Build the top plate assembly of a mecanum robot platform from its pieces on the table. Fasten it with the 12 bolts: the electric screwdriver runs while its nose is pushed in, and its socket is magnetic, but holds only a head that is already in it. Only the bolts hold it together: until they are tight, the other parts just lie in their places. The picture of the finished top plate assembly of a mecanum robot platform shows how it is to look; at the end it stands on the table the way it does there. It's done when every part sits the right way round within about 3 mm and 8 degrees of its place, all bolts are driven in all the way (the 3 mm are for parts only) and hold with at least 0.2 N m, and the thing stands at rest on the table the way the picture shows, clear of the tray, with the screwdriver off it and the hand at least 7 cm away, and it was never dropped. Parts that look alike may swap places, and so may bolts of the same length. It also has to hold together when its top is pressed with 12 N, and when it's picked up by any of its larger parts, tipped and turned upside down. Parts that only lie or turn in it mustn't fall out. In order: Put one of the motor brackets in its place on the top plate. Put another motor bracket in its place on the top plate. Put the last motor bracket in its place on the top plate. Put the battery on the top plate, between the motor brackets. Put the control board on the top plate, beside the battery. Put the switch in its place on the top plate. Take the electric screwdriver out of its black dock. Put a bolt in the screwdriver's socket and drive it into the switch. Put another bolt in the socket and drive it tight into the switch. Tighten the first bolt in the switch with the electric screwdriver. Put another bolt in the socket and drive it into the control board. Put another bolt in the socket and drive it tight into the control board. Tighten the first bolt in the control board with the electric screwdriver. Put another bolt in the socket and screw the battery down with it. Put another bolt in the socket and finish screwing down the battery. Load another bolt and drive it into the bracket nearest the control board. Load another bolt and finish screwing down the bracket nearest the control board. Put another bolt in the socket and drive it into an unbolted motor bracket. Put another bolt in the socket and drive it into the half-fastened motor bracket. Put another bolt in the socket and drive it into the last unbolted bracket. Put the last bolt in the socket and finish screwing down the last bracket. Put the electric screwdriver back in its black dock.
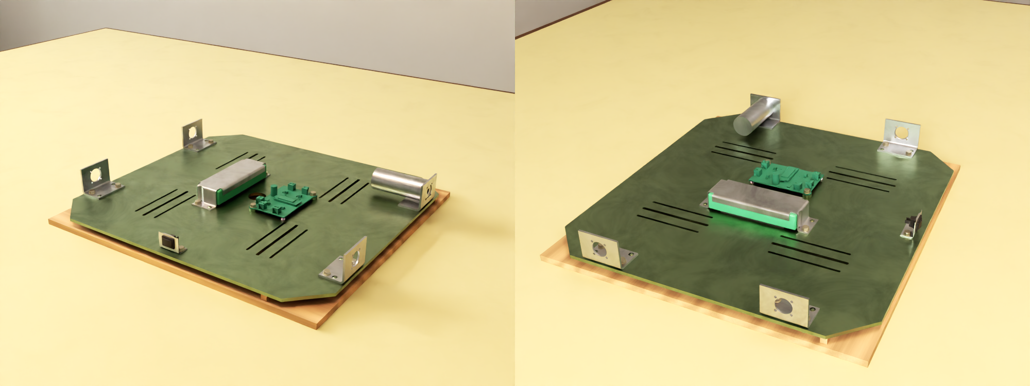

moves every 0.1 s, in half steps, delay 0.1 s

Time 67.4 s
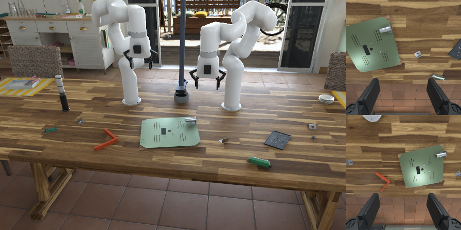C529 R454619588500600500599500483089e401568679 L535635559500600500599500484089e607569637

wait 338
R502496498500506498500 L501496494500498500500
R503492494499514494461 L503494488500494500461
R509490487499528490500 L506500473500486500500
R512494479501540486500 L510512461500480500500
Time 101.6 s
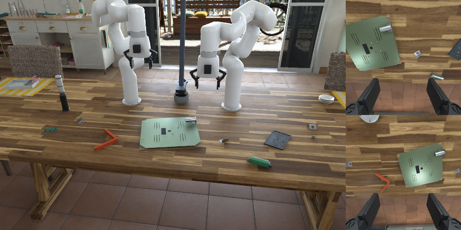C529 R454617586503600499597497475087e402568680 L535635557500600500599500487085e605568636

R519504470502552482500 L516530452500476500500
R524514462506562477500 L519548446500474500500
R530524459508562475500 L525560449500474502500
R532534453507562473500 L534568457500476502500
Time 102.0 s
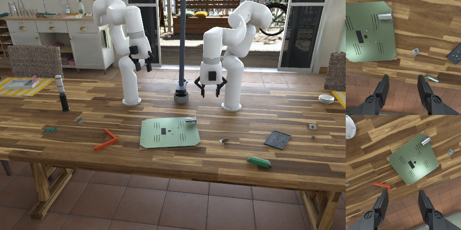C529 R459619579516599498578486439051e406567677 L538642546501600501600499505049e595566634

R535546448511564473500 L539576470500478500500
R537552448514562475500 L537580482498480500500
R539558448517562472500 L541584490498480500500
R539560448519562472500 L542586500500480500500
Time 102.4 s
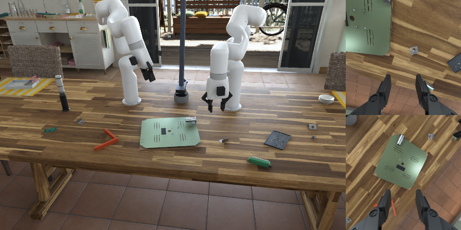C529 R467629568534594495538482409050e412565671 L546659540500600501598500522050e588565632

R538562452520558474500 L541586506498480502500
R538558460520550474500 L535584511498482502500
R531554467516542478500 L535584513500482500500
R526544477513530485500 L527578513498484500500
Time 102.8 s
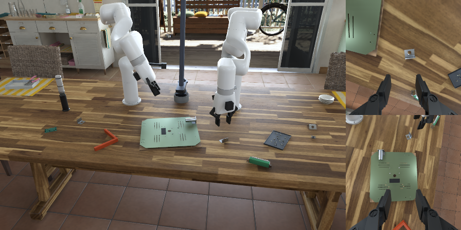C529 R475642558549587493495495400050e420565663 L555677541500600501593500536050e580566630

R521530488507516491500 L523566512498488500500
R514520495502506496500 L515554511500492500500e449510487
L507536505500496500500
L506522503
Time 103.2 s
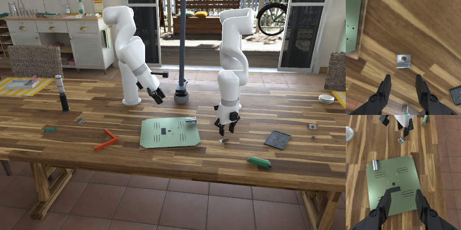C529 R479647556553585491484500401050e422565660 L559691544500600501590499544050e569568627

R500500500
hold
L500500500
hold
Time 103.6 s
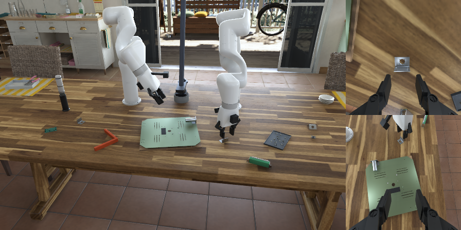C529 R479647556553585491484499401050e422565660 L560692544500600501590500544050e569568626

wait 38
L500502500
L500506500
L498514500
L498524500498500500500
L496530498
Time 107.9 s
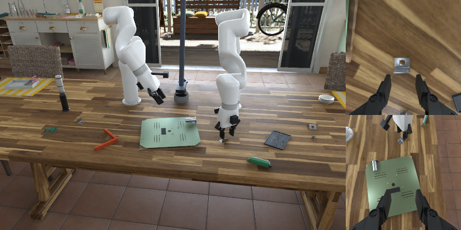C529 R479647556553585491484499401050e422565660 L560695544500600501590500544050e565569625

L496530500
L496524500
L502518500
L502512498
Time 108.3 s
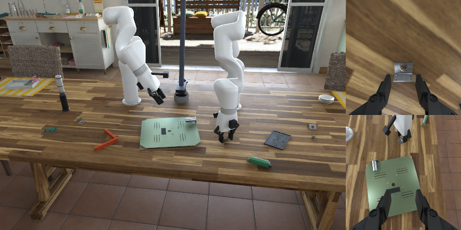C529 R479647556553585491484499401050e422565660 L559701544500600500590500544050e561572622

L502508498
L498504500
hold
hold
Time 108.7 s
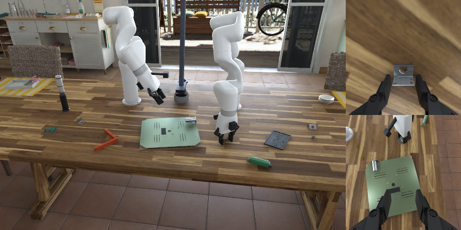C529 R479647556553585491484499401050e422565660 L559702544500600500590500544050e560572621

L500500500500500500478
hold
hold
hold
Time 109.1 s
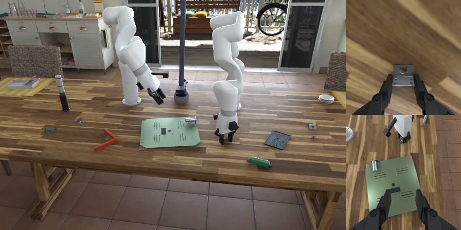C529 R479647556553585491484499401050e422565660 L559702544500600500590500544037e560572621

hold
hold
hold
hold
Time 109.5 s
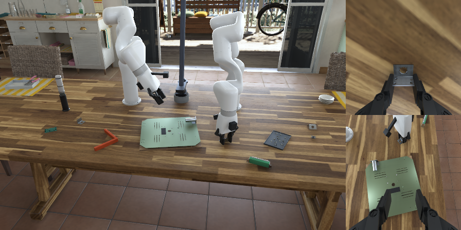C529 R479647556553585491484499401050e422565660 L559702544500600500590500544037e560572621

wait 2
L500498500
L500496500
L498492500
L500486500
L500480500
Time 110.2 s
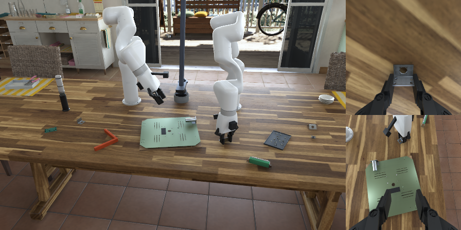C529 R479647556553585491484499401050e422565660 L559701544500600500590500544037e562571622

L498480502
L498482500
L500486500
L500490500e501498506
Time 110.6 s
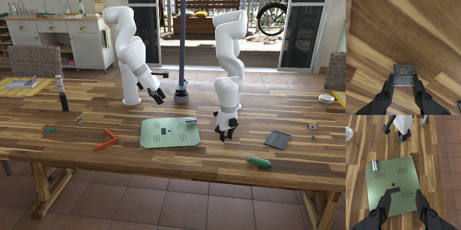C529 R479647556553585491484499401050e422565660 L559697544500600500590500544037e565570624

hold
hold
hold
hold
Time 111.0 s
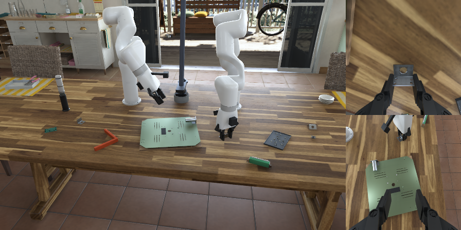C529 R479647556553585491484499401050e422565660 L559696544500600500590500544037e564570625

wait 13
L498492500500498502500
L494482501501494506500
L484464502504488516500
L470452505509480527500
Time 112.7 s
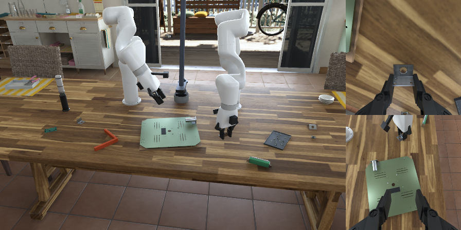C529 R479647556553585491484499401050e422565660 L557692544494600501587505548037e570568626

L456438506512472537500
L441436512516468545500
L429436511520466546500
L421442512522466546500
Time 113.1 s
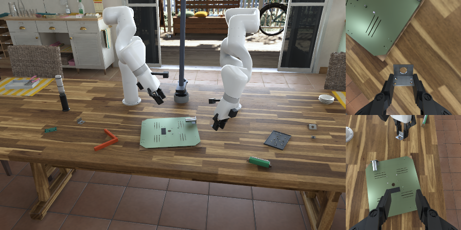C529 R479647556553585491484499401050e422565660 L545678546463593507569522569037e582566630

L415446510524468546500
L406450509526470546500
L403458513528474544500
L401464515530476543500
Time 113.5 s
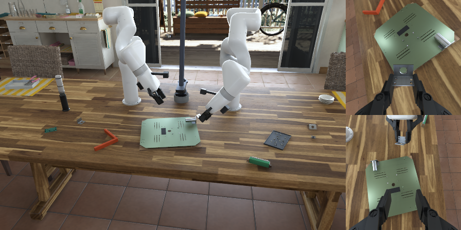C529 R479647556553585491484499401050e422565660 L525668549434574512543525587037e581566630

L403470515532478543500
L405476515534480543500e436512480
L405480513536482543500
L409486513532484539500
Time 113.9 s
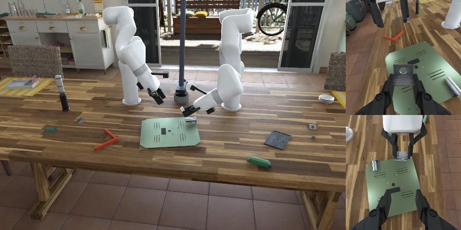C529 R479647556553585491484499401050e422565660 L504662552413547516523511597037e569568626

L425494509525488530500
L441498510518492520500
L462500506509496511500
L476504504504498504500
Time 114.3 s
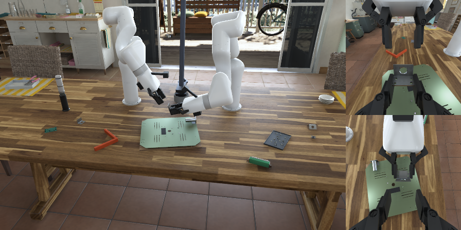C529 R479647556553585491484499401050e422565660 L491661554406530516517501599037e561571623

L488504501
hold
hold
hold
hold
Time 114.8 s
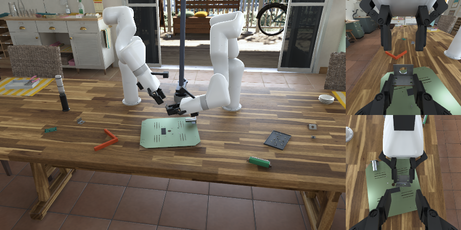C529 R479647556553585491484499401050e422565660 L490662554406529515516500599037e560572622

L500500500
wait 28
R500502500
R504506500
R506510499502500500500
R512516499
R514520497
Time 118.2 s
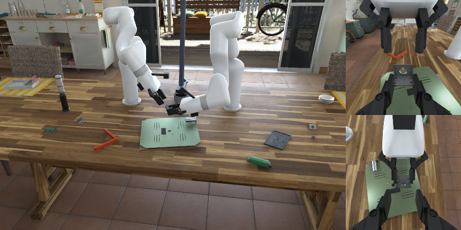C529 R480649556553585491484500401050e424565659 L490662554406529515516500599037e560572622

R516524496502500500500
R514522495
R512518497
R508510499
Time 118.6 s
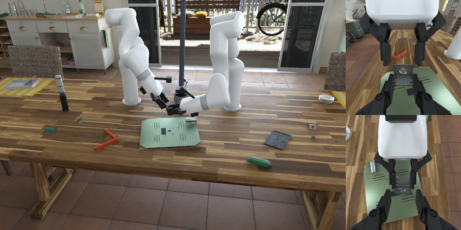C529 R483654555553585492484501401050e427566656 L490662554406529515516500599037e560572622

R504506500
R504504502
hold
hold
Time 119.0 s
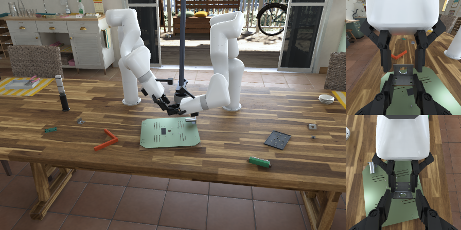C529 R484655555553585492484501401050e427566656 L490662554406529515516500599037e560572622

hold
R500500500500500500478
hold
hold
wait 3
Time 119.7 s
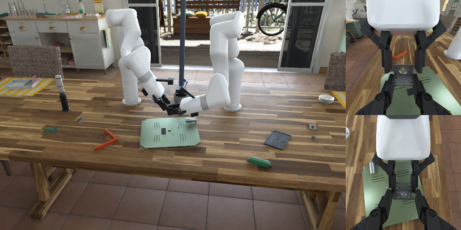C529 R484655555553585492484501401039e427566656 L490662554406529515516500599037e560572622

hold
hold
hold
hold
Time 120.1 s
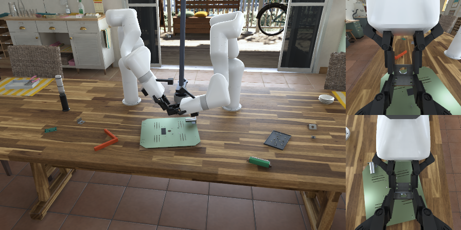C529 R484655555553585492484501401037e427566656 L490662554406529515516500599037e560572622

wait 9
L500500500498500500515
L500500500498500500513
hold
hold
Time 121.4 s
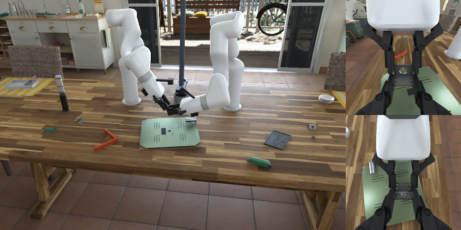C529 R484655555553585492484501401037e427566656 L490662554406529515516500599044e560572623

hold
hold
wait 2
L502498500
L506498499
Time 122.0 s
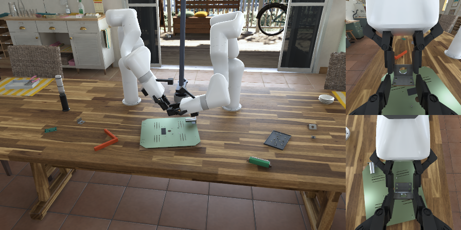C529 R484655555553585492484501401037e427566656 L490662554406530515516501599050e560571623

L514496499
L526492496
L539486492502500498500
L555482491505498493500
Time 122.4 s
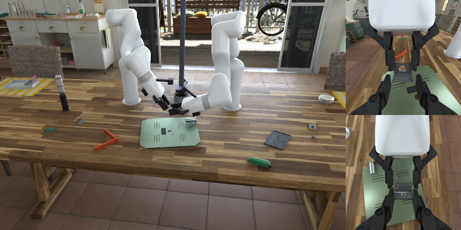C529 R484655555553585492484501401037e427566656 L494660553406530515516501599050e564570623

L569480489511496485500
L579482488516492474500
R494502499500500502500 L588484492524486462500
R484506498500498504500 L590488493529482451500
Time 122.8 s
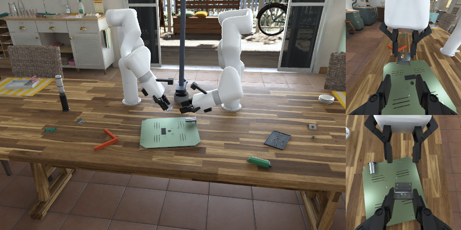C529 R484655555553585492484501401037e427566655 L510656551410541513510489599050e579566629

R465516493499494508500 L596486491529478447500
R447530487499490514500 L596486491527474449500
R436544484500488518500 L594486493524472452500
R430556483500488518500 L594488495520472452500
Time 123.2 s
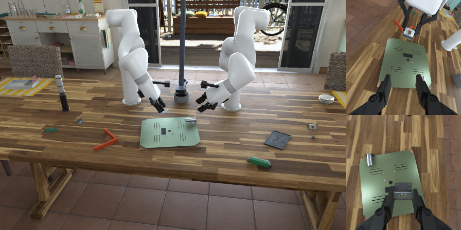C529 R475660553546589495490499401037e429567652 L531654550428569511484468593050e597566638

R426566481500488516500 L600490495518470452500
R428572483500490516500 L598494497516468454500
R432576482500490516500e530520457 L600498495513464451500
R436576486502490516500 L600506497511460449500
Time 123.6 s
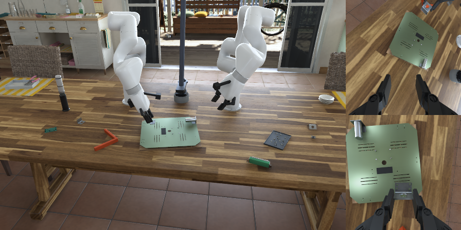C529 R459675549534594498498499400037e434571643 L553652549454588506450468581050e601567646

R453568488501490512500 L594516497507458449500
R465562489499494510500 L586524496505458451500
R479548494499496506500 L568530496504464457500
R489528495 L552534497501470466500
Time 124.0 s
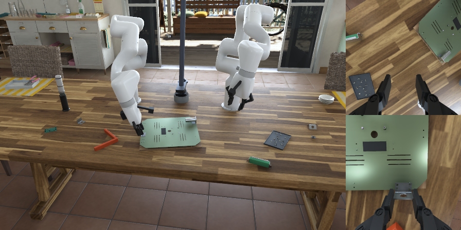C529 R449690547526596501505500400037e438575635 L572656548486599501420488559050e597566648

R496512498500500502500 L532530499500482478500
L518522500499492488500
L506512499
R500500500
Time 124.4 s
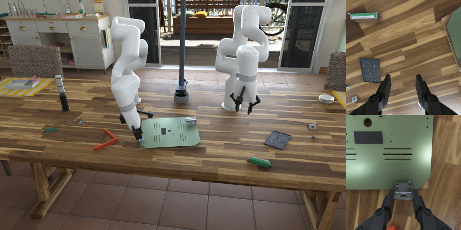C529 R448693546525597501505500400037e439576634 L579661548499600500413499549050e595566647

L500500500
L500500500
hold
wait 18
R502506498
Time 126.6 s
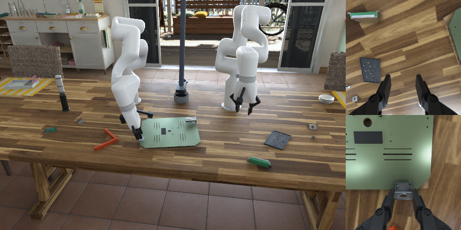C529 R448693547525597501505500400037e439576634 L579661547500600500413500549050e595566647

R504516496502500498500
R506520497
hold
hold
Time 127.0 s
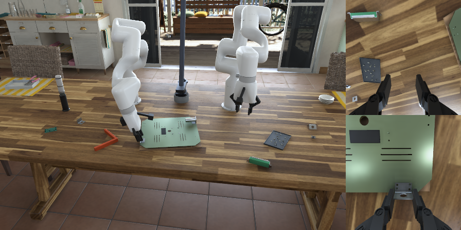C529 R449696546526597502505501400037e440577632 L579661547500600500413500549050e595566647

R502500500
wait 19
R502500500500500498514
R502500500500500498513
hold
hold
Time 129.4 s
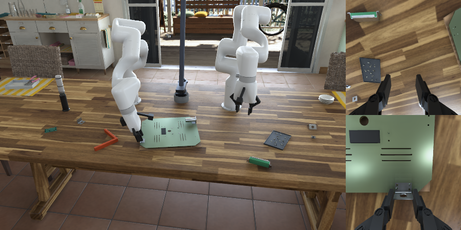C529 R450695546527596502506501400045e440577632 L579661547500600500413500549050e595566647

hold
hold
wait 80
L500498500
R498496500 L494490501500498502500
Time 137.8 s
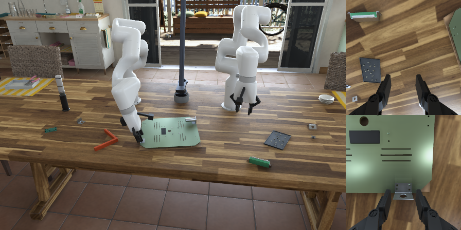C529 R449696546527596502505501400050e440577632 L579661547500600500413500549050e595566647

R496492500 L486478499500496504463
R494482499 L468462501503494510500
R492474501 L452454503503494514500e513502505
R484456500500502500500 L434448504504490518500
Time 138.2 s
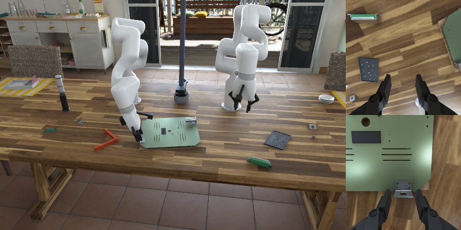C529 R448693546527596502505501400050e438576634 L574655548495600501411495546042e597566649

R474444500500504500500 L420452506506488520500
R458440502500508502500 L410462507506490520500
R443446509502510502500 L408470507506490520500
R423454515500514500500 L402476507506490518500
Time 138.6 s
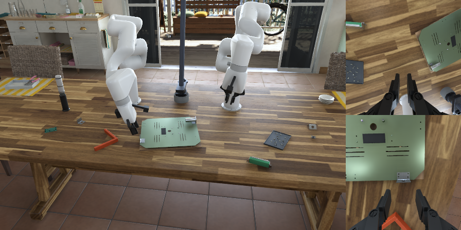C529 R441681547526597501501500400050e432571641 L556646549481598503410481538014e596566648

R412468520500516500500 L404482505505490516500
R406480523502514502500 L402486507505492516500
R408486525500512502500 L404488505506492518500
R411496533500510500500 L408494507506492518500
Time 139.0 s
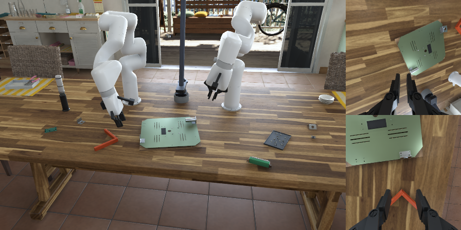C529 R422674551525597498490500401050e425568647 L535642551469595506410469531013e593565644

R409496537500510500500 L406496507506490518500
R411500541502510500500 L404502507506490518500
R414502542500510500500 L406510507506490518500
R412506545500510500500 L412518506506492518500
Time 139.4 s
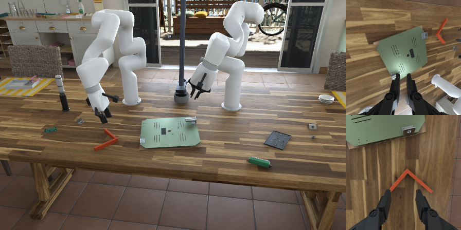C529 R402674560525597496482501402050e420567652 L514642552457590508413456523013e587565639

R414506546500508502500 L422522505505492516500
R417510554502508502500 L436524506503494512500
R419510556500510500500 L454522504501496508500
R421512560500510500500 L474520500
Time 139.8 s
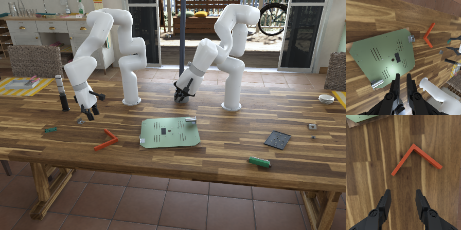C529 R383676571524597494476500403050e416566656 L498646554448585509417447517013e581565635

R424514564500510500500 L486514501
R430514563500508500500 L496504498
R432518567500508500500
R434520569500510500500
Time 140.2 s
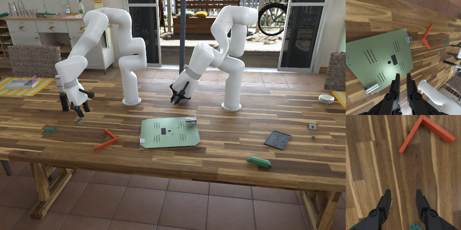C529 R367679585524597492469500405050e413566659 L495649554447585509417447516013e580565635

R437526572502512500500
R440532570500512500500
R448536561500512500500
R463538550500510500500e500508460
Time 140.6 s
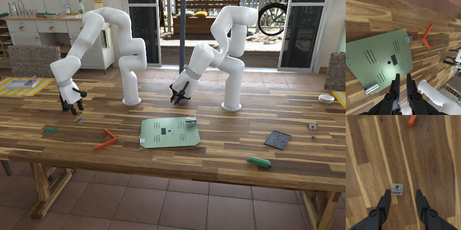C529 R353685601524597490461500408050e411567655 L495648554447585509417447516013e580565635

R479534532
R486526521500502502500
R493514509
R498506502
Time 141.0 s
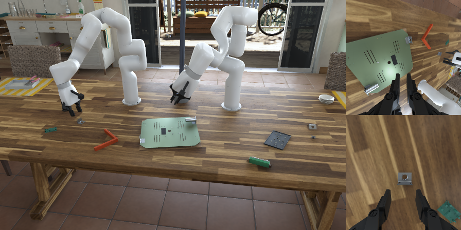C529 R349691607523597489458500409050e411568649 L495648554447585508417447516013e580565635

hold
hold
hold
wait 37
R500502498
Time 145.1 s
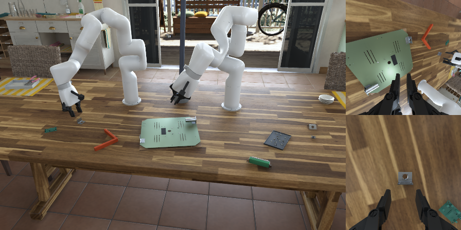C529 R349692607523597489458500409050e411568649 L495648554447585509417447516013e580565635

R502506498
R506512495
R507522493500502500500
R509530491
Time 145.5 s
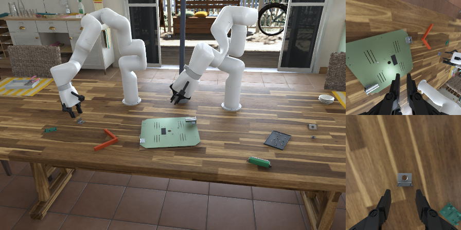C529 R350695606523597489457500410050e411569646 L495648554447585508417447516013e580565635

R509530491
R506526495
R506520497
R504514498
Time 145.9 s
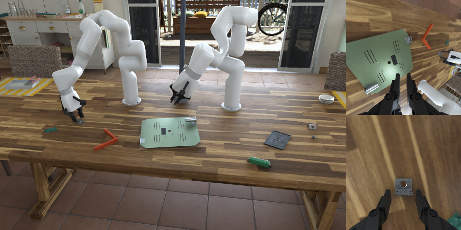C529 R351700605523597489457500410050e411571640 L495648554447585508417447516013e580565635

R502510500
R502504500
hold
hold
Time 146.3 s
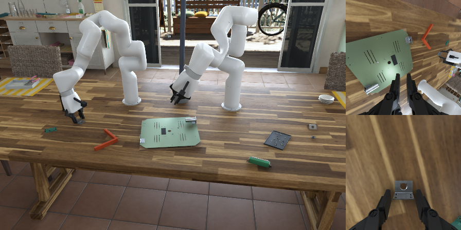C529 R352702605523597489457500410050e411572639 L495648554447585509417447516013e580565635

R500500500500500500478
hold
hold
hold
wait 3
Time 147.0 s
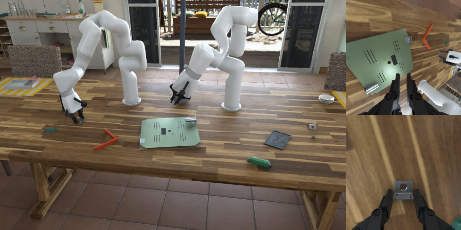C529 R352702605523597489457500410037e411572639 L495648554447585509417447516013e580565635

hold
hold
hold
hold
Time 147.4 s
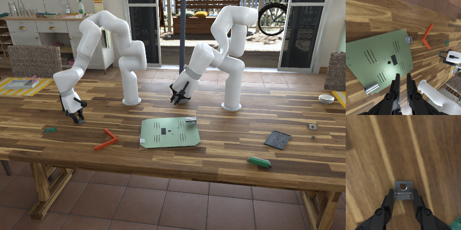C529 R352702605523597489457500410037e411572639 L495648554447585509417447516013e580565635

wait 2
R500498500
R500494500
R500488500
R500484500
R500480500
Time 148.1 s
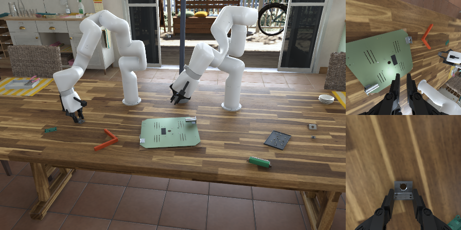C529 R352700605523597489457500410037e411571642 L495648554447585509417447516013e580565635

R500478500
R500482500
R500490500500500498500
R500494500
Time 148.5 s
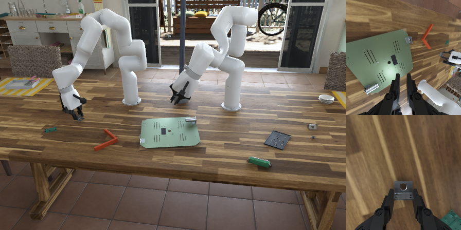C529 R352696605523597489457500410037e412569646 L495648554447585509417447516013e580565635

hold
hold
hold
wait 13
R506492497500498498500
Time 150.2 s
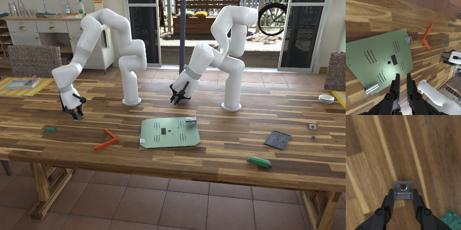C529 R352695605524597489457500410037e412569646 L495648554447585509417447516013e580565635

R514482495500498496500
R529468487497496490500
R548458479496492482500
R564452472496490476500
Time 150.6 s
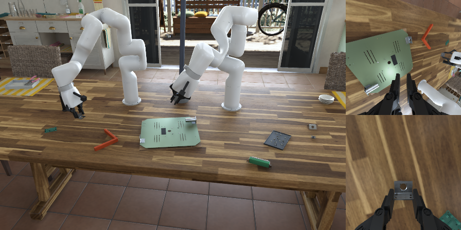C529 R357690603529595488460501409037e412567653 L495648554447585509417447516013e580565635

R579452466494490474500
R587454466494490474500
R591458467494490474500
R595464465494492476500
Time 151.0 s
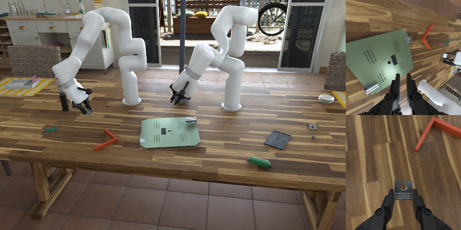C529 R374680596546588487467504406037e412566662 L495648554447585509417447516013e580565635

R595468463494492478500
R599468460494492480500
R597470461494494480500
R595476461494494480500
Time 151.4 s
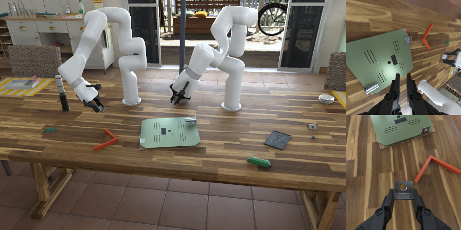C529 R395673587560579486473504404037e412565666 L495648554447585509417447516013e580565635

R593478463492494481500
R595478463492494481500
R597478461492496483500
R599478460492496483500
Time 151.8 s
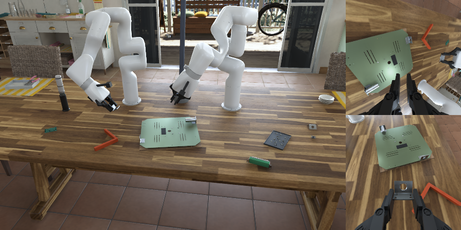C529 R416668578571569486478503402037e414565665 L495648554447585509417447516013e580565635

R591480463492496483500
R593482463492496481500
R595484465492496481500
R593486467490496481500
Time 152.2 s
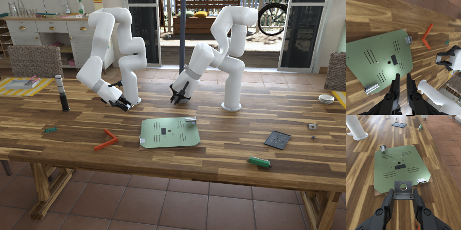C529 R435664571579560486482501402037e416565662 L495648554447585509417447516013e580565635

R593490467490496481500
R593492467490496479500
R597490467490496479500
R593492467490498481500e536510460
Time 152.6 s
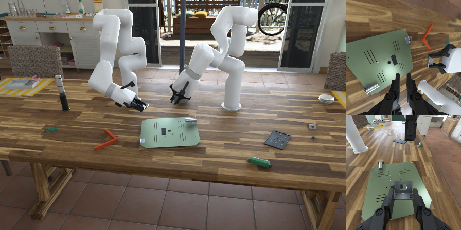C529 R459661563588544486486496401037e422567652 L495648554447585508417447516013e580565635

R590496469492498481500
R576500475493500485500
R560502480495500490500
R541504486
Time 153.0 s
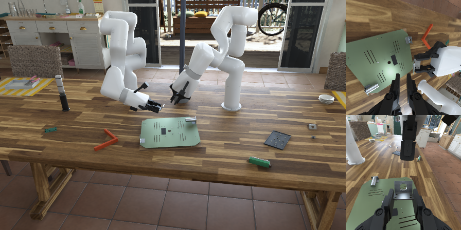C529 R477660557593533485487492401037e429569644 L495648554447585508417447516013e580565635

R521504492
R510502497
hold
hold
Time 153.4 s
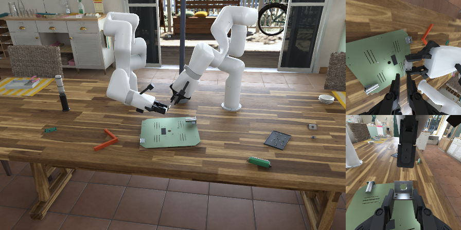C529 R482661556594532485487492401037e430570643 L495648554447585508417447516013e580565635

hold
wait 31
L498502502
L496506502
L492512503
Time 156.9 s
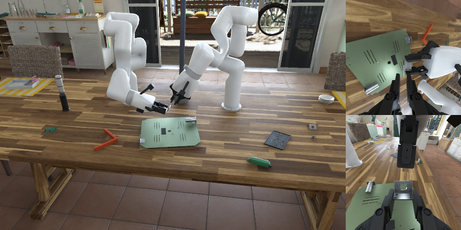C529 R481661556594532485487492401037e430570644 L495649554447585508417447516013e580565635

L488520503502500500500
L484524505
L484524505
L486520503
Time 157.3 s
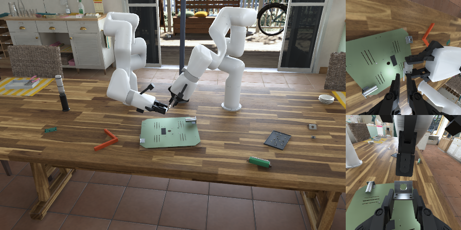C529 R481661556594532485487492401037e430570644 L492653555447585509417447516013e577566633

L490518503
L492512503
L494506501
L496504500
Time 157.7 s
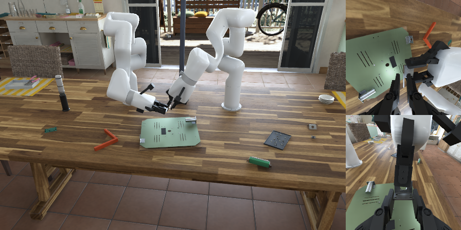C529 R481661556594532485487492401037e430570644 L490656555447585509417447516013e576566632

hold
hold
L502500500500500500487
hold
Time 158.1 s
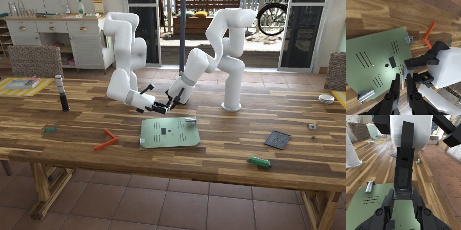C529 R481661556594532485487492401037e430570644 L489657555447585509417447516013e575566632

hold
L500500500
hold
hold
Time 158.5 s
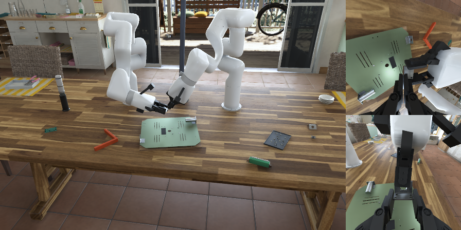C529 R481661555594532485487492401037e430570644 L490657555447584509417446516001e575566632

hold
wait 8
R500500500500500500514
R500500500500500500513
hold
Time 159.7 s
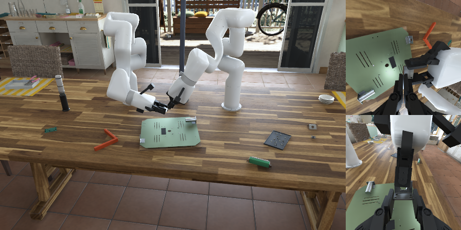C529 R481661556594532485487492401040e430570644 L490657555447584509417447516001e575566632

hold
hold
hold
R498500500
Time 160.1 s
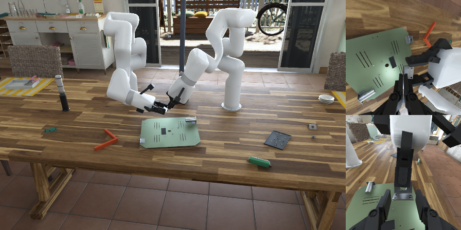C529 R481661556594532485487492401050e430570644 L490657555447585509417447516001e575566632

R496498500
R488496501
R476492504
R462490506
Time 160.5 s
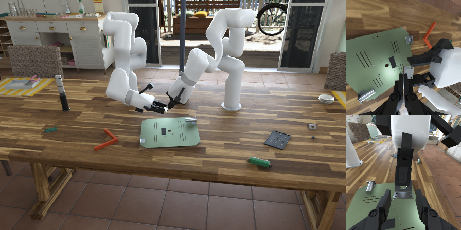C529 R479660556594532485487492401050e429569645 L490657555447585509417447516001e575566632

R447484509504502504500
R437482512511504509500
R427482513522508516500
R425484515533512525500 L504502500
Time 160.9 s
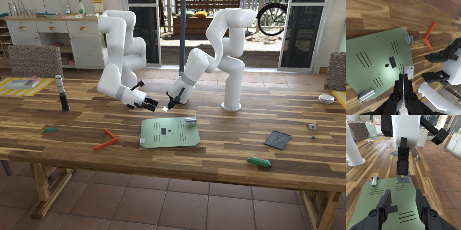C529 R466657559591539484483499401050e423567651 L490657555447584509417447516001e575566632

R419484518541518532500 L512504499501498494500
R414486522546524536500 L526508498503494486500
R404488527546528540500 L544518494504492478500
R400488530542530540500 L559532490505492471500
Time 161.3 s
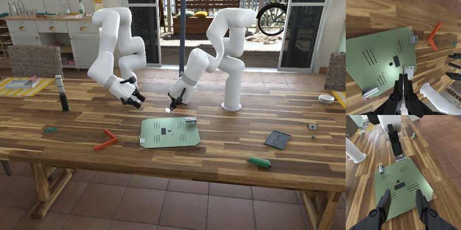C529 R446654563575565486463523410050e415565666 L495659555456589509412455512001e576566632

R400490530540532540500 L571546489505490467500
R398494528536536541500 L577556491505490467500
R398496530534538541500 L577566487503490468500
R400500530530540541500 L571568485503490470500
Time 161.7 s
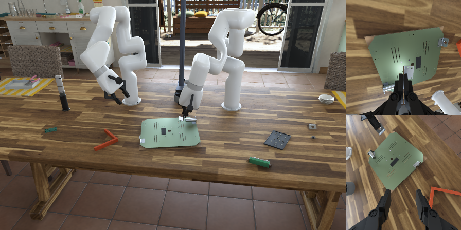C529 R424652570549586490433530433050e412565676 L512671552477597510403477503001e574567629

R404506525528542544500 L563568490501490470500
R408512523524544544500 L558570495501490472500
R420522522520544544500 L542562496500492478500e466512479
R431528519516542541500 L530552495500494484500
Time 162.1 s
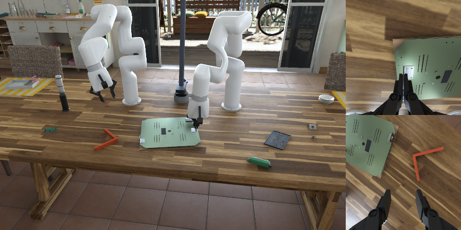C529 R404654576518598495408515464050e415566679 L524686550497599510400497496001e568569624

R451534515511532533500 L514532497499498490500
R465532509508522523500 L506518499
R484526505505510512500 L500506500
R494514503501504506500
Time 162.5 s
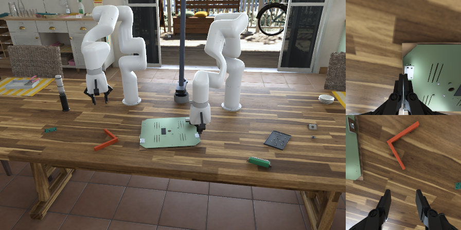C529 R396661578501600499402501481050e416565677 L526691550501599510400502495001e565570622

R500506500
hold
hold
hold
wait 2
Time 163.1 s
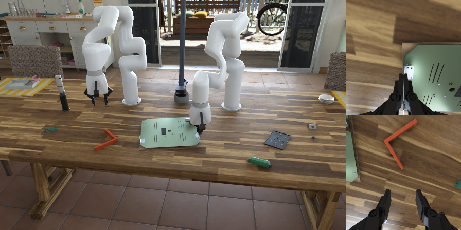C529 R396661578499600499402499481050e417565677 L526691550501600510400501495001e565570622

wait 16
L500504502
L500514502498498502500
L500524504
L502518504
hold
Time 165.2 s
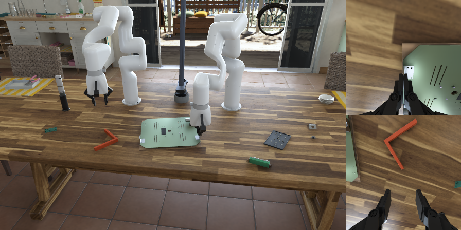C529 R396661578499600499402499481050e417565677 L526694551500600509400500495001e564571621

L500500500
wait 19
L500500500500500500514
L500500500500500500508
hold
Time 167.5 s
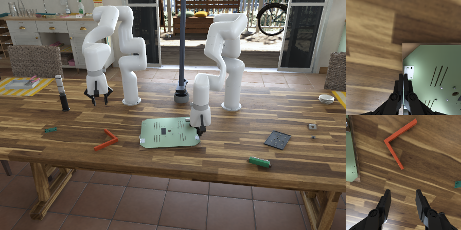C529 R396661578499600499402499481050e417565677 L526694551500600509400500494006e564571621

hold
hold
hold
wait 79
R502494498502496498500 L500498498
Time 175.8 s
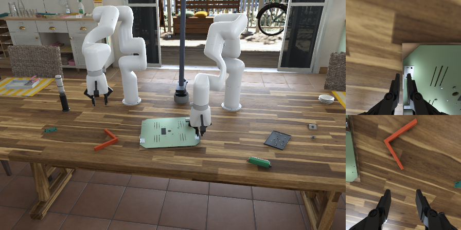C529 R396661578499600499402499481050e417565677 L526694551500600509400500494014e564571621

R508484495501492494463 L500494498
R517474490499484486500 L502482498
R527466485500476478500 L502470498
R540464480499466470500 L505456493498500500500
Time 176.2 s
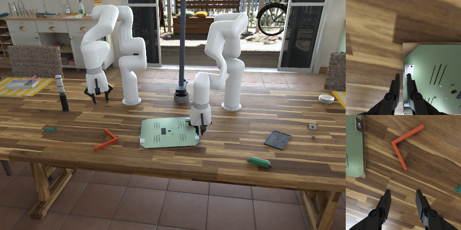C529 R399656576509600500405509470044e416565676 L527690550500600509400500494014e566570623

R554468477496456462500 L513446491498500500536
R568472471494454458500 L532440481494502501500
R577478467492456459500 L550446475492504501500
R589486465488456457500 L571458469492502501500
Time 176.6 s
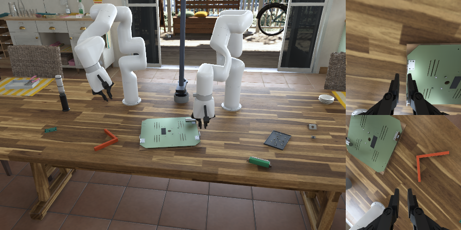C529 R414650570537593504427531440014e416565668 L533678547499600504400499496025e574567628

R591490465484458457500 L583472464490502501500
R595496467482462458500 L597484465490504499500
R595500469480464458500 L601488464492504501500
R592506471476468460500 L604494470494502501500
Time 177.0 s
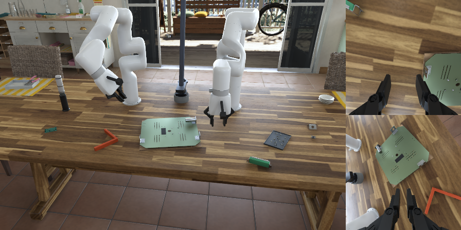C529 R434649563562578507459540418013e419566656 L553674539498600497400498499050e582566631

R595508469474468458500 L606498478494502499500
R594512471472470458500 L603496484492502499500
R592514473470474457500 L603498488494502501500
R588514476470478459500e523520446 L608500494494502501500
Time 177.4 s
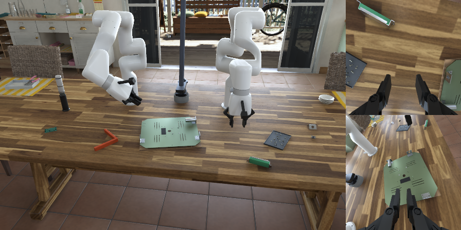C529 R455651556581558510492527404013e422569645 L577673535498600493400498500050e586565633

R581518482475482464500 L602500496494502501500
R573518487477486472500 L611502502494500499500
R558518493486492479500 L609502506
R538510496493496489500 L604502512496502500500
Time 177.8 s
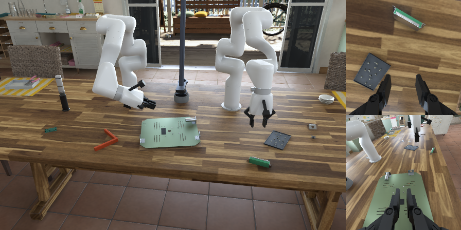C529 R470654553590542512507512401013e427573636 L600673535498599489400498501050e590565635

R522508500 L606504516494502501500
R510504501 L605504522494502499500
R502504502 L599504527496502498500
L595506531496500500500
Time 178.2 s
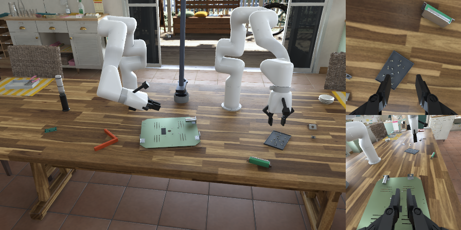C529 R473656553591540512508511401013e427573635 L623674540498599485400498503050e592565636

L598506535494500501500
L594506539494502499500
L599510545494502499500
L595512545494502501500
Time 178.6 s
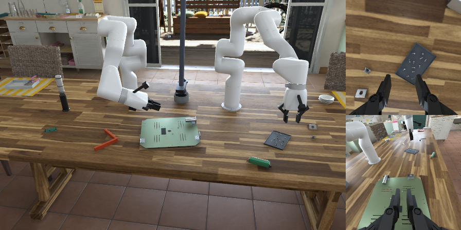C529 R473656553591540512508511401013e427573635 L644676548497598481400498505050e593565635

L591514550494500499500
L586514554494502499500e490506461
L582516559494502499500
L582516561492502499500
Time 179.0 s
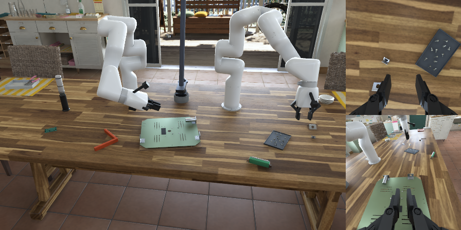C529 R473656553591541512508511401013e427573635 L661678558497597477400499506050e592566629

L579522567490502499500
L568528564490504499500
L564532560492504499500
L549536552492504501500
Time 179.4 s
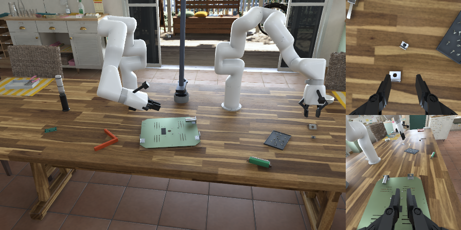C529 R473656553591541512508511401013e427573635 L679685574497595470400499508050e596570616

L538534541494502501500
L520528524496500498500
L509520511
L503512506
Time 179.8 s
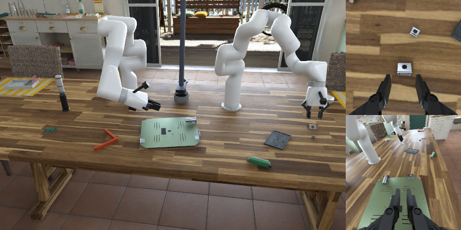C529 R473656553591541512508511401013e427573635 L685691580497594466400500509050e601574611

hold
hold
L500500500
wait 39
L498502500
L498506500
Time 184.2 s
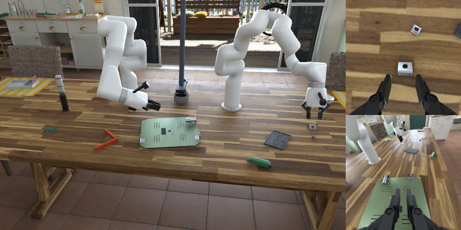C529 R473656553591541512508511401013e427573635 L685691580497594466400500509050e601574611

L496514496
L495522494
L493526493500502500500
L497524492
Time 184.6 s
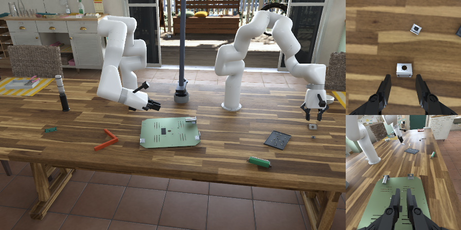C529 R473656553591541512508511401013e427573635 L684695579497594466400500509050e602576608

L499522492
L497520494
L500514496
L502508496
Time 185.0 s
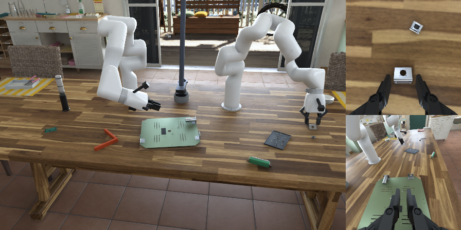C529 R473656553591541512508511401013e427573635 L684700578497594466400500510050e604578605

L500506496
hold
L500502498
L500500498498500500478
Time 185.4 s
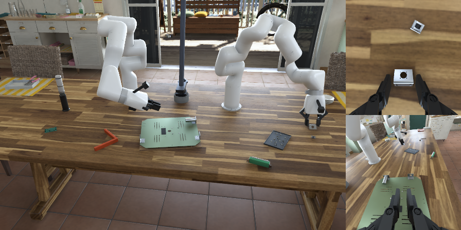C529 R473656553591541512508511401013e427573635 L684701577497594466400500510050e604578604

hold
hold
hold
hold
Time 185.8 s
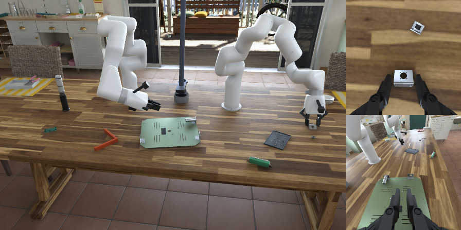C529 R473656553591541512508511401013e427573635 L684701577497594466400500510040e604578605

hold
hold
hold
hold
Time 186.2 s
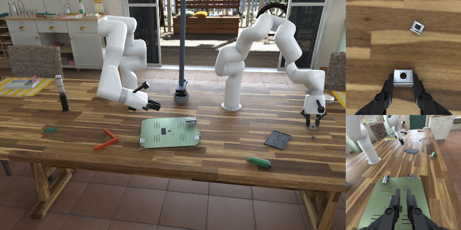C529 R473656553591541512508511401013e427573635 L684701577497594466400500510037e604578605

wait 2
L500498500
L500494500
L500486500
L500482500
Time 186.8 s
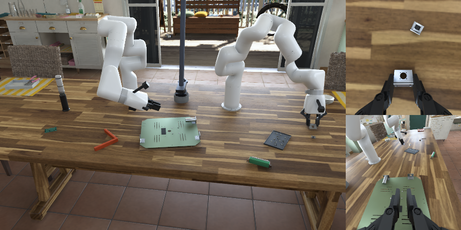C529 R473656553591541512508511401013e427573635 L683699577497594465401500510037e604577606

L500480502
L498480502
L500484500
L500492500
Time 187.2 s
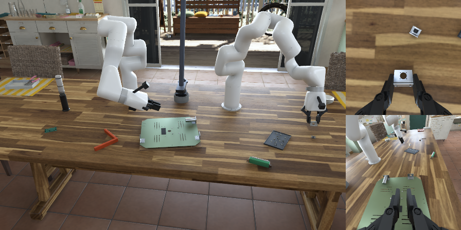C529 R473656553591540512508511401013e427573635 L683695577497594466400500510037e602575608

L500496500
hold
hold
hold
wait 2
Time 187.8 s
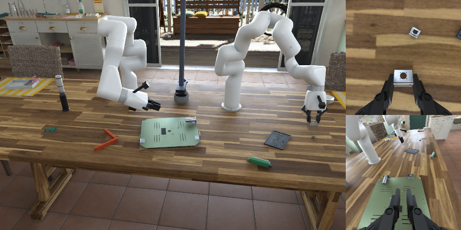C529 R473656553591541512508511401013e427573635 L683695577497594466400500510037e602575609

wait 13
L494494499502500502500
L486484497505502506500e486496503
L469474493509506513500
L449466489514508521500
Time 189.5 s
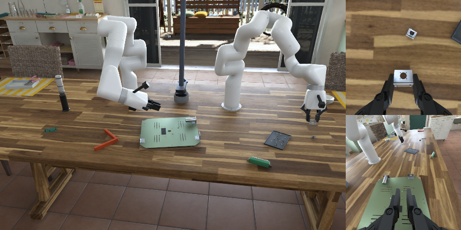C529 R473656553591541512508511401013e427573635 L680692576491595469401495512037e600574610

L430464487519512526500
L414464486521514532500
L404468485523514534500
L402474483521514534500
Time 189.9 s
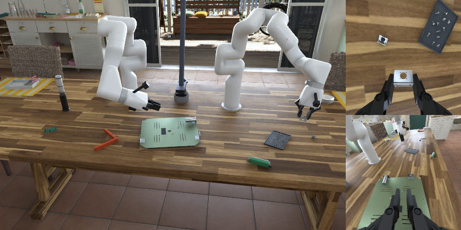C529 R473656553591540512508511401013e427573635 L662684573469594485406472518037e595571614

L398478480519512532500
L400478479517510529500e486500497
L396480480515512527500
L400480481513510527500
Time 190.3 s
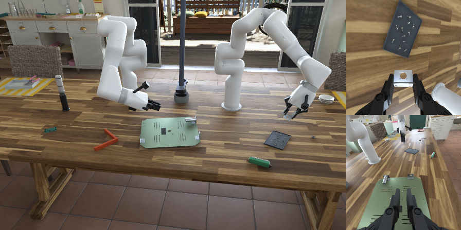C529 R473656553591541512508511401013e427573635 L640680569450586499415451521037e593570615

L398482484513508527500
L400486483512508525500
L398488482510508523500
L398488480510508523500
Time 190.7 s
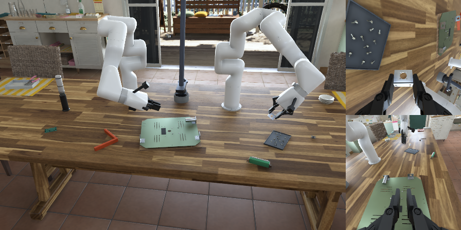C529 R473656553591541512508511401013e427573635 L618677565435575511427435520037e590570615

L400486483510508523500
L394484484510508523500
L398484486508506521500e481502492
L396484486508506523500
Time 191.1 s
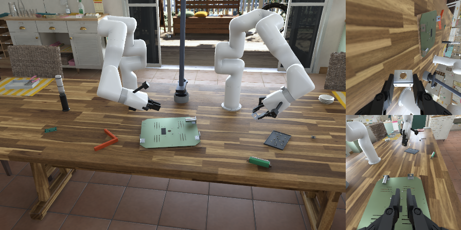C529 R473656553591541512508511401013e427573635 L595673562425563520440422519037e587570614

L398488486510506523500
L396490486510504523500
L396490488508504523500
L398490488508504523500
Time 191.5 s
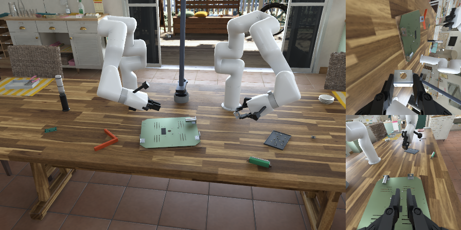C529 R473656553591541512508511401013e427573635 L572671559416547527455412515037e583572610

L396490488508506523500
L396488488508504525500
L396488488508504525500
L399488490508504525500
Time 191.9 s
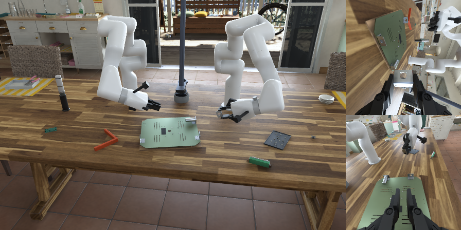C529 R473656553591541512508511401013e427573635 L549668556411530534472404510037e579575605

L399490492511504527500e469524467
L399492490511502527500
L399492490511502529500
L398488488511504531500
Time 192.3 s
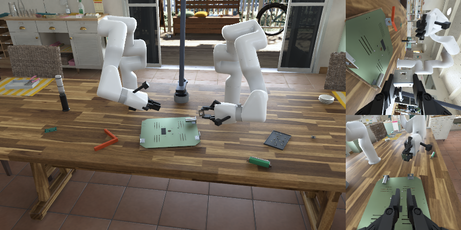C529 R473656553591541512508511401013e427573635 L527666554408508539492400503037e572581597

L401486489511502533500
L401484491511502533500
L407486497511502529500e469538471
L410486501508500525500
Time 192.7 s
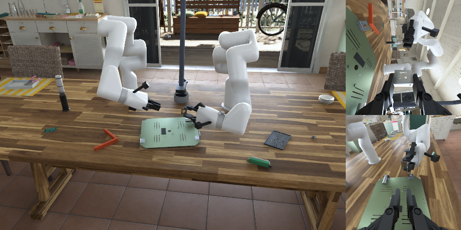C529 R473656553591541512508511401013e427573635 L505663553410484541516401495037e566590590

L426488505506500518500
L444492505505500510500
L464494503502498504500
L476496502500498502500
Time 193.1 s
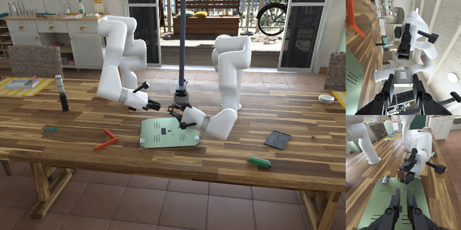C529 R473656553591541512508511401013e427573635 L492661554413474541525404491037e563593588

L490498501
L496500500
hold
hold
hold
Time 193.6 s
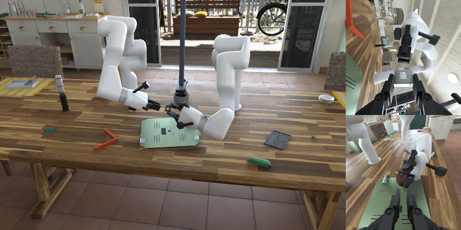C529 R473656553591541512508511401013e427573635 L490661554412474540525404492037e562593589

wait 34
R504500500
R508502499
R518504500
R524508500500500498500
R528510501
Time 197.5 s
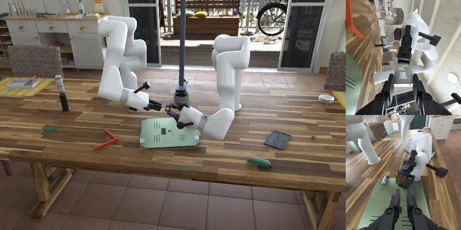C529 R476656553591540512508511401013e428574635 L490661554412474540525404492037e562593589

R526512502
R522508502
R518508504
R510504503
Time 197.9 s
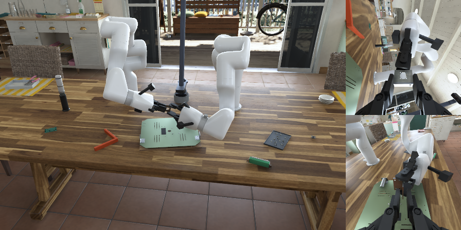C529 R481659553591540512508511401013e429574634 L490661554412474540525404492037e562593589

R506502501
hold
hold
R500500500500500500487
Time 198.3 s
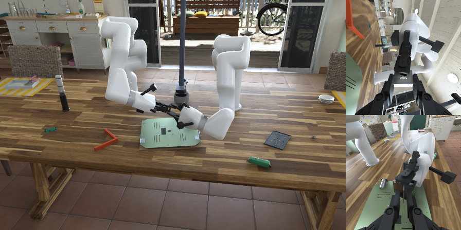C529 R483659554591540512508511401013e430574634 L490661554412474540525404492037e562593589

hold
hold
hold
hold
hold
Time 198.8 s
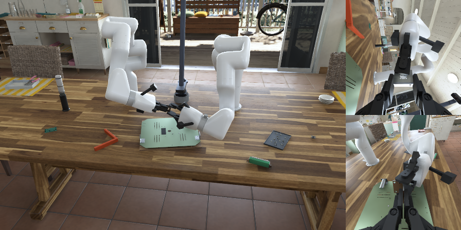C529 R483659554591540512508511401001e430574634 L490661554412474540525404492037e562593589

hold
hold
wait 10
L502500500500500500514
L502500500500500500513
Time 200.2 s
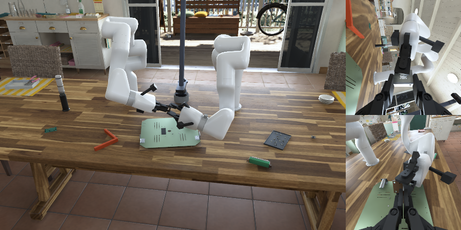C529 R483659554591540512508511401001e430574634 L490661554412474541525404491037e562593589

hold
hold
hold
L498500500
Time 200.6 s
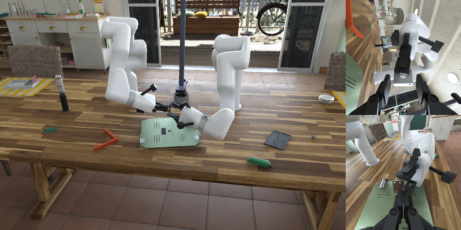C529 R483659554591540512508511401001e430574634 L491661554412474540525404492051e562593589

hold
hold
hold
L504502500
L510504497
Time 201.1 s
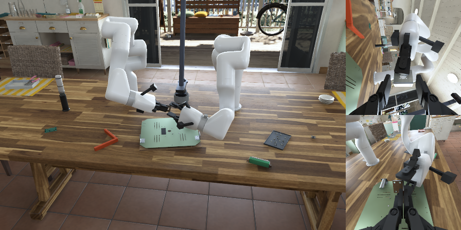C529 R483659554591540512508511401001e430574634 L490661554412474541525404492050e562593589

L523506490
L535510485
L548514479497500494500
L560514478495500488500
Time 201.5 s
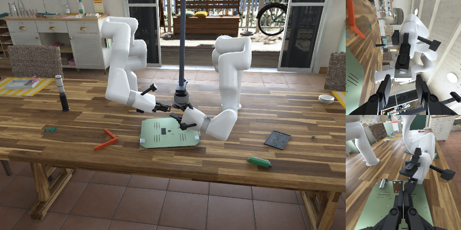C529 R483659554591540512508511401001e430574634 L496663552412474540524403492050e565594587

L572506477488500475500e516474517
R500500500502502500500 L575502483480500462500
R496500500507504505500 L577492489475502450500
R490502503511506511500 L586488494472502442500
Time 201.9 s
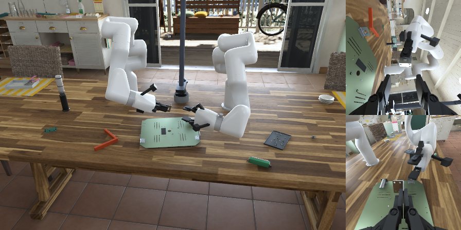C529 R483659554591540511507512401001e430574635 L512664548409499541503400503050e569585594

R483506508520510522500 L590478497470502441500
R475512514531516533500 L593478501470502441500
R470514523536520541500 L597478501470502443500
R460520528541526546500 L601476502472502442500
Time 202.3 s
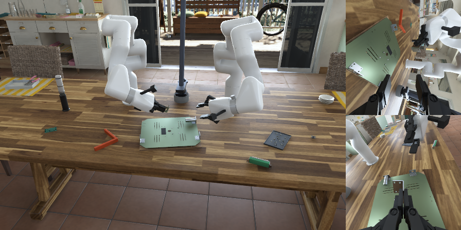C529 R478661556583554512493531405001e429571641 L532659547419545537461411523050e576571614

R457526534541532548500 L605480504472502440500
R457530538537534549500 L607484502472504440500
R454536545535536551500 L605490502472504438500
R450540549531538551500 L597496501472502438500
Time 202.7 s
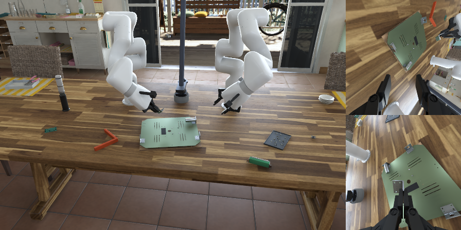C529 R468667564562577513457548424001e426567650 L556656547447581524429442539050e587565634

R451542551527542552500 L584504500472504438500
R451544553525544552500 L576512499472504440500
R451546555521546550500 L558520498477504450500
R453548555517546551500 L542524496482502463500
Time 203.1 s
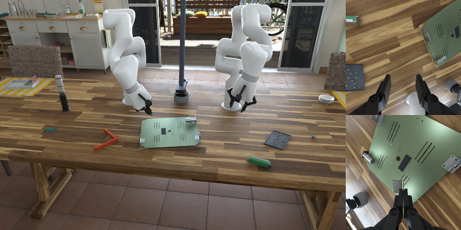C529 R457676575535593514420537454001e423566658 L574657547486599507414485548050e593565646

R458548548513544549500 L522524500490502479500
R466546539508540545500 L510516501495500490500
R473542531505534536500 L502508502
R482536524504524526500
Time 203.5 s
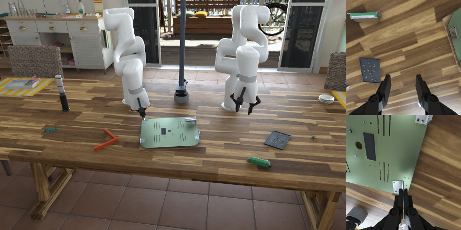C529 R449686584507599516402509485001e424565659 L579661547499600500413499549050e593565647

R487528515504514516500
R495518507501504506500
R498510502
hold
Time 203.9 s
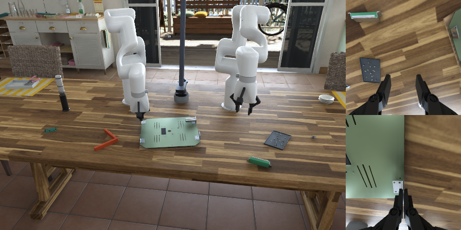C529 R447691587499599517400500494001e425566657 L579661547500600500413500549050e593565647

hold
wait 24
R500506500
R500516500
R500520500
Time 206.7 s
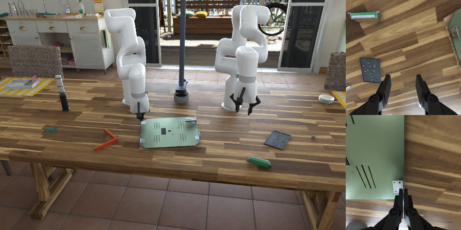C529 R447692587499599517400500494001e426566656 L579661547500600500413500549050e593565647

R500512500
hold
hold
hold
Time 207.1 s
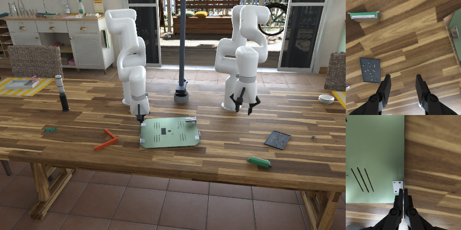C529 R447695587499599517400500494001e427566655 L579661547500600500413500549050e593565647

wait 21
R500500498500500500514
R500500498500500500508
hold
hold
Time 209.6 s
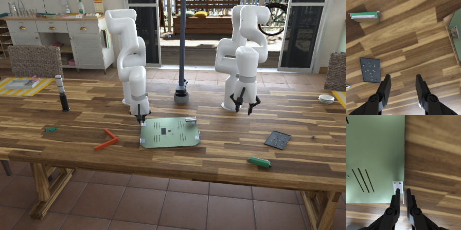C529 R447694587499599517400500494013e427566654 L579661547500600500413500549050e593565647

hold
hold
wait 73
R500498500 L500498498500504498500
R500494500 L499492494502508498500
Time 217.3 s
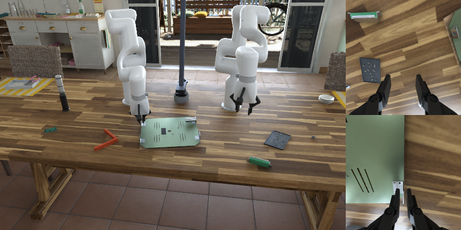C529 R447695587499599517400500494014e427566654 L579661547500600500413500550050e593565647

R500488498 L501488488502518496475
R497476494 L504488478501532494500
R499464492500502500500 L505494465503546492500
R501450490500510500500 L505502449505556489500
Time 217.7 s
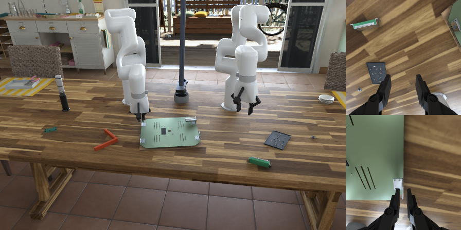C529 R447690586499599517400500495014e425566657 L579659542505600501427503568042e591565642

R505444487502522498530 L506514437509560487500
R506444483504538496500 L507524429509562487500
R509452485506550495500 L509534425509564489500
R512456481506560495500 L508546419511566489500
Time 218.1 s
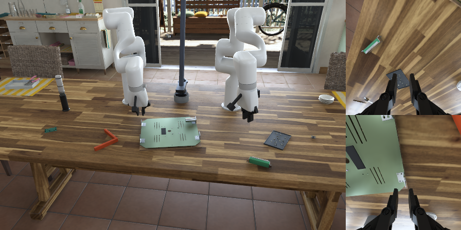C529 R448678583507598517402503522030e422565662 L581664527515599503468502595025e580567625

R516464478509562493500 L509552421513562489500
R518464476511566493500 L511560423515562489500
R520464474513566493500 L507566431515562489500e460548419
R522466474516564495500 L506568439515558491500
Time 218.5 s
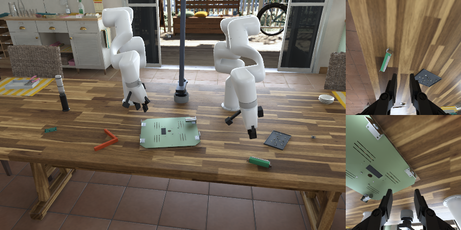C529 R452670578520596518425504566044e421565661 L583677510525597506514491599025e570576605

R523466472518564494500 L503564447513552493500
R527464471520564494500 L506556461509540493500
R527466471524562494500 L504542474506526495500
R527468469526562494500 L498530484504512498500
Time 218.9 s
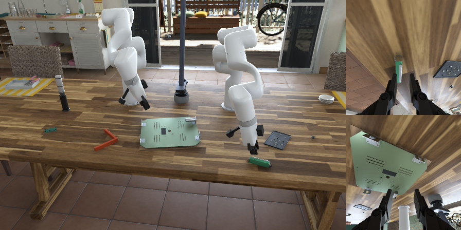C529 R457662572533592519465494593044e423566658 L583689501531595506543481588025e567585594

R527470469526560494500 L501514492500504500500
R527472469527560493500 L500504496
R527474471531560493500
R528478473533558493500
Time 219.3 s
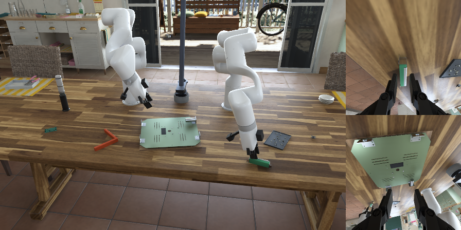C529 R463656565547586519509474596044e425567653 L583691500531595505544480587025e567586593

R530480473535556493500
R528484475536554495500
R526488475538554494500
R528490479539552492500
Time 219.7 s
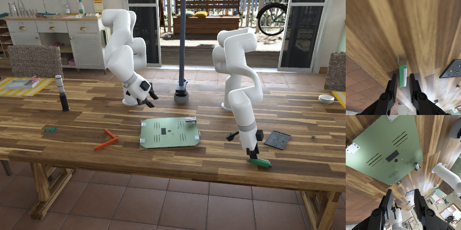C529 R470652559559579519545449573044e427568648 L583691500531595505544481587025e567586593

R527498485536544495500
R527502489528534495500
R524504494520522496500
R516506496510512497500
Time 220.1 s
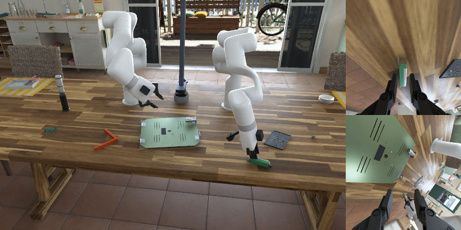C529 R475652557566572519559433546044e428569644 L583691500531595505544481588025e567586593

R510504499
R504502502500500500500
hold
R500500500500500500500
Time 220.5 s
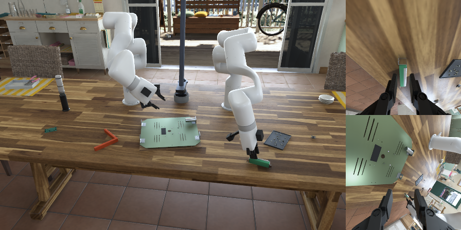C529 R477653557567571519559432544044e428569644 L583691500531595505544481588025e567586593

hold
hold
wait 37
L500506502
L502512502
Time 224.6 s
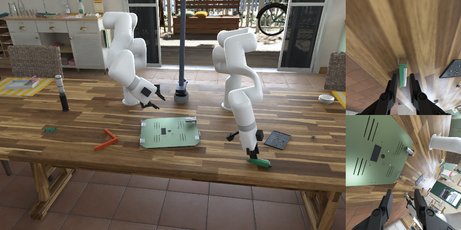C529 R477653557567571519559432544044e428569644 L583691500531595505544481588025e567586593

L504522502
L506526501
L506526503
L506524503498500500500
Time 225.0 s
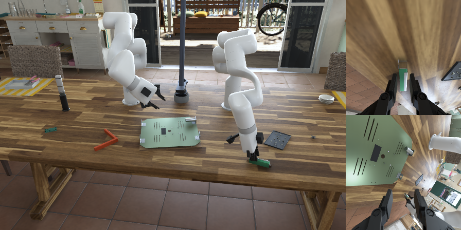C529 R477653557567571519559432544044e428569644 L584696501531595505544480587025e567588591

L506518501
L506514501
L504506498
L502504500
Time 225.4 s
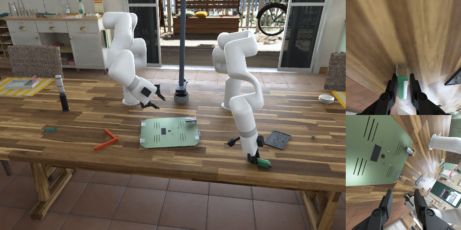C529 R477653557567571519559432544044e428569644 L586699501531595505544481588025e567589590

L500502500
hold
L500500500500500500483
hold
hold
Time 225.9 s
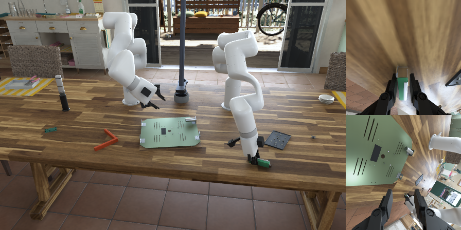C529 R477653557567571519559432544044e428569644 L586700501531595505544481588025e567589590

hold
hold
hold
hold
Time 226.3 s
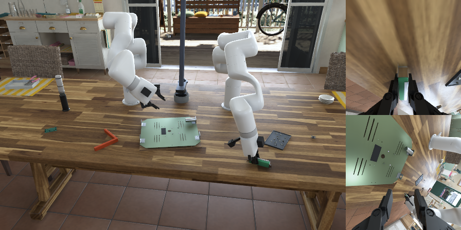C529 R477653557567571519559432544044e428569644 L586700501531595505544481588016e567589590

hold
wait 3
L500496500
L498492500
L498486498
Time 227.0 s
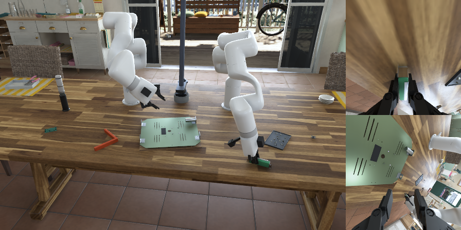C529 R477653557567571519559432544044e428569644 L586699501531595504544481588016e567588591

L500482498
L502480500
L500480500
L500484500
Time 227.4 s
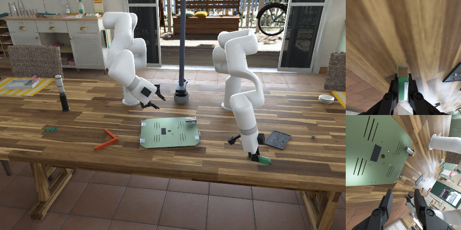C529 R477653557567571519559432544044e428569644 L586695501531595504544481588016e568587592

L498488500
hold
L500500502
hold
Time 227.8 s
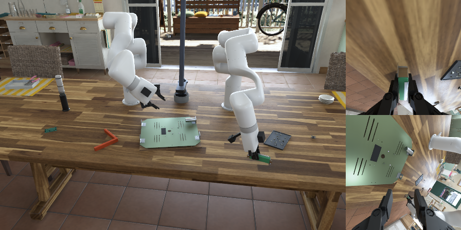C529 R477653557567571519559432544044e428569644 L586694501531595505544481588016e568586593

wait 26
L498494500498498500500
L494486503498494502500
L487474507495484507500
L477462514489470513500
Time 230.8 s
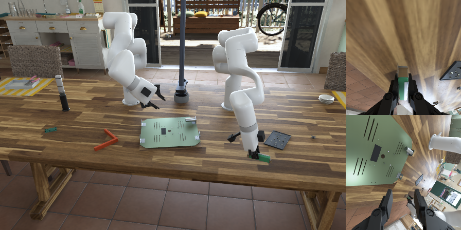C529 R477653557567571519559432544044e428569644 L585692502530595504541483590016e568584595

L466454521486458519500
L456452528484448524500
L443450536485444528500
L432452541487442529500
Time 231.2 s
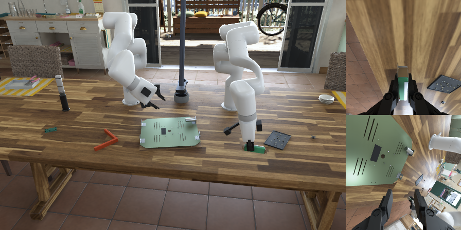C529 R477653557567571519559432544044e428570644 L576682507514599501510498599016e572576605

L426456545491442529500
L424460547494446527500
L424458547498448526500
L422460550501448528500
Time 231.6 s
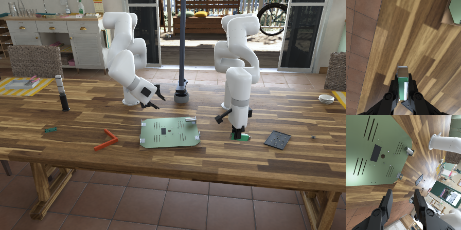C529 R477653557567571519559432544044e428570644 L560672517494600495467502594016e576569618

L422466550503450528500
L422468548502454526500
L418468548505454528500
L422470544507454527500
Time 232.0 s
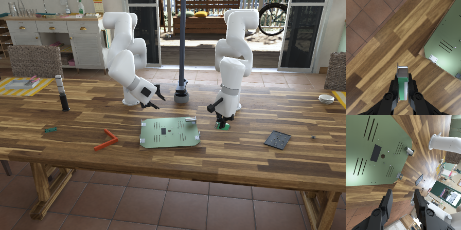C529 R477653557567571519559432544044e428570644 L543664528476597491435491576016e581566630

L420472546511454529500
L414470548513456529500
L416474548515454531500
L418478546517454533500
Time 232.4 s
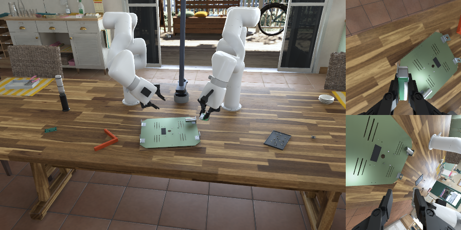C529 R477653557567571519559432544044e428570644 L525658538459591488418469548016e584565638

L416484546519452534500
L414488542524452536500
L415494538526454538500
L418498530525458536500
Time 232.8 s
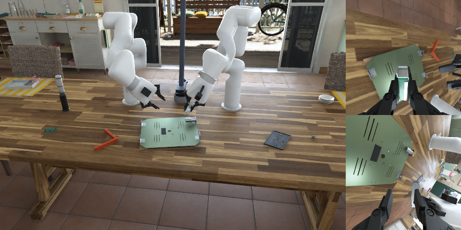C529 R477653557567571519559432544044e428570644 L506655548442580484419443509016e585565641

L428504523521466528500
L443508513514476521500
L458510506509486511500
L476508502
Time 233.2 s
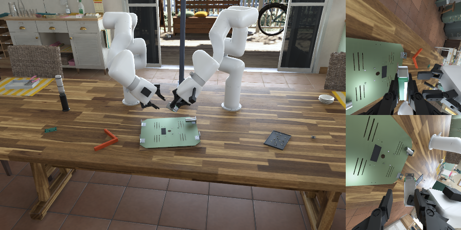C529 R477653557567571519559432544044e428569644 L492656552432570480432429482016e580565637

L484502502500500502500
hold
hold
hold
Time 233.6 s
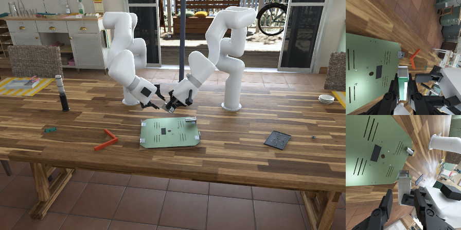C529 R477653557567571519559432544044e428569644 L489657552431570480433428481016e579565637

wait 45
R504502500
R510508501
R518514504500498502500
R523516506
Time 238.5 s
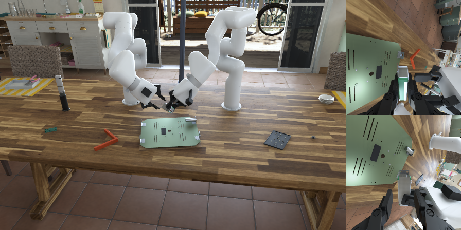C529 R478654557567572519559433544044e429570643 L489657552431570480433428481016e579565637

R521516506
R517518506
R512514503
R510510503
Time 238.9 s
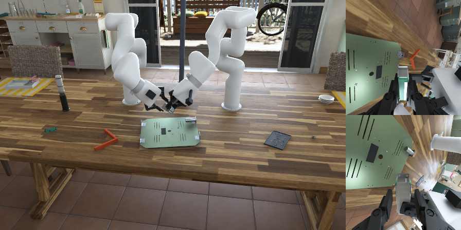C529 R482657558567572520560433544044e430570643 L489657552431570480433428481016e579565637

R504506502
R504504504
hold
hold
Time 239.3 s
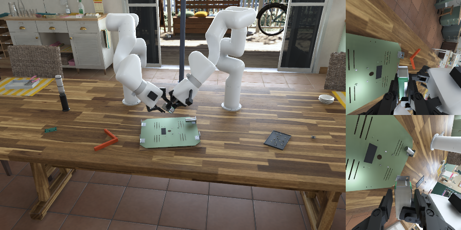C529 R483659558567572520560433544044e430570643 L489657552431570480433428481016e579565637

hold
R500500498502500500478
hold
hold
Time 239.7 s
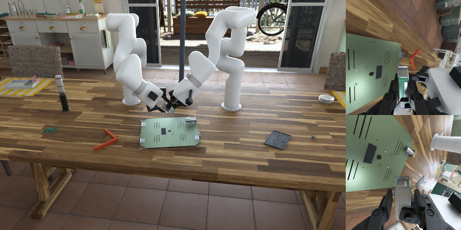C529 R484659558567572520560432543043e431570642 L489657552431570480433428481016e579565637

hold
hold
hold
hold
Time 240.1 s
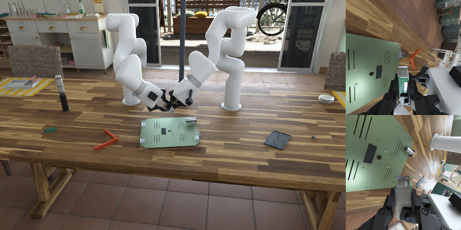C529 R483659558567572520560432544031e431570642 L489657552431570480433428481016e579565637

hold
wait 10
L500500500500500500514
L500500500500500500510
hold
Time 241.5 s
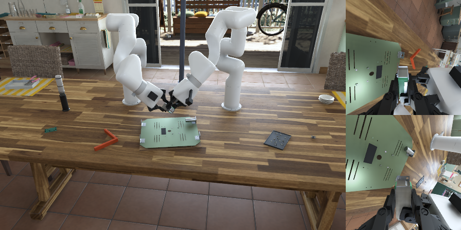C529 R483659558567572520560433543031e431570642 L489657552431570480433429481016e579565637

hold
hold
hold
hold
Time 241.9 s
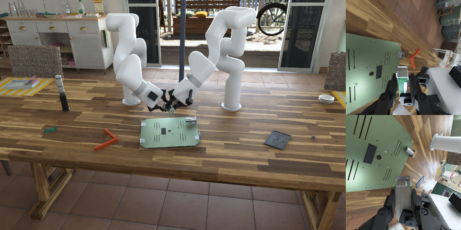C529 R484659558567572520560432543031e431570642 L489657552431570480433428481026e579565637

hold
L502498500
L504496500
L510490501
L520480504
L531470505e540498524
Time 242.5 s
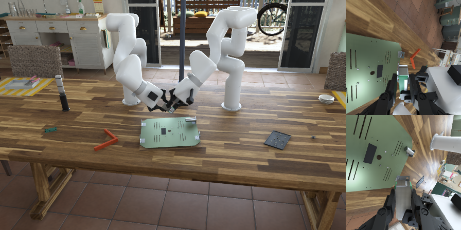C529 R484659558567572520560432543031e431570642 L492655553431570480433428481026e582565639

L543464510498502496500
L557464509497508488500
L575462503494514480500
R498498502496496502500 L589474502494518474500
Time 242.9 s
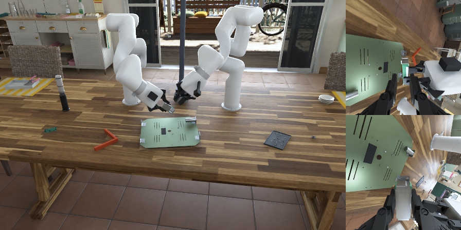C529 R484659558567572520560432543031e431570642 L505647554436575481426434487026e593565648

R498500502490490503500 L594484499493522469500
R498500500480480506500 L602492494495524464500
R496504500471468509500 L606496492495526466500
R496502500461456512500 L608502490495524468500
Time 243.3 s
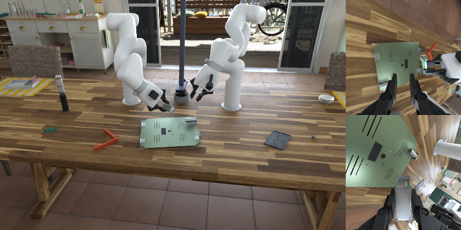C529 R483659559561577519554442561031e431570644 L526644553452587486412453504026e596567656

R496506502457448516500 L605508488497524470500
R496506504457442516500 L603512488499524472500
R496506504457440514500 L602512490501524472500
R494508505459438514500 L604516490501526470500
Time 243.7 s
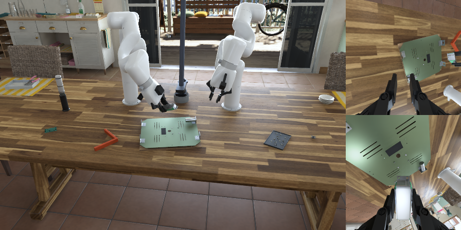C529 R482660559544589515524473593031e431569647 L549646551470595491406472522026e596567657

R496508504465438515500 L598522491503526470500
R496508504467434513500 L596532491503526470500
R496510504471434511500 L585538490503528472500
R494512505473432513500 L573544491506526475500
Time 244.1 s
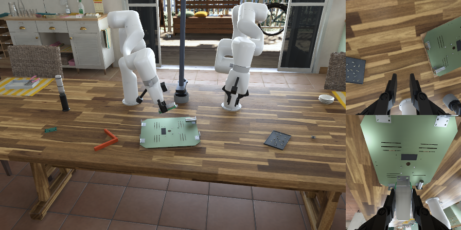C529 R481663560529595509477497597031e431568649 L570653549490599497409492540026e594566653

R496512504475430510500 L558544493506518479500
R499512506479430510500 L537536492503512486500
R497514506481430510500 L518524494
R499514508483428508500 L506514497
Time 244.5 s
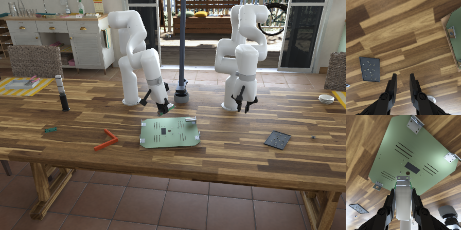C529 R480665561517598505430508570031e431568650 L579660548500600500413499549026e591565648

R499514506484428505500
R496512504486426505500 L500502500
R497516508490428505500
R499518508490428503500
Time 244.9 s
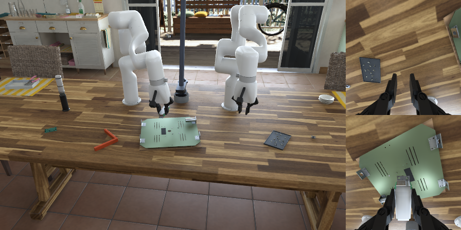C529 R480669563510599503403509521031e432568650 L579661548500600500413500549026e591565648

R499516506490428501500
R499514508492426501500
R499516508492426501500
R499518508494426501500
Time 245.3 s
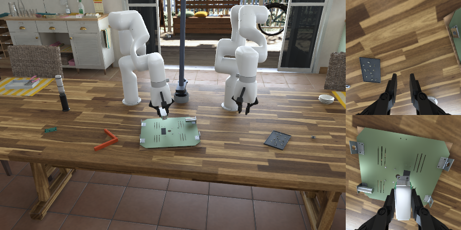C529 R479672564508600501407508464031e432568650 L579661548500600500413500549026e591565648

R499518510494428501500
R497518508494428499500
R499520508496426496500
R499520508496426496500
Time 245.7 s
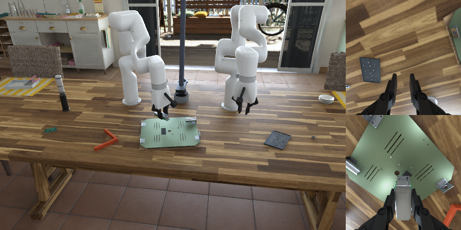C529 R479677566508600502441506420031e432568650 L579661548500600500413500549026e591565648

R499520508494428499500
R499518506494428499500
R499518508496426498500
R499516506494426497500
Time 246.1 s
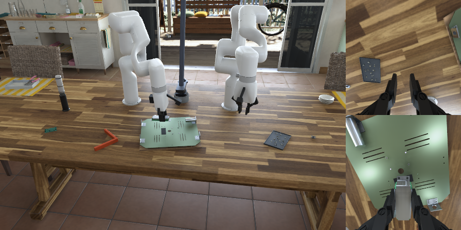C529 R479681568508600502493503400031e432568649 L579661548500600500413500549026e591565648

R501518506494426497500e508502499
R499520506496428498500
R501518506494426501500
R498516504494426501500
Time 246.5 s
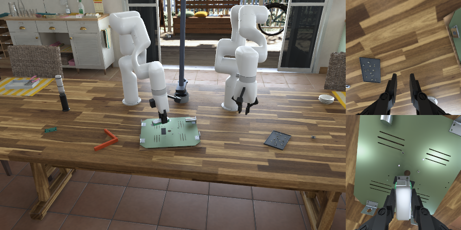C529 R479685569507600502548498412031e433569648 L579661548500600500413500549026e591565648

R499516506494426501500
R499516506494428501500
R499516506494426503500
R499518506496426504500
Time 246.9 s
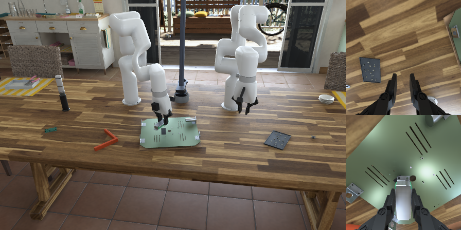C529 R479688570505600502588496452031e433569646 L579661548500600500413500549026e591565648

R498518504496430504500
R498520504496436504500
R500520504496450504500
R498520504498466502500
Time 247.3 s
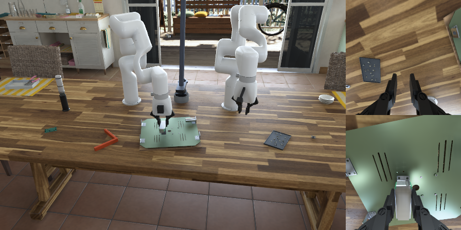C529 R479693571501600501600499497031e434570644 L579661548500600500413500549026e591565648

R498514502498484500500
R498508502498494500500
R500504502
R502500500500500500500
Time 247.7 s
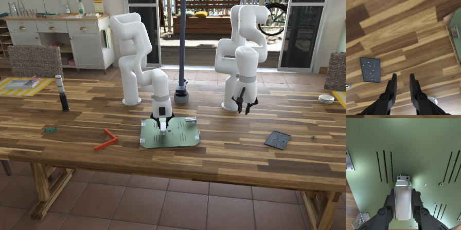C529 R478695572500600500600500506031e434571643 L579661548500600500413500549026e591565648

hold
hold
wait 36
R500502498
R500512498502500502500
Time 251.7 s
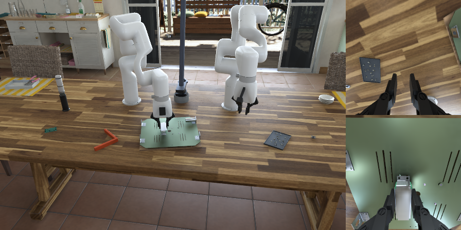C529 R479695572500600500600500506031e434571643 L579661548500600500413500549026e591565648

R500520500
R500516502
hold
hold
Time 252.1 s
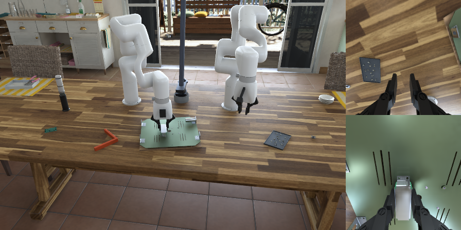C529 R479698572499600501600500505031e435572641 L579661548500600500413500549026e591565648

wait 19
R500502500502500500514
R500502500502500500513
hold
hold
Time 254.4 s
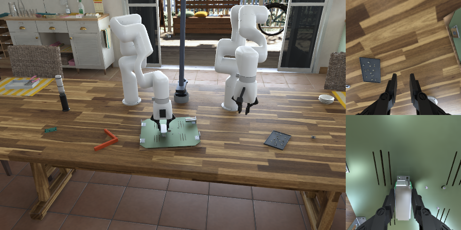C529 R479698572500600501600500505043e435572641 L579661548500600500413500549026e591565648

hold
hold
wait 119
R500496500
R500490500
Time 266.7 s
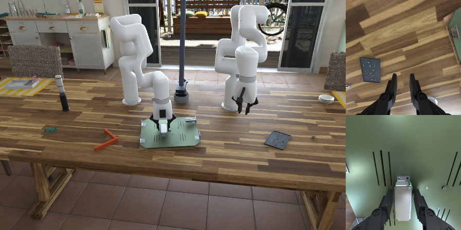C529 R479698572500600501600500505044e435572641 L579661548500600500413500549026e591565648

R500478498
R496466498500502500500
R492450497498508500500
R480446502500516500529
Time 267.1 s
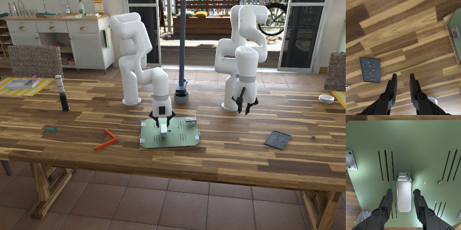C529 R478691571500600501600500503044e433570646 L579661548500600500413500549026e591565648

R462446504500532500500
R440452504500546502500
R424462505500556502500
R412476506502560500500
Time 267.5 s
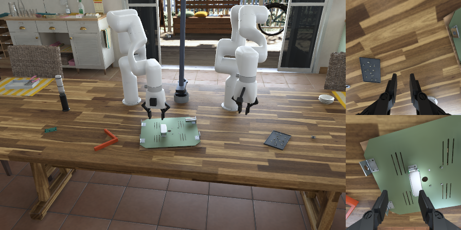C529 R465680572499600500596501470070e427566656 L579661548500600500413500549026e591565648

R404482507502560500500
R400486507500558502500
R396492506500554502500
R390494506500552500500
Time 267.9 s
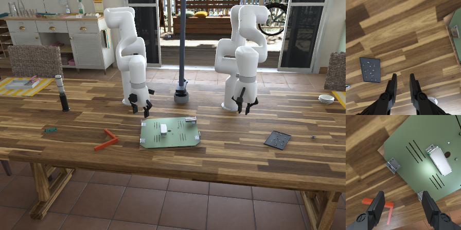C529 R443677574499600501573501432073e423565664 L579661548500600500413500549026e591565648

R394492508500548500500
R392494510500548502500
R396496508500544502500
R394498506500544502500
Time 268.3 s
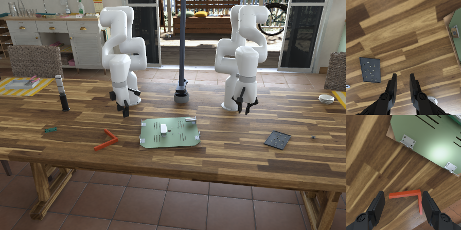C529 R419676576500600500544501410073e420565669 L579661548500600500413500549026e591565648

R396504508500542500500
R396506508500542500500
R394504510500542502500
R394504510500542502500
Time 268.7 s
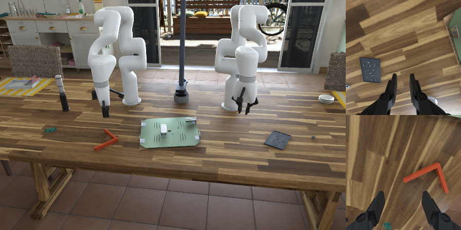C529 R396677578500600501513501401073e418565668 L579661548500600500413500549026e591565648

R394506508498544502500
R394508506500544502500
R394508506500544500500
R392508506500544500500
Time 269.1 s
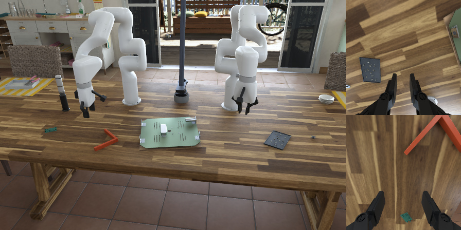C529 R372678580500600501479501402073e416565661 L579661548500600500413500549026e591565648

R396510506500544502500
R396510506498546502500
R396514508498550500500
R396516508498552500500
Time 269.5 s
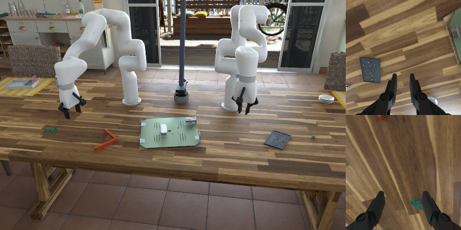C529 R349680582500600500446500416073e411568651 L579661548500600500413500549026e591565648

R400522509500554502500
R405524511500556502500
R414530508498554500500
R416534508498550502500
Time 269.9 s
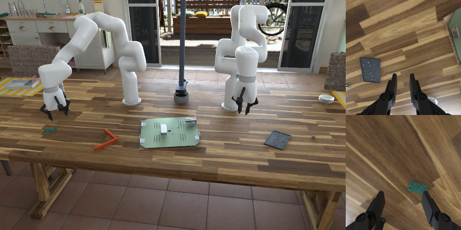C529 R328686584500600500416500446073e403574639 L579661548500600500413500549026e591565648

R436536506500534502500
R454530502500522500500
R474522500498510500500
R486512499
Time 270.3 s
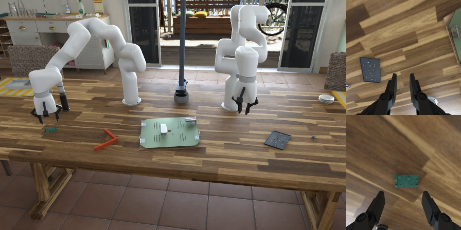C529 R317692585500600500407500463073e397580632 L579661548500600500413500549026e591565648

R498506498
hold
hold
hold
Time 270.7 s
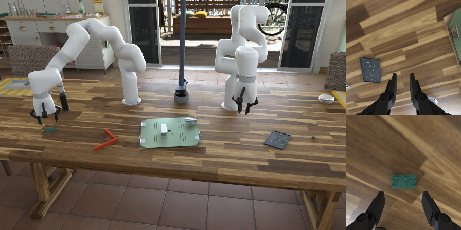C529 R317693585499600500407499463073e397580632 L579661548500600500413500549026e591565648

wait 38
R500502500
R500508498
R502518496
R501526494500500498500
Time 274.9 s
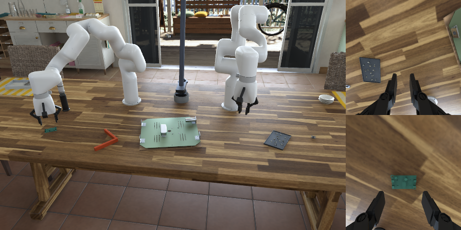C529 R317695585499600500407499463073e396581631 L579661548500600500413500549026e591565648

R501530494
R502530496
R501522494
R498518498
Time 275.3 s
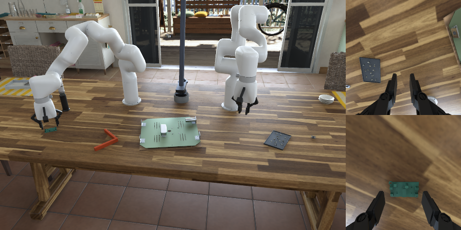C529 R317701583500600500407500463073e394584628 L579661548500600500413500549026e591565648

R500512500
R500508500
hold
R500502500
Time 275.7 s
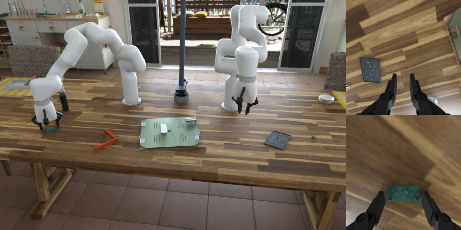C529 R317703584500600500407500463073e393585627 L579661548500600500413500549026e591565648

R500500498500500500479
hold
R500500500
hold
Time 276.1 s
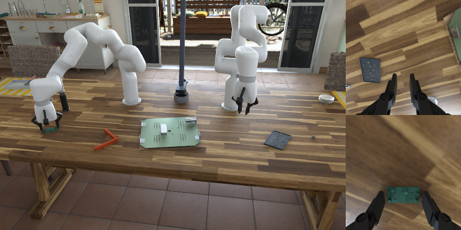C529 R317703583500600500407500463071e393585627 L579661548500600500413500549026e591565648

hold
hold
hold
hold
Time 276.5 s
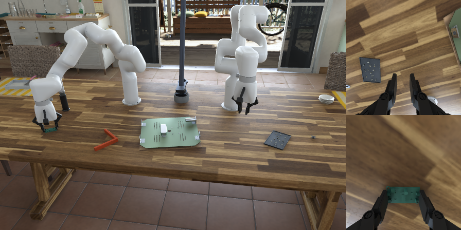C529 R317703583500600500407500463061e393585627 L579661548500600500413500549026e591565648

hold
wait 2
R500496500
R500492500
R500486500
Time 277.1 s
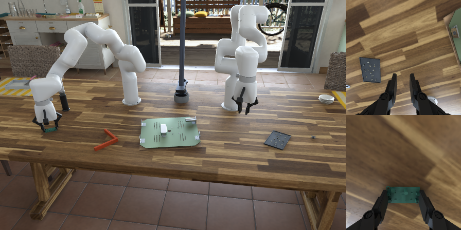C529 R317702583500600500407500463061e394584628 L579661548500600500413500549026e591565648

R500482500
R500480500
R498480500
R498484500
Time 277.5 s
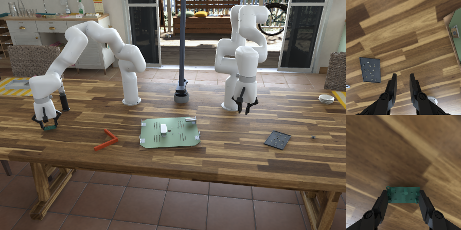C529 R317698583500600500407500463061e395583629 L579661548500600500413500549026e591565648

R500490500
hold
R500498500
hold
hold
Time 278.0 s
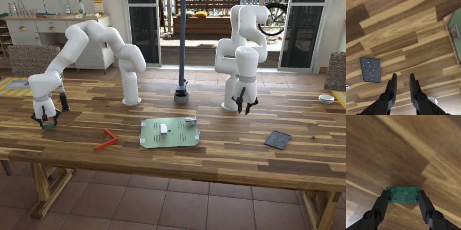C529 R317697583500600500407500463061e395582630 L579661548500600500413500549026e591565648

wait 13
R502498500500502500500
R510492501500506500500
R524482498500512500500
R542472494500520500500
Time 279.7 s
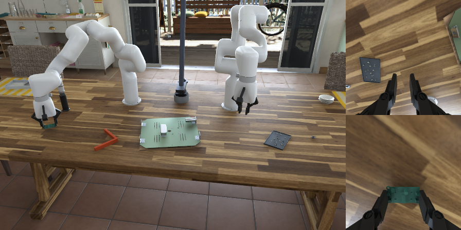C529 R318696584500600500406500466061e397580631 L579661548500600500413500549026e591565648

R562470494502530500500
R578472495502536500500
R590476493502538500500
R598478493500538500500
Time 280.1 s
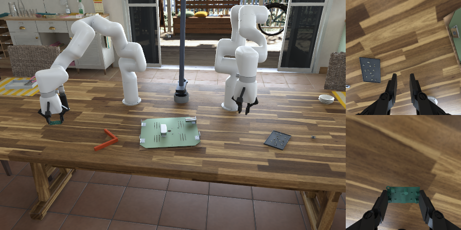C529 R333689582500600500401500489061e407573638 L579661548500600500413500549026e591565648

R598482495500536500500
R598484493502532500500
R600486491502530498500
R600486493500528500500
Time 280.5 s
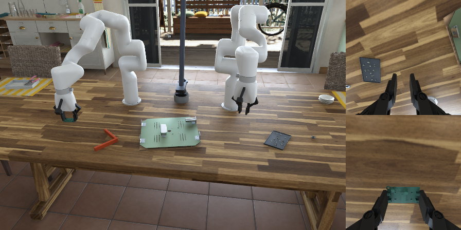C529 R355685580499600499401500515061e413568650 L579661548500600500413500549026e591565648

R600490495500528500500
R600490493502526500500
R598492495502526498500
R602496492500526498500
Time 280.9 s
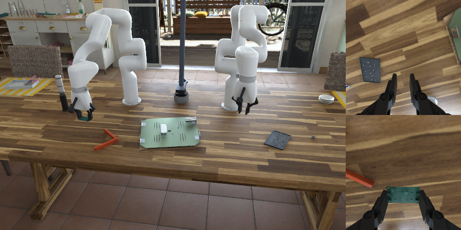C529 R377683579499600500407499536061e416565660 L579661548500600500413500549026e591565648

R600500495500524500500
R602500492500524500500
R596498491500524500500
R598500491500524498500
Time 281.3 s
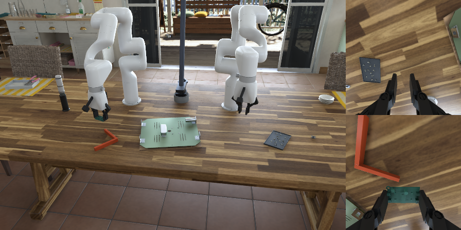C529 R399683577499600499415500553061e418565664 L579661548500600500413500549026e591565648

R598498491500524498500
R598502493502524500500
R600502493500524500500
R602504494500526500500
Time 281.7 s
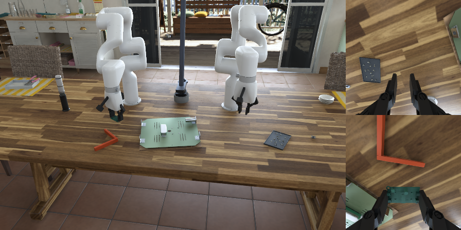C529 R421683575499600500427500568061e420565663 L579661548500600500413500549026e591565648

R602504492500526500500
R602506494500526500500
R600504495500526498500
R604504492500526498500
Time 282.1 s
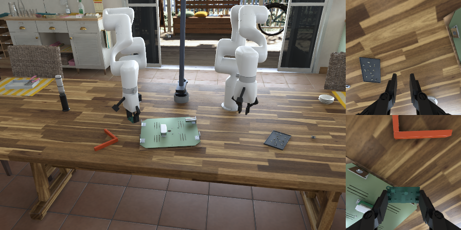C529 R444684573499600500442500582061e424565659 L579661548500600500413500549026e591565648

R598508491500528500500
R602512492500530500500
R600514491500532500500
R600516491500534500500
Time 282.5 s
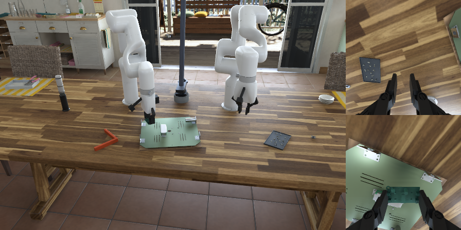C529 R466686571500600500462500592061e431568650 L579661548500600500413500549026e591565648

R594522491500534500500e545518466
R586526494498532500500
R572528497498528500500
R558528497500520500500
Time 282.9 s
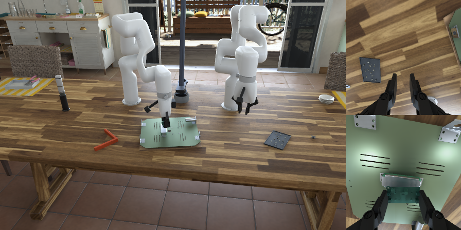C529 R486691570499600500486500599061e440572643 L579661548500600500413500549026e591565648

R540528496500512500500
R524520496
R512510497
hold
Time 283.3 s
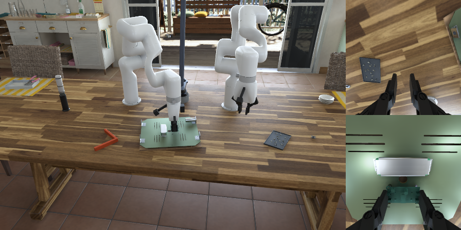C529 R494696569499600500494500600061e444575639 L579661548500600500413500549026e591565648

R500502500
R500500502500502500500
hold
hold
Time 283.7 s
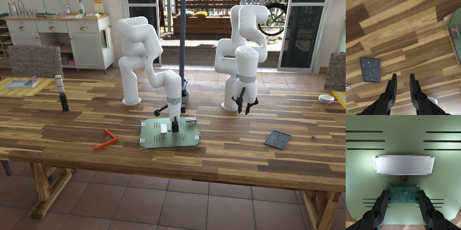C529 R494696569499600500495500600061e444575639 L579661548500600500413500549026e591565648

R498500498
hold
hold
hold
hold
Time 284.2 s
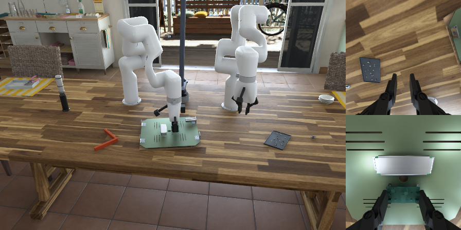C529 R494696569499600500495500600061e444575639 L579661548500600500413500549026e591565648

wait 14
R500502500
R502510502
R502516502
R502512502
hold
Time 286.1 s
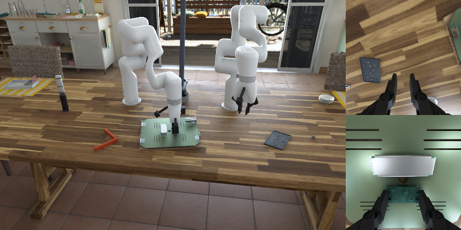C529 R494699569499600500495500600061e445576638 L579661548500600500413500549026e591565648

hold
hold
hold
hold
hold
hold
hold
hold
hold
hold
hold
hold
hold
hold
hold
hold
hold
hold
hold
hold
hold
hold
hold
hold
hold
hold
R500502500
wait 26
R500502500500498500514
R500502500500498500513
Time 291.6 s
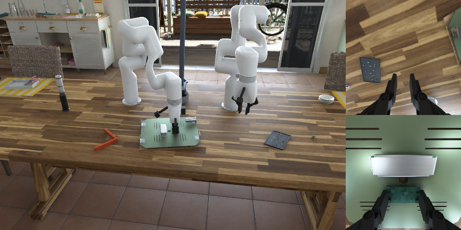C529 R495699569500600500494500600061e445576638 L579661548500600500413500549026e591565648

R500502500500500500500
hold
hold
hold
hold
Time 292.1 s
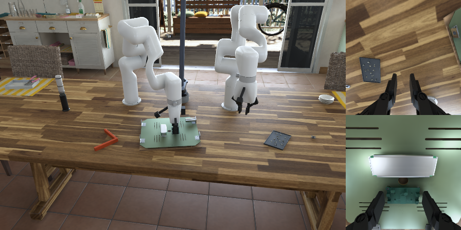C529 R495699569500600500494500600074e445576638 L579661548500600500413500549026e591565648

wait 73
L500498500
R500496500 L506492499
R500492500 L516484498502500500505
R500480498 L538478498502502498500
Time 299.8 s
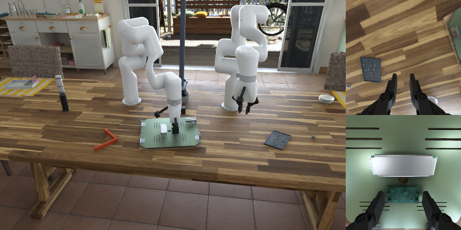C529 R495698569500600500494500600074e445576638 L580660547500600501413500549026e591565648

R500468498 L558476500504502498500
R496450496500496500500 L578482499504500498500
R488440501500492500500 L590492497504502498500
R474432500500480500500 L599508501506502497500
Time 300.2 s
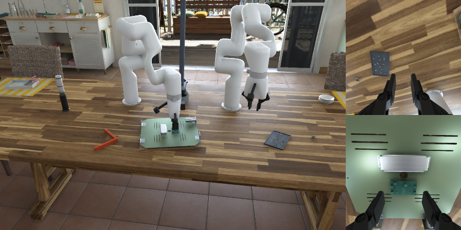C529 R493688569500600499491501600074e441572643 L596656547502600503414500550031e592565648

R456432504502468500500 L602514500504502498500
R434438506502458502500 L599522501504502498500
R420442508500450502500 L598522499502500498500
R410450509500450500500 L597530503504502498500
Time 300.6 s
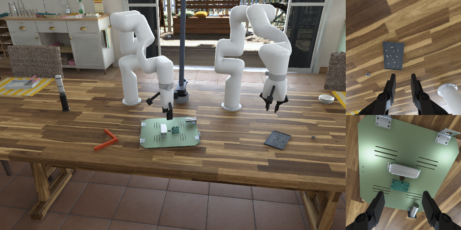C529 R480674570499600499461501592074e431567653 L618660547503600506414499551031e591565642

R410456509502454500500 L597532505
R406462509502456500500 L599536505502500498500
R410464507500460500500 L597534503502500496500
R404468509500460502500 L595536501504502496500
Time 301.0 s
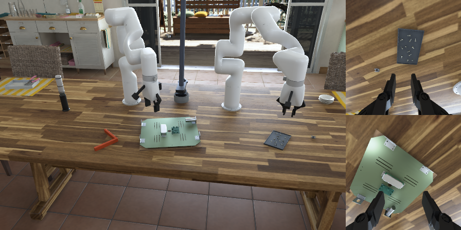C529 R459665572500600499433501574074e423565664 L640668548505600508415500552031e590566630

R408468507500460502500 L593538501
R400472507502460502500 L590544499502502498500
R396474506500460500500 L590550499504502498500
R398480508500460500500 L580556498
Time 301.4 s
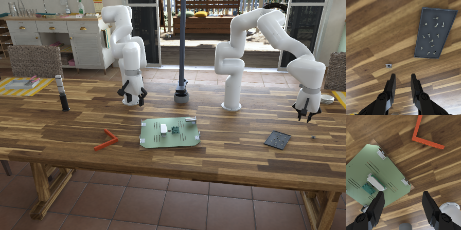C529 R438659574500600499413500550074e417565674 L660677548506599511415499553031e591571613

R396482506500458500500 L572562499502502498500e517540428
R398484506500454500500 L556558501
R396488508502452502500e479504516 L536548499500500498500
R400498507500450502500 L524532502
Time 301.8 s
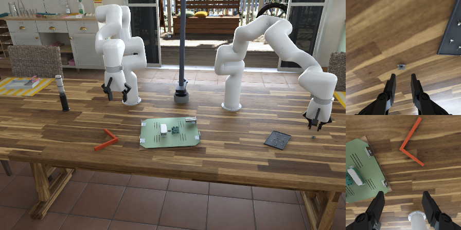C529 R415656576500600499402500517074e413566679 L673689548507599513416499554031e596579600

R406508507500450500500 L508520497
R424520507500456500500
R444526505500468502500
R464524503500482502500
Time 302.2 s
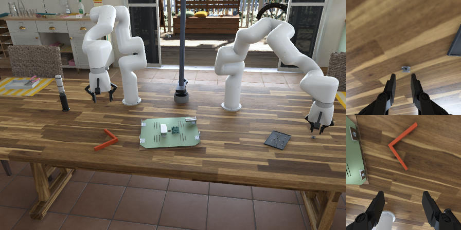C529 R398659577500600499401500485074e411566678 L674692548507599512416500554031e597580598

R482518502500492500500
R494508501 L500500500
hold
hold
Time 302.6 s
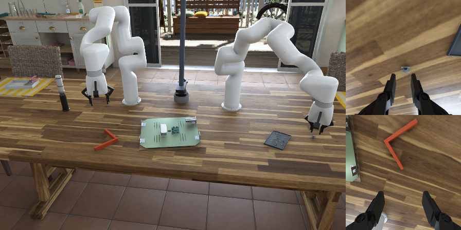C529 R395662578500600499402500481074e411566677 L674692548507599512416500554031e597580598

hold
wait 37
L500502502
L498508502
L498516504498502500500
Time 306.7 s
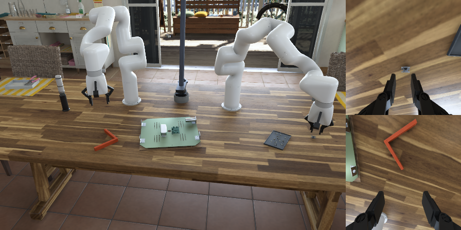C529 R396662578500600499402500481074e411566677 L674692548507599512416500554031e597581598

L497526506496504502500
L497530508496502502500
L497530506496502502500
L500522504
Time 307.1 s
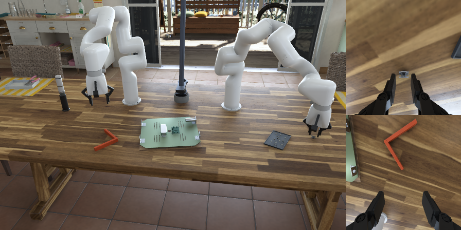C529 R396662578500600499402500481074e411566677 L673698549506599509417500556031e598582597

L503518506
L500512500
L500508500
hold
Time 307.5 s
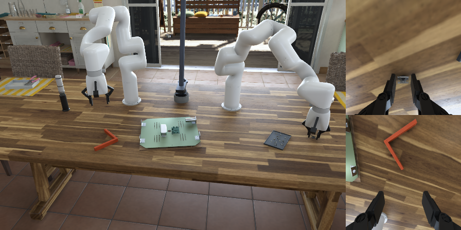C529 R396662578500600499402500481074e411566677 L674701550506599509417500556031e599583596

L500502500
L500500500500500500482
L500500500
hold
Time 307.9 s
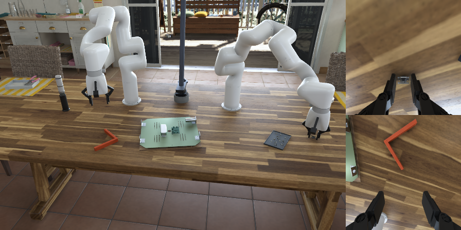C529 R396662578500600499402500481074e411566677 L674701550506599509417500556023e599583596

hold
hold
hold
hold
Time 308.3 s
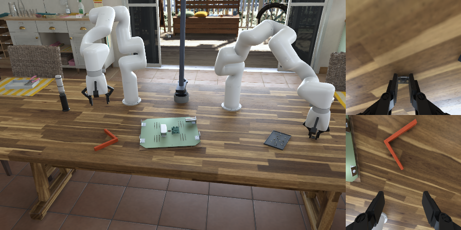C529 R396662578500600499402500481074e411566677 L674701550506599509417500556022e599583596

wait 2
L500498500
L500494500
L500486500
L500482500
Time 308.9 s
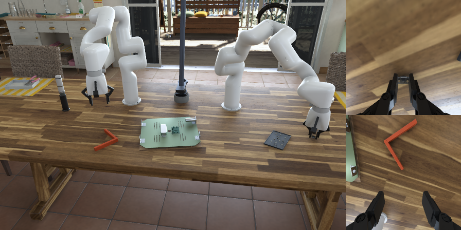C529 R396662578500600499402500481074e411566677 L674700550506599509417500556022e599582597

L502478500
L502478500
L500484500
L498492502
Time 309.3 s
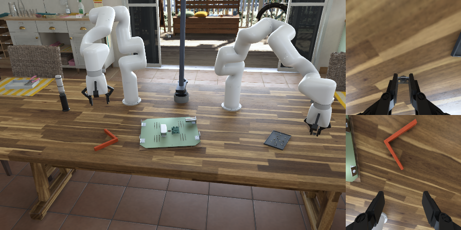C529 R396662578500600499402500481074e411566677 L674696550506599509417500556022e598581599

hold
hold
L500500500
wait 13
L496494500
L488486501500496500500
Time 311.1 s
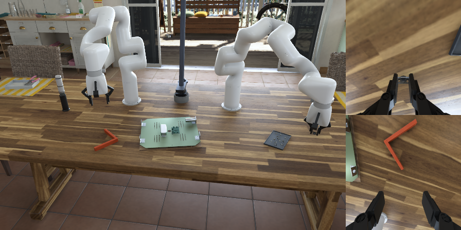C529 R396662578500600499402500481074e411566677 L674695550506599509417500556022e598580599

L474472500500490500500
L456464504500484500500
L438462504500480500500
L421468510502476502500
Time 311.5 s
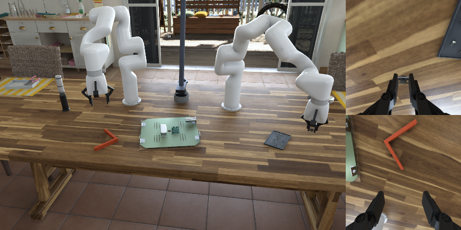C529 R396662578500600499402500481074e411566677 L666688550505599509412501548022e593574607

L406474509502476502500
L402482509502476500500
L396490510502478500500
L397494512502480502500
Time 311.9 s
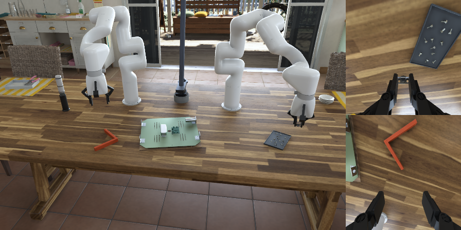C529 R396662578500600499402500481074e411566677 L646684553503599510405500531022e589568621

L399498514502480502500
L399500512502480502500
L395502512502480500500
L397504514502480500500
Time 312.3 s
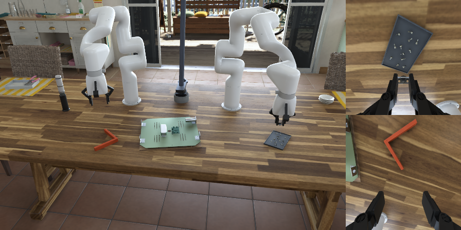C529 R396662578500600499402500481074e411566677 L623683555501599512401499516022e590565633

L395508514502480502500
L399512512502480502500
L401516511502480500500
L403520511502478500500
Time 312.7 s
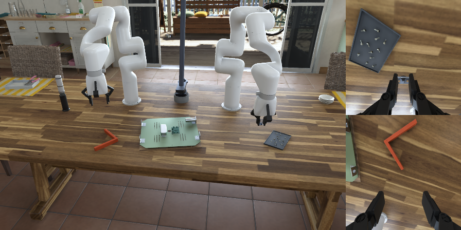C529 R396662578500600499402500481074e411566677 L600685558499599513400499501022e589565637

L411528511502478500500
L415536510502478502500
L427542511502480502500
L448538505500486500500
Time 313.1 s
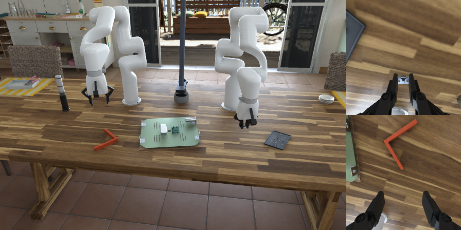C529 R396662578500600499402500481074e411566677 L581692561498599515401500484022e585565633

L466532503500492500500
L484522500
L494510499
hold
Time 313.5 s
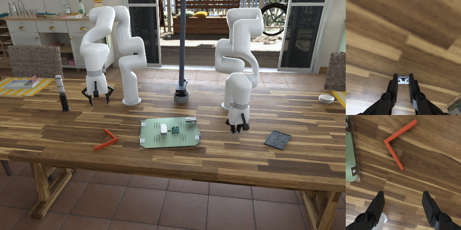C529 R396662578500600499402500481074e411566677 L575698561497599515402500479022e582566628

L500500500
hold
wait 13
L500502500
L500508500
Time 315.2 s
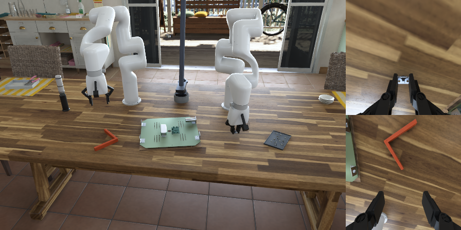C529 R396662578500600499402500481074e411566677 L574698561497599515402500479022e582566628

L498516500
L498516502500500502500
hold
L500502500
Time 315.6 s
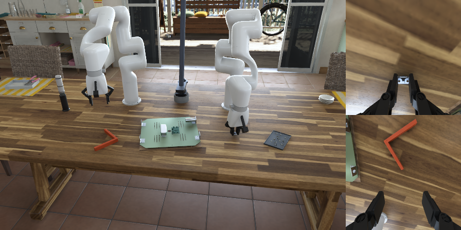C529 R396662578500600499402500481074e411566677 L574701562496599515402499479022e581567626

hold
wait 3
L500502500
hold
hold
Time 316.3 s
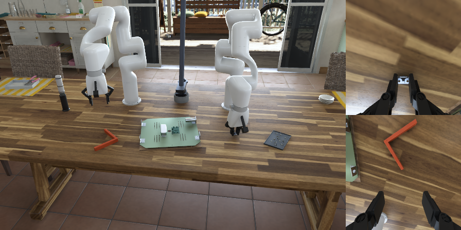C529 R396662578500600499402500481074e411566677 L574701561496599515402499479022e581567626

hold
hold
hold
hold
hold
L500502500
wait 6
L500504500502500500514
L500504500502500500509
hold
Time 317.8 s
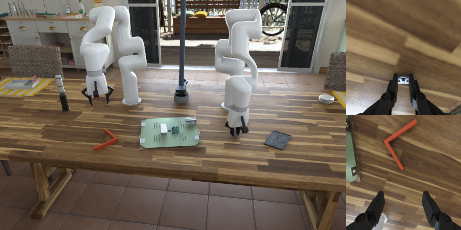C529 R396662578500600499402500481074e411566677 L574701561496599516402500479022e580567625

hold
hold
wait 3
L500498500
L500496500
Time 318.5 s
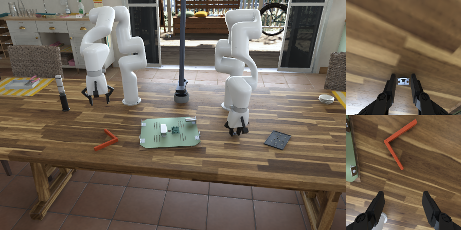C529 R396662578500600499402500481074e411566677 L574702561496599516402500479031e580567625

L500492500
L502488498
L504480498
L504472496
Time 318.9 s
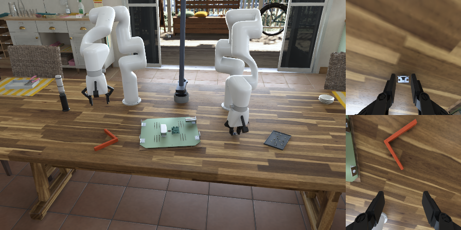C529 R396662578500600499402500481074e411566677 L574700561496599516402500479031e582566627

L501466494
L499466494
L499470494
L500478496
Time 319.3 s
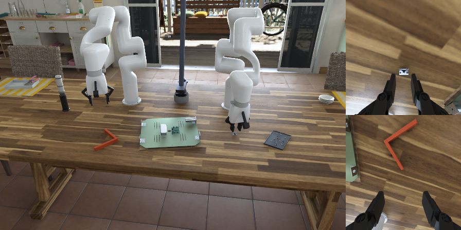C529 R396662578500600499402500481074e411566677 L575693560496599516402499479031e585565632

L500486498
hold
hold
hold
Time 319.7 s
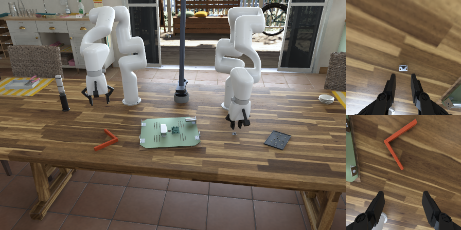C529 R396662578500600499402500481074e411566677 L575690560496599516402500479031e585565633

hold
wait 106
L500504502
L500510502
L500518504
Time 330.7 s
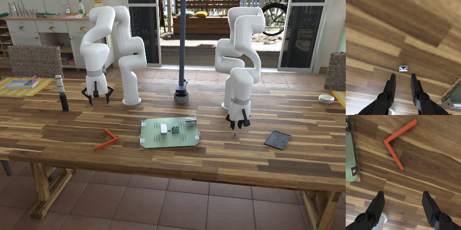C529 R396662578500600499402500481074e411566677 L575691560496599516402500479031e585565633

L499522506502500500500
L499528508
L498528504502502500500
L499526506
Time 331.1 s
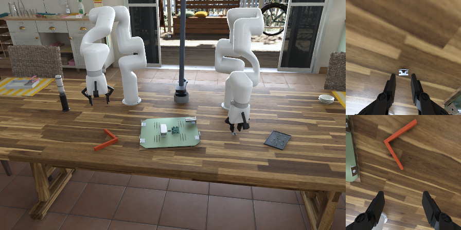C529 R396662578500600499402500481074e411566677 L575697561496598518402500479031e582566628

L498518502
L498516502
L500512502
L500506502
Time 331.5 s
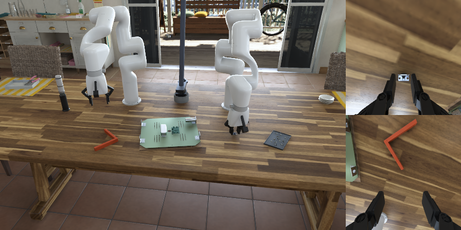C529 R396662578500600499402500481074e411566677 L574700562497598518402500480031e581567625

L500504500
hold
hold
L500498500500500500482
hold
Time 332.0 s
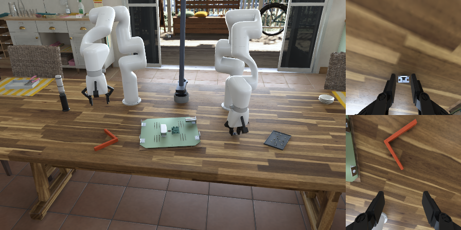C529 R396662578500600499402500481074e411566677 L574701562496598518402500480031e580567625

hold
hold
hold
hold
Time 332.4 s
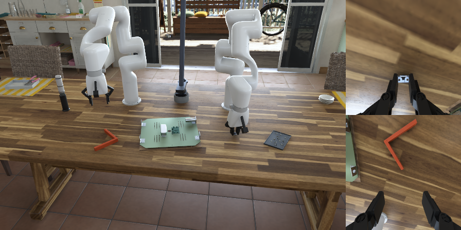C529 R396662578500600499402500481074e411566677 L574701562496598518402500480022e580567625

hold
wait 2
L498498500
L498492500
L500486500
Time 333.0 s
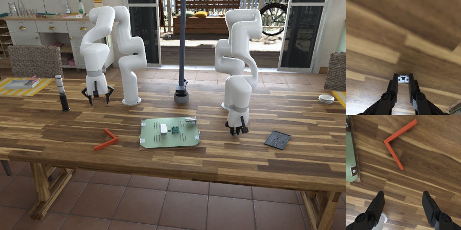C529 R396662578500600499402500481074e411566677 L574701562496598518402500479022e581567626

L502482500
L502482500
L500480500
L500484502
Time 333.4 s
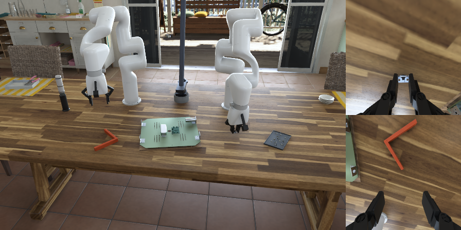C529 R396662578500600499402500481074e411566677 L574697562496598517402500480022e582566629

L500490500
L500496500
hold
hold
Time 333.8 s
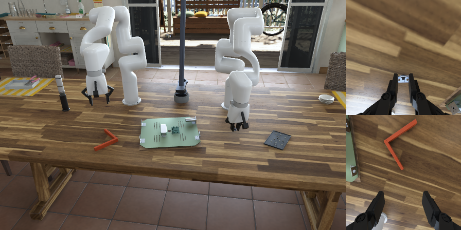C529 R396662578500600499402500481074e411566677 L574695562496598518402500480022e584566631

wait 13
L498498496
L497494488
L495494472
L491498453
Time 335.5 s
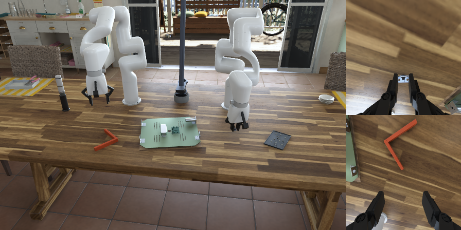C529 R396662578500600499402500481074e411566677 L574694560496598518402500479022e583566629

L490506441498500500500
L493516442
L495522450498502502500
L495518468
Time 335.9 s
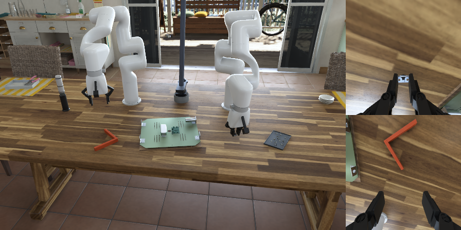C529 R396662578500600499402500481074e411566677 L572696548496598517402500480022e577569618

L499512486498500500500
hold
hold
hold
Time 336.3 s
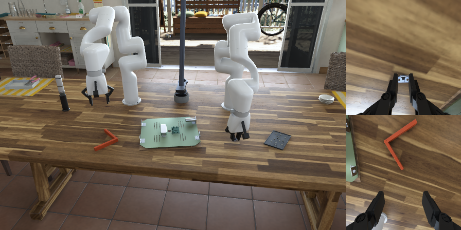C529 R396662578500600499402500481074e411566677 L571698545496599517402499480022e576570616

hold
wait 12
L500504500
L500512498
L500516498498500500500
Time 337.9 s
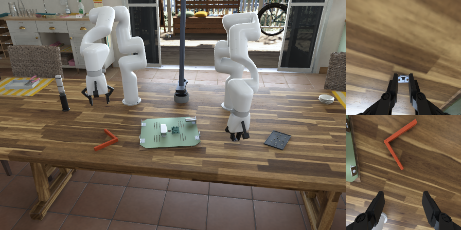C529 R396662578500600499402500481074e411566677 L571699545496599516402499480022e575571615

L500510498
hold
hold
hold
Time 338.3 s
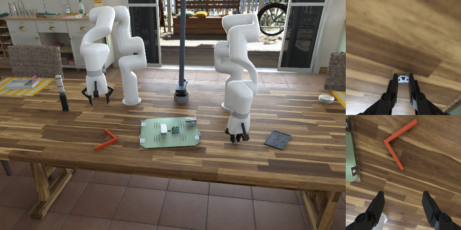C529 R396662578500600499402500481074e411566677 L571701545496599515402499480022e575571614

hold
L500500500
L500502500
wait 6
L500502500500500500515
L500502500500500500509
hold
hold
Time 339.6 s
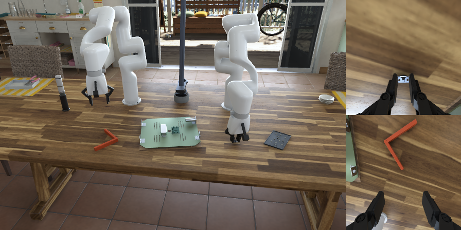C529 R396662578500600499402500481074e411566677 L571701545496599516402499480033e575571614

hold
hold
L500498500
L500494500
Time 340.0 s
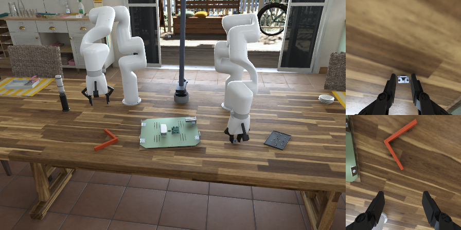C529 R396662578500600499402500481074e411566677 L571701545496599516402499480031e575571614

L500486500
L502476498
L501466494
L501460494
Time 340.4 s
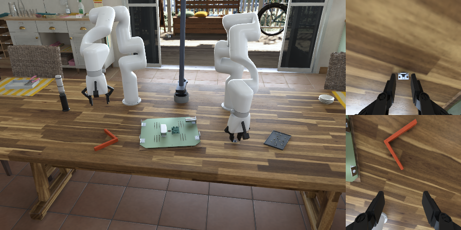C529 R396662578500600499402500481074e411566677 L572697544496599515402499480031e576570617

L502464496
L503472494
L502484496
hold
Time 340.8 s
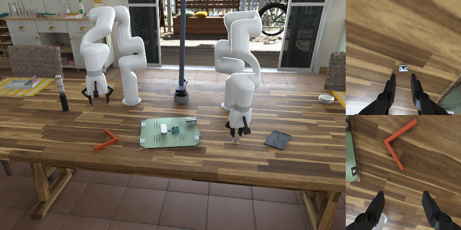C529 R396662578500600499402500481074e411566677 L572690543496599515402499480031e578568620

L500500502
hold
L500500500
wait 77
L500504500
L500510500498500498500
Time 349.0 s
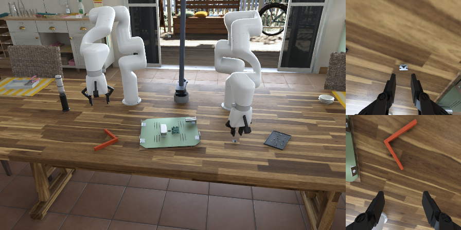C529 R396662578500600499402500481074e411566677 L572690543496599515402499480031e578568620

L500518502496500498500
L498524502496500498500
L498530500494498497500
L498532500494498497500
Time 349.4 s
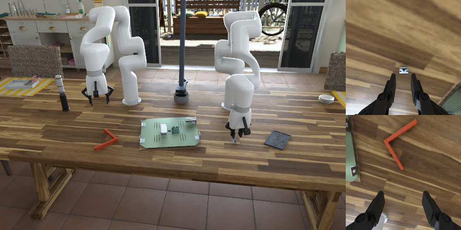C529 R396662578500600499402500481074e411566677 L572694543497599513402500480031e577569618

L500528502496500498500
L500522502
L498516502498500500500
L498510502
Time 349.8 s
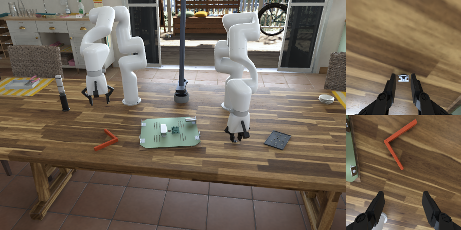C529 R396662578500600499402500481074e411566677 L572700543498599510402500480031e576570616

L500506500
L500504500
hold
hold
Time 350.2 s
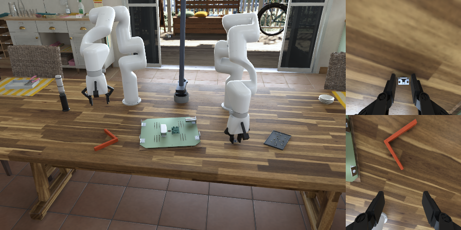C529 R396662578500600499402500481074e411566677 L572701544498600510402500480031e575570615

L500500500500500500482
hold
hold
hold
hold
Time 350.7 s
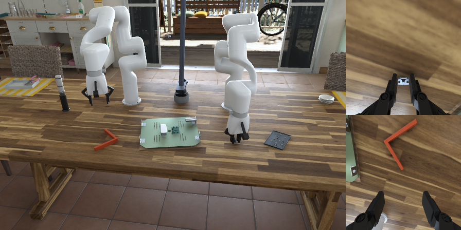C529 R396662578500600499402500481074e411566677 L572701544498600510402500480022e575570615

hold
hold
hold
hold
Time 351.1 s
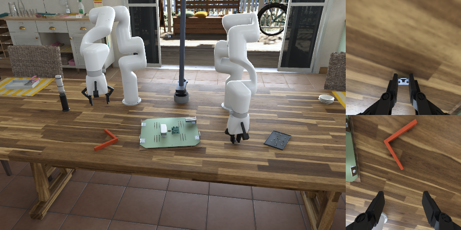C529 R396662578500600499402500481074e411566677 L572701544498600510402500480022e575570615

hold
L500498500
L500494500
L500488500
L500484502
L500482502
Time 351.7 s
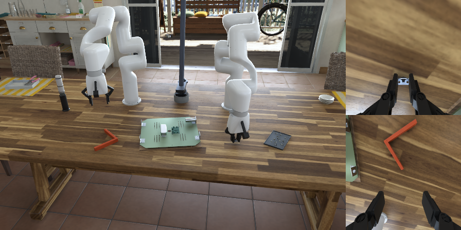C529 R396662578500600499402500481074e411566677 L572699544498600510402500479022e576570617

L500480502
L500482500
L500488500
L500492498
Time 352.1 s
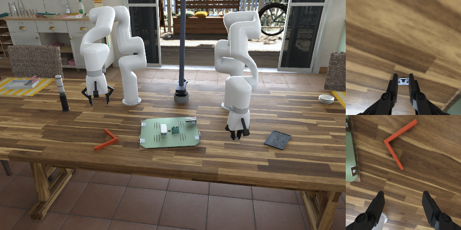C529 R396662578500600499402500481074e411566677 L572696544498599510402500480022e577569620

hold
hold
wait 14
L500498502
L501496510
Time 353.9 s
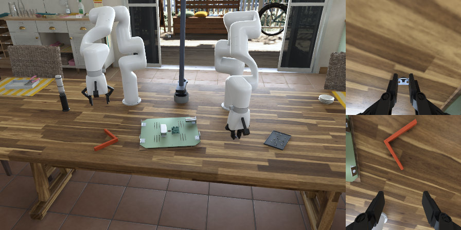C529 R396662578500600499402500481074e411566677 L572695544498600510402500480022e578568620

L504494520
L508498539
L511504557502500500500
L510514563
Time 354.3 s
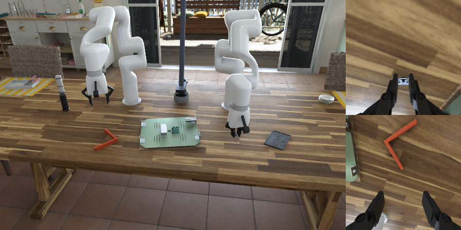C529 R396662578500600499402500481074e411566677 L573694550498599510402500480022e581566626

L509518555
L507518535502500500500
L504514520
hold
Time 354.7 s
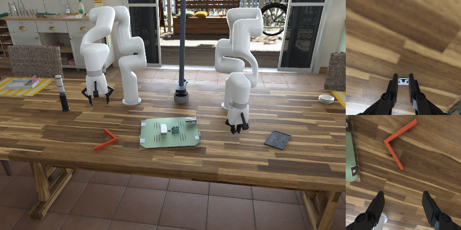C529 R396662578500600499402500481074e411566677 L575698560498599511402501480022e583566629

hold
L500500500
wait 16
L500504500
L498510500
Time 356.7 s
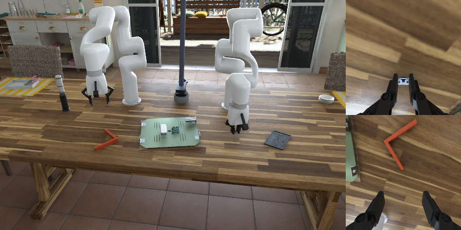C529 R396662578500600499402500481074e411566677 L575699561498599511402501480022e583566629

L498516500
L498514500
hold
hold
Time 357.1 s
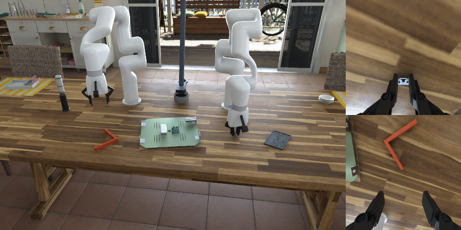C529 R396662578500600499402500481074e411566677 L574701561498599511402501480022e581566627

hold
hold
hold
hold
L500502500
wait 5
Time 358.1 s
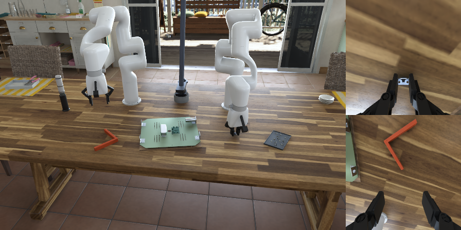C529 R396662578500600499402500481074e411566677 L574701561498599511402501480022e581566627

hold
hold
L500502500
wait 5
L500502500500498500515
L500502500500498500509
hold
L500500500
hold
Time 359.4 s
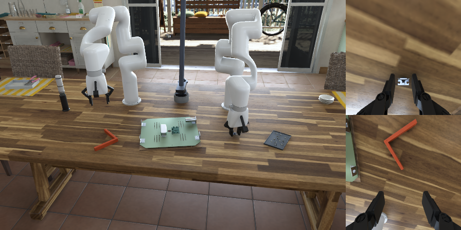C529 R396662578500600499402500481074e411566677 L574702561498599511402501479036e581566626

hold
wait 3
L500498500
L500494500
L500488500
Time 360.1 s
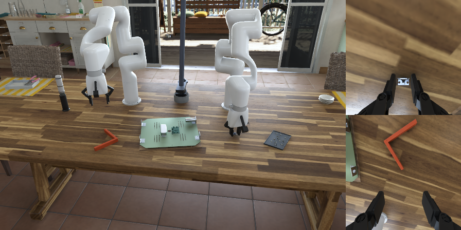C529 R396662578500600499402500481074e411566677 L574701561498599511402501479031e581566627

L500482500
L500474496
L499466494
L501464494
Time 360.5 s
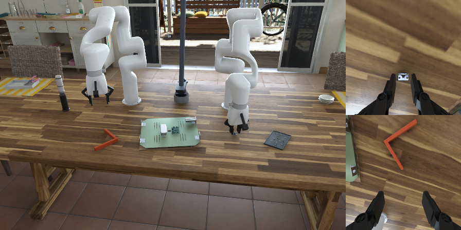C529 R396662578500600499402500481074e411566677 L574697560498599511402501479031e584565632

L502470498
L500476498
L500484498
L500492500
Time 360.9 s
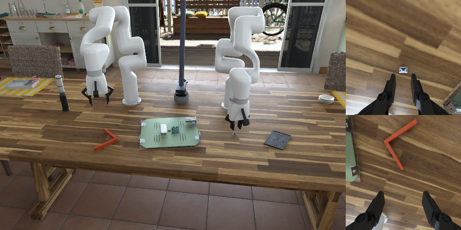C529 R396662578500600499402500481074e411566677 L574690560498599511402501479031e586565636

hold
hold
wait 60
R500498498
R504490498500506496500 L498498504
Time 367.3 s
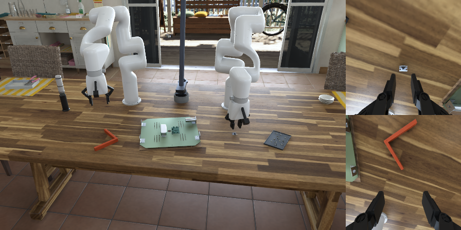C529 R396662578500600499402500481074e411566677 L574690560498599511402501479031e586565636

R512482497499514490460 L497498508498502500500
R520472496500528480460 L496504516
R532468495501540472460 L496510522498500500500
R543470490504550461464 L496512520
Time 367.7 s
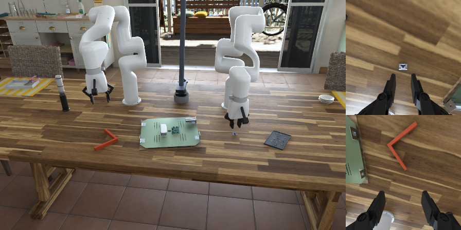C529 R399657577510599498401510497062e410566679 L574690562498599511402500480031e588565639

R555476485508556455500 L496512516498500500500
R564484480514560453500 L497508510
R574490479517558450500
R582494476523556448500
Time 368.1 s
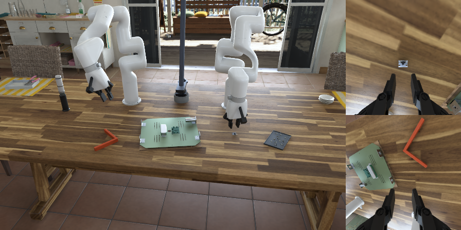C529 R412653573540591494417539539031e411566675 L573692565498600509402500479031e588565639

R586496474527554449500
R596500475531550449500
R596506475533546447500
R598512475539542446500
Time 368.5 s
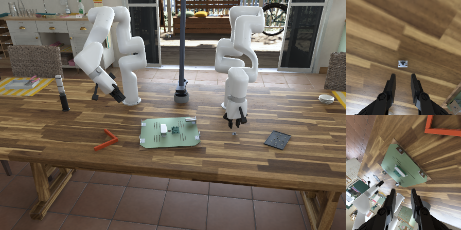C529 R431652568569572490458551575031e414565667 L573692565498600509402500479031e588565639

R594514477543538448500
R594512477545534445500
R592512477545530447500
R590514479545524449500
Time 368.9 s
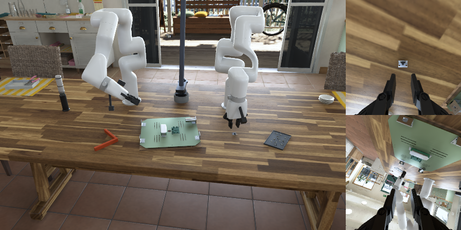C529 R453654562589544487499531595031e421567652 L573692565498600509402500479031e588565639

R581512482538518456500e542520438
R571512485529512467500
R555508489518508478500
R535506493509504487500
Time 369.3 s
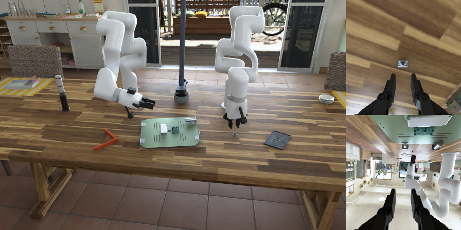C529 R469656558596521485515504599031e428570642 L573692565498600509402500480031e588565639

R522506498
R508502497
hold
hold
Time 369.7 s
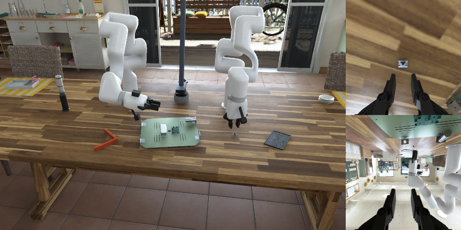C529 R473657557597518484516501599031e429571641 L573692565498600509402500479031e588565639

hold
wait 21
L500504502
L500510502
L500518502
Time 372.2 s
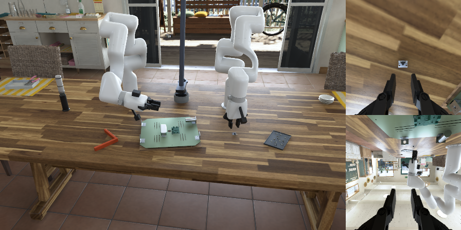C529 R473657558597518484516501599031e429571641 L573693565498600509402500479031e588565639

L500524502
L500528504
L500528504
L500522504
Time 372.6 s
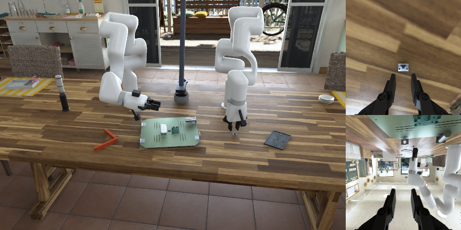C529 R473657558597518484516501599031e429571641 L573698566498600510402500480031e585565634

L502516504
L500508500
L500508502
hold
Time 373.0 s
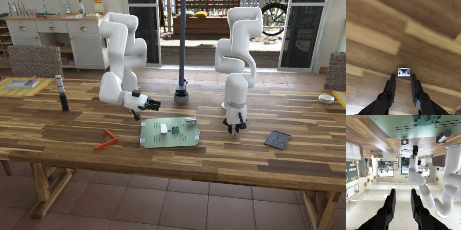C529 R473657558597518484516501599031e429571641 L573701567498600510402500479031e584565631

hold
L500500500498500500482
hold
hold
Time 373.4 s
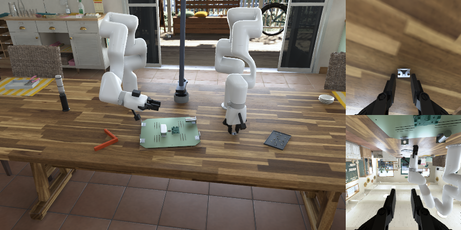C529 R473657558597518484516501599031e429571641 L573702567498600509402500479031e584565632

L500498498
hold
hold
hold
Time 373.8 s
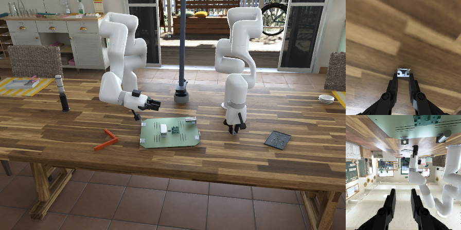C529 R473657558597518484516501599031e429571641 L573702566498600509402500479022e584565632

hold
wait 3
L500498500
L500494500
L500488498
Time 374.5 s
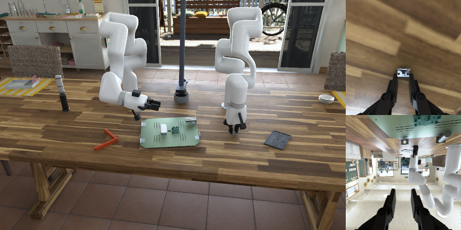C529 R473657558597518484516501599031e429571641 L573701566498600509402500480022e584565632

L500484500
L500480500
L500478500
L500482500
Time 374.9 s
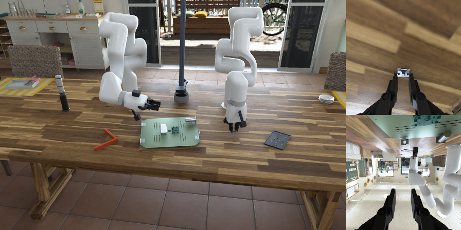C529 R473657558597518484516501599031e429571641 L573698567498600509402500479022e586565636

L500488500
L498494500502500500500
hold
L500500500
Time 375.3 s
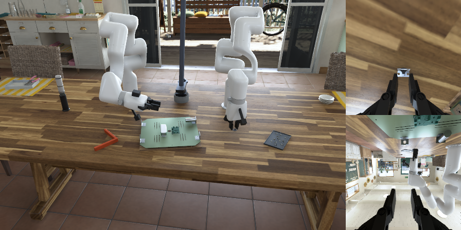C529 R473657558597518484516501599031e429571641 L573695566498600509402500479022e587565638

hold
hold
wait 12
L498496500500502500500
L494486499500506502500
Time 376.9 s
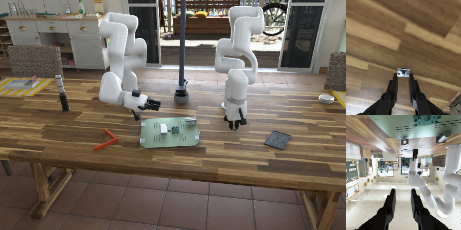C529 R473657558597518484516501599031e429571641 L573695566498600509402500480022e587565638

L484470496499516506500
L471454495497530514500
L455442490496546520500
L441436488494556525500
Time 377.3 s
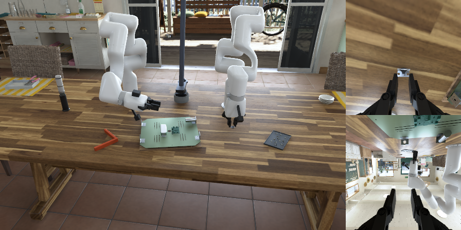C529 R473657558597518484516501599031e429571641 L568687565492599508400492497022e591565645

L431436489493560527500
L422438485491562529500
L416444484489560527500
L412448484486556525500
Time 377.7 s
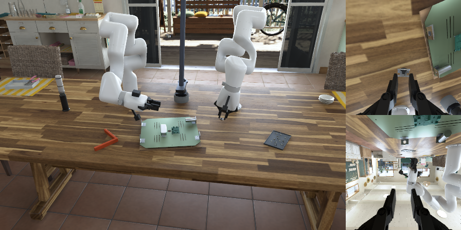C529 R473657558597518484516501599031e429571641 L552674563477597509413475542022e595565647

L410450482484554526500
L408454483484552526500
L404458483480550526500
L400462483478550526500
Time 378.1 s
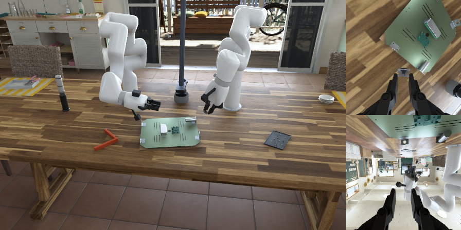C529 R473657558597518484516501599031e429571641 L532663559463592510443469576022e593565643

L398468484475552529500
L402474483473552529500
L404484485470550527500
L406492485468548527500
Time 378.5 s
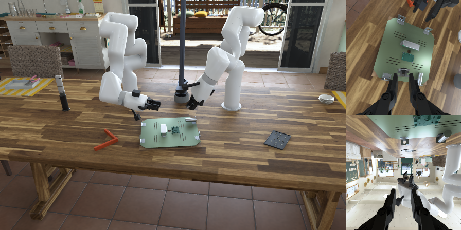C529 R473657558597518484516501599031e429571641 L513657556450586510479476595022e588565638

L417502490470542525500
L429510495476532520500
L450514499485518513500
L470512501493506507500
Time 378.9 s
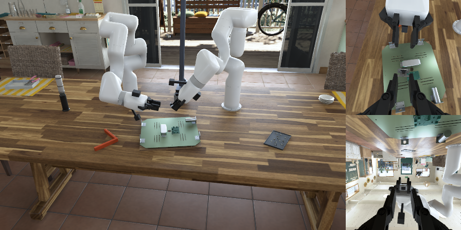C529 R473657558597518484516501599031e429571641 L493657554438578511514497599022e576566631

L486508499
L496506500500500500500
hold
hold
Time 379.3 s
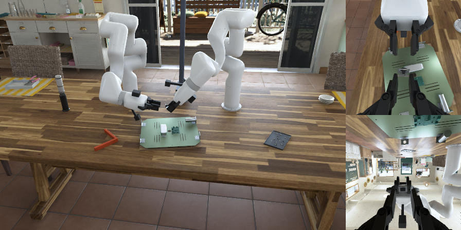C529 R473657558597518484516501599031e429571641 L490658554437577510516500599022e575566631

hold
L500500500
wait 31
R502500500
R506496499500502504500
R512494497501504506500
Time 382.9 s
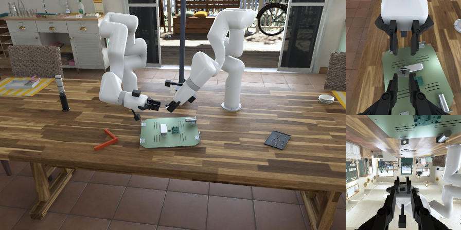C529 R473657557597519484516500599031e429570642 L490658554437577510516499599022e575566631

R522494496499504506500
R526498498498502504500
R528498495498502502500
R520504494
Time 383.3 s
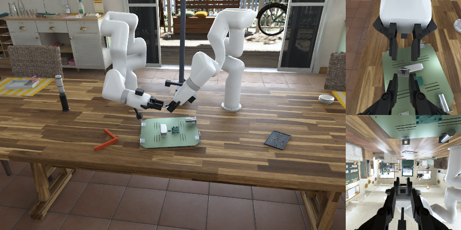C529 R478656557596522482518502598031e429569644 L490658554437577510516499599022e575566631

R518504498500500502500
R514502497
R508500497
R504502500
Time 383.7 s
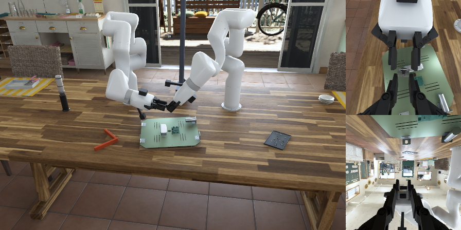C529 R482656556596523482518502598031e430570644 L490658554437577510516499599022e575566631

hold
hold
R498500500500500500482
hold
hold
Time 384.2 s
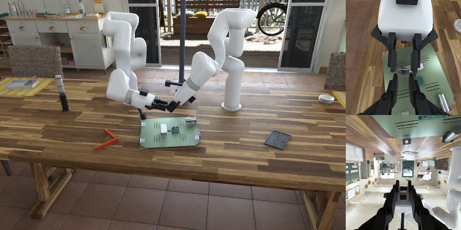C529 R482657556596523482518502598031e430570644 L490658554437577510516499599022e575566631

hold
hold
hold
hold
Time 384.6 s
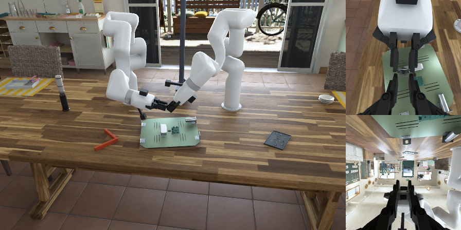C529 R482657556596523481519502598022e430570644 L490658554437577510516499599022e575566631

hold
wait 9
L500500500500500500515
L500500500500500500509
hold
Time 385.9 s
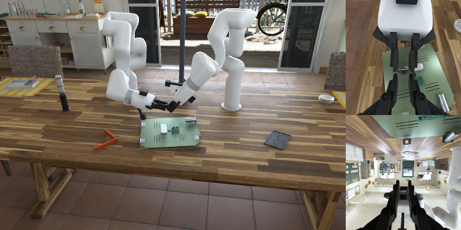C529 R482657556596523481519502598022e430570644 L490658554437577510516499599024e575566631

hold
hold
hold
hold
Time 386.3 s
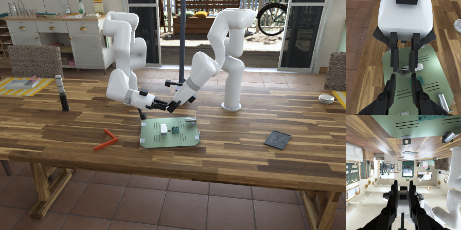C529 R482657556596523482518502598022e430570644 L490658554437577510516499599031e575566631

L502498500
L506494497
L512486497
L520478496
L532466497502498498500
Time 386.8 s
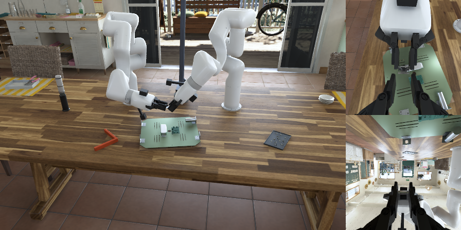C529 R482657556596523482518502598022e430570644 L493655553437577510516500599031e578566632

L544458496503494494500
L560456492507488489500
L573464491514478483500e548498522
R494502503502500504500 L587472490518468474500
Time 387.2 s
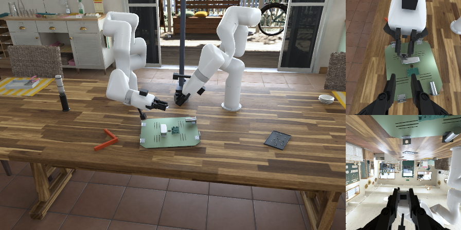C529 R482657556596523482518502598022e430570644 L506647552442581509505493600031e587565637

R484504505507500509500 L596484493521464470500
R465506509516502519500 L604494492519462470500
R446510519525502528500 L606500490517462472500
R428516525530504537500 L606504492513462473500
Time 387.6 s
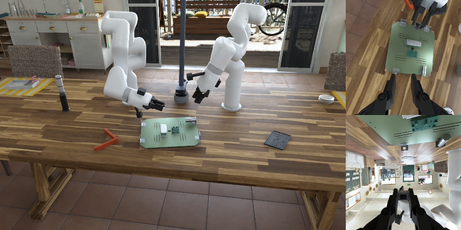C529 R474658558592536484520494598022e426568649 L528645550458591506474482595031e594565642

R417522532534506543500 L608508494511462473500
R409524535534506545500 L606510494512464475500
R407522537532506543500 L604514492510464475500
R405522539530506539500 L604520492507460473500
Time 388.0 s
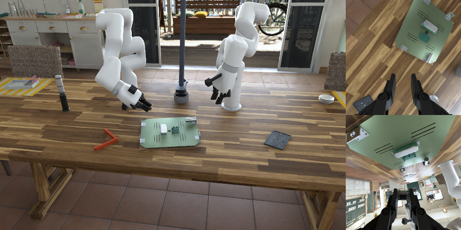C529 R455663566575566492530478593022e419565659 L551647548474596504445482582031e597566647

R405522541528508538500 L600526495506458473500
R407524541526508538500 L592534497504458474500
R407528539524508538500 L586542496502458474500
R409532537522508536500 L566546498500466478500
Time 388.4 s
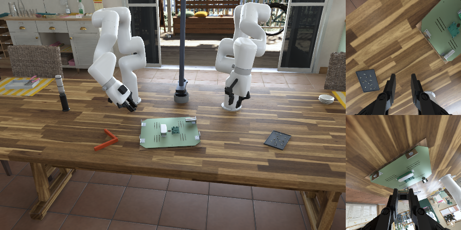C529 R434668574554584501543471585022e415565666 L572654547492600501420493559031e595566648

R411532535522510536500 L546542500498476484500
R411532535522510536500 L526534500499486490500
R411534537520510536500 L512522499
R409536539520512540500 L506510499
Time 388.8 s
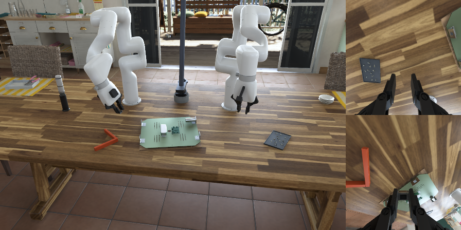C529 R415675582531594511557472577022e415565666 L578661547499600500413499549031e594565647

R409538539520514542500 L502504500
R413542538518512544500
R413548538518514546500
R419552534516514547500
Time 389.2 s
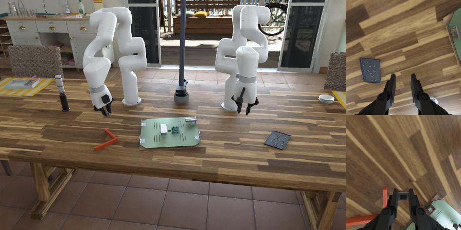C529 R395684590502597523573483566022e416565662 L579661547500600500413499549031e594565647

R428552529514514547500
R442552526512510539500
R460544518509506527500
R473534513505504516500
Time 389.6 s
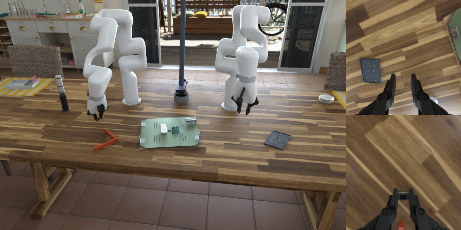C529 R382695595478592532581499559022e419567651 L579661547500600500413500549031e594565647

R486522505
R492512503500500502500
hold
hold
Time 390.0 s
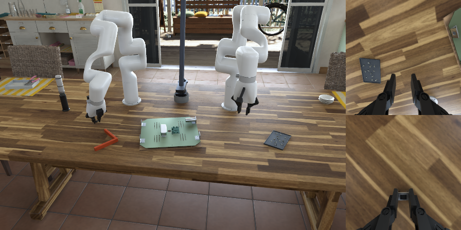C529 R380698596476591533581501559022e420568648 L579661547500600500413500549031e594565647

hold
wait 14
R500504500
R500512500498500500500
R500518500
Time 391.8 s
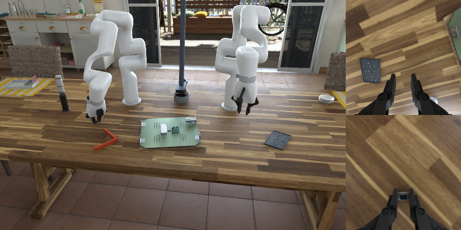C529 R381699596476591532581501559022e420568647 L579661547500600500413500549031e594565647

R500514500
hold
hold
hold
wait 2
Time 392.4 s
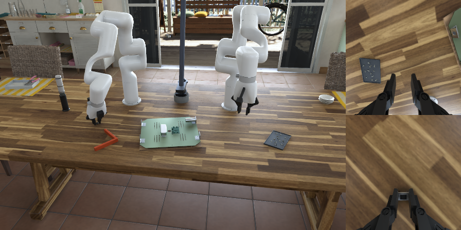C529 R381701596476592532581501559022e420569646 L579661547500600500413500549031e594565647

hold
R500502500
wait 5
R500500500500500498515
R500500500500500498509
hold
hold
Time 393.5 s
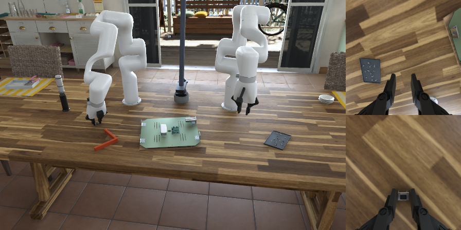C529 R381701596476592532581500559031e420569645 L579661547500600500413500549031e594565647

hold
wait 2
R502498500
R502494498
R503484494
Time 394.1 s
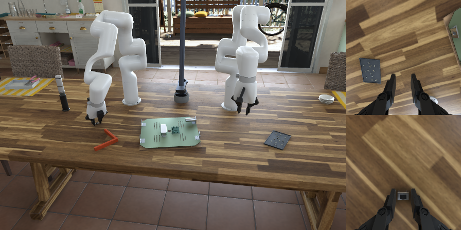C529 R381700596476592532581500559031e420568646 L579661547500600500413500549031e594565647

R505474489
R509466487
R509462487
R507468487
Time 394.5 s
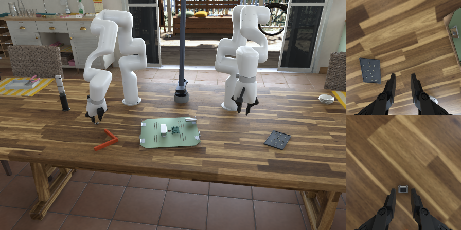C529 R382693593476592531581501559031e419567651 L579661547500600500413499549031e594565647

R505478491
R504488496
hold
hold
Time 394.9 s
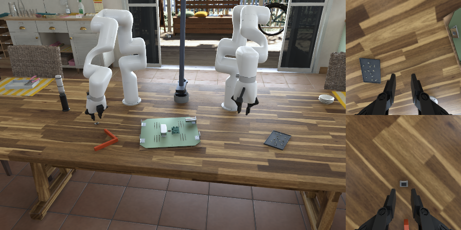C529 R383690592476592532581501559031e419567652 L579661547500600500413500549031e594565647

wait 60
L500498500
R498498502496500498500 L494490501500498500500
R497498506491500495500 L486478499500496502491
R489498513485500487500 L468464499501494506500
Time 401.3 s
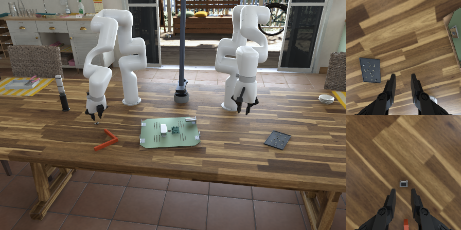C529 R383690593477593530581501559031e418566655 L578660547499600500413499549031e594565648

R486500519476500482500 L452454503503492510500
R482504524472500481500 L432448502503490514500
R488510523472500481500 L422454503504488516500
R490512517478500484500 L412460506505490514500
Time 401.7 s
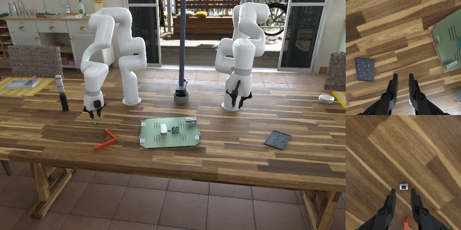C529 R380691597489599513581501559031e414565668 L566650548491600501410491542022e594565649

R493510511487500491500 L410464505505490514500
R497506506494500497500 L406472505503490514500
R496502502 L404478503503490514500
L402482505505490514500
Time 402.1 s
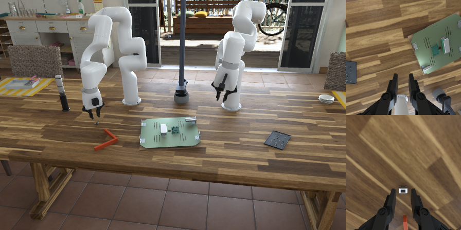C529 R379692599495600505581501559031e413565670 L546643549481598503408481535022e592565646

L402486503505490512500
L400490503503492512500
L398496504505490514500
L400498503505490514500
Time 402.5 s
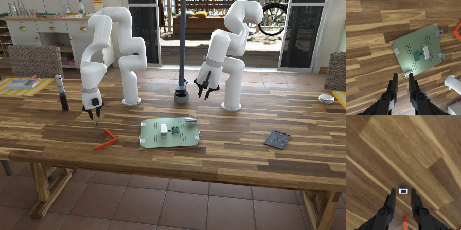C529 R378692599495600505581501559031e413565670 L523640550472596505408472527022e587565641

L404504505505490514500
L406512507505490514500
L414522506505490514500
L432528504503492512500
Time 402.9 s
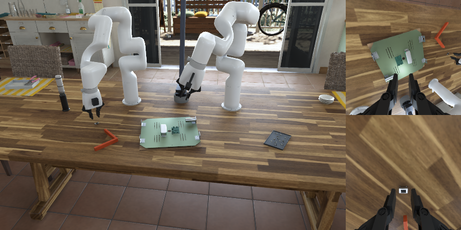C529 R379692599495600505581501559031e413565670 L502642551463593507409462518022e580565635

L450528503501494508500
L470522501
L484514502500500502500
L494508501
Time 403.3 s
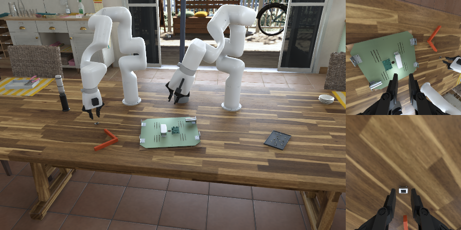C529 R379692599495600505581501559031e413565670 L492647552459591507410458515022e576566632

hold
L500500500
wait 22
R500502500
R500508500
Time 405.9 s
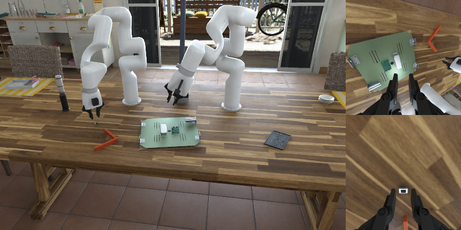C529 R379692599495600505581501559031e413565670 L492647552458591507411458515022e576566632

R500516502500500498500
R500526502
R498530502
R500528502
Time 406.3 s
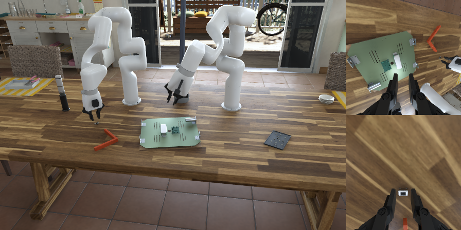C529 R379697599496600505581500559031e414565664 L492647552458591507411458515022e576566632

R500522500
R500516500
R498512500
R500508500
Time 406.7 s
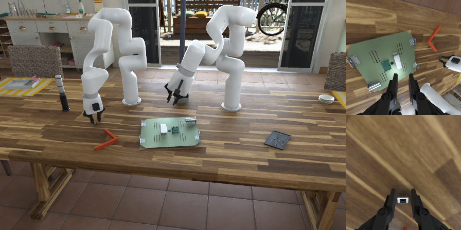C529 R378701599496600505581500559031e415566659 L492647552458591507411458515022e576566632

hold
hold
hold
R498500500500500500482
hold
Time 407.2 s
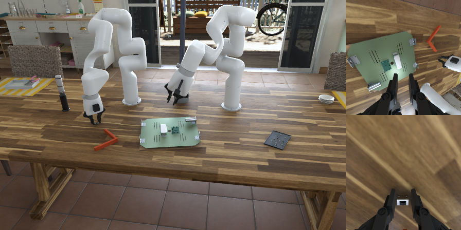C529 R378702599496600504581500559031e415566658 L492647552458591507411458515022e576566632

R500500500
hold
hold
hold
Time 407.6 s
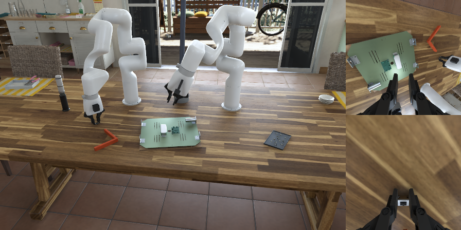C529 R378702599496600505581500559022e415566658 L492647552458591507411458515022e576566632

hold
hold
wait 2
R500498500
R500494500
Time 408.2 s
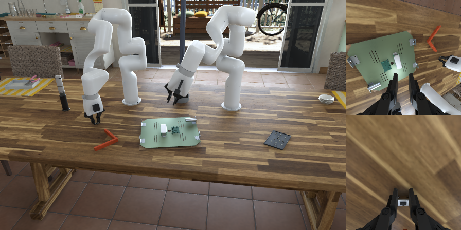C529 R378702599496600505581500559022e415566658 L492647552458591507411458515022e576566632

R500490500
R498484500
R498480500
R498480500
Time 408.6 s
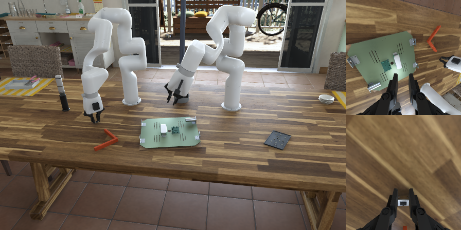C529 R378699599496600504581501559022e414565663 L492647552458591507411458515022e576566632

R500484500
R500488500
R500492500
R500496500
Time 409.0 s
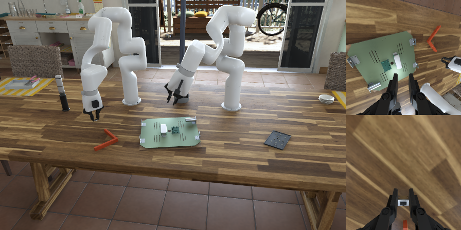C529 R378696600496600504581500559022e413565666 L492647552458591507411458515022e576566632

hold
hold
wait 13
R502496500
R508488497500500496500
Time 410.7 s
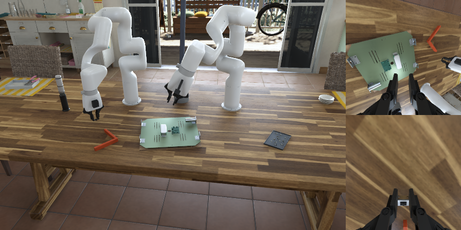C529 R378696600496600505581500559022e413565667 L492647552458591507411458515022e576566632

R517474492499498490500
R531458485496496482500
R548450477494494474500
R568446471493494467500
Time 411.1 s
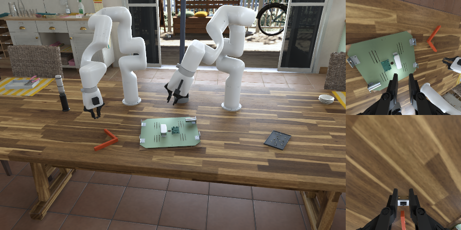C529 R383689597506600502579494561022e412565675 L492647552458591507411458515022e576566632

R581446468493494465500e481506530
R585450466493494465500
R589454463493492467500
R589462463493494469500
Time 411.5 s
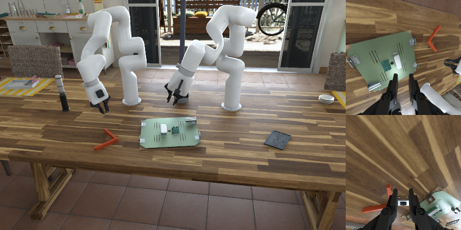C529 R401678590530595497573479565022e409566680 L492647552458591507411458515022e576566632

R593466463491494471500
R595466461491496471500e489500489
R595468463491496473500
R591472463491496473500
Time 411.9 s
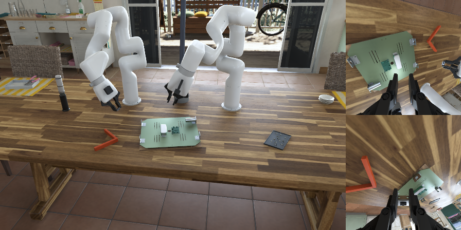C529 R421670582549587494565468569022e407566677 L492647552458591507411458515022e576566632

R593476463491496473500
R595476461491496473500
R595476461489496473500
R595480461489496473500
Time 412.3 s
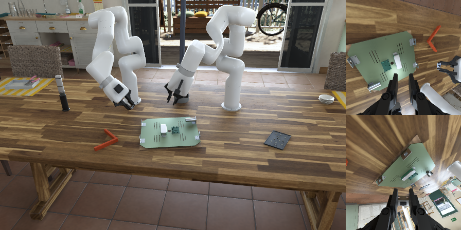C529 R441664573566575491555461574022e410565669 L492647552458591507411458515022e576566632

R597482461489498471500
R601486458489498469500
R599490460489498469500
R595494465489498471500
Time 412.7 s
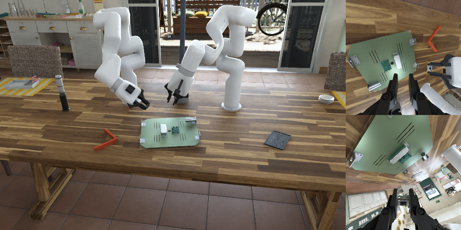C529 R463660564580558488544456579022e420566658 L492647552458591507411458515022e576566632

R586496470490500477500
R574502479492500483500
R553506487495500488500
R529508493e527506487
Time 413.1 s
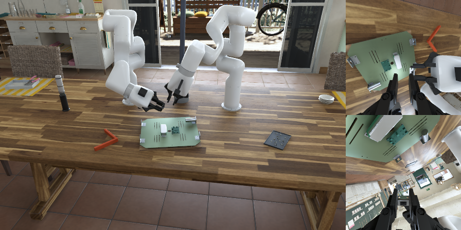C529 R480660559588545486536455582022e429567650 L492647552458591507411458515022e576566632

R518506494
hold
hold
hold
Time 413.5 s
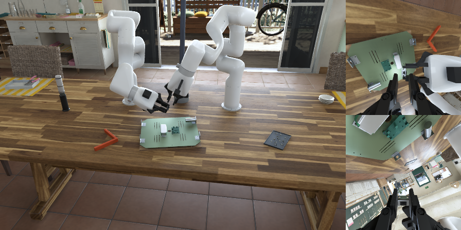C529 R484661558589543485535455582022e432568649 L492647552458591507411458515022e576566632

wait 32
L496504500
L494510503
L490520503
L488524501
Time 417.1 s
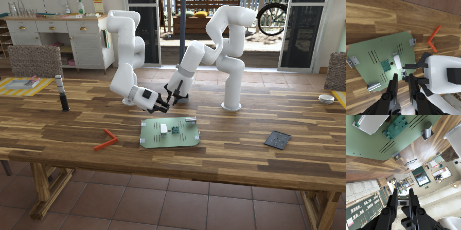C529 R483661558589543485535455582022e432568649 L491649552458591507411458515022e575566631

L486526501
L488522501
L492516501
L494514503
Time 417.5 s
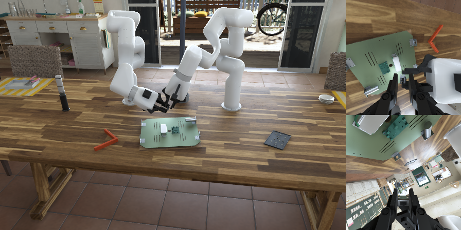C529 R483661558589543485535455582022e432568649 L488654552458591507411458515022e573567629

L496508502
L498504500
L500500498500500500500
L500500500
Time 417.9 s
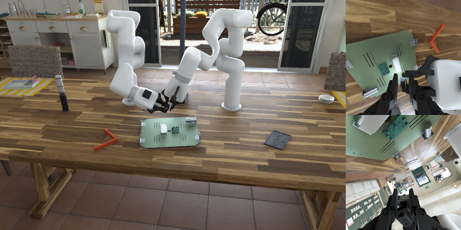C529 R483661558589543485535455582022e432568649 L488656553459591507411458515022e572567629

hold
L500500500500500500485
hold
hold
hold
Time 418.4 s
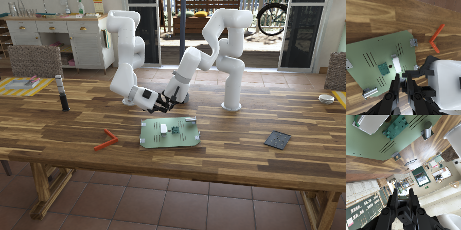C529 R484661558589543486535455582022e432568649 L487656553458591507411458515013e572567629

hold
hold
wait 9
R500500500500500500515
R500500500500500500509
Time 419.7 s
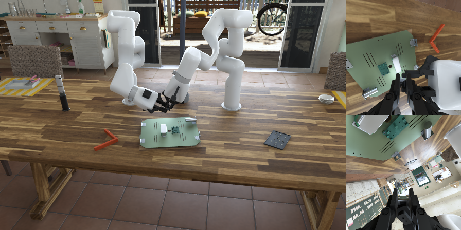C529 R484661558589543486535455582022e432568649 L488656553458591507411458515013e572567629

hold
hold
hold
hold
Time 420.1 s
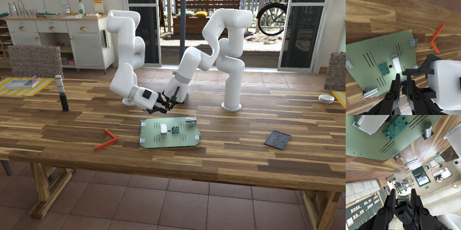C529 R484661558589543485535455582031e432568649 L488656553459591507411458515013e572567629

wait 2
R498500500
R494498501
R488494501
R478488504
R466484505498500502500
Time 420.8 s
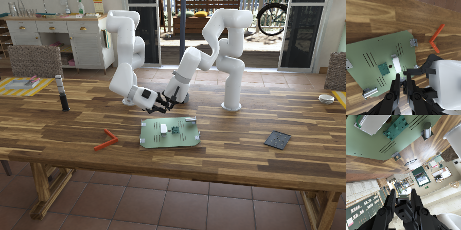C529 R482660558589543486535455582031e430567651 L488656553459591507411458515013e572567629

R452480507494498505500
R443476509489492509500
R437478512479486516500
R439482514468478525500 L500500500502498498500
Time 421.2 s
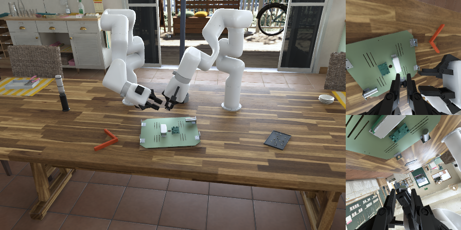C529 R471655560587547486534463586031e421566657 L488656553458591507411458515013e572567629

R441486514461472532500 L500500498503492494500
R443488513457466534500 L501504494505484489500
R439490514455460536500 L503510492508472481500
R435492512457458538500 L503516490513460473500
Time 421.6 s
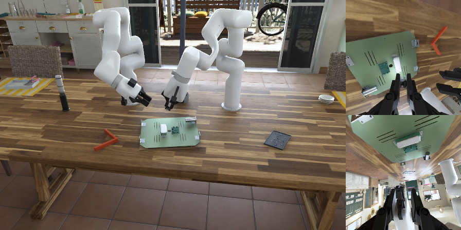C529 R457652563577562487518498598031e412565666 L488656552464593507407463505013e571567628

R433492512461458536500 L501520488513450469500
R427490515461454536500e469506533 L504528482513442465500e454516478
R423492517465450535500 L504536480509438463500
R420494520467448537500 L502542476504438461500
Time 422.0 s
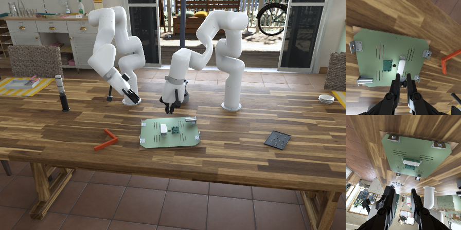C529 R442650567562577489482527594031e406566673 L489662548485599506407487465013e562571623

R421496520469446537500 L500548476500438462500
R421498518473446535500 L502550474497438464500
R425502519477444534500 L500550474493438465500
R425504517479442534500 L500554474490438463500
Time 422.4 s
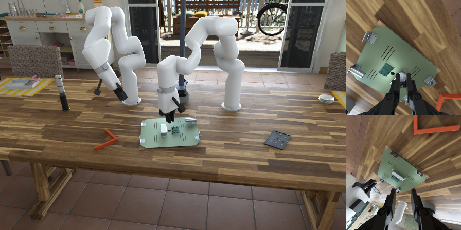C529 R424650571544590492439536571031e403568679 L489672543510599504434510426013e547580616

R429506517485440532500e489504507 L498552478486442463500
R429510517487440533500 L500552478480440464500
R439514516491440531500 L500554480479446466500
R445518515493438531500 L500552482479450470500
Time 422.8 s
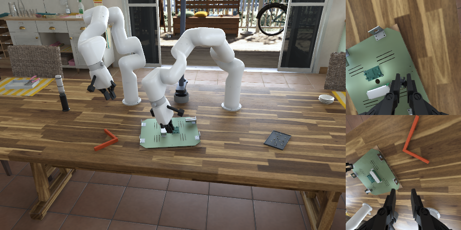C529 R409652575524597496408524532031e401568681 L489683538535594503477512404013e533595612

R449524513495440531500 L501546488482460476500
R457528510498446526500 L499536492486474483500
R469530507500460520500 L499524494493488491500
R476532504499474514500 L500516496498494496500
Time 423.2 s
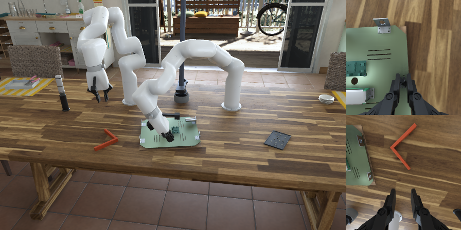C529 R398657577505600499401504490031e401568680 L488692535549587503503501400013e526608608

R486524503501488508500
R492514503500496504500
R498508500
R500502500500500500500
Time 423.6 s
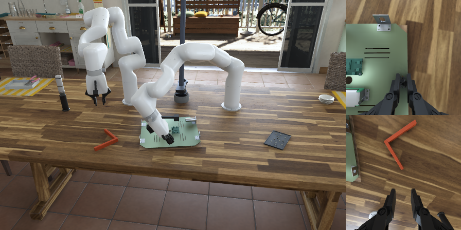C529 R395661578499600499402499482031e402568679 L488694535550587503505501400013e526609608

hold
hold
hold
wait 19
L502508500498500500500
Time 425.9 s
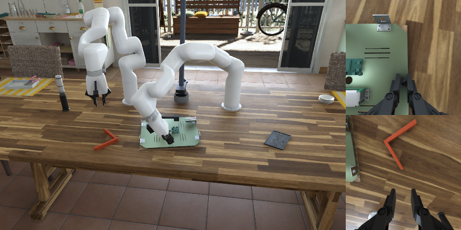C529 R396661578500600499402499482031e402568679 L488694535550587503505501400013e526608608

L504516500
L504514500
L500506498
hold
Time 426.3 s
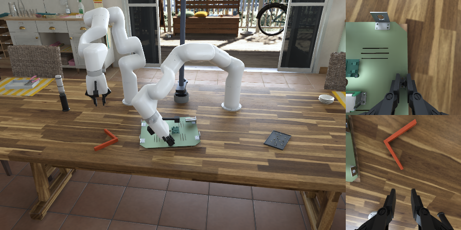C529 R395661578500600499402499482031e402568679 L489696535550587503505500400013e526609608

hold
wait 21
L502500502
hold
L500500500
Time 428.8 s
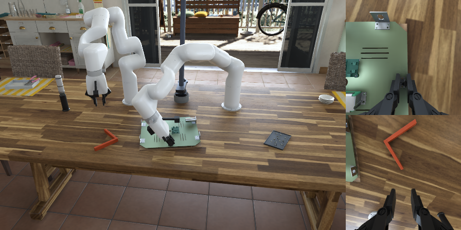C529 R395661578500600499402499482031e402568679 L489696535550587503505500400013e526608608

hold
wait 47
L500500500500500500514
L500500500500500500504
hold
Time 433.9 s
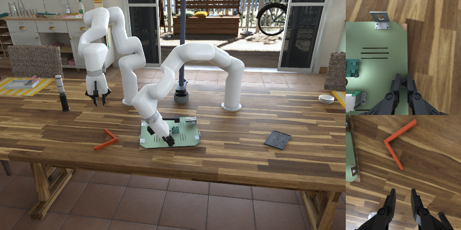C529 R395661578500600499402499482031e402568679 L489696535550587503505500400017e526608608

hold
hold
hold
hold
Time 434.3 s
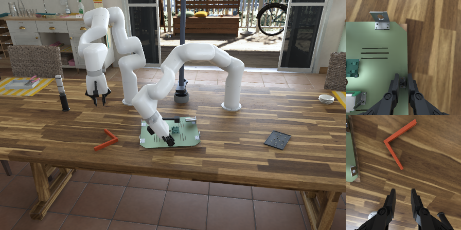C529 R395661578500600499402499482031e402568679 L489696535550587503505500400017e526608608

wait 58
R496492500500502500500
R488480499500506500529 L500500500500500500511
R472466499500514500500e493504509
R456460500500522500500
R436452500500528500500
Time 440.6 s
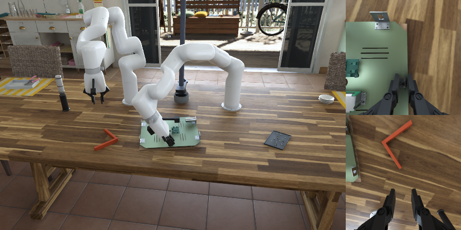C529 R391656578499600499401499489041e401568681 L489696535550587503505500400019e526608608

R424452503500530500500
R414458508500528500500 L498496500
R409464515502526500500 L494490501
R412470524502524500500e500500498 L488478499
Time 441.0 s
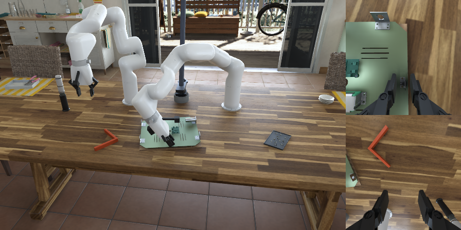C529 R374646579499600499401499511060e403568681 L489695535550587503505500400028e526608608

R413474532500522500500 L486466497500500500481
R409478541500522500500 L492454501502504502500
R416482542500520500500 L504448504504508504500
R416480548500520500500 L525444506507514507500
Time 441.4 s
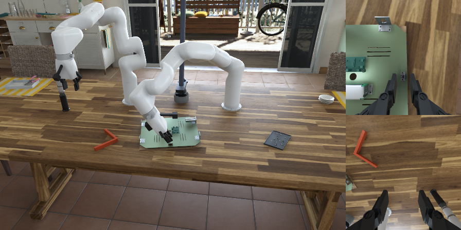C529 R355641587500600499404500527060e402568682 L487687535549587502503501400019e527605609

R419480556500520502500e497504512 L549446509511520509500
R425480561502520502500 L575456509511524511500
R426482569502522500500 L588466514511526515500
R435482573500520500500 L598474515511526513500
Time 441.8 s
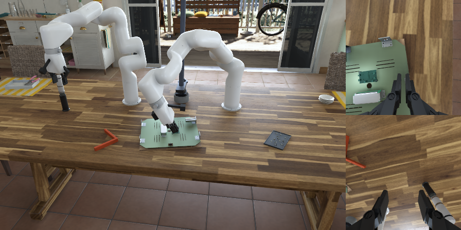C529 R337636600499600500409499542060e402569685 L499677537542591502486508401008e539586616

R441484578500520500500 L602478514509524511500
R448486583500522500500e501510534 L602484518509522511500
R454490587500524502500 L602482516509520511500
R461496592500528500500 L600484521507522509500
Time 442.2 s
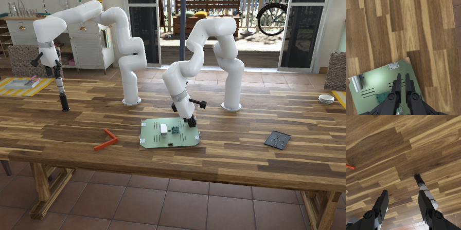C529 R325633618499600499418500557060e403570692 L522672540534594502468513406008e558572622

R470500587500528500500 L602486520507520509500
R476510589502532500500 L606490520507520509500
R484518582502532500500e519510532 L608492516505520510500
R490526565500526500500 L606496518505520510500
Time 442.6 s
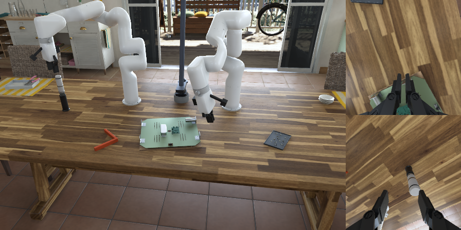C529 R318634638499600500433500574060e407572699 L544669544527596501452515414008e576566630

R493526549500518502500 L606494518505520510500
R498522522502508500500 L602496518505520508500
R499514512 L602498516503520510500
L600500519505520510500e568506542
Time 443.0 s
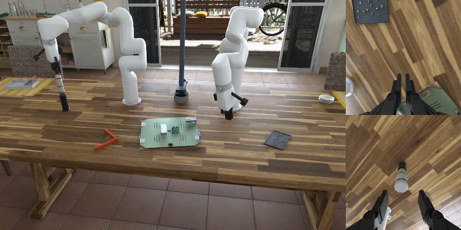C529 R317639647500600500442500581060e409573701 L568668548520598501438514423008e593565639

L602502518505522510500
R500500498 L602504518503522510500
L602506518503522510500
L604508516501526510500
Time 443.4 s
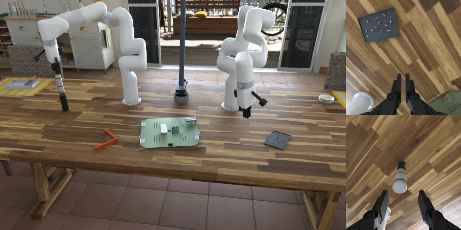C529 R317640647500600500442500581060e409573701 L590669552513599501425510435008e605568648

L600512513501528510500e537516529
L598520515501526512500
L586526514501526512500
L571530511501520508500
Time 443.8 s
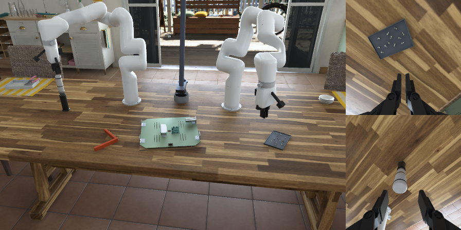C529 R317640647500600500442500581060e409573701 L612673555503600500413503452008e612571653

L553530507498514504500
L533524505500508502500e507502491
L516514500
hold
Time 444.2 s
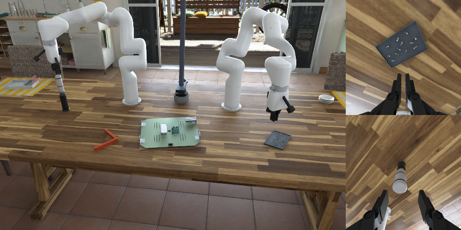C529 R317640647499600500442499581060e409573701 L622679557500600501408500460008e613571651

hold
hold
hold
L500500500
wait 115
L500502500500502500500
R500504500 L504506500500510500500
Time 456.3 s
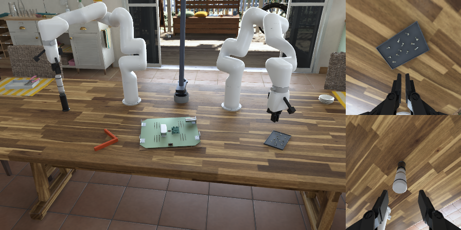C529 R317640647499600500442499581060e409573701 L622679557500600501408500460008e613571651

R502510498 L512510499502520500500
R504520496 L522518496504536500500
R505528493 L531526493506552499500e521508472
R505538493 L540532494506564499500
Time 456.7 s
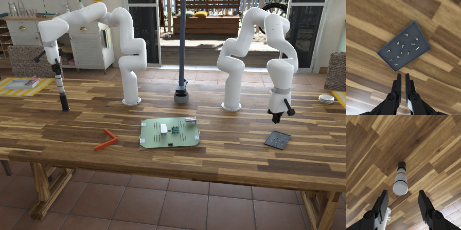C529 R318643646500600500442500581060e408573701 L626682556500600503402501481008e616572646

R503542494 L545536492506572499500
R502546496 L541540492508574499500
R500544498e494504505 L540540494508570497500
R500540500 L532534495506558497500
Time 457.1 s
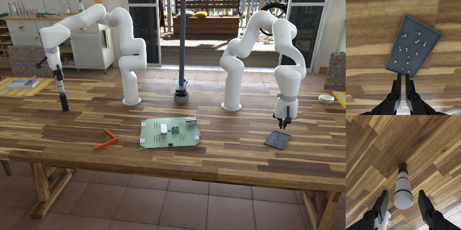C529 R318652645500600501442499581060e407573700 L635690554503600508406500534008e626577640

R500534500 L524528496502542498500
R500526498 L516520496502526500500
R500518502 L508514499502512500500
R500510500
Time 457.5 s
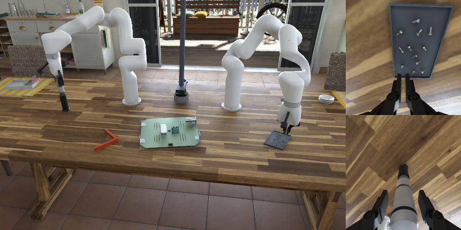C529 R318659645500600500442500581060e406573700 L640696554506599509419499559008e631581639

R500506498500500502460
R500502500500500502460 L500500500
R500500500500500500460
hold
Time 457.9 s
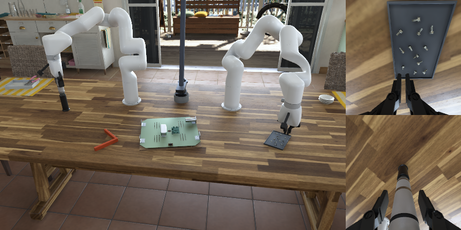C529 R318660645499600500442499581058e406573700 L640696553506599509419500559008e631581638

R500500500500500500460
R500498500500500500460
R500500500500500500464
hold
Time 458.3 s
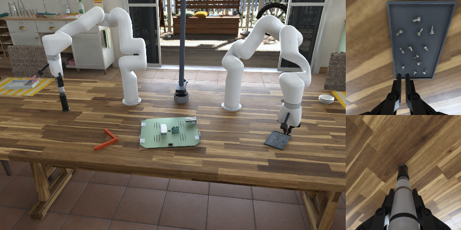C529 R318660645499600500442499581035e406573700 L640696553506599509419500559008e631581638

hold
hold
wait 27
R500498500 L500502500500502500500
R500496500 L500504500502504498500
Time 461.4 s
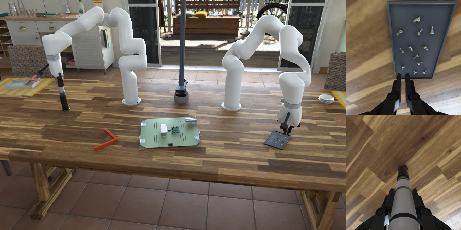C529 R318660645499600500442499581035e406573700 L640696553506599509419500559008e631581638

R500490500 L500508498504506496500
R500482500 L502510498506506495500
R500470500 L502514500506506495500
R498456498 L498516498504508496500
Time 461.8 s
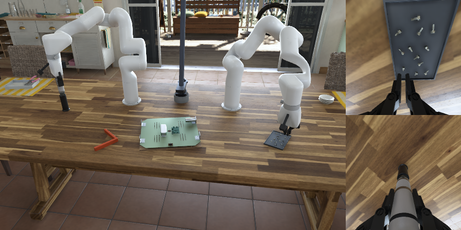C529 R319658645499600500442499581035e407573700 L640698553509599512422500562008e632582635

R498444498 L498514498504506498500
R500434500 L500510500
R502432502 L500506500
R500426500e503502506 L500504498
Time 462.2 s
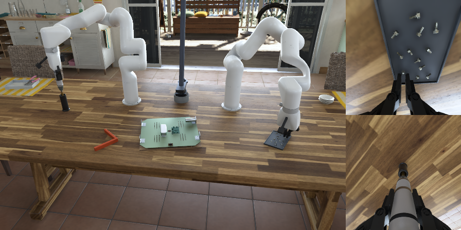C529 R319648645499600500442499581035e409573701 L640701553511598514424500565008e632583634

R500428500
R500434498
R500450498
R498466498
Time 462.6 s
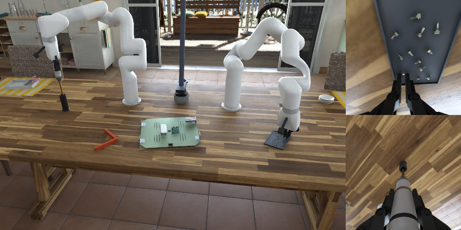C529 R319633645499600500442499581035e409573701 L640701553511598513424500565008e633583633

R498482500
R498490500
hold
hold
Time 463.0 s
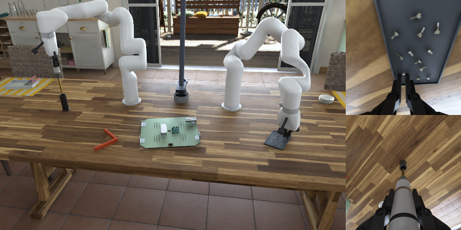C529 R318628645499600500442499581035e409572700 L640701553511598513424500565008e633583633

hold
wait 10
L500500500500500500495
hold
hold
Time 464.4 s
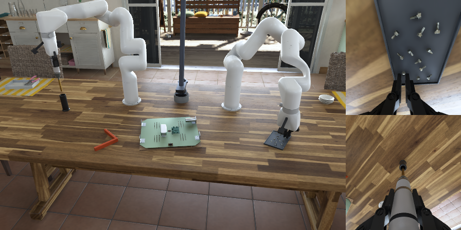C529 R318629645499600500442499581035e409572700 L640701553511598513424500565003e633583633

hold
hold
hold
hold
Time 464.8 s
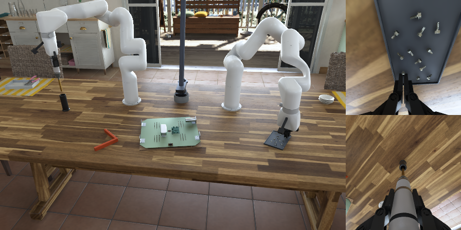C529 R318629645499600500442499581035e409572700 L640701553511598513424500565002e633583633

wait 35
R508498497 L500496500
R519498492 L500488500
R538498482 L496476500500502500500
R560498472 L488466499500504502500
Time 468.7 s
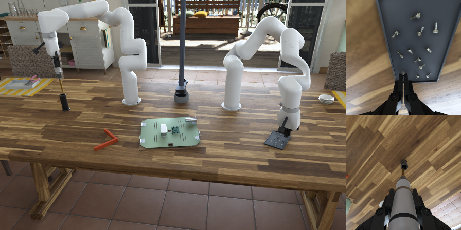C529 R323629643499600500442499581035e411573702 L640698553511598513424500565002e631582635

R575498463 L470460497498508504500
R586498454e519514530 L447456495497514506500
R590498453 L427464495495520509500
R594502455 L415472494493524513500
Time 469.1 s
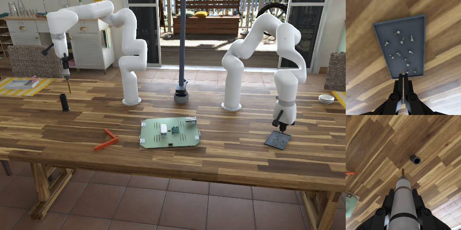C529 R341629634498600500442499581035e416576708 L629689552509599509431499573002e627578639

R596502455 L403478493493526515500e508506519
R596500457 L399476494493526513500
R594496457e505510516 L399474496493528513500
R592498455 L399474496493528515500
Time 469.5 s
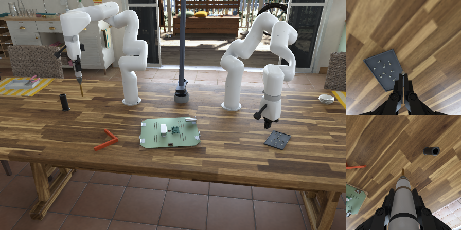C529 R362629624498600500442499581035e419578712 L607684551500600503448497585002e628579643

R596498453 L395472492493528515500e520516498
R596498455 L395472490493528513500
R594498455 L399476494493526515500
R598500453 L395476492494528517500
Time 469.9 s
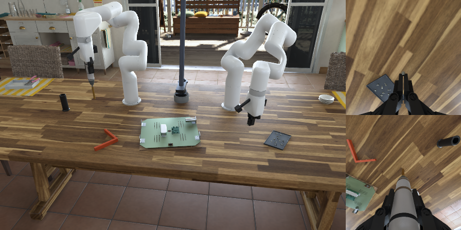C529 R383629613499600500442499581035e419578712 L584678549490599499468498595002e631581641

R596500455e491492487 L399482492494528523500e529526467
R596498455 L397490492495530535500
R592498455 L399504492499530548500
R594498453 L393514490502530558500
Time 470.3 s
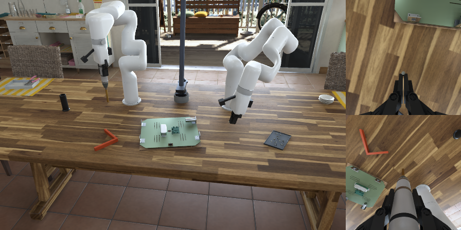C529 R404630603499600500442499581035e418575708 L561676547465594501491496600002e639590632

R594498453 L395524492504530564500
R596498451 L395526496504532568500e557646420
R598498451 L398526500506532568500
R596500453 L400526502506530564500
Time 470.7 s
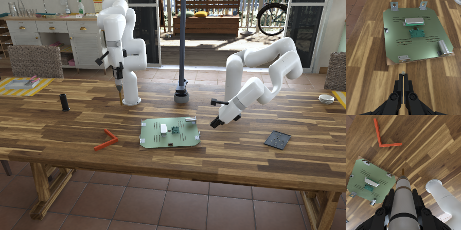C529 R426630593499600500442499581035e418570698 L538681546428567518518494598002e650619614

R596500451 L406524503505524554500
R598502453 L414520508504516540500
R594500453 L429510511500508522500
R592498455 L441506514499504510500
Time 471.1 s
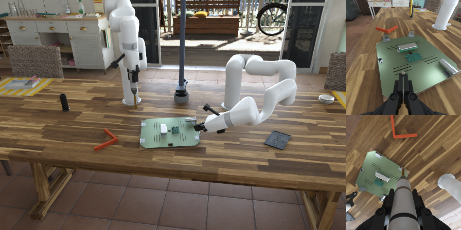C529 R447631582499600500442500581035e421566685 L519685548414541531533499594002e646641602

R592496455500500500500 L459502512
R596496451 L473504511
R592498455 L490504503
R596498455 L496502500
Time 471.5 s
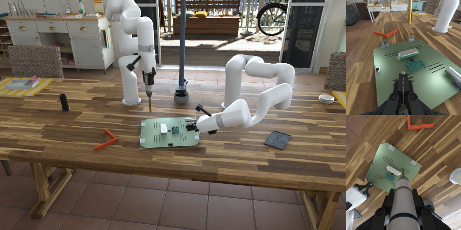C529 R468631572499600500442499581035e425565669 L512686550414540531534500594002e644642598

R596498457
R594498455
R594498457
R592500457
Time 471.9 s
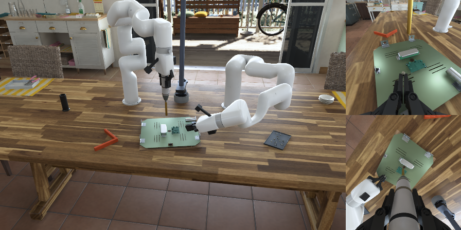C529 R489631562499600500442499581035e431568651 L512686550414540531534500594002e644642598

R590502457
R582502458
R561496466
R542494480
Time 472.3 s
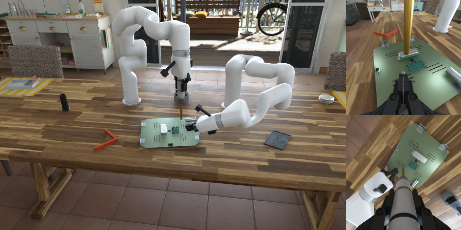C529 R506632554499600500442499581035e439576635 L512686550414540531534500594002e644642598

R523496490
hold
hold
hold
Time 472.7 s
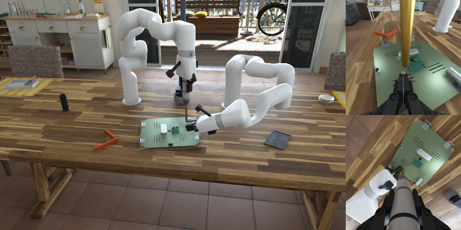C529 R509632552499600500442500581035e441577633 L512686550414540531534500594002e644642598

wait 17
R500498500
R502500500
R500504500
R500508498
R498510498
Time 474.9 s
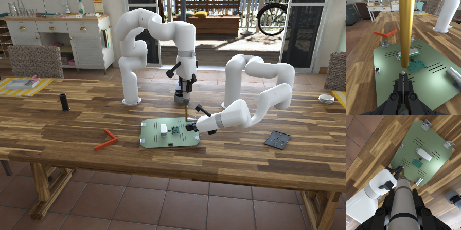C529 R509632552499600500442500581035e441577633 L512686550414540531534500594002e644642598

R500514498
R500516498
R498512498
R498508500 L500498500
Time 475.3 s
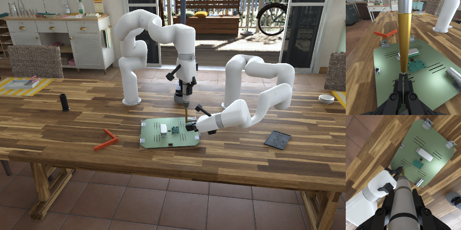C529 R509636552499600500442500581035e441577633 L512686550414540531534500594002e644642598

R500504500
R500502502
hold
hold
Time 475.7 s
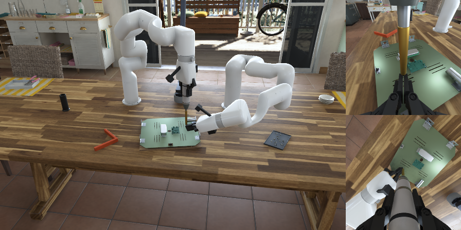C529 R509637552499600500442500581035e441577633 L512685550414540531534500594002e644642598

hold
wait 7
R500500500
hold
R500500500
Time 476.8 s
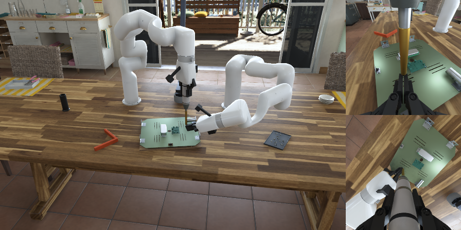C529 R509638552499600500442500581035e441577633 L512685550414540531534500594002e644642598

hold
R500500500
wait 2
R500500498500494500500
R498500498500488500500
R498500500500484500500
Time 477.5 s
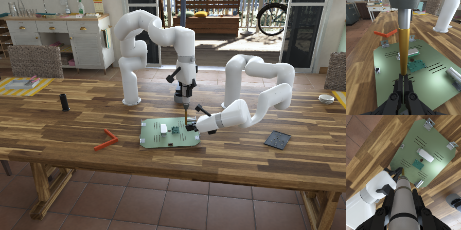C529 R509638552499600500438500579035e440577633 L512686550414541531534500594002e644642598

R500500500500482500500
R502500500500482500500
R502500500500482500500
R500500500500482500500
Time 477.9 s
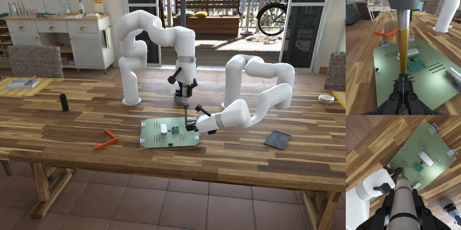C529 R509638552499600500428499569035e440577633 L512686550414541531534500594002e644642598

R500500500500482500500
R500500500500482500500
R500500502500482500500
R500500500500488500500
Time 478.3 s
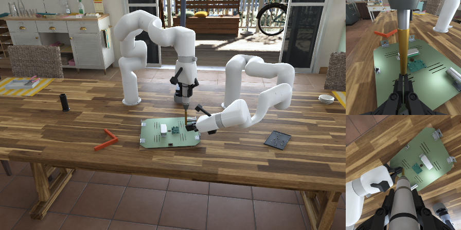C529 R509638552499600500419499558035e440577632 L512686550414541531534500594002e644642598

R500502500
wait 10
R500500500
R500498500500498500500
R500498500500492500500
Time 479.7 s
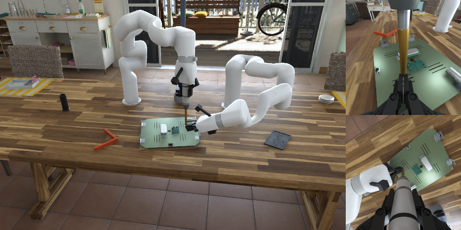C529 R509638552499600500418499557035e440577632 L512686550414541531534500594002e644642598

R500498500500486500500 L502498500
R500498500500484500500
R498500500500482500500
R498500500500482500500
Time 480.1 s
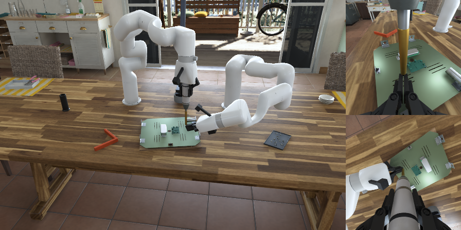C529 R509638552499600500412499548035e440577632 L512685550414541531534500594002e644642598

R500498500500482500500
R500498500500482500500
R500498500500482500500
R500498500500482500500
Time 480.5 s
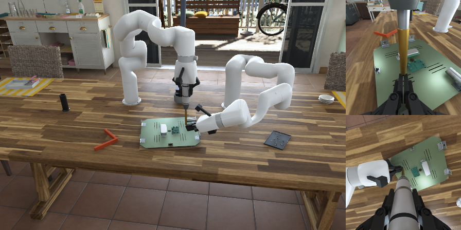C529 R509638552499600500406499535035e439577632 L512685550414540531534500594002e644642598

R500498500500482500500
R500500500500488500500
hold
hold
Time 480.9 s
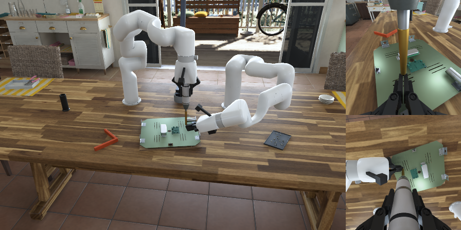C529 R509638552499600500403500525035e439577632 L512685550414540531534500594002e644642598

hold
hold
hold
R500500500
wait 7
R500498500500498500500
R500498500500492500500
R500498500500486500500
R500498500500482500500
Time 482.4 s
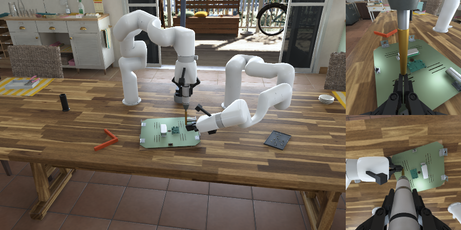C529 R509638552499600499402499521035e439577632 L512685550414540531534500594002e644642598

R502498500500480500500
R502498502498482500500
R500496502500482500500
R500496500500482500500
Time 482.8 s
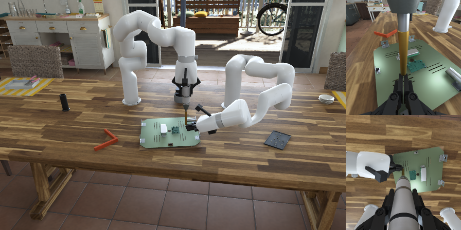C529 R509638552499600499400499507035e439577632 L512685550414540531534500594002e644642599

R500496498500482500500
R500496500500482500500
R500496500500484500500
R500498500500490500500
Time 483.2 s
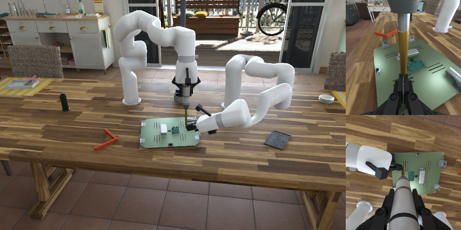C529 R509638552499600499400499493035e439577632 L512685550414540531534500594002e644642599

hold
hold
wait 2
R500498498
hold
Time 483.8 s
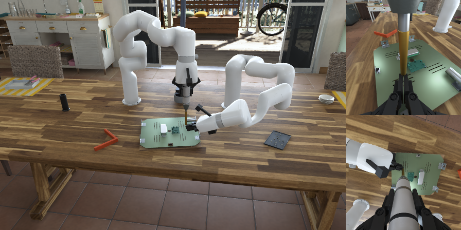C529 R509638552499600499400499490035e439577632 L512685550414540531534500594002e644642599

hold
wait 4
L498500500500500500514
L500500500500500500503
hold
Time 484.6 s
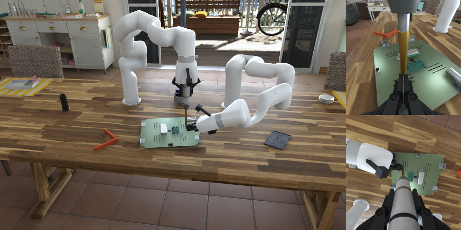C529 R509638552499600499400499490035e439578631 L512685550414540531534500594002e644642598

R500498500 L500500500
hold
hold
hold
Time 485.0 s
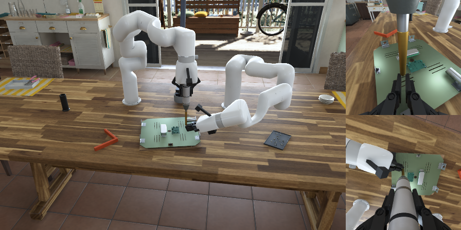C529 R509638552499600499400499490035e439577632 L512685550414540531534500594008e644642598

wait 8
R500494500
R500492500
R500488500
R500488500 L502500500
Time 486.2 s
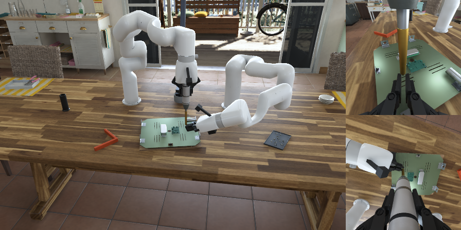C529 R509637552499600499400499490035e439577632 L512685550414540531533500594008e644642598

R502488500 L510500497
R500490500 L521498492
R498494500500502500500 L545492486499496494500
R496498498500506500500 L567488484498492484500
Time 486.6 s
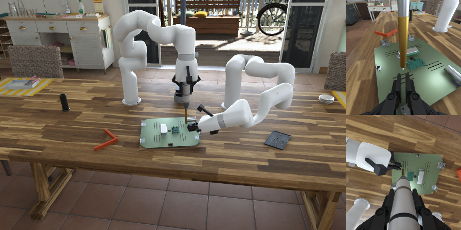C529 R509635552499600499400499491035e439577632 L518685548414542529532500595008e646640601

R489504493500516500500 L583482488499486468500
R483508486500530500500 L594478495497478452500
R471510475500546500500 L602476498494470438500
R465512467500560500500 L605480504495466428500
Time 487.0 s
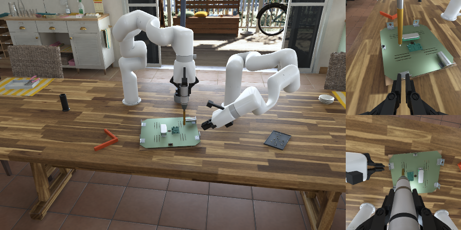C529 R505637549499600499401499513035e438578631 L538680546429569515515494599008e649615615

R460516462500568500500 L605478506497464424500e441340582
R460516464498568500500 L603480506499460428500
R463516465498566500500 L599486505502452440500
R463518467500564500500 L593492505505442451500
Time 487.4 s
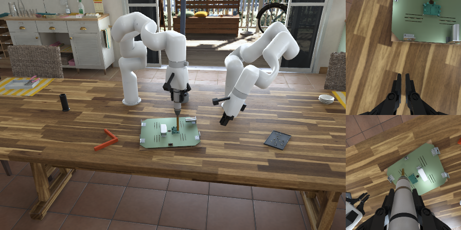C529 R496641541499600499420499561035e438579629 L561676547472596497479496598008e634585632

R471520475500550500500 L585502508509430467500e440446548
R480518482498534500500 L575506507508420481500
R489514489498520500500 L575514507509414487500
R493510495500508500500 L569516507509412491500e456474522
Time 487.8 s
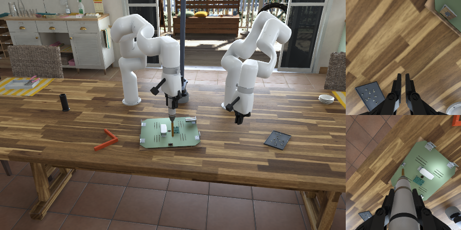C529 R491646536499600500441500581035e437579628 L578677549492600495428498569008e622575641

R498504500 L569516509509410493500
R500500500500500500500 L569514509510412495500
L567512508510414497500
L571512507512410499500e467486493
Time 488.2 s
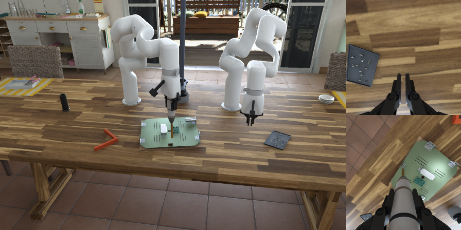C529 R491647536499600500442500581035e437580628 L594681551499600499400499509008e613570643

L571512507512412501500
L569514506510414503500
L569516507509410505500
L569516507509412505500e469492475
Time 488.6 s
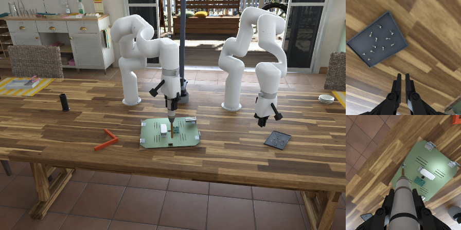C529 R491647536499600500442500581035e437580628 L609684553494600506418499443008e605568639

L567516506509416507500
L565518504507418507500e502502474
L554524501505432506500
L538532502503448506500
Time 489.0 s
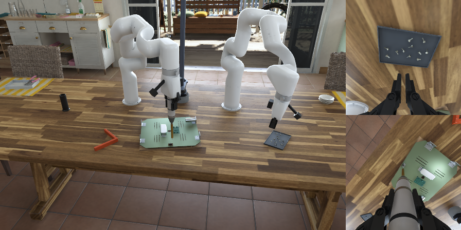C529 R491647536499600500442500581035e437580628 L623688554485599505465500406008e606568634

L520536502502470504500
L510536501500486500500
L502528500
L498518500
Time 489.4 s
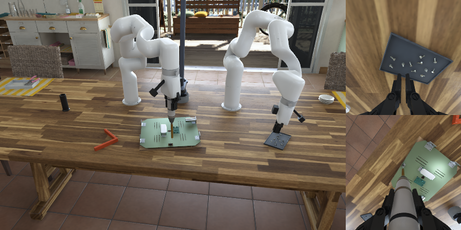C529 R491647536499600500442500581035e437580628 L626695554483598503480500402008e614571633

L498510500500502500500
hold
hold
hold
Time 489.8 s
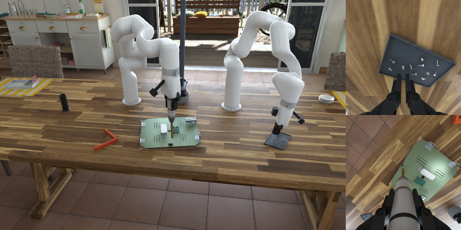C529 R491647536499600500442500581035e437580628 L626696554483598504479500402008e615572632

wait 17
R500500500
R500516500
R500540500
R498544498
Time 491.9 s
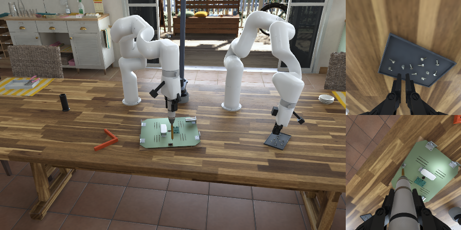C529 R491651536499600500441500581035e437580627 L626696554483598504479500402008e615572632

R498522498
hold
hold
hold
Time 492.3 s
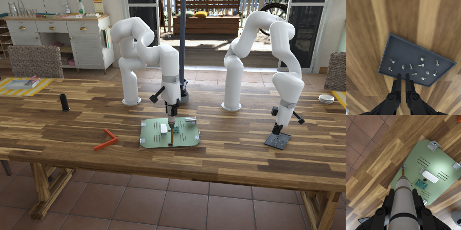C529 R491654536499600500442500581035e437580627 L626696554483598504479500402008e615572632

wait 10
R500500500
R500506500
R498514500
R498512500
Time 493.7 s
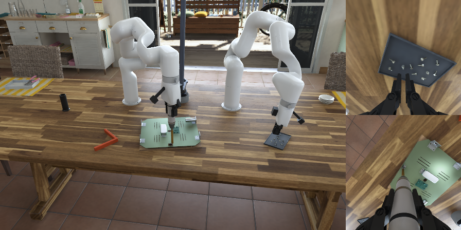C529 R491656536499600500441500581035e437580627 L626696554483598504479500402008e615572632

hold
R500500500
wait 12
R500500502
R500496502
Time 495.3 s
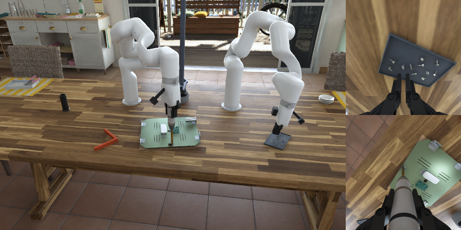C529 R491656536499600499442500581035e437580627 L626696554483598504479500402008e615572632

R500492502
R500490500
hold
hold
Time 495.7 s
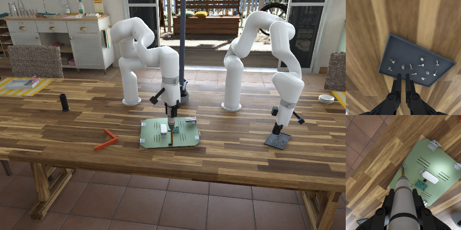C529 R491656536499600500441500581035e437580627 L626696554483598504479500402008e615572632

hold
hold
hold
R500502500
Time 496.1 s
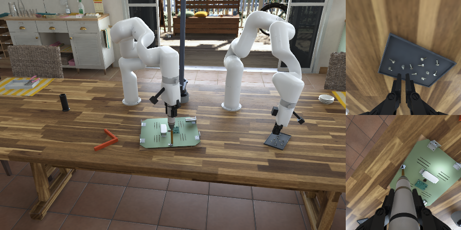C529 R491656536499600500441500581035e437580627 L626696554483598504479500402008e615572632

R500506500
hold
hold
hold
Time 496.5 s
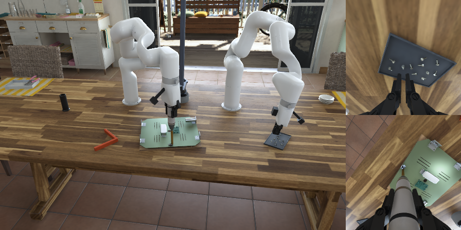C529 R491656536499600500442500581035e437580627 L626696554483598504479500402008e615572632

hold
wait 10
R500500500
R500496498
R500492498
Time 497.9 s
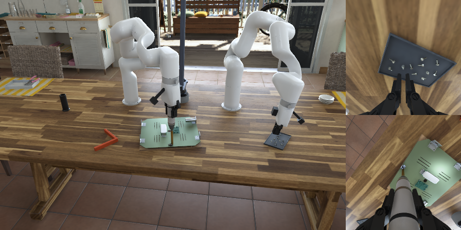C529 R491656536499600500441500581035e437580627 L626696554483598504479500402008e615572632

hold
hold
R502494500
hold
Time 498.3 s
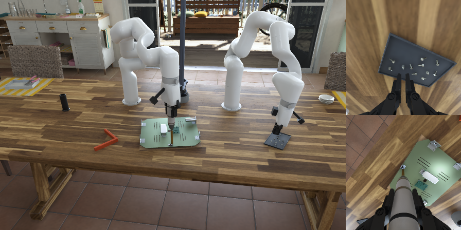C529 R491656536499600500442499581035e437580627 L626696554483598504479500402008e615572632

hold
R500498500
R500502500
R500506500
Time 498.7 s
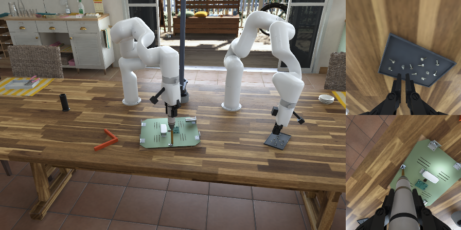C529 R491656536499600500441500581035e437580627 L626696554483598504479500402008e615572632

hold
hold
R498502500
hold
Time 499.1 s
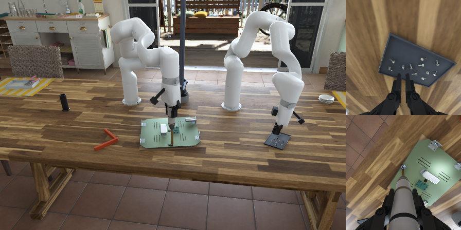C529 R491656536499600500441500581035e437580627 L626696554483598504479500402008e615572632

hold
hold
hold
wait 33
R500504500 L500502500500500498500
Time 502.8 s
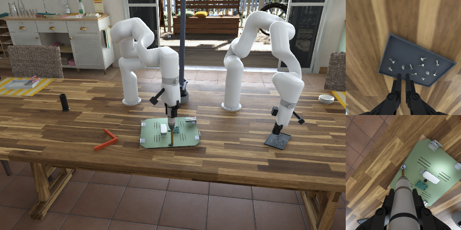C529 R491656536499600500441500581035e437580627 L626696554483598504479500402008e615572632

R500508502 L500504500500498496500
R500514502 L500510500499498494500
R500516502 L498514500499498492500
R500516500 L498516500497498494500
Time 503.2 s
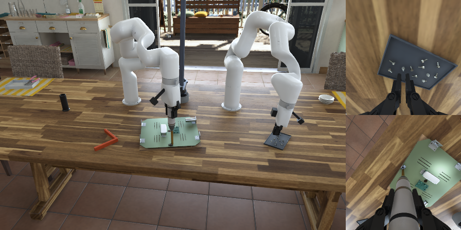C529 R491658536499600499442500581035e437580627 L625698554487599503481500402008e614572631

L500514500497498494500
L500512500
R498514502 L498508498500500498500
L502506500
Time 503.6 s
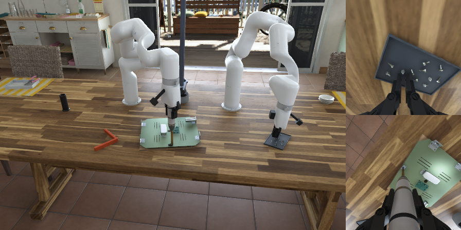C529 R491658536499600499442500581035e437580627 L626701554490599502482500402008e615572630

hold
R500514500
hold
R500516500
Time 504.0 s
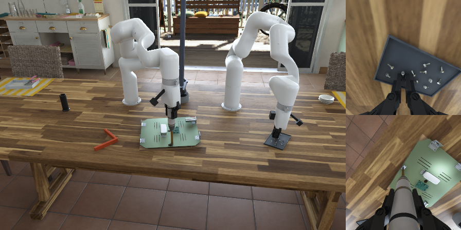C529 R491658536499600500442500581035e437580626 L626701554490599502482500402008e615573630

hold
hold
hold
R500508502
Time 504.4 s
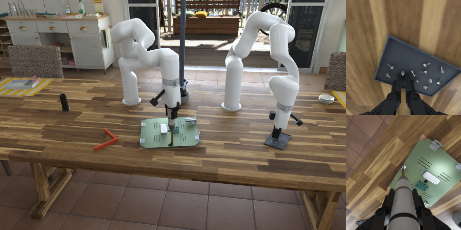C529 R491658536499600500442499581035e437581626 L625701554490599502482500402008e615573630

R498500502
R498496502
R500496500
hold
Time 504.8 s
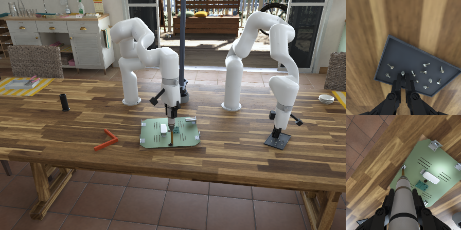C529 R491657536499600500442500581035e437580627 L626701554490599502482500402008e615573630

hold
R500498500
hold
hold
L500500500500500500492
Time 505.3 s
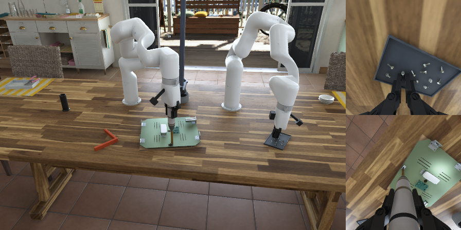C529 R491657536499600500441500581035e437580627 L626701554490599502482500402008e615573630

R500496500
R500492500
R500478502
R502460502
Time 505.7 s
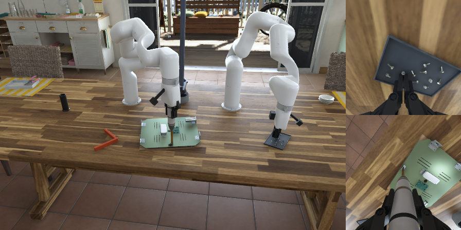C529 R491657536499600499441500581035e437580627 L626701554490599502482500402002e615573630

R504450502
R504456504
R502462502
R502468498
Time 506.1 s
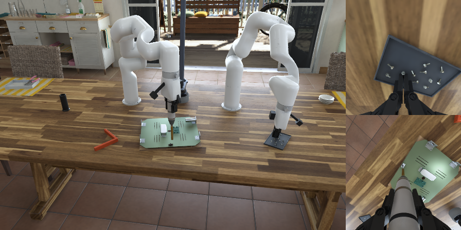C529 R491648537499600500442500581035e437579628 L626701554490599502482500402002e615573630

R500484500
hold
hold
hold
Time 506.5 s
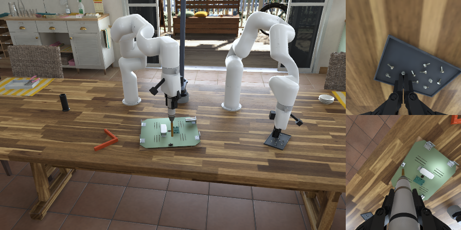C529 R491645537499600500442500581035e437579628 L626701554490599502482500402002e615573630

hold
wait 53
R504494502 L500496500
R509490507500498500500 L500490500
R520484518500496500500 L498478500500504500500
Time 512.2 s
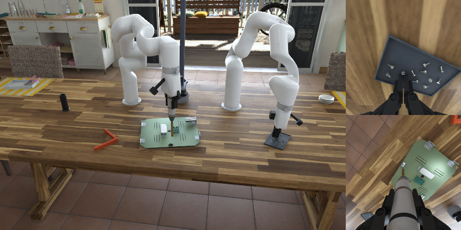C529 R492645537499600500442500581035e437579628 L626701554490599502482500402002e615572630

R531476527500492500500 L494468503500508500500
R544468536500488500500 L484462500498520498500
R550460543500488500500 L470462499498538496500
R550458543500488500500 L455466496498558496500e434480504
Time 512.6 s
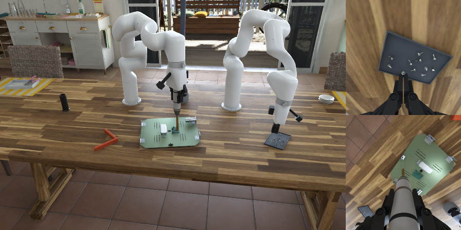C529 R501638545499600500435500576035e439578631 L622692554492600502465499406002e605568633

R544464538500488500500 L443476497497572494500e455488510
R531474529500490500500 L436482498495580494500
R522480520 L435482496495584494500e531504535
R511486511500498500500 L437478492493584495500
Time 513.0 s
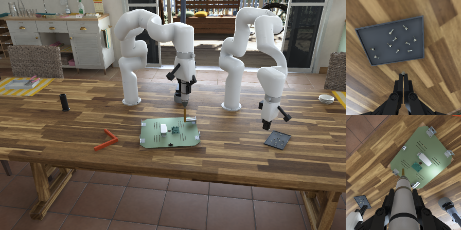C529 R509632552499600499430500572035e441577633 L609688553498600502419499441002e602567638

R504496504 L433478492492588497500
L433478492492584499500
L433478492492582501500
L433480494492584501500e545518512
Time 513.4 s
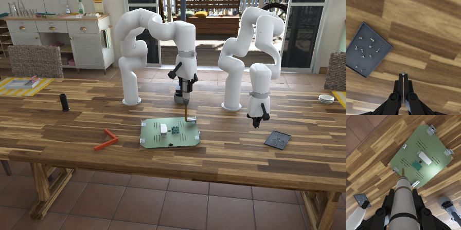C529 R509632552499600500430499571035e442577633 L594683551499600496400499504002e610569643

L433480494492586503500
L435480492492584503500
L433480492492584505500e545522488
L433480492495584509500
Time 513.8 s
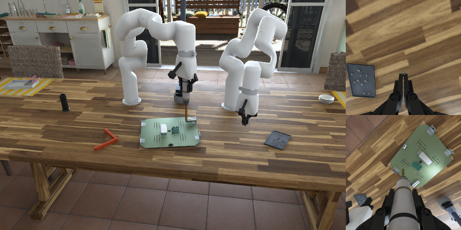C529 R509632552499600500430500571035e442577633 L579679550493599492423499564002e620574643

L433480492495584509500
L429484493493578515500e549536463
L425492493494570527500
L417504492496560543500
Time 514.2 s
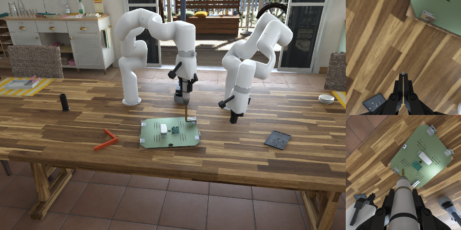C529 R509632552499600500430500571035e442577633 L564676548477597497473497596002e631582635

L407512489498550558500
L403520489501540570500e585632424
L401526495503536576500
L400528500505534576500
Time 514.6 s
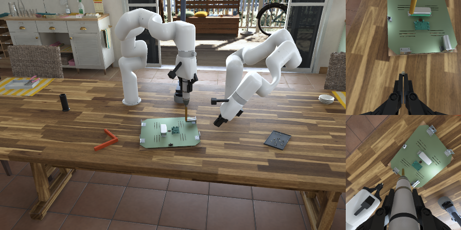C529 R509632552499600500430500571035e441577633 L542680546434574512510493599002e648609618

L401524499505530572500
L408520503506524560500
L414518508504518544500
L429510511500510526500
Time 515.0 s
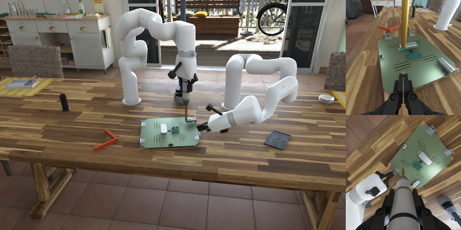C529 R509632552499600500430499571035e442577633 L522685547413539530532498595002e648641604

L445506511
L463502510500500504500
L475500508
L488502505
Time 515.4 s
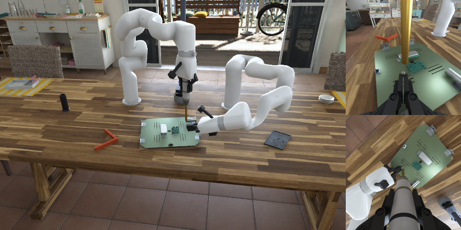C529 R509632552499600500430499571035e442577633 L512686550411533532534500594002e644646599

hold
hold
hold
L500500500
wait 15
R498508500500504500500
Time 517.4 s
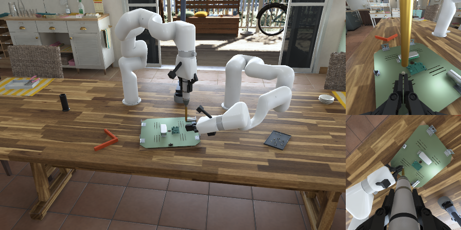C529 R509632552499600500430499571035e442577633 L512686550411533532533500594002e644646599

R496524498500510500500
R496530498500512500500
R498516498
R500500500498502500500 L500498500
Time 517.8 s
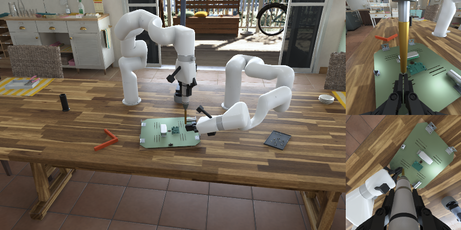C529 R508637552499600500435499576035e441577633 L512686550411533532533500594002e644646599

hold
hold
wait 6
R500500500
hold
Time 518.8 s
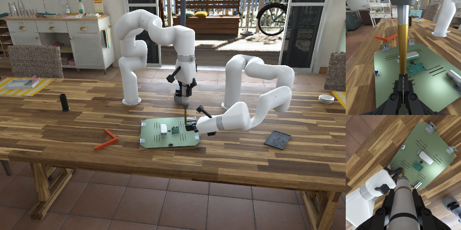C529 R508637552499600499435500576035e441577634 L512685550411533532533500594002e644646599

R500500500
hold
R502500500
hold
R500500502
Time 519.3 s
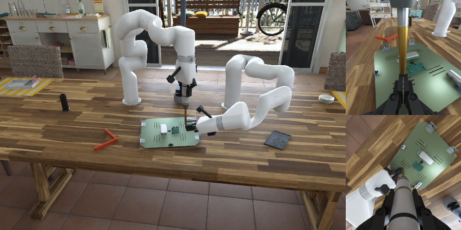C529 R509637552499600499435500576035e441577634 L512686550411533532533500594002e644646599

hold
R498502500500494500500
R498502500502488500500
R498502500500486500500
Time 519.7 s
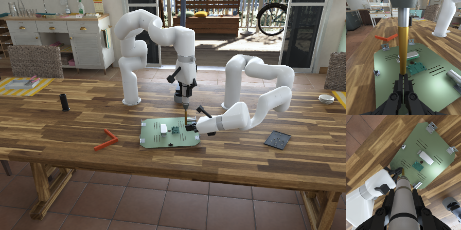C529 R509638552499600499432500574035e441577634 L512686550411534532533500594002e644645599

R500500500500486500500 L500498500500500500500
R500496500500488500500
R500498498500488500500
hold
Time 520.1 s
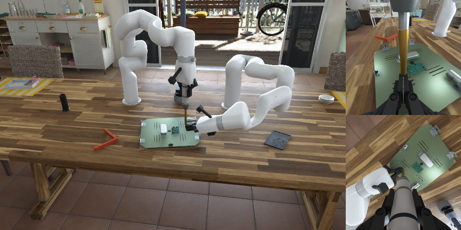C529 R508638552499600500425500567035e441577633 L512685550411534531533500594002e644645599

R500500500
hold
hold
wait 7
L500500500500500500514
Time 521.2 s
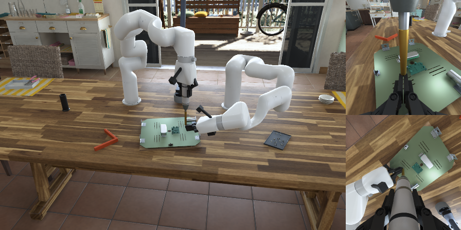C529 R508638552499600500424500565035e441577633 L512686550411534531533500594002e644645599

L500500500500500500503
hold
hold
hold
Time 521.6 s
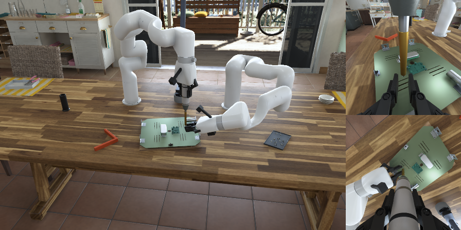C529 R508639552499600500424499565035e441577633 L512685550411534531533500594012e644645599

hold
hold
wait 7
R500496500
R500492500
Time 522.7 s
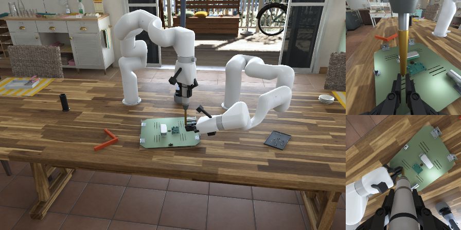C529 R508638552499600499424500565035e441577634 L512686550411534531533500594008e644645599

R502490500
R500488500
R500488502 L504500498
R500488500 L514500495
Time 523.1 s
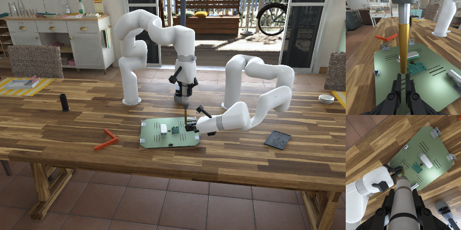C529 R508636552499600500424499565035e441577633 L512686550411534532534500594008e644645599

R500490498 L531496489500498498500
R498496498 L553494485499496492500
R491502495500502500500 L569488483498494480500
R479506486500506500500 L585484486497486464500
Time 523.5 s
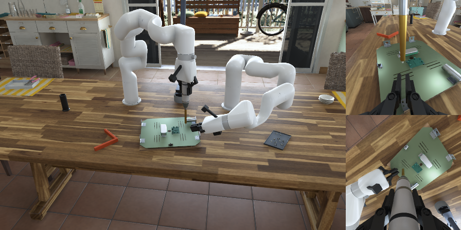C529 R508636551499600500424500566035e441577633 L523684547413541528530498595008e648639604

R463510473500512500500 L594480493495480448500
R448516461500516500500 L604476498494474434500
R437522454500520500500 L607474504493472426500
R436526456500520500500 L605476504493472424500e443344578
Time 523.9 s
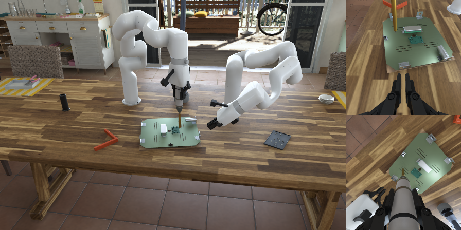C529 R497640544499600500433499574035e438577632 L545679546437577511509494599008e647606620

R440528460500518500500 L607476502493472426500
R455526470500514500500 L605484504496476436500
R470520481498510500500 L601492504497484450500
R485512491 L601504504499490464500
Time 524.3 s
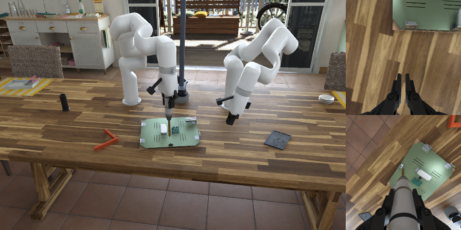C529 R487646537499600500441499581035e436578630 L568675547478598499489499599008e633583634

R494506497 L607512504502494474500e489488533
R498500500500500500500 L603520504502500484500
L605522502503500486500
L603522504503500488500
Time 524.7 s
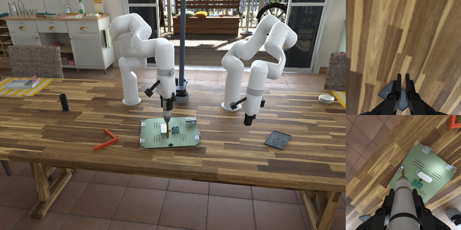C529 R486647536499600500442500581035e435578630 L591679548494600500486499599008e632582641

L605520504501500488500
L605522504501500488500e502502516
L605522504501500486500
L599524505501500486500
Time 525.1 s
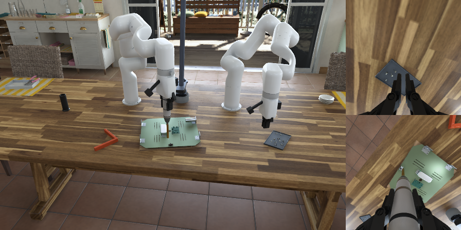C529 R486647536499600500442500581035e435578630 L614684549503600501486500599008e632582644

L591526503501500488500
L571532503501500492500e511508491
L552536501501500492500
L526540502
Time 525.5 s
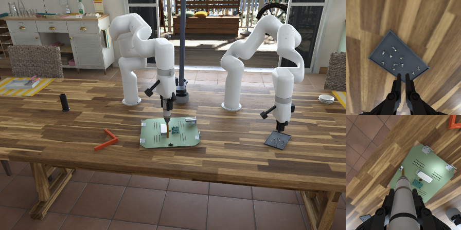C529 R486647536499600500442500581035e435578630 L631691550510600502486499599008e633583643

L508532497
L502526502
L500514500
hold
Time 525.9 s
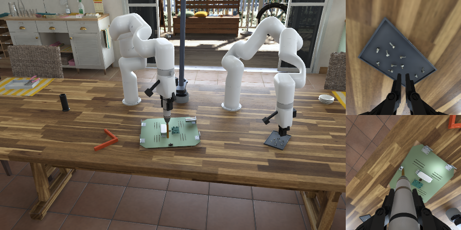C529 R486647536499600500442500581035e435578630 L632697549510599502486500599008e635585640

hold
hold
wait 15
R502510498
R504530496
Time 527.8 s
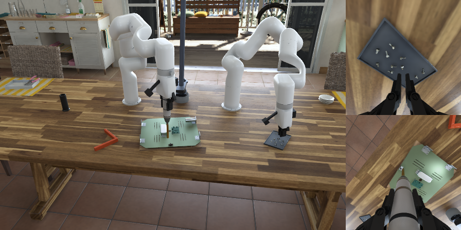C529 R486647536499600499442500581035e435578630 L632697549511599502486500599008e635585640

R504546498
R502530500
R502506500
hold
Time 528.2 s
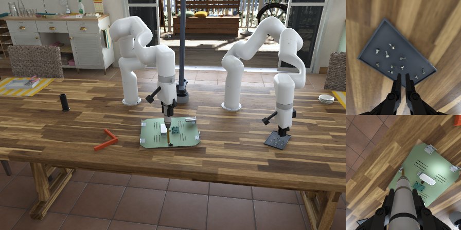C529 R487654536499600499442500581035e436579629 L632697549511599502486500599008e635585640

hold
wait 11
R500500500
R500506498
R500514500
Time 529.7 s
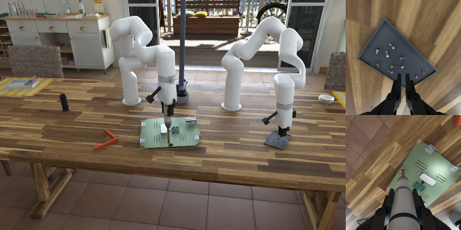C529 R487655536499600499442500581035e436579628 L632697549511599502486500599008e635585640

R498514500
hold
hold
hold
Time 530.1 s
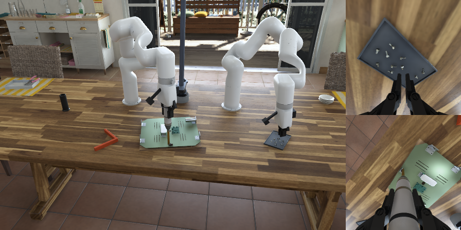C529 R486656536499600500442500581035e436579628 L632697549511599502486500599008e635585640

hold
hold
hold
R500502500
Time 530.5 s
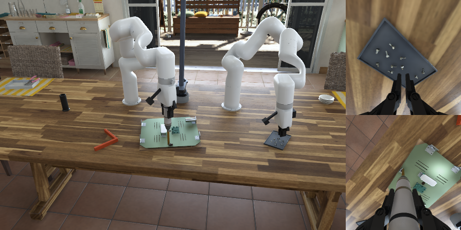C529 R486657536499600500442500581035e436579628 L632697549511599502486500599008e635585640

hold
hold
hold
hold
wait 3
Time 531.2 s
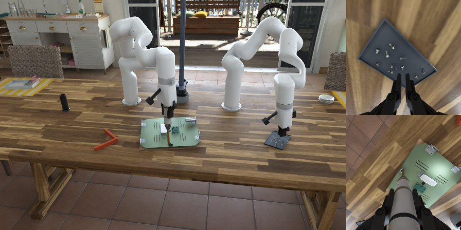C529 R486657536499600500442500581035e436579628 L632697549511599502486500599008e635585640

hold
hold
hold
hold
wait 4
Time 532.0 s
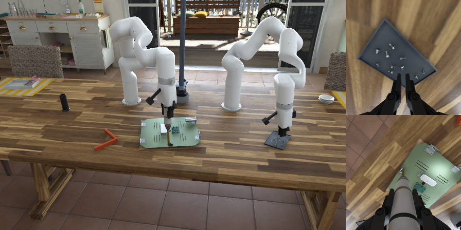C529 R486657536499600500442500581035e436579628 L632697549511599502486500599008e635585640

hold
hold
hold
hold
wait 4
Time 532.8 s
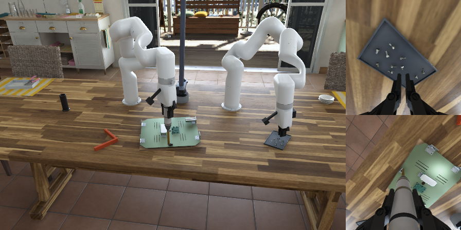C529 R486657536499600500442500581035e436579628 L632697549511599502486500599008e635585640

hold
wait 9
R500504500 L500502500500498500500
R500508500 L500506500500494500500
R500510500 L500508500500490500500
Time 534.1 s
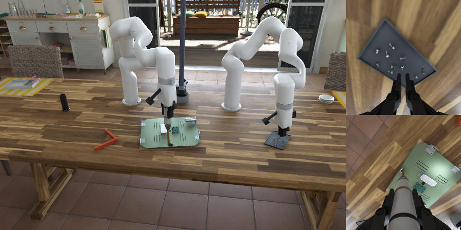C529 R486657536499600500442500581035e436579628 L632697549510599502485500599008e635585640

R500512500 L500510500500486500500
R500512502 L498512498500488500500
R500514502 L498514500500490500500
L500514500500492500500
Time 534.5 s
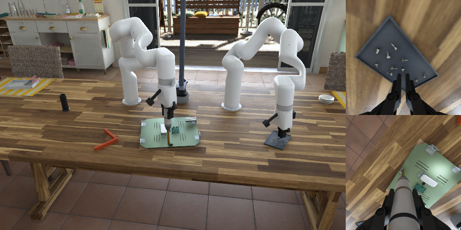C529 R487658536499600499442500581035e436579628 L632700549510599503476500597008e636585638

L500508500
L500504500
L500504500
R500512500
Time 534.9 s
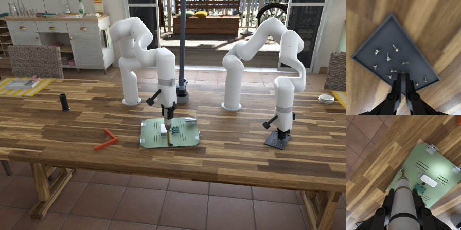C529 R487658536499600500442500581035e436579628 L632701549510599503474500597008e636586637

hold
R500512502
hold
R500512502
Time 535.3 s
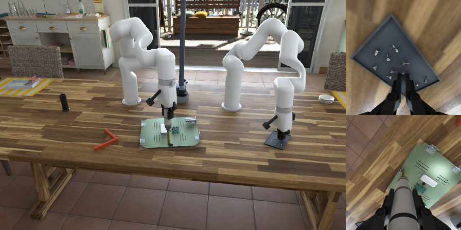C529 R487658536499600500442500581035e436579628 L632701549510599503474500597008e636586637

R500512500
hold
R498514500
hold
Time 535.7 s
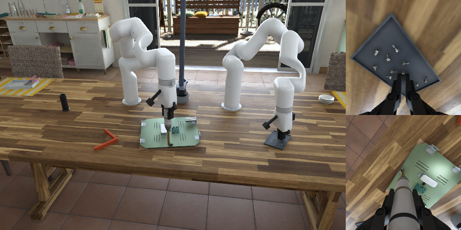C529 R487658536499600500442499581035e436579628 L632701549510599503474500597008e636586637

hold
hold
hold
R500514502
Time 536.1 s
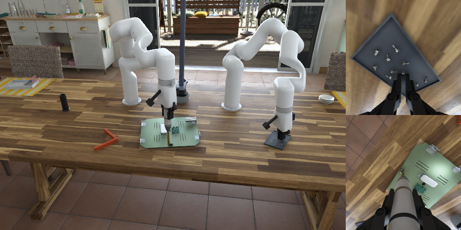C529 R486658536499600500441500581035e436579628 L632701549510599503474500597008e636586637

hold
hold
R500514502
R500514500
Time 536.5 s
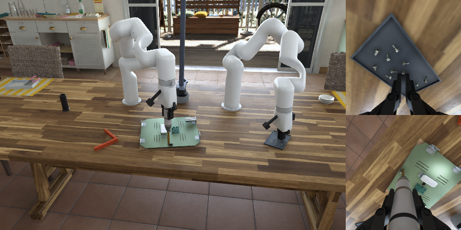C529 R487658536499600500442500581035e436579628 L632701549510599503474500597008e636586637

hold
hold
R500516502
hold
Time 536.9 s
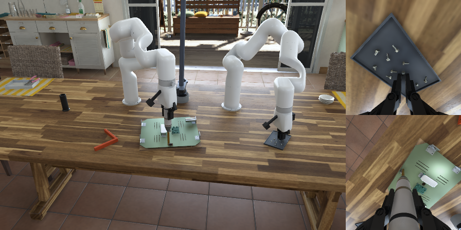C529 R487659536499600500441499581035e436579628 L632701549510599503474500597008e636586637

hold
hold
hold
hold
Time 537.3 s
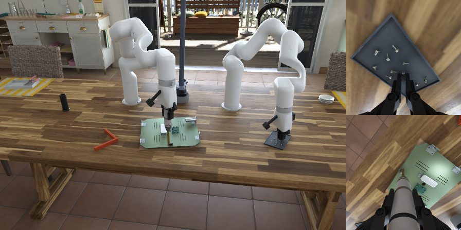C529 R487659536499600500442499581035e436579628 L632701549510599503474500597008e636586637

hold
hold
hold
hold
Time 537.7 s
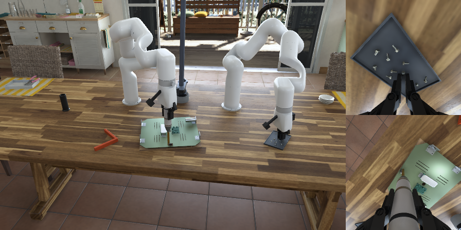C529 R487659536499600500442499581035e436579628 L632701549510599503474500597008e636586637

hold
hold
hold
hold
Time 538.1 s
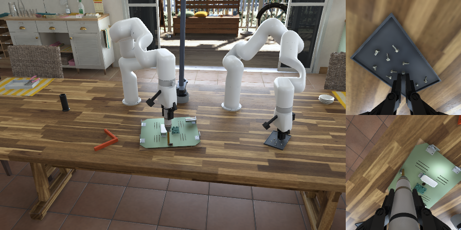C529 R487659536499600500442499581035e436579628 L632701549510599503474500597008e636586637

hold
hold
L500500500500500500495
R500514502
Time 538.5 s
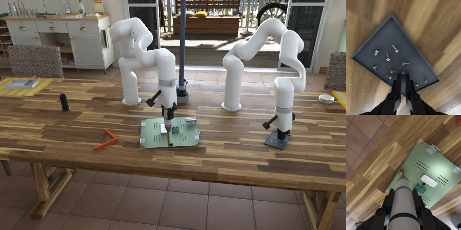C529 R487659536499600500442499581035e436579628 L632701549510599503474500597008e636586637

R500510502 L500500500500500500493
R500504502
R498494502
R498478502
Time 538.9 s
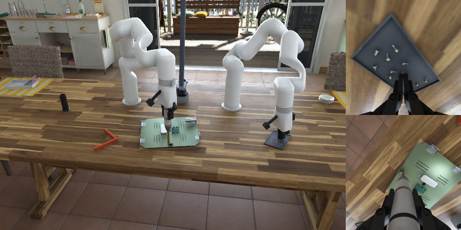C529 R487658536499600500441500581035e436579628 L632701549510599503474500597002e636586637

R498464504
R498446502
R500440498
R498456500
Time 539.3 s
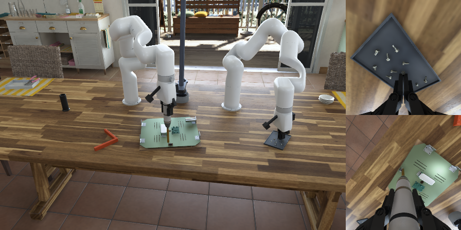C529 R486651536499600500442500581035e436578630 L632701549510599503474500597002e636586637

R500468500
R500480500
hold
hold
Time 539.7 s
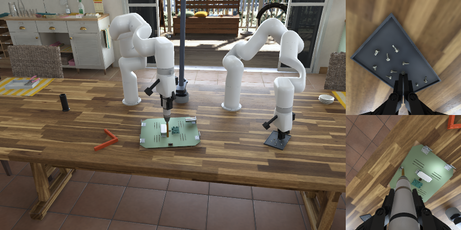C529 R486645537499600500442500581035e435578630 L632701549510599503474500597002e636586637

hold
R500496498
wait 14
R502498502
R508500501
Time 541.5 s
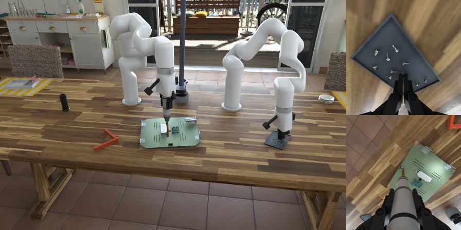C529 R486645536499600500442500581035e436578630 L632701549510599503474500597002e636586637

R516502500
R520504500
R518502502
R516502500
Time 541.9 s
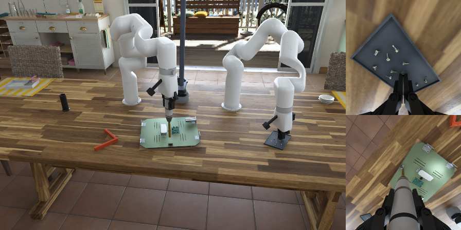C529 R489646537499600500442500581035e437579629 L632701549510599503474500597002e636586637

R514502501
R508502501
hold
hold
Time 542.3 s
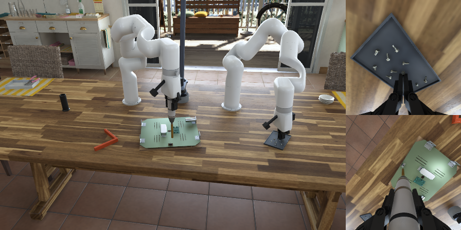C529 R492647537499600500442500581035e438579628 L632701549510599503474500597002e636586637

hold
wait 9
R500508498
R498536496
R496556496
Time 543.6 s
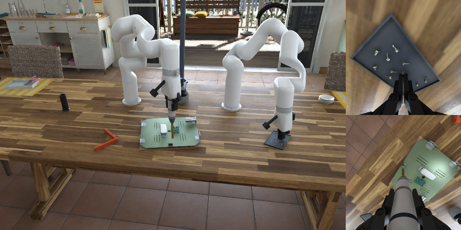C529 R492648536499600499442500581035e438579628 L632701549510599503474500597002e636586637

R496542498
hold
R502494500
hold
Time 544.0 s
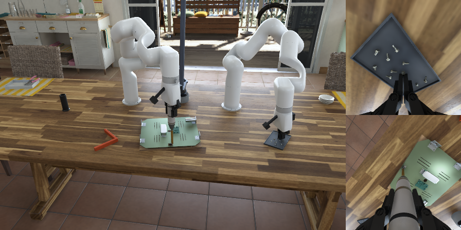C529 R491656536499600499442500581035e438580627 L632701549510599503474500597002e636586637

hold
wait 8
R500498500
R500502500
R500504500
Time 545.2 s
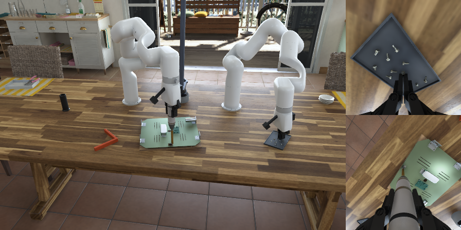C529 R491656536499600500442500581035e438580627 L632701549510599503474500597002e636586637

R500506500
hold
hold
hold
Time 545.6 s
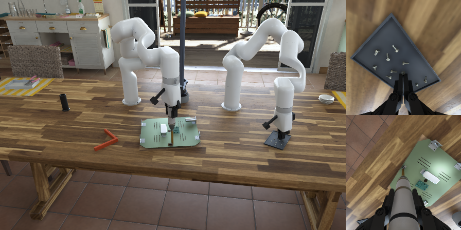C529 R491656536499600499442500581035e438580627 L632701549510599503474500597002e636586637

hold
hold
R498502500
hold
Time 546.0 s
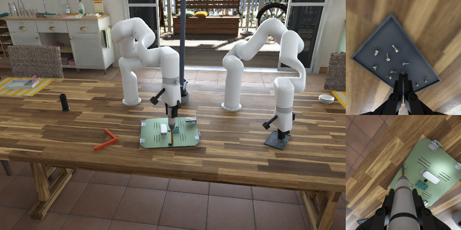C529 R491656536499600499442500581035e438580627 L632701549510599503474500597002e636586637

hold
hold
hold
hold
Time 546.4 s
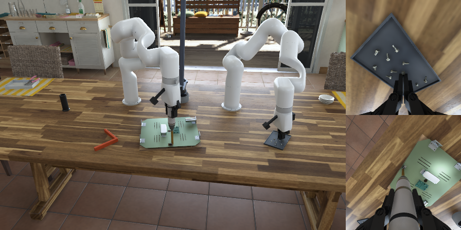C529 R491656536499600499442500581035e438580627 L632701549510599503474500597002e636586637

hold
hold
R500500500
R500496502
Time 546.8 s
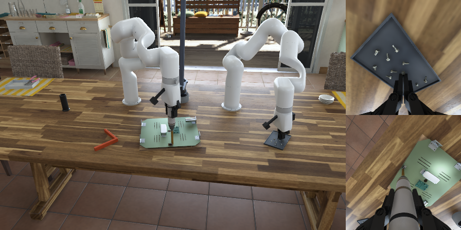C529 R491656536499600499442500581035e438580627 L632701549510599503474500597002e636586637

R498492502
R500492500
hold
hold
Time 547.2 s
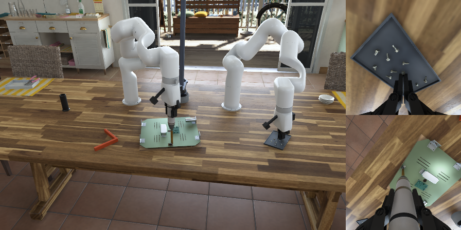C529 R491656536499600500442499581035e438580627 L632701549510599503474500597002e636586637

hold
hold
R500498500
R500502500
R500504500
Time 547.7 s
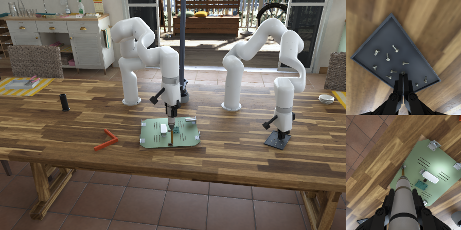C529 R491656536499600500442500581035e438580627 L632701549510599503474500597002e636586637

R500502500
hold
hold
hold
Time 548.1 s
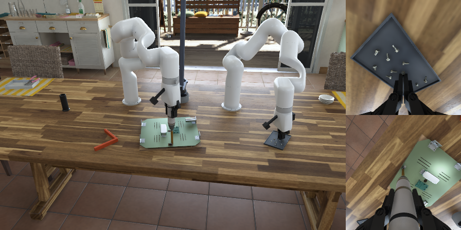C529 R491657536499600499442500581035e438580627 L632701549510599503474500597002e636586637

hold
hold
hold
hold
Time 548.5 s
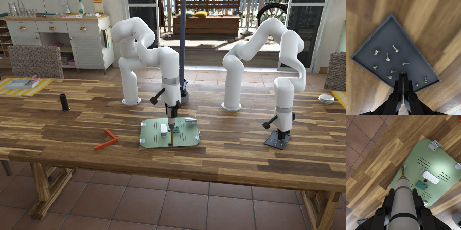C529 R491657536499600499442500581035e438580627 L632701549510599503474500597002e636586637

hold
hold
hold
hold
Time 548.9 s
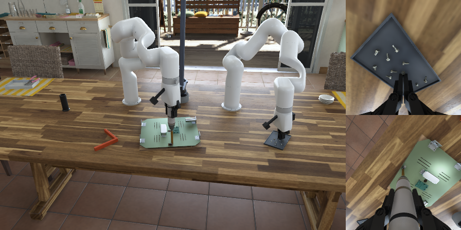C529 R491657536499600499442500581035e438580627 L632701549510599503474500597002e636586637

hold
R500502500
R500504500
R500506500
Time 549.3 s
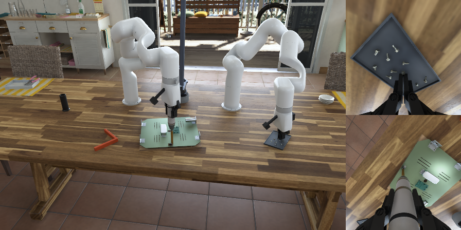C529 R491657536499600499442500581035e438580627 L632701549510599503474500597002e636586637

R500510500
R500512500
R500512502
R500514502
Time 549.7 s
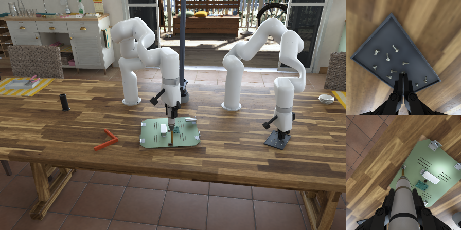C529 R491657536499600500442500581035e438580627 L632701549510599503474500597002e636586637

R500514502
R500514502
hold
hold
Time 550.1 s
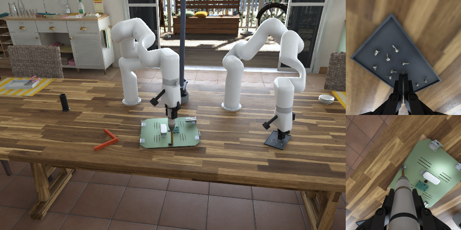C529 R491658536499600499442500581035e438580627 L632701549510599503474500597002e636586637

R498514500
hold
hold
R500514502
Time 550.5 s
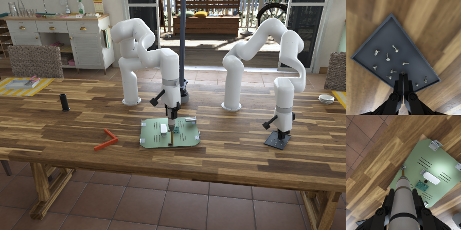C529 R491658536499600500442500581035e438580627 L632701549510599503474500597002e636586637

hold
hold
hold
hold
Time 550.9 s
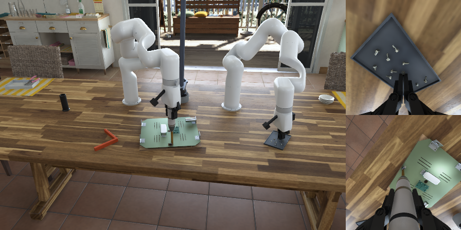C529 R491658536499600499442500581035e438580627 L632701549510599503474500597002e636586637

hold
hold
hold
hold
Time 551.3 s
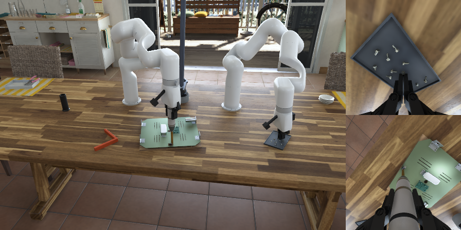C529 R491658536499600499441500581035e438580627 L632701549510599503474500597002e636586637

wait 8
R498508502
R498504502
R500498502
R500488502
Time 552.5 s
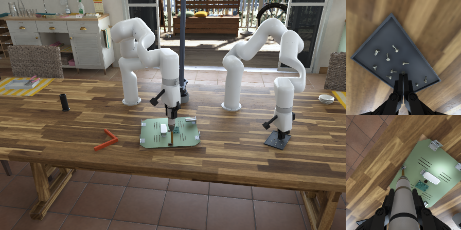C529 R491658536499600499442500581035e438580627 L632701549510599503474500597002e636586637

R502472502
R502456502
R504446500
R502452502
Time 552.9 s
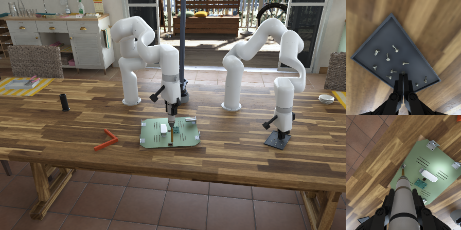C529 R491651537499600500442500581035e438579628 L632701549510599503474500597002e636586637

R502462500
R502472498
hold
R500496500
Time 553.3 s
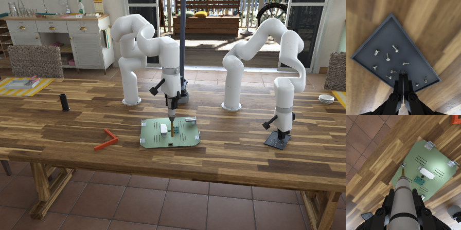C529 R491645537499600500442500581035e438579628 L632701549510599503474500597002e636586637

hold
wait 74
R505494506 L500494500
R513488513 L498486500
R526478522500498500500 L494474501
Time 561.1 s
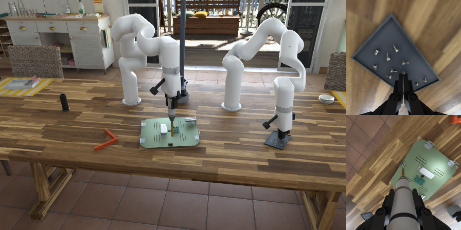C529 R493644538499600500442500581035e438579629 L632700549510599503474500597002e635585638

R537472529500496500500 L486466501500500502500
R546464536500496500500 L468460499500502504500
R554458543500494500500 L450460499499502506500
R552458541 L431464496499502508500
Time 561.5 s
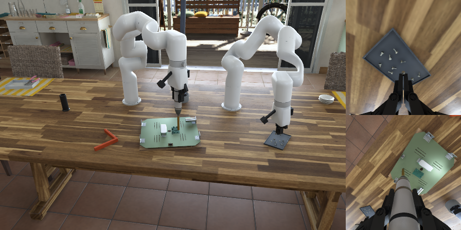C529 R502637546499600500439500579035e440578632 L625692549508600502475500597002e632582641

R542466538500496500500 L415466494499502512500
R527476528 L403468491497504512500
R518484516500498500500 L405474493497504512500
R509492507 L403474493497502512500e505506491
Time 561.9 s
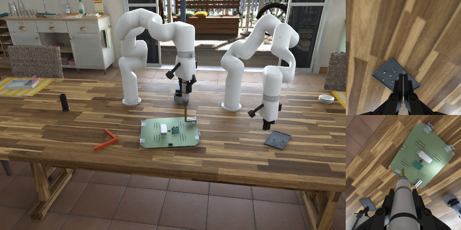C529 R509632552499600499437500578035e442577634 L605685548499600500477500597002e631581642

L405472495499502512500
R500500500 L403472499499504512500
R500498500 L403470499497504512500
L399472498497506514500
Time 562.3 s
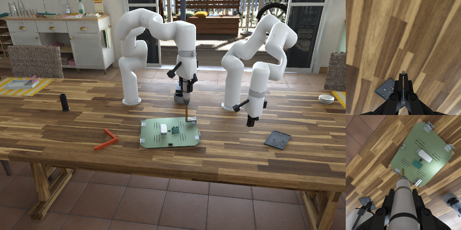C529 R510632552499600500437500578035e442577634 L583678547491600499479499598002e631581639

L403478497498506518500e511512473
R500498500 L401488495499510530500
L403500493502516542500
L403512493503524556500
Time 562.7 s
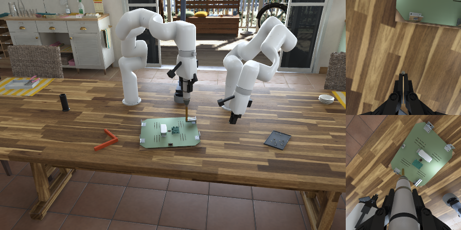C529 R510632552499600499437500578035e442577634 L561676546469595500488496599002e636587631

L403522495504528566500e574616437
L401526497505530572500
L403526497503532572500
L406526501505530570500
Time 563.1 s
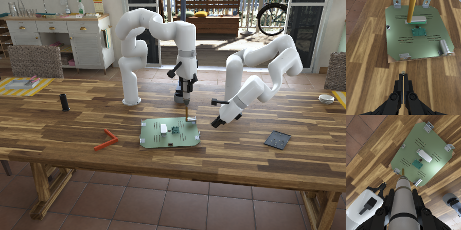C529 R510632552499600499437500578035e442577634 L540680545428568515515493599002e649615615

L406526505506526564500
L413520510505520548500
L423516513501514534500
L439510512500506518500
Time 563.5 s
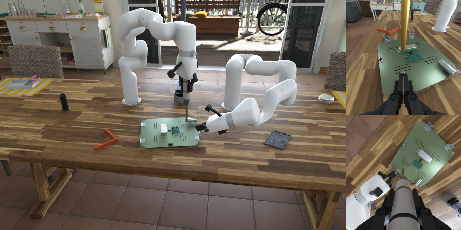C529 R510632552499600499437500578035e442577634 L521685548412536531533499595002e647643603

L451508513
L467504509
L480502506
hold
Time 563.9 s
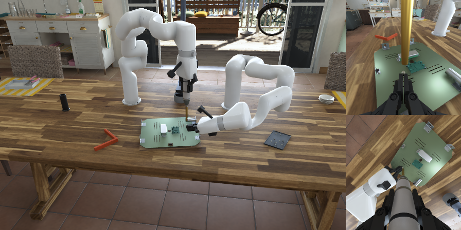C529 R510632552499600500437500578035e442577634 L512686550411534531533500594002e644646599

L498500502500500500500
hold
L500500500
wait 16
R500500500
R498512498500504500500
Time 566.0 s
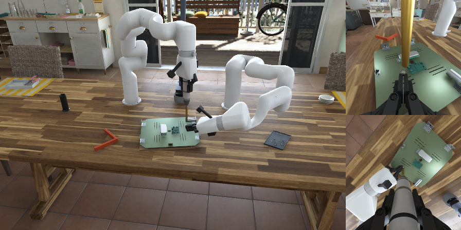C529 R510632552499600499437500578035e442577634 L512686550411534531533500594002e644646599

R494528499500510500500
R492528497500512500500
R496512498
hold
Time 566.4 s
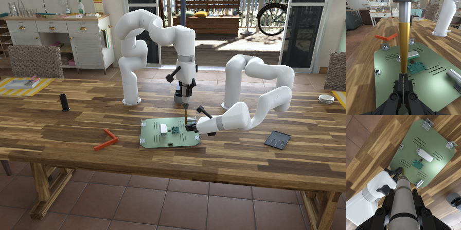C529 R509637552499600500442500582035e442577634 L512686550411534531533500594002e644646599

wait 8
R500498500
R500500498
hold
R500500500
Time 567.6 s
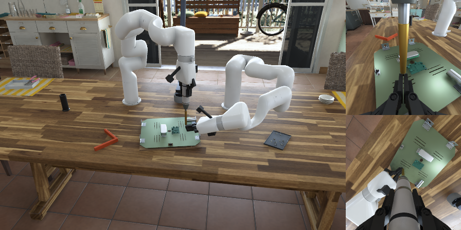C529 R509638552499600500442500582035e442577634 L512686550411534531533500594002e644646599

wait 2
R502500500
R502500500500498500500
R500500500500492500500
R500500500500488500500 L500498500
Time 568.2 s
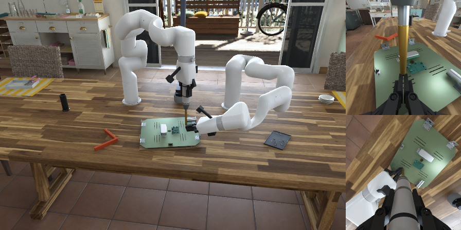C529 R509638552499600499441500581035e442577634 L512686550411534531533500594002e644646599

R498500500500486500500
R498500500500486500500
R500500502500486500500
R500500502500490500500
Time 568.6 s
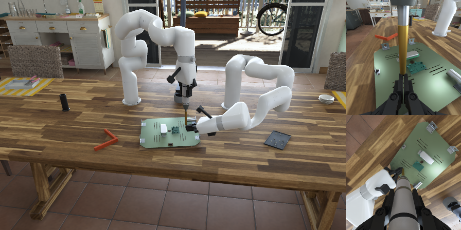C529 R509638552499600499433500574035e441577634 L512686550411534531533500594002e644645599

R500502502500494500500
R500502500
hold
hold
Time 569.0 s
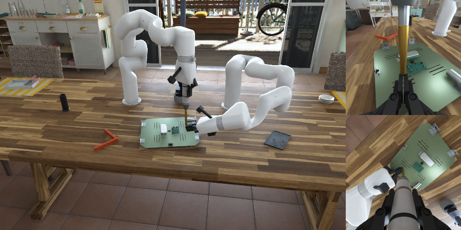C529 R509638552499600499430500571035e441577634 L512686550411534531533500594002e644645599

L500498500500500502500
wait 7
R500498500
R498496500
R498494500
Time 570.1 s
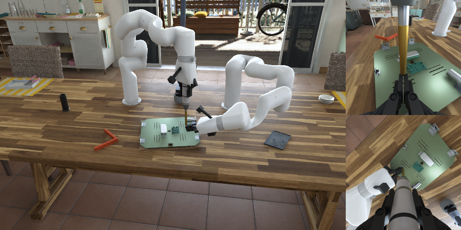C529 R509638552499600499430500571035e441577634 L512686550411534531533500594002e644646599

hold
R500496500
hold
L502502500
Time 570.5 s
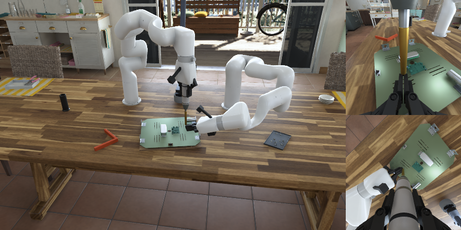C529 R508638552499600500430500571035e441577634 L512686550411533531533500594002e644646599

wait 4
R500496500
hold
R500498500
hold
R500498500
R500498500500502502500
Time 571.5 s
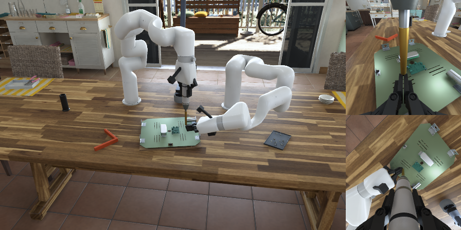C529 R509638552499600499430500571035e441577634 L512686550411533531533500594002e644646599

R500498500500508502500
R500498500500512500500
R498496500500514500500
R500496500500514500500
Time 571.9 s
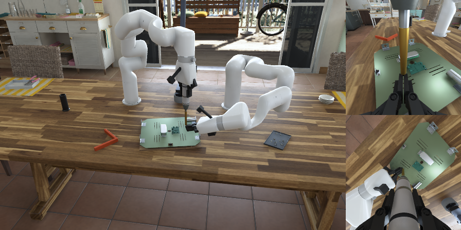C529 R509638552499600500435500576035e441577634 L512686550411533531533500594002e644646599

R500496500500514502500
R500498500500512502500
hold
R498500500
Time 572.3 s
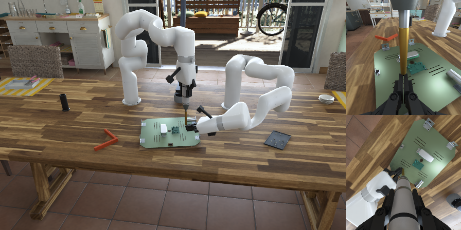C529 R509638552499600500442500582035e442577634 L512686550411533531533500594002e644646599

R498500500500500500500
hold
R500498500
hold
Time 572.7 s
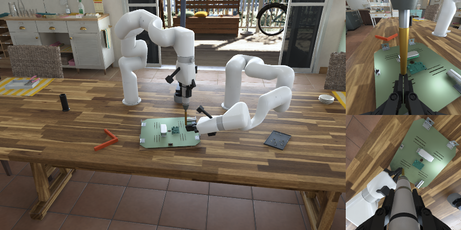C529 R509638552500600500442500582035e441577634 L512686550411534531533500594002e644646599

R500498500500500502500
hold
hold
hold
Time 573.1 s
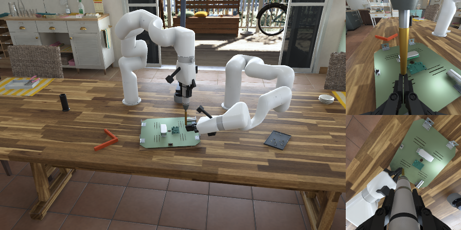C529 R509638552499600500442500582035e442577634 L512686550411534531533500594002e644646599

hold
L500500500500500500514
L500500500500500500503
hold
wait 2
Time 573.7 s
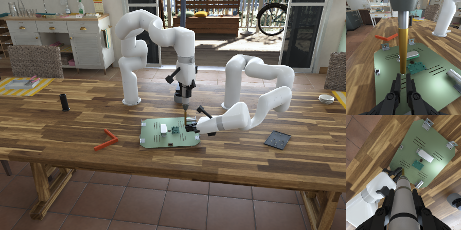C529 R508638552499600500442499582035e442577634 L512686550411534531533500594008e644646599

hold
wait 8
R500496500
R500494500
R500490500
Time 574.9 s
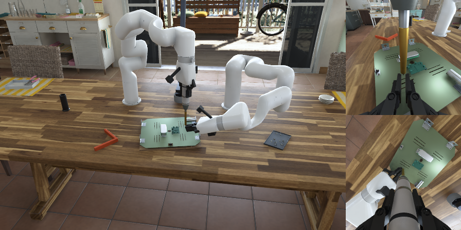C529 R509638552499600500442499582035e442577634 L512686550411534531533500594008e644646599

R500486500
R500486500 L506500497
R500488500 L516498495
L533496489500498496500
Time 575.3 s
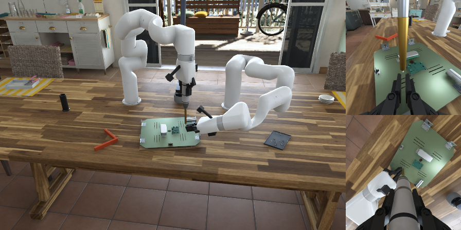C529 R508636552499600500442499582035e442577634 L514686549411534531533500594008e645646600

R500496502 L553492485499496490500
R495502513 L573486483498490478500
R489506529 L587484486498484462500
R484512548 L595478489497478446500
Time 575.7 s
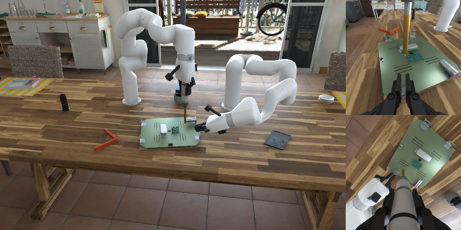C529 R507637555499600500442499582035e440575637 L529683546416548524526496597008e650633608

R478520568 L606474492496470432500e491336571
R477524575 L600474498495468426500
R475526573 L602476498495468424500
R478524564 L603478502497466428500
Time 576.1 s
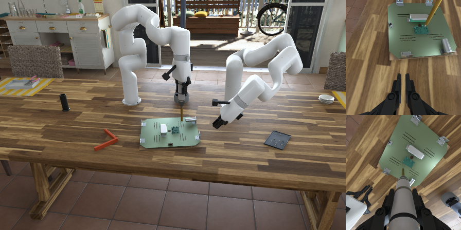C529 R503642570499600500442500582035e434568651 L552677544450586504498494600008e643597624

R482522548 L603486504500460438500
R489516527 L601494504503456449500e433428553
R495512513 L603506504507450465500
R500504502 L601514502508446479500
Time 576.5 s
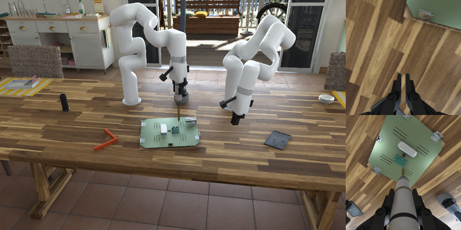C529 R500646577499600500442500582035e431566657 L575676545486599496463498593008e628579637

L599520503507446485500
R500500500 L601522502507444487500e471480515
R500498500 L599522503509442489500
L600518500509440491500
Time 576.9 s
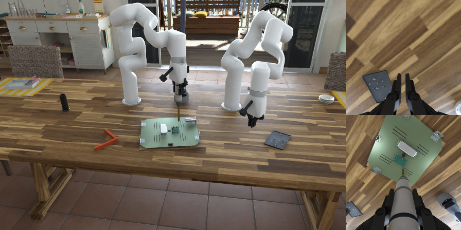C529 R500647577499600500442499582035e431566656 L596681546497600498427499568008e621575640

L599518503509442493500
L601522504511444493500e482492478
L593524503512446495500
L579528503510452495500
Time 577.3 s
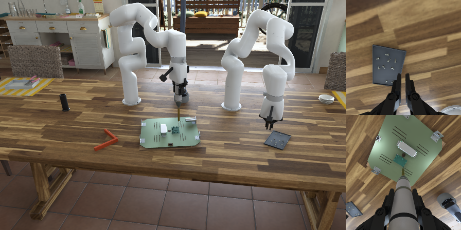C529 R500647577499600500442500582035e431566657 L618685547500600506405498531008e617573635

L564534502508462495500
L542536502504476496500
L524538502502488498500
L506532499
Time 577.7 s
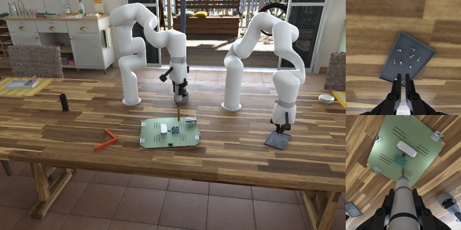C529 R500647577499600500442499582035e431566657 L628692547501599510401500511008e620575631

L500522498500500498500
L500510496
L498504498500500500500
hold
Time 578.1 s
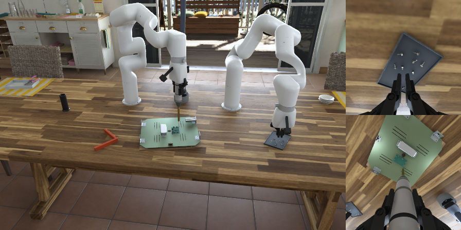C529 R500647577499600500442499582035e431566656 L629696547501599511401500510008e624577629

hold
hold
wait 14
R500504500
R496524498
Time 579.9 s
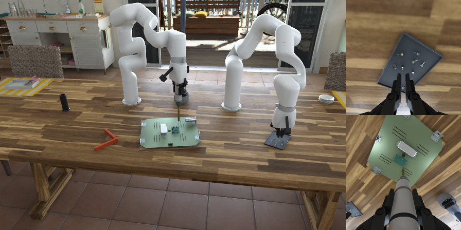C529 R500647577499600500442500582035e431566656 L628696547501599511401500511008e624577629

R492540497
R492534497
hold
hold
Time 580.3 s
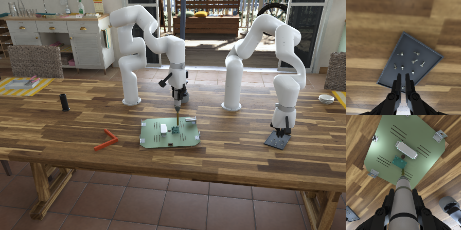C529 R499654577499600500442499582035e432567655 L628696547501599511401500511008e624577629

hold
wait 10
R500500500
R502500500
R502502500
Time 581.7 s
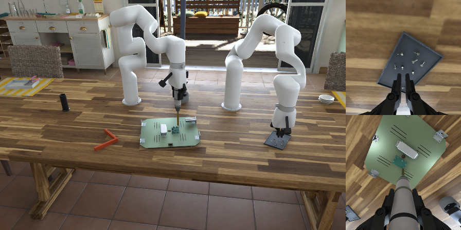C529 R499654577499600500442499582035e432567655 L628696547501599511401500511008e624577629

hold
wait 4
R500500500
R500504500
R500510500
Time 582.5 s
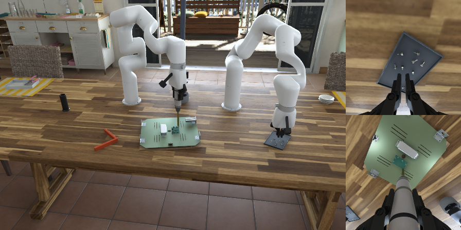C529 R499654577499600500442499581035e432567655 L628696547501599511401500511008e624577629

R500508500
hold
hold
hold
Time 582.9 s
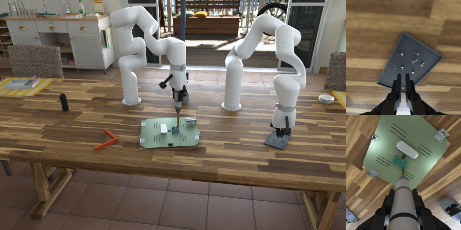C529 R499656577499600500442499581035e432567655 L628696547501599511401500511008e624577629

hold
hold
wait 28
R500504500 L500502500
R500508500 L500504500
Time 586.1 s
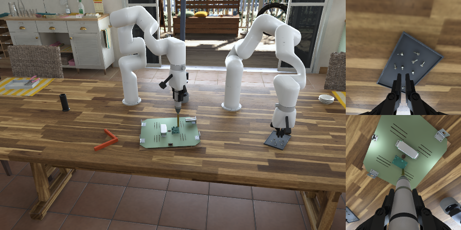C529 R499656577499600500442499581035e432567655 L628696547501599511401500511008e624577629

R500510500 L500508500500498500500
R500510500 L500512500500496500500
R500512500 L500516500500496500500
L502516500
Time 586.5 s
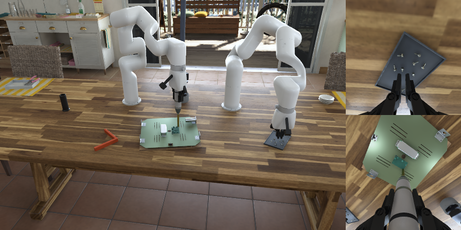C529 R499657577498600500442499581035e432567654 L628699547501599511400500508008e625579627

L502512500500498500500
L502508500
R498510502 L502506500
hold
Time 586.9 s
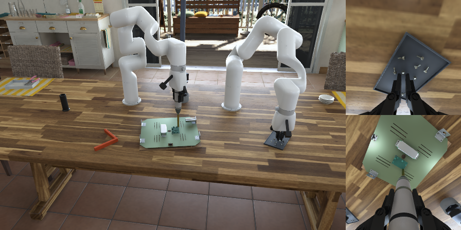C529 R499657577498600500442499581035e432567654 L629701547501599511400500507008e626580627

L498502500
R500508500500500498500
R500510500
hold
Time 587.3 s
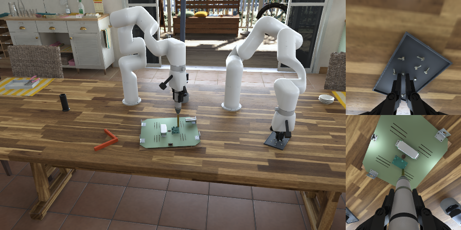C529 R499657577499600500442499581035e432567654 L629701547501599511400500508008e626580626

hold
hold
R500506502
R500502502
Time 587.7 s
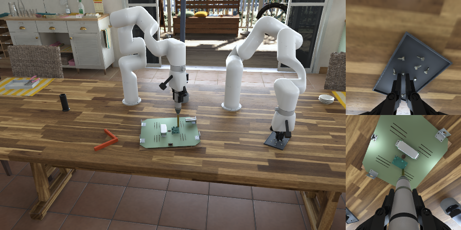C529 R499657577499600500442499581035e432567654 L629701547501599511400500508008e626580626

R500500502
R502498502
R502498502
hold
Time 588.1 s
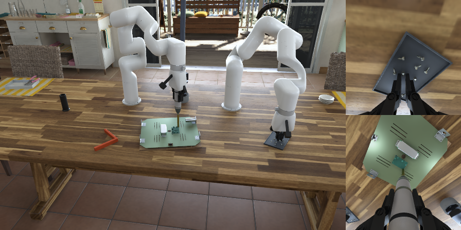C529 R499656577499600500442499582035e432567655 L629701547501599511400500508008e626580626

hold
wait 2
L500500500500500500495
R500498500
R500494500
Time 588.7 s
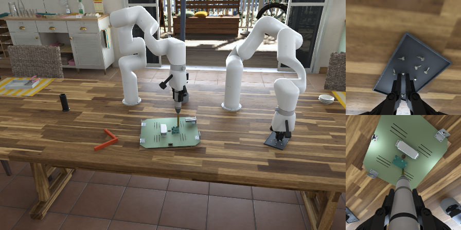C529 R499656577498600499442500581035e432567655 L629701547501599511400500508007e626580626

R502482500
R502466500
R504452502
R500454500
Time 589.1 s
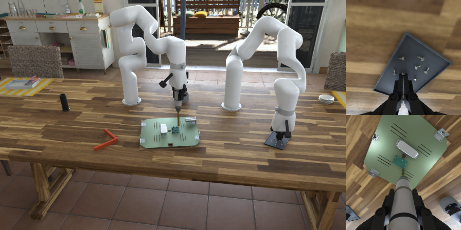C529 R500652577500600500442500581035e431566656 L629701547501599511400500508002e626580626

R502462502
R502470500
R502480500
hold
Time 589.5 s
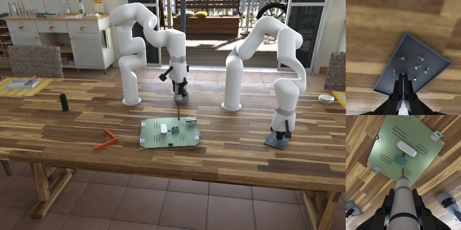C529 R500645578499600500442500581035e431566657 L629701547501599511400500508002e626580626

hold
hold
hold
hold
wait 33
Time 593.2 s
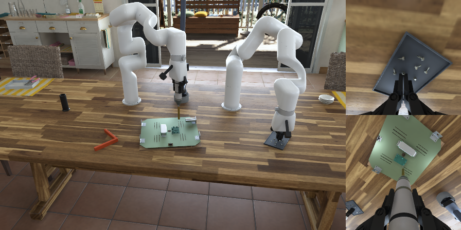C529 R500644578499600500442500581035e431566657 L629701547501599511400500508002e626580626

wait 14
R502496496500502500500 L500496500
R505492487500506500500 L500490500
R509484473500514500500 L496478498498502500500
R516476454500524500500 L488464499498508500500
R520468440500532500500 L470456497496518502500
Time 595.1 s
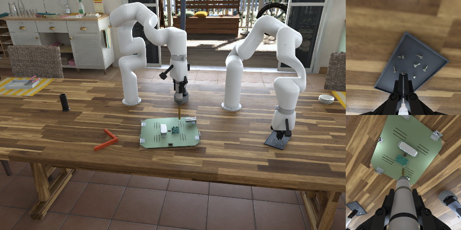C529 R502642573499600500449500586035e433568652 L628698547501600510400500509002e623577629

R526464431500538500500 L448456499494530505500
R526464431500538500500 L430462499492542505500
R524468437500534500500 L413468496490552505500
R521474450498526500500 L405472497490556505500
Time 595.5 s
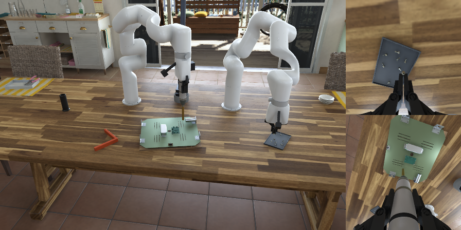C529 R507635559499600501475499597035e440574639 L615689546501600504406499534002e618573635

R515480464498518500500 L399474498491558507500
R508486479500510500500 L399472498491560509500
R503492492 L401470497491558509500
L399468496493558511500
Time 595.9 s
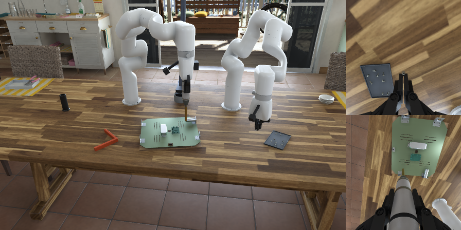C529 R509632552499600500486499599035e443578634 L594683546496600497430499572002e621575639

L397470498493560513500e537524486
L399474498494558517500
L399482498494552525500
R500498500 L397492498496548539500e560556454
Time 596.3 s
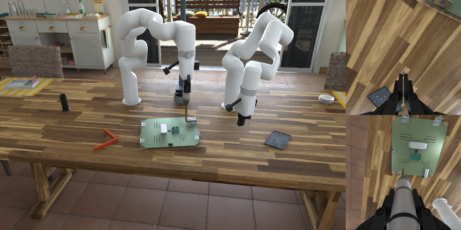C529 R509632552499600500486500599035e443577634 L570676545483599496469498595002e629580634

L398506500499542554500
L396518500502538568500
L390526502503536578500
L394528504505534578500
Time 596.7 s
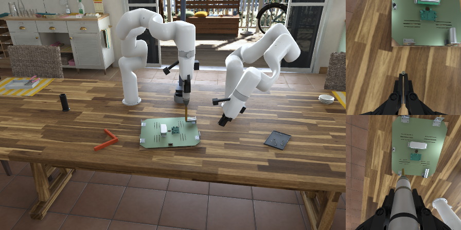C529 R509632552499600500486500599035e443577634 L547678545444582508503493600002e646605619

L396530508507532576500
L402530509506528568500
L413522510505520550500
L425514513503512530500
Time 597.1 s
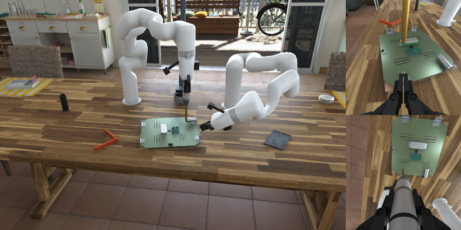C529 R509632552499600500486500599035e443577634 L525684547414543528529497596002e648639604

L437508514499506514500
L457504510498500504500
L473502509
L484502505
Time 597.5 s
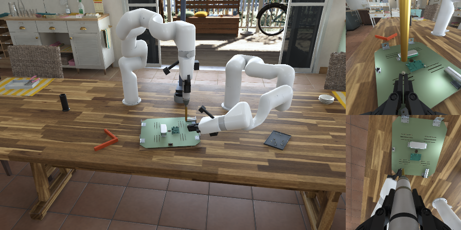C529 R509632552499600500486499599035e443577634 L513686550411534532534500594002e644645599

hold
hold
hold
hold
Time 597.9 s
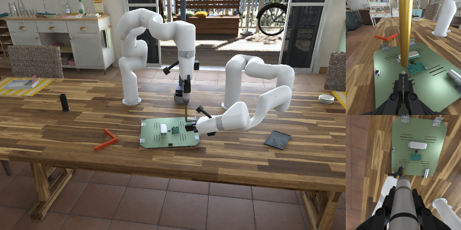C529 R509632552499600500486500599035e443577634 L512686550411534531533500594002e644645599

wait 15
R500502500500502500500
R498514500500510500500
R494530501500516500500
R494528501500514500500
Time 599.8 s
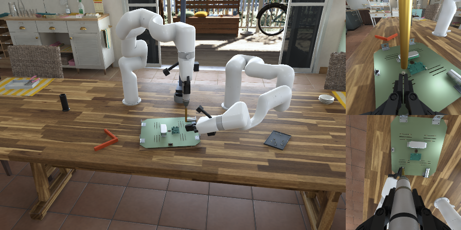C529 R509636552499600501493499600035e442577634 L512686550411534531533500594002e644645599

R496512498498508500500
hold
hold
hold
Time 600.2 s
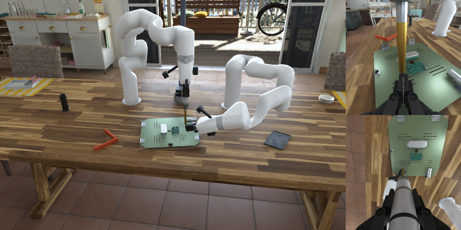C529 R508637552499600500496500600035e442576635 L512686550411534531533500594002e644645599

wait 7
R500498500
R500500500
hold
hold
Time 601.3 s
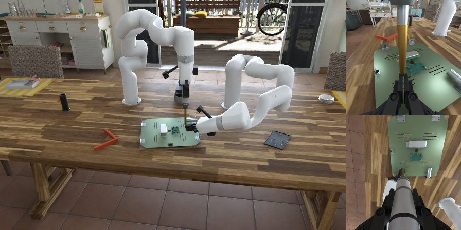C529 R508638552499600500496500600035e442577635 L512686550411534531533500594002e644644599

R500498500
hold
R500500500500498500500
R500500500500492500500
R500500500500488500500
R500500500500488500500
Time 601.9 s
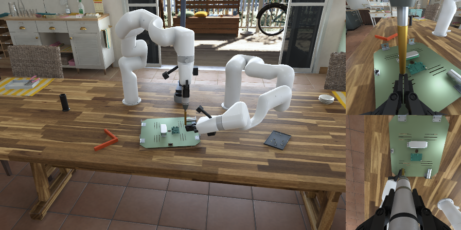C529 R508638552499600500491500600035e442577635 L512686550411534531533500594002e644644599

R500498502500486500500
R500498500500486500500
R500498500500488500500
hold
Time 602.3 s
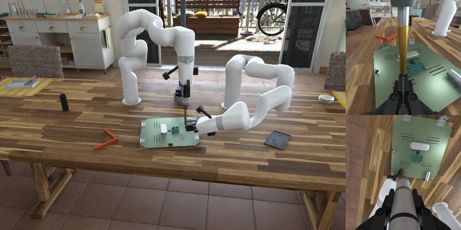C529 R508638552499600500481500598035e442577635 L512686550411534531533500594002e644644599

R498500500
hold
hold
R500500500
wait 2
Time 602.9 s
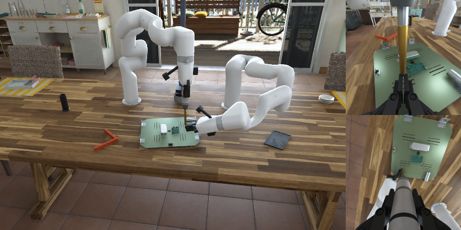C529 R508638552499600500481500598035e442576635 L512686550411534531533500594002e644644599

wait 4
R500498500
R502494500
R502492500
R502494502
hold
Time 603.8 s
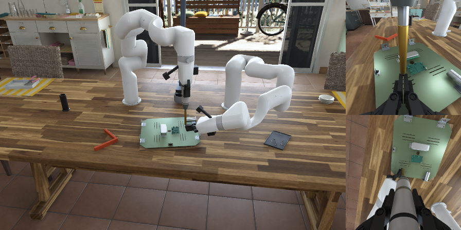C529 R508637552499600500481500598035e442577635 L512686550411534531533500594002e644644599

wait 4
R500498500
hold
R498500500
hold
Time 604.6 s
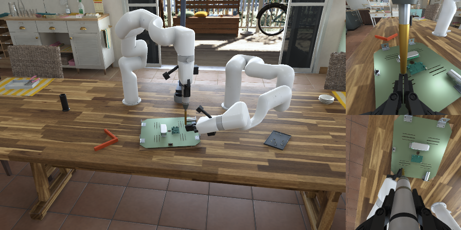C529 R509638552499600500481500598035e442576635 L512686550411534531533500594002e644645599

R500500500
hold
R500500500
R500500498500504500500
R500500498500510500500
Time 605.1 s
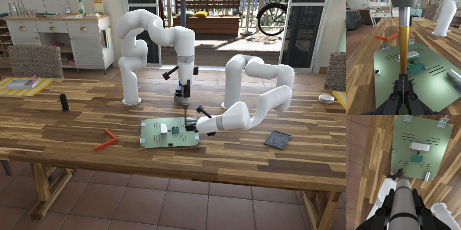C529 R509638552499600500481500598035e442576635 L512686550411534531533500594002e644644599

R500498498500512500500
R500498500500512500500
R500498500500514500500
R500498500500514500500
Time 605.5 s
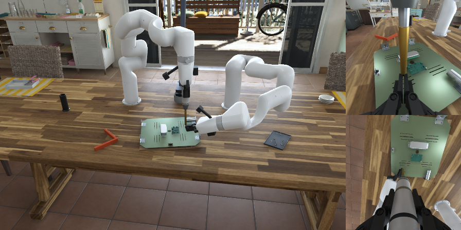C529 R508638552499600500490500600035e442577635 L512686550411534531533500594002e644644599

R500498500500510500500
hold
R500498500
hold
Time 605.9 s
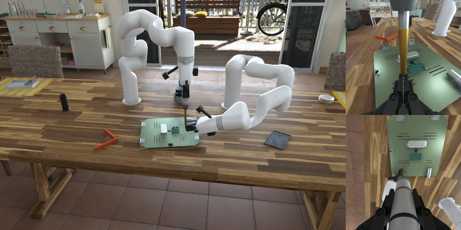C529 R508638552499600500496500600035e442577635 L512686550411534531533500594002e644645599

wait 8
L500500500500500500514
L500500500500500500503
hold
hold
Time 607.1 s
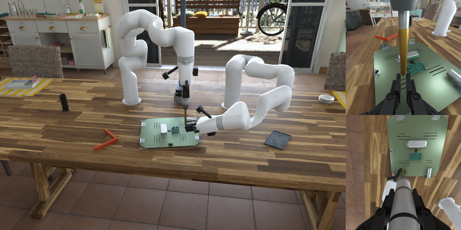C529 R508638552499600500496500600035e442577635 L512686550411534531533500594019e644644599

hold
hold
hold
hold
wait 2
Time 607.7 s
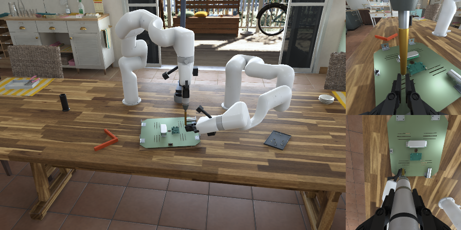C529 R508638552499600500496500600035e442577635 L512686550411534531533500594008e644644599

hold
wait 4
R500494500
R500490500
R502486500
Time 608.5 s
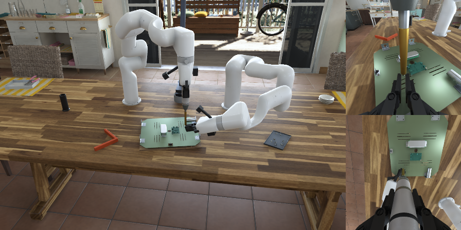C529 R508638552499600500496500600035e442577635 L512686550411534531533500594008e644644599

R502488500 L502500500
R500490500 L512500495
R500492500 L527496489
R496494502500496500500 L551492483499496492500e519484526
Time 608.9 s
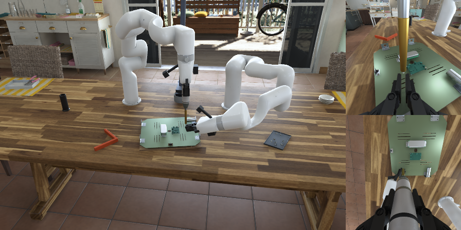C529 R509636552499600500496500600035e442577634 L513686550411534531533500594008e645644600

R491500507500492500500 L571488483498492480500
R475510512500478500500 L589482484498484462500
R460518520500462500500 L597478489497476446500
R443526530500448500500 L602472494493470430500
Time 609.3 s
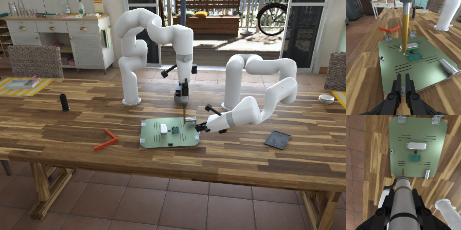C529 R506637553499600500488500599035e441575637 L527684546416547525526496596008e649633607

R435530532500444500500 L599474505497466422500
R443532530500450500500 L599474505496464420500
R458528522500462500500 L603480506499460424500
R479520512500478500500 L603490510504454435500e414394568
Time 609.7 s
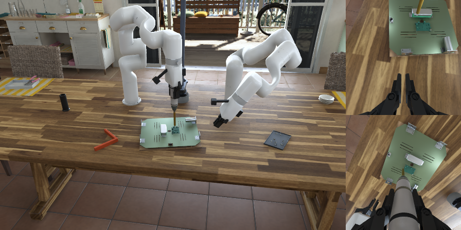C529 R492645560499600500447500585035e432569648 L553677546456590502493494600008e636587629

R490512505500492500500 L605500510507446447500
L607508508511436463500
L601512504510430477500e452468529
R500496498 L607520502512426483500
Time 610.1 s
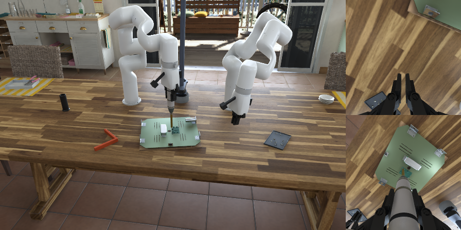C529 R490647562499600500442499581035e432568649 L576677548491600497449498586008e622575639

L601522504513428487500
L605522504513426489500e459480492
L605524506515424491500
L603526508517426492500
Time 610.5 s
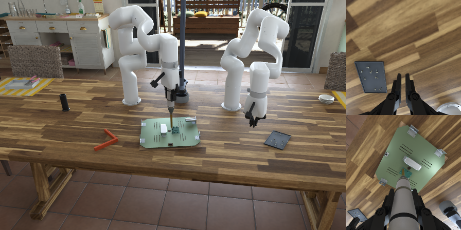C529 R490647561499600500442499581035e432568649 L599682549500600505410498544008e612570637

L595528509516432495500e490500463
L579532509512442497500
L559536508510458497500
R500498500 L533538505506476497500
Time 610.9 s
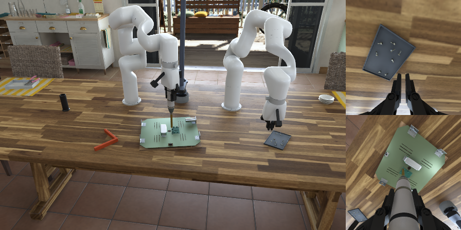C529 R490647561499600500442500581035e432568649 L618689551498599516400499496008e615572630

L514538503502490498500
L502530500500498498500
L500518498
L500508498
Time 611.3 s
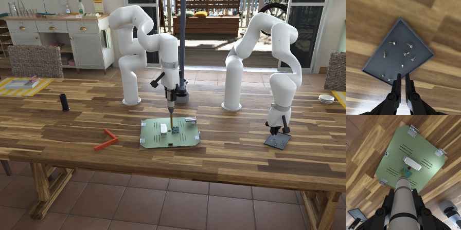C529 R490647561499600500442500581035e432568649 L622696551498598518401500488008e619575627

hold
hold
hold
hold
hold
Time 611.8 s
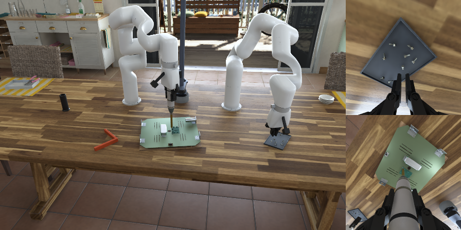C529 R490647561499600500442499581035e432568649 L622696551498598517401500489008e619575627

hold
hold
hold
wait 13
R502508502
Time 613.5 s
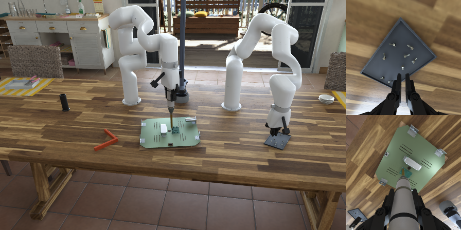C529 R490647561499600500442499581035e432568649 L622696551498598517401500489008e619575627

R504524502
R504538504
R502528504
hold
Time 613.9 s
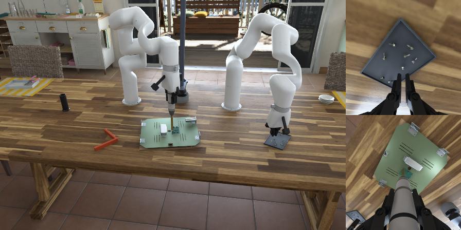C529 R491652562499600500442499581035e432569648 L622696551498598517401500489008e619575627

hold
R500498500
hold
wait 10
R500504500
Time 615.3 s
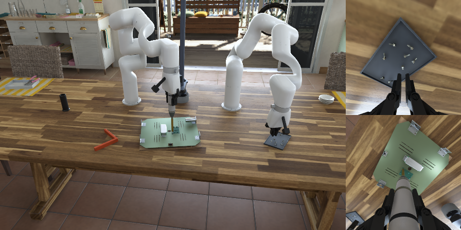C529 R491654562499600500442500581035e433569648 L622696551498598517401500489008e619575627

R500512500
R498514500
hold
R500502500
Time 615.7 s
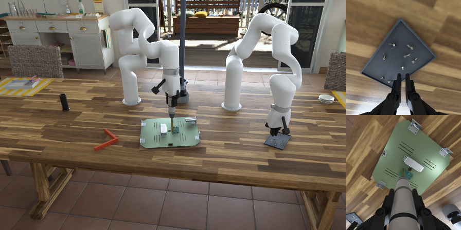C529 R491656562499600500442500581035e433569647 L622696551498598517401500489008e619575627

hold
hold
hold
hold
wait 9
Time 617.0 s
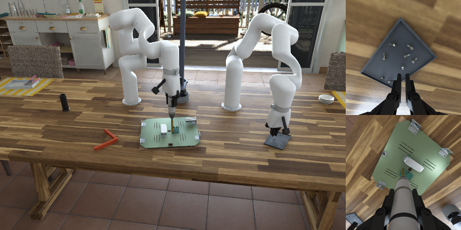C529 R491656562499600500442499581035e433569647 L622696551498598517401500489008e619575627

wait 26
R500502500
R500506500 L500502500
R500508500 L500506500
R500510500 L500512500
R500510500 L500514500
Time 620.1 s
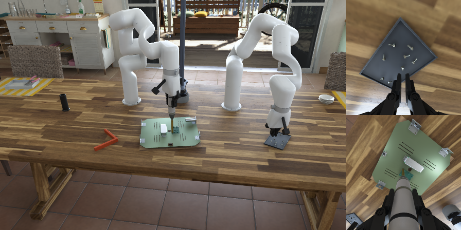C529 R491656562499600500442499581035e433569647 L622698551498598517401500489008e620576626

R500510500 L500514500
L500512500500500500500
L502510500
L502506500
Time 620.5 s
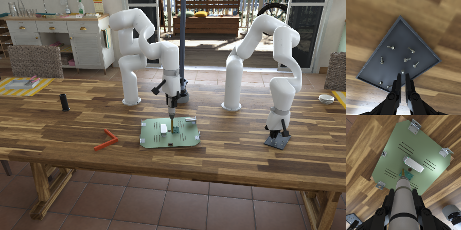C529 R491657562499600500442499581035e433569647 L622701551498598518401500488008e622577625

R500510502 L500504498
L500504500
hold
R498508500
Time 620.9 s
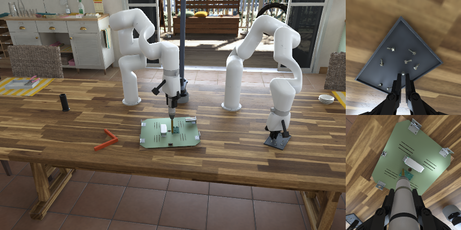C529 R491657562499600500442499581035e433569647 L622701551498598517401500488008e623578625

hold
R498510500
hold
hold
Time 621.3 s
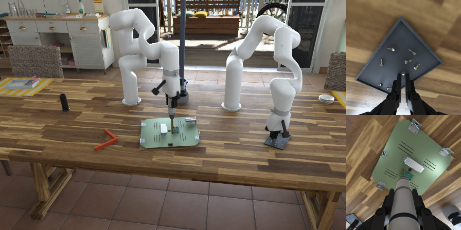C529 R491657562499600500442499581035e433569647 L622701551498598517401500488008e623578625

hold
R500510500
hold
R498510500
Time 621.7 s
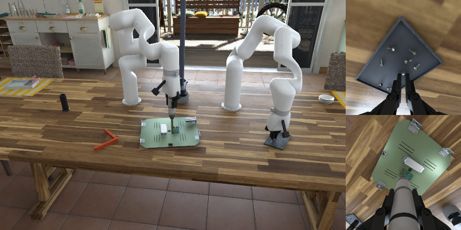C529 R491657562499600500442499581035e433569646 L622701551498598517401500488008e623578625

R498510500
hold
R500510502
hold
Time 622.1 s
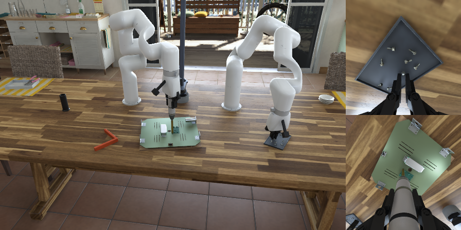C529 R491657562499600500442499581035e433569646 L622701551498598517401500488008e623578625

hold
hold
hold
R498510500
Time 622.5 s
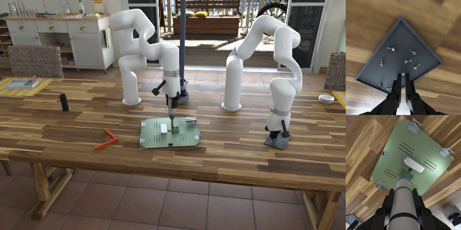C529 R491658562499600500442499581035e433569646 L622701551498598517401500488008e623578625

hold
hold
hold
R500510502
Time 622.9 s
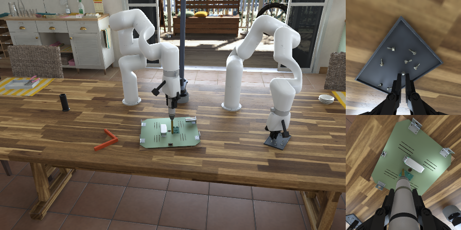C529 R491658562499600500441499581035e433569646 L622701551498598517401500488008e623578625

hold
hold
hold
hold
hold
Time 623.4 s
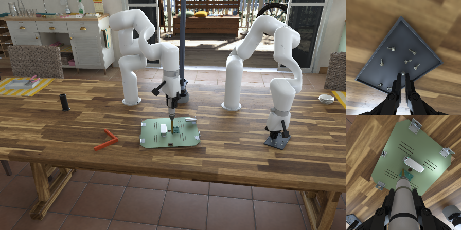C529 R491658562499600500442499581035e433569646 L622701551498598517401500488008e623578625

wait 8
R500508500 L500500500500500500495
R498504500
R498494500
R498480500 L500500500500500500494
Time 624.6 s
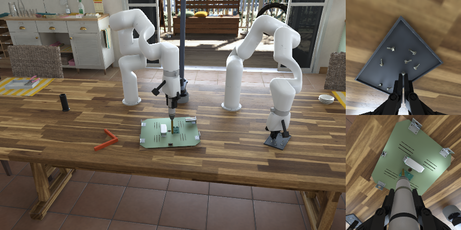C529 R491657562499600500442499581035e433569647 L622701551498598517401500488002e623578625

R498466498
R500442496
R501438494
R500454496
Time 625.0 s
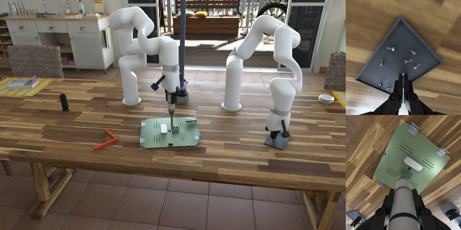C529 R491648561499600500442500581035e432568648 L622701551498598517401500488002e623578625

R500470498
R500484498
hold
hold
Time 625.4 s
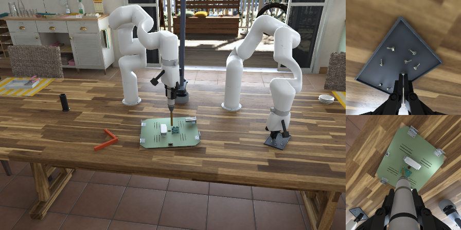C529 R491645561499600500442499581035e432568649 L622701551498598517401500488002e623578625

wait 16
R502498502
R505498510
R512500523
R522504538
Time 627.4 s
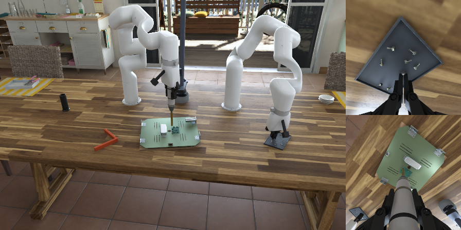C529 R491645562499600500442500581035e432568650 L622701551498598517401500488002e623578625

R527506552
R527504554
R527504548
R522504538
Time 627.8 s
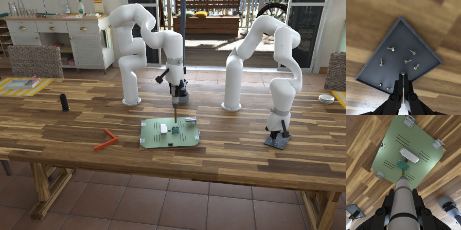C529 R497646573499600500442500581035e431567655 L622701551498598517401500488002e623578625

R512500523
hold
hold
hold
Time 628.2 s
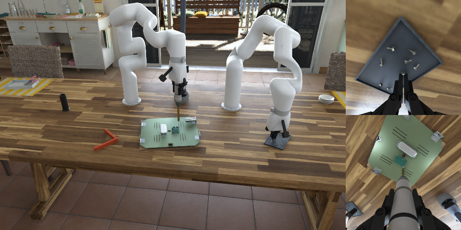C529 R500647577499600500442500581035e431566657 L622701551498598517401500488002e623578625

hold
R500498500
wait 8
R500504500
R498524498
R496546498
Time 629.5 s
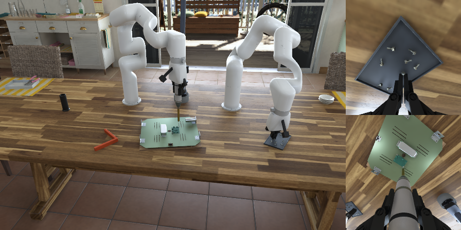C529 R500649577499600500442500581035e431566656 L622701551498598517401500488002e623578625

R496544500
R498518500
hold
hold
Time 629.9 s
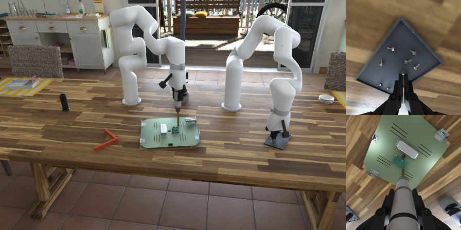C529 R499655577499600500442500581035e432567655 L622701551498598517401500488002e623578625

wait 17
R500500500
R500504498
R500506498
hold
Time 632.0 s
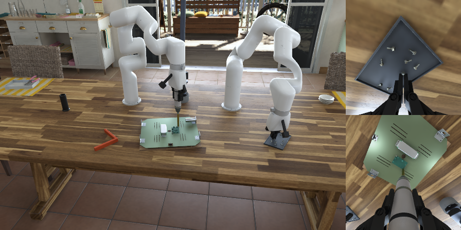C529 R499656577499600500442500581035e432567655 L622701551498598517401500488002e623578625

hold
hold
hold
hold
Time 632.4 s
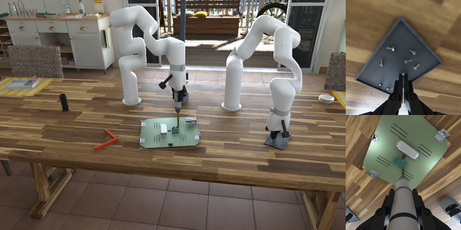C529 R499656577499600500442500581035e432567655 L622701551498598517401500488002e623578625

hold
hold
hold
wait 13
R500504500
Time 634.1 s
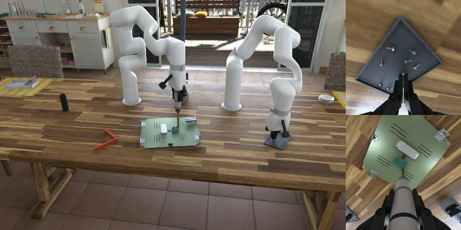C529 R499656577499600500442500581035e432567655 L622701551498598517401500488002e623578625

R500506500
R500508500
R500506500
R498512502
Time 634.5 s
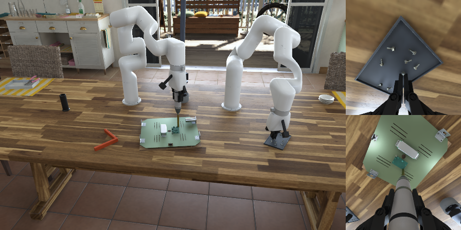C529 R499657577499600500442499581035e432567654 L622701551498598517401500488002e623578625

R498510502
R500510500
R500510500
hold
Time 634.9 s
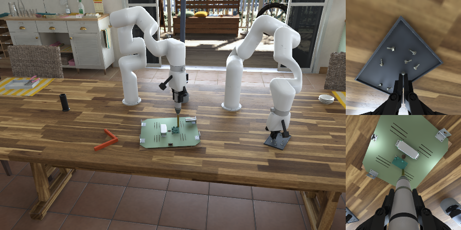C529 R499657577499600500442499581035e432567654 L622701551498598517401500488002e623578625

R498510502
hold
R498510502
hold
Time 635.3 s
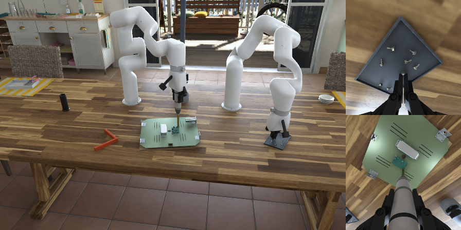C529 R499657577499600500442499581035e432567654 L622701551498598517401500488002e623578625

hold
hold
hold
hold
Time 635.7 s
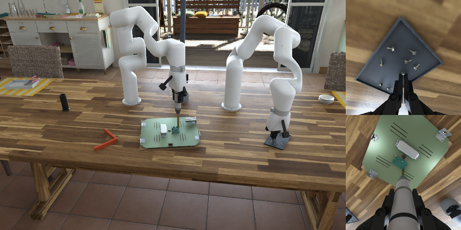C529 R499658577499600500442499581035e432567654 L622701551498598517401500488002e623578625

hold
R498510500
hold
hold
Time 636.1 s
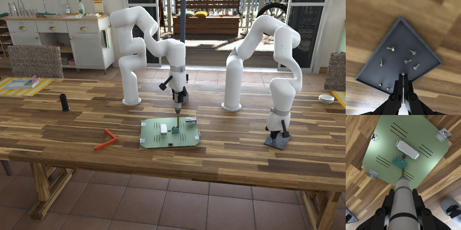C529 R499658577499600500442499581035e432567654 L622701551498598517401500488002e623578625

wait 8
R498508502
R498504502
R500494502
R502478502
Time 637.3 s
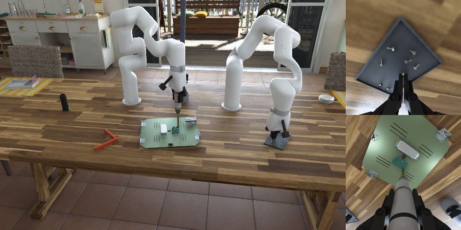C529 R499657577499600500442500581035e432567655 L622701551498598517401500488002e623578625

R502462502
R506438501
R504442500
R504456502
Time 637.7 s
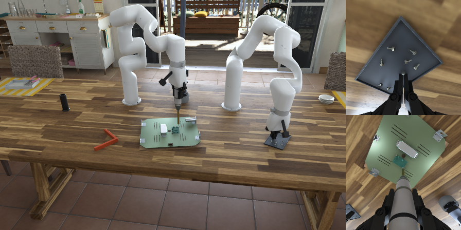C529 R500649577499600500442500581035e431566657 L622701551498598517401500488002e623578625

R502472500
hold
R500496500
hold
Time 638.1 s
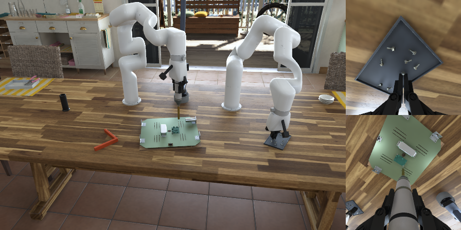C529 R500644577499600500442499581035e431566657 L622701551498598517401500488002e623578625

hold
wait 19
R500512498
R498544496
R494568499
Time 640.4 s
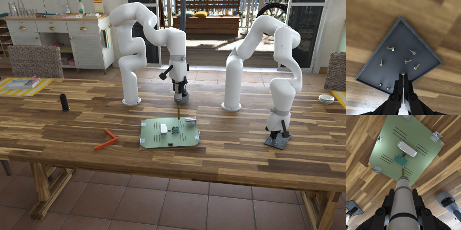C529 R500646577499600500442500581035e431567656 L622701551498598517401500488002e623578625

R494552501
R498516500
hold
hold
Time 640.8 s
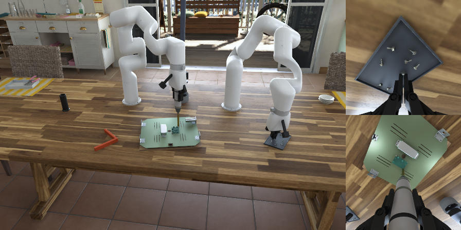C529 R499655577499600500442500581035e432567655 L622701551498598517401500488002e623578625

hold
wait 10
R500500500
R500504498
R500506498
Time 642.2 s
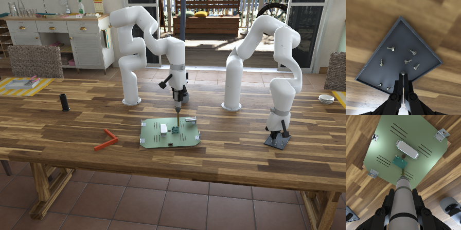C529 R499656577499600500442500581035e432567655 L622701551498598517401500488002e623578625

hold
hold
R500496500
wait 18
R500498500
R500502500
R500504500
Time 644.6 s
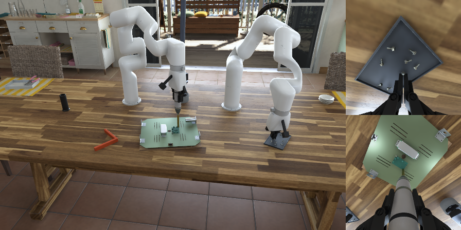C529 R499657577499600500442499581035e432567654 L622701551498598517401500488002e623578625

R500508502
R500510502
R500512502
hold
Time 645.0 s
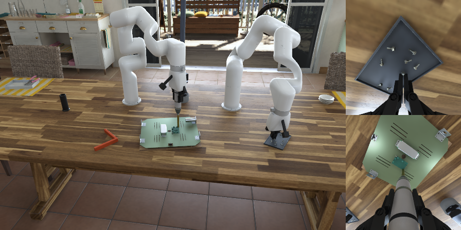C529 R499657577499600500442499581035e432567654 L622701551498598517401500488002e623578625

hold
hold
R498510502
R498512502
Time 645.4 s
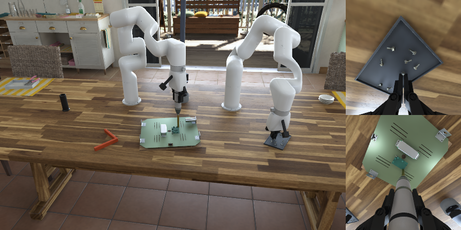C529 R499657577499600500442499581035e432567654 L622701551498598517401500488002e623578625

hold
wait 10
R498508502
R498502500
R498490500
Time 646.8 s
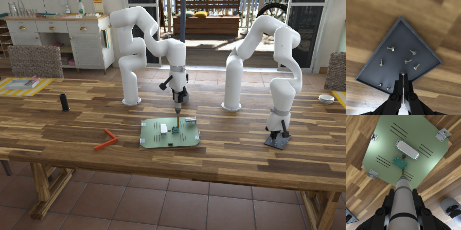C529 R499657577499600500442499581035e432567654 L622701551498598517401500488002e623578625

R500476502
R502454502
R504438502
R502448502
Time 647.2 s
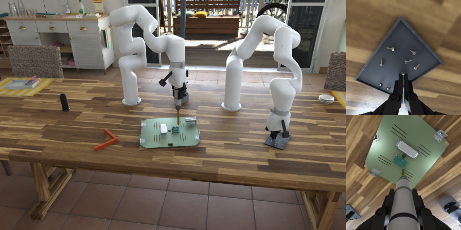C529 R499649577499600500442500581035e431566657 L622701551498598517401500488002e623578625

R504464500
R502480500
R500490500
R500496500
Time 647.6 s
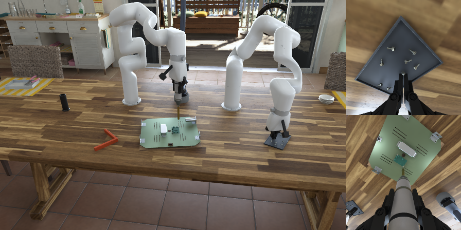C529 R500644577499600500442499581035e431566657 L622701551498598517401500488002e623578625

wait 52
R502498498
R505494491500498500500 L500494500
R508490481500496500500 L500486500
R513480465500492500500 L494472499498504500500
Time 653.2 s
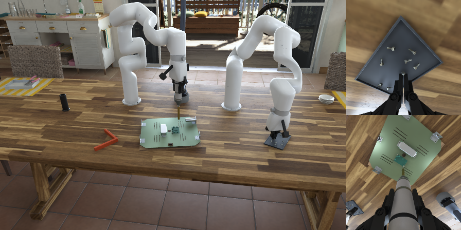C529 R500644576499600500441500581035e432567655 L622700551498598517401500488002e622577626

R517472448500488500500 L484462500498510500500
R524462433498484500500 L466456499494526503500
R528462431498484500500 L446460501492540505500e452472527
R528464435500486500500 L427462495488554503500
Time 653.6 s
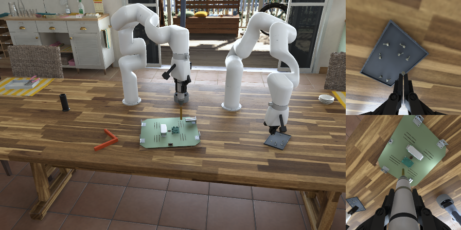C529 R504638566499600500435500576035e435570647 L618693551499599515400500499002e616573629

R523470444500488500500 L411464492486564503500e479486534
R516478458500490498500 L405468493486568505500
R511484473498494498500 L403470493487570509500
R505492487498498500500 L403470493487568511500
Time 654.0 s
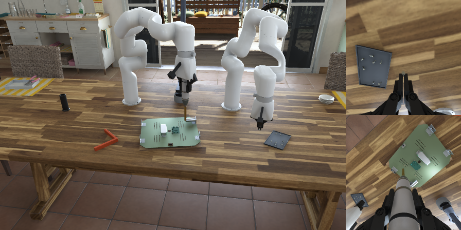C529 R509632553499600500427500569035e441577634 L597684549501600503413499550002e613571638

R502496498 L403470493489568511500
L403468493491568513500e546524494
L403470493492568517500
L405480493490564525500
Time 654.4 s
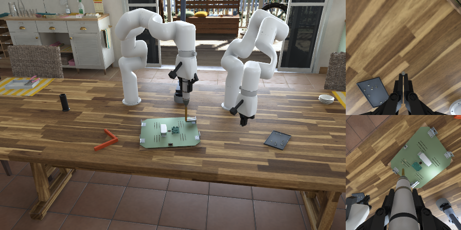C529 R509632552499600499427500568035e442577633 L575678548491600497451498587002e623576637

L403492495493558535500e560548458
L403502493497550549500
L399510494500544562500
L399520498503538572500
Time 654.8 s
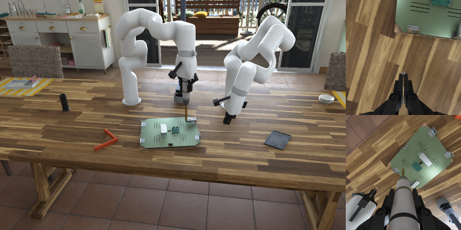C529 R509632552499600499427500568035e442577634 L554676547462592502492494600002e637590625

L400526500503536576500
L402528501505532572500
L406528501506530566500
L416522504505522550500
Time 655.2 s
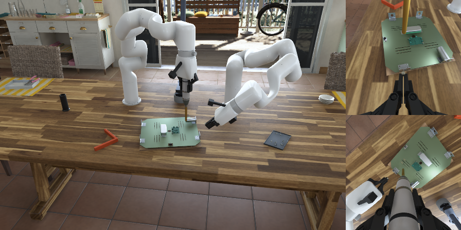C529 R509632552499600499427500568035e442577634 L532681546422559521523496597002e648625607

L425518511503514534500
L435510512500508518500
L453506513501502506500
L469504509
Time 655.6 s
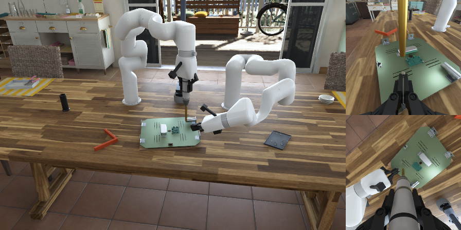C529 R509632552499600499427500568035e442577633 L516685549414540531534500594002e644638599

L481502508
L492500501
hold
L500500500
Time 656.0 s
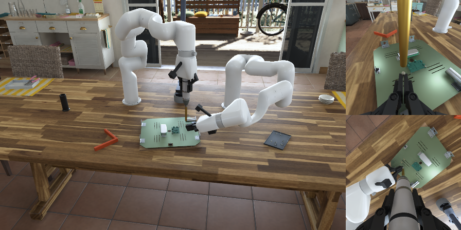C529 R509632552499600499427500568035e442577633 L512685550414540531534500594002e643638598

hold
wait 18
R500500500500502500500
R500506500500504500500
R500510500500506500500
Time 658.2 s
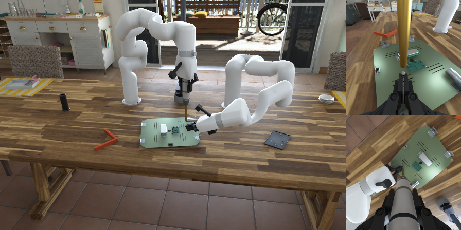C529 R509633552499600499428500570035e442577633 L512685550414540531533500594002e643638598

R500512500500508500500
R500512500500510500500
R498512500500510500500
R498510500500508500500
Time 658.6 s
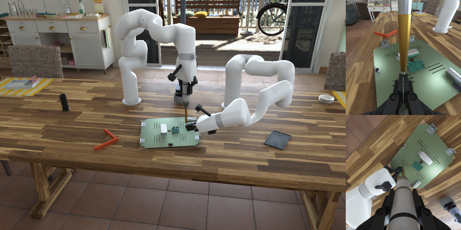C529 R509636552499600500433499574035e442577634 L512685550414540531533500594002e643638598

R500506500 L500498500
R500502500500502500500
hold
R500498500
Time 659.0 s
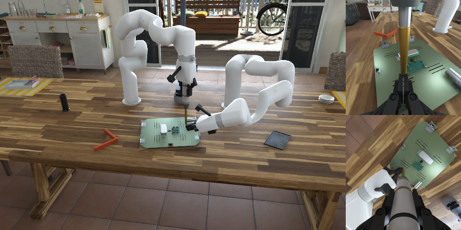C529 R509637552499600500435500576035e441577634 L512685550414540531533500594002e644637598

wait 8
R500498500
R500500500
hold
R500500500
hold
hold
R498500500
hold
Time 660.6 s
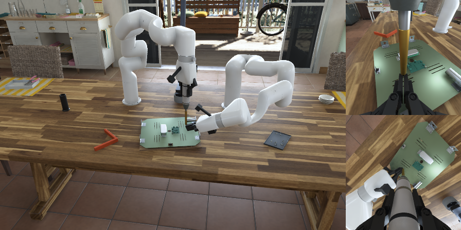C529 R509638552499600500435500576035e441577634 L512685550414540531533500594002e643637598

R500500500500494500500
R500500502500488500500
R500500500500486500500
R500498500500486500500
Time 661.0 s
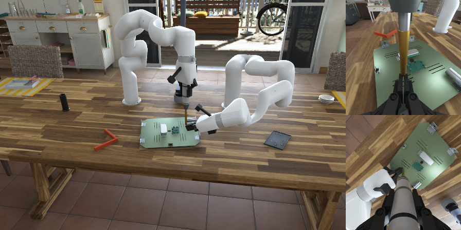C529 R509638552499600499431500573035e441577634 L512685550414540531534500594002e643637598

R500498500500486500500
R500498500500488500500
hold
hold
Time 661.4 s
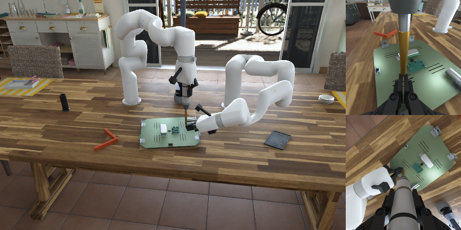C529 R509638552499600499424500565035e441577634 L512685550414540531533500594002e643637598

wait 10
L500502500500500500514
L500502500500500500503
hold
hold
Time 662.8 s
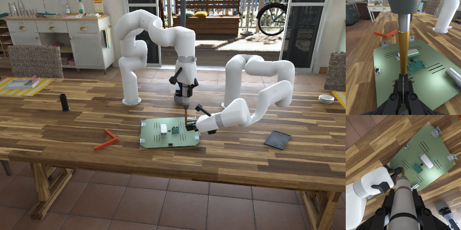C529 R509638552499600499424500565035e441577634 L512685550414540531533500594010e643638598

hold
R500498500
hold
hold
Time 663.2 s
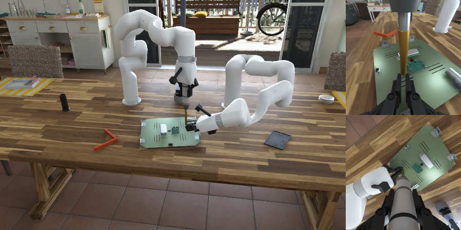C529 R509638552499600499424500565035e441577634 L512685550414540531533500594008e643638598

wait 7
R500494500
R500492500
R500488500
R500486500 L502500500
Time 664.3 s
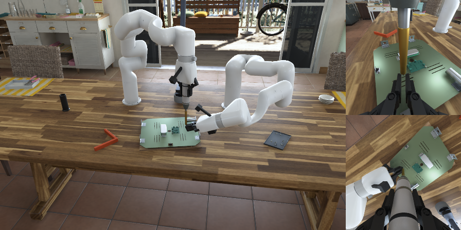C529 R509637552499600499424500565035e441577634 L512685550414540531533500594008e643638598

R502486500 L510498497
R502490500 L523496492500500498500
R498496502 L543496486499496494500
R491500507 L562492480499492486500
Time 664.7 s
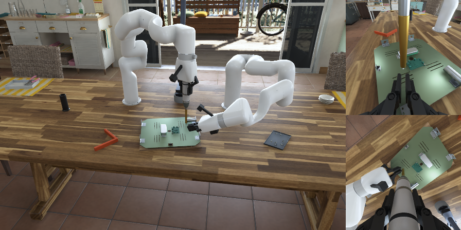C529 R509635552499600499424500565035e441577634 L518685548414542530532499595008e645636600

R478502520500504500500 L582486480497486468500
R465506535500508500500 L593478485495478452500e510380559
R453512551500512500500 L595474487496470438500
R439518560500516500500 L599472489495464426500
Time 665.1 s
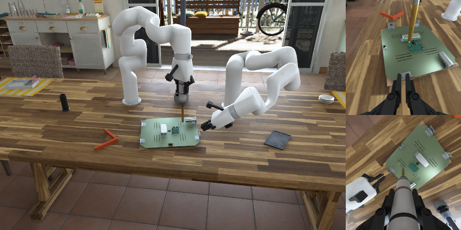C529 R502637560499600500428499569035e436571643 L538681544429569514514494599008e647611613

R434518565500516500500 L594472495497462424500
R432518571500516500500 L592480499499458426500
R434518567500516500500 L580486498502452440500
R437518558500514500500 L572490495506442453500e414426544
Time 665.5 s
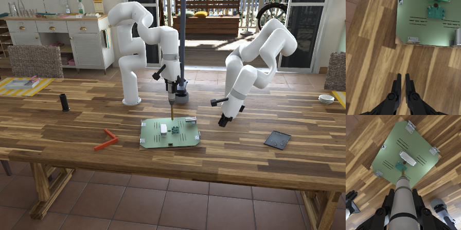C529 R489642573499600499435500576035e430566657 L555676543468595499484496599008e633585625

R452520545500512502500 L562500496507430471500
R469520535500508502500 L552504497506420483500
R484514520 L546510498505416489500
R493508507 L542508496505414493500e447476513
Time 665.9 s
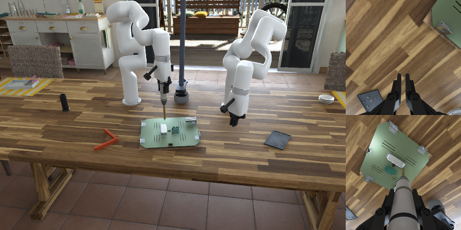C529 R480646582499600499441500581035e425565670 L568676543490599493434498575008e617573634

L540512500508414495500
L542512498506414497500
L540510498506414497500e460488498
L544510498508412499500
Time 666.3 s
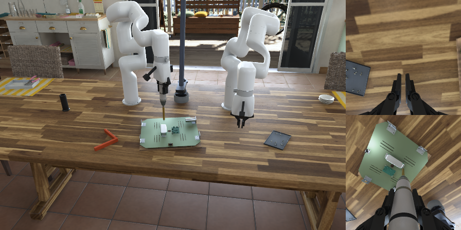C529 R480647582499600499441500581035e425565671 L579679542498600494400499510008e603567635

L542508496508414501500
R500498500 L542510500508414501500
L540510498506416501500
L540510496506418503500
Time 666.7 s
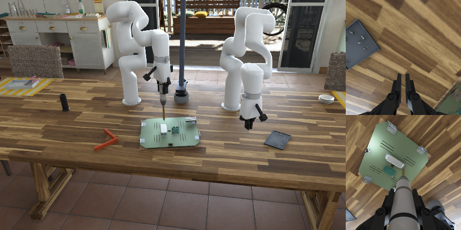C529 R480647582499600499441500581035e425565671 L588681542500600500416499446008e593566633

L542510496505416506500
L540508494503414506500
L542510496503414506500
L540510496503414508500e452506476
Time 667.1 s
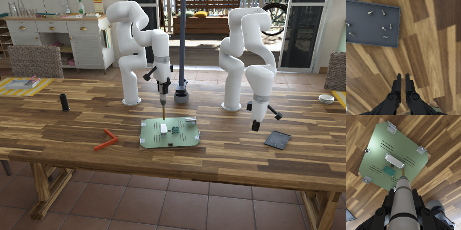C529 R480647582499600499441500581035e425565671 L596683541495600501466499406008e584566628

L542510498501416508500
L540508494499416508500
L546510496499414506500
L542510494497418506500e472508479
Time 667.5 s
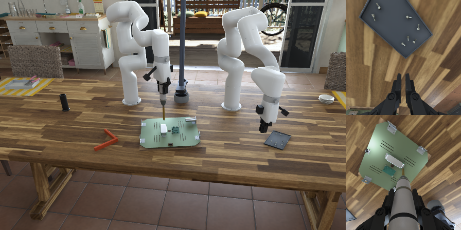C529 R480647582499600499441500581035e425565671 L605685540490599495531499405008e576567624

L542512498497418506500
L538516498497424506500
L530526499496438504500
L520532500498458502500
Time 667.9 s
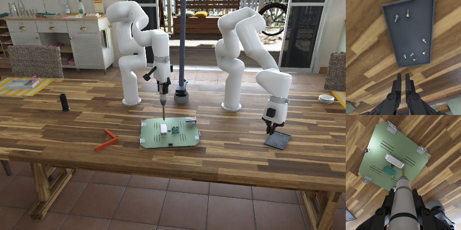C529 R480647582499600499441500581035e425565671 L614689539490599487577500436008e571570618

L510534501498476502500
L506534499498490500500
L502526502
L498516500500500500500
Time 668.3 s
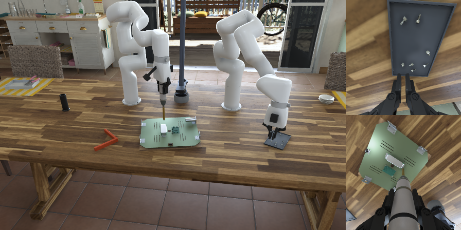C529 R480647582499600499441500581035e425565671 L615696540491599486584500446008e569573612

L500506500
hold
hold
hold
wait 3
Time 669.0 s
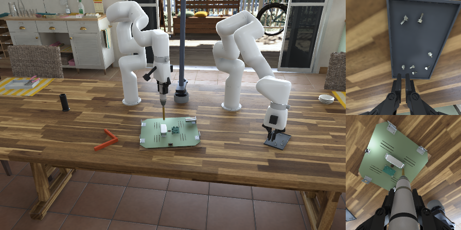C529 R480647582499600499441500581035e425565671 L615697540491599486584500446008e568573612

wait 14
R500504500
R502522496
R504542496
R502536498502502500500
R502514498
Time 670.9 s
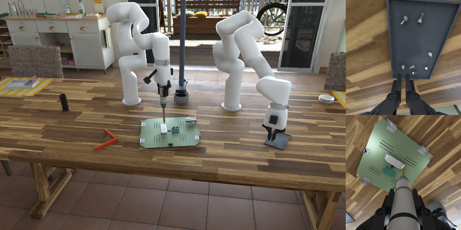C529 R480654582499600500441499581035e426565669 L615697540491599486584500446008e569573612

hold
hold
hold
hold
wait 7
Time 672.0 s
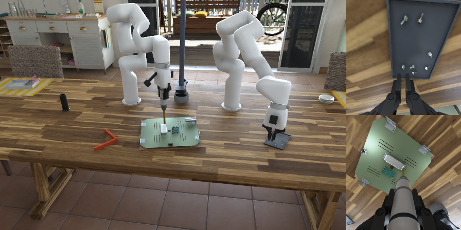C529 R480654581499600500442500581035e426565668 L615697540491599486584500446008e569573612

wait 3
R500502500
R500508500
R500514500
R500508500
hold
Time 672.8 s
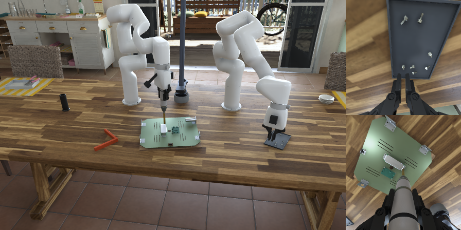C529 R480657581499600500442500581035e426565667 L615697540491599486584500446008e569573612

hold
R500500500
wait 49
R500502500
R500504500 L500504500502500500500
R500508500 L500506500504500498500
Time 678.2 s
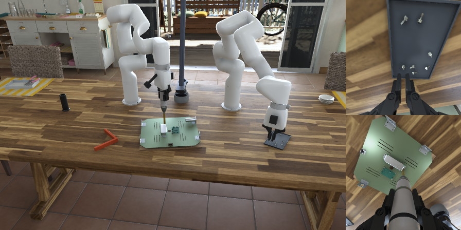C529 R480657581499600500442500581035e426565667 L615697540491599486584500446008e568573611

R500510500 L500510500506500495500
L500512500506500495500
R498508502 L498514500506502497500
L502514500504502498500
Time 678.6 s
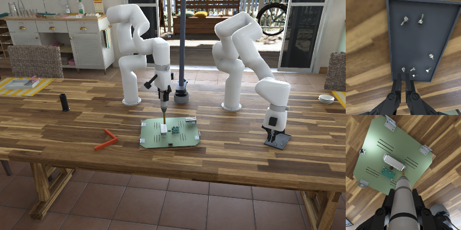C529 R480657581499600500442499581035e426565667 L615699540493599490584500446008e565576608

R500508502 L500512500502500498500
L502508500
hold
L500502500
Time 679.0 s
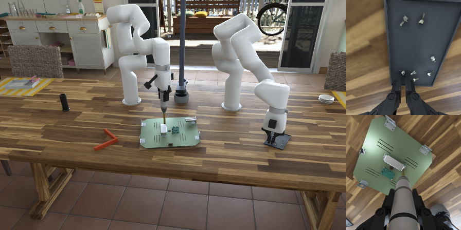C529 R480657581499600500442499581035e426565667 L615701540495599491584500445008e565577607

hold
R500508500
hold
R498508500
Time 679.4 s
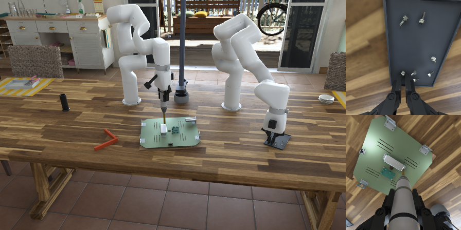C529 R480658581499600500442499581035e426565667 L615701540495599491584500445008e565577606

hold
hold
R500508500
hold
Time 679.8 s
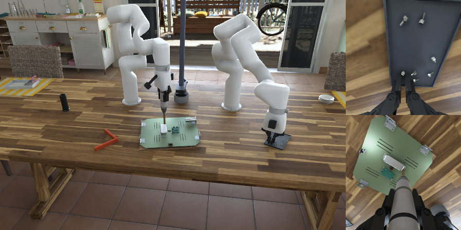C529 R480658581499600500442499581035e426565667 L615701540495599491584500445008e565577607

hold
hold
R498508502
hold
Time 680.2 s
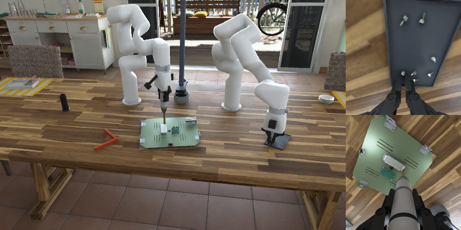C529 R480658581499600500442499581035e426565667 L615701540495599491584500445008e565577607

R498510500
hold
hold
hold
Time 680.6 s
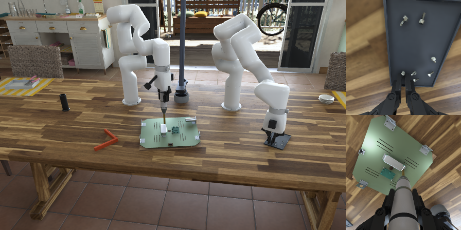C529 R480658581499600500442499581035e426565667 L615701540495599491584500445008e565577607

hold
R500508502
hold
hold
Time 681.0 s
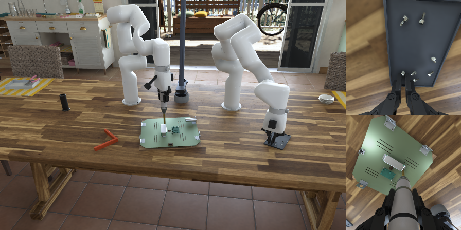C529 R480658581499600500442499581035e426565667 L615701540495599491584500445008e565577607

hold
hold
hold
hold
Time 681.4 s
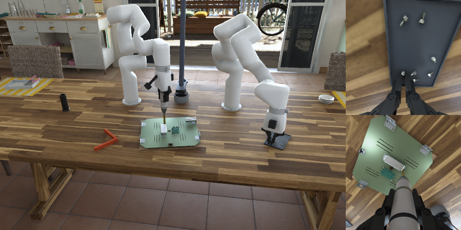C529 R480658581499600500442499581035e426565667 L615701540495599491584500445008e565577607

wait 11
L500500500500500500492
R500504500
R500496502
R500482502
R500468504
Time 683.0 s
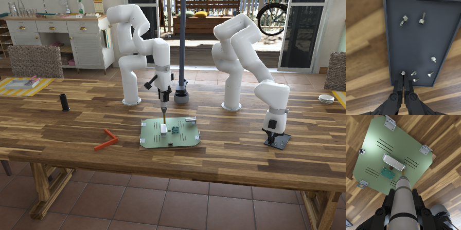C529 R480657581499600500442500581035e426565668 L615701540495599491584500445002e565577607

R500444504
R500440502
R498452502
R498468502
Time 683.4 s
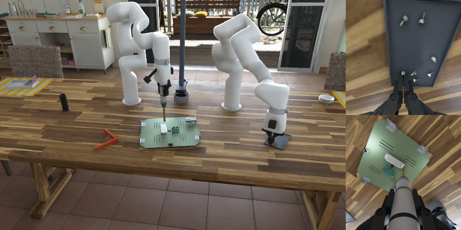C529 R480647582499600500442500581035e425565671 L615701540495599491584500445002e565577607

hold
hold
R500498500
hold
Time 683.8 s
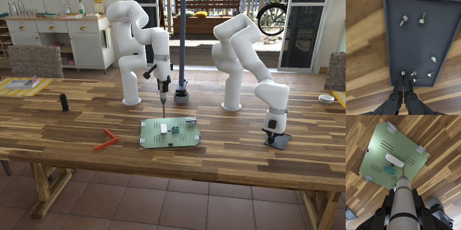C529 R480645582499600500442500581035e425565671 L615701540495599491584500445002e565577607

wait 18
R506496495 L500496500
R513492487500498500500 L500488500
R526486473500496500500 L498474500500504500500
R538478458500496500500 L494464499502512500500
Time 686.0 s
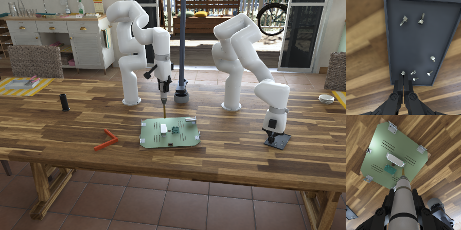C529 R482644580499600500441499581035e426565668 L615699540495599491583500445002e565575609

R551474445500494500500 L488462499502526498500
R560474434498494500500 L478466502502544498500
R564472434498494500500 L471476507504562496500
R570468433500494500500 L462480504504578496500
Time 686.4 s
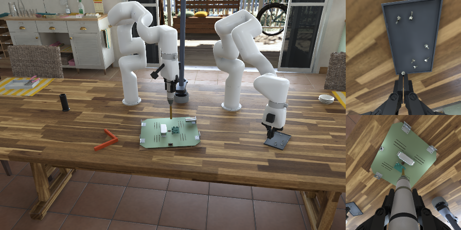C529 R493639568499600500438499579035e432568651 L612692540494600493567499425002e569571617

R564466438500494498500 L458486502505584493500
R555472443498494498500 L458486502503586494500
R542476458 L458486502501586494500
R532482473500498500500 L458486504499590494500
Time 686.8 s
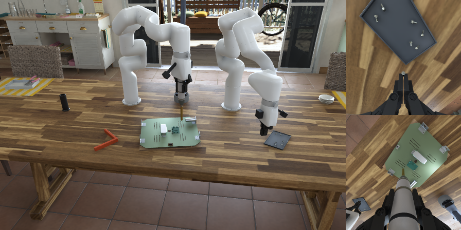C529 R506633555499600499435500576035e440575636 L603688541497600499508499400002e575568623

R515490485500498500500 L456488502499586494500
L458486500499586494500
L456484502498586496500
L458486504498586496500
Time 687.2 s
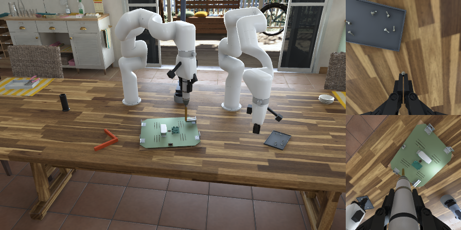C529 R509632552499600500434500575035e442577633 L593685541501600499444500417002e584566629

L456486502496588496500e556500523
L454484500496588498500
L460486502494584499500
L454486502494584501500
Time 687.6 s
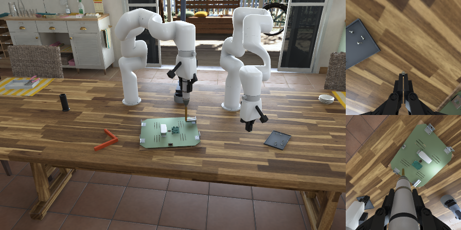C529 R509632552499600499434500575035e441577633 L585683541501600496407500463002e593566633

L456484502494588501500e549508511
L456482502494588501500
L460486504494584503500
L456486502494586505500e554518497
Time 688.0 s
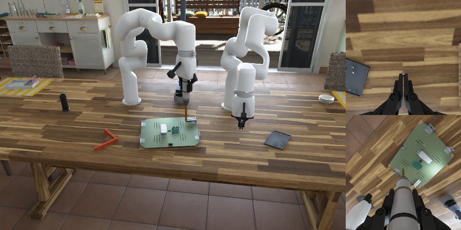C529 R509632552499600499434500575035e441577633 L574679542496600491407499537002e606568635

L458486502494586505500
L456486502496586504500
L452488503495584511500
L446492501494578521500e571544469
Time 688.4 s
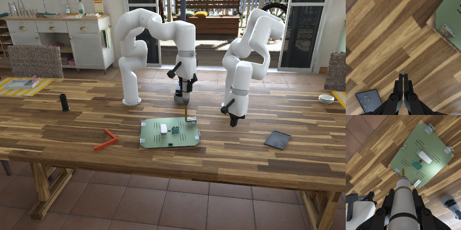C529 R509632552499600499434500575035e441577633 L564676542486599493449499586002e618573632

L436504504496566539500
L422516507499552554500
L415526510500542568500
L408528507503538576500
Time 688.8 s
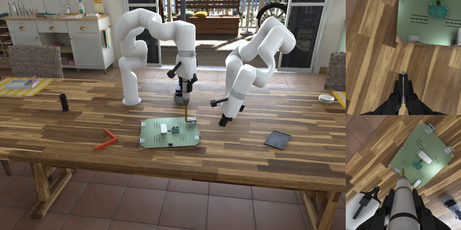C529 R509632552499600499434500575035e441577633 L549678544453588504496493600002e638593620

L406528509505534578500
L407526511505532574500
L413522512504526564500
L421514516505518548500
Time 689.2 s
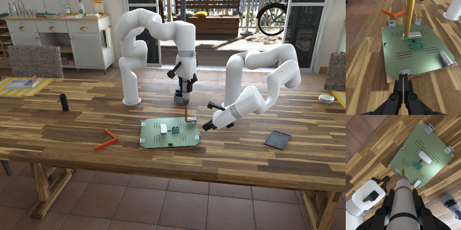C529 R509632552499600499434500575035e441577633 L528684546417550524526496597002e648631605

L433506514503510528500
L447504513501504512500
L461502512
L474502506
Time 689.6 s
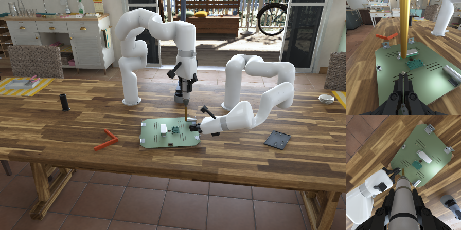C529 R509632552499600499434500575035e441577633 L514686549411533532533500594002e644641599

L488500505
L496500502
hold
hold
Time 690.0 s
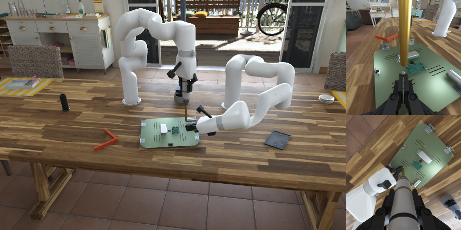C529 R509632552499600499434500575035e441577633 L512686550411534531533500594002e644641598

hold
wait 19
R502500500500502500500
R500504500500504500500
R500510500500506500500
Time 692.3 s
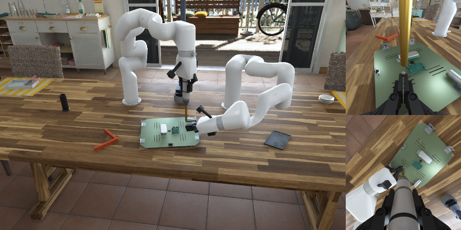C529 R509632552499600500435500576035e442577633 L512686550411534531533500594002e644641598

R498512500500508500500
R498512500500510500500
R498510500500510500500
R498510500500508500500
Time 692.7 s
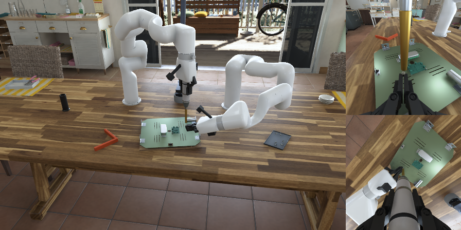C529 R509636552499600500441499580035e441577633 L512686550411534531533500594002e644641598

R500508500500506500500 L500498500
R500506500500506500500
hold
hold
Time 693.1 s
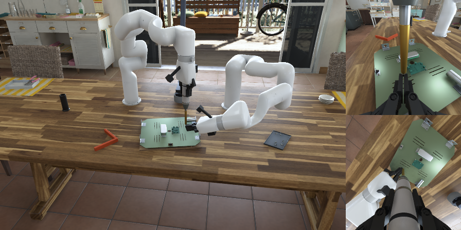C529 R509637552499600500444500583035e441577633 L512686550411534531533500594002e644641598

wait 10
R500500500
hold
R500500500
hold
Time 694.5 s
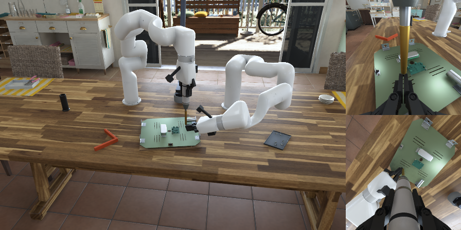C529 R509637552499600500444500583035e441577634 L512686550411534531533500594002e644641598

R500500500
hold
R500500500
R500500500500496500500
R500500500500490500500
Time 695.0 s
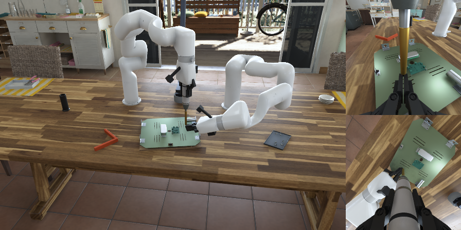C529 R509638552499600500443500582035e441577633 L512686550411534531533499594002e644641598

R498500502500488500500
R498500502500486500500
R498498500500486500500
R500498500500486500500
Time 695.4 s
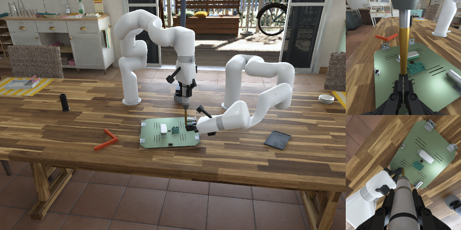C529 R509638552499600499437500577035e441577634 L512686550411534531533499594002e644641598

R500498500500490500500
hold
hold
hold
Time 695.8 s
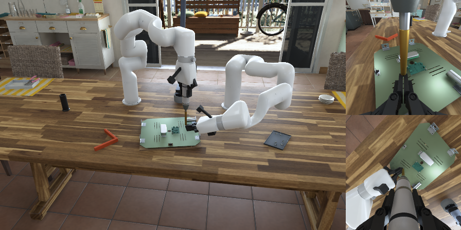C529 R509638552499600499432500573035e441577634 L512686550411534531533500594002e644641598

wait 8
L500502500500502500514
L500502500500502500503
L500500500500500500500
hold
hold
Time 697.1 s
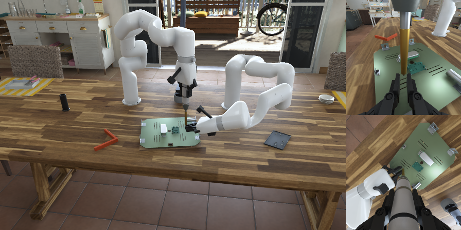C529 R509638552499600499432500573035e441577634 L512686550411534532534500594007e644641598

hold
hold
hold
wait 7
R500494500
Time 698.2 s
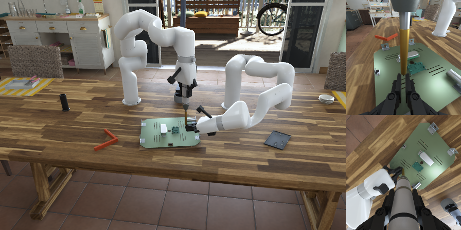C529 R509638552499600499432500573035e441577634 L512686550411534532533500594008e644641598

R500490500
R500488500
R500488500 L502500500
R500488500 L510500497
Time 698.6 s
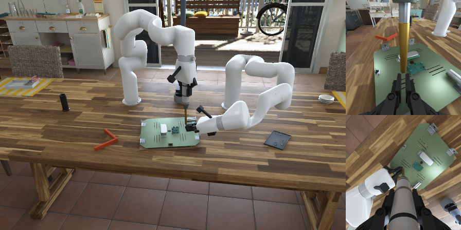C529 R509637552499600499432500573035e441577634 L512686550411534532533500594008e644641598

R500490500 L523498492
R496496500 L543494486499496494500
R488500501500502500500 L563490486498494484500
R468506501500504500500 L581484488497488470500
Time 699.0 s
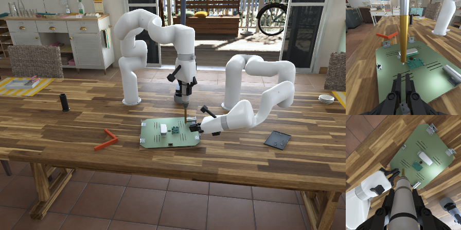C529 R507636552499600499432500573035e440576634 L521685548413539529531498595008e647636603

R448510503500506500500 L590482493496480454500
R426518507500510500500 L597478503496472438500
R417520510500510500500 L598476513495468428500
R412524508500512500500 L602474514495468424500e435330597
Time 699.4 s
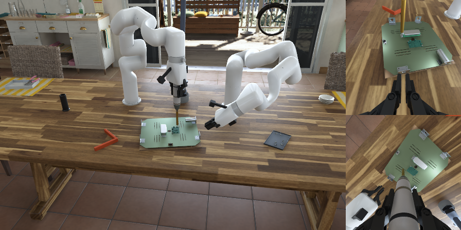C529 R493640554499600499436500577035e434571642 L542680548433573511509493599008e646604620

R420526508500510500500 L602474516497466424500
R436524506500508500500 L598478515502458432500
R458520504500506500500 L584488516505452445500e420424566
R476516504 L579494509508440459500
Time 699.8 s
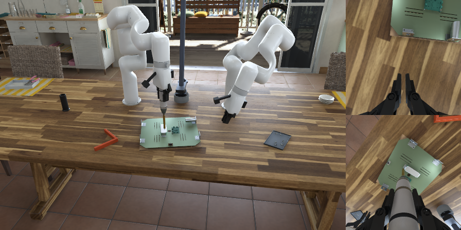C529 R479645555499600499441500581035e430568648 L563675551475597497475496597008e628579638

R490510501 L571502509509428471500
L565508506510422481500
L561512508511418487500e457478516
L559512508511416491500
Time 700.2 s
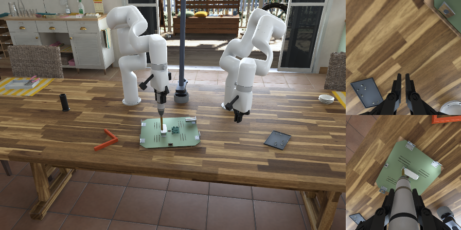C529 R478647555499600500442500581035e430568648 L578677553494600496425498566008e616572645

R500498500 L557512511511418493500
L559510510512416495500
L561512508512418497500e474490496
L561512508514416499500
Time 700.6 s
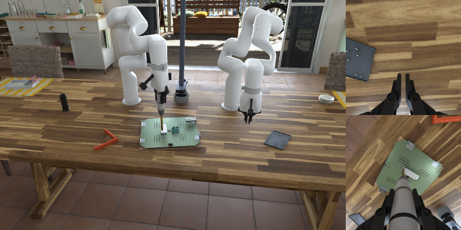C529 R478647555499600500442500581035e430568648 L591680555498600503400498507008e609569645

L557510509514418501500
L557512509512418503500
L557514509513418505500e476494480
L557512509511416507500
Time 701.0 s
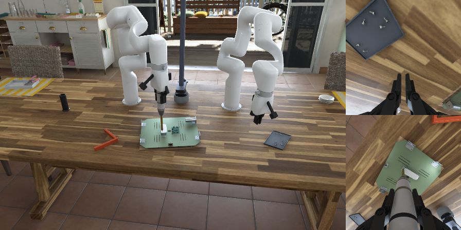C529 R478647555499600500442500581035e429568648 L604682557491599511416498446008e602567641

L555510509509416509500
L557512509507416511500
L559514506505418512500
L555516507505422512500
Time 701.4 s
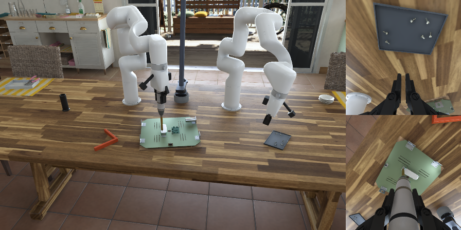C529 R478647555499600500442500581035e429568648 L616685559477597506466498406008e596566636

L551516505503428510500e423502429
L540522502501442508500
L530532503501456508500
L514536503500476504500
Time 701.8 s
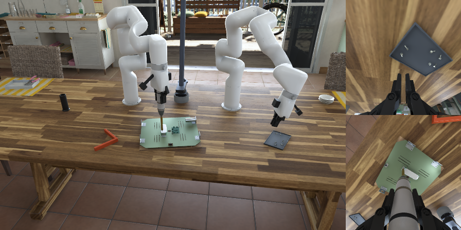C529 R478647555499600499442500581035e430568648 L625690560470595496511500401008e582568620

L506536501500490502500
L500526500500498500500
L502514500
hold
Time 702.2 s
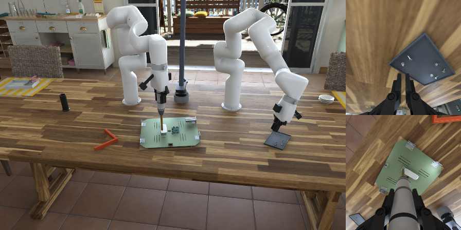C529 R478647555499600500442500581035e429568648 L626696560469595495515500401008e580571613

L498502500500500500500
hold
hold
hold
hold
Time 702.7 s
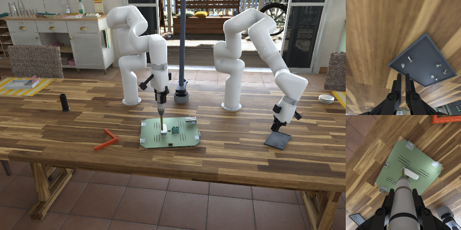C529 R478647555499600500442500581035e429568648 L626696560469595495515500401008e580571613

hold
hold
hold
hold
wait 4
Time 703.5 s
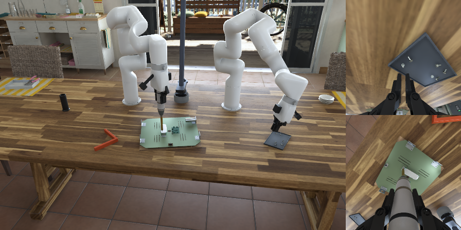C529 R478647555499600500442500581035e429568648 L626696560469595495515500401008e580571613

hold
R500502500
R500520502
R498542504
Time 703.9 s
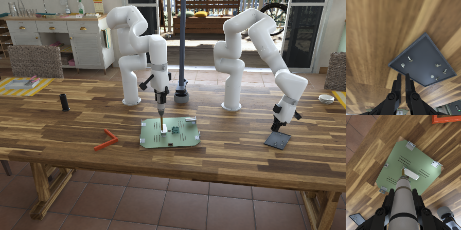C529 R478649555499600499442500581035e430568648 L626696560469595495515500401008e580571613

R498540504
R500516502
hold
hold
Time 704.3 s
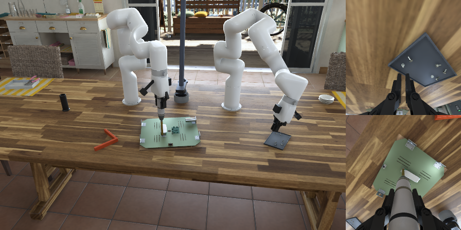C529 R478654556499600500442500581035e430568648 L626696560469595495515500401008e580571613

hold
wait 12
R500504500
R500512500
R498514500
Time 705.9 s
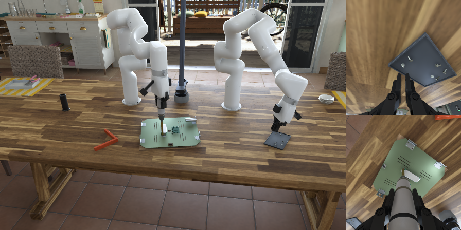C529 R478655556499600499442500581035e430568647 L626696560469595495515500401008e580571613

R498510500
R498510502
hold
hold
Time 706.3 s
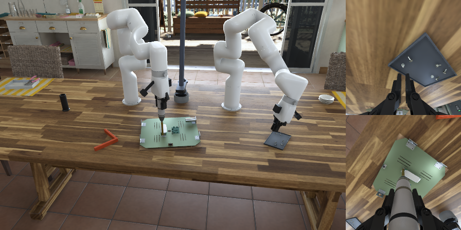C529 R478656555499600499442500581035e430568647 L626696560469595495515500401008e580571613

hold
hold
R498504504
R496496504
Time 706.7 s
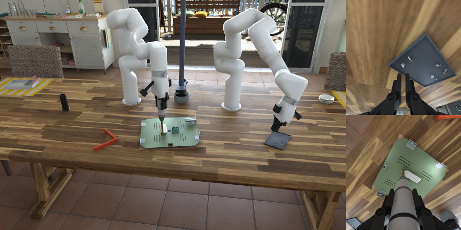C529 R478655555499600499442501581035e430568648 L626696560469595495515500401008e580571613

R496490504
hold
hold
hold
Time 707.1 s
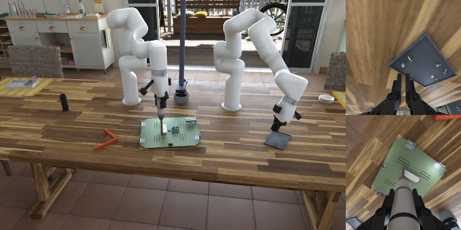C529 R477654556499600500442500581035e430568648 L626696560469595495515500401008e580571613

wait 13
R500498500
R500500500
R500502500
hold
hold
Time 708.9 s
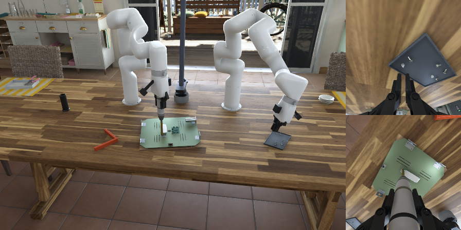C529 R478655556499600500442500581035e430568648 L626696560469595495515500401008e580571613

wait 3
R500502500
R500510500
R500512502
hold
hold
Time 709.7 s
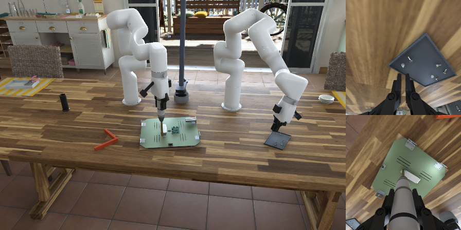C529 R478657556499600499442500581035e430568648 L626696560469595495515500401008e580571613

hold
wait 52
R500502500
R500506500 L500504500500498498500
R500510500 L502508500501496494500
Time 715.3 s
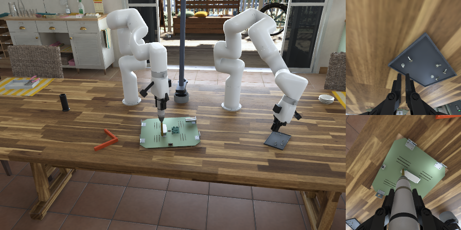C529 R478657556499600499442500581035e430568647 L626696560470595495515500401008e580571613

R498510500 L500512500501494492500
R498510500 L500516500501492492500
R498512500 L498518502501494494500
R500514500 L498514500502496496500
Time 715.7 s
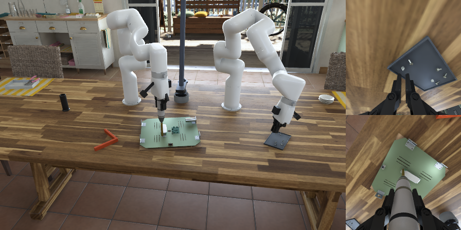C529 R478657556499600500442500581035e430569647 L626699560475597495520500402008e578572612

L502510500
L500506500
L500504500
hold
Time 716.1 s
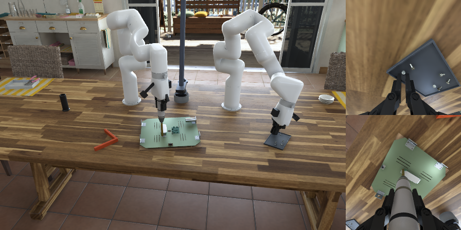C529 R478658556499600500442499581035e430569647 L626701560476597495521500402008e577572610

R498510502
hold
R498512502
hold
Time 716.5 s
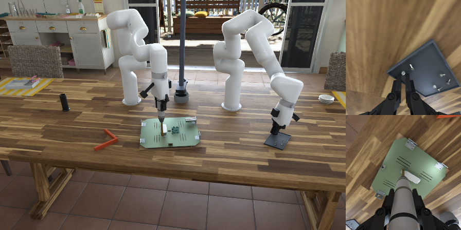C529 R478658556499600500442500581035e430569647 L626701560476597495521500402008e577572610

hold
hold
hold
hold
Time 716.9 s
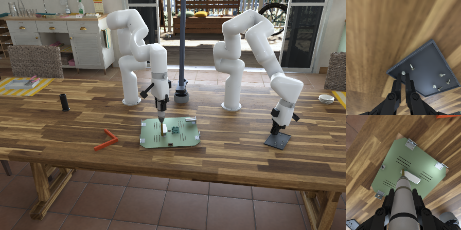C529 R478658556499600500442500581035e430569647 L626701560476597495521500402008e577572610

R498510500
hold
R498512500
hold
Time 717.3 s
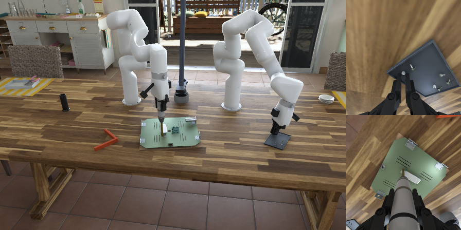C529 R478658556499600500442500581035e430569647 L626701560476597495521500402008e577572610

hold
hold
hold
hold
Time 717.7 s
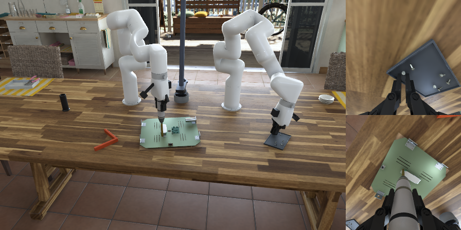C529 R478658556499600500441500581035e430569647 L626701560476597495521500402008e577572610

hold
hold
R498512502
hold
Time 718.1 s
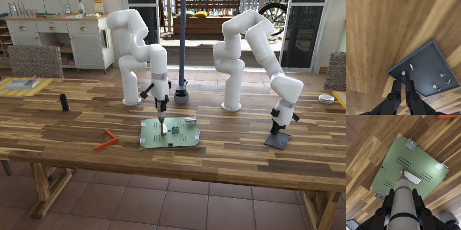C529 R478658556499600500441500581035e430569647 L626701560476597495521500402008e577572610

R500512502
hold
hold
hold
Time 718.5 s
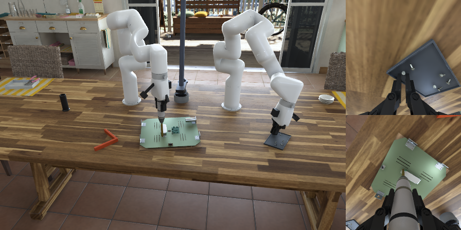C529 R478658556499600500442500581035e430569647 L626701560476597495521500402008e577572610

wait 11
L500502500500500500495
R498508502
R498500502
R498484500
R498468498 L500496500
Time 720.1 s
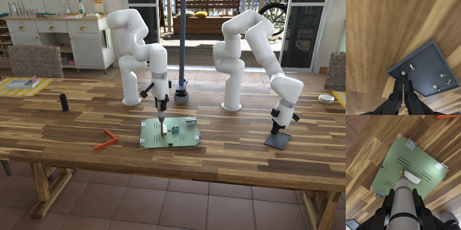C529 R478657556499600499442500581035e430568647 L626701560476597495521500402002e577572610

R500448496
R501438494 L500502500
R502454496
R501468494
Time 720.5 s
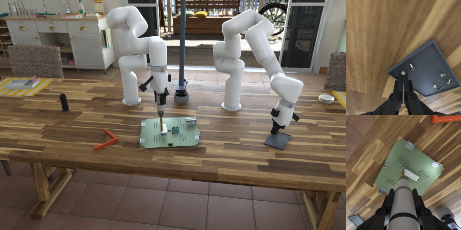C529 R477648555499600500442500581035e429568649 L626701560476597495521500402002e577572610

R502480496
hold
hold
hold
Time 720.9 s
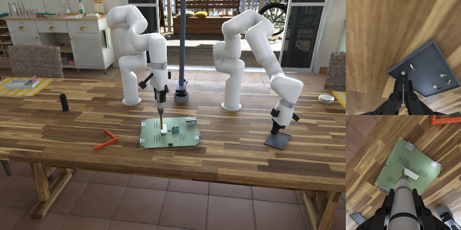C529 R478645555499600500442500581035e429568649 L626701560476597495521500402002e577572610

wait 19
R501498506
R501498514
R503498532
R505500548
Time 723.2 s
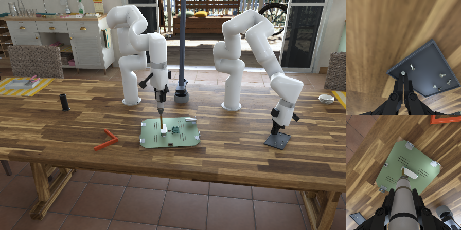C529 R478645557499600500442500581035e429567652 L626701560476597495521500402002e577572610

R508502564
R505504578
R507502578
R506500566
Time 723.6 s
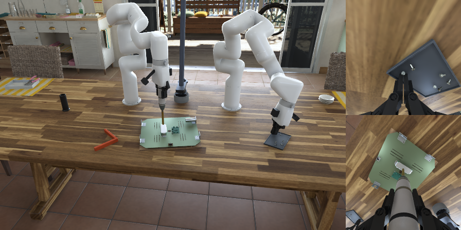C529 R479646570499600499442500581035e427565661 L626701560476597495521500402002e577572610

R505500550
R503500532
R499498514
hold
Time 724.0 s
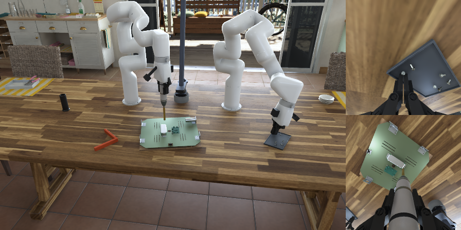C529 R480647582499600499442500581035e425565671 L626701560476597495521500402002e577572610

hold
hold
R500498500
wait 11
R500500500
R500516498
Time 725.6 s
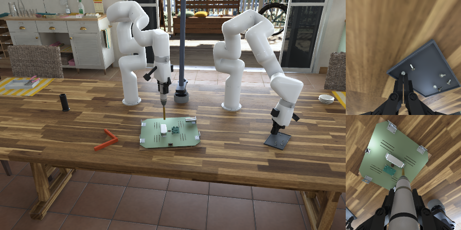C529 R480647582499600500442500581035e425565671 L626701560476597495521500402002e577572610

R500544496
R500554496
R500534498
hold
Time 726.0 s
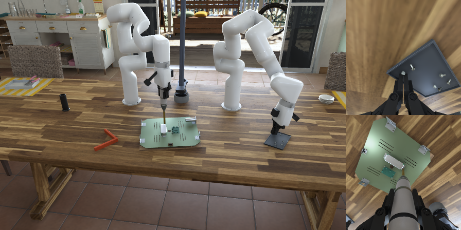C529 R480656581499600500442499581035e426565668 L626701560476597495521500402002e577572610

hold
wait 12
R500498500
R500502500
R498504500
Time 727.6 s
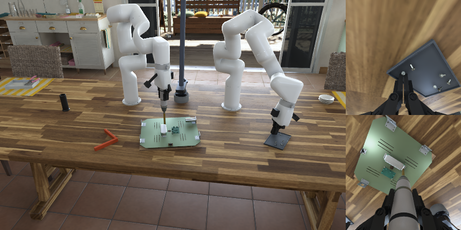C529 R480656581499600500442500581035e426565668 L626701560476597495521500402002e577572610

R498504500
hold
R500500500
hold
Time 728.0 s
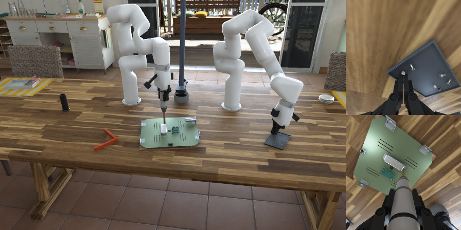C529 R480657581499600500442500581035e426565668 L626701560476597495521500402002e577572610

hold
hold
hold
hold
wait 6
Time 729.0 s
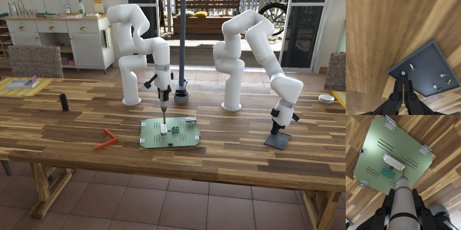C529 R480657581499600500442500581035e426565668 L626701560476597495521500402002e577572610

hold
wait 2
R500504500
R500506500
R500510500
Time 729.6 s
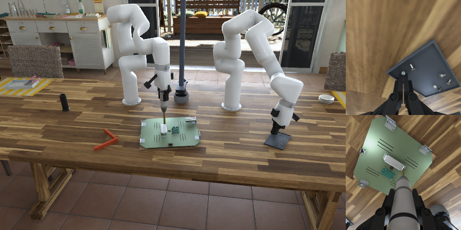C529 R480657581499600500442500581035e426565668 L626701560476597495521500402002e577572610

R500512502
R498512502
R500512502
R500508502
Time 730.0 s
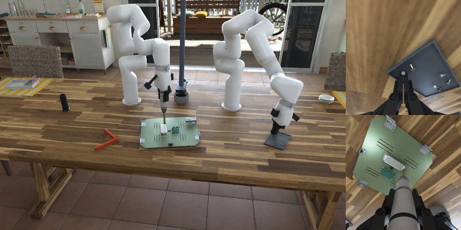C529 R480658581499600500441500581035e426565667 L626701560476597495521500402002e577572610

hold
hold
R500510502
hold
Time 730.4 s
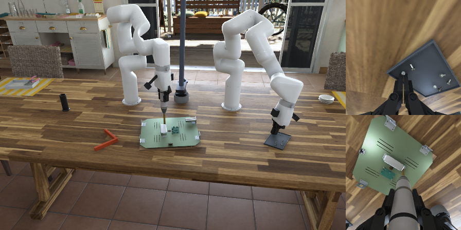C529 R480658581499600500442500581035e426565667 L626701560476597495521500402002e577572610

R498510502
hold
hold
hold
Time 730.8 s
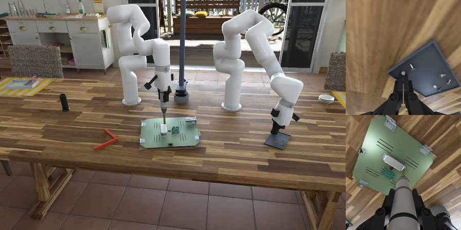C529 R480658581499600500442500581035e426565667 L626701560476597495521500402002e577572610

hold
hold
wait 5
R498504502
R498496502
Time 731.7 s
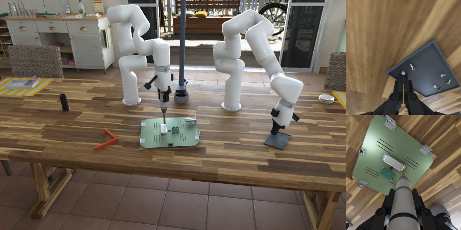C529 R480658581499600500442500581035e426565667 L626701560476597495521500402002e577572610

R500484502
R500470504
R500446504
R502442502
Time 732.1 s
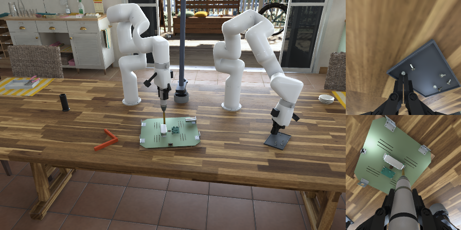C529 R480652582499600499442500581035e426565670 L626701560476597495521500402002e577572610

R500454500
R500468500
R500482500
hold
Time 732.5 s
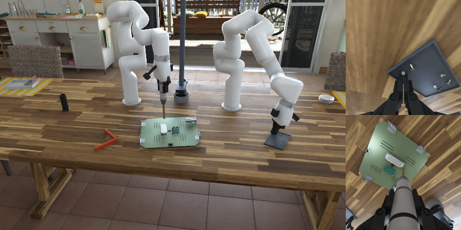C529 R480645582499600500442500581035e425565672 L626701560476597495521500402002e577572610

hold
hold
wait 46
R505494493500498500500 L500494500
R515490485500494500500 L500486500
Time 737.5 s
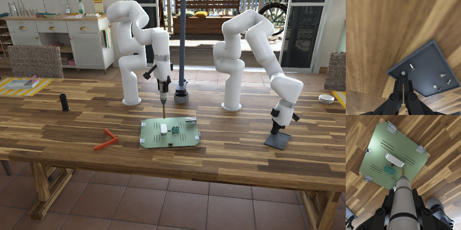C529 R480645582499600499441500581035e425565671 L626701560476597495521500402002e577572611

R529484471500488500500 L498472498500506498500
R542478456500482500500 L492464497500514498500
R555472443500476500500 L482462498500530496500
R564468436500474500500 L468464497499548494500e520480558
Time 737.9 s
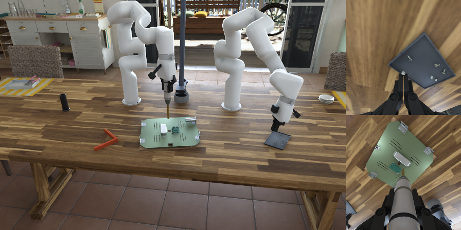C529 R489641572499600500431500572035e429566659 L624693560478597497509499400002e580568621

R566468433500472500500 L455474494499566492500e498490540
R564470432498472500500 L445478491499580490500e464498520
R560472436498476500500 L439480494499588490500
R555472447498480498500 L439480494497588490500
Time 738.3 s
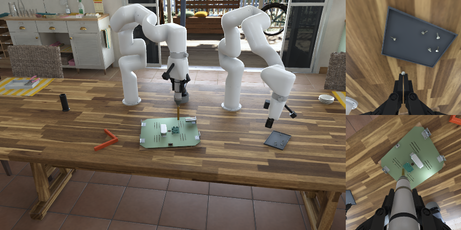C529 R503635558498600500418499557035e436572640 L613688558486599506454499411002e574567627

R542476460498484498500 L441480494493588493500
R526486475500490498500 L441480490491586493500
R515492489 L443482489489586495500
L439482488489588495500e474504543
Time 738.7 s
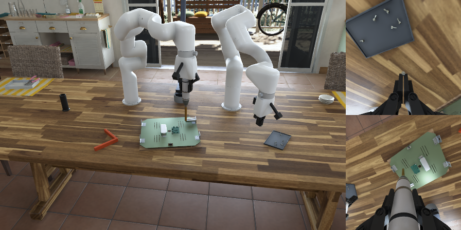C529 R509632552499600500414499551035e441577633 L600684556497600505409499459002e562569634

L441484490490588497500
L439484492490588499500
L439484494490586503500
L439482490488586505500
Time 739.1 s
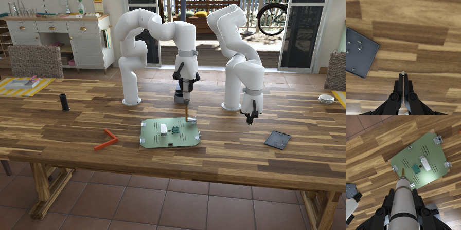C529 R509632552499600499414500551035e441577633 L586680554499600498403499525002e558569644

L441484492491586507500e519494526
L439484490491588507500
L441482490491588509500
L441484492493584513500e534490499
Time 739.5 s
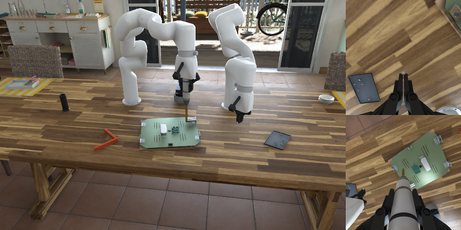C529 R509632552499600499414500551035e441577633 L573676552491599494439500580002e562568649

L433490490494578521500
L425498489495568531500
L416508488496556545500
L412516486499544556500
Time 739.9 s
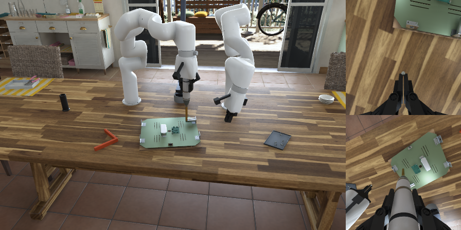C529 R509632552499600499414500551035e441577633 L557675550467594500488496599002e573565642

L402524487504540566500
L400524487504536568500
L403524491504532566500e596544372
L403524493504530562500
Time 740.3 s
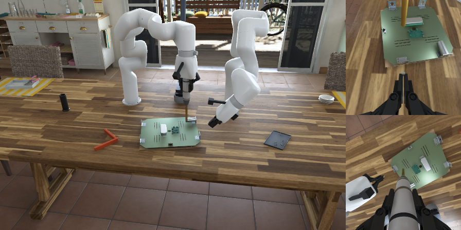C529 R509632552499600499414500551035e441577633 L536681547429568517519495598002e593570616

L409524499505524548500e562566394
L418516504503514534500
L431508511502508518500
L447506513501502508500e496514480
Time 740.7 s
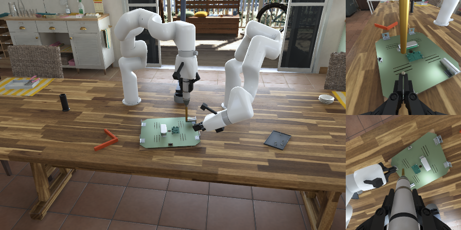C529 R509632552499600499414500551035e441577633 L518685548417547530534499594002e602582598

L465502507
L479502508
L490500503
hold
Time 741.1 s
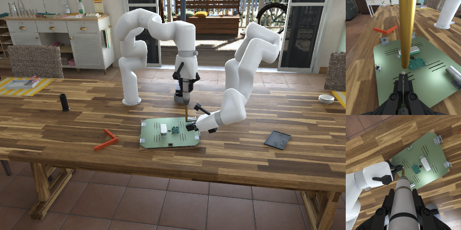C529 R509632552499600499414500551035e441577633 L512685550416546529533500594002e601582597

hold
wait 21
R500504500
R498516498
R498528498
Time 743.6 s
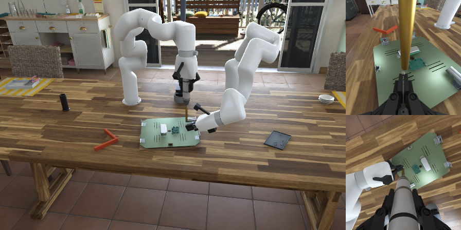C529 R509633552499600499414500551035e441577633 L512685550416546529533500594002e601582597

R498522498500502500500e505498508
R500508500 L500498500
R500496500498500500500
hold
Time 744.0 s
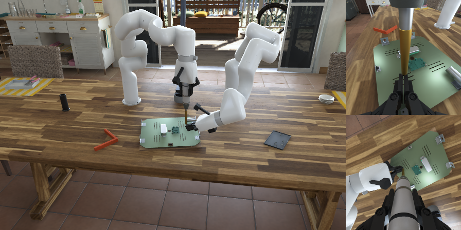C529 R509637552499600499414500551035e441577634 L512685550416546529533500594002e601582597

hold
hold
R500498500
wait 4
R500498500
R500500500
hold
hold
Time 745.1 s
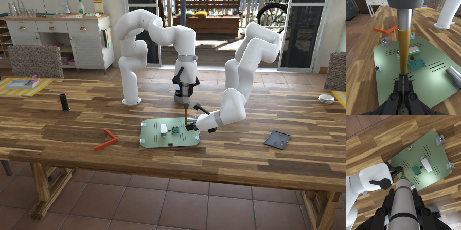C529 R509637552499600499414500551035e441577634 L512685550416546529533500594002e601582597

R498498500
R498500500
hold
R500500500
R500500500500494500500
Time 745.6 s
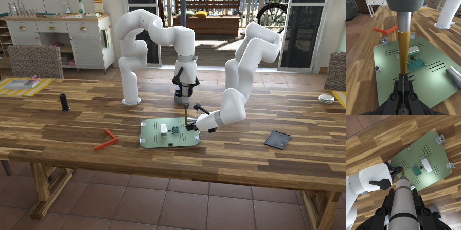C529 R509637552499600499414500551035e441577634 L512685550416546529533500594002e601582597

R500500500500488500500
R500500500500486500500
R500498500500486500500
R502498500500486500500
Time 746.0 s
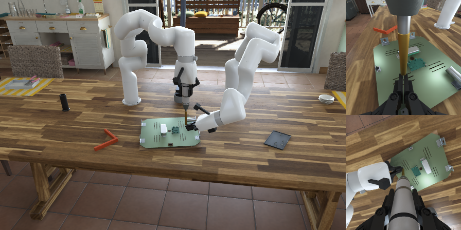C529 R509638552499600499410500543035e441577634 L512685550416546529533500594002e601582597

R502498500500488500500
hold
R500498500500498500500
hold
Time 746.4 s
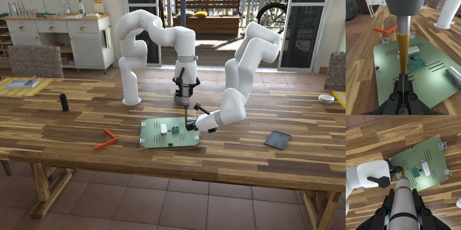C529 R509638552499600499407499537035e441577634 L512685550416546529533500594002e601582597

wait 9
L500502500500500500514
L500502500500500500503
hold
hold
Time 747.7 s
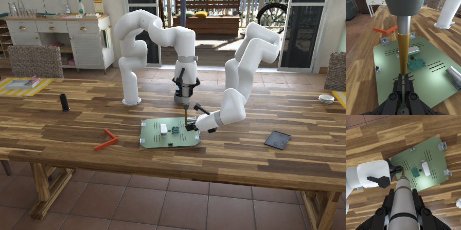C529 R509638552499600499407499537035e441577633 L512685550416546529533500594014e601582597

hold
hold
R500498500
hold
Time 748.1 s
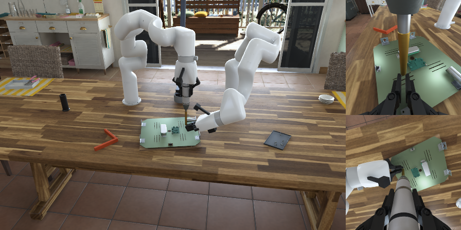C529 R509638552499600499407499537035e441577634 L512685550416546529533500594008e601582597

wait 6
R500496500
R500492500
R500488502
R500486502
R500486500 L506498497
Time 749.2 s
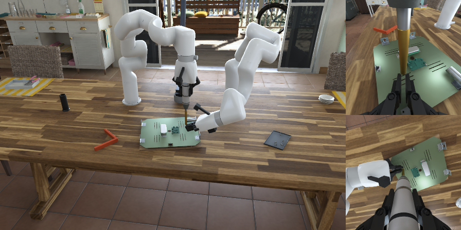C529 R509637552499600499407499537035e441577634 L512685550416546529533500594008e601582597

R500488500 L516498495
R502496500500502500500 L535494489500498496500
R506500501500506500500 L555492485499496492500e500482524
R516506502500518500500 L575488485498490482500
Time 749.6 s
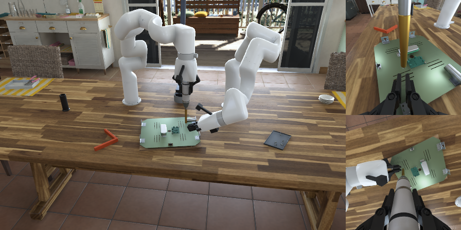C529 R509635552499600499408499538035e441577634 L518684548417548528532500595008e601580600

R526514504500532500500 L588486492499484470500
R541526508500544500500 L590482499498480458500e443440594
R551532509498556500500 L595480507497474446500
R549532509498552500500 L593478511494470440500
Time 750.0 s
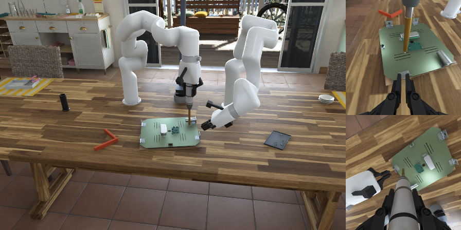C529 R516640553499600500422500562035e446580632 L537681547429568517518495598008e591569619

R537532507500542500500 L598478513496468438500
R520522500500528500500 L597480511496468440500
R510514501 L597484509498470442500e439502576
R504506502500504498500 L600490513501472448500
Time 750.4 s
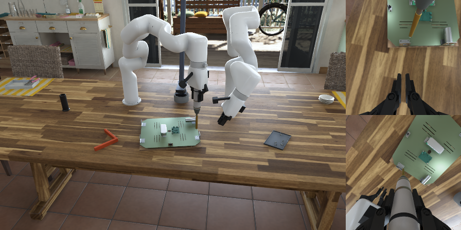C529 R523646554499600500442500581035e449582630 L559676549464593501491496600008e573565641

L600498513504474459500
L604508518507474469500
L602512518510476475500e497500492
L600516517510476479500
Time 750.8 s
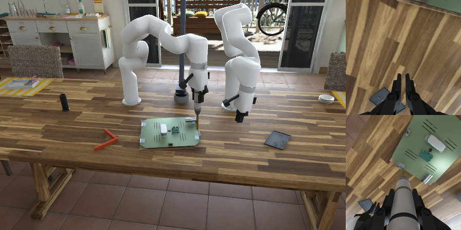C529 R523647554500600499442500582035e449582631 L581676552491600500470498595008e569566644

L602518512510474481500
L598520513510476481500
L599520511510476481500
L601520510510476481500e557496462
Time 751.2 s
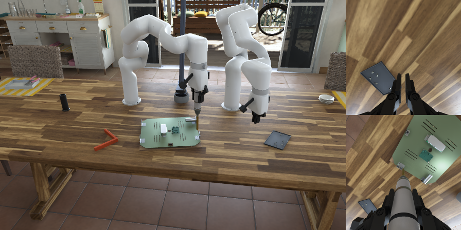C529 R523647554500600500442500582035e449582631 L604680555505600507452496588008e574566637

L597522511510478481500
L595524511508478481500
L589526512508478481500
L577530511506480483500
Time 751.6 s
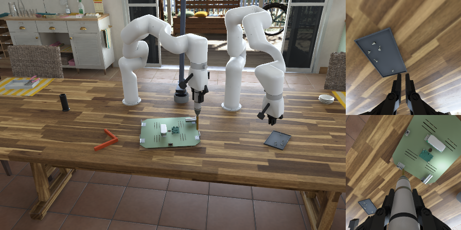C529 R523647554500600499442500582035e449582631 L625685558516597516437498577008e590566630

L555534509505486489500
L535536505503492494500
L518534502502496496500e538512480
L504526498
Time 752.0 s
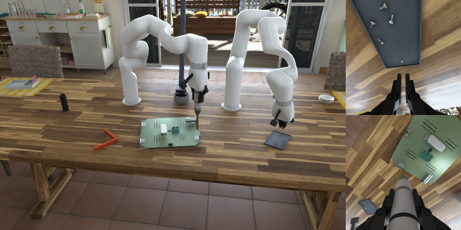C529 R523647554500600500442500582035e449582631 L636693560521595522429500571008e602569626

L500518498
L498510498
L498504498
R500498500
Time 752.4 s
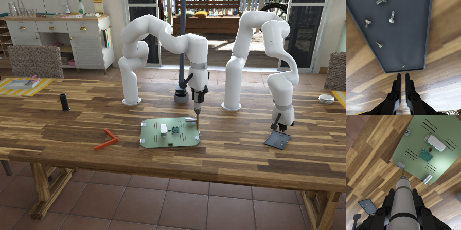C529 R523647554500600500442500582035e449582631 L637696560522595522429500570008e604570625

hold
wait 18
R500502500
R502518500
R504536500e497506490
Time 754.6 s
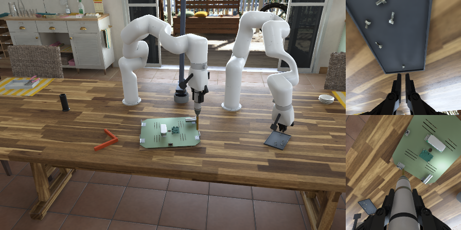C529 R523648554500600499442500582035e449582630 L636696560522595522429500571008e604570625

R504542500
R502520500
R502500500
hold
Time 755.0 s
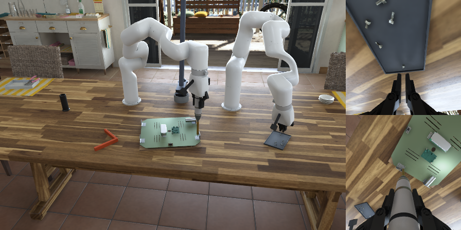C529 R524654554500600500442500582035e449583629 L636696560522595522429500571008e604570625

hold
hold
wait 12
R498500498
hold
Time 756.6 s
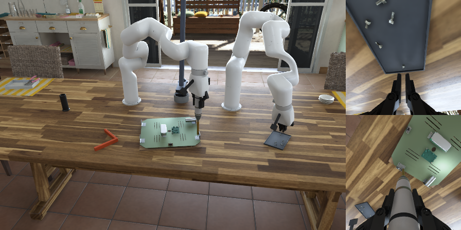C529 R524654554500600500442500582035e449583629 L636696560522595522429500571008e604570625

R500500500
hold
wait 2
R500500500
R500506500
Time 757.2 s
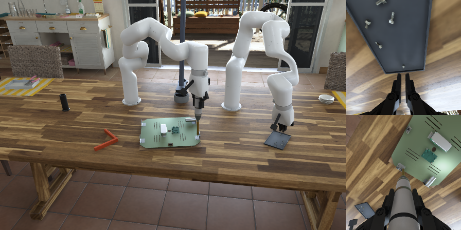C529 R524655554500600500442500582035e449583629 L636696560522595522429500571008e604570625

R498512500
hold
hold
R500502500
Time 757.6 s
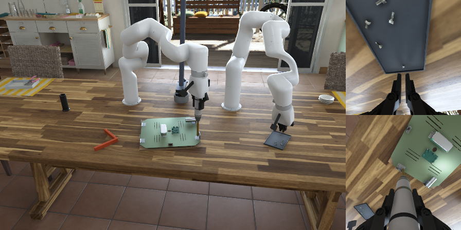C529 R524656554500600500442500582035e449583629 L636696560522595522429500571008e604570625

hold
hold
hold
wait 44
R500504500 L500502500502502498500
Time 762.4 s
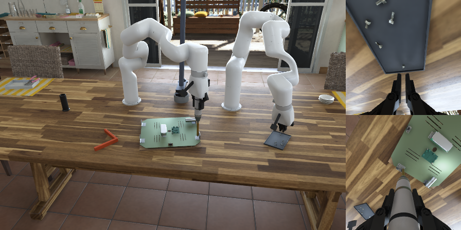C529 R524656554500600500442500582035e449583629 L636696560522595522429500571008e604570625

R500508500 L502504500504504498500
R500510500 L500508498504506496500
R500510500 L502510498503506494500
R500512500 L498512500506506495500
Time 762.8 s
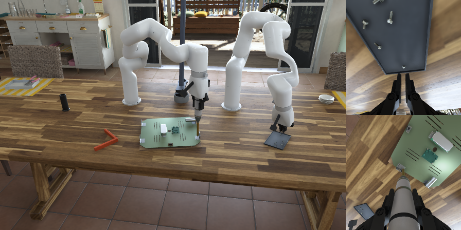C529 R524657554500600500442500582035e449583629 L636697559525594523432501573008e606571623

R500514500 L500512500506506495500
R500514500 L498512498
L498510500
L500506500
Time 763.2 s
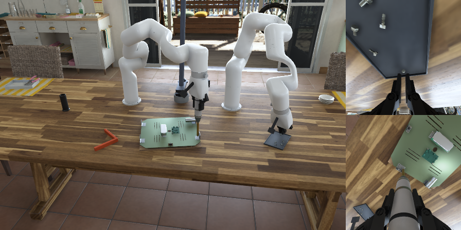C529 R524657554499600500442500582035e449583629 L636700559528593525434500575008e608572622

L500504500
R498514500
hold
hold
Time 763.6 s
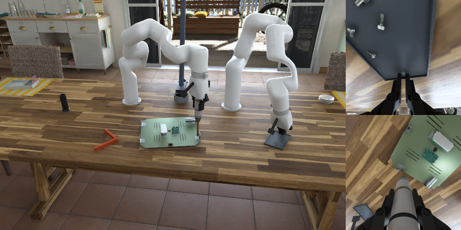C529 R524658554499600500442500581035e449583628 L636701560528593525434500575008e609572621

hold
R500514500
hold
hold
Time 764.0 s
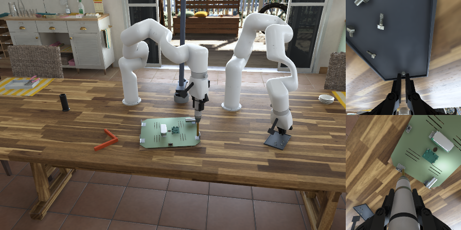C529 R524658554499600500442500582035e449584628 L636701560528593525434500575008e609572621

hold
R500514500
hold
hold
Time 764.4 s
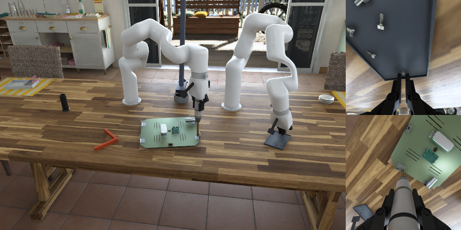C529 R524658554499600500442499582035e449584628 L636701560528593525434500575008e609572621

R498514500
hold
hold
hold
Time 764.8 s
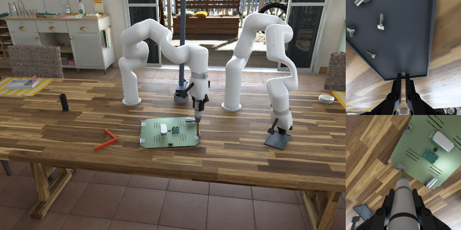C529 R524658554499600500442500581035e449584628 L636701560528593525434500575008e609572621

R500514500
hold
hold
hold
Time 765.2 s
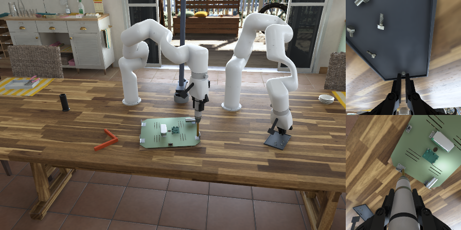C529 R524658554499600500442499582035e449584628 L636701560528593525434500575008e609572621

hold
hold
R498514502
hold
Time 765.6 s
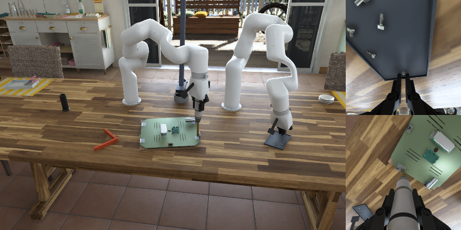C529 R524658554499600500442500581035e449583628 L636701560528593525434500575008e609572621

hold
hold
hold
hold
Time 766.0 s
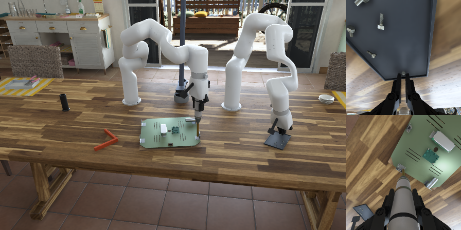C529 R524658554500600500442500581035e449583629 L636701560528593525434500575008e609572621

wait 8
L500500500500500500492
R500512500
R500508500
R498502502
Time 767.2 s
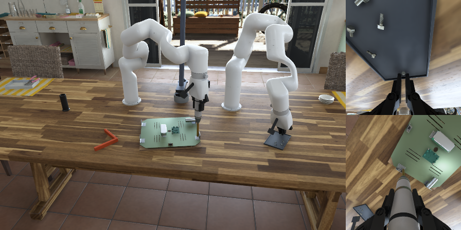C529 R524658554500600500442500582035e449583628 L636701560528593525434500575003e609572621

R498494502
R498482500
R498464500
R496446500
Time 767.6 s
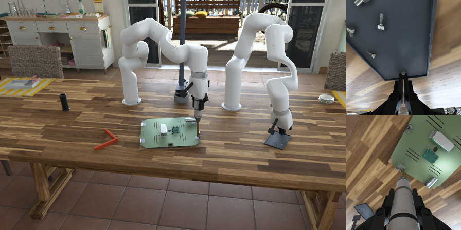C529 R523656554500600500442500582035e448582629 L636701560528593525434500575002e609572621

R500440498
R500458500
R500468500
R500480500
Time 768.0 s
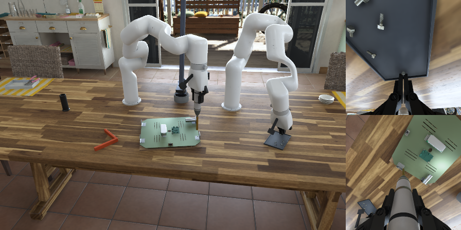C529 R523646554499600500442500582035e448582630 L636701560528593525434500575002e609572621

R500490500
hold
hold
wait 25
R498494500500496500500 L500498500
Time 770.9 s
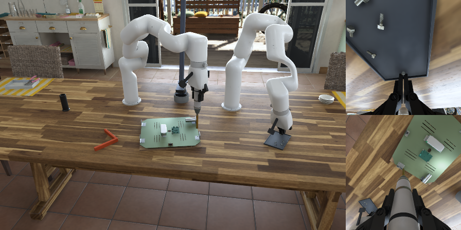C529 R523645554500600500442500582035e448582630 L636701560528593525434500575002e609572621

R490488499500492500500 L500490500
R480476496498484500500 L496480500500502500500
R465464493498474500500 L490466499500502502500
R457456492500468500500 L474460496499504506500
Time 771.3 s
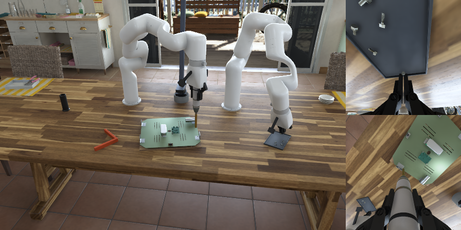C529 R520642554499600499434500575035e446580632 L636697559528593524435500576002e605570623

R455452490500464500500 L455456490495510511500
R461458494500468500500 L433462488493514515500
R472468497500478500500 L418468486492518517500
R482482500500488500500 L409476489490520521500
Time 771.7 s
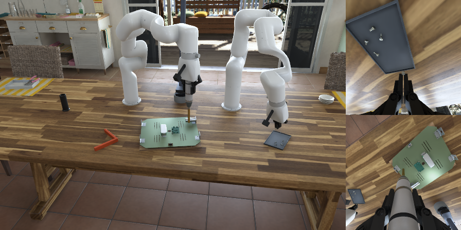C529 R511633552500600498418501557035e442577634 L624688557522596518441498581002e590566629

L404478487490520523500e420494530
R500496500 L404478487490520523500
L404474487490522521500
L404474485488522523500e459502538
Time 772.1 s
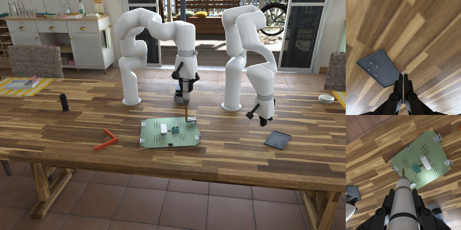C529 R509632552500600499416500555035e441577634 L603683555509599508456496590002e573566637

L400474485488522523500
L398476486490520523500
L394474482490522525500
L396478484493524529500e511498511
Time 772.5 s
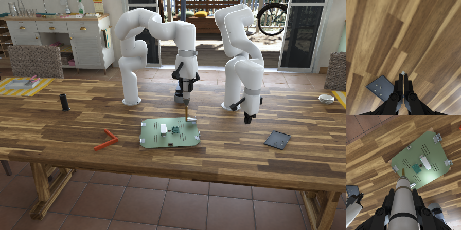C529 R509632552500600499416500555035e441577634 L581678552494600500472498596002e568566644

L394488486495526535500
L394502488498528542500
L399510490501530548500
L399516492503532552500
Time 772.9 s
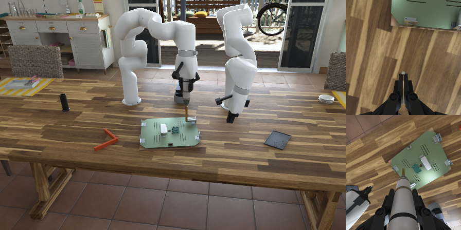C529 R509632552500600499416501555035e441577634 L558676549467595501492496600002e575565638

L394522488503534556500
L396526488503534556500e588526385
L401524491505530552500
L407520497504526544500
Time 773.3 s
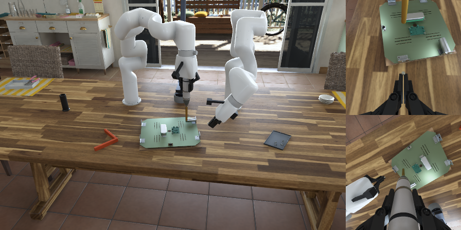C529 R509632552500600498416501555035e441577634 L538680547438577514517496598002e589568621

L414516504501520534500e541546424
L425512511502512520500
L439508514501504510500
L457506512
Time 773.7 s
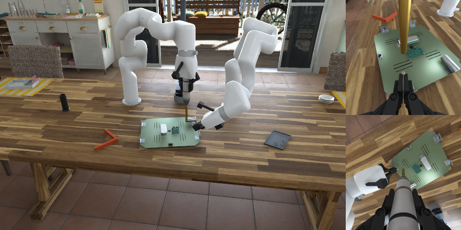C529 R509632552500600499416501555035e441577634 L518684548424559527533500594002e598578602

L473504511500500500500
L482502506
hold
hold
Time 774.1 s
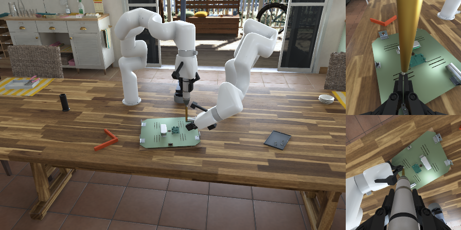C529 R509632552500600499416501555035e441577634 L512685550423558527533500594002e598579601

hold
hold
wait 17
R498502500
R498516498500508500500
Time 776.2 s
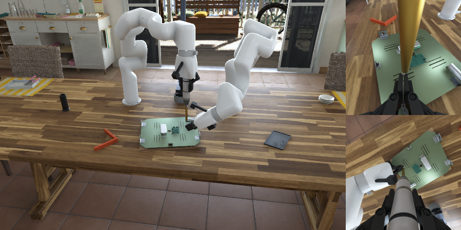C529 R509632552500600499416501555035e441577634 L512685550423558527533500594002e598579601

R494530497500516500500
R494526499500514500500
R498510498 L500498500
R502496500500502500500
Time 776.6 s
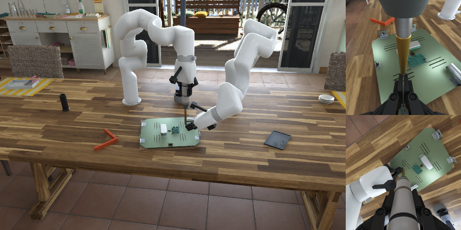C529 R508637552500600498421501562035e440576634 L512685550423558527533500594002e598579601

hold
hold
R500498500
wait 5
R500498500
R500500500
hold
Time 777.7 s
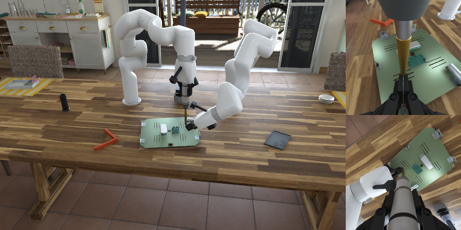C529 R508637552499600499422500562035e441577634 L512685550423558527533500594002e598578601

R500500500
hold
R500500500
hold
R500500500500498500500
R500500500500492500500
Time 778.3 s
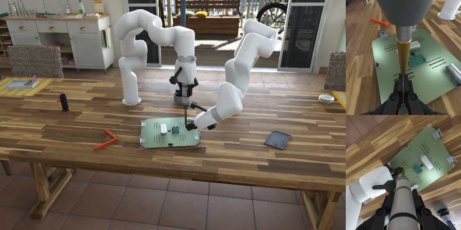C529 R508638552499600499421500562035e441577634 L512685550423558527533500594002e598578601

R500498500500488500500
R500498500500486500500
R500498500500486500500
R498498500500486500500
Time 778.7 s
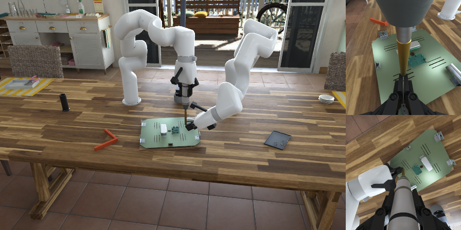C529 R508638552499600499416500554035e441577634 L512684550423558527533500594002e598578601

R498496500498488500500
R500498500
hold
R500498500500500500500
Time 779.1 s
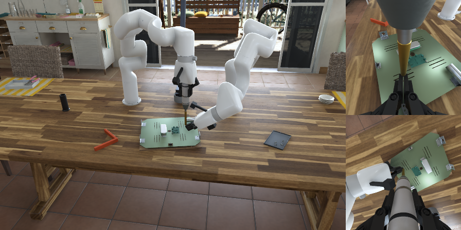C529 R508638552499600499413500549035e440576634 L512684550423558527533500594002e598578601

Le494498501
hold
hold
hold
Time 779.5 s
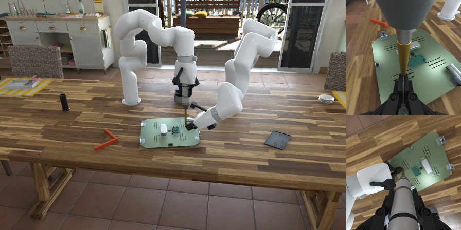C529 R508638552499600499413500549035e440576634 L512685550423558527533500594002e597578602

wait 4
L500502500500500500514
L500502502500500500503
hold
L500500500
hold
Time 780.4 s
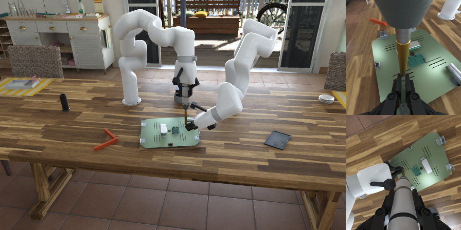C529 R508638552499600499413500549035e440576634 L512685550423558527533500594012e597578602

hold
hold
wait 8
R500494500
R500492500
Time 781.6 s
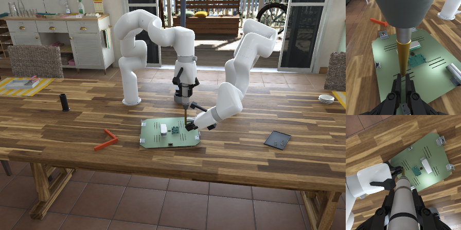C529 R508638552499600499413500549035e440576634 L512685550423558527533500594008e597578602

R500488500
R500486500 L504500500
R500488500 L514498495
R500492502 L531496489500500498500
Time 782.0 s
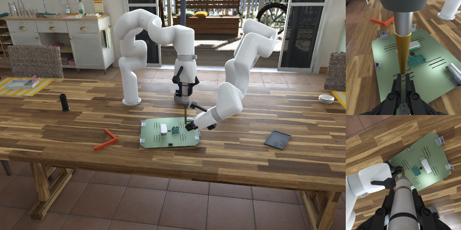C529 R508636552500600498413500549035e440576634 L513685550423558527533500594008e598578602

R502496502500502500500 L555490483497500494500e500488520
R508498497500506500500 L570486479495502486500
R518508494500516500500 L586484478489504473500
R529520489500528500500 L599480481484506461500e465464560
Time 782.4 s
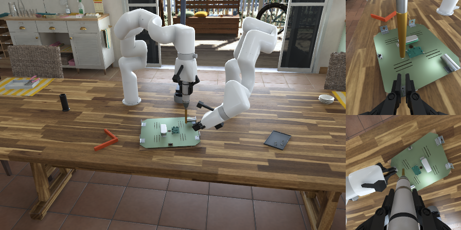C529 R510636552499600499415500552035e442577633 L526682546429565525534500594008e597574609

R543528486500540500500 L601476486479508452500
R549534483500546500500 L606474490479508444500
R545534486500538500500 L604476492479508444500
R533530489500528500500 L607480488479508446500
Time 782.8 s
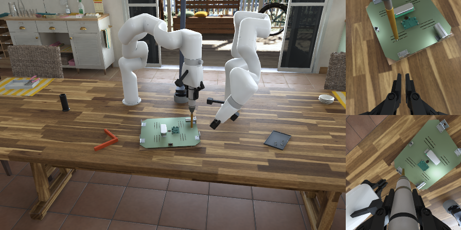C529 R519643549499600499434500575035e449585627 L549677543458590516539501592008e586567625

R518518494498516498500 L607492486481506452500
R506508497 L605502488484504457500
R502500500 L605512488486504463500
R500500500 L604520490487502471500
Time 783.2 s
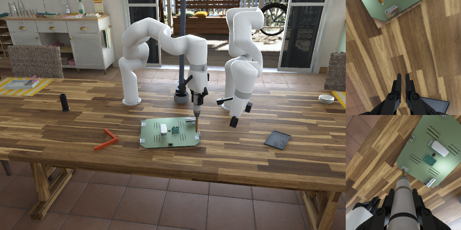C529 R522647547500600498442501581035e450586626 L572676540491600504543501590008e582565631

L608524490487500473500
L603524488487500473500
L606528490487500473500
L604528490487500473500
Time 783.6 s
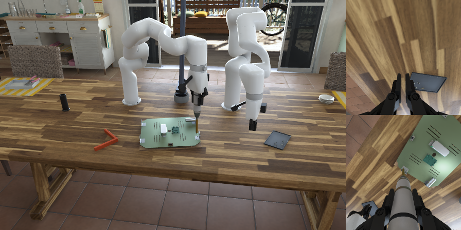C529 R522647547500600499442501581035e450586626 L595681537511599495543500590008e585566629

L604526490487500473500e530506481
L596528493488500475500
L574532495490502481500
L556538497495500486500
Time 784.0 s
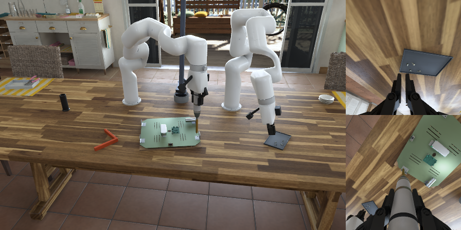C529 R522647547500600499442501581035e450586626 L615685535528595487543500590008e591567626

L532540495495500492500
L514536497
L504528498
L500516498
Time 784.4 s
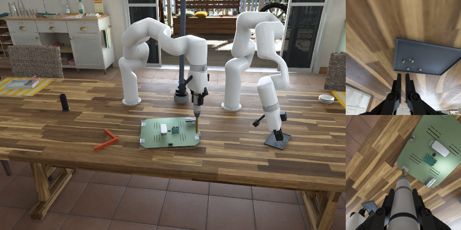C529 R522647547500600499442501581035e450586626 L624694534534593484543500590008e599570619

L498508500
hold
hold
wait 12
R500504500
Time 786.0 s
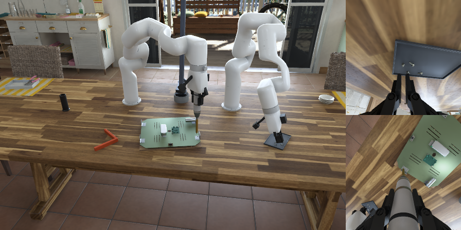C529 R522647547500600499442501581035e450586626 L623696534534593484543500590008e600570618

R500524500
R498542500e504500504
R496538500
R500514502500500500500
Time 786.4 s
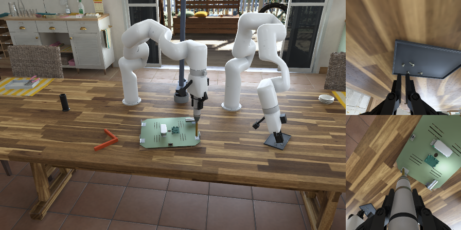C529 R522655547499600499442500581035e451586627 L623696534534593484543500590008e600570618

R500496500
R500496500
hold
hold
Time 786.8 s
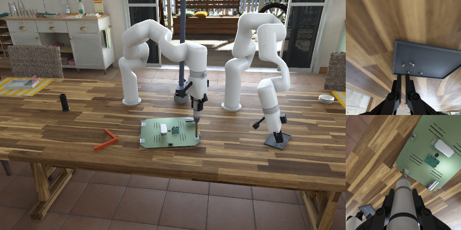C529 R522654547499600499442501581035e451586627 L623696534534593484543500590008e600570618

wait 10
R500500500
R500508500
R500514500
R500512500
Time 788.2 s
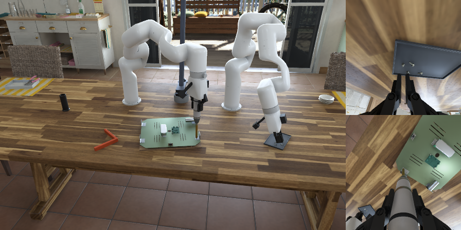C529 R522656547499600499442500581035e451586626 L623696534534593484543500590008e600570618

hold
hold
hold
hold
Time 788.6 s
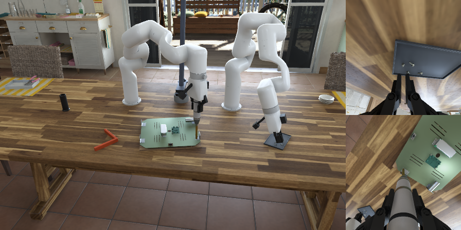C529 R522656547499600499442501581035e451586626 L623696534534593484543500590008e600570618

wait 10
R500500500
R500496498
R500492498
hold
hold
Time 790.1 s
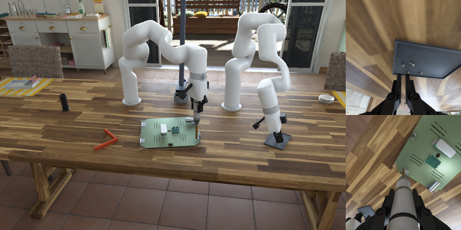C529 R522656547499600499442500581035e451586626 L623696534534593484543500590008e600570618

R502494498
hold
hold
R500498500
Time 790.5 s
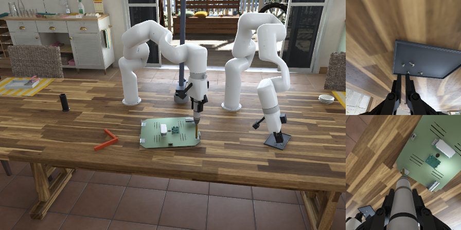C529 R522656547499600499442500581035e451586626 L623696534534593484543500590008e600570618

R500502500
R500504500
R500504500
hold
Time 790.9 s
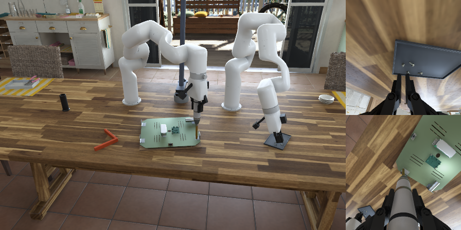C529 R522656547499600499442501581035e451586626 L623696534534593484543500590008e600570618

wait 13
R500500500
R500496500
R498494500
R498492500
hold
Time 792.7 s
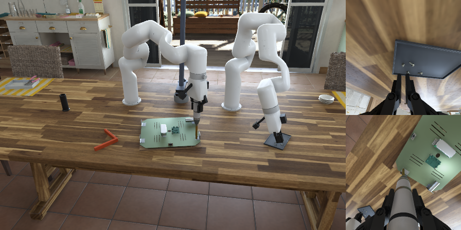C529 R522656547499600499442500581035e451586626 L623696534534593484543500590008e600570618

hold
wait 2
R502500500
R502504500
R500506500
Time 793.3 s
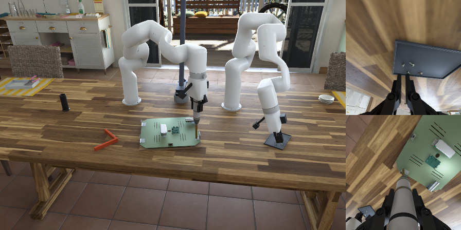C529 R522656547499600499442501581035e451586626 L623696534534593484543500590008e600570618

hold
hold
hold
hold
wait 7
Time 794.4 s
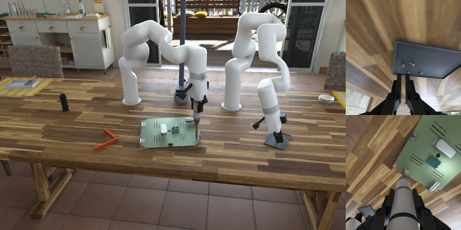C529 R522656547500600499442501581035e451586626 L623696534534593484543500590008e600570618

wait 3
R500500500
R500496502
R500492502
R500492502
hold
hold
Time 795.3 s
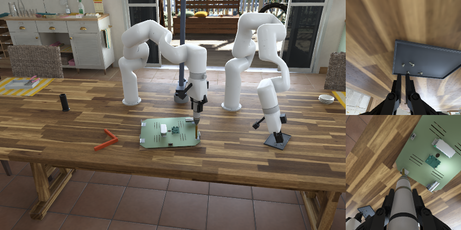C529 R522656548500600499442501581035e450585627 L623696534534593484543500590008e600570618

hold
hold
R500500500
R500504500
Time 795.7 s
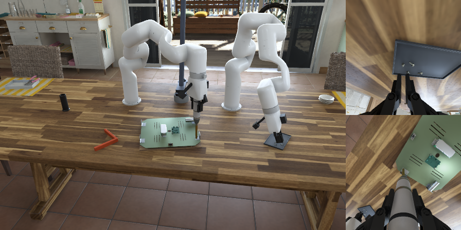C529 R522656548499600499442501581035e451586627 L623696534534593484543500590008e600570618

R500504500
R500502500
hold
hold
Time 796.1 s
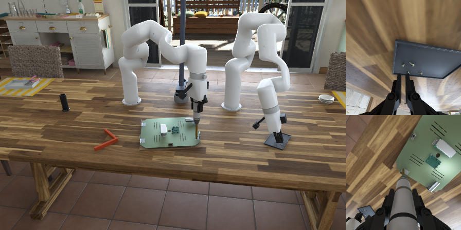C529 R522656547500600499442501581035e451586627 L623696534534593484543500590008e600570618

hold
hold
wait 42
R500504500 L500502500
R500508500 L500506500502500502500
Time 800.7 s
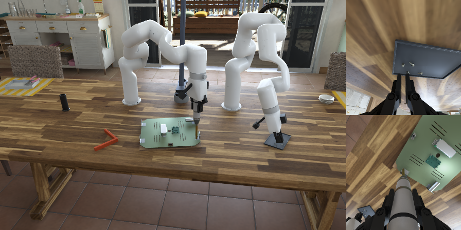C529 R522656547500600499442501581035e451586627 L623696534534593484543500590008e600570618

R500510500 L498510500502500504500
R500510500 L498512500503500506500
R498512500 L498514500503500508500
R498514500 L500514500503500506500
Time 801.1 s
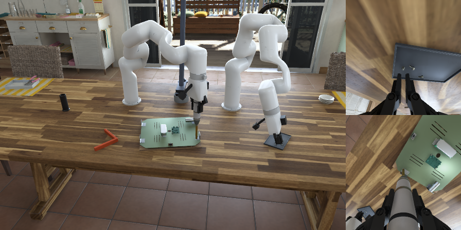C529 R522657547499600499442501581035e451586627 L623698534530594486543500590008e602572617

L500512498502500504500
R500514500 L498510500
L500506502
L500504502
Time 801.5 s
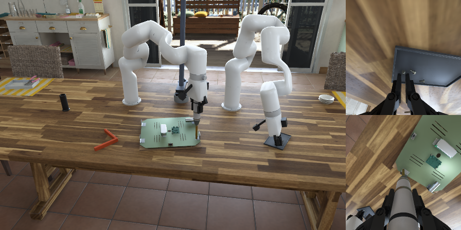C529 R522658547499600499442501581035e451586626 L623700534528595487543500590008e604573616

hold
L500502500
hold
hold
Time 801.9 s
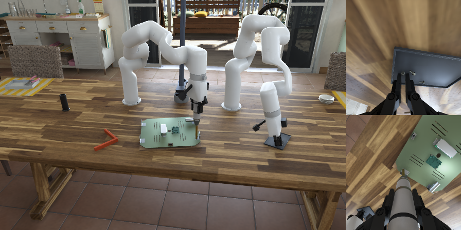C529 R522658547499600499442501581035e451586626 L623701534528595487543500590008e604573615

hold
hold
hold
R500512500
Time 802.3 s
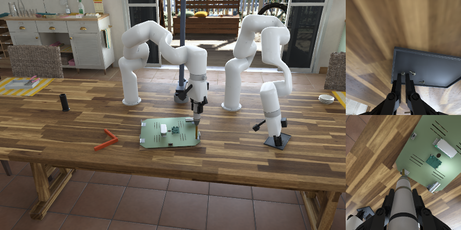C529 R522658547499600499442501581035e451586626 L623701534528595487543500590008e604573615

hold
hold
R498512502
hold
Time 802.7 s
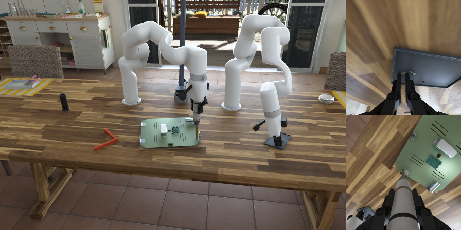C529 R522658547499600499442501581035e451586626 L623701534528595487543500590008e604573615

hold
R500512500
hold
hold
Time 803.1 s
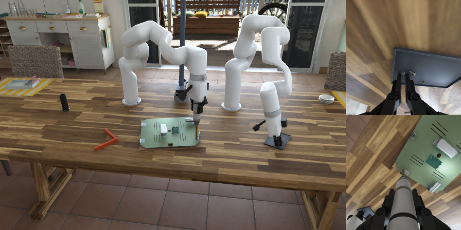C529 R522658547499600499442501581035e451586626 L623701534528595487543500590008e604573615

R500512500
R500514500
hold
hold
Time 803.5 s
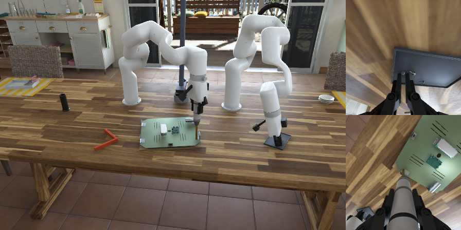C529 R522658547499600499442500581035e451586626 L623701534528595487543500590008e604573615

hold
hold
hold
hold
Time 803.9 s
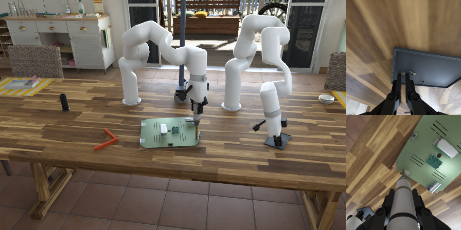C529 R522658547500600499442501581035e451586626 L623701534528595487543500590008e604573615

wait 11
L500500500500500500492
R498510502
R498508502
R498502502
R498496502
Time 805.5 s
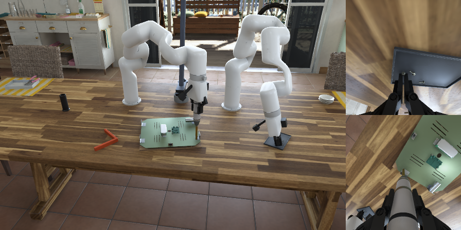C529 R522658547500600499442501581035e451586627 L623701534528595487543500590002e604573615

R498482502
R500466502
R502448500
R504438498
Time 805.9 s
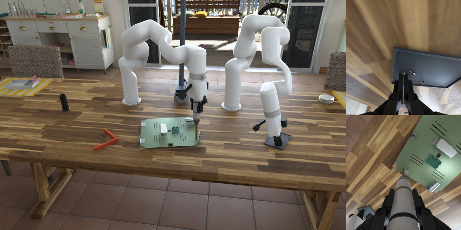C529 R522654548500600499442501581035e451585627 L623701534528595487543500590002e604573615

R502456500
R502468498
R502476498
hold
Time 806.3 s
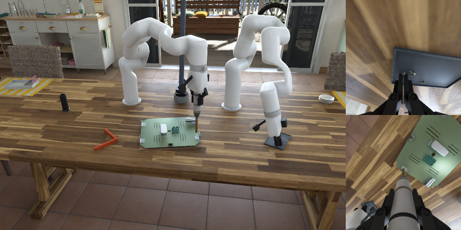C529 R522646548499600499442500581035e451586627 L623701534528595487543500590002e604573615

hold
hold
hold
hold
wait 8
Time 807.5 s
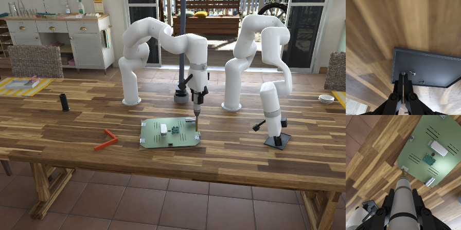C529 R522645547499600499442501581035e451586627 L623701534528595487543500590002e604573615

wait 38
R498496502500498500500 L500498500
R492488503500492500500 L500492500
R482478506500484500500 L498482500
R471466511500472500500 L492470501500500502500
R463458516500462500500 L482460502502500504500
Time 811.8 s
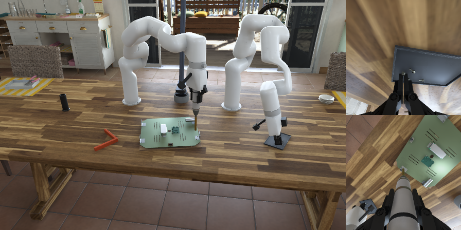C529 R519642548499600499434500575035e448583629 L622698534528595487543500590002e602571618

R459452516500458500500 L462458504505500508500
R461456514500460500500 L440460506505500514500
R473470511500472500500 L421466510508500517500
R483482508500484500500 L408468509510500519500
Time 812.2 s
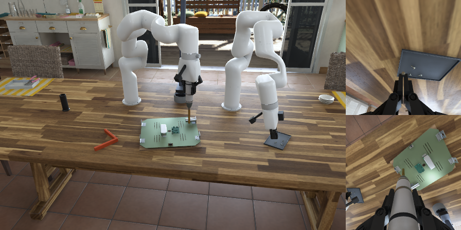C529 R511633552500600498415500553035e443577634 L612689536521597490543500590002e594567625

R492490503500492500500 L402470509510500519500
L400468509510500521500
L400470509512500523500
L402468509510500523500
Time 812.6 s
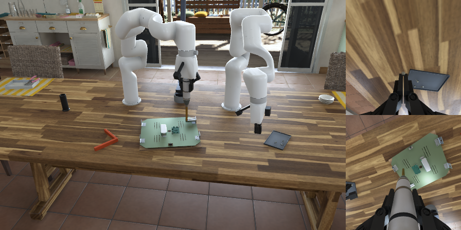C529 R510632552500600499412500548035e442577635 L591682538506600497543500590002e585566629

L404470509510500521500
L400472507510500523500
L402478509515498529500
L398486510516498537500
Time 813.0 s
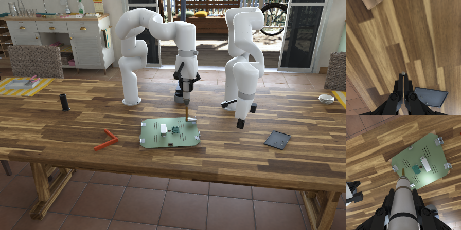C529 R510632552500600498412500548035e442577635 L569676540489599505543500590002e582566630

L399502512518496546500e540508460
L401514511521494552500
L402524509526492558500
L398524510524492560500e581542418
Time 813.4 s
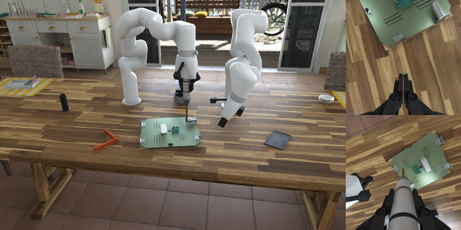C529 R510632552500600498412501548035e442577635 L547677543456588518540501592002e594569618

L403526511524492558500
L407524515521492550500e565556425
L417520514516492537500
L423514515508496525500
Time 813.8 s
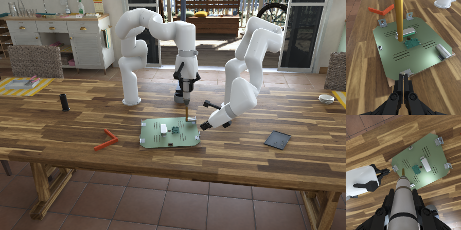C529 R510632552500600498412501548035e442577635 L529682545427563527535500594002e605578606

L437510516e505524471
L453508514502498504500
L469506513
L487506507
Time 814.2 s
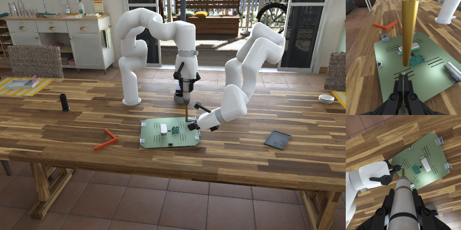C529 R510632552500600498412500548035e442577635 L514684549420552529533499594002e608584598

hold
hold
hold
hold
L500500500
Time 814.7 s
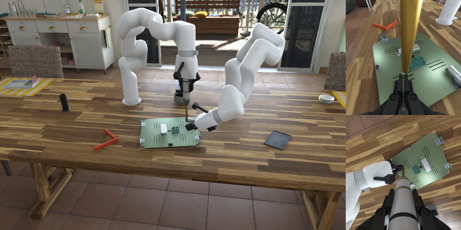C529 R510632552500600498412500548035e442577635 L512685550420552528533500594002e608584598

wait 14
R500498500500502500500
R498508498500508500500
R496524496500518500500
R494528497502520500500e507498507
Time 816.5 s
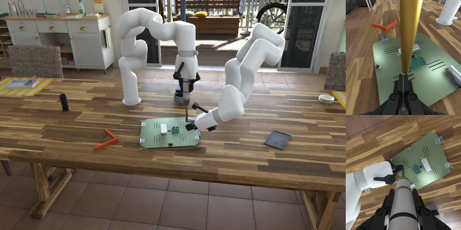C529 R509633552500600498415501552035e442577635 L512685550420552528533500594002e608584598

R496514498500512500500
hold
hold
hold
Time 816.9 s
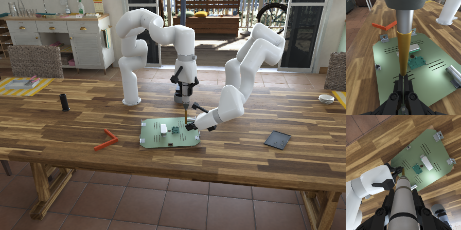C529 R509636552500600498419501558035e443576636 L512685550420552528533500594002e608584598

hold
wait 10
R500500500
hold
R500500500
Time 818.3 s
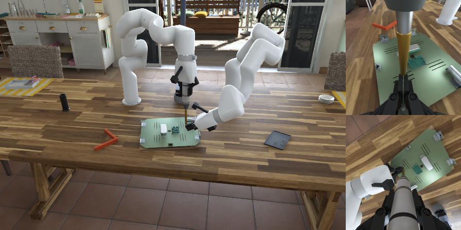C529 R509637552499600499419500558035e443576636 L512685550420552528533500594002e608584598

R500500500
R500500500500496500500
R500498500500490500500
R500498500500486500500
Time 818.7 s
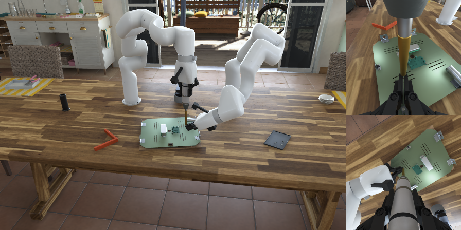C529 R509637552499600499417500556035e443576636 L512685550420552528533500594002e608584598

R500498500500486500500
R500498500500488500500
R500496500500488500500
R500498500500490500500
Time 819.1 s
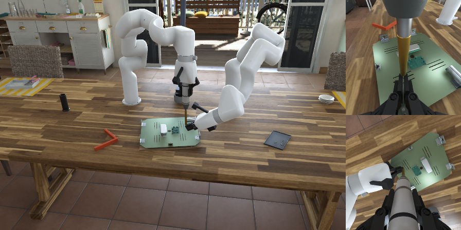C529 R509637552500600499412500548035e442576635 L512685550420552528533500594002e608584598

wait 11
R500500500
hold
L500498500
hold
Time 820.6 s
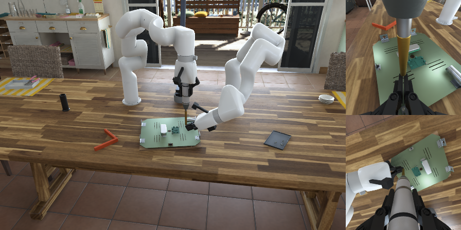C529 R509637552500600499411500545035e442576635 L512685550420553528533500594002e608584598

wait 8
R500496500
R500492500
R500492500
hold
hold
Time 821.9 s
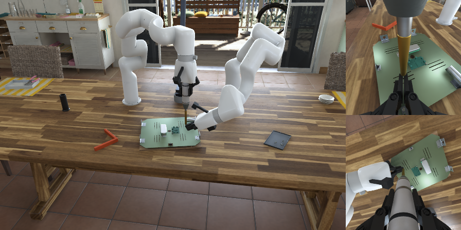C529 R509637552499600499411500545035e442576635 L512684550420552528533500594002e608584598

R500494500
hold
hold
hold
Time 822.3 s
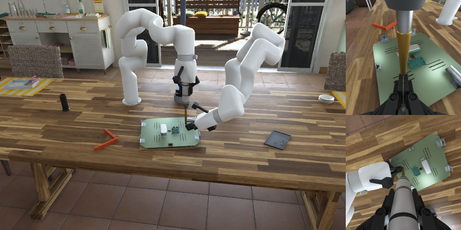C529 R509636552500600499411500545035e442576635 L512684550420552528533500594002e608584598

R500500502
hold
R500500500
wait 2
R500500500
R500502500
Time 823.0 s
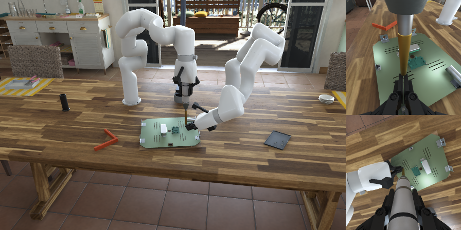C529 R509637552500600499411500545035e442576636 L512684550420552528533500594002e608584598

R500500500500506500500
R500498500500510500500
R500498500500512500500
R500498502500514500500
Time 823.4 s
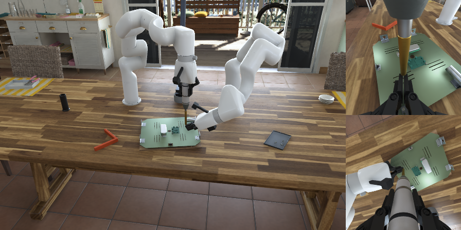C529 R508637552499600499413500550035e443576636 L512684550420552528533500594002e608584598

R500498500500514500500
R500498500500512500500
R500500498500508500500
hold
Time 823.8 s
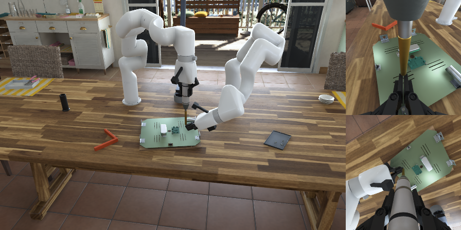C529 R509637552499600499418500558035e443576636 L512684550420552528533500594002e608584598

hold
hold
hold
hold
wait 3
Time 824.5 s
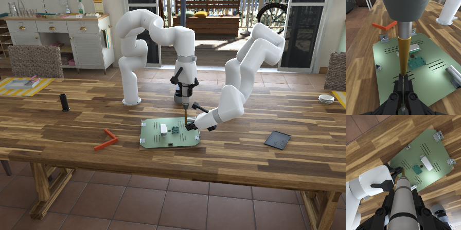C529 R509638552499600499419500558035e443576636 L512684550420552528533500594002e608584598

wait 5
R500496500500498500500
R500496500500492500500
R502496500500486500500
R502496500500484500500
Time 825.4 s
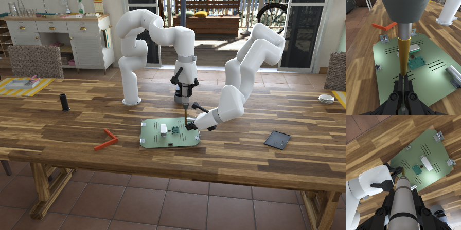C529 R509638552499600499416500555035e443576635 L512684550420552528533500594002e608584598

R500496500500484500500
R500496500500484498500
R500496500500484500500
R502496502500482500500
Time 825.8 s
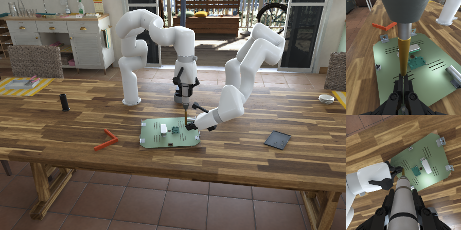C529 R508638552500600499410500544035e442576635 L512684550420552528533500594002e608584598

R502496502498482500500
R500496500500484500500
R500496500500488500500
R500498500500494498500
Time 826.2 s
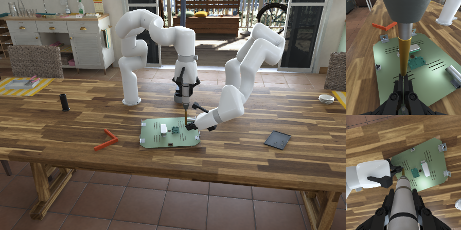C529 R509638552499600499405499532035e442576635 L512684550420552528533500594002e608584598

hold
hold
hold
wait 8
L500502500498500500514
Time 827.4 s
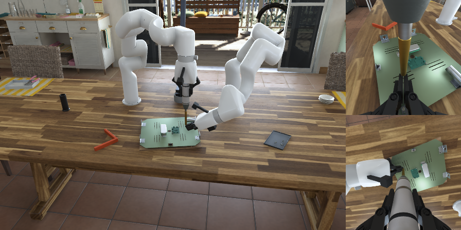C529 R509638552499600499405500531035e442576635 L512684550420552528533500594002e608584598

L500502500498500500503
L500502500500500500500
hold
hold
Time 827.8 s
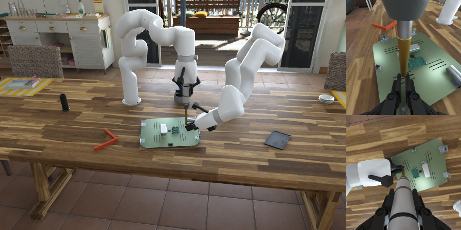C529 R509637552500600498405500531035e442576636 L512685550420552528533500594008e608584598

hold
hold
hold
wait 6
R500494500
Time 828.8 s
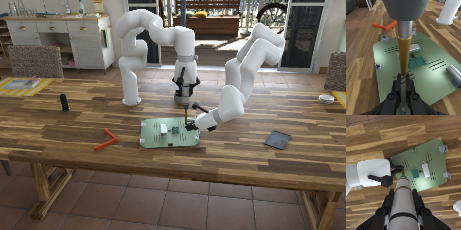C529 R509638552500600499405500531035e442576635 L512685550420552528533500594008e608584598

R498492500
R500488500
R500486500 L502500500
R500488500 L510500497e496496502
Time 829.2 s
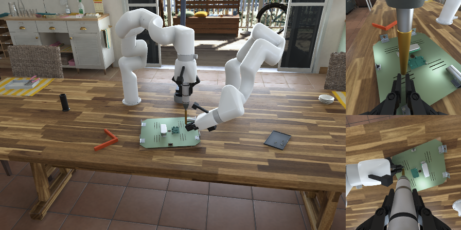C529 R509636552500600498405500531035e442576636 L512685550420552528533500594008e608584598

R498494500 L523498492
R496496502 L541494486499498494500
R487498507500504500500 L563492484501492486500
R470500519500510500500 L579486486500486474500e470448563
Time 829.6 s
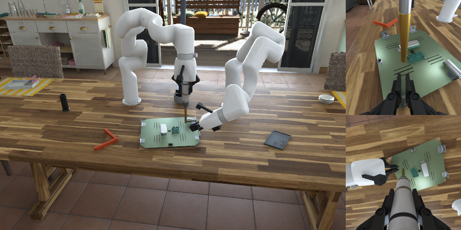C529 R507635553500600499405500532035e441575637 L521684547422557526530499595008e608581602

R453504531500514500500 L593482487496478460500
R438508542500520500500 L593478485495470448500
R425512553500526500500 L597478487496464438500
R415512556500528500500 L596474491498462434500
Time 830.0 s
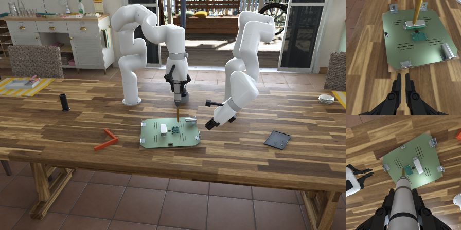C529 R494638562500600498411500546035e433568650 L542679544444583508507495600008e589567624

R413510560500526500500 L598474493498458438500e390486591
R413512560500526502500 L588482496501450448500
R413512558502528502500 L580488494504438457500
R417510558502526500500 L564500496506430473500e462506522
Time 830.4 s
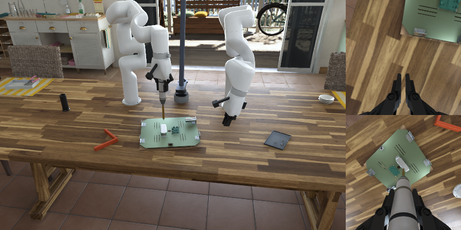C529 R475641575499600499423500563035e424565668 L562675543480598495467498594008e570566639

R417510558500526500500 L558508497504422484500
R419510558500526500500 L558514497505414489500
R427514553502524500500 L554514493505414493500e487504489
R444514542500520500500 L554514497506414495500
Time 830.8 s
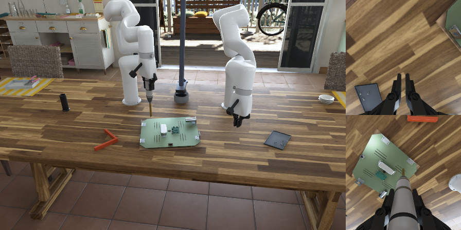C529 R458644588500600499436501577035e418566686 L575677541493599492417499556008e566567638

R460514528500514502500 L552514497506414497500
R479510514 L550514495506416497500
R490508505 L554514497508416499500e495504470
R498502500500502500500 L550512497508414499500
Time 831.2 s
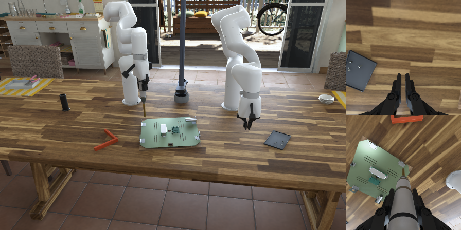C529 R452647592499600499441500581035e416568691 L586681541499600495400499494008e564568633

L552512497506412501500
L546512496504416504500
L554510497504414504500
L548510497506414503500
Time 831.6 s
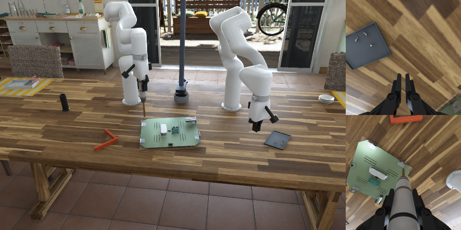C529 R452647592499600499442501582035e416568691 L598683540499600500425499433008e560571624

L550510497505416506500
L550512495503414506500
L550510495501414506500
L546512496501420508500
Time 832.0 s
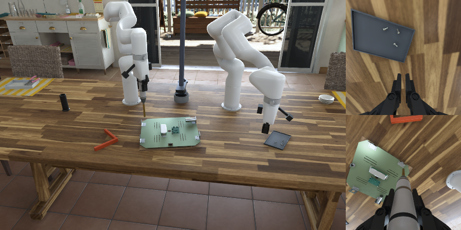C529 R452647592499600499442501581035e417568691 L608686539494600500481499402008e557576615

L550516497501424506500
L538524496500440504500
L526530498498458504500
L518532500498474502500
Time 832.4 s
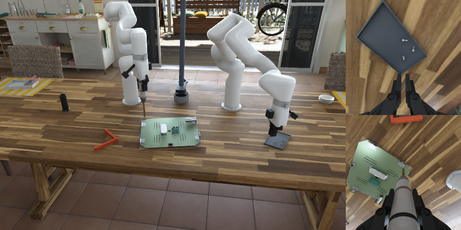C529 R452647592499600499442501581035e416568691 L617691539490599497528500404008e557580607

L508532499500488500500e496518476
L500524500
L500516500
L500506500
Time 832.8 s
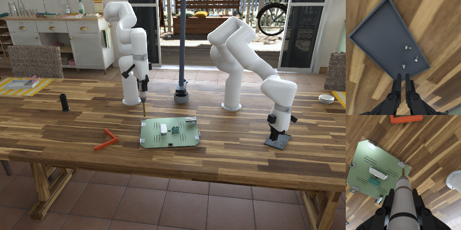C529 R452647592499600499442500581035e417568691 L618696539490599497534500406008e557583603

hold
hold
L500500500
hold
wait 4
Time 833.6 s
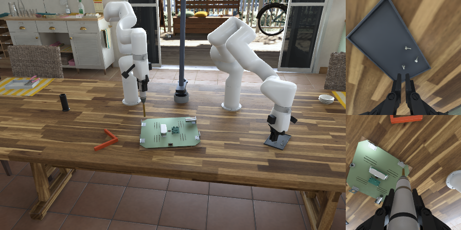C529 R452647592499600499442500581035e417568691 L618696539490599497533500406008e557583603

hold
hold
hold
hold
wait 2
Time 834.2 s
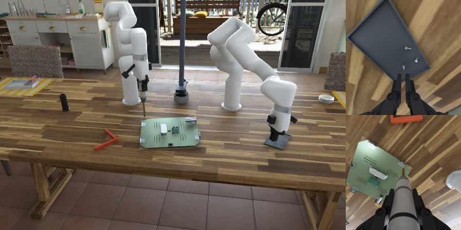C529 R452647592499600499442500581035e417568691 L618696539490599497533500406008e557583603

hold
hold
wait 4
R500500500
R500514498
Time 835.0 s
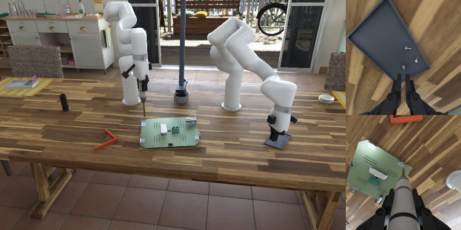C529 R452647592499600499442501581035e417568691 L618696539490599497533500406008e557583603

R500536496
R498540496
R498522498
hold
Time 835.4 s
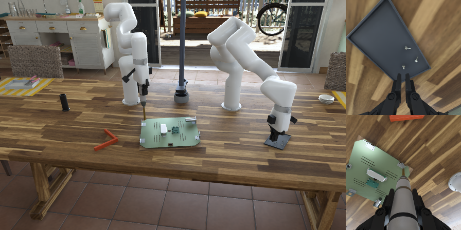C529 R452654591499600499442500581035e417567689 L618696539490599497533500406008e557583603

hold
hold
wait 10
R500500500
R500508500
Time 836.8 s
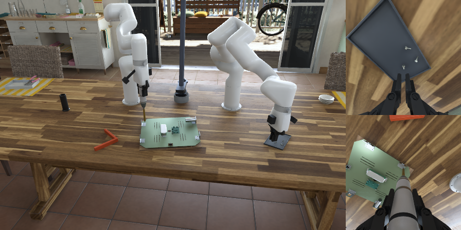C529 R452654591499600499442501581035e417567689 L618696539490599497533500406008e557583603

R500514500
R500510500
hold
hold
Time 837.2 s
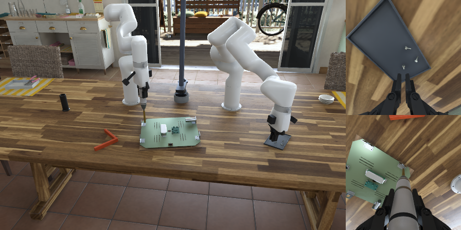C529 R452656591499600499442500581035e418567688 L618696539490599497533500406008e557583603

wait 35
R500500500
R500504500 L502502500500496500500
R500508500 L502506498500494500500
L502512498500490500500
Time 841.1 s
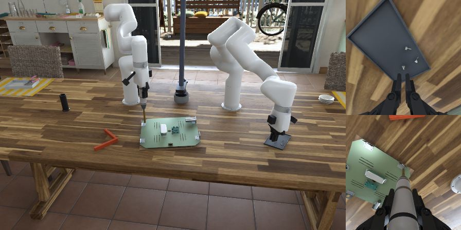C529 R452657591499600499442500581035e418567688 L618697539490599497535500406008e557583602

L502514498500488500500
R500508502 L502514500500488500500
L500514500498490500500
L500512500
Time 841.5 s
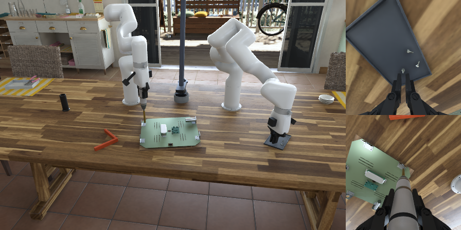C529 R452657591499600499442500581035e418567688 L618700538490599495543500410008e556585600

R498508502 L502508502
L500504500
L500504500
R500508500
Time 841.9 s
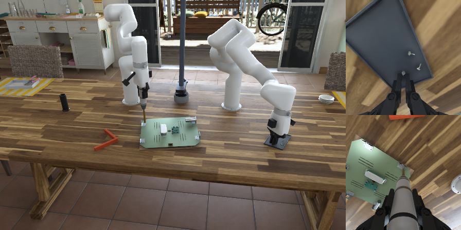C529 R452657591499600499442500581035e418567688 L618701538491599495544500410008e556585600

hold
hold
R498506502
R498506502
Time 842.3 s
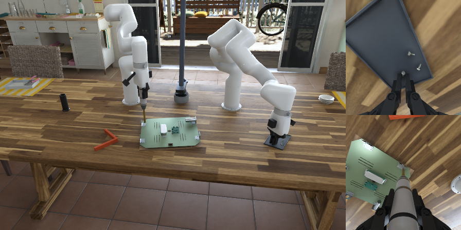C529 R452657591499600499442500581035e418567688 L618701538491599495544500410008e556585600

R498508502
hold
hold
R500508502
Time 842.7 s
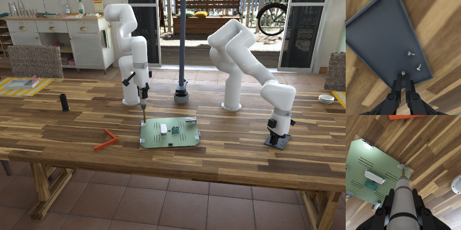C529 R452657591499600499442500581035e418567688 L618701538491599495544500410008e556585600

hold
hold
R500508502
hold
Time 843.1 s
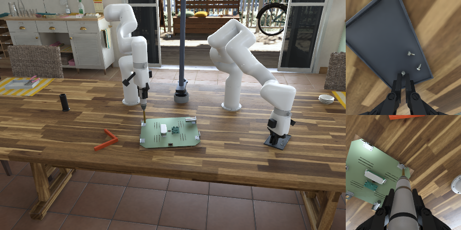C529 R452657591499600499442500581035e418567688 L618701538491599495544500410008e556585600

R500508502
hold
R498508502
R498510502
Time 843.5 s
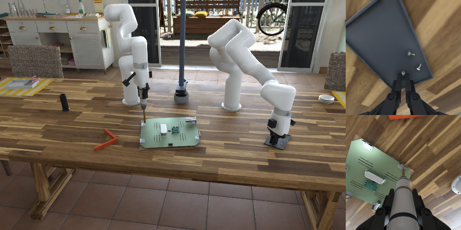C529 R452658591499600499442500581035e418567688 L618701538491599495544500410008e556585600

hold
hold
hold
hold
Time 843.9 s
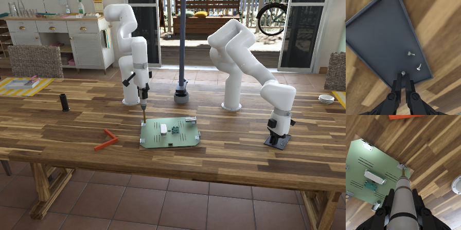C529 R452658591499600499442500581035e418567688 L618701538491599495544500410008e556585600

hold
hold
hold
R500508500500502500500
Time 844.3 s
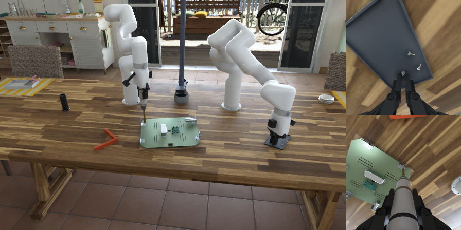C529 R452658591499600499442500581035e418567688 L618701538491599495544500410008e556585600

hold
hold
hold
hold
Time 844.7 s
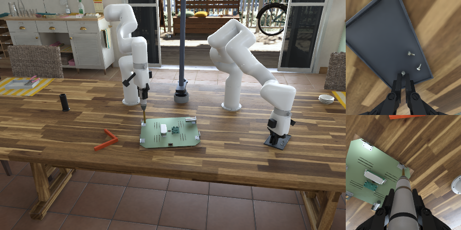C529 R452658591499600499442500581035e418567687 L618701538491599495544500410008e556585600

hold
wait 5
L500502500500500500495
R498504502
R498498502
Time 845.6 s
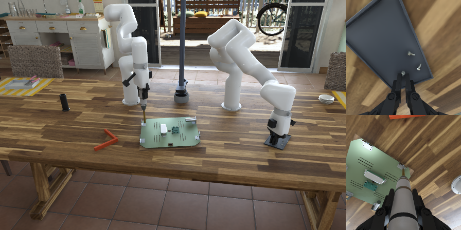C529 R452658591499600499442500581035e418567688 L618701538491599495544500410006e556585600

R500486502 L500500500500500500494
R500472500
R500450500
R498442500
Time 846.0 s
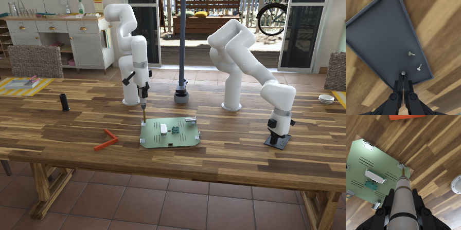C529 R452654591499600499442501581035e417568690 L618701539491599495544500410002e556585600

R500454500
R500466498
R500480500
R500490500
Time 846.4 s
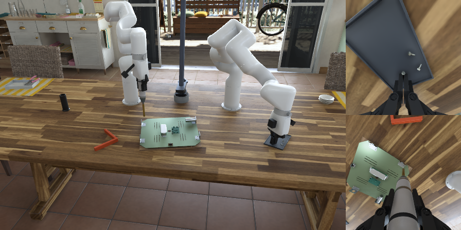C529 R451645591499600499442500581035e417568692 L618701539491599495544500410002e556585600

hold
hold
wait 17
R506498497 L500498500
R513496491 L500490500
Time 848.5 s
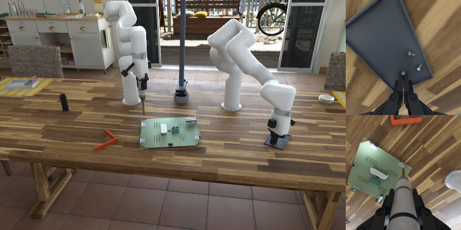C529 R451645591499600499442500581035e417568691 L618701539491599495544500410002e556585600

R530492479500502500500 L498480500500502500500
R551484465500504500500 L496470500500508500500
R568482455500504500500 L488464503502520498500
R579480446500504500500 L476462504502536496500e491482535
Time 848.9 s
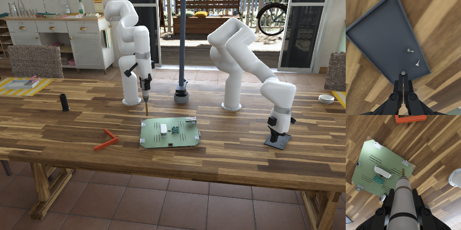C529 R460643585499600499443500583035e420565681 L618696539491599495539499408002e556582604

R583482444500504500500 L464468503502554496500
R585478442500504500500 L458476502502570496500
R583478442498506500500 L456482502501580494500
R585478442498506498500 L452486503499586492500
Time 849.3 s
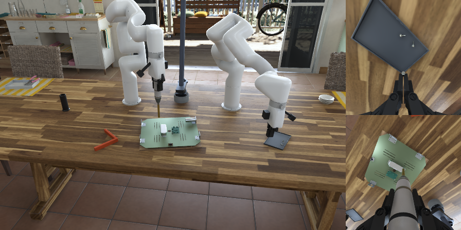C529 R478639573499600500447500584035e427565663 L610690539494600499495499400002e556577613

R587480444500504498500 L452484503497584492500e506480542
R587476442500506500500 L452484501497584494500
R585478444498506500500 L450484503497586494500
R577478448 L454482502495584494500
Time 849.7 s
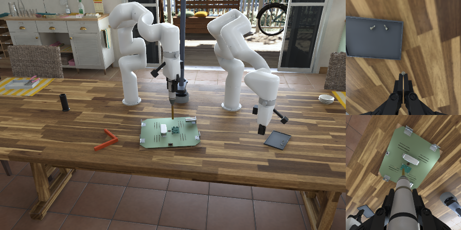C529 R497635560499600500450499587035e435571644 L599686540499600499435499424002e560572623

R566480456498502498500 L452484505496584496500
R546486472500502498500 L450484503496584496500
R523490484 L450484503494584499500
R507494491498502500500 L450484503494586501500
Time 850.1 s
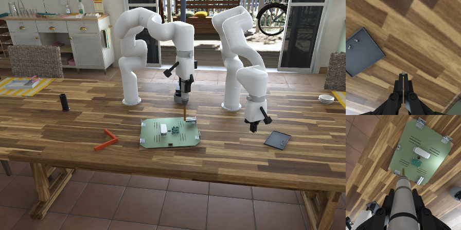C529 R509632552499600499452500588035e442577634 L588682540501600495402499479002e566568632

R502496500 L450484503494582501500
L446482503494584501500
L448482503494584503500
L446484503494586505500
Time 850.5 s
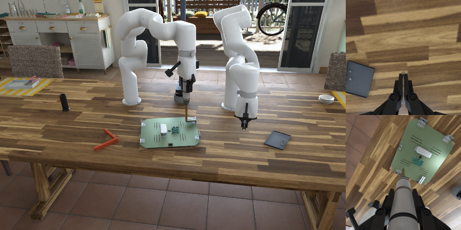C529 R510632552499600499453501588035e442577634 L577679541496600491409500542002e567567638

R500498500 L446484503497586506500
L448484503497586508500
L444488503495580515500
L436496506494572525500
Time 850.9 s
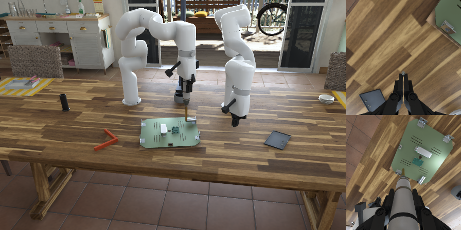C529 R510632552499600499453501588035e442577634 L565675542485599494454499589002e570566639

L431506509496560541500
L421516510499548556500
L410522509503542570500
L404522505503536576500e626534390
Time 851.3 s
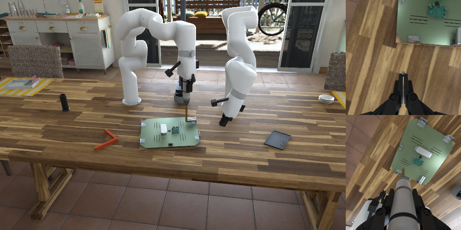C529 R510632552499600499453501588035e442577634 L549677544452588504497494600002e586566626

L408520505505532576500
L408522509505532574500e625590376
L417520510504526564500
L423518515504518546500
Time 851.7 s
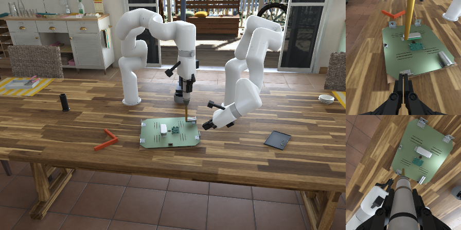C529 R510632552499600499453501588035e442577634 L529682545417550524526496597002e611583601

L433514514503510528500e523560446
L441510516501506514500
L459506512
L473502509
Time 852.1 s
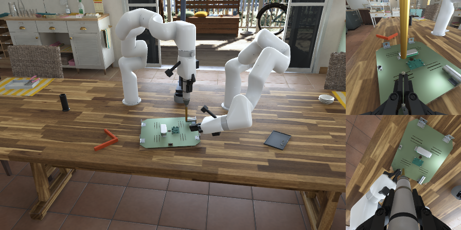C529 R510632552499600499453501588035e442577634 L515685549411533532534500594002e614593592

L482500506
hold
hold
hold
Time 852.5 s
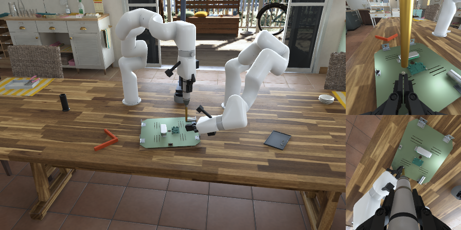C529 R510632552499600499453501588035e442577634 L512685550411534531533500594002e613593592

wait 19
R500500500
R498512498500506500500
R496524498500512500500
R494526499500512500500
R498512498500508498500
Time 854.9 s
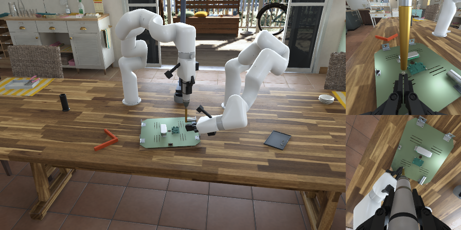C529 R509636552499600499458500591035e442577634 L512685550411534531533500594002e613593592

R500500498
R498498500500500500500
hold
hold
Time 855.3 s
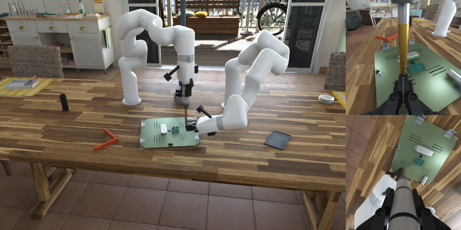C529 R509637551500600499460501591035e441577634 L512685550411534531533500594002e613593592

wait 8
R500498500
R500500500
hold
hold
R500498500
R500500500500498500500
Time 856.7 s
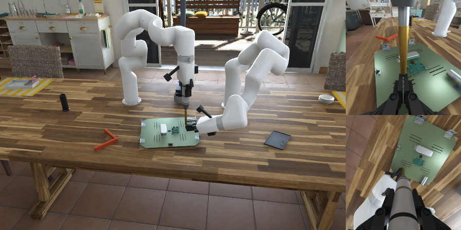C529 R509637551500600499459501591035e441577634 L512685550411534531533500594002e613593592

R500500500500492500500
R500498500500488500500
R500498500500488500500
R500498500500488500500
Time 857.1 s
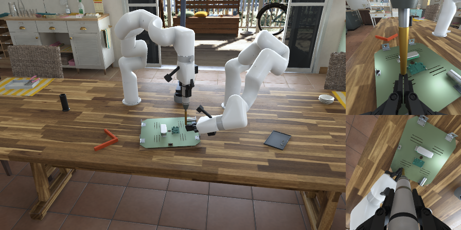C529 R509638551500600499453500588035e441577634 L512685550411534531533500594002e613593592

R500498500500486500500
R500498500500488500500
R500498500500494500500
hold
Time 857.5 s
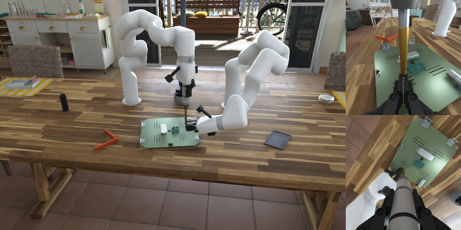C529 R509638551499600499446500584035e441577634 L512685550411534531533500594002e613593592

hold
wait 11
R500498500500496500500
R500498500500490500500
R500498500500488500500
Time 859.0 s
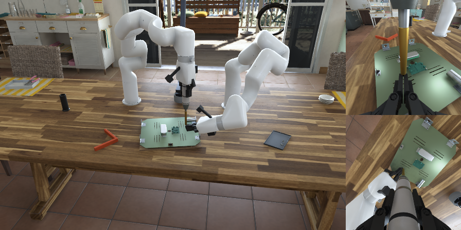C529 R509638551499600499443500582035e441577634 L512685550411534531533500594002e613593592

R498498500500488500500
R498498500500486500500
R498498502500486500500
R500498502500490502500
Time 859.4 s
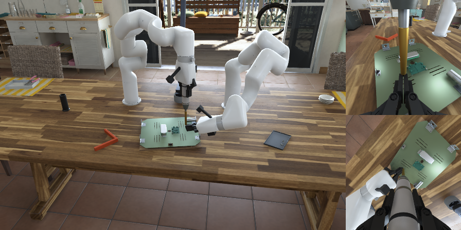C529 R508638552500600499435501576035e441577634 L512685550411534531533500594002e613593592

hold
R502500500500498502500
R500500500
hold
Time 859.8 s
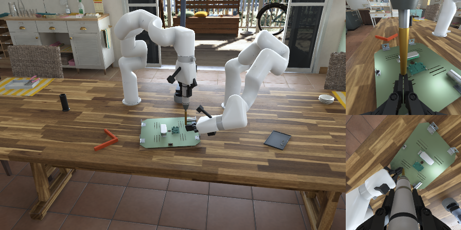C529 R509638552499600499433500574035e441577634 L512685550411534531533500594002e613593592

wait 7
L500500500500500500514
L500500500500500500503
hold
hold
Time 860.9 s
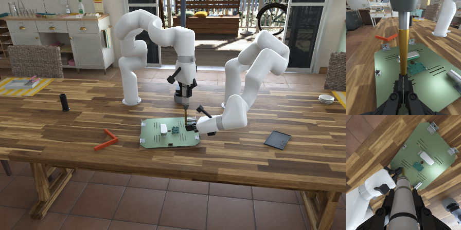C529 R509638552499600499433500574035e441577634 L512685550411534531533500594006e613593592

hold
hold
hold
hold
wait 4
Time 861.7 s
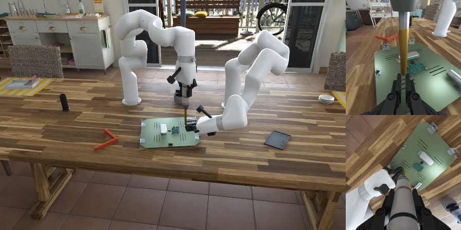C529 R509638552499600499433500574035e441577634 L512685550411534531533500594008e613593592

hold
hold
R500496500
R500494500
R500490500
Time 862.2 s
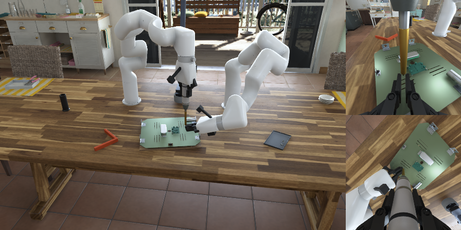C529 R509638552499600499433500574035e441577634 L512685550411534531533500594008e613593592

R500488500
R500486500 L502500500
R502488500 L512498497
L526498494e501490510
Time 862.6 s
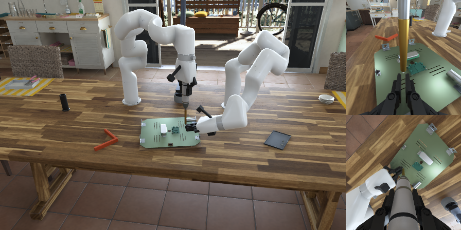C529 R509635552499600499433500574035e441577634 L513685550411534532533500594008e614593592

R496498500 L547496486499496494500
R488500505 L565490482498494484504
R471500515500502498500 L584486476495488468500e476434561
R454504524500504498500 L593482481493484452500
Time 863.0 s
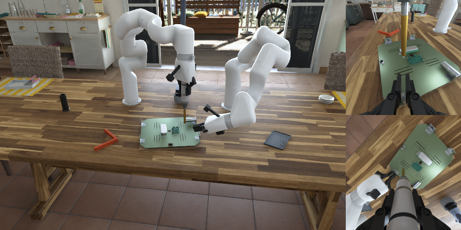C529 R506636553499600499433500575035e439575636 L527683546415546525528498596009e612584601

R433506535 L595478487494478438500
R418510546500504500500 L601476488493472426500
R414506548498506500500 L596476493493474424500
R410510551500506502500 L602474490491474425500
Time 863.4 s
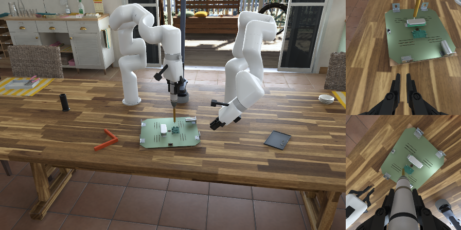C529 R489638562500600498436501577035e431567652 L548678543445583508506494600012e589567625

R412510549 L602480490493476430500
R410512549502504500500 L604488490496482440500e455496538
R410510549502506500500 L606502490497490452500
R410510547500506500500 L606512490498494462500
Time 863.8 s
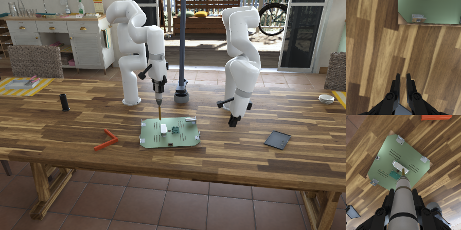C529 R470641573500600499439501579035e425565669 L571676540486599499490499600012e577565634

R416510544500504502500 L602520492501498468500
R423512537500504502500 L602520490503500472500
R440514528502504500500 L601520488504500474500
R458514520 L601520488502502474500
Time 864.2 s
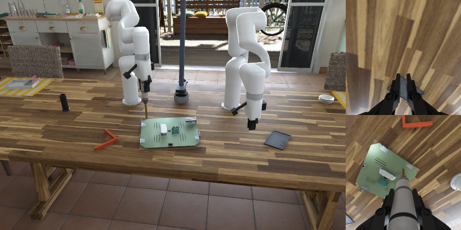C529 R453644582500600499441501581035e421566682 L594680538508600501489500599012e586566629

R479514514 L604522490502502474500e552510473
R491510507 L606522492504500474500
L600524493504500476500
L594526493502500476500
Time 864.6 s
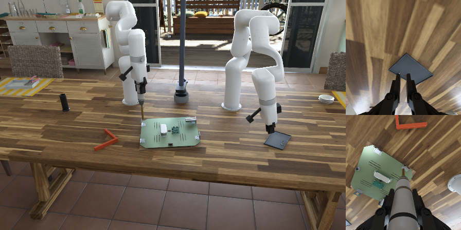C529 R450647584499600500441500581035e421566685 L617684537527596503489500599012e597568623

L574530495502500480500e536516473
L550536495501502486500
L530540499501502492500
L512536499
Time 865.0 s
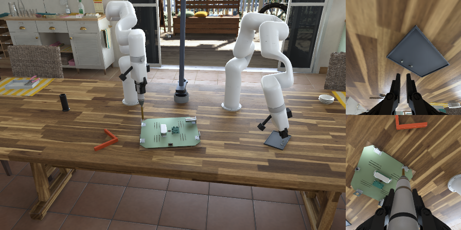C529 R450647584499600500441500581035e421566685 L629692536537593504489500599012e605572618

L500528498
L498520500
hold
hold
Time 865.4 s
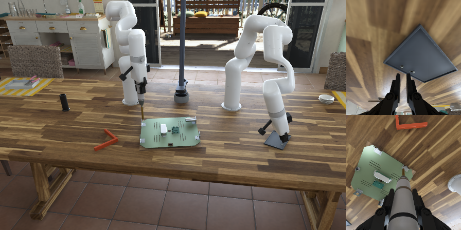C529 R450647584499600500441500581035e421566685 L629696536537593504490500599012e607574615

hold
hold
hold
hold
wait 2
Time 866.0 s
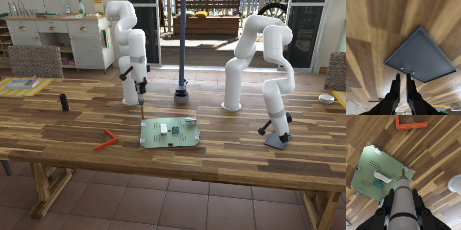C529 R450647584499600500441500581035e421566685 L629696536537593504490500599012e607574615

hold
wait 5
R500506500
R498530500
R496546500
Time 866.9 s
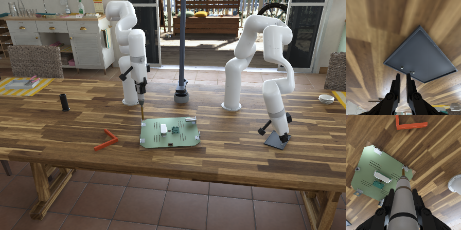C529 R450648583500600499441500581035e421566684 L629696536537593504490500599012e607574615

R496534502
R498508500498502500500
hold
hold
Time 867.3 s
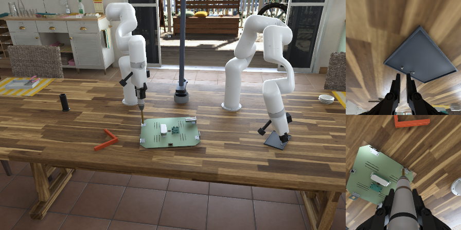C529 R450654584499600499442500581035e421566683 L629696536537593504490500599012e607574615

R500500500
hold
hold
hold
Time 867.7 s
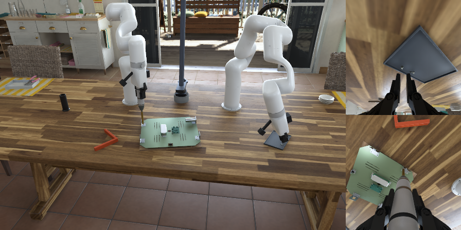C529 R450654584499600499442500581035e421566683 L629696536537593504490500599012e607574615

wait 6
R500502500
R500510500
R498514502
R498508502
hold
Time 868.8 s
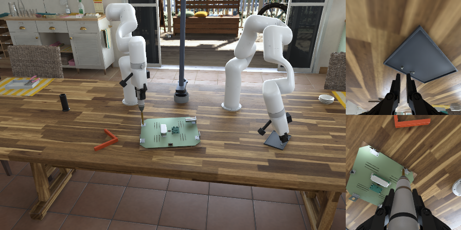C529 R450655584499600499442500581035e421566683 L629696536537593504490500599012e607574615

hold
hold
hold
hold
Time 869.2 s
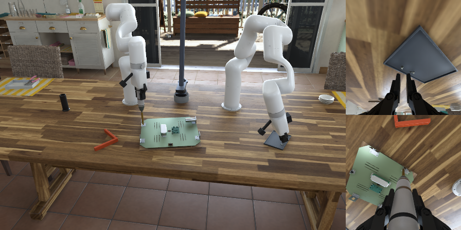C529 R450656584500600499442500581035e421566683 L629696536537593504490500599012e607574615

R500504502
R498496502
R498490502
R500488500
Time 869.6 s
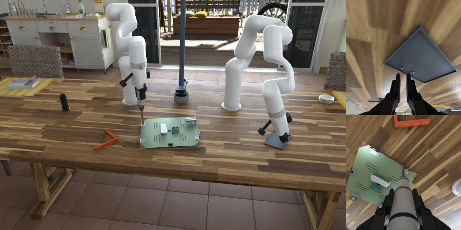C529 R449655584499600499442500581035e421566683 L629696536537593504490500599012e607574615

hold
hold
hold
hold
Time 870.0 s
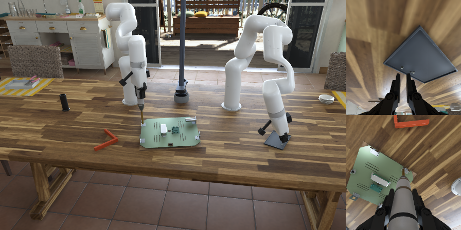C529 R449654584499600499442500581035e421566684 L629696536537593504490500599012e607574615

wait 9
R500502500
R500510500
R500516500
hold
R500500500
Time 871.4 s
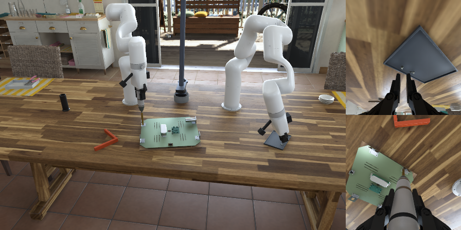C529 R449656584499600499442500581035e421566683 L629696536537593504490500599012e607574615

hold
hold
hold
hold
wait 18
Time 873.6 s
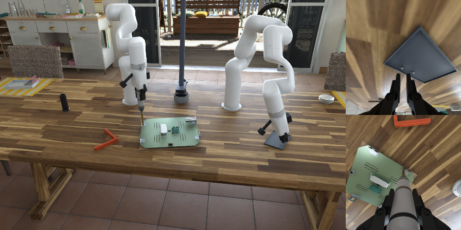C529 R449656584499600499442501581035e421566683 L629696536537593504490500599012e607574615

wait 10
R500504500 L500502500
R500508500 L500506498
R500510502 L500510498
L500512498
R500508502 L500514498
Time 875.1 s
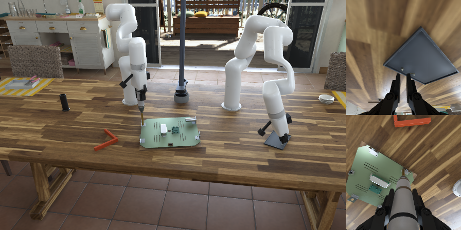C529 R450657584499600499442500581035e421566683 L629697536537593504490500599012e609575614

R500510500 L500516498
L500512498
L500508500
R498508502 L500504500
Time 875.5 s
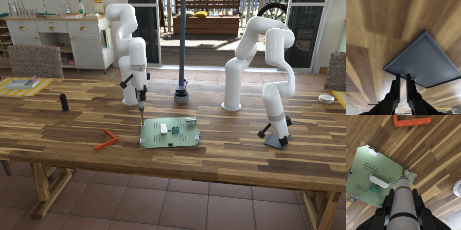C529 R450657584499600499442500581035e422566682 L629700535537593504490500599012e610576613

hold
L500502500
L500502500500502500494
hold
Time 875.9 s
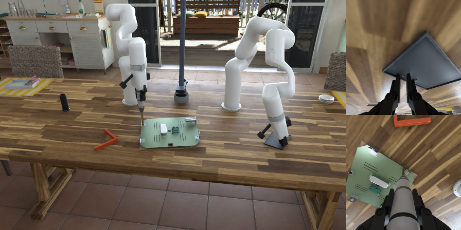C529 R449657584499600499442500581035e422566682 L629701535537593504490500599012e610576612

R498510502
hold
L500496500
hold
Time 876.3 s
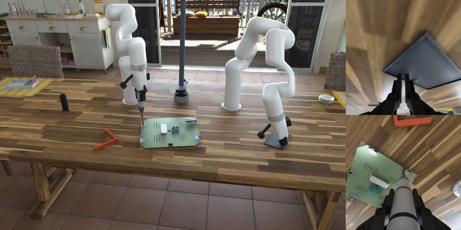C529 R449658584500600499442500581035e422566682 L629701535537593504491500600006e610576613

L502502500
L500502500
R500508500 L498496500
L494492503e486494501
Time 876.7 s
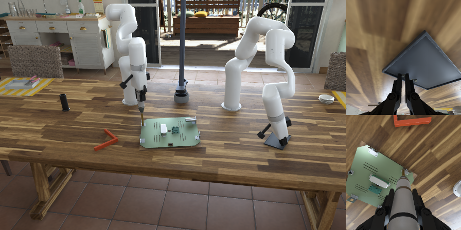C529 R449658584500600499442500581035e422566682 L629700535537593504491500600006e610576613

R500508502 L488490505
L482492504
R498510502 L480500506
L484506505
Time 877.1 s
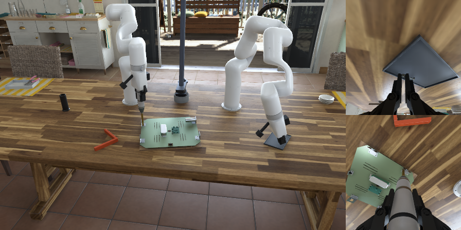C529 R450658584499600499442500581035e422566682 L626699536537593504491500600006e607574614

L490510503
L496510502
L498506500500500500506
hold
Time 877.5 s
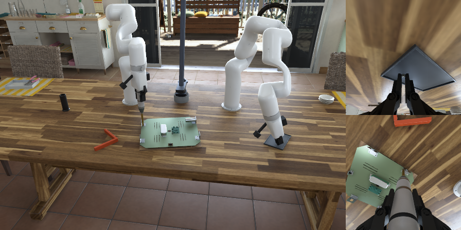C529 R449658584500600499442500581035e422566682 L624701537537593504491500600006e608575613

R498510502 L500500500
hold
hold
hold
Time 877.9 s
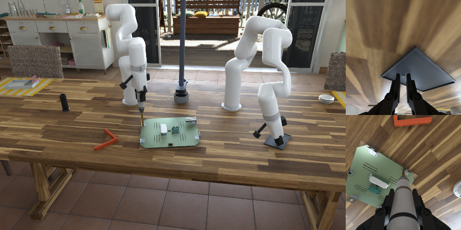C529 R449658584500600499442500581035e422566682 L624701537537593504491500600012e608575613

hold
R500510502 L500498500
L502496500
L504490500501500506500
R498512502 L506488499499500514496
L510486499498500518500
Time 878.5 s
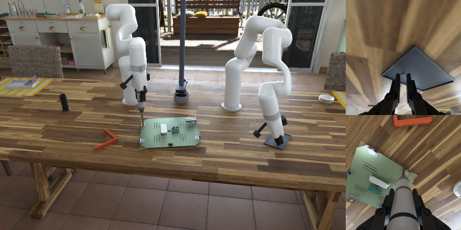C529 R449658584499600500442500581035e422566682 L625699537534594504490499600012e608574615

L510488501496500520500
L510488499496500520500
L508494501500500516500
L504498500499500510500
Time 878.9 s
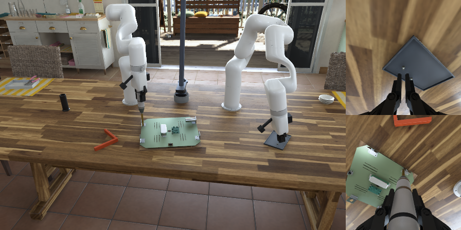C529 R449658584499600500442500581035e422566682 L627697537522598502491500600007e610573618

hold
hold
hold
hold
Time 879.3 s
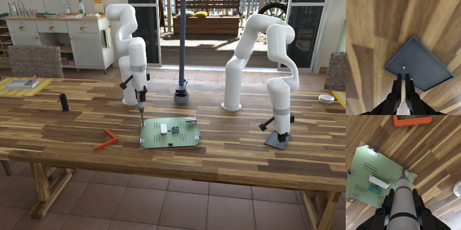C529 R449658584499600500442500581035e422566682 L627696537518598501491500600007e611574619

hold
hold
hold
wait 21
R500508502 L500502502500500502500
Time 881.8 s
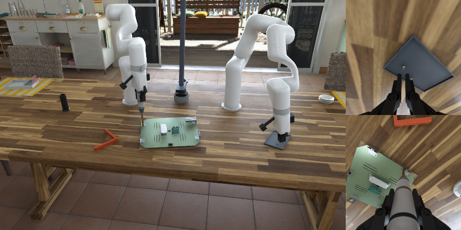C529 R449658584499600500442500581035e422566682 L627696537518598501491500600007e611574619

R498500502 L500506502500498504500e500502496
R500486502 L500512502501498506500
R500474502 L498512498499498508500
R502454502 L498512500499498508500
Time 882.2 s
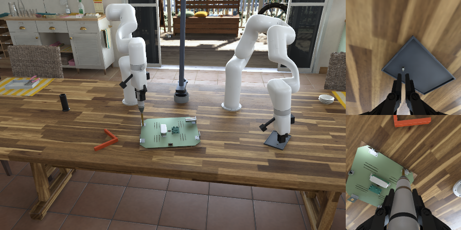C529 R449656584500600499442501581035e421566683 L627699537513599502489500599007e612574619

R504438500 L498514498
R504448500 L500512500500500502500
R502462498 L502508500
R502480498 L502504500
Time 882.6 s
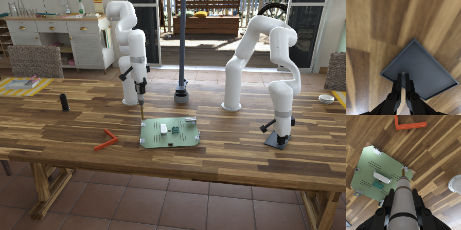C529 R450646584499600499442500581035e421566686 L627701537511599502489500599007e615576618

hold
hold
R500496500 L500500500
hold
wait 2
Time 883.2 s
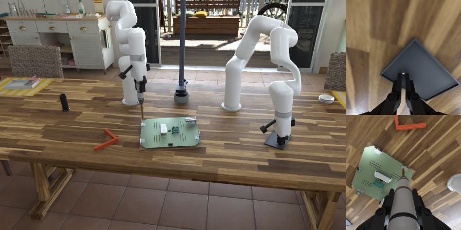C529 R450645584499600499442500581035e421566686 L627701537511599502489500599007e615576618

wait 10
L500500500500500500493
hold
hold
hold
hold
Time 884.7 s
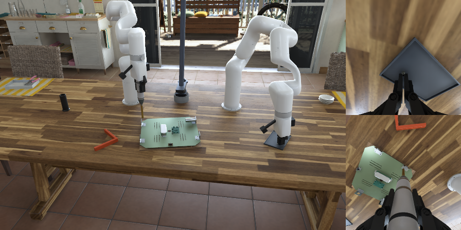C529 R450645584499600499442500581035e421566686 L627701537511599502489500599002e615576618

hold
hold
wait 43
R504498498 L500498500
R515496493 L500490500
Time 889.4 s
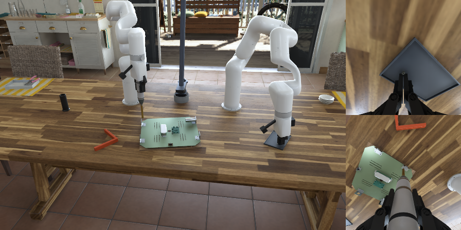C529 R450645584499600499442500582035e421566685 L627701537511599502489500599001e615576618

R531492485500504500500 L496480500
R550486475500508500500 L488470499500500502500
R569482465500510500500 L474462498500500504500
R584480458500510500500 L456456500499500506500
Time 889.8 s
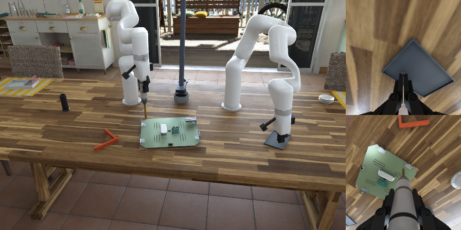C529 R459643580499600499446500584035e423565677 L625696537510599501489500599001e611573621

R588478453498512500500 L434460506499500510500e450476523
R588478455498514500500 L418464506499500512500
R590476453500514500500 L404466505499500512500
R590476453500512500500 L400468505499500514500
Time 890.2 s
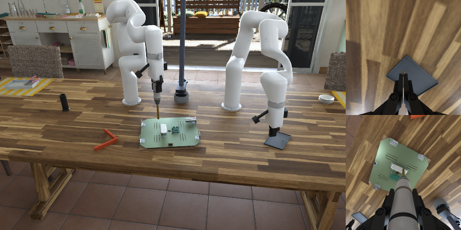C529 R478639570499600499454500589035e428565660 L610687538503600500489500599001e599568626

R588474453498512500500 L398468508499500514500
R590474453498512500500 L398468508499500514500
R584478454500512498500 L396470508499502514500e408496523
R572482459500512498500 L398470508500500516500
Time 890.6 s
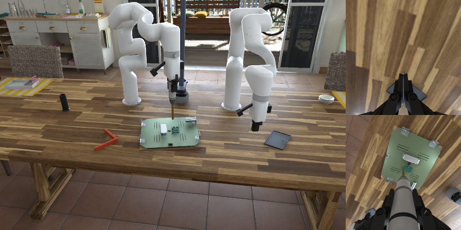C529 R497634559499600499463500593035e435571642 L587680539494600499489500599001e579566631

R559484468498510498500 L400472509500502518500
R544486478498506500500 L394482508500506526500
R527490483 L394494508504512540500
L394506510505518556500
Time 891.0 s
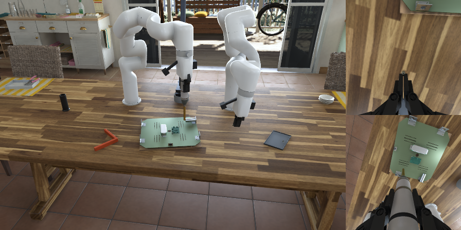C529 R509632553499600499469500595035e441577633 L564676542477597500492499600001e574566634

L398516508506524568500
L394522510509528575500e675538399
R500498500 L396524510509528577500
R500498500500502500500 L394528510507528576500e647608378
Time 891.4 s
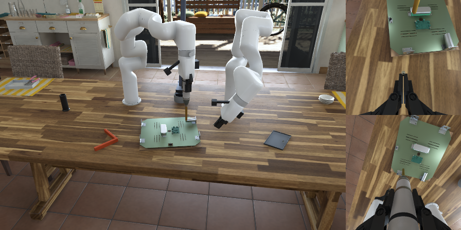C529 R509632553499600499469501595035e441577633 L541679543434574514514494599001e607574614

L406524509506524566500
L411522516507520552500
L427514517503510532500e525574443
L437508518502504516500
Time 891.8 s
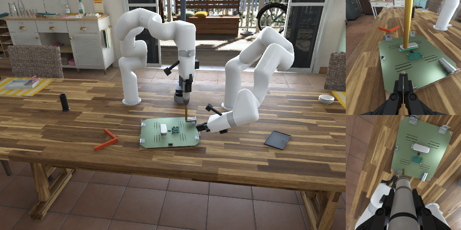C529 R509632553499600499470501595035e441577633 L521684546412538530532499595001e622596595

L455506514501500506500
L471504511
L483502508
hold
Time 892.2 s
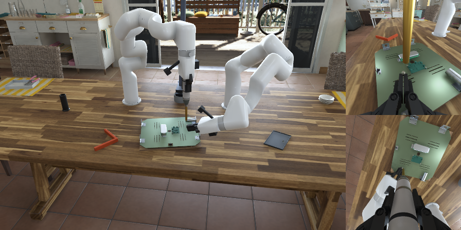C529 R509632553499600499470501595035e441577633 L512685549411533531533500594001e621599592

hold
hold
hold
hold
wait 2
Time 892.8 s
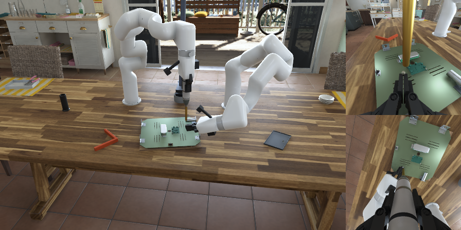C529 R509632553499600499470501595035e441577633 L512685550411533531533500594001e621599592

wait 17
R500504498500504500500
R498522496500512500500
R493532495500518500500
R493520495500512500500e503498506
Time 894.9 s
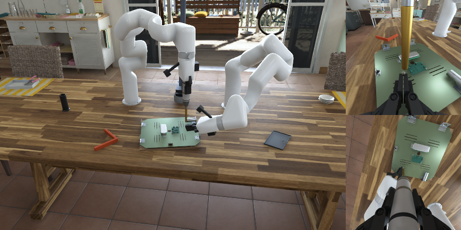C529 R509636552499600499477500597035e441577633 L512685550411533531533500594001e621599592

R498500496
R502496502
R500500502500500500500
hold
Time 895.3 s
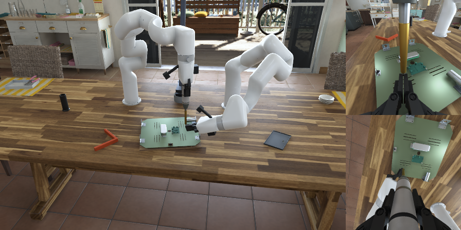C529 R509637552499600499479501598035e441577634 L512685550411533531533500594001e621599592

hold
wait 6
R500500500
hold
R500500500
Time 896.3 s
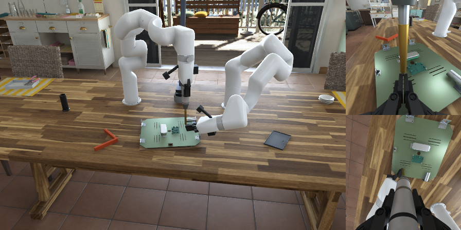C529 R508637552499600499479501598035e441577634 L512685550411533531533500594001e621599592

hold
R500500500
R502500500
R500500500
R500500500500496500500
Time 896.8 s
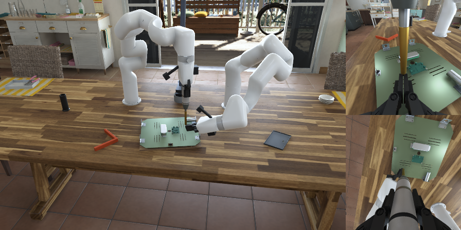C529 R509638552499600499479501598035e441577634 L512685550411533531533500594001e621599592

R500498500500490500500
R500496500500486500500
R500496500500486500500
R500498500500486500500
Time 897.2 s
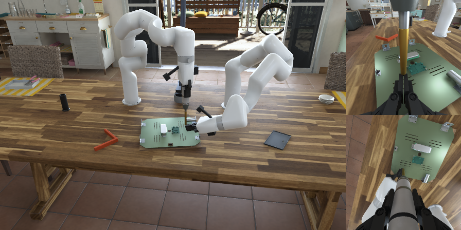C529 R509638552499600499470501595035e441577634 L512685550411533531533500594001e621599592

R500498500500488500500
R500498500500492500500
R500498500
hold
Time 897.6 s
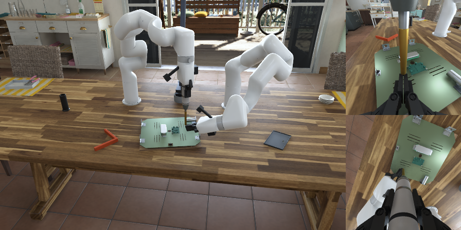C529 R508638552499600499464500593035e441577634 L512685550411533531533500594001e621599592

R502498500
hold
R500498500 L500500500
hold
hold
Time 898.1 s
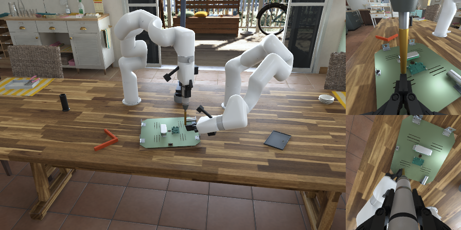C529 R509638552499600499464500593035e441577634 L512685550411533531533500594000e621599592

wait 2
L500498500
hold
L500500500
hold
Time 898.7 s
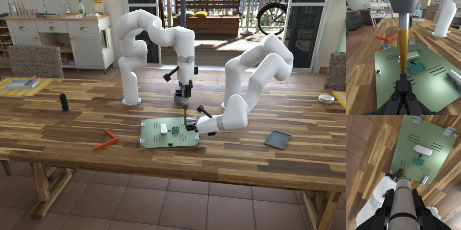C529 R508638552499600499464500593035e441577634 L512685550411533531533500594000e621599592

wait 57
L500500500500500500514
L500500500500500500503
hold
hold
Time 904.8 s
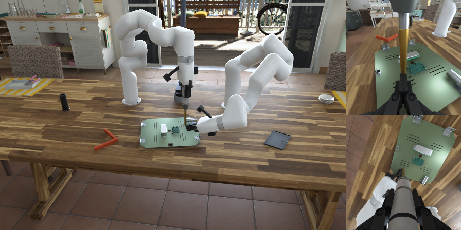C529 R509638552499600499464500593035e441577634 L512685550411533531533500594009e621599592

hold
hold
hold
hold
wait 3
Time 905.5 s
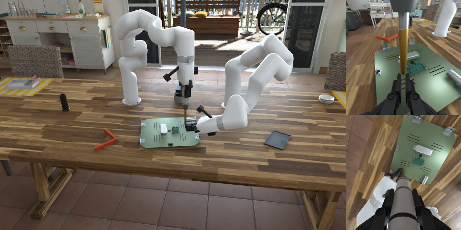C529 R508638552499600499464500593035e441577634 L512685550411533531533500594008e621599592

hold
hold
hold
hold
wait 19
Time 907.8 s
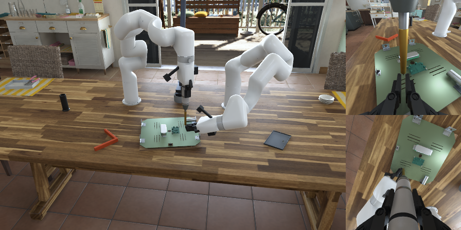C529 R508638552499600499464500593035e441577634 L512685550411533531533500594008e621599592

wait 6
R500496500
R500494500
R500490500
R500488500
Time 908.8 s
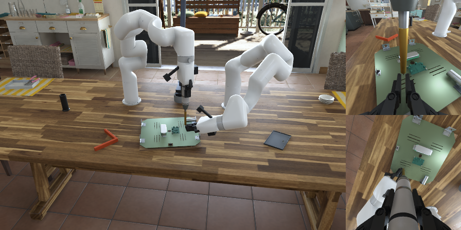C529 R508637551499600499464501593035e441577634 L512685550411533531533500594008e621599592

R500486500 L502500500
R500488500 L512500495
L527498491500500498500
R496496500 L551494485499496492500
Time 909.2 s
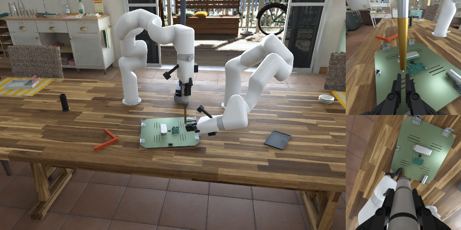C529 R508635551499600499464501593035e441577634 L514685549411534531533500594008e622598593

R488500499500498500500 L569488483498492484504e496450543
R468502499500496500500 L585484484497486466500
R445508497500494500500 L597480489497478450500
R423510495500490500500 L602478494496472436500e390380615
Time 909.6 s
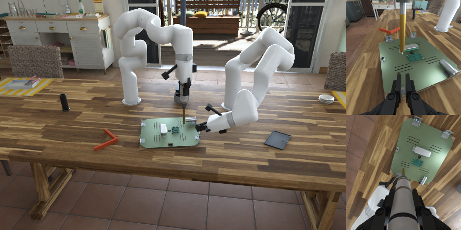C529 R504636552499600499462500593035e438574636 L530682545417551522524496597012e617582608

R409512495500488500500 L602478500495468426500
R399512498500488500500 L604476500495466422500
R398512500500486500500 L607484504499464424500e261480605
R400512500500486500500 L603486502502462436500
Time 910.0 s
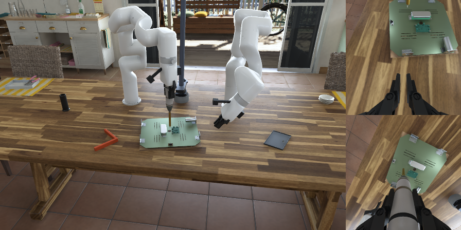C529 R483639551499600499454500589035e430569645 L554677545453588502495495600012e572566634

R400514500500488500500 L606484498503454447500
R403516499500488500500 L602500500507448463500
R414516500500488502500 L600512500508442475500
R436514498500492502500 L604518500508436483500
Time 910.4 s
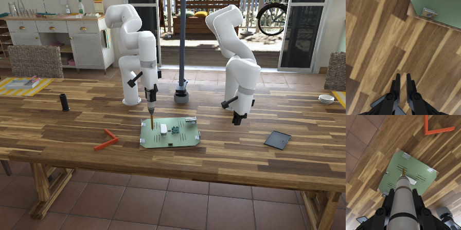C529 R462643551499600499445500583035e426567651 L576676545486599496458498591012e554571638

R458516498500496500500 L602518498507434487500
R480514500500498500500 L600520500507434489500
R492506499 L599520501509434491500
R500502500 L601520502509434493500
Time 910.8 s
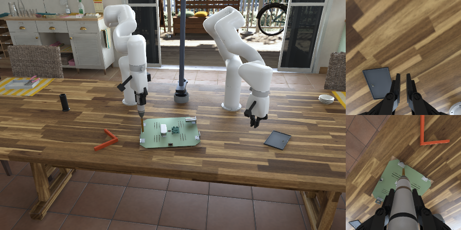C529 R453647551499600499442500582035e425567652 L599681545497600498419499559012e553573627

R500500500 L601522502510434495500
L597524503512436497500e508530417
L593526501510438497500
L574532501508452497500
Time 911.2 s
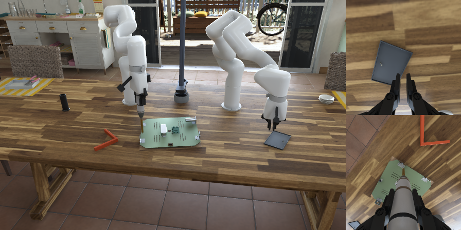C529 R453647551499600499442500582035e425567652 L621686545499600507401498513012e556579609

L558534502506464497500
L532536501504480498500
L516534500500492498500
L504528498
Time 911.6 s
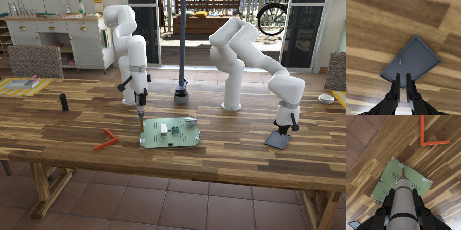C529 R453647551499600499442500582035e425567652 L631694546498599511401500489012e559585598

L504516500
L500508498
L500502500
hold
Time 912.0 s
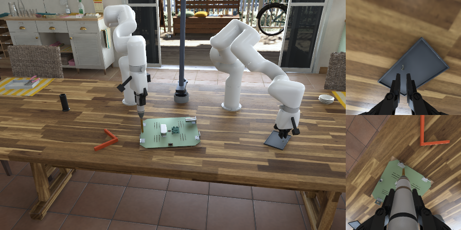C529 R453647551499600499442500582035e425567652 L632697546499599510401500489012e559586597

hold
hold
hold
hold
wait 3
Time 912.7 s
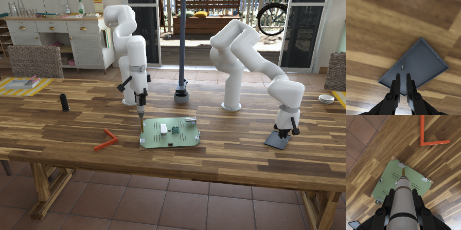C529 R453647551499600499442500582035e425567652 L632697546499599510401500489012e559585597

hold
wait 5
L500500500500498500500
hold
hold
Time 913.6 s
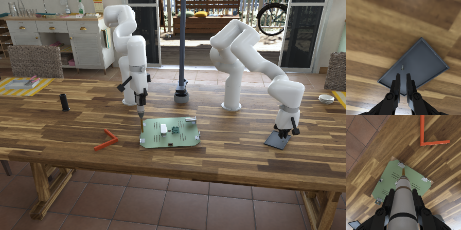C529 R453647551499600499442500582035e425567652 L632697546499599510401500488012e559585597

hold
hold
R500498500
R502512500500498500500
R504536500
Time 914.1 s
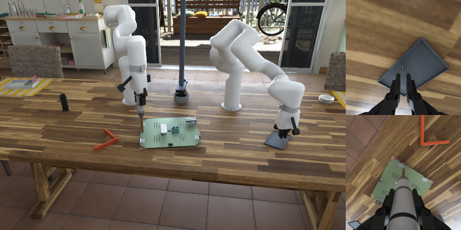C529 R454648550499600499442500581035e425567652 L632697546499599510401500488012e559585597

R504544502
R502524502
hold
hold
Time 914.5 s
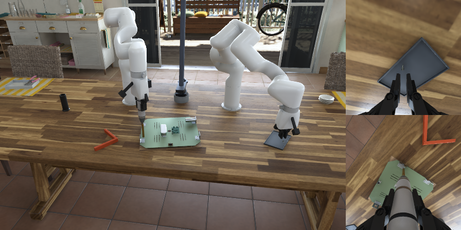C529 R454654550499600499441500581035e426567650 L632697546499599510401500488012e559585597

hold
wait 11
R502500500
R502502500
hold
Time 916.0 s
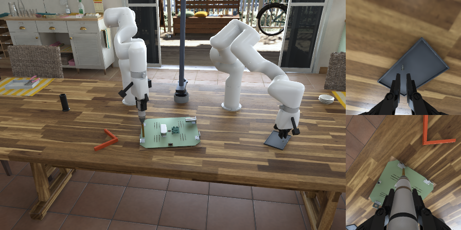C529 R454655551499600499442500581035e426567650 L632697546499599510401500488012e559585597

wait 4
R500498498
R500504498
R500510500
R500510502
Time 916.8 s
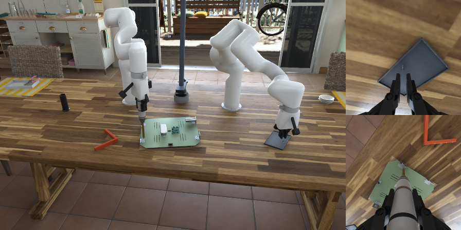C529 R454655550499600499442500581035e426567650 L632697546499599510401500488012e559585597

hold
R500502500
hold
hold
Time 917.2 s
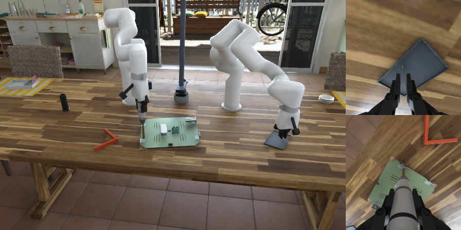C529 R454656550499600499442500581035e426567650 L632697546499599510401500488012e559585597

hold
hold
hold
hold
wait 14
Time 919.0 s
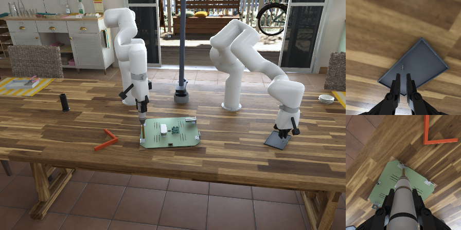C529 R454656550499600499442500581035e426567650 L632697546499599510401500488012e559585597

hold
hold
hold
hold
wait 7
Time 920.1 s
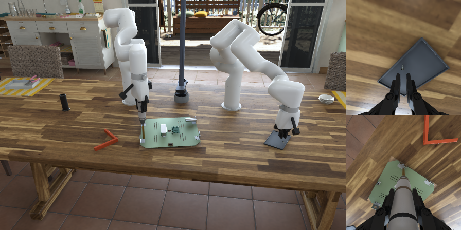C529 R454656550499600499442500581035e426567650 L632697546499599510401500488012e559585597

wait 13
L500500500500498500500
R500504500 L500498500502490500500e493508495
R500508500 L500498498502478502500
R500512500 L500498498502462502500
R500512500 L502498500504444504500
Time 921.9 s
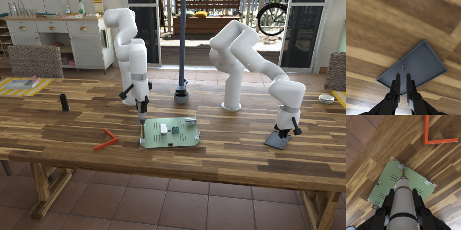C529 R454657550499600499442500581035e426568649 L632697545496599511404500471012e559587596

R500512502 L500498496507430505500e500520480
L502498496507420505500
L498498496507418505500
R500510502 L502496498505416506500e505512485
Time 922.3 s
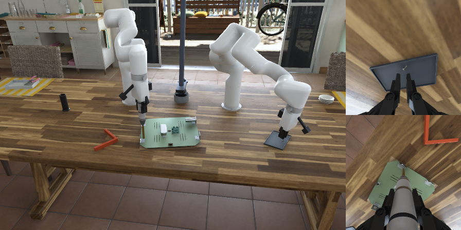C529 R454657550499600499442500581035e426568649 L632696545486598511436499423012e559591592

L497496494503418506500
L500498496503416508500
L502496496501416508500e504502496
R498510502 L500498496499416508500
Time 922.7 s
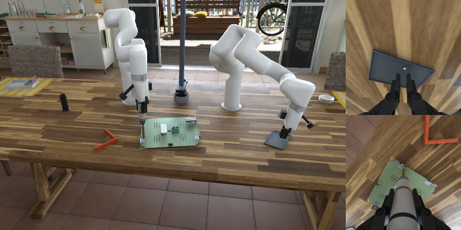C529 R454657550499600499442500581035e426568649 L632695544478597501494499400012e560592590

R498512502 L497498494499416508500
L502496496499418508500e489498507
L501498494497418508500
L502498496495418507500
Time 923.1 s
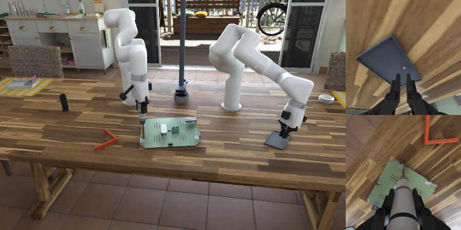C529 R454658550499600499441500581035e426568649 L631695542476596484554499416012e558592592

L502498496494416505500e466500519
R500512500 L501496494492420503500
R498512500 L501498494492422503500
L504500496492422503500e458510522
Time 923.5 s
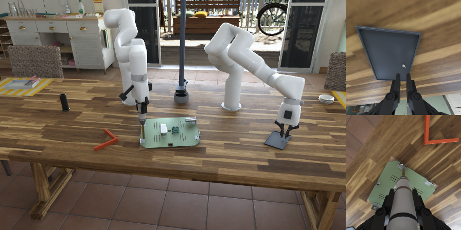C529 R454658550499600500441500581035e426568649 L632694541489594468593499464012e550591597

L502504496494436503500
L504506500496454502500
L502508500498474500500
R500512502 L498508500500488500500
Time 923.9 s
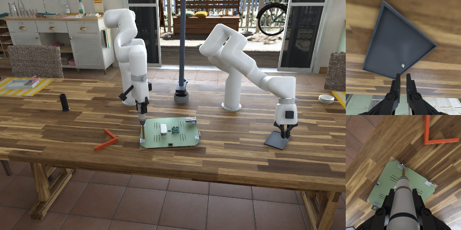C529 R454658550499600500441500581035e426568649 L632695541500593463600500500012e544594599

hold
R500512502
hold
R500512502
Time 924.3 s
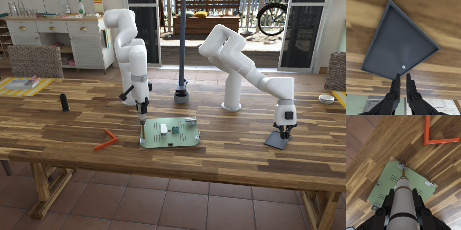C529 R454658550499600500441500581035e426568649 L632696541501593463600500502012e544594599

hold
R500512502
hold
R500512500
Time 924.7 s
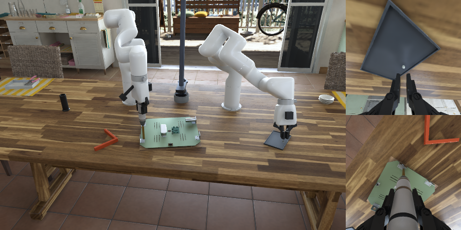C529 R454658550499600500441500581035e426568649 L632695541501593463600500502012e544594599

hold
hold
hold
hold
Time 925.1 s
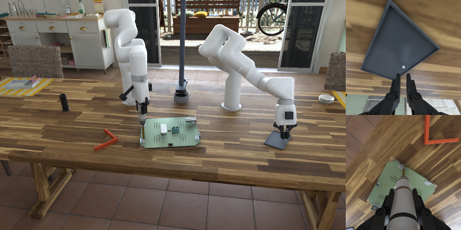C529 R454658550499600500442499581035e426568648 L632695541501593463600500502012e544594599

hold
hold
hold
hold
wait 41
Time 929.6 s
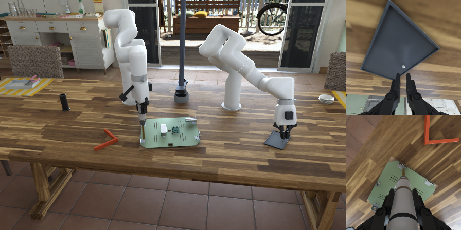C529 R454658550499600500442499581035e426568648 L632695541501593463600500502012e544594599

hold
R498508502 L500504500500498500500
R498502502 L502508500500496500500
R500490502 L502512500500494500500
R502476500 L500512502500494500500
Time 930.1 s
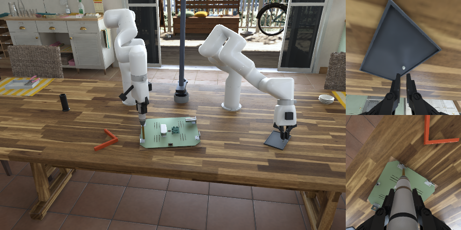C529 R454658550499600499442500581035e426568649 L632697541501593463600500504012e544595598

R500456500 L500514502500496498500
R502436500 L500516502500496498500
R500446500 L500512500
R502464500 L502506500500498500500
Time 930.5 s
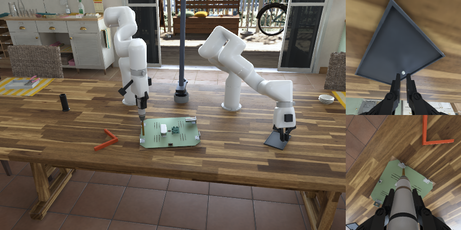C529 R454649551499600499442500581035e425567652 L632700541503593463600500508012e544596597

R502478498 L500504498
L498504498500500500495
hold
hold
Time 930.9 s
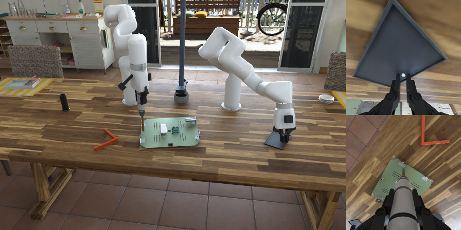C529 R455645550499600499442500581035e425567652 L632701541503593463600500508012e544596597

hold
hold
hold
L500500500500500500497e496506498
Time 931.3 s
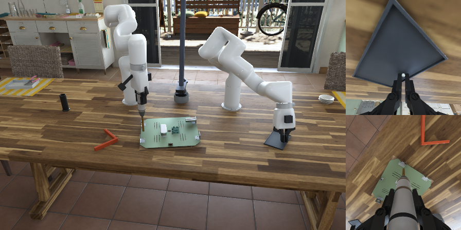C529 R455645550499600499442500581035e425567652 L632701541503593463600500508007e544596597

L500496502
L500492502500504500500
L498490500500514500500
L496490502500526500500
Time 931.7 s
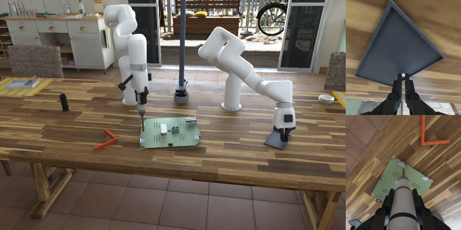C529 R455645550499600499442500581035e425567652 L632699541502593463600500504006e544596597

L494490505500542500500
L491494507500552502500e527488489
L490500505500550502500
L492508505500540500500
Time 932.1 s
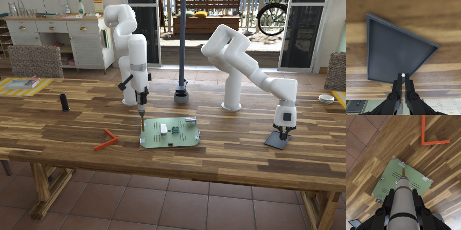C529 R455645550499600499442500581035e425567652 L630698542489593464595500469006e549593596

L496510502500526500500
L496510502500514502500
L498508502
L500506500500500500506
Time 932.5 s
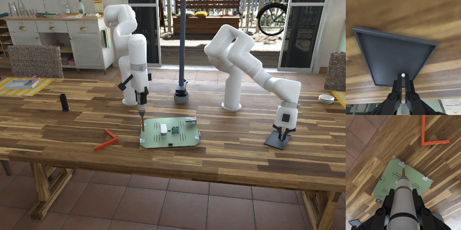C529 R455645550499600499442500581035e425567652 L630700543484593466590500457006e552593594

hold
hold
hold
hold
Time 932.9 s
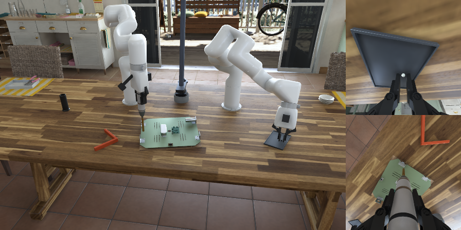C529 R455645550499600499442500581035e425567652 L630701543484593466591500457012e552593594

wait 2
L500498500
L500494500502500500500
L498488498508500497500
L497484494513500493496
L497484492517500490500
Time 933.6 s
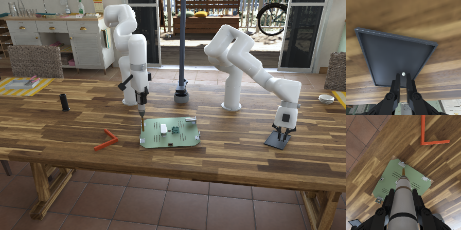C529 R455645550499600499442500581035e425567652 L629699543485594470590500457012e549594595

L499488492519500490500
L499492492517500492500
L499496494514500495500
hold
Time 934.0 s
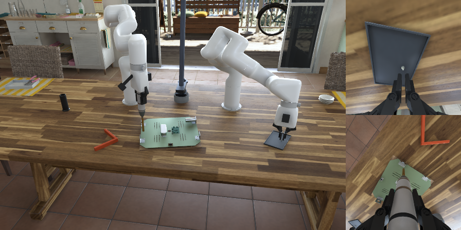C529 R455645550499600499442500581035e425567652 L629697541492598482591500458007e546597595

L500500500
hold
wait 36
L500502500502500498500
L498504500504500498500
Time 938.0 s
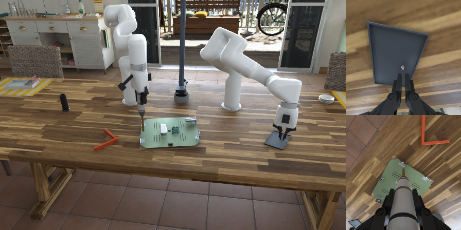C529 R455645550499600499442500581035e425567652 L629696541493598484591500458007e545597595

L498510498506500497500
L500512498508500497500
L500514498506502497500
L500514500506500497500e493518491
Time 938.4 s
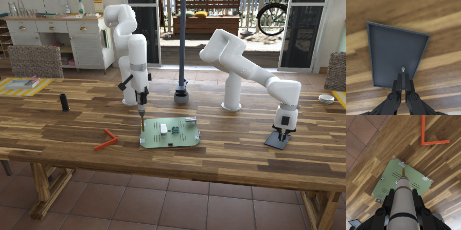C529 R455645550499600499442500581035e425567652 L629699540495599488590500457007e545600593

L500514500
L498508498
L500504502
L498504500
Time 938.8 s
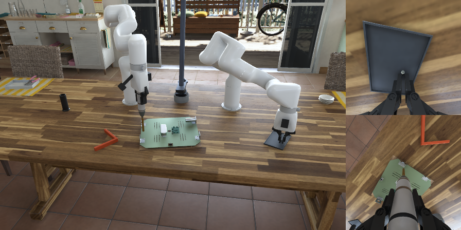C529 R455645550499600499442500581035e425567652 L629701541496599490591500458007e544602592

hold
hold
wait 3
L500500500500500500493
hold
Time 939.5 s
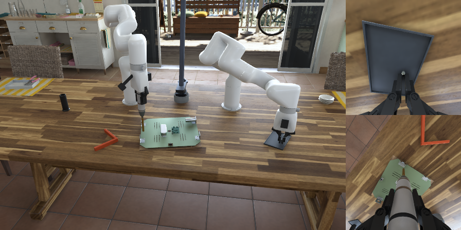C529 R455645550499600499442500581035e425567652 L629701540495599490591500458007e544602592

hold
hold
hold
hold
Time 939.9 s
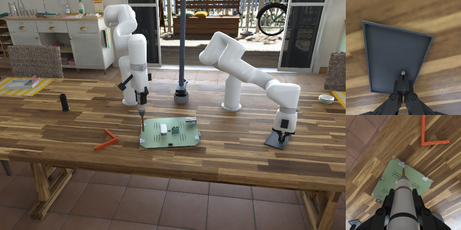C529 R455645550499600499442500581035e425567652 L629701541495599490591500458002e544602592

hold
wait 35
R506496499500498500500 L500494500
R518492500500496500500 L498488500
R540488502500490500500 L496476500500504500500
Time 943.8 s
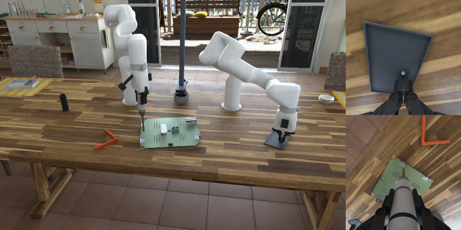C529 R456645550499600499440500580035e426567651 L629700540496599490591500458002e544601593

R563484504500484500500 L494466503502512500500
R583480506500480500500 L488460501502526498500
R595474505500476500500 L476466502502542498500
R599472505500474500500 L466474501504562496500e487484527
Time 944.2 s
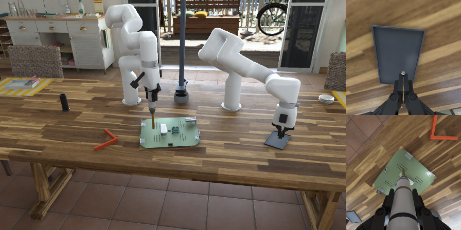C529 R473641551499600499429500571035e429568648 L625693541495600492581499441002e542597598

R597472507500474500500 L460480502504576496500
R593470505498476498500 L456484500504582496500
R599470505500476498500 L454486504504586496500e489480535
R595474503500476500500 L452488503503586494500
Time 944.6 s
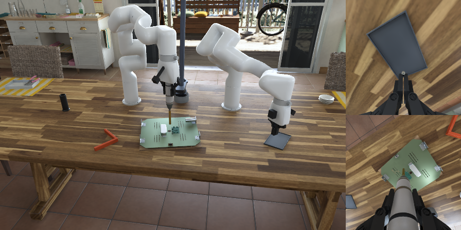C529 R494635552500600499417501556035e434572640 L616689542496600497532499405002e540593605

R585480502500480500500 L452488503501586494500
R560484498500486498500 L454486502501584494500
R540488498500490498500 L456486502499584494500e492480545
R520494498 L454486500498586496500
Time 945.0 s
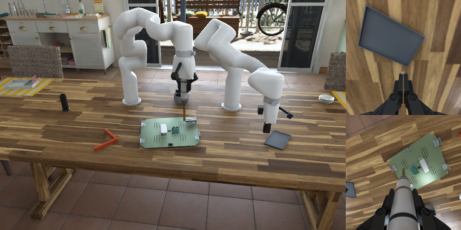C529 R508632552500600499411500546035e440577633 L606686542500600499467499406002e538588615

L454486502498586496500
L456484498497584494500
L452486501498586496500e507478548
L454486500496586498500
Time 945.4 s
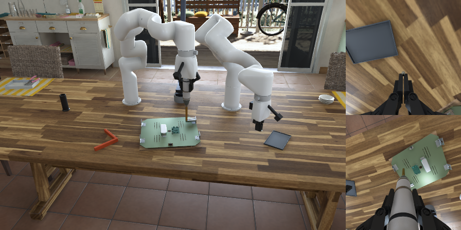C529 R509632552500600499411501545035e440577633 L596682542502600496416499446002e539582626

L456486500494584499500
L454486502494586499500
L452486503494586499500
L454488502494584501500
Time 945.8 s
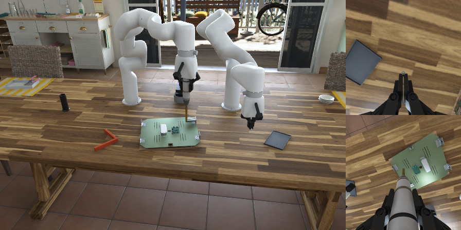C529 R509632552500600499411501545035e440577633 L586679543499600491400499508002e545576635

L452488501494586503500
L452488501496584502500
L452486499496584504500
L450484499497586506500
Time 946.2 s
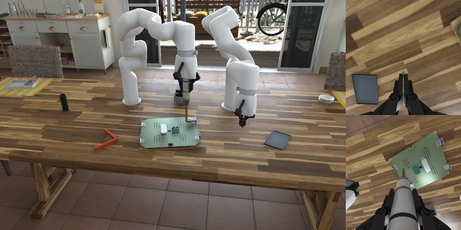C529 R509632552500600499411501545035e440577633 L575676543491599491426499567002e554571640

L450486503497584506500
L442492503496576516500
L434498502495566529500
L422508503496556545500
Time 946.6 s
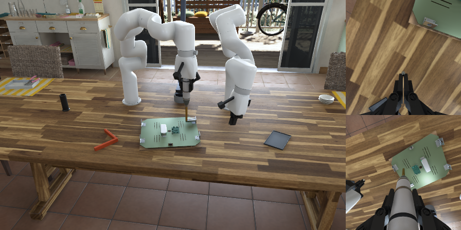C529 R509632552500600499411501545035e440577633 L562675543474597497476497597002e565567639

L406518505500546560500
L402524507503538572500e687514400
L402524505505534576500e700556383
L400524505505532576500
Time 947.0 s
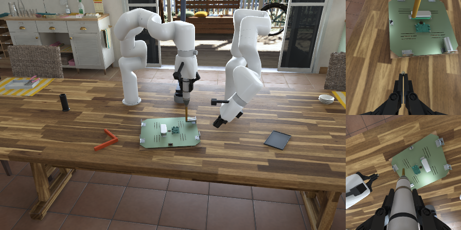C529 R509632552500600499411501545035e440577633 L541679544432573513511493599002e602571618

L400524509505530572500e631618379
L411520513505522556500
L419518514504516538500
L433512514502508522500
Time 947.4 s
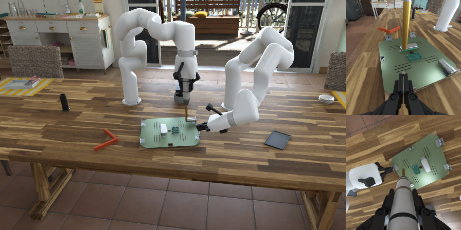C529 R509632552500600499411501545035e440577633 L521684547412538530532499595002e621594596

L445508515501502510500e495528472
L465504509
L475502510500500500500
L490502503
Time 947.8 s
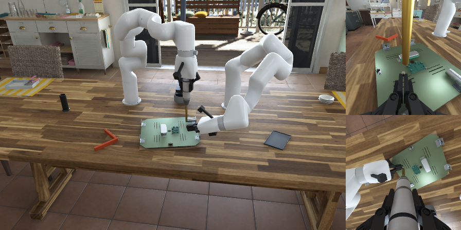C529 R509632552500600499411501545035e440577633 L512686549411533531533500594002e621598592

hold
hold
hold
hold
hold
L500500500
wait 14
R500500500
R498512498500510500500
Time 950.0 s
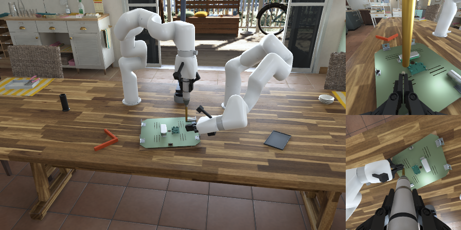C529 R509632552500600499411501545035e440577633 L512686550411533531533500594002e620598592

R496528496500520500500
R496528496500518500500
R498510498500510500500 L500498500
hold
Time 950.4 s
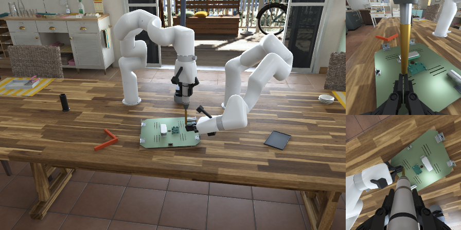C529 R509637552500600499417501556035e440577633 L512686550411533531533500594002e620598592

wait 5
R500498500
hold
hold
hold
R500500500
hold
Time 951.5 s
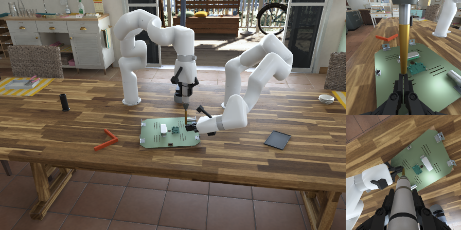C529 R509637552500600499417501556035e440577633 L512685550411533531533500594002e620598592

R500500500
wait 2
R500498500
R500500500
R500500500500496500500
R500500500500492500500
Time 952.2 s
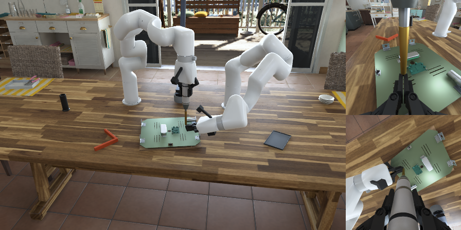C529 R509637551500600499417501555035e440577633 L512686550411534531533500594002e620598592

R500500500500488500500
R500500500500486500500
R500498500500486500500
R500496502500486500500
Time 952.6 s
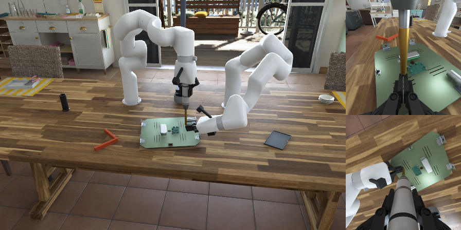C529 R509638552500600499412500548035e440577633 L512685550411534531533500594002e620598592

R500498500500490500500
hold
hold
hold
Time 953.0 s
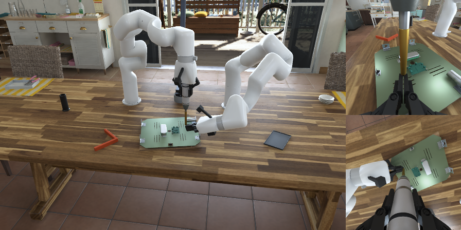C529 R509638552500600499409500542035e440577633 L512685550411533531533500594002e620598592

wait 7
L500500500500500500514
L500502500500500500503
hold
hold
hold
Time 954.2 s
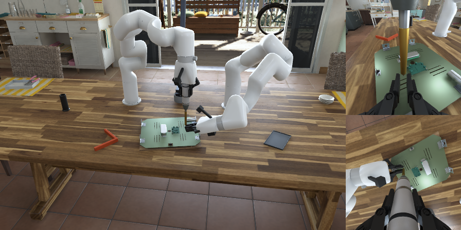C529 R508638552500600499409500542035e440577633 L512686550411533531533500594010e620598592

hold
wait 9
R500496500
R500492500
R500490500
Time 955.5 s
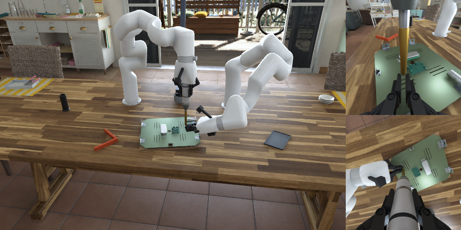C529 R508638552500600499409500542035e440577633 L512686550411533531533500594008e620598592

R500488502
R500488502 L508496497
R500490500 L517492492
R498494498 L537486484
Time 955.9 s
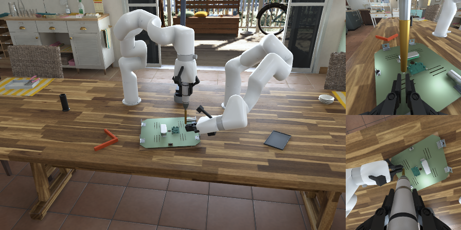C529 R509636552500600499409500542035e440577633 L513685549411534531533500594008e621598593

R492498499 L557480483e510482523
R478500496500506500500 L578474473
R457502494500512498500 L588468472500502498540
R433506490500518500500 L590466471505498491540e503470536
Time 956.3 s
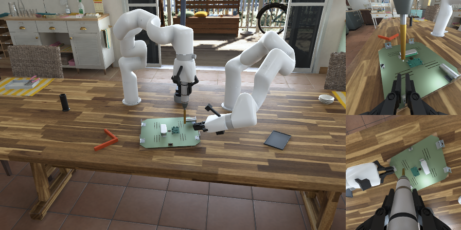C529 R505636551500600499411500545035e438575635 L526680545411534531533500595008e624594599

R414512488500522500500 L582466478510494483540
R406514485500524500500 L571470485515490472540
R398514482500526500500 L566472492520484458540e444432547
R400514483500528500500 L554472501523478450536
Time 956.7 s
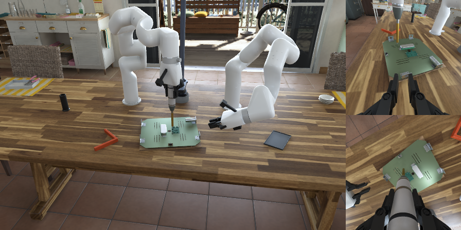C529 R486639548500600499420501560035e431571641 L544673540416546528524487596029e618582609

R400512487500528500500 L551470505525472447500
R400510487500526500500 L555470509525466443500
R406510485500524500500 L551470511521466446500
R425514489500520502500 L553472513517462448500
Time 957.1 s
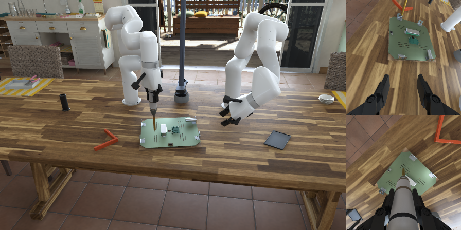C529 R464642545500600499434501575035e427569645 L556667541435573521492466594061e597568623

R441516490500516502500 L555472513513458447500
R465514493498510500500 L550476515509458449500e383492561
R484512498 L547480514507456451500
R498506500 L547482512503452451500
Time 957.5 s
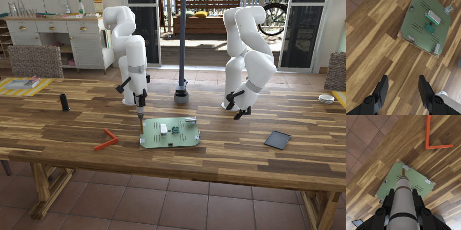C529 R453646544500600499442501581035e425569646 L568661545462592512450469581060e572566637

L541490510497452452500
L535500511496456460500
L529506507495462466500
L521510506496474476500
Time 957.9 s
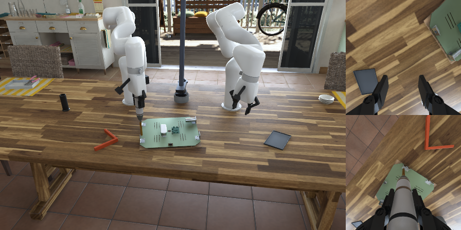C529 R453647544500600499442501581035e425569646 L577659547491600502418491557060e553572645

L510510503497488486500
L504506502499496494500
hold
hold
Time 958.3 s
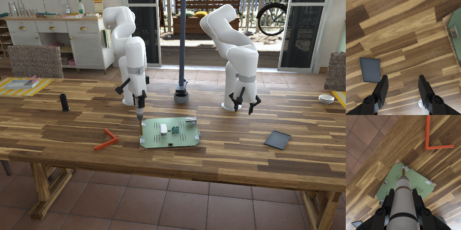C529 R453647544500600499442501581035e425569646 L578661547500600500413500549060e550573647

hold
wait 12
R500504500
R496524500
R494544501
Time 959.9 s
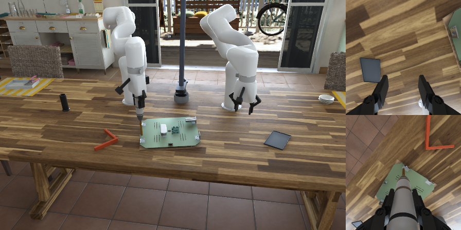C529 R453648544500600498441501581035e425569646 L578661547500600500413500549060e550573646

R494536501
R498512498
hold
hold
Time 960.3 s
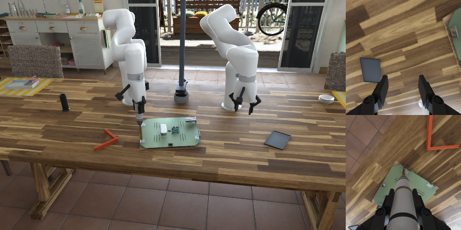C529 R452654543500600498441501581035e425569645 L578661547500600500413500549060e550573646

hold
hold
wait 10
R500506500
R500514502
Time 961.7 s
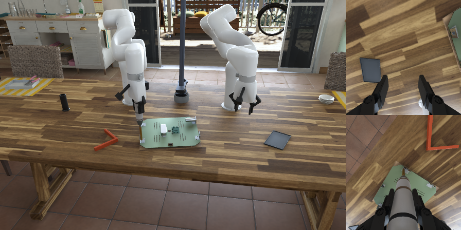C529 R452654543500600498441501581035e425569645 L578661547500600500413500549060e550573646

R498514502
hold
hold
R500498500
hold
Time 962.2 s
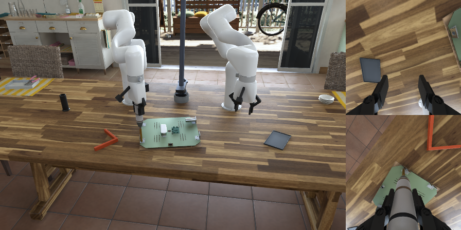C529 R452656544500600498441501581035e425569644 L578661547500600500413500549060e550573646

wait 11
R500502500
R500508500
R500510500
R500512502
R500512502500500500500
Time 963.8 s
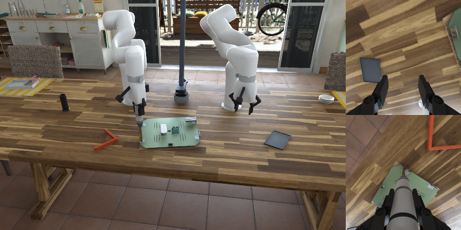C529 R452657543500600499441501581035e425569644 L578661547500600500413500549060e550573646

R500512502
R500512502
hold
hold
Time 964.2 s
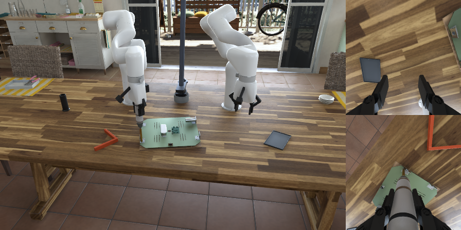C529 R452657543500600499441501581035e425569644 L578661547500600500413500549060e550573646

hold
R500512502
hold
hold
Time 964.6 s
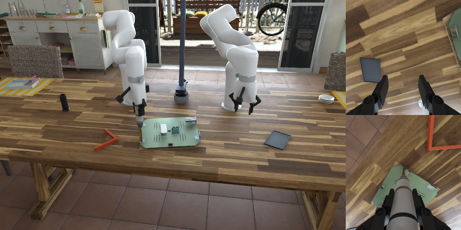C529 R452657543500600499441501581035e425569644 L578661547500600500413500549060e550573646

hold
R500512502
hold
hold
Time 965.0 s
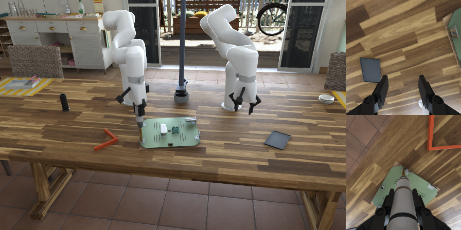C529 R452658543499600499441501581035e426569644 L578661547500600500413500549060e550573646

R498512502
hold
hold
hold
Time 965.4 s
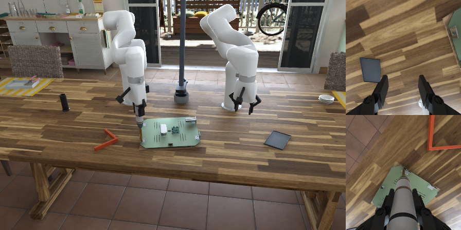C529 R452658543500600499441501581035e425569644 L579661547500600500413500549060e550573646

hold
hold
R498512502
hold
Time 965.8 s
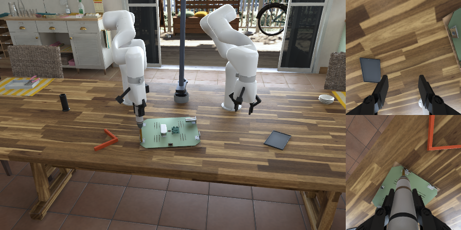C529 R452658543500600499441501581035e425569644 L578661547500600500413500549060e550573646

hold
R500512502
hold
R500512502
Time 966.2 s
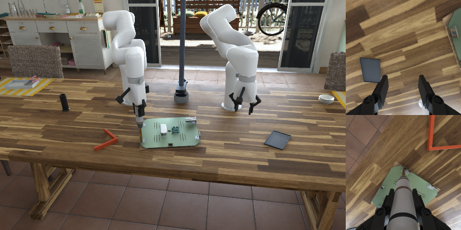C529 R452658543500600499441501581035e425569643 L578661547500600500413500549060e550573646

hold
hold
R500512504
hold
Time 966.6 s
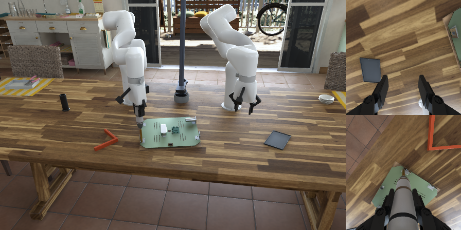C529 R452658543500600499441501581035e425569643 L578661547500600500413500549060e550573646

hold
hold
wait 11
R500508502
R500502502
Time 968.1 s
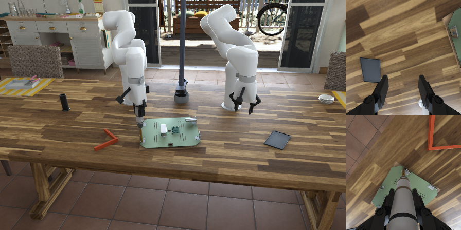C529 R452658543500600499441501581035e426569643 L579661547500600500413500549060e550573646

R500488502
R502474502
R502454502
R504440500
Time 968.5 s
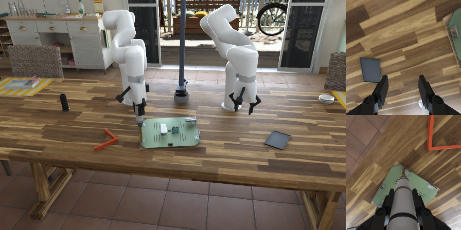C529 R452655544500600499441501581035e425569645 L578661547500600500413500549060e550573646

R504450500
R504464500
R502480500
hold
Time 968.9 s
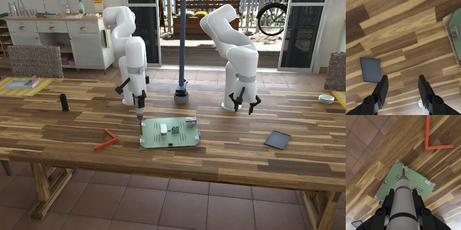C529 R453645544500600499442501581035e425568646 L578661547500600500413500549060e550573646

R500498500
hold
hold
hold
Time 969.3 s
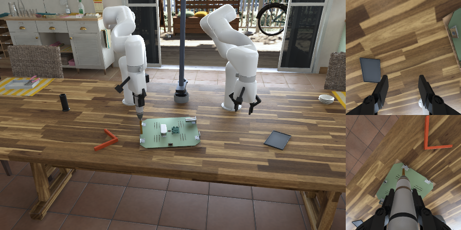C529 R453645544500600499442501581035e425568646 L578661547500600500413500549060e550573646

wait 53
R498496502
R491490507
R477482516
R460470528
R447462539
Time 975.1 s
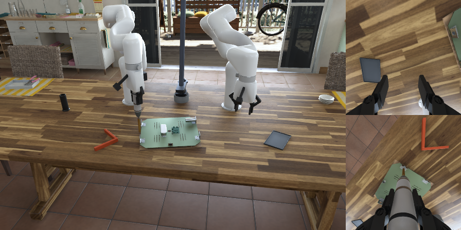C529 R448642548500600499442501581035e425567651 L578661547500600500413500549060e550573646

R434452548
R429450555
R427448555
R429454555
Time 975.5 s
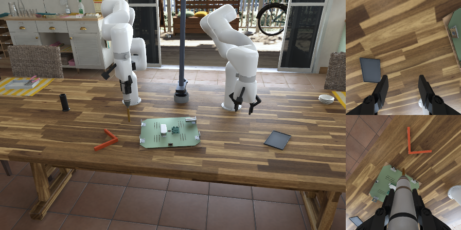C529 R433631559500600498442501581035e423565666 L579661547500600500413500549060e550573646

R421464558
R419474556
R415486558
R416492562
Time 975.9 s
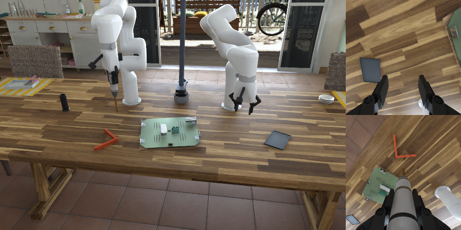C529 R415626572500600499442501581035e423565679 L578661547500600500413500549060e550573646

R414496564
R414498564
R418496562
R416494564
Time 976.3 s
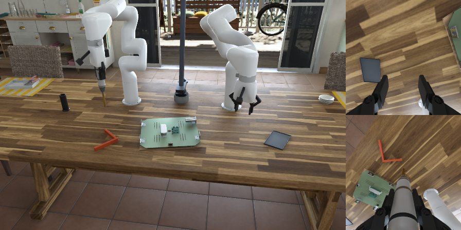C529 R396625587500600499442500581035e423567689 L579661547500600500413500549060e550573646

R418496562
R416500564
R414500564
R414500564
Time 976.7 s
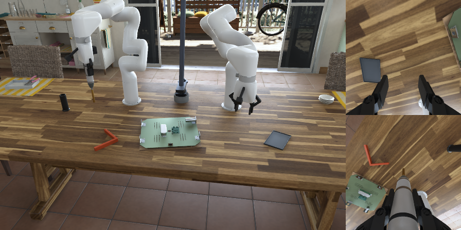C529 R378625601500600499442501581035e425569696 L578661547500600500413500549060e550573646

R416500564
R416496564
R419496562
R421496560e492500503
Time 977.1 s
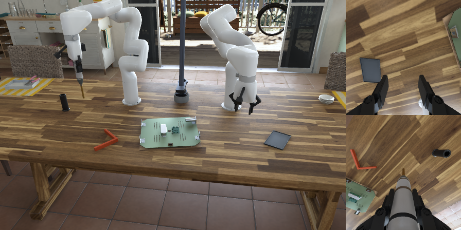C529 R359626615500600499442500581035e426570698 L578661547500600500413500549060e550573646

R419498560
R413498560
R414500562
R416498562
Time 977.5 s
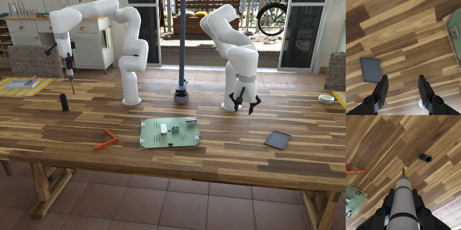C529 R341626629500600500442500581035e423569696 L578661547500600500413500549060e550573646

R416498562
R417498558
R432504549
R449510537
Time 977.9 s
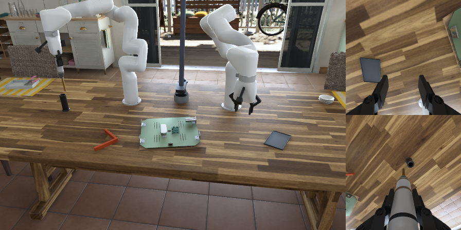C529 R324626642500600500442500581035e419567689 L579661547500600500413500549060e550573646

R468514523
R483516510
R494514503
R500510500
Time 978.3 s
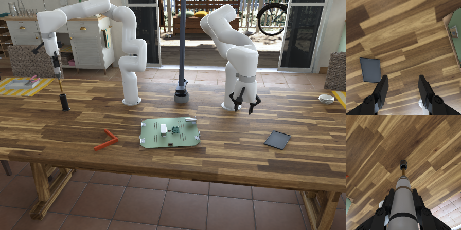C529 R319630645500600500442500581035e417567686 L578661547500600500413500549060e550573646

hold
hold
hold
hold
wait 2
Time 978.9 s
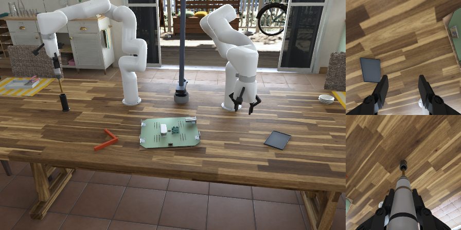C529 R319631645500600500442500581035e417567686 L578661547500600500413500549060e550573646

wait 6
R500504498
R500510498
R500510498
hold
hold
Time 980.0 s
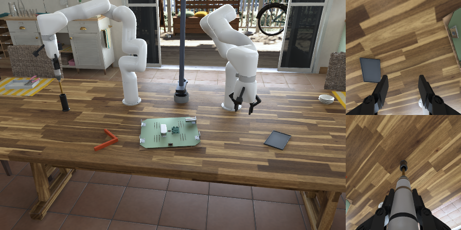C529 R319632645499600500442500581035e417567686 L578661547500600500413500549060e550573646

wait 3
R500498500
R500502500
R500508502
R500512502
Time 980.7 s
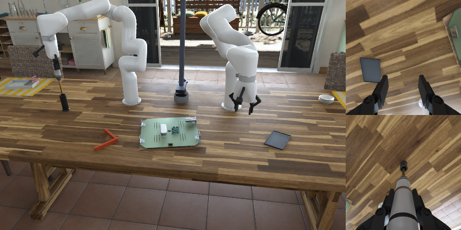C529 R319634645500600500442500581035e417567686 L578661547500600500413500549060e550573646

R500512500
R500514498
R500512500
R500506500
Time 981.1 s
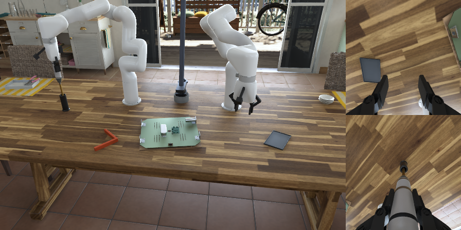C529 R319637645500600500442500581035e417567686 L578661547500600500413500549060e550573646

hold
R500498500
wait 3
R500498500
R500506500
R500516500
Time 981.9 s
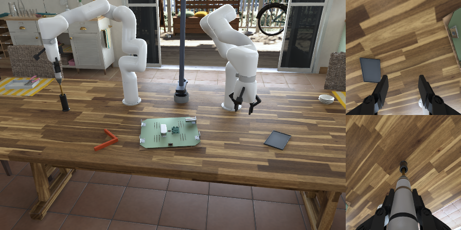C529 R319637645499600500442500581035e417567686 L578661547500600500413500549060e550573646

R502532500
R500546498
R500558500
R502564502
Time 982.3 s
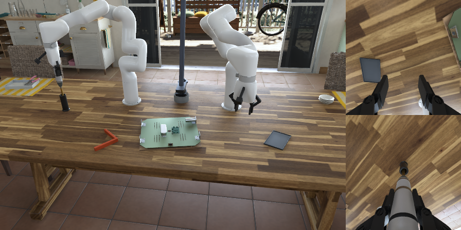C529 R319646645500600500442500581035e416566684 L578661547500600500413500549060e550573646

R500558502
R500546498
R500530498
R502518500
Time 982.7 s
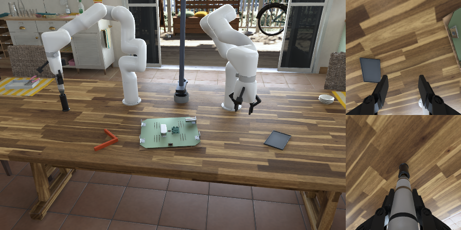C529 R319658645500600500441500581035e414566681 L578661547500600500413500549060e550573646

R500508500
R502506500
hold
hold
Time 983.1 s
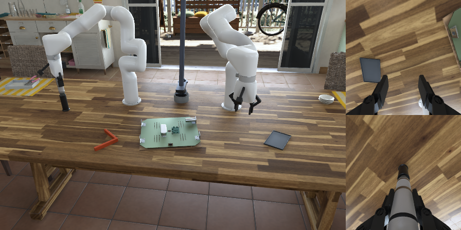C529 R319660645499600500442499581035e414566680 L578661547500600500413500549060e550573646

hold
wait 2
R502502498500500498524
hold
hold
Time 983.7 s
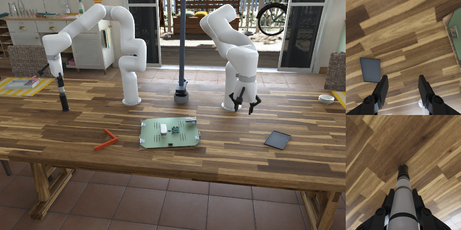C529 R319660645499600501442499581035e414566680 L578661547500600500413500549060e550573646

hold
hold
hold
hold
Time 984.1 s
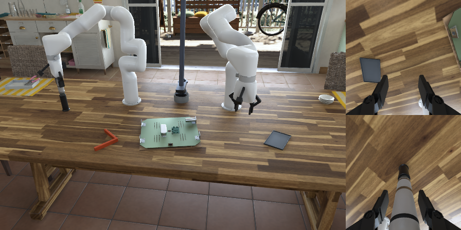C529 R319661645500600500441500581059e414566680 L578661547500600500413500549060e550573646

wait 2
R500498500
R500494502
R500486500
R500478500
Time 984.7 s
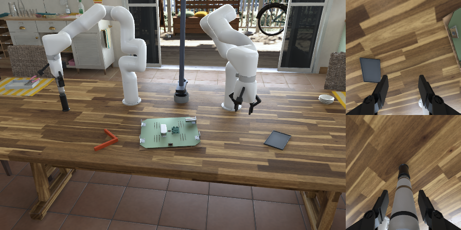C529 R319659645500600500442500581059e414566681 L578661547500600500413500549060e550573646

R498468500
R496456502
R498444500
R500436500
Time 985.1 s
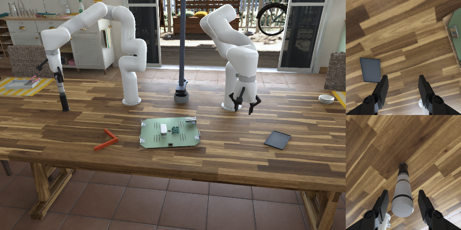C529 R319650645499600500442499581059e416566683 L578661547500600500413500549060e550573646

R500436500
R502446500
R502462500
R500476500
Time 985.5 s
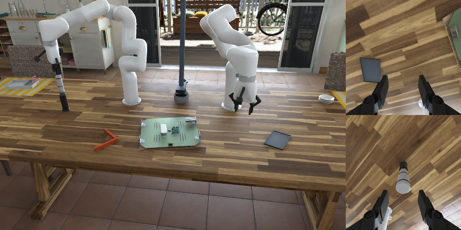C529 R319638645499600500442499581059e417566686 L578661547500600500413500549060e550573646

R500490498
hold
hold
hold
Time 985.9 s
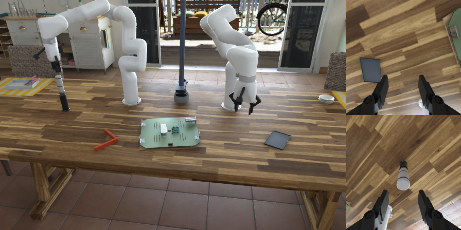C529 R319637645500600500442500581059e417566685 L578661547500600500413500549060e550573646

hold
hold
hold
hold
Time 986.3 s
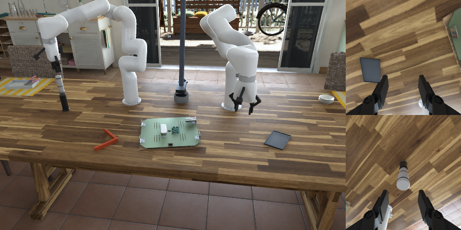C529 R319637645500600500442500581059e417566685 L579661547500600500413500549060e550573646

hold
hold
hold
hold
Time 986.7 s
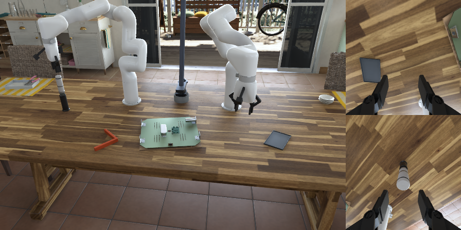C529 R319637645500600500442500581059e417566685 L578661547500600500413500549060e550573646

done
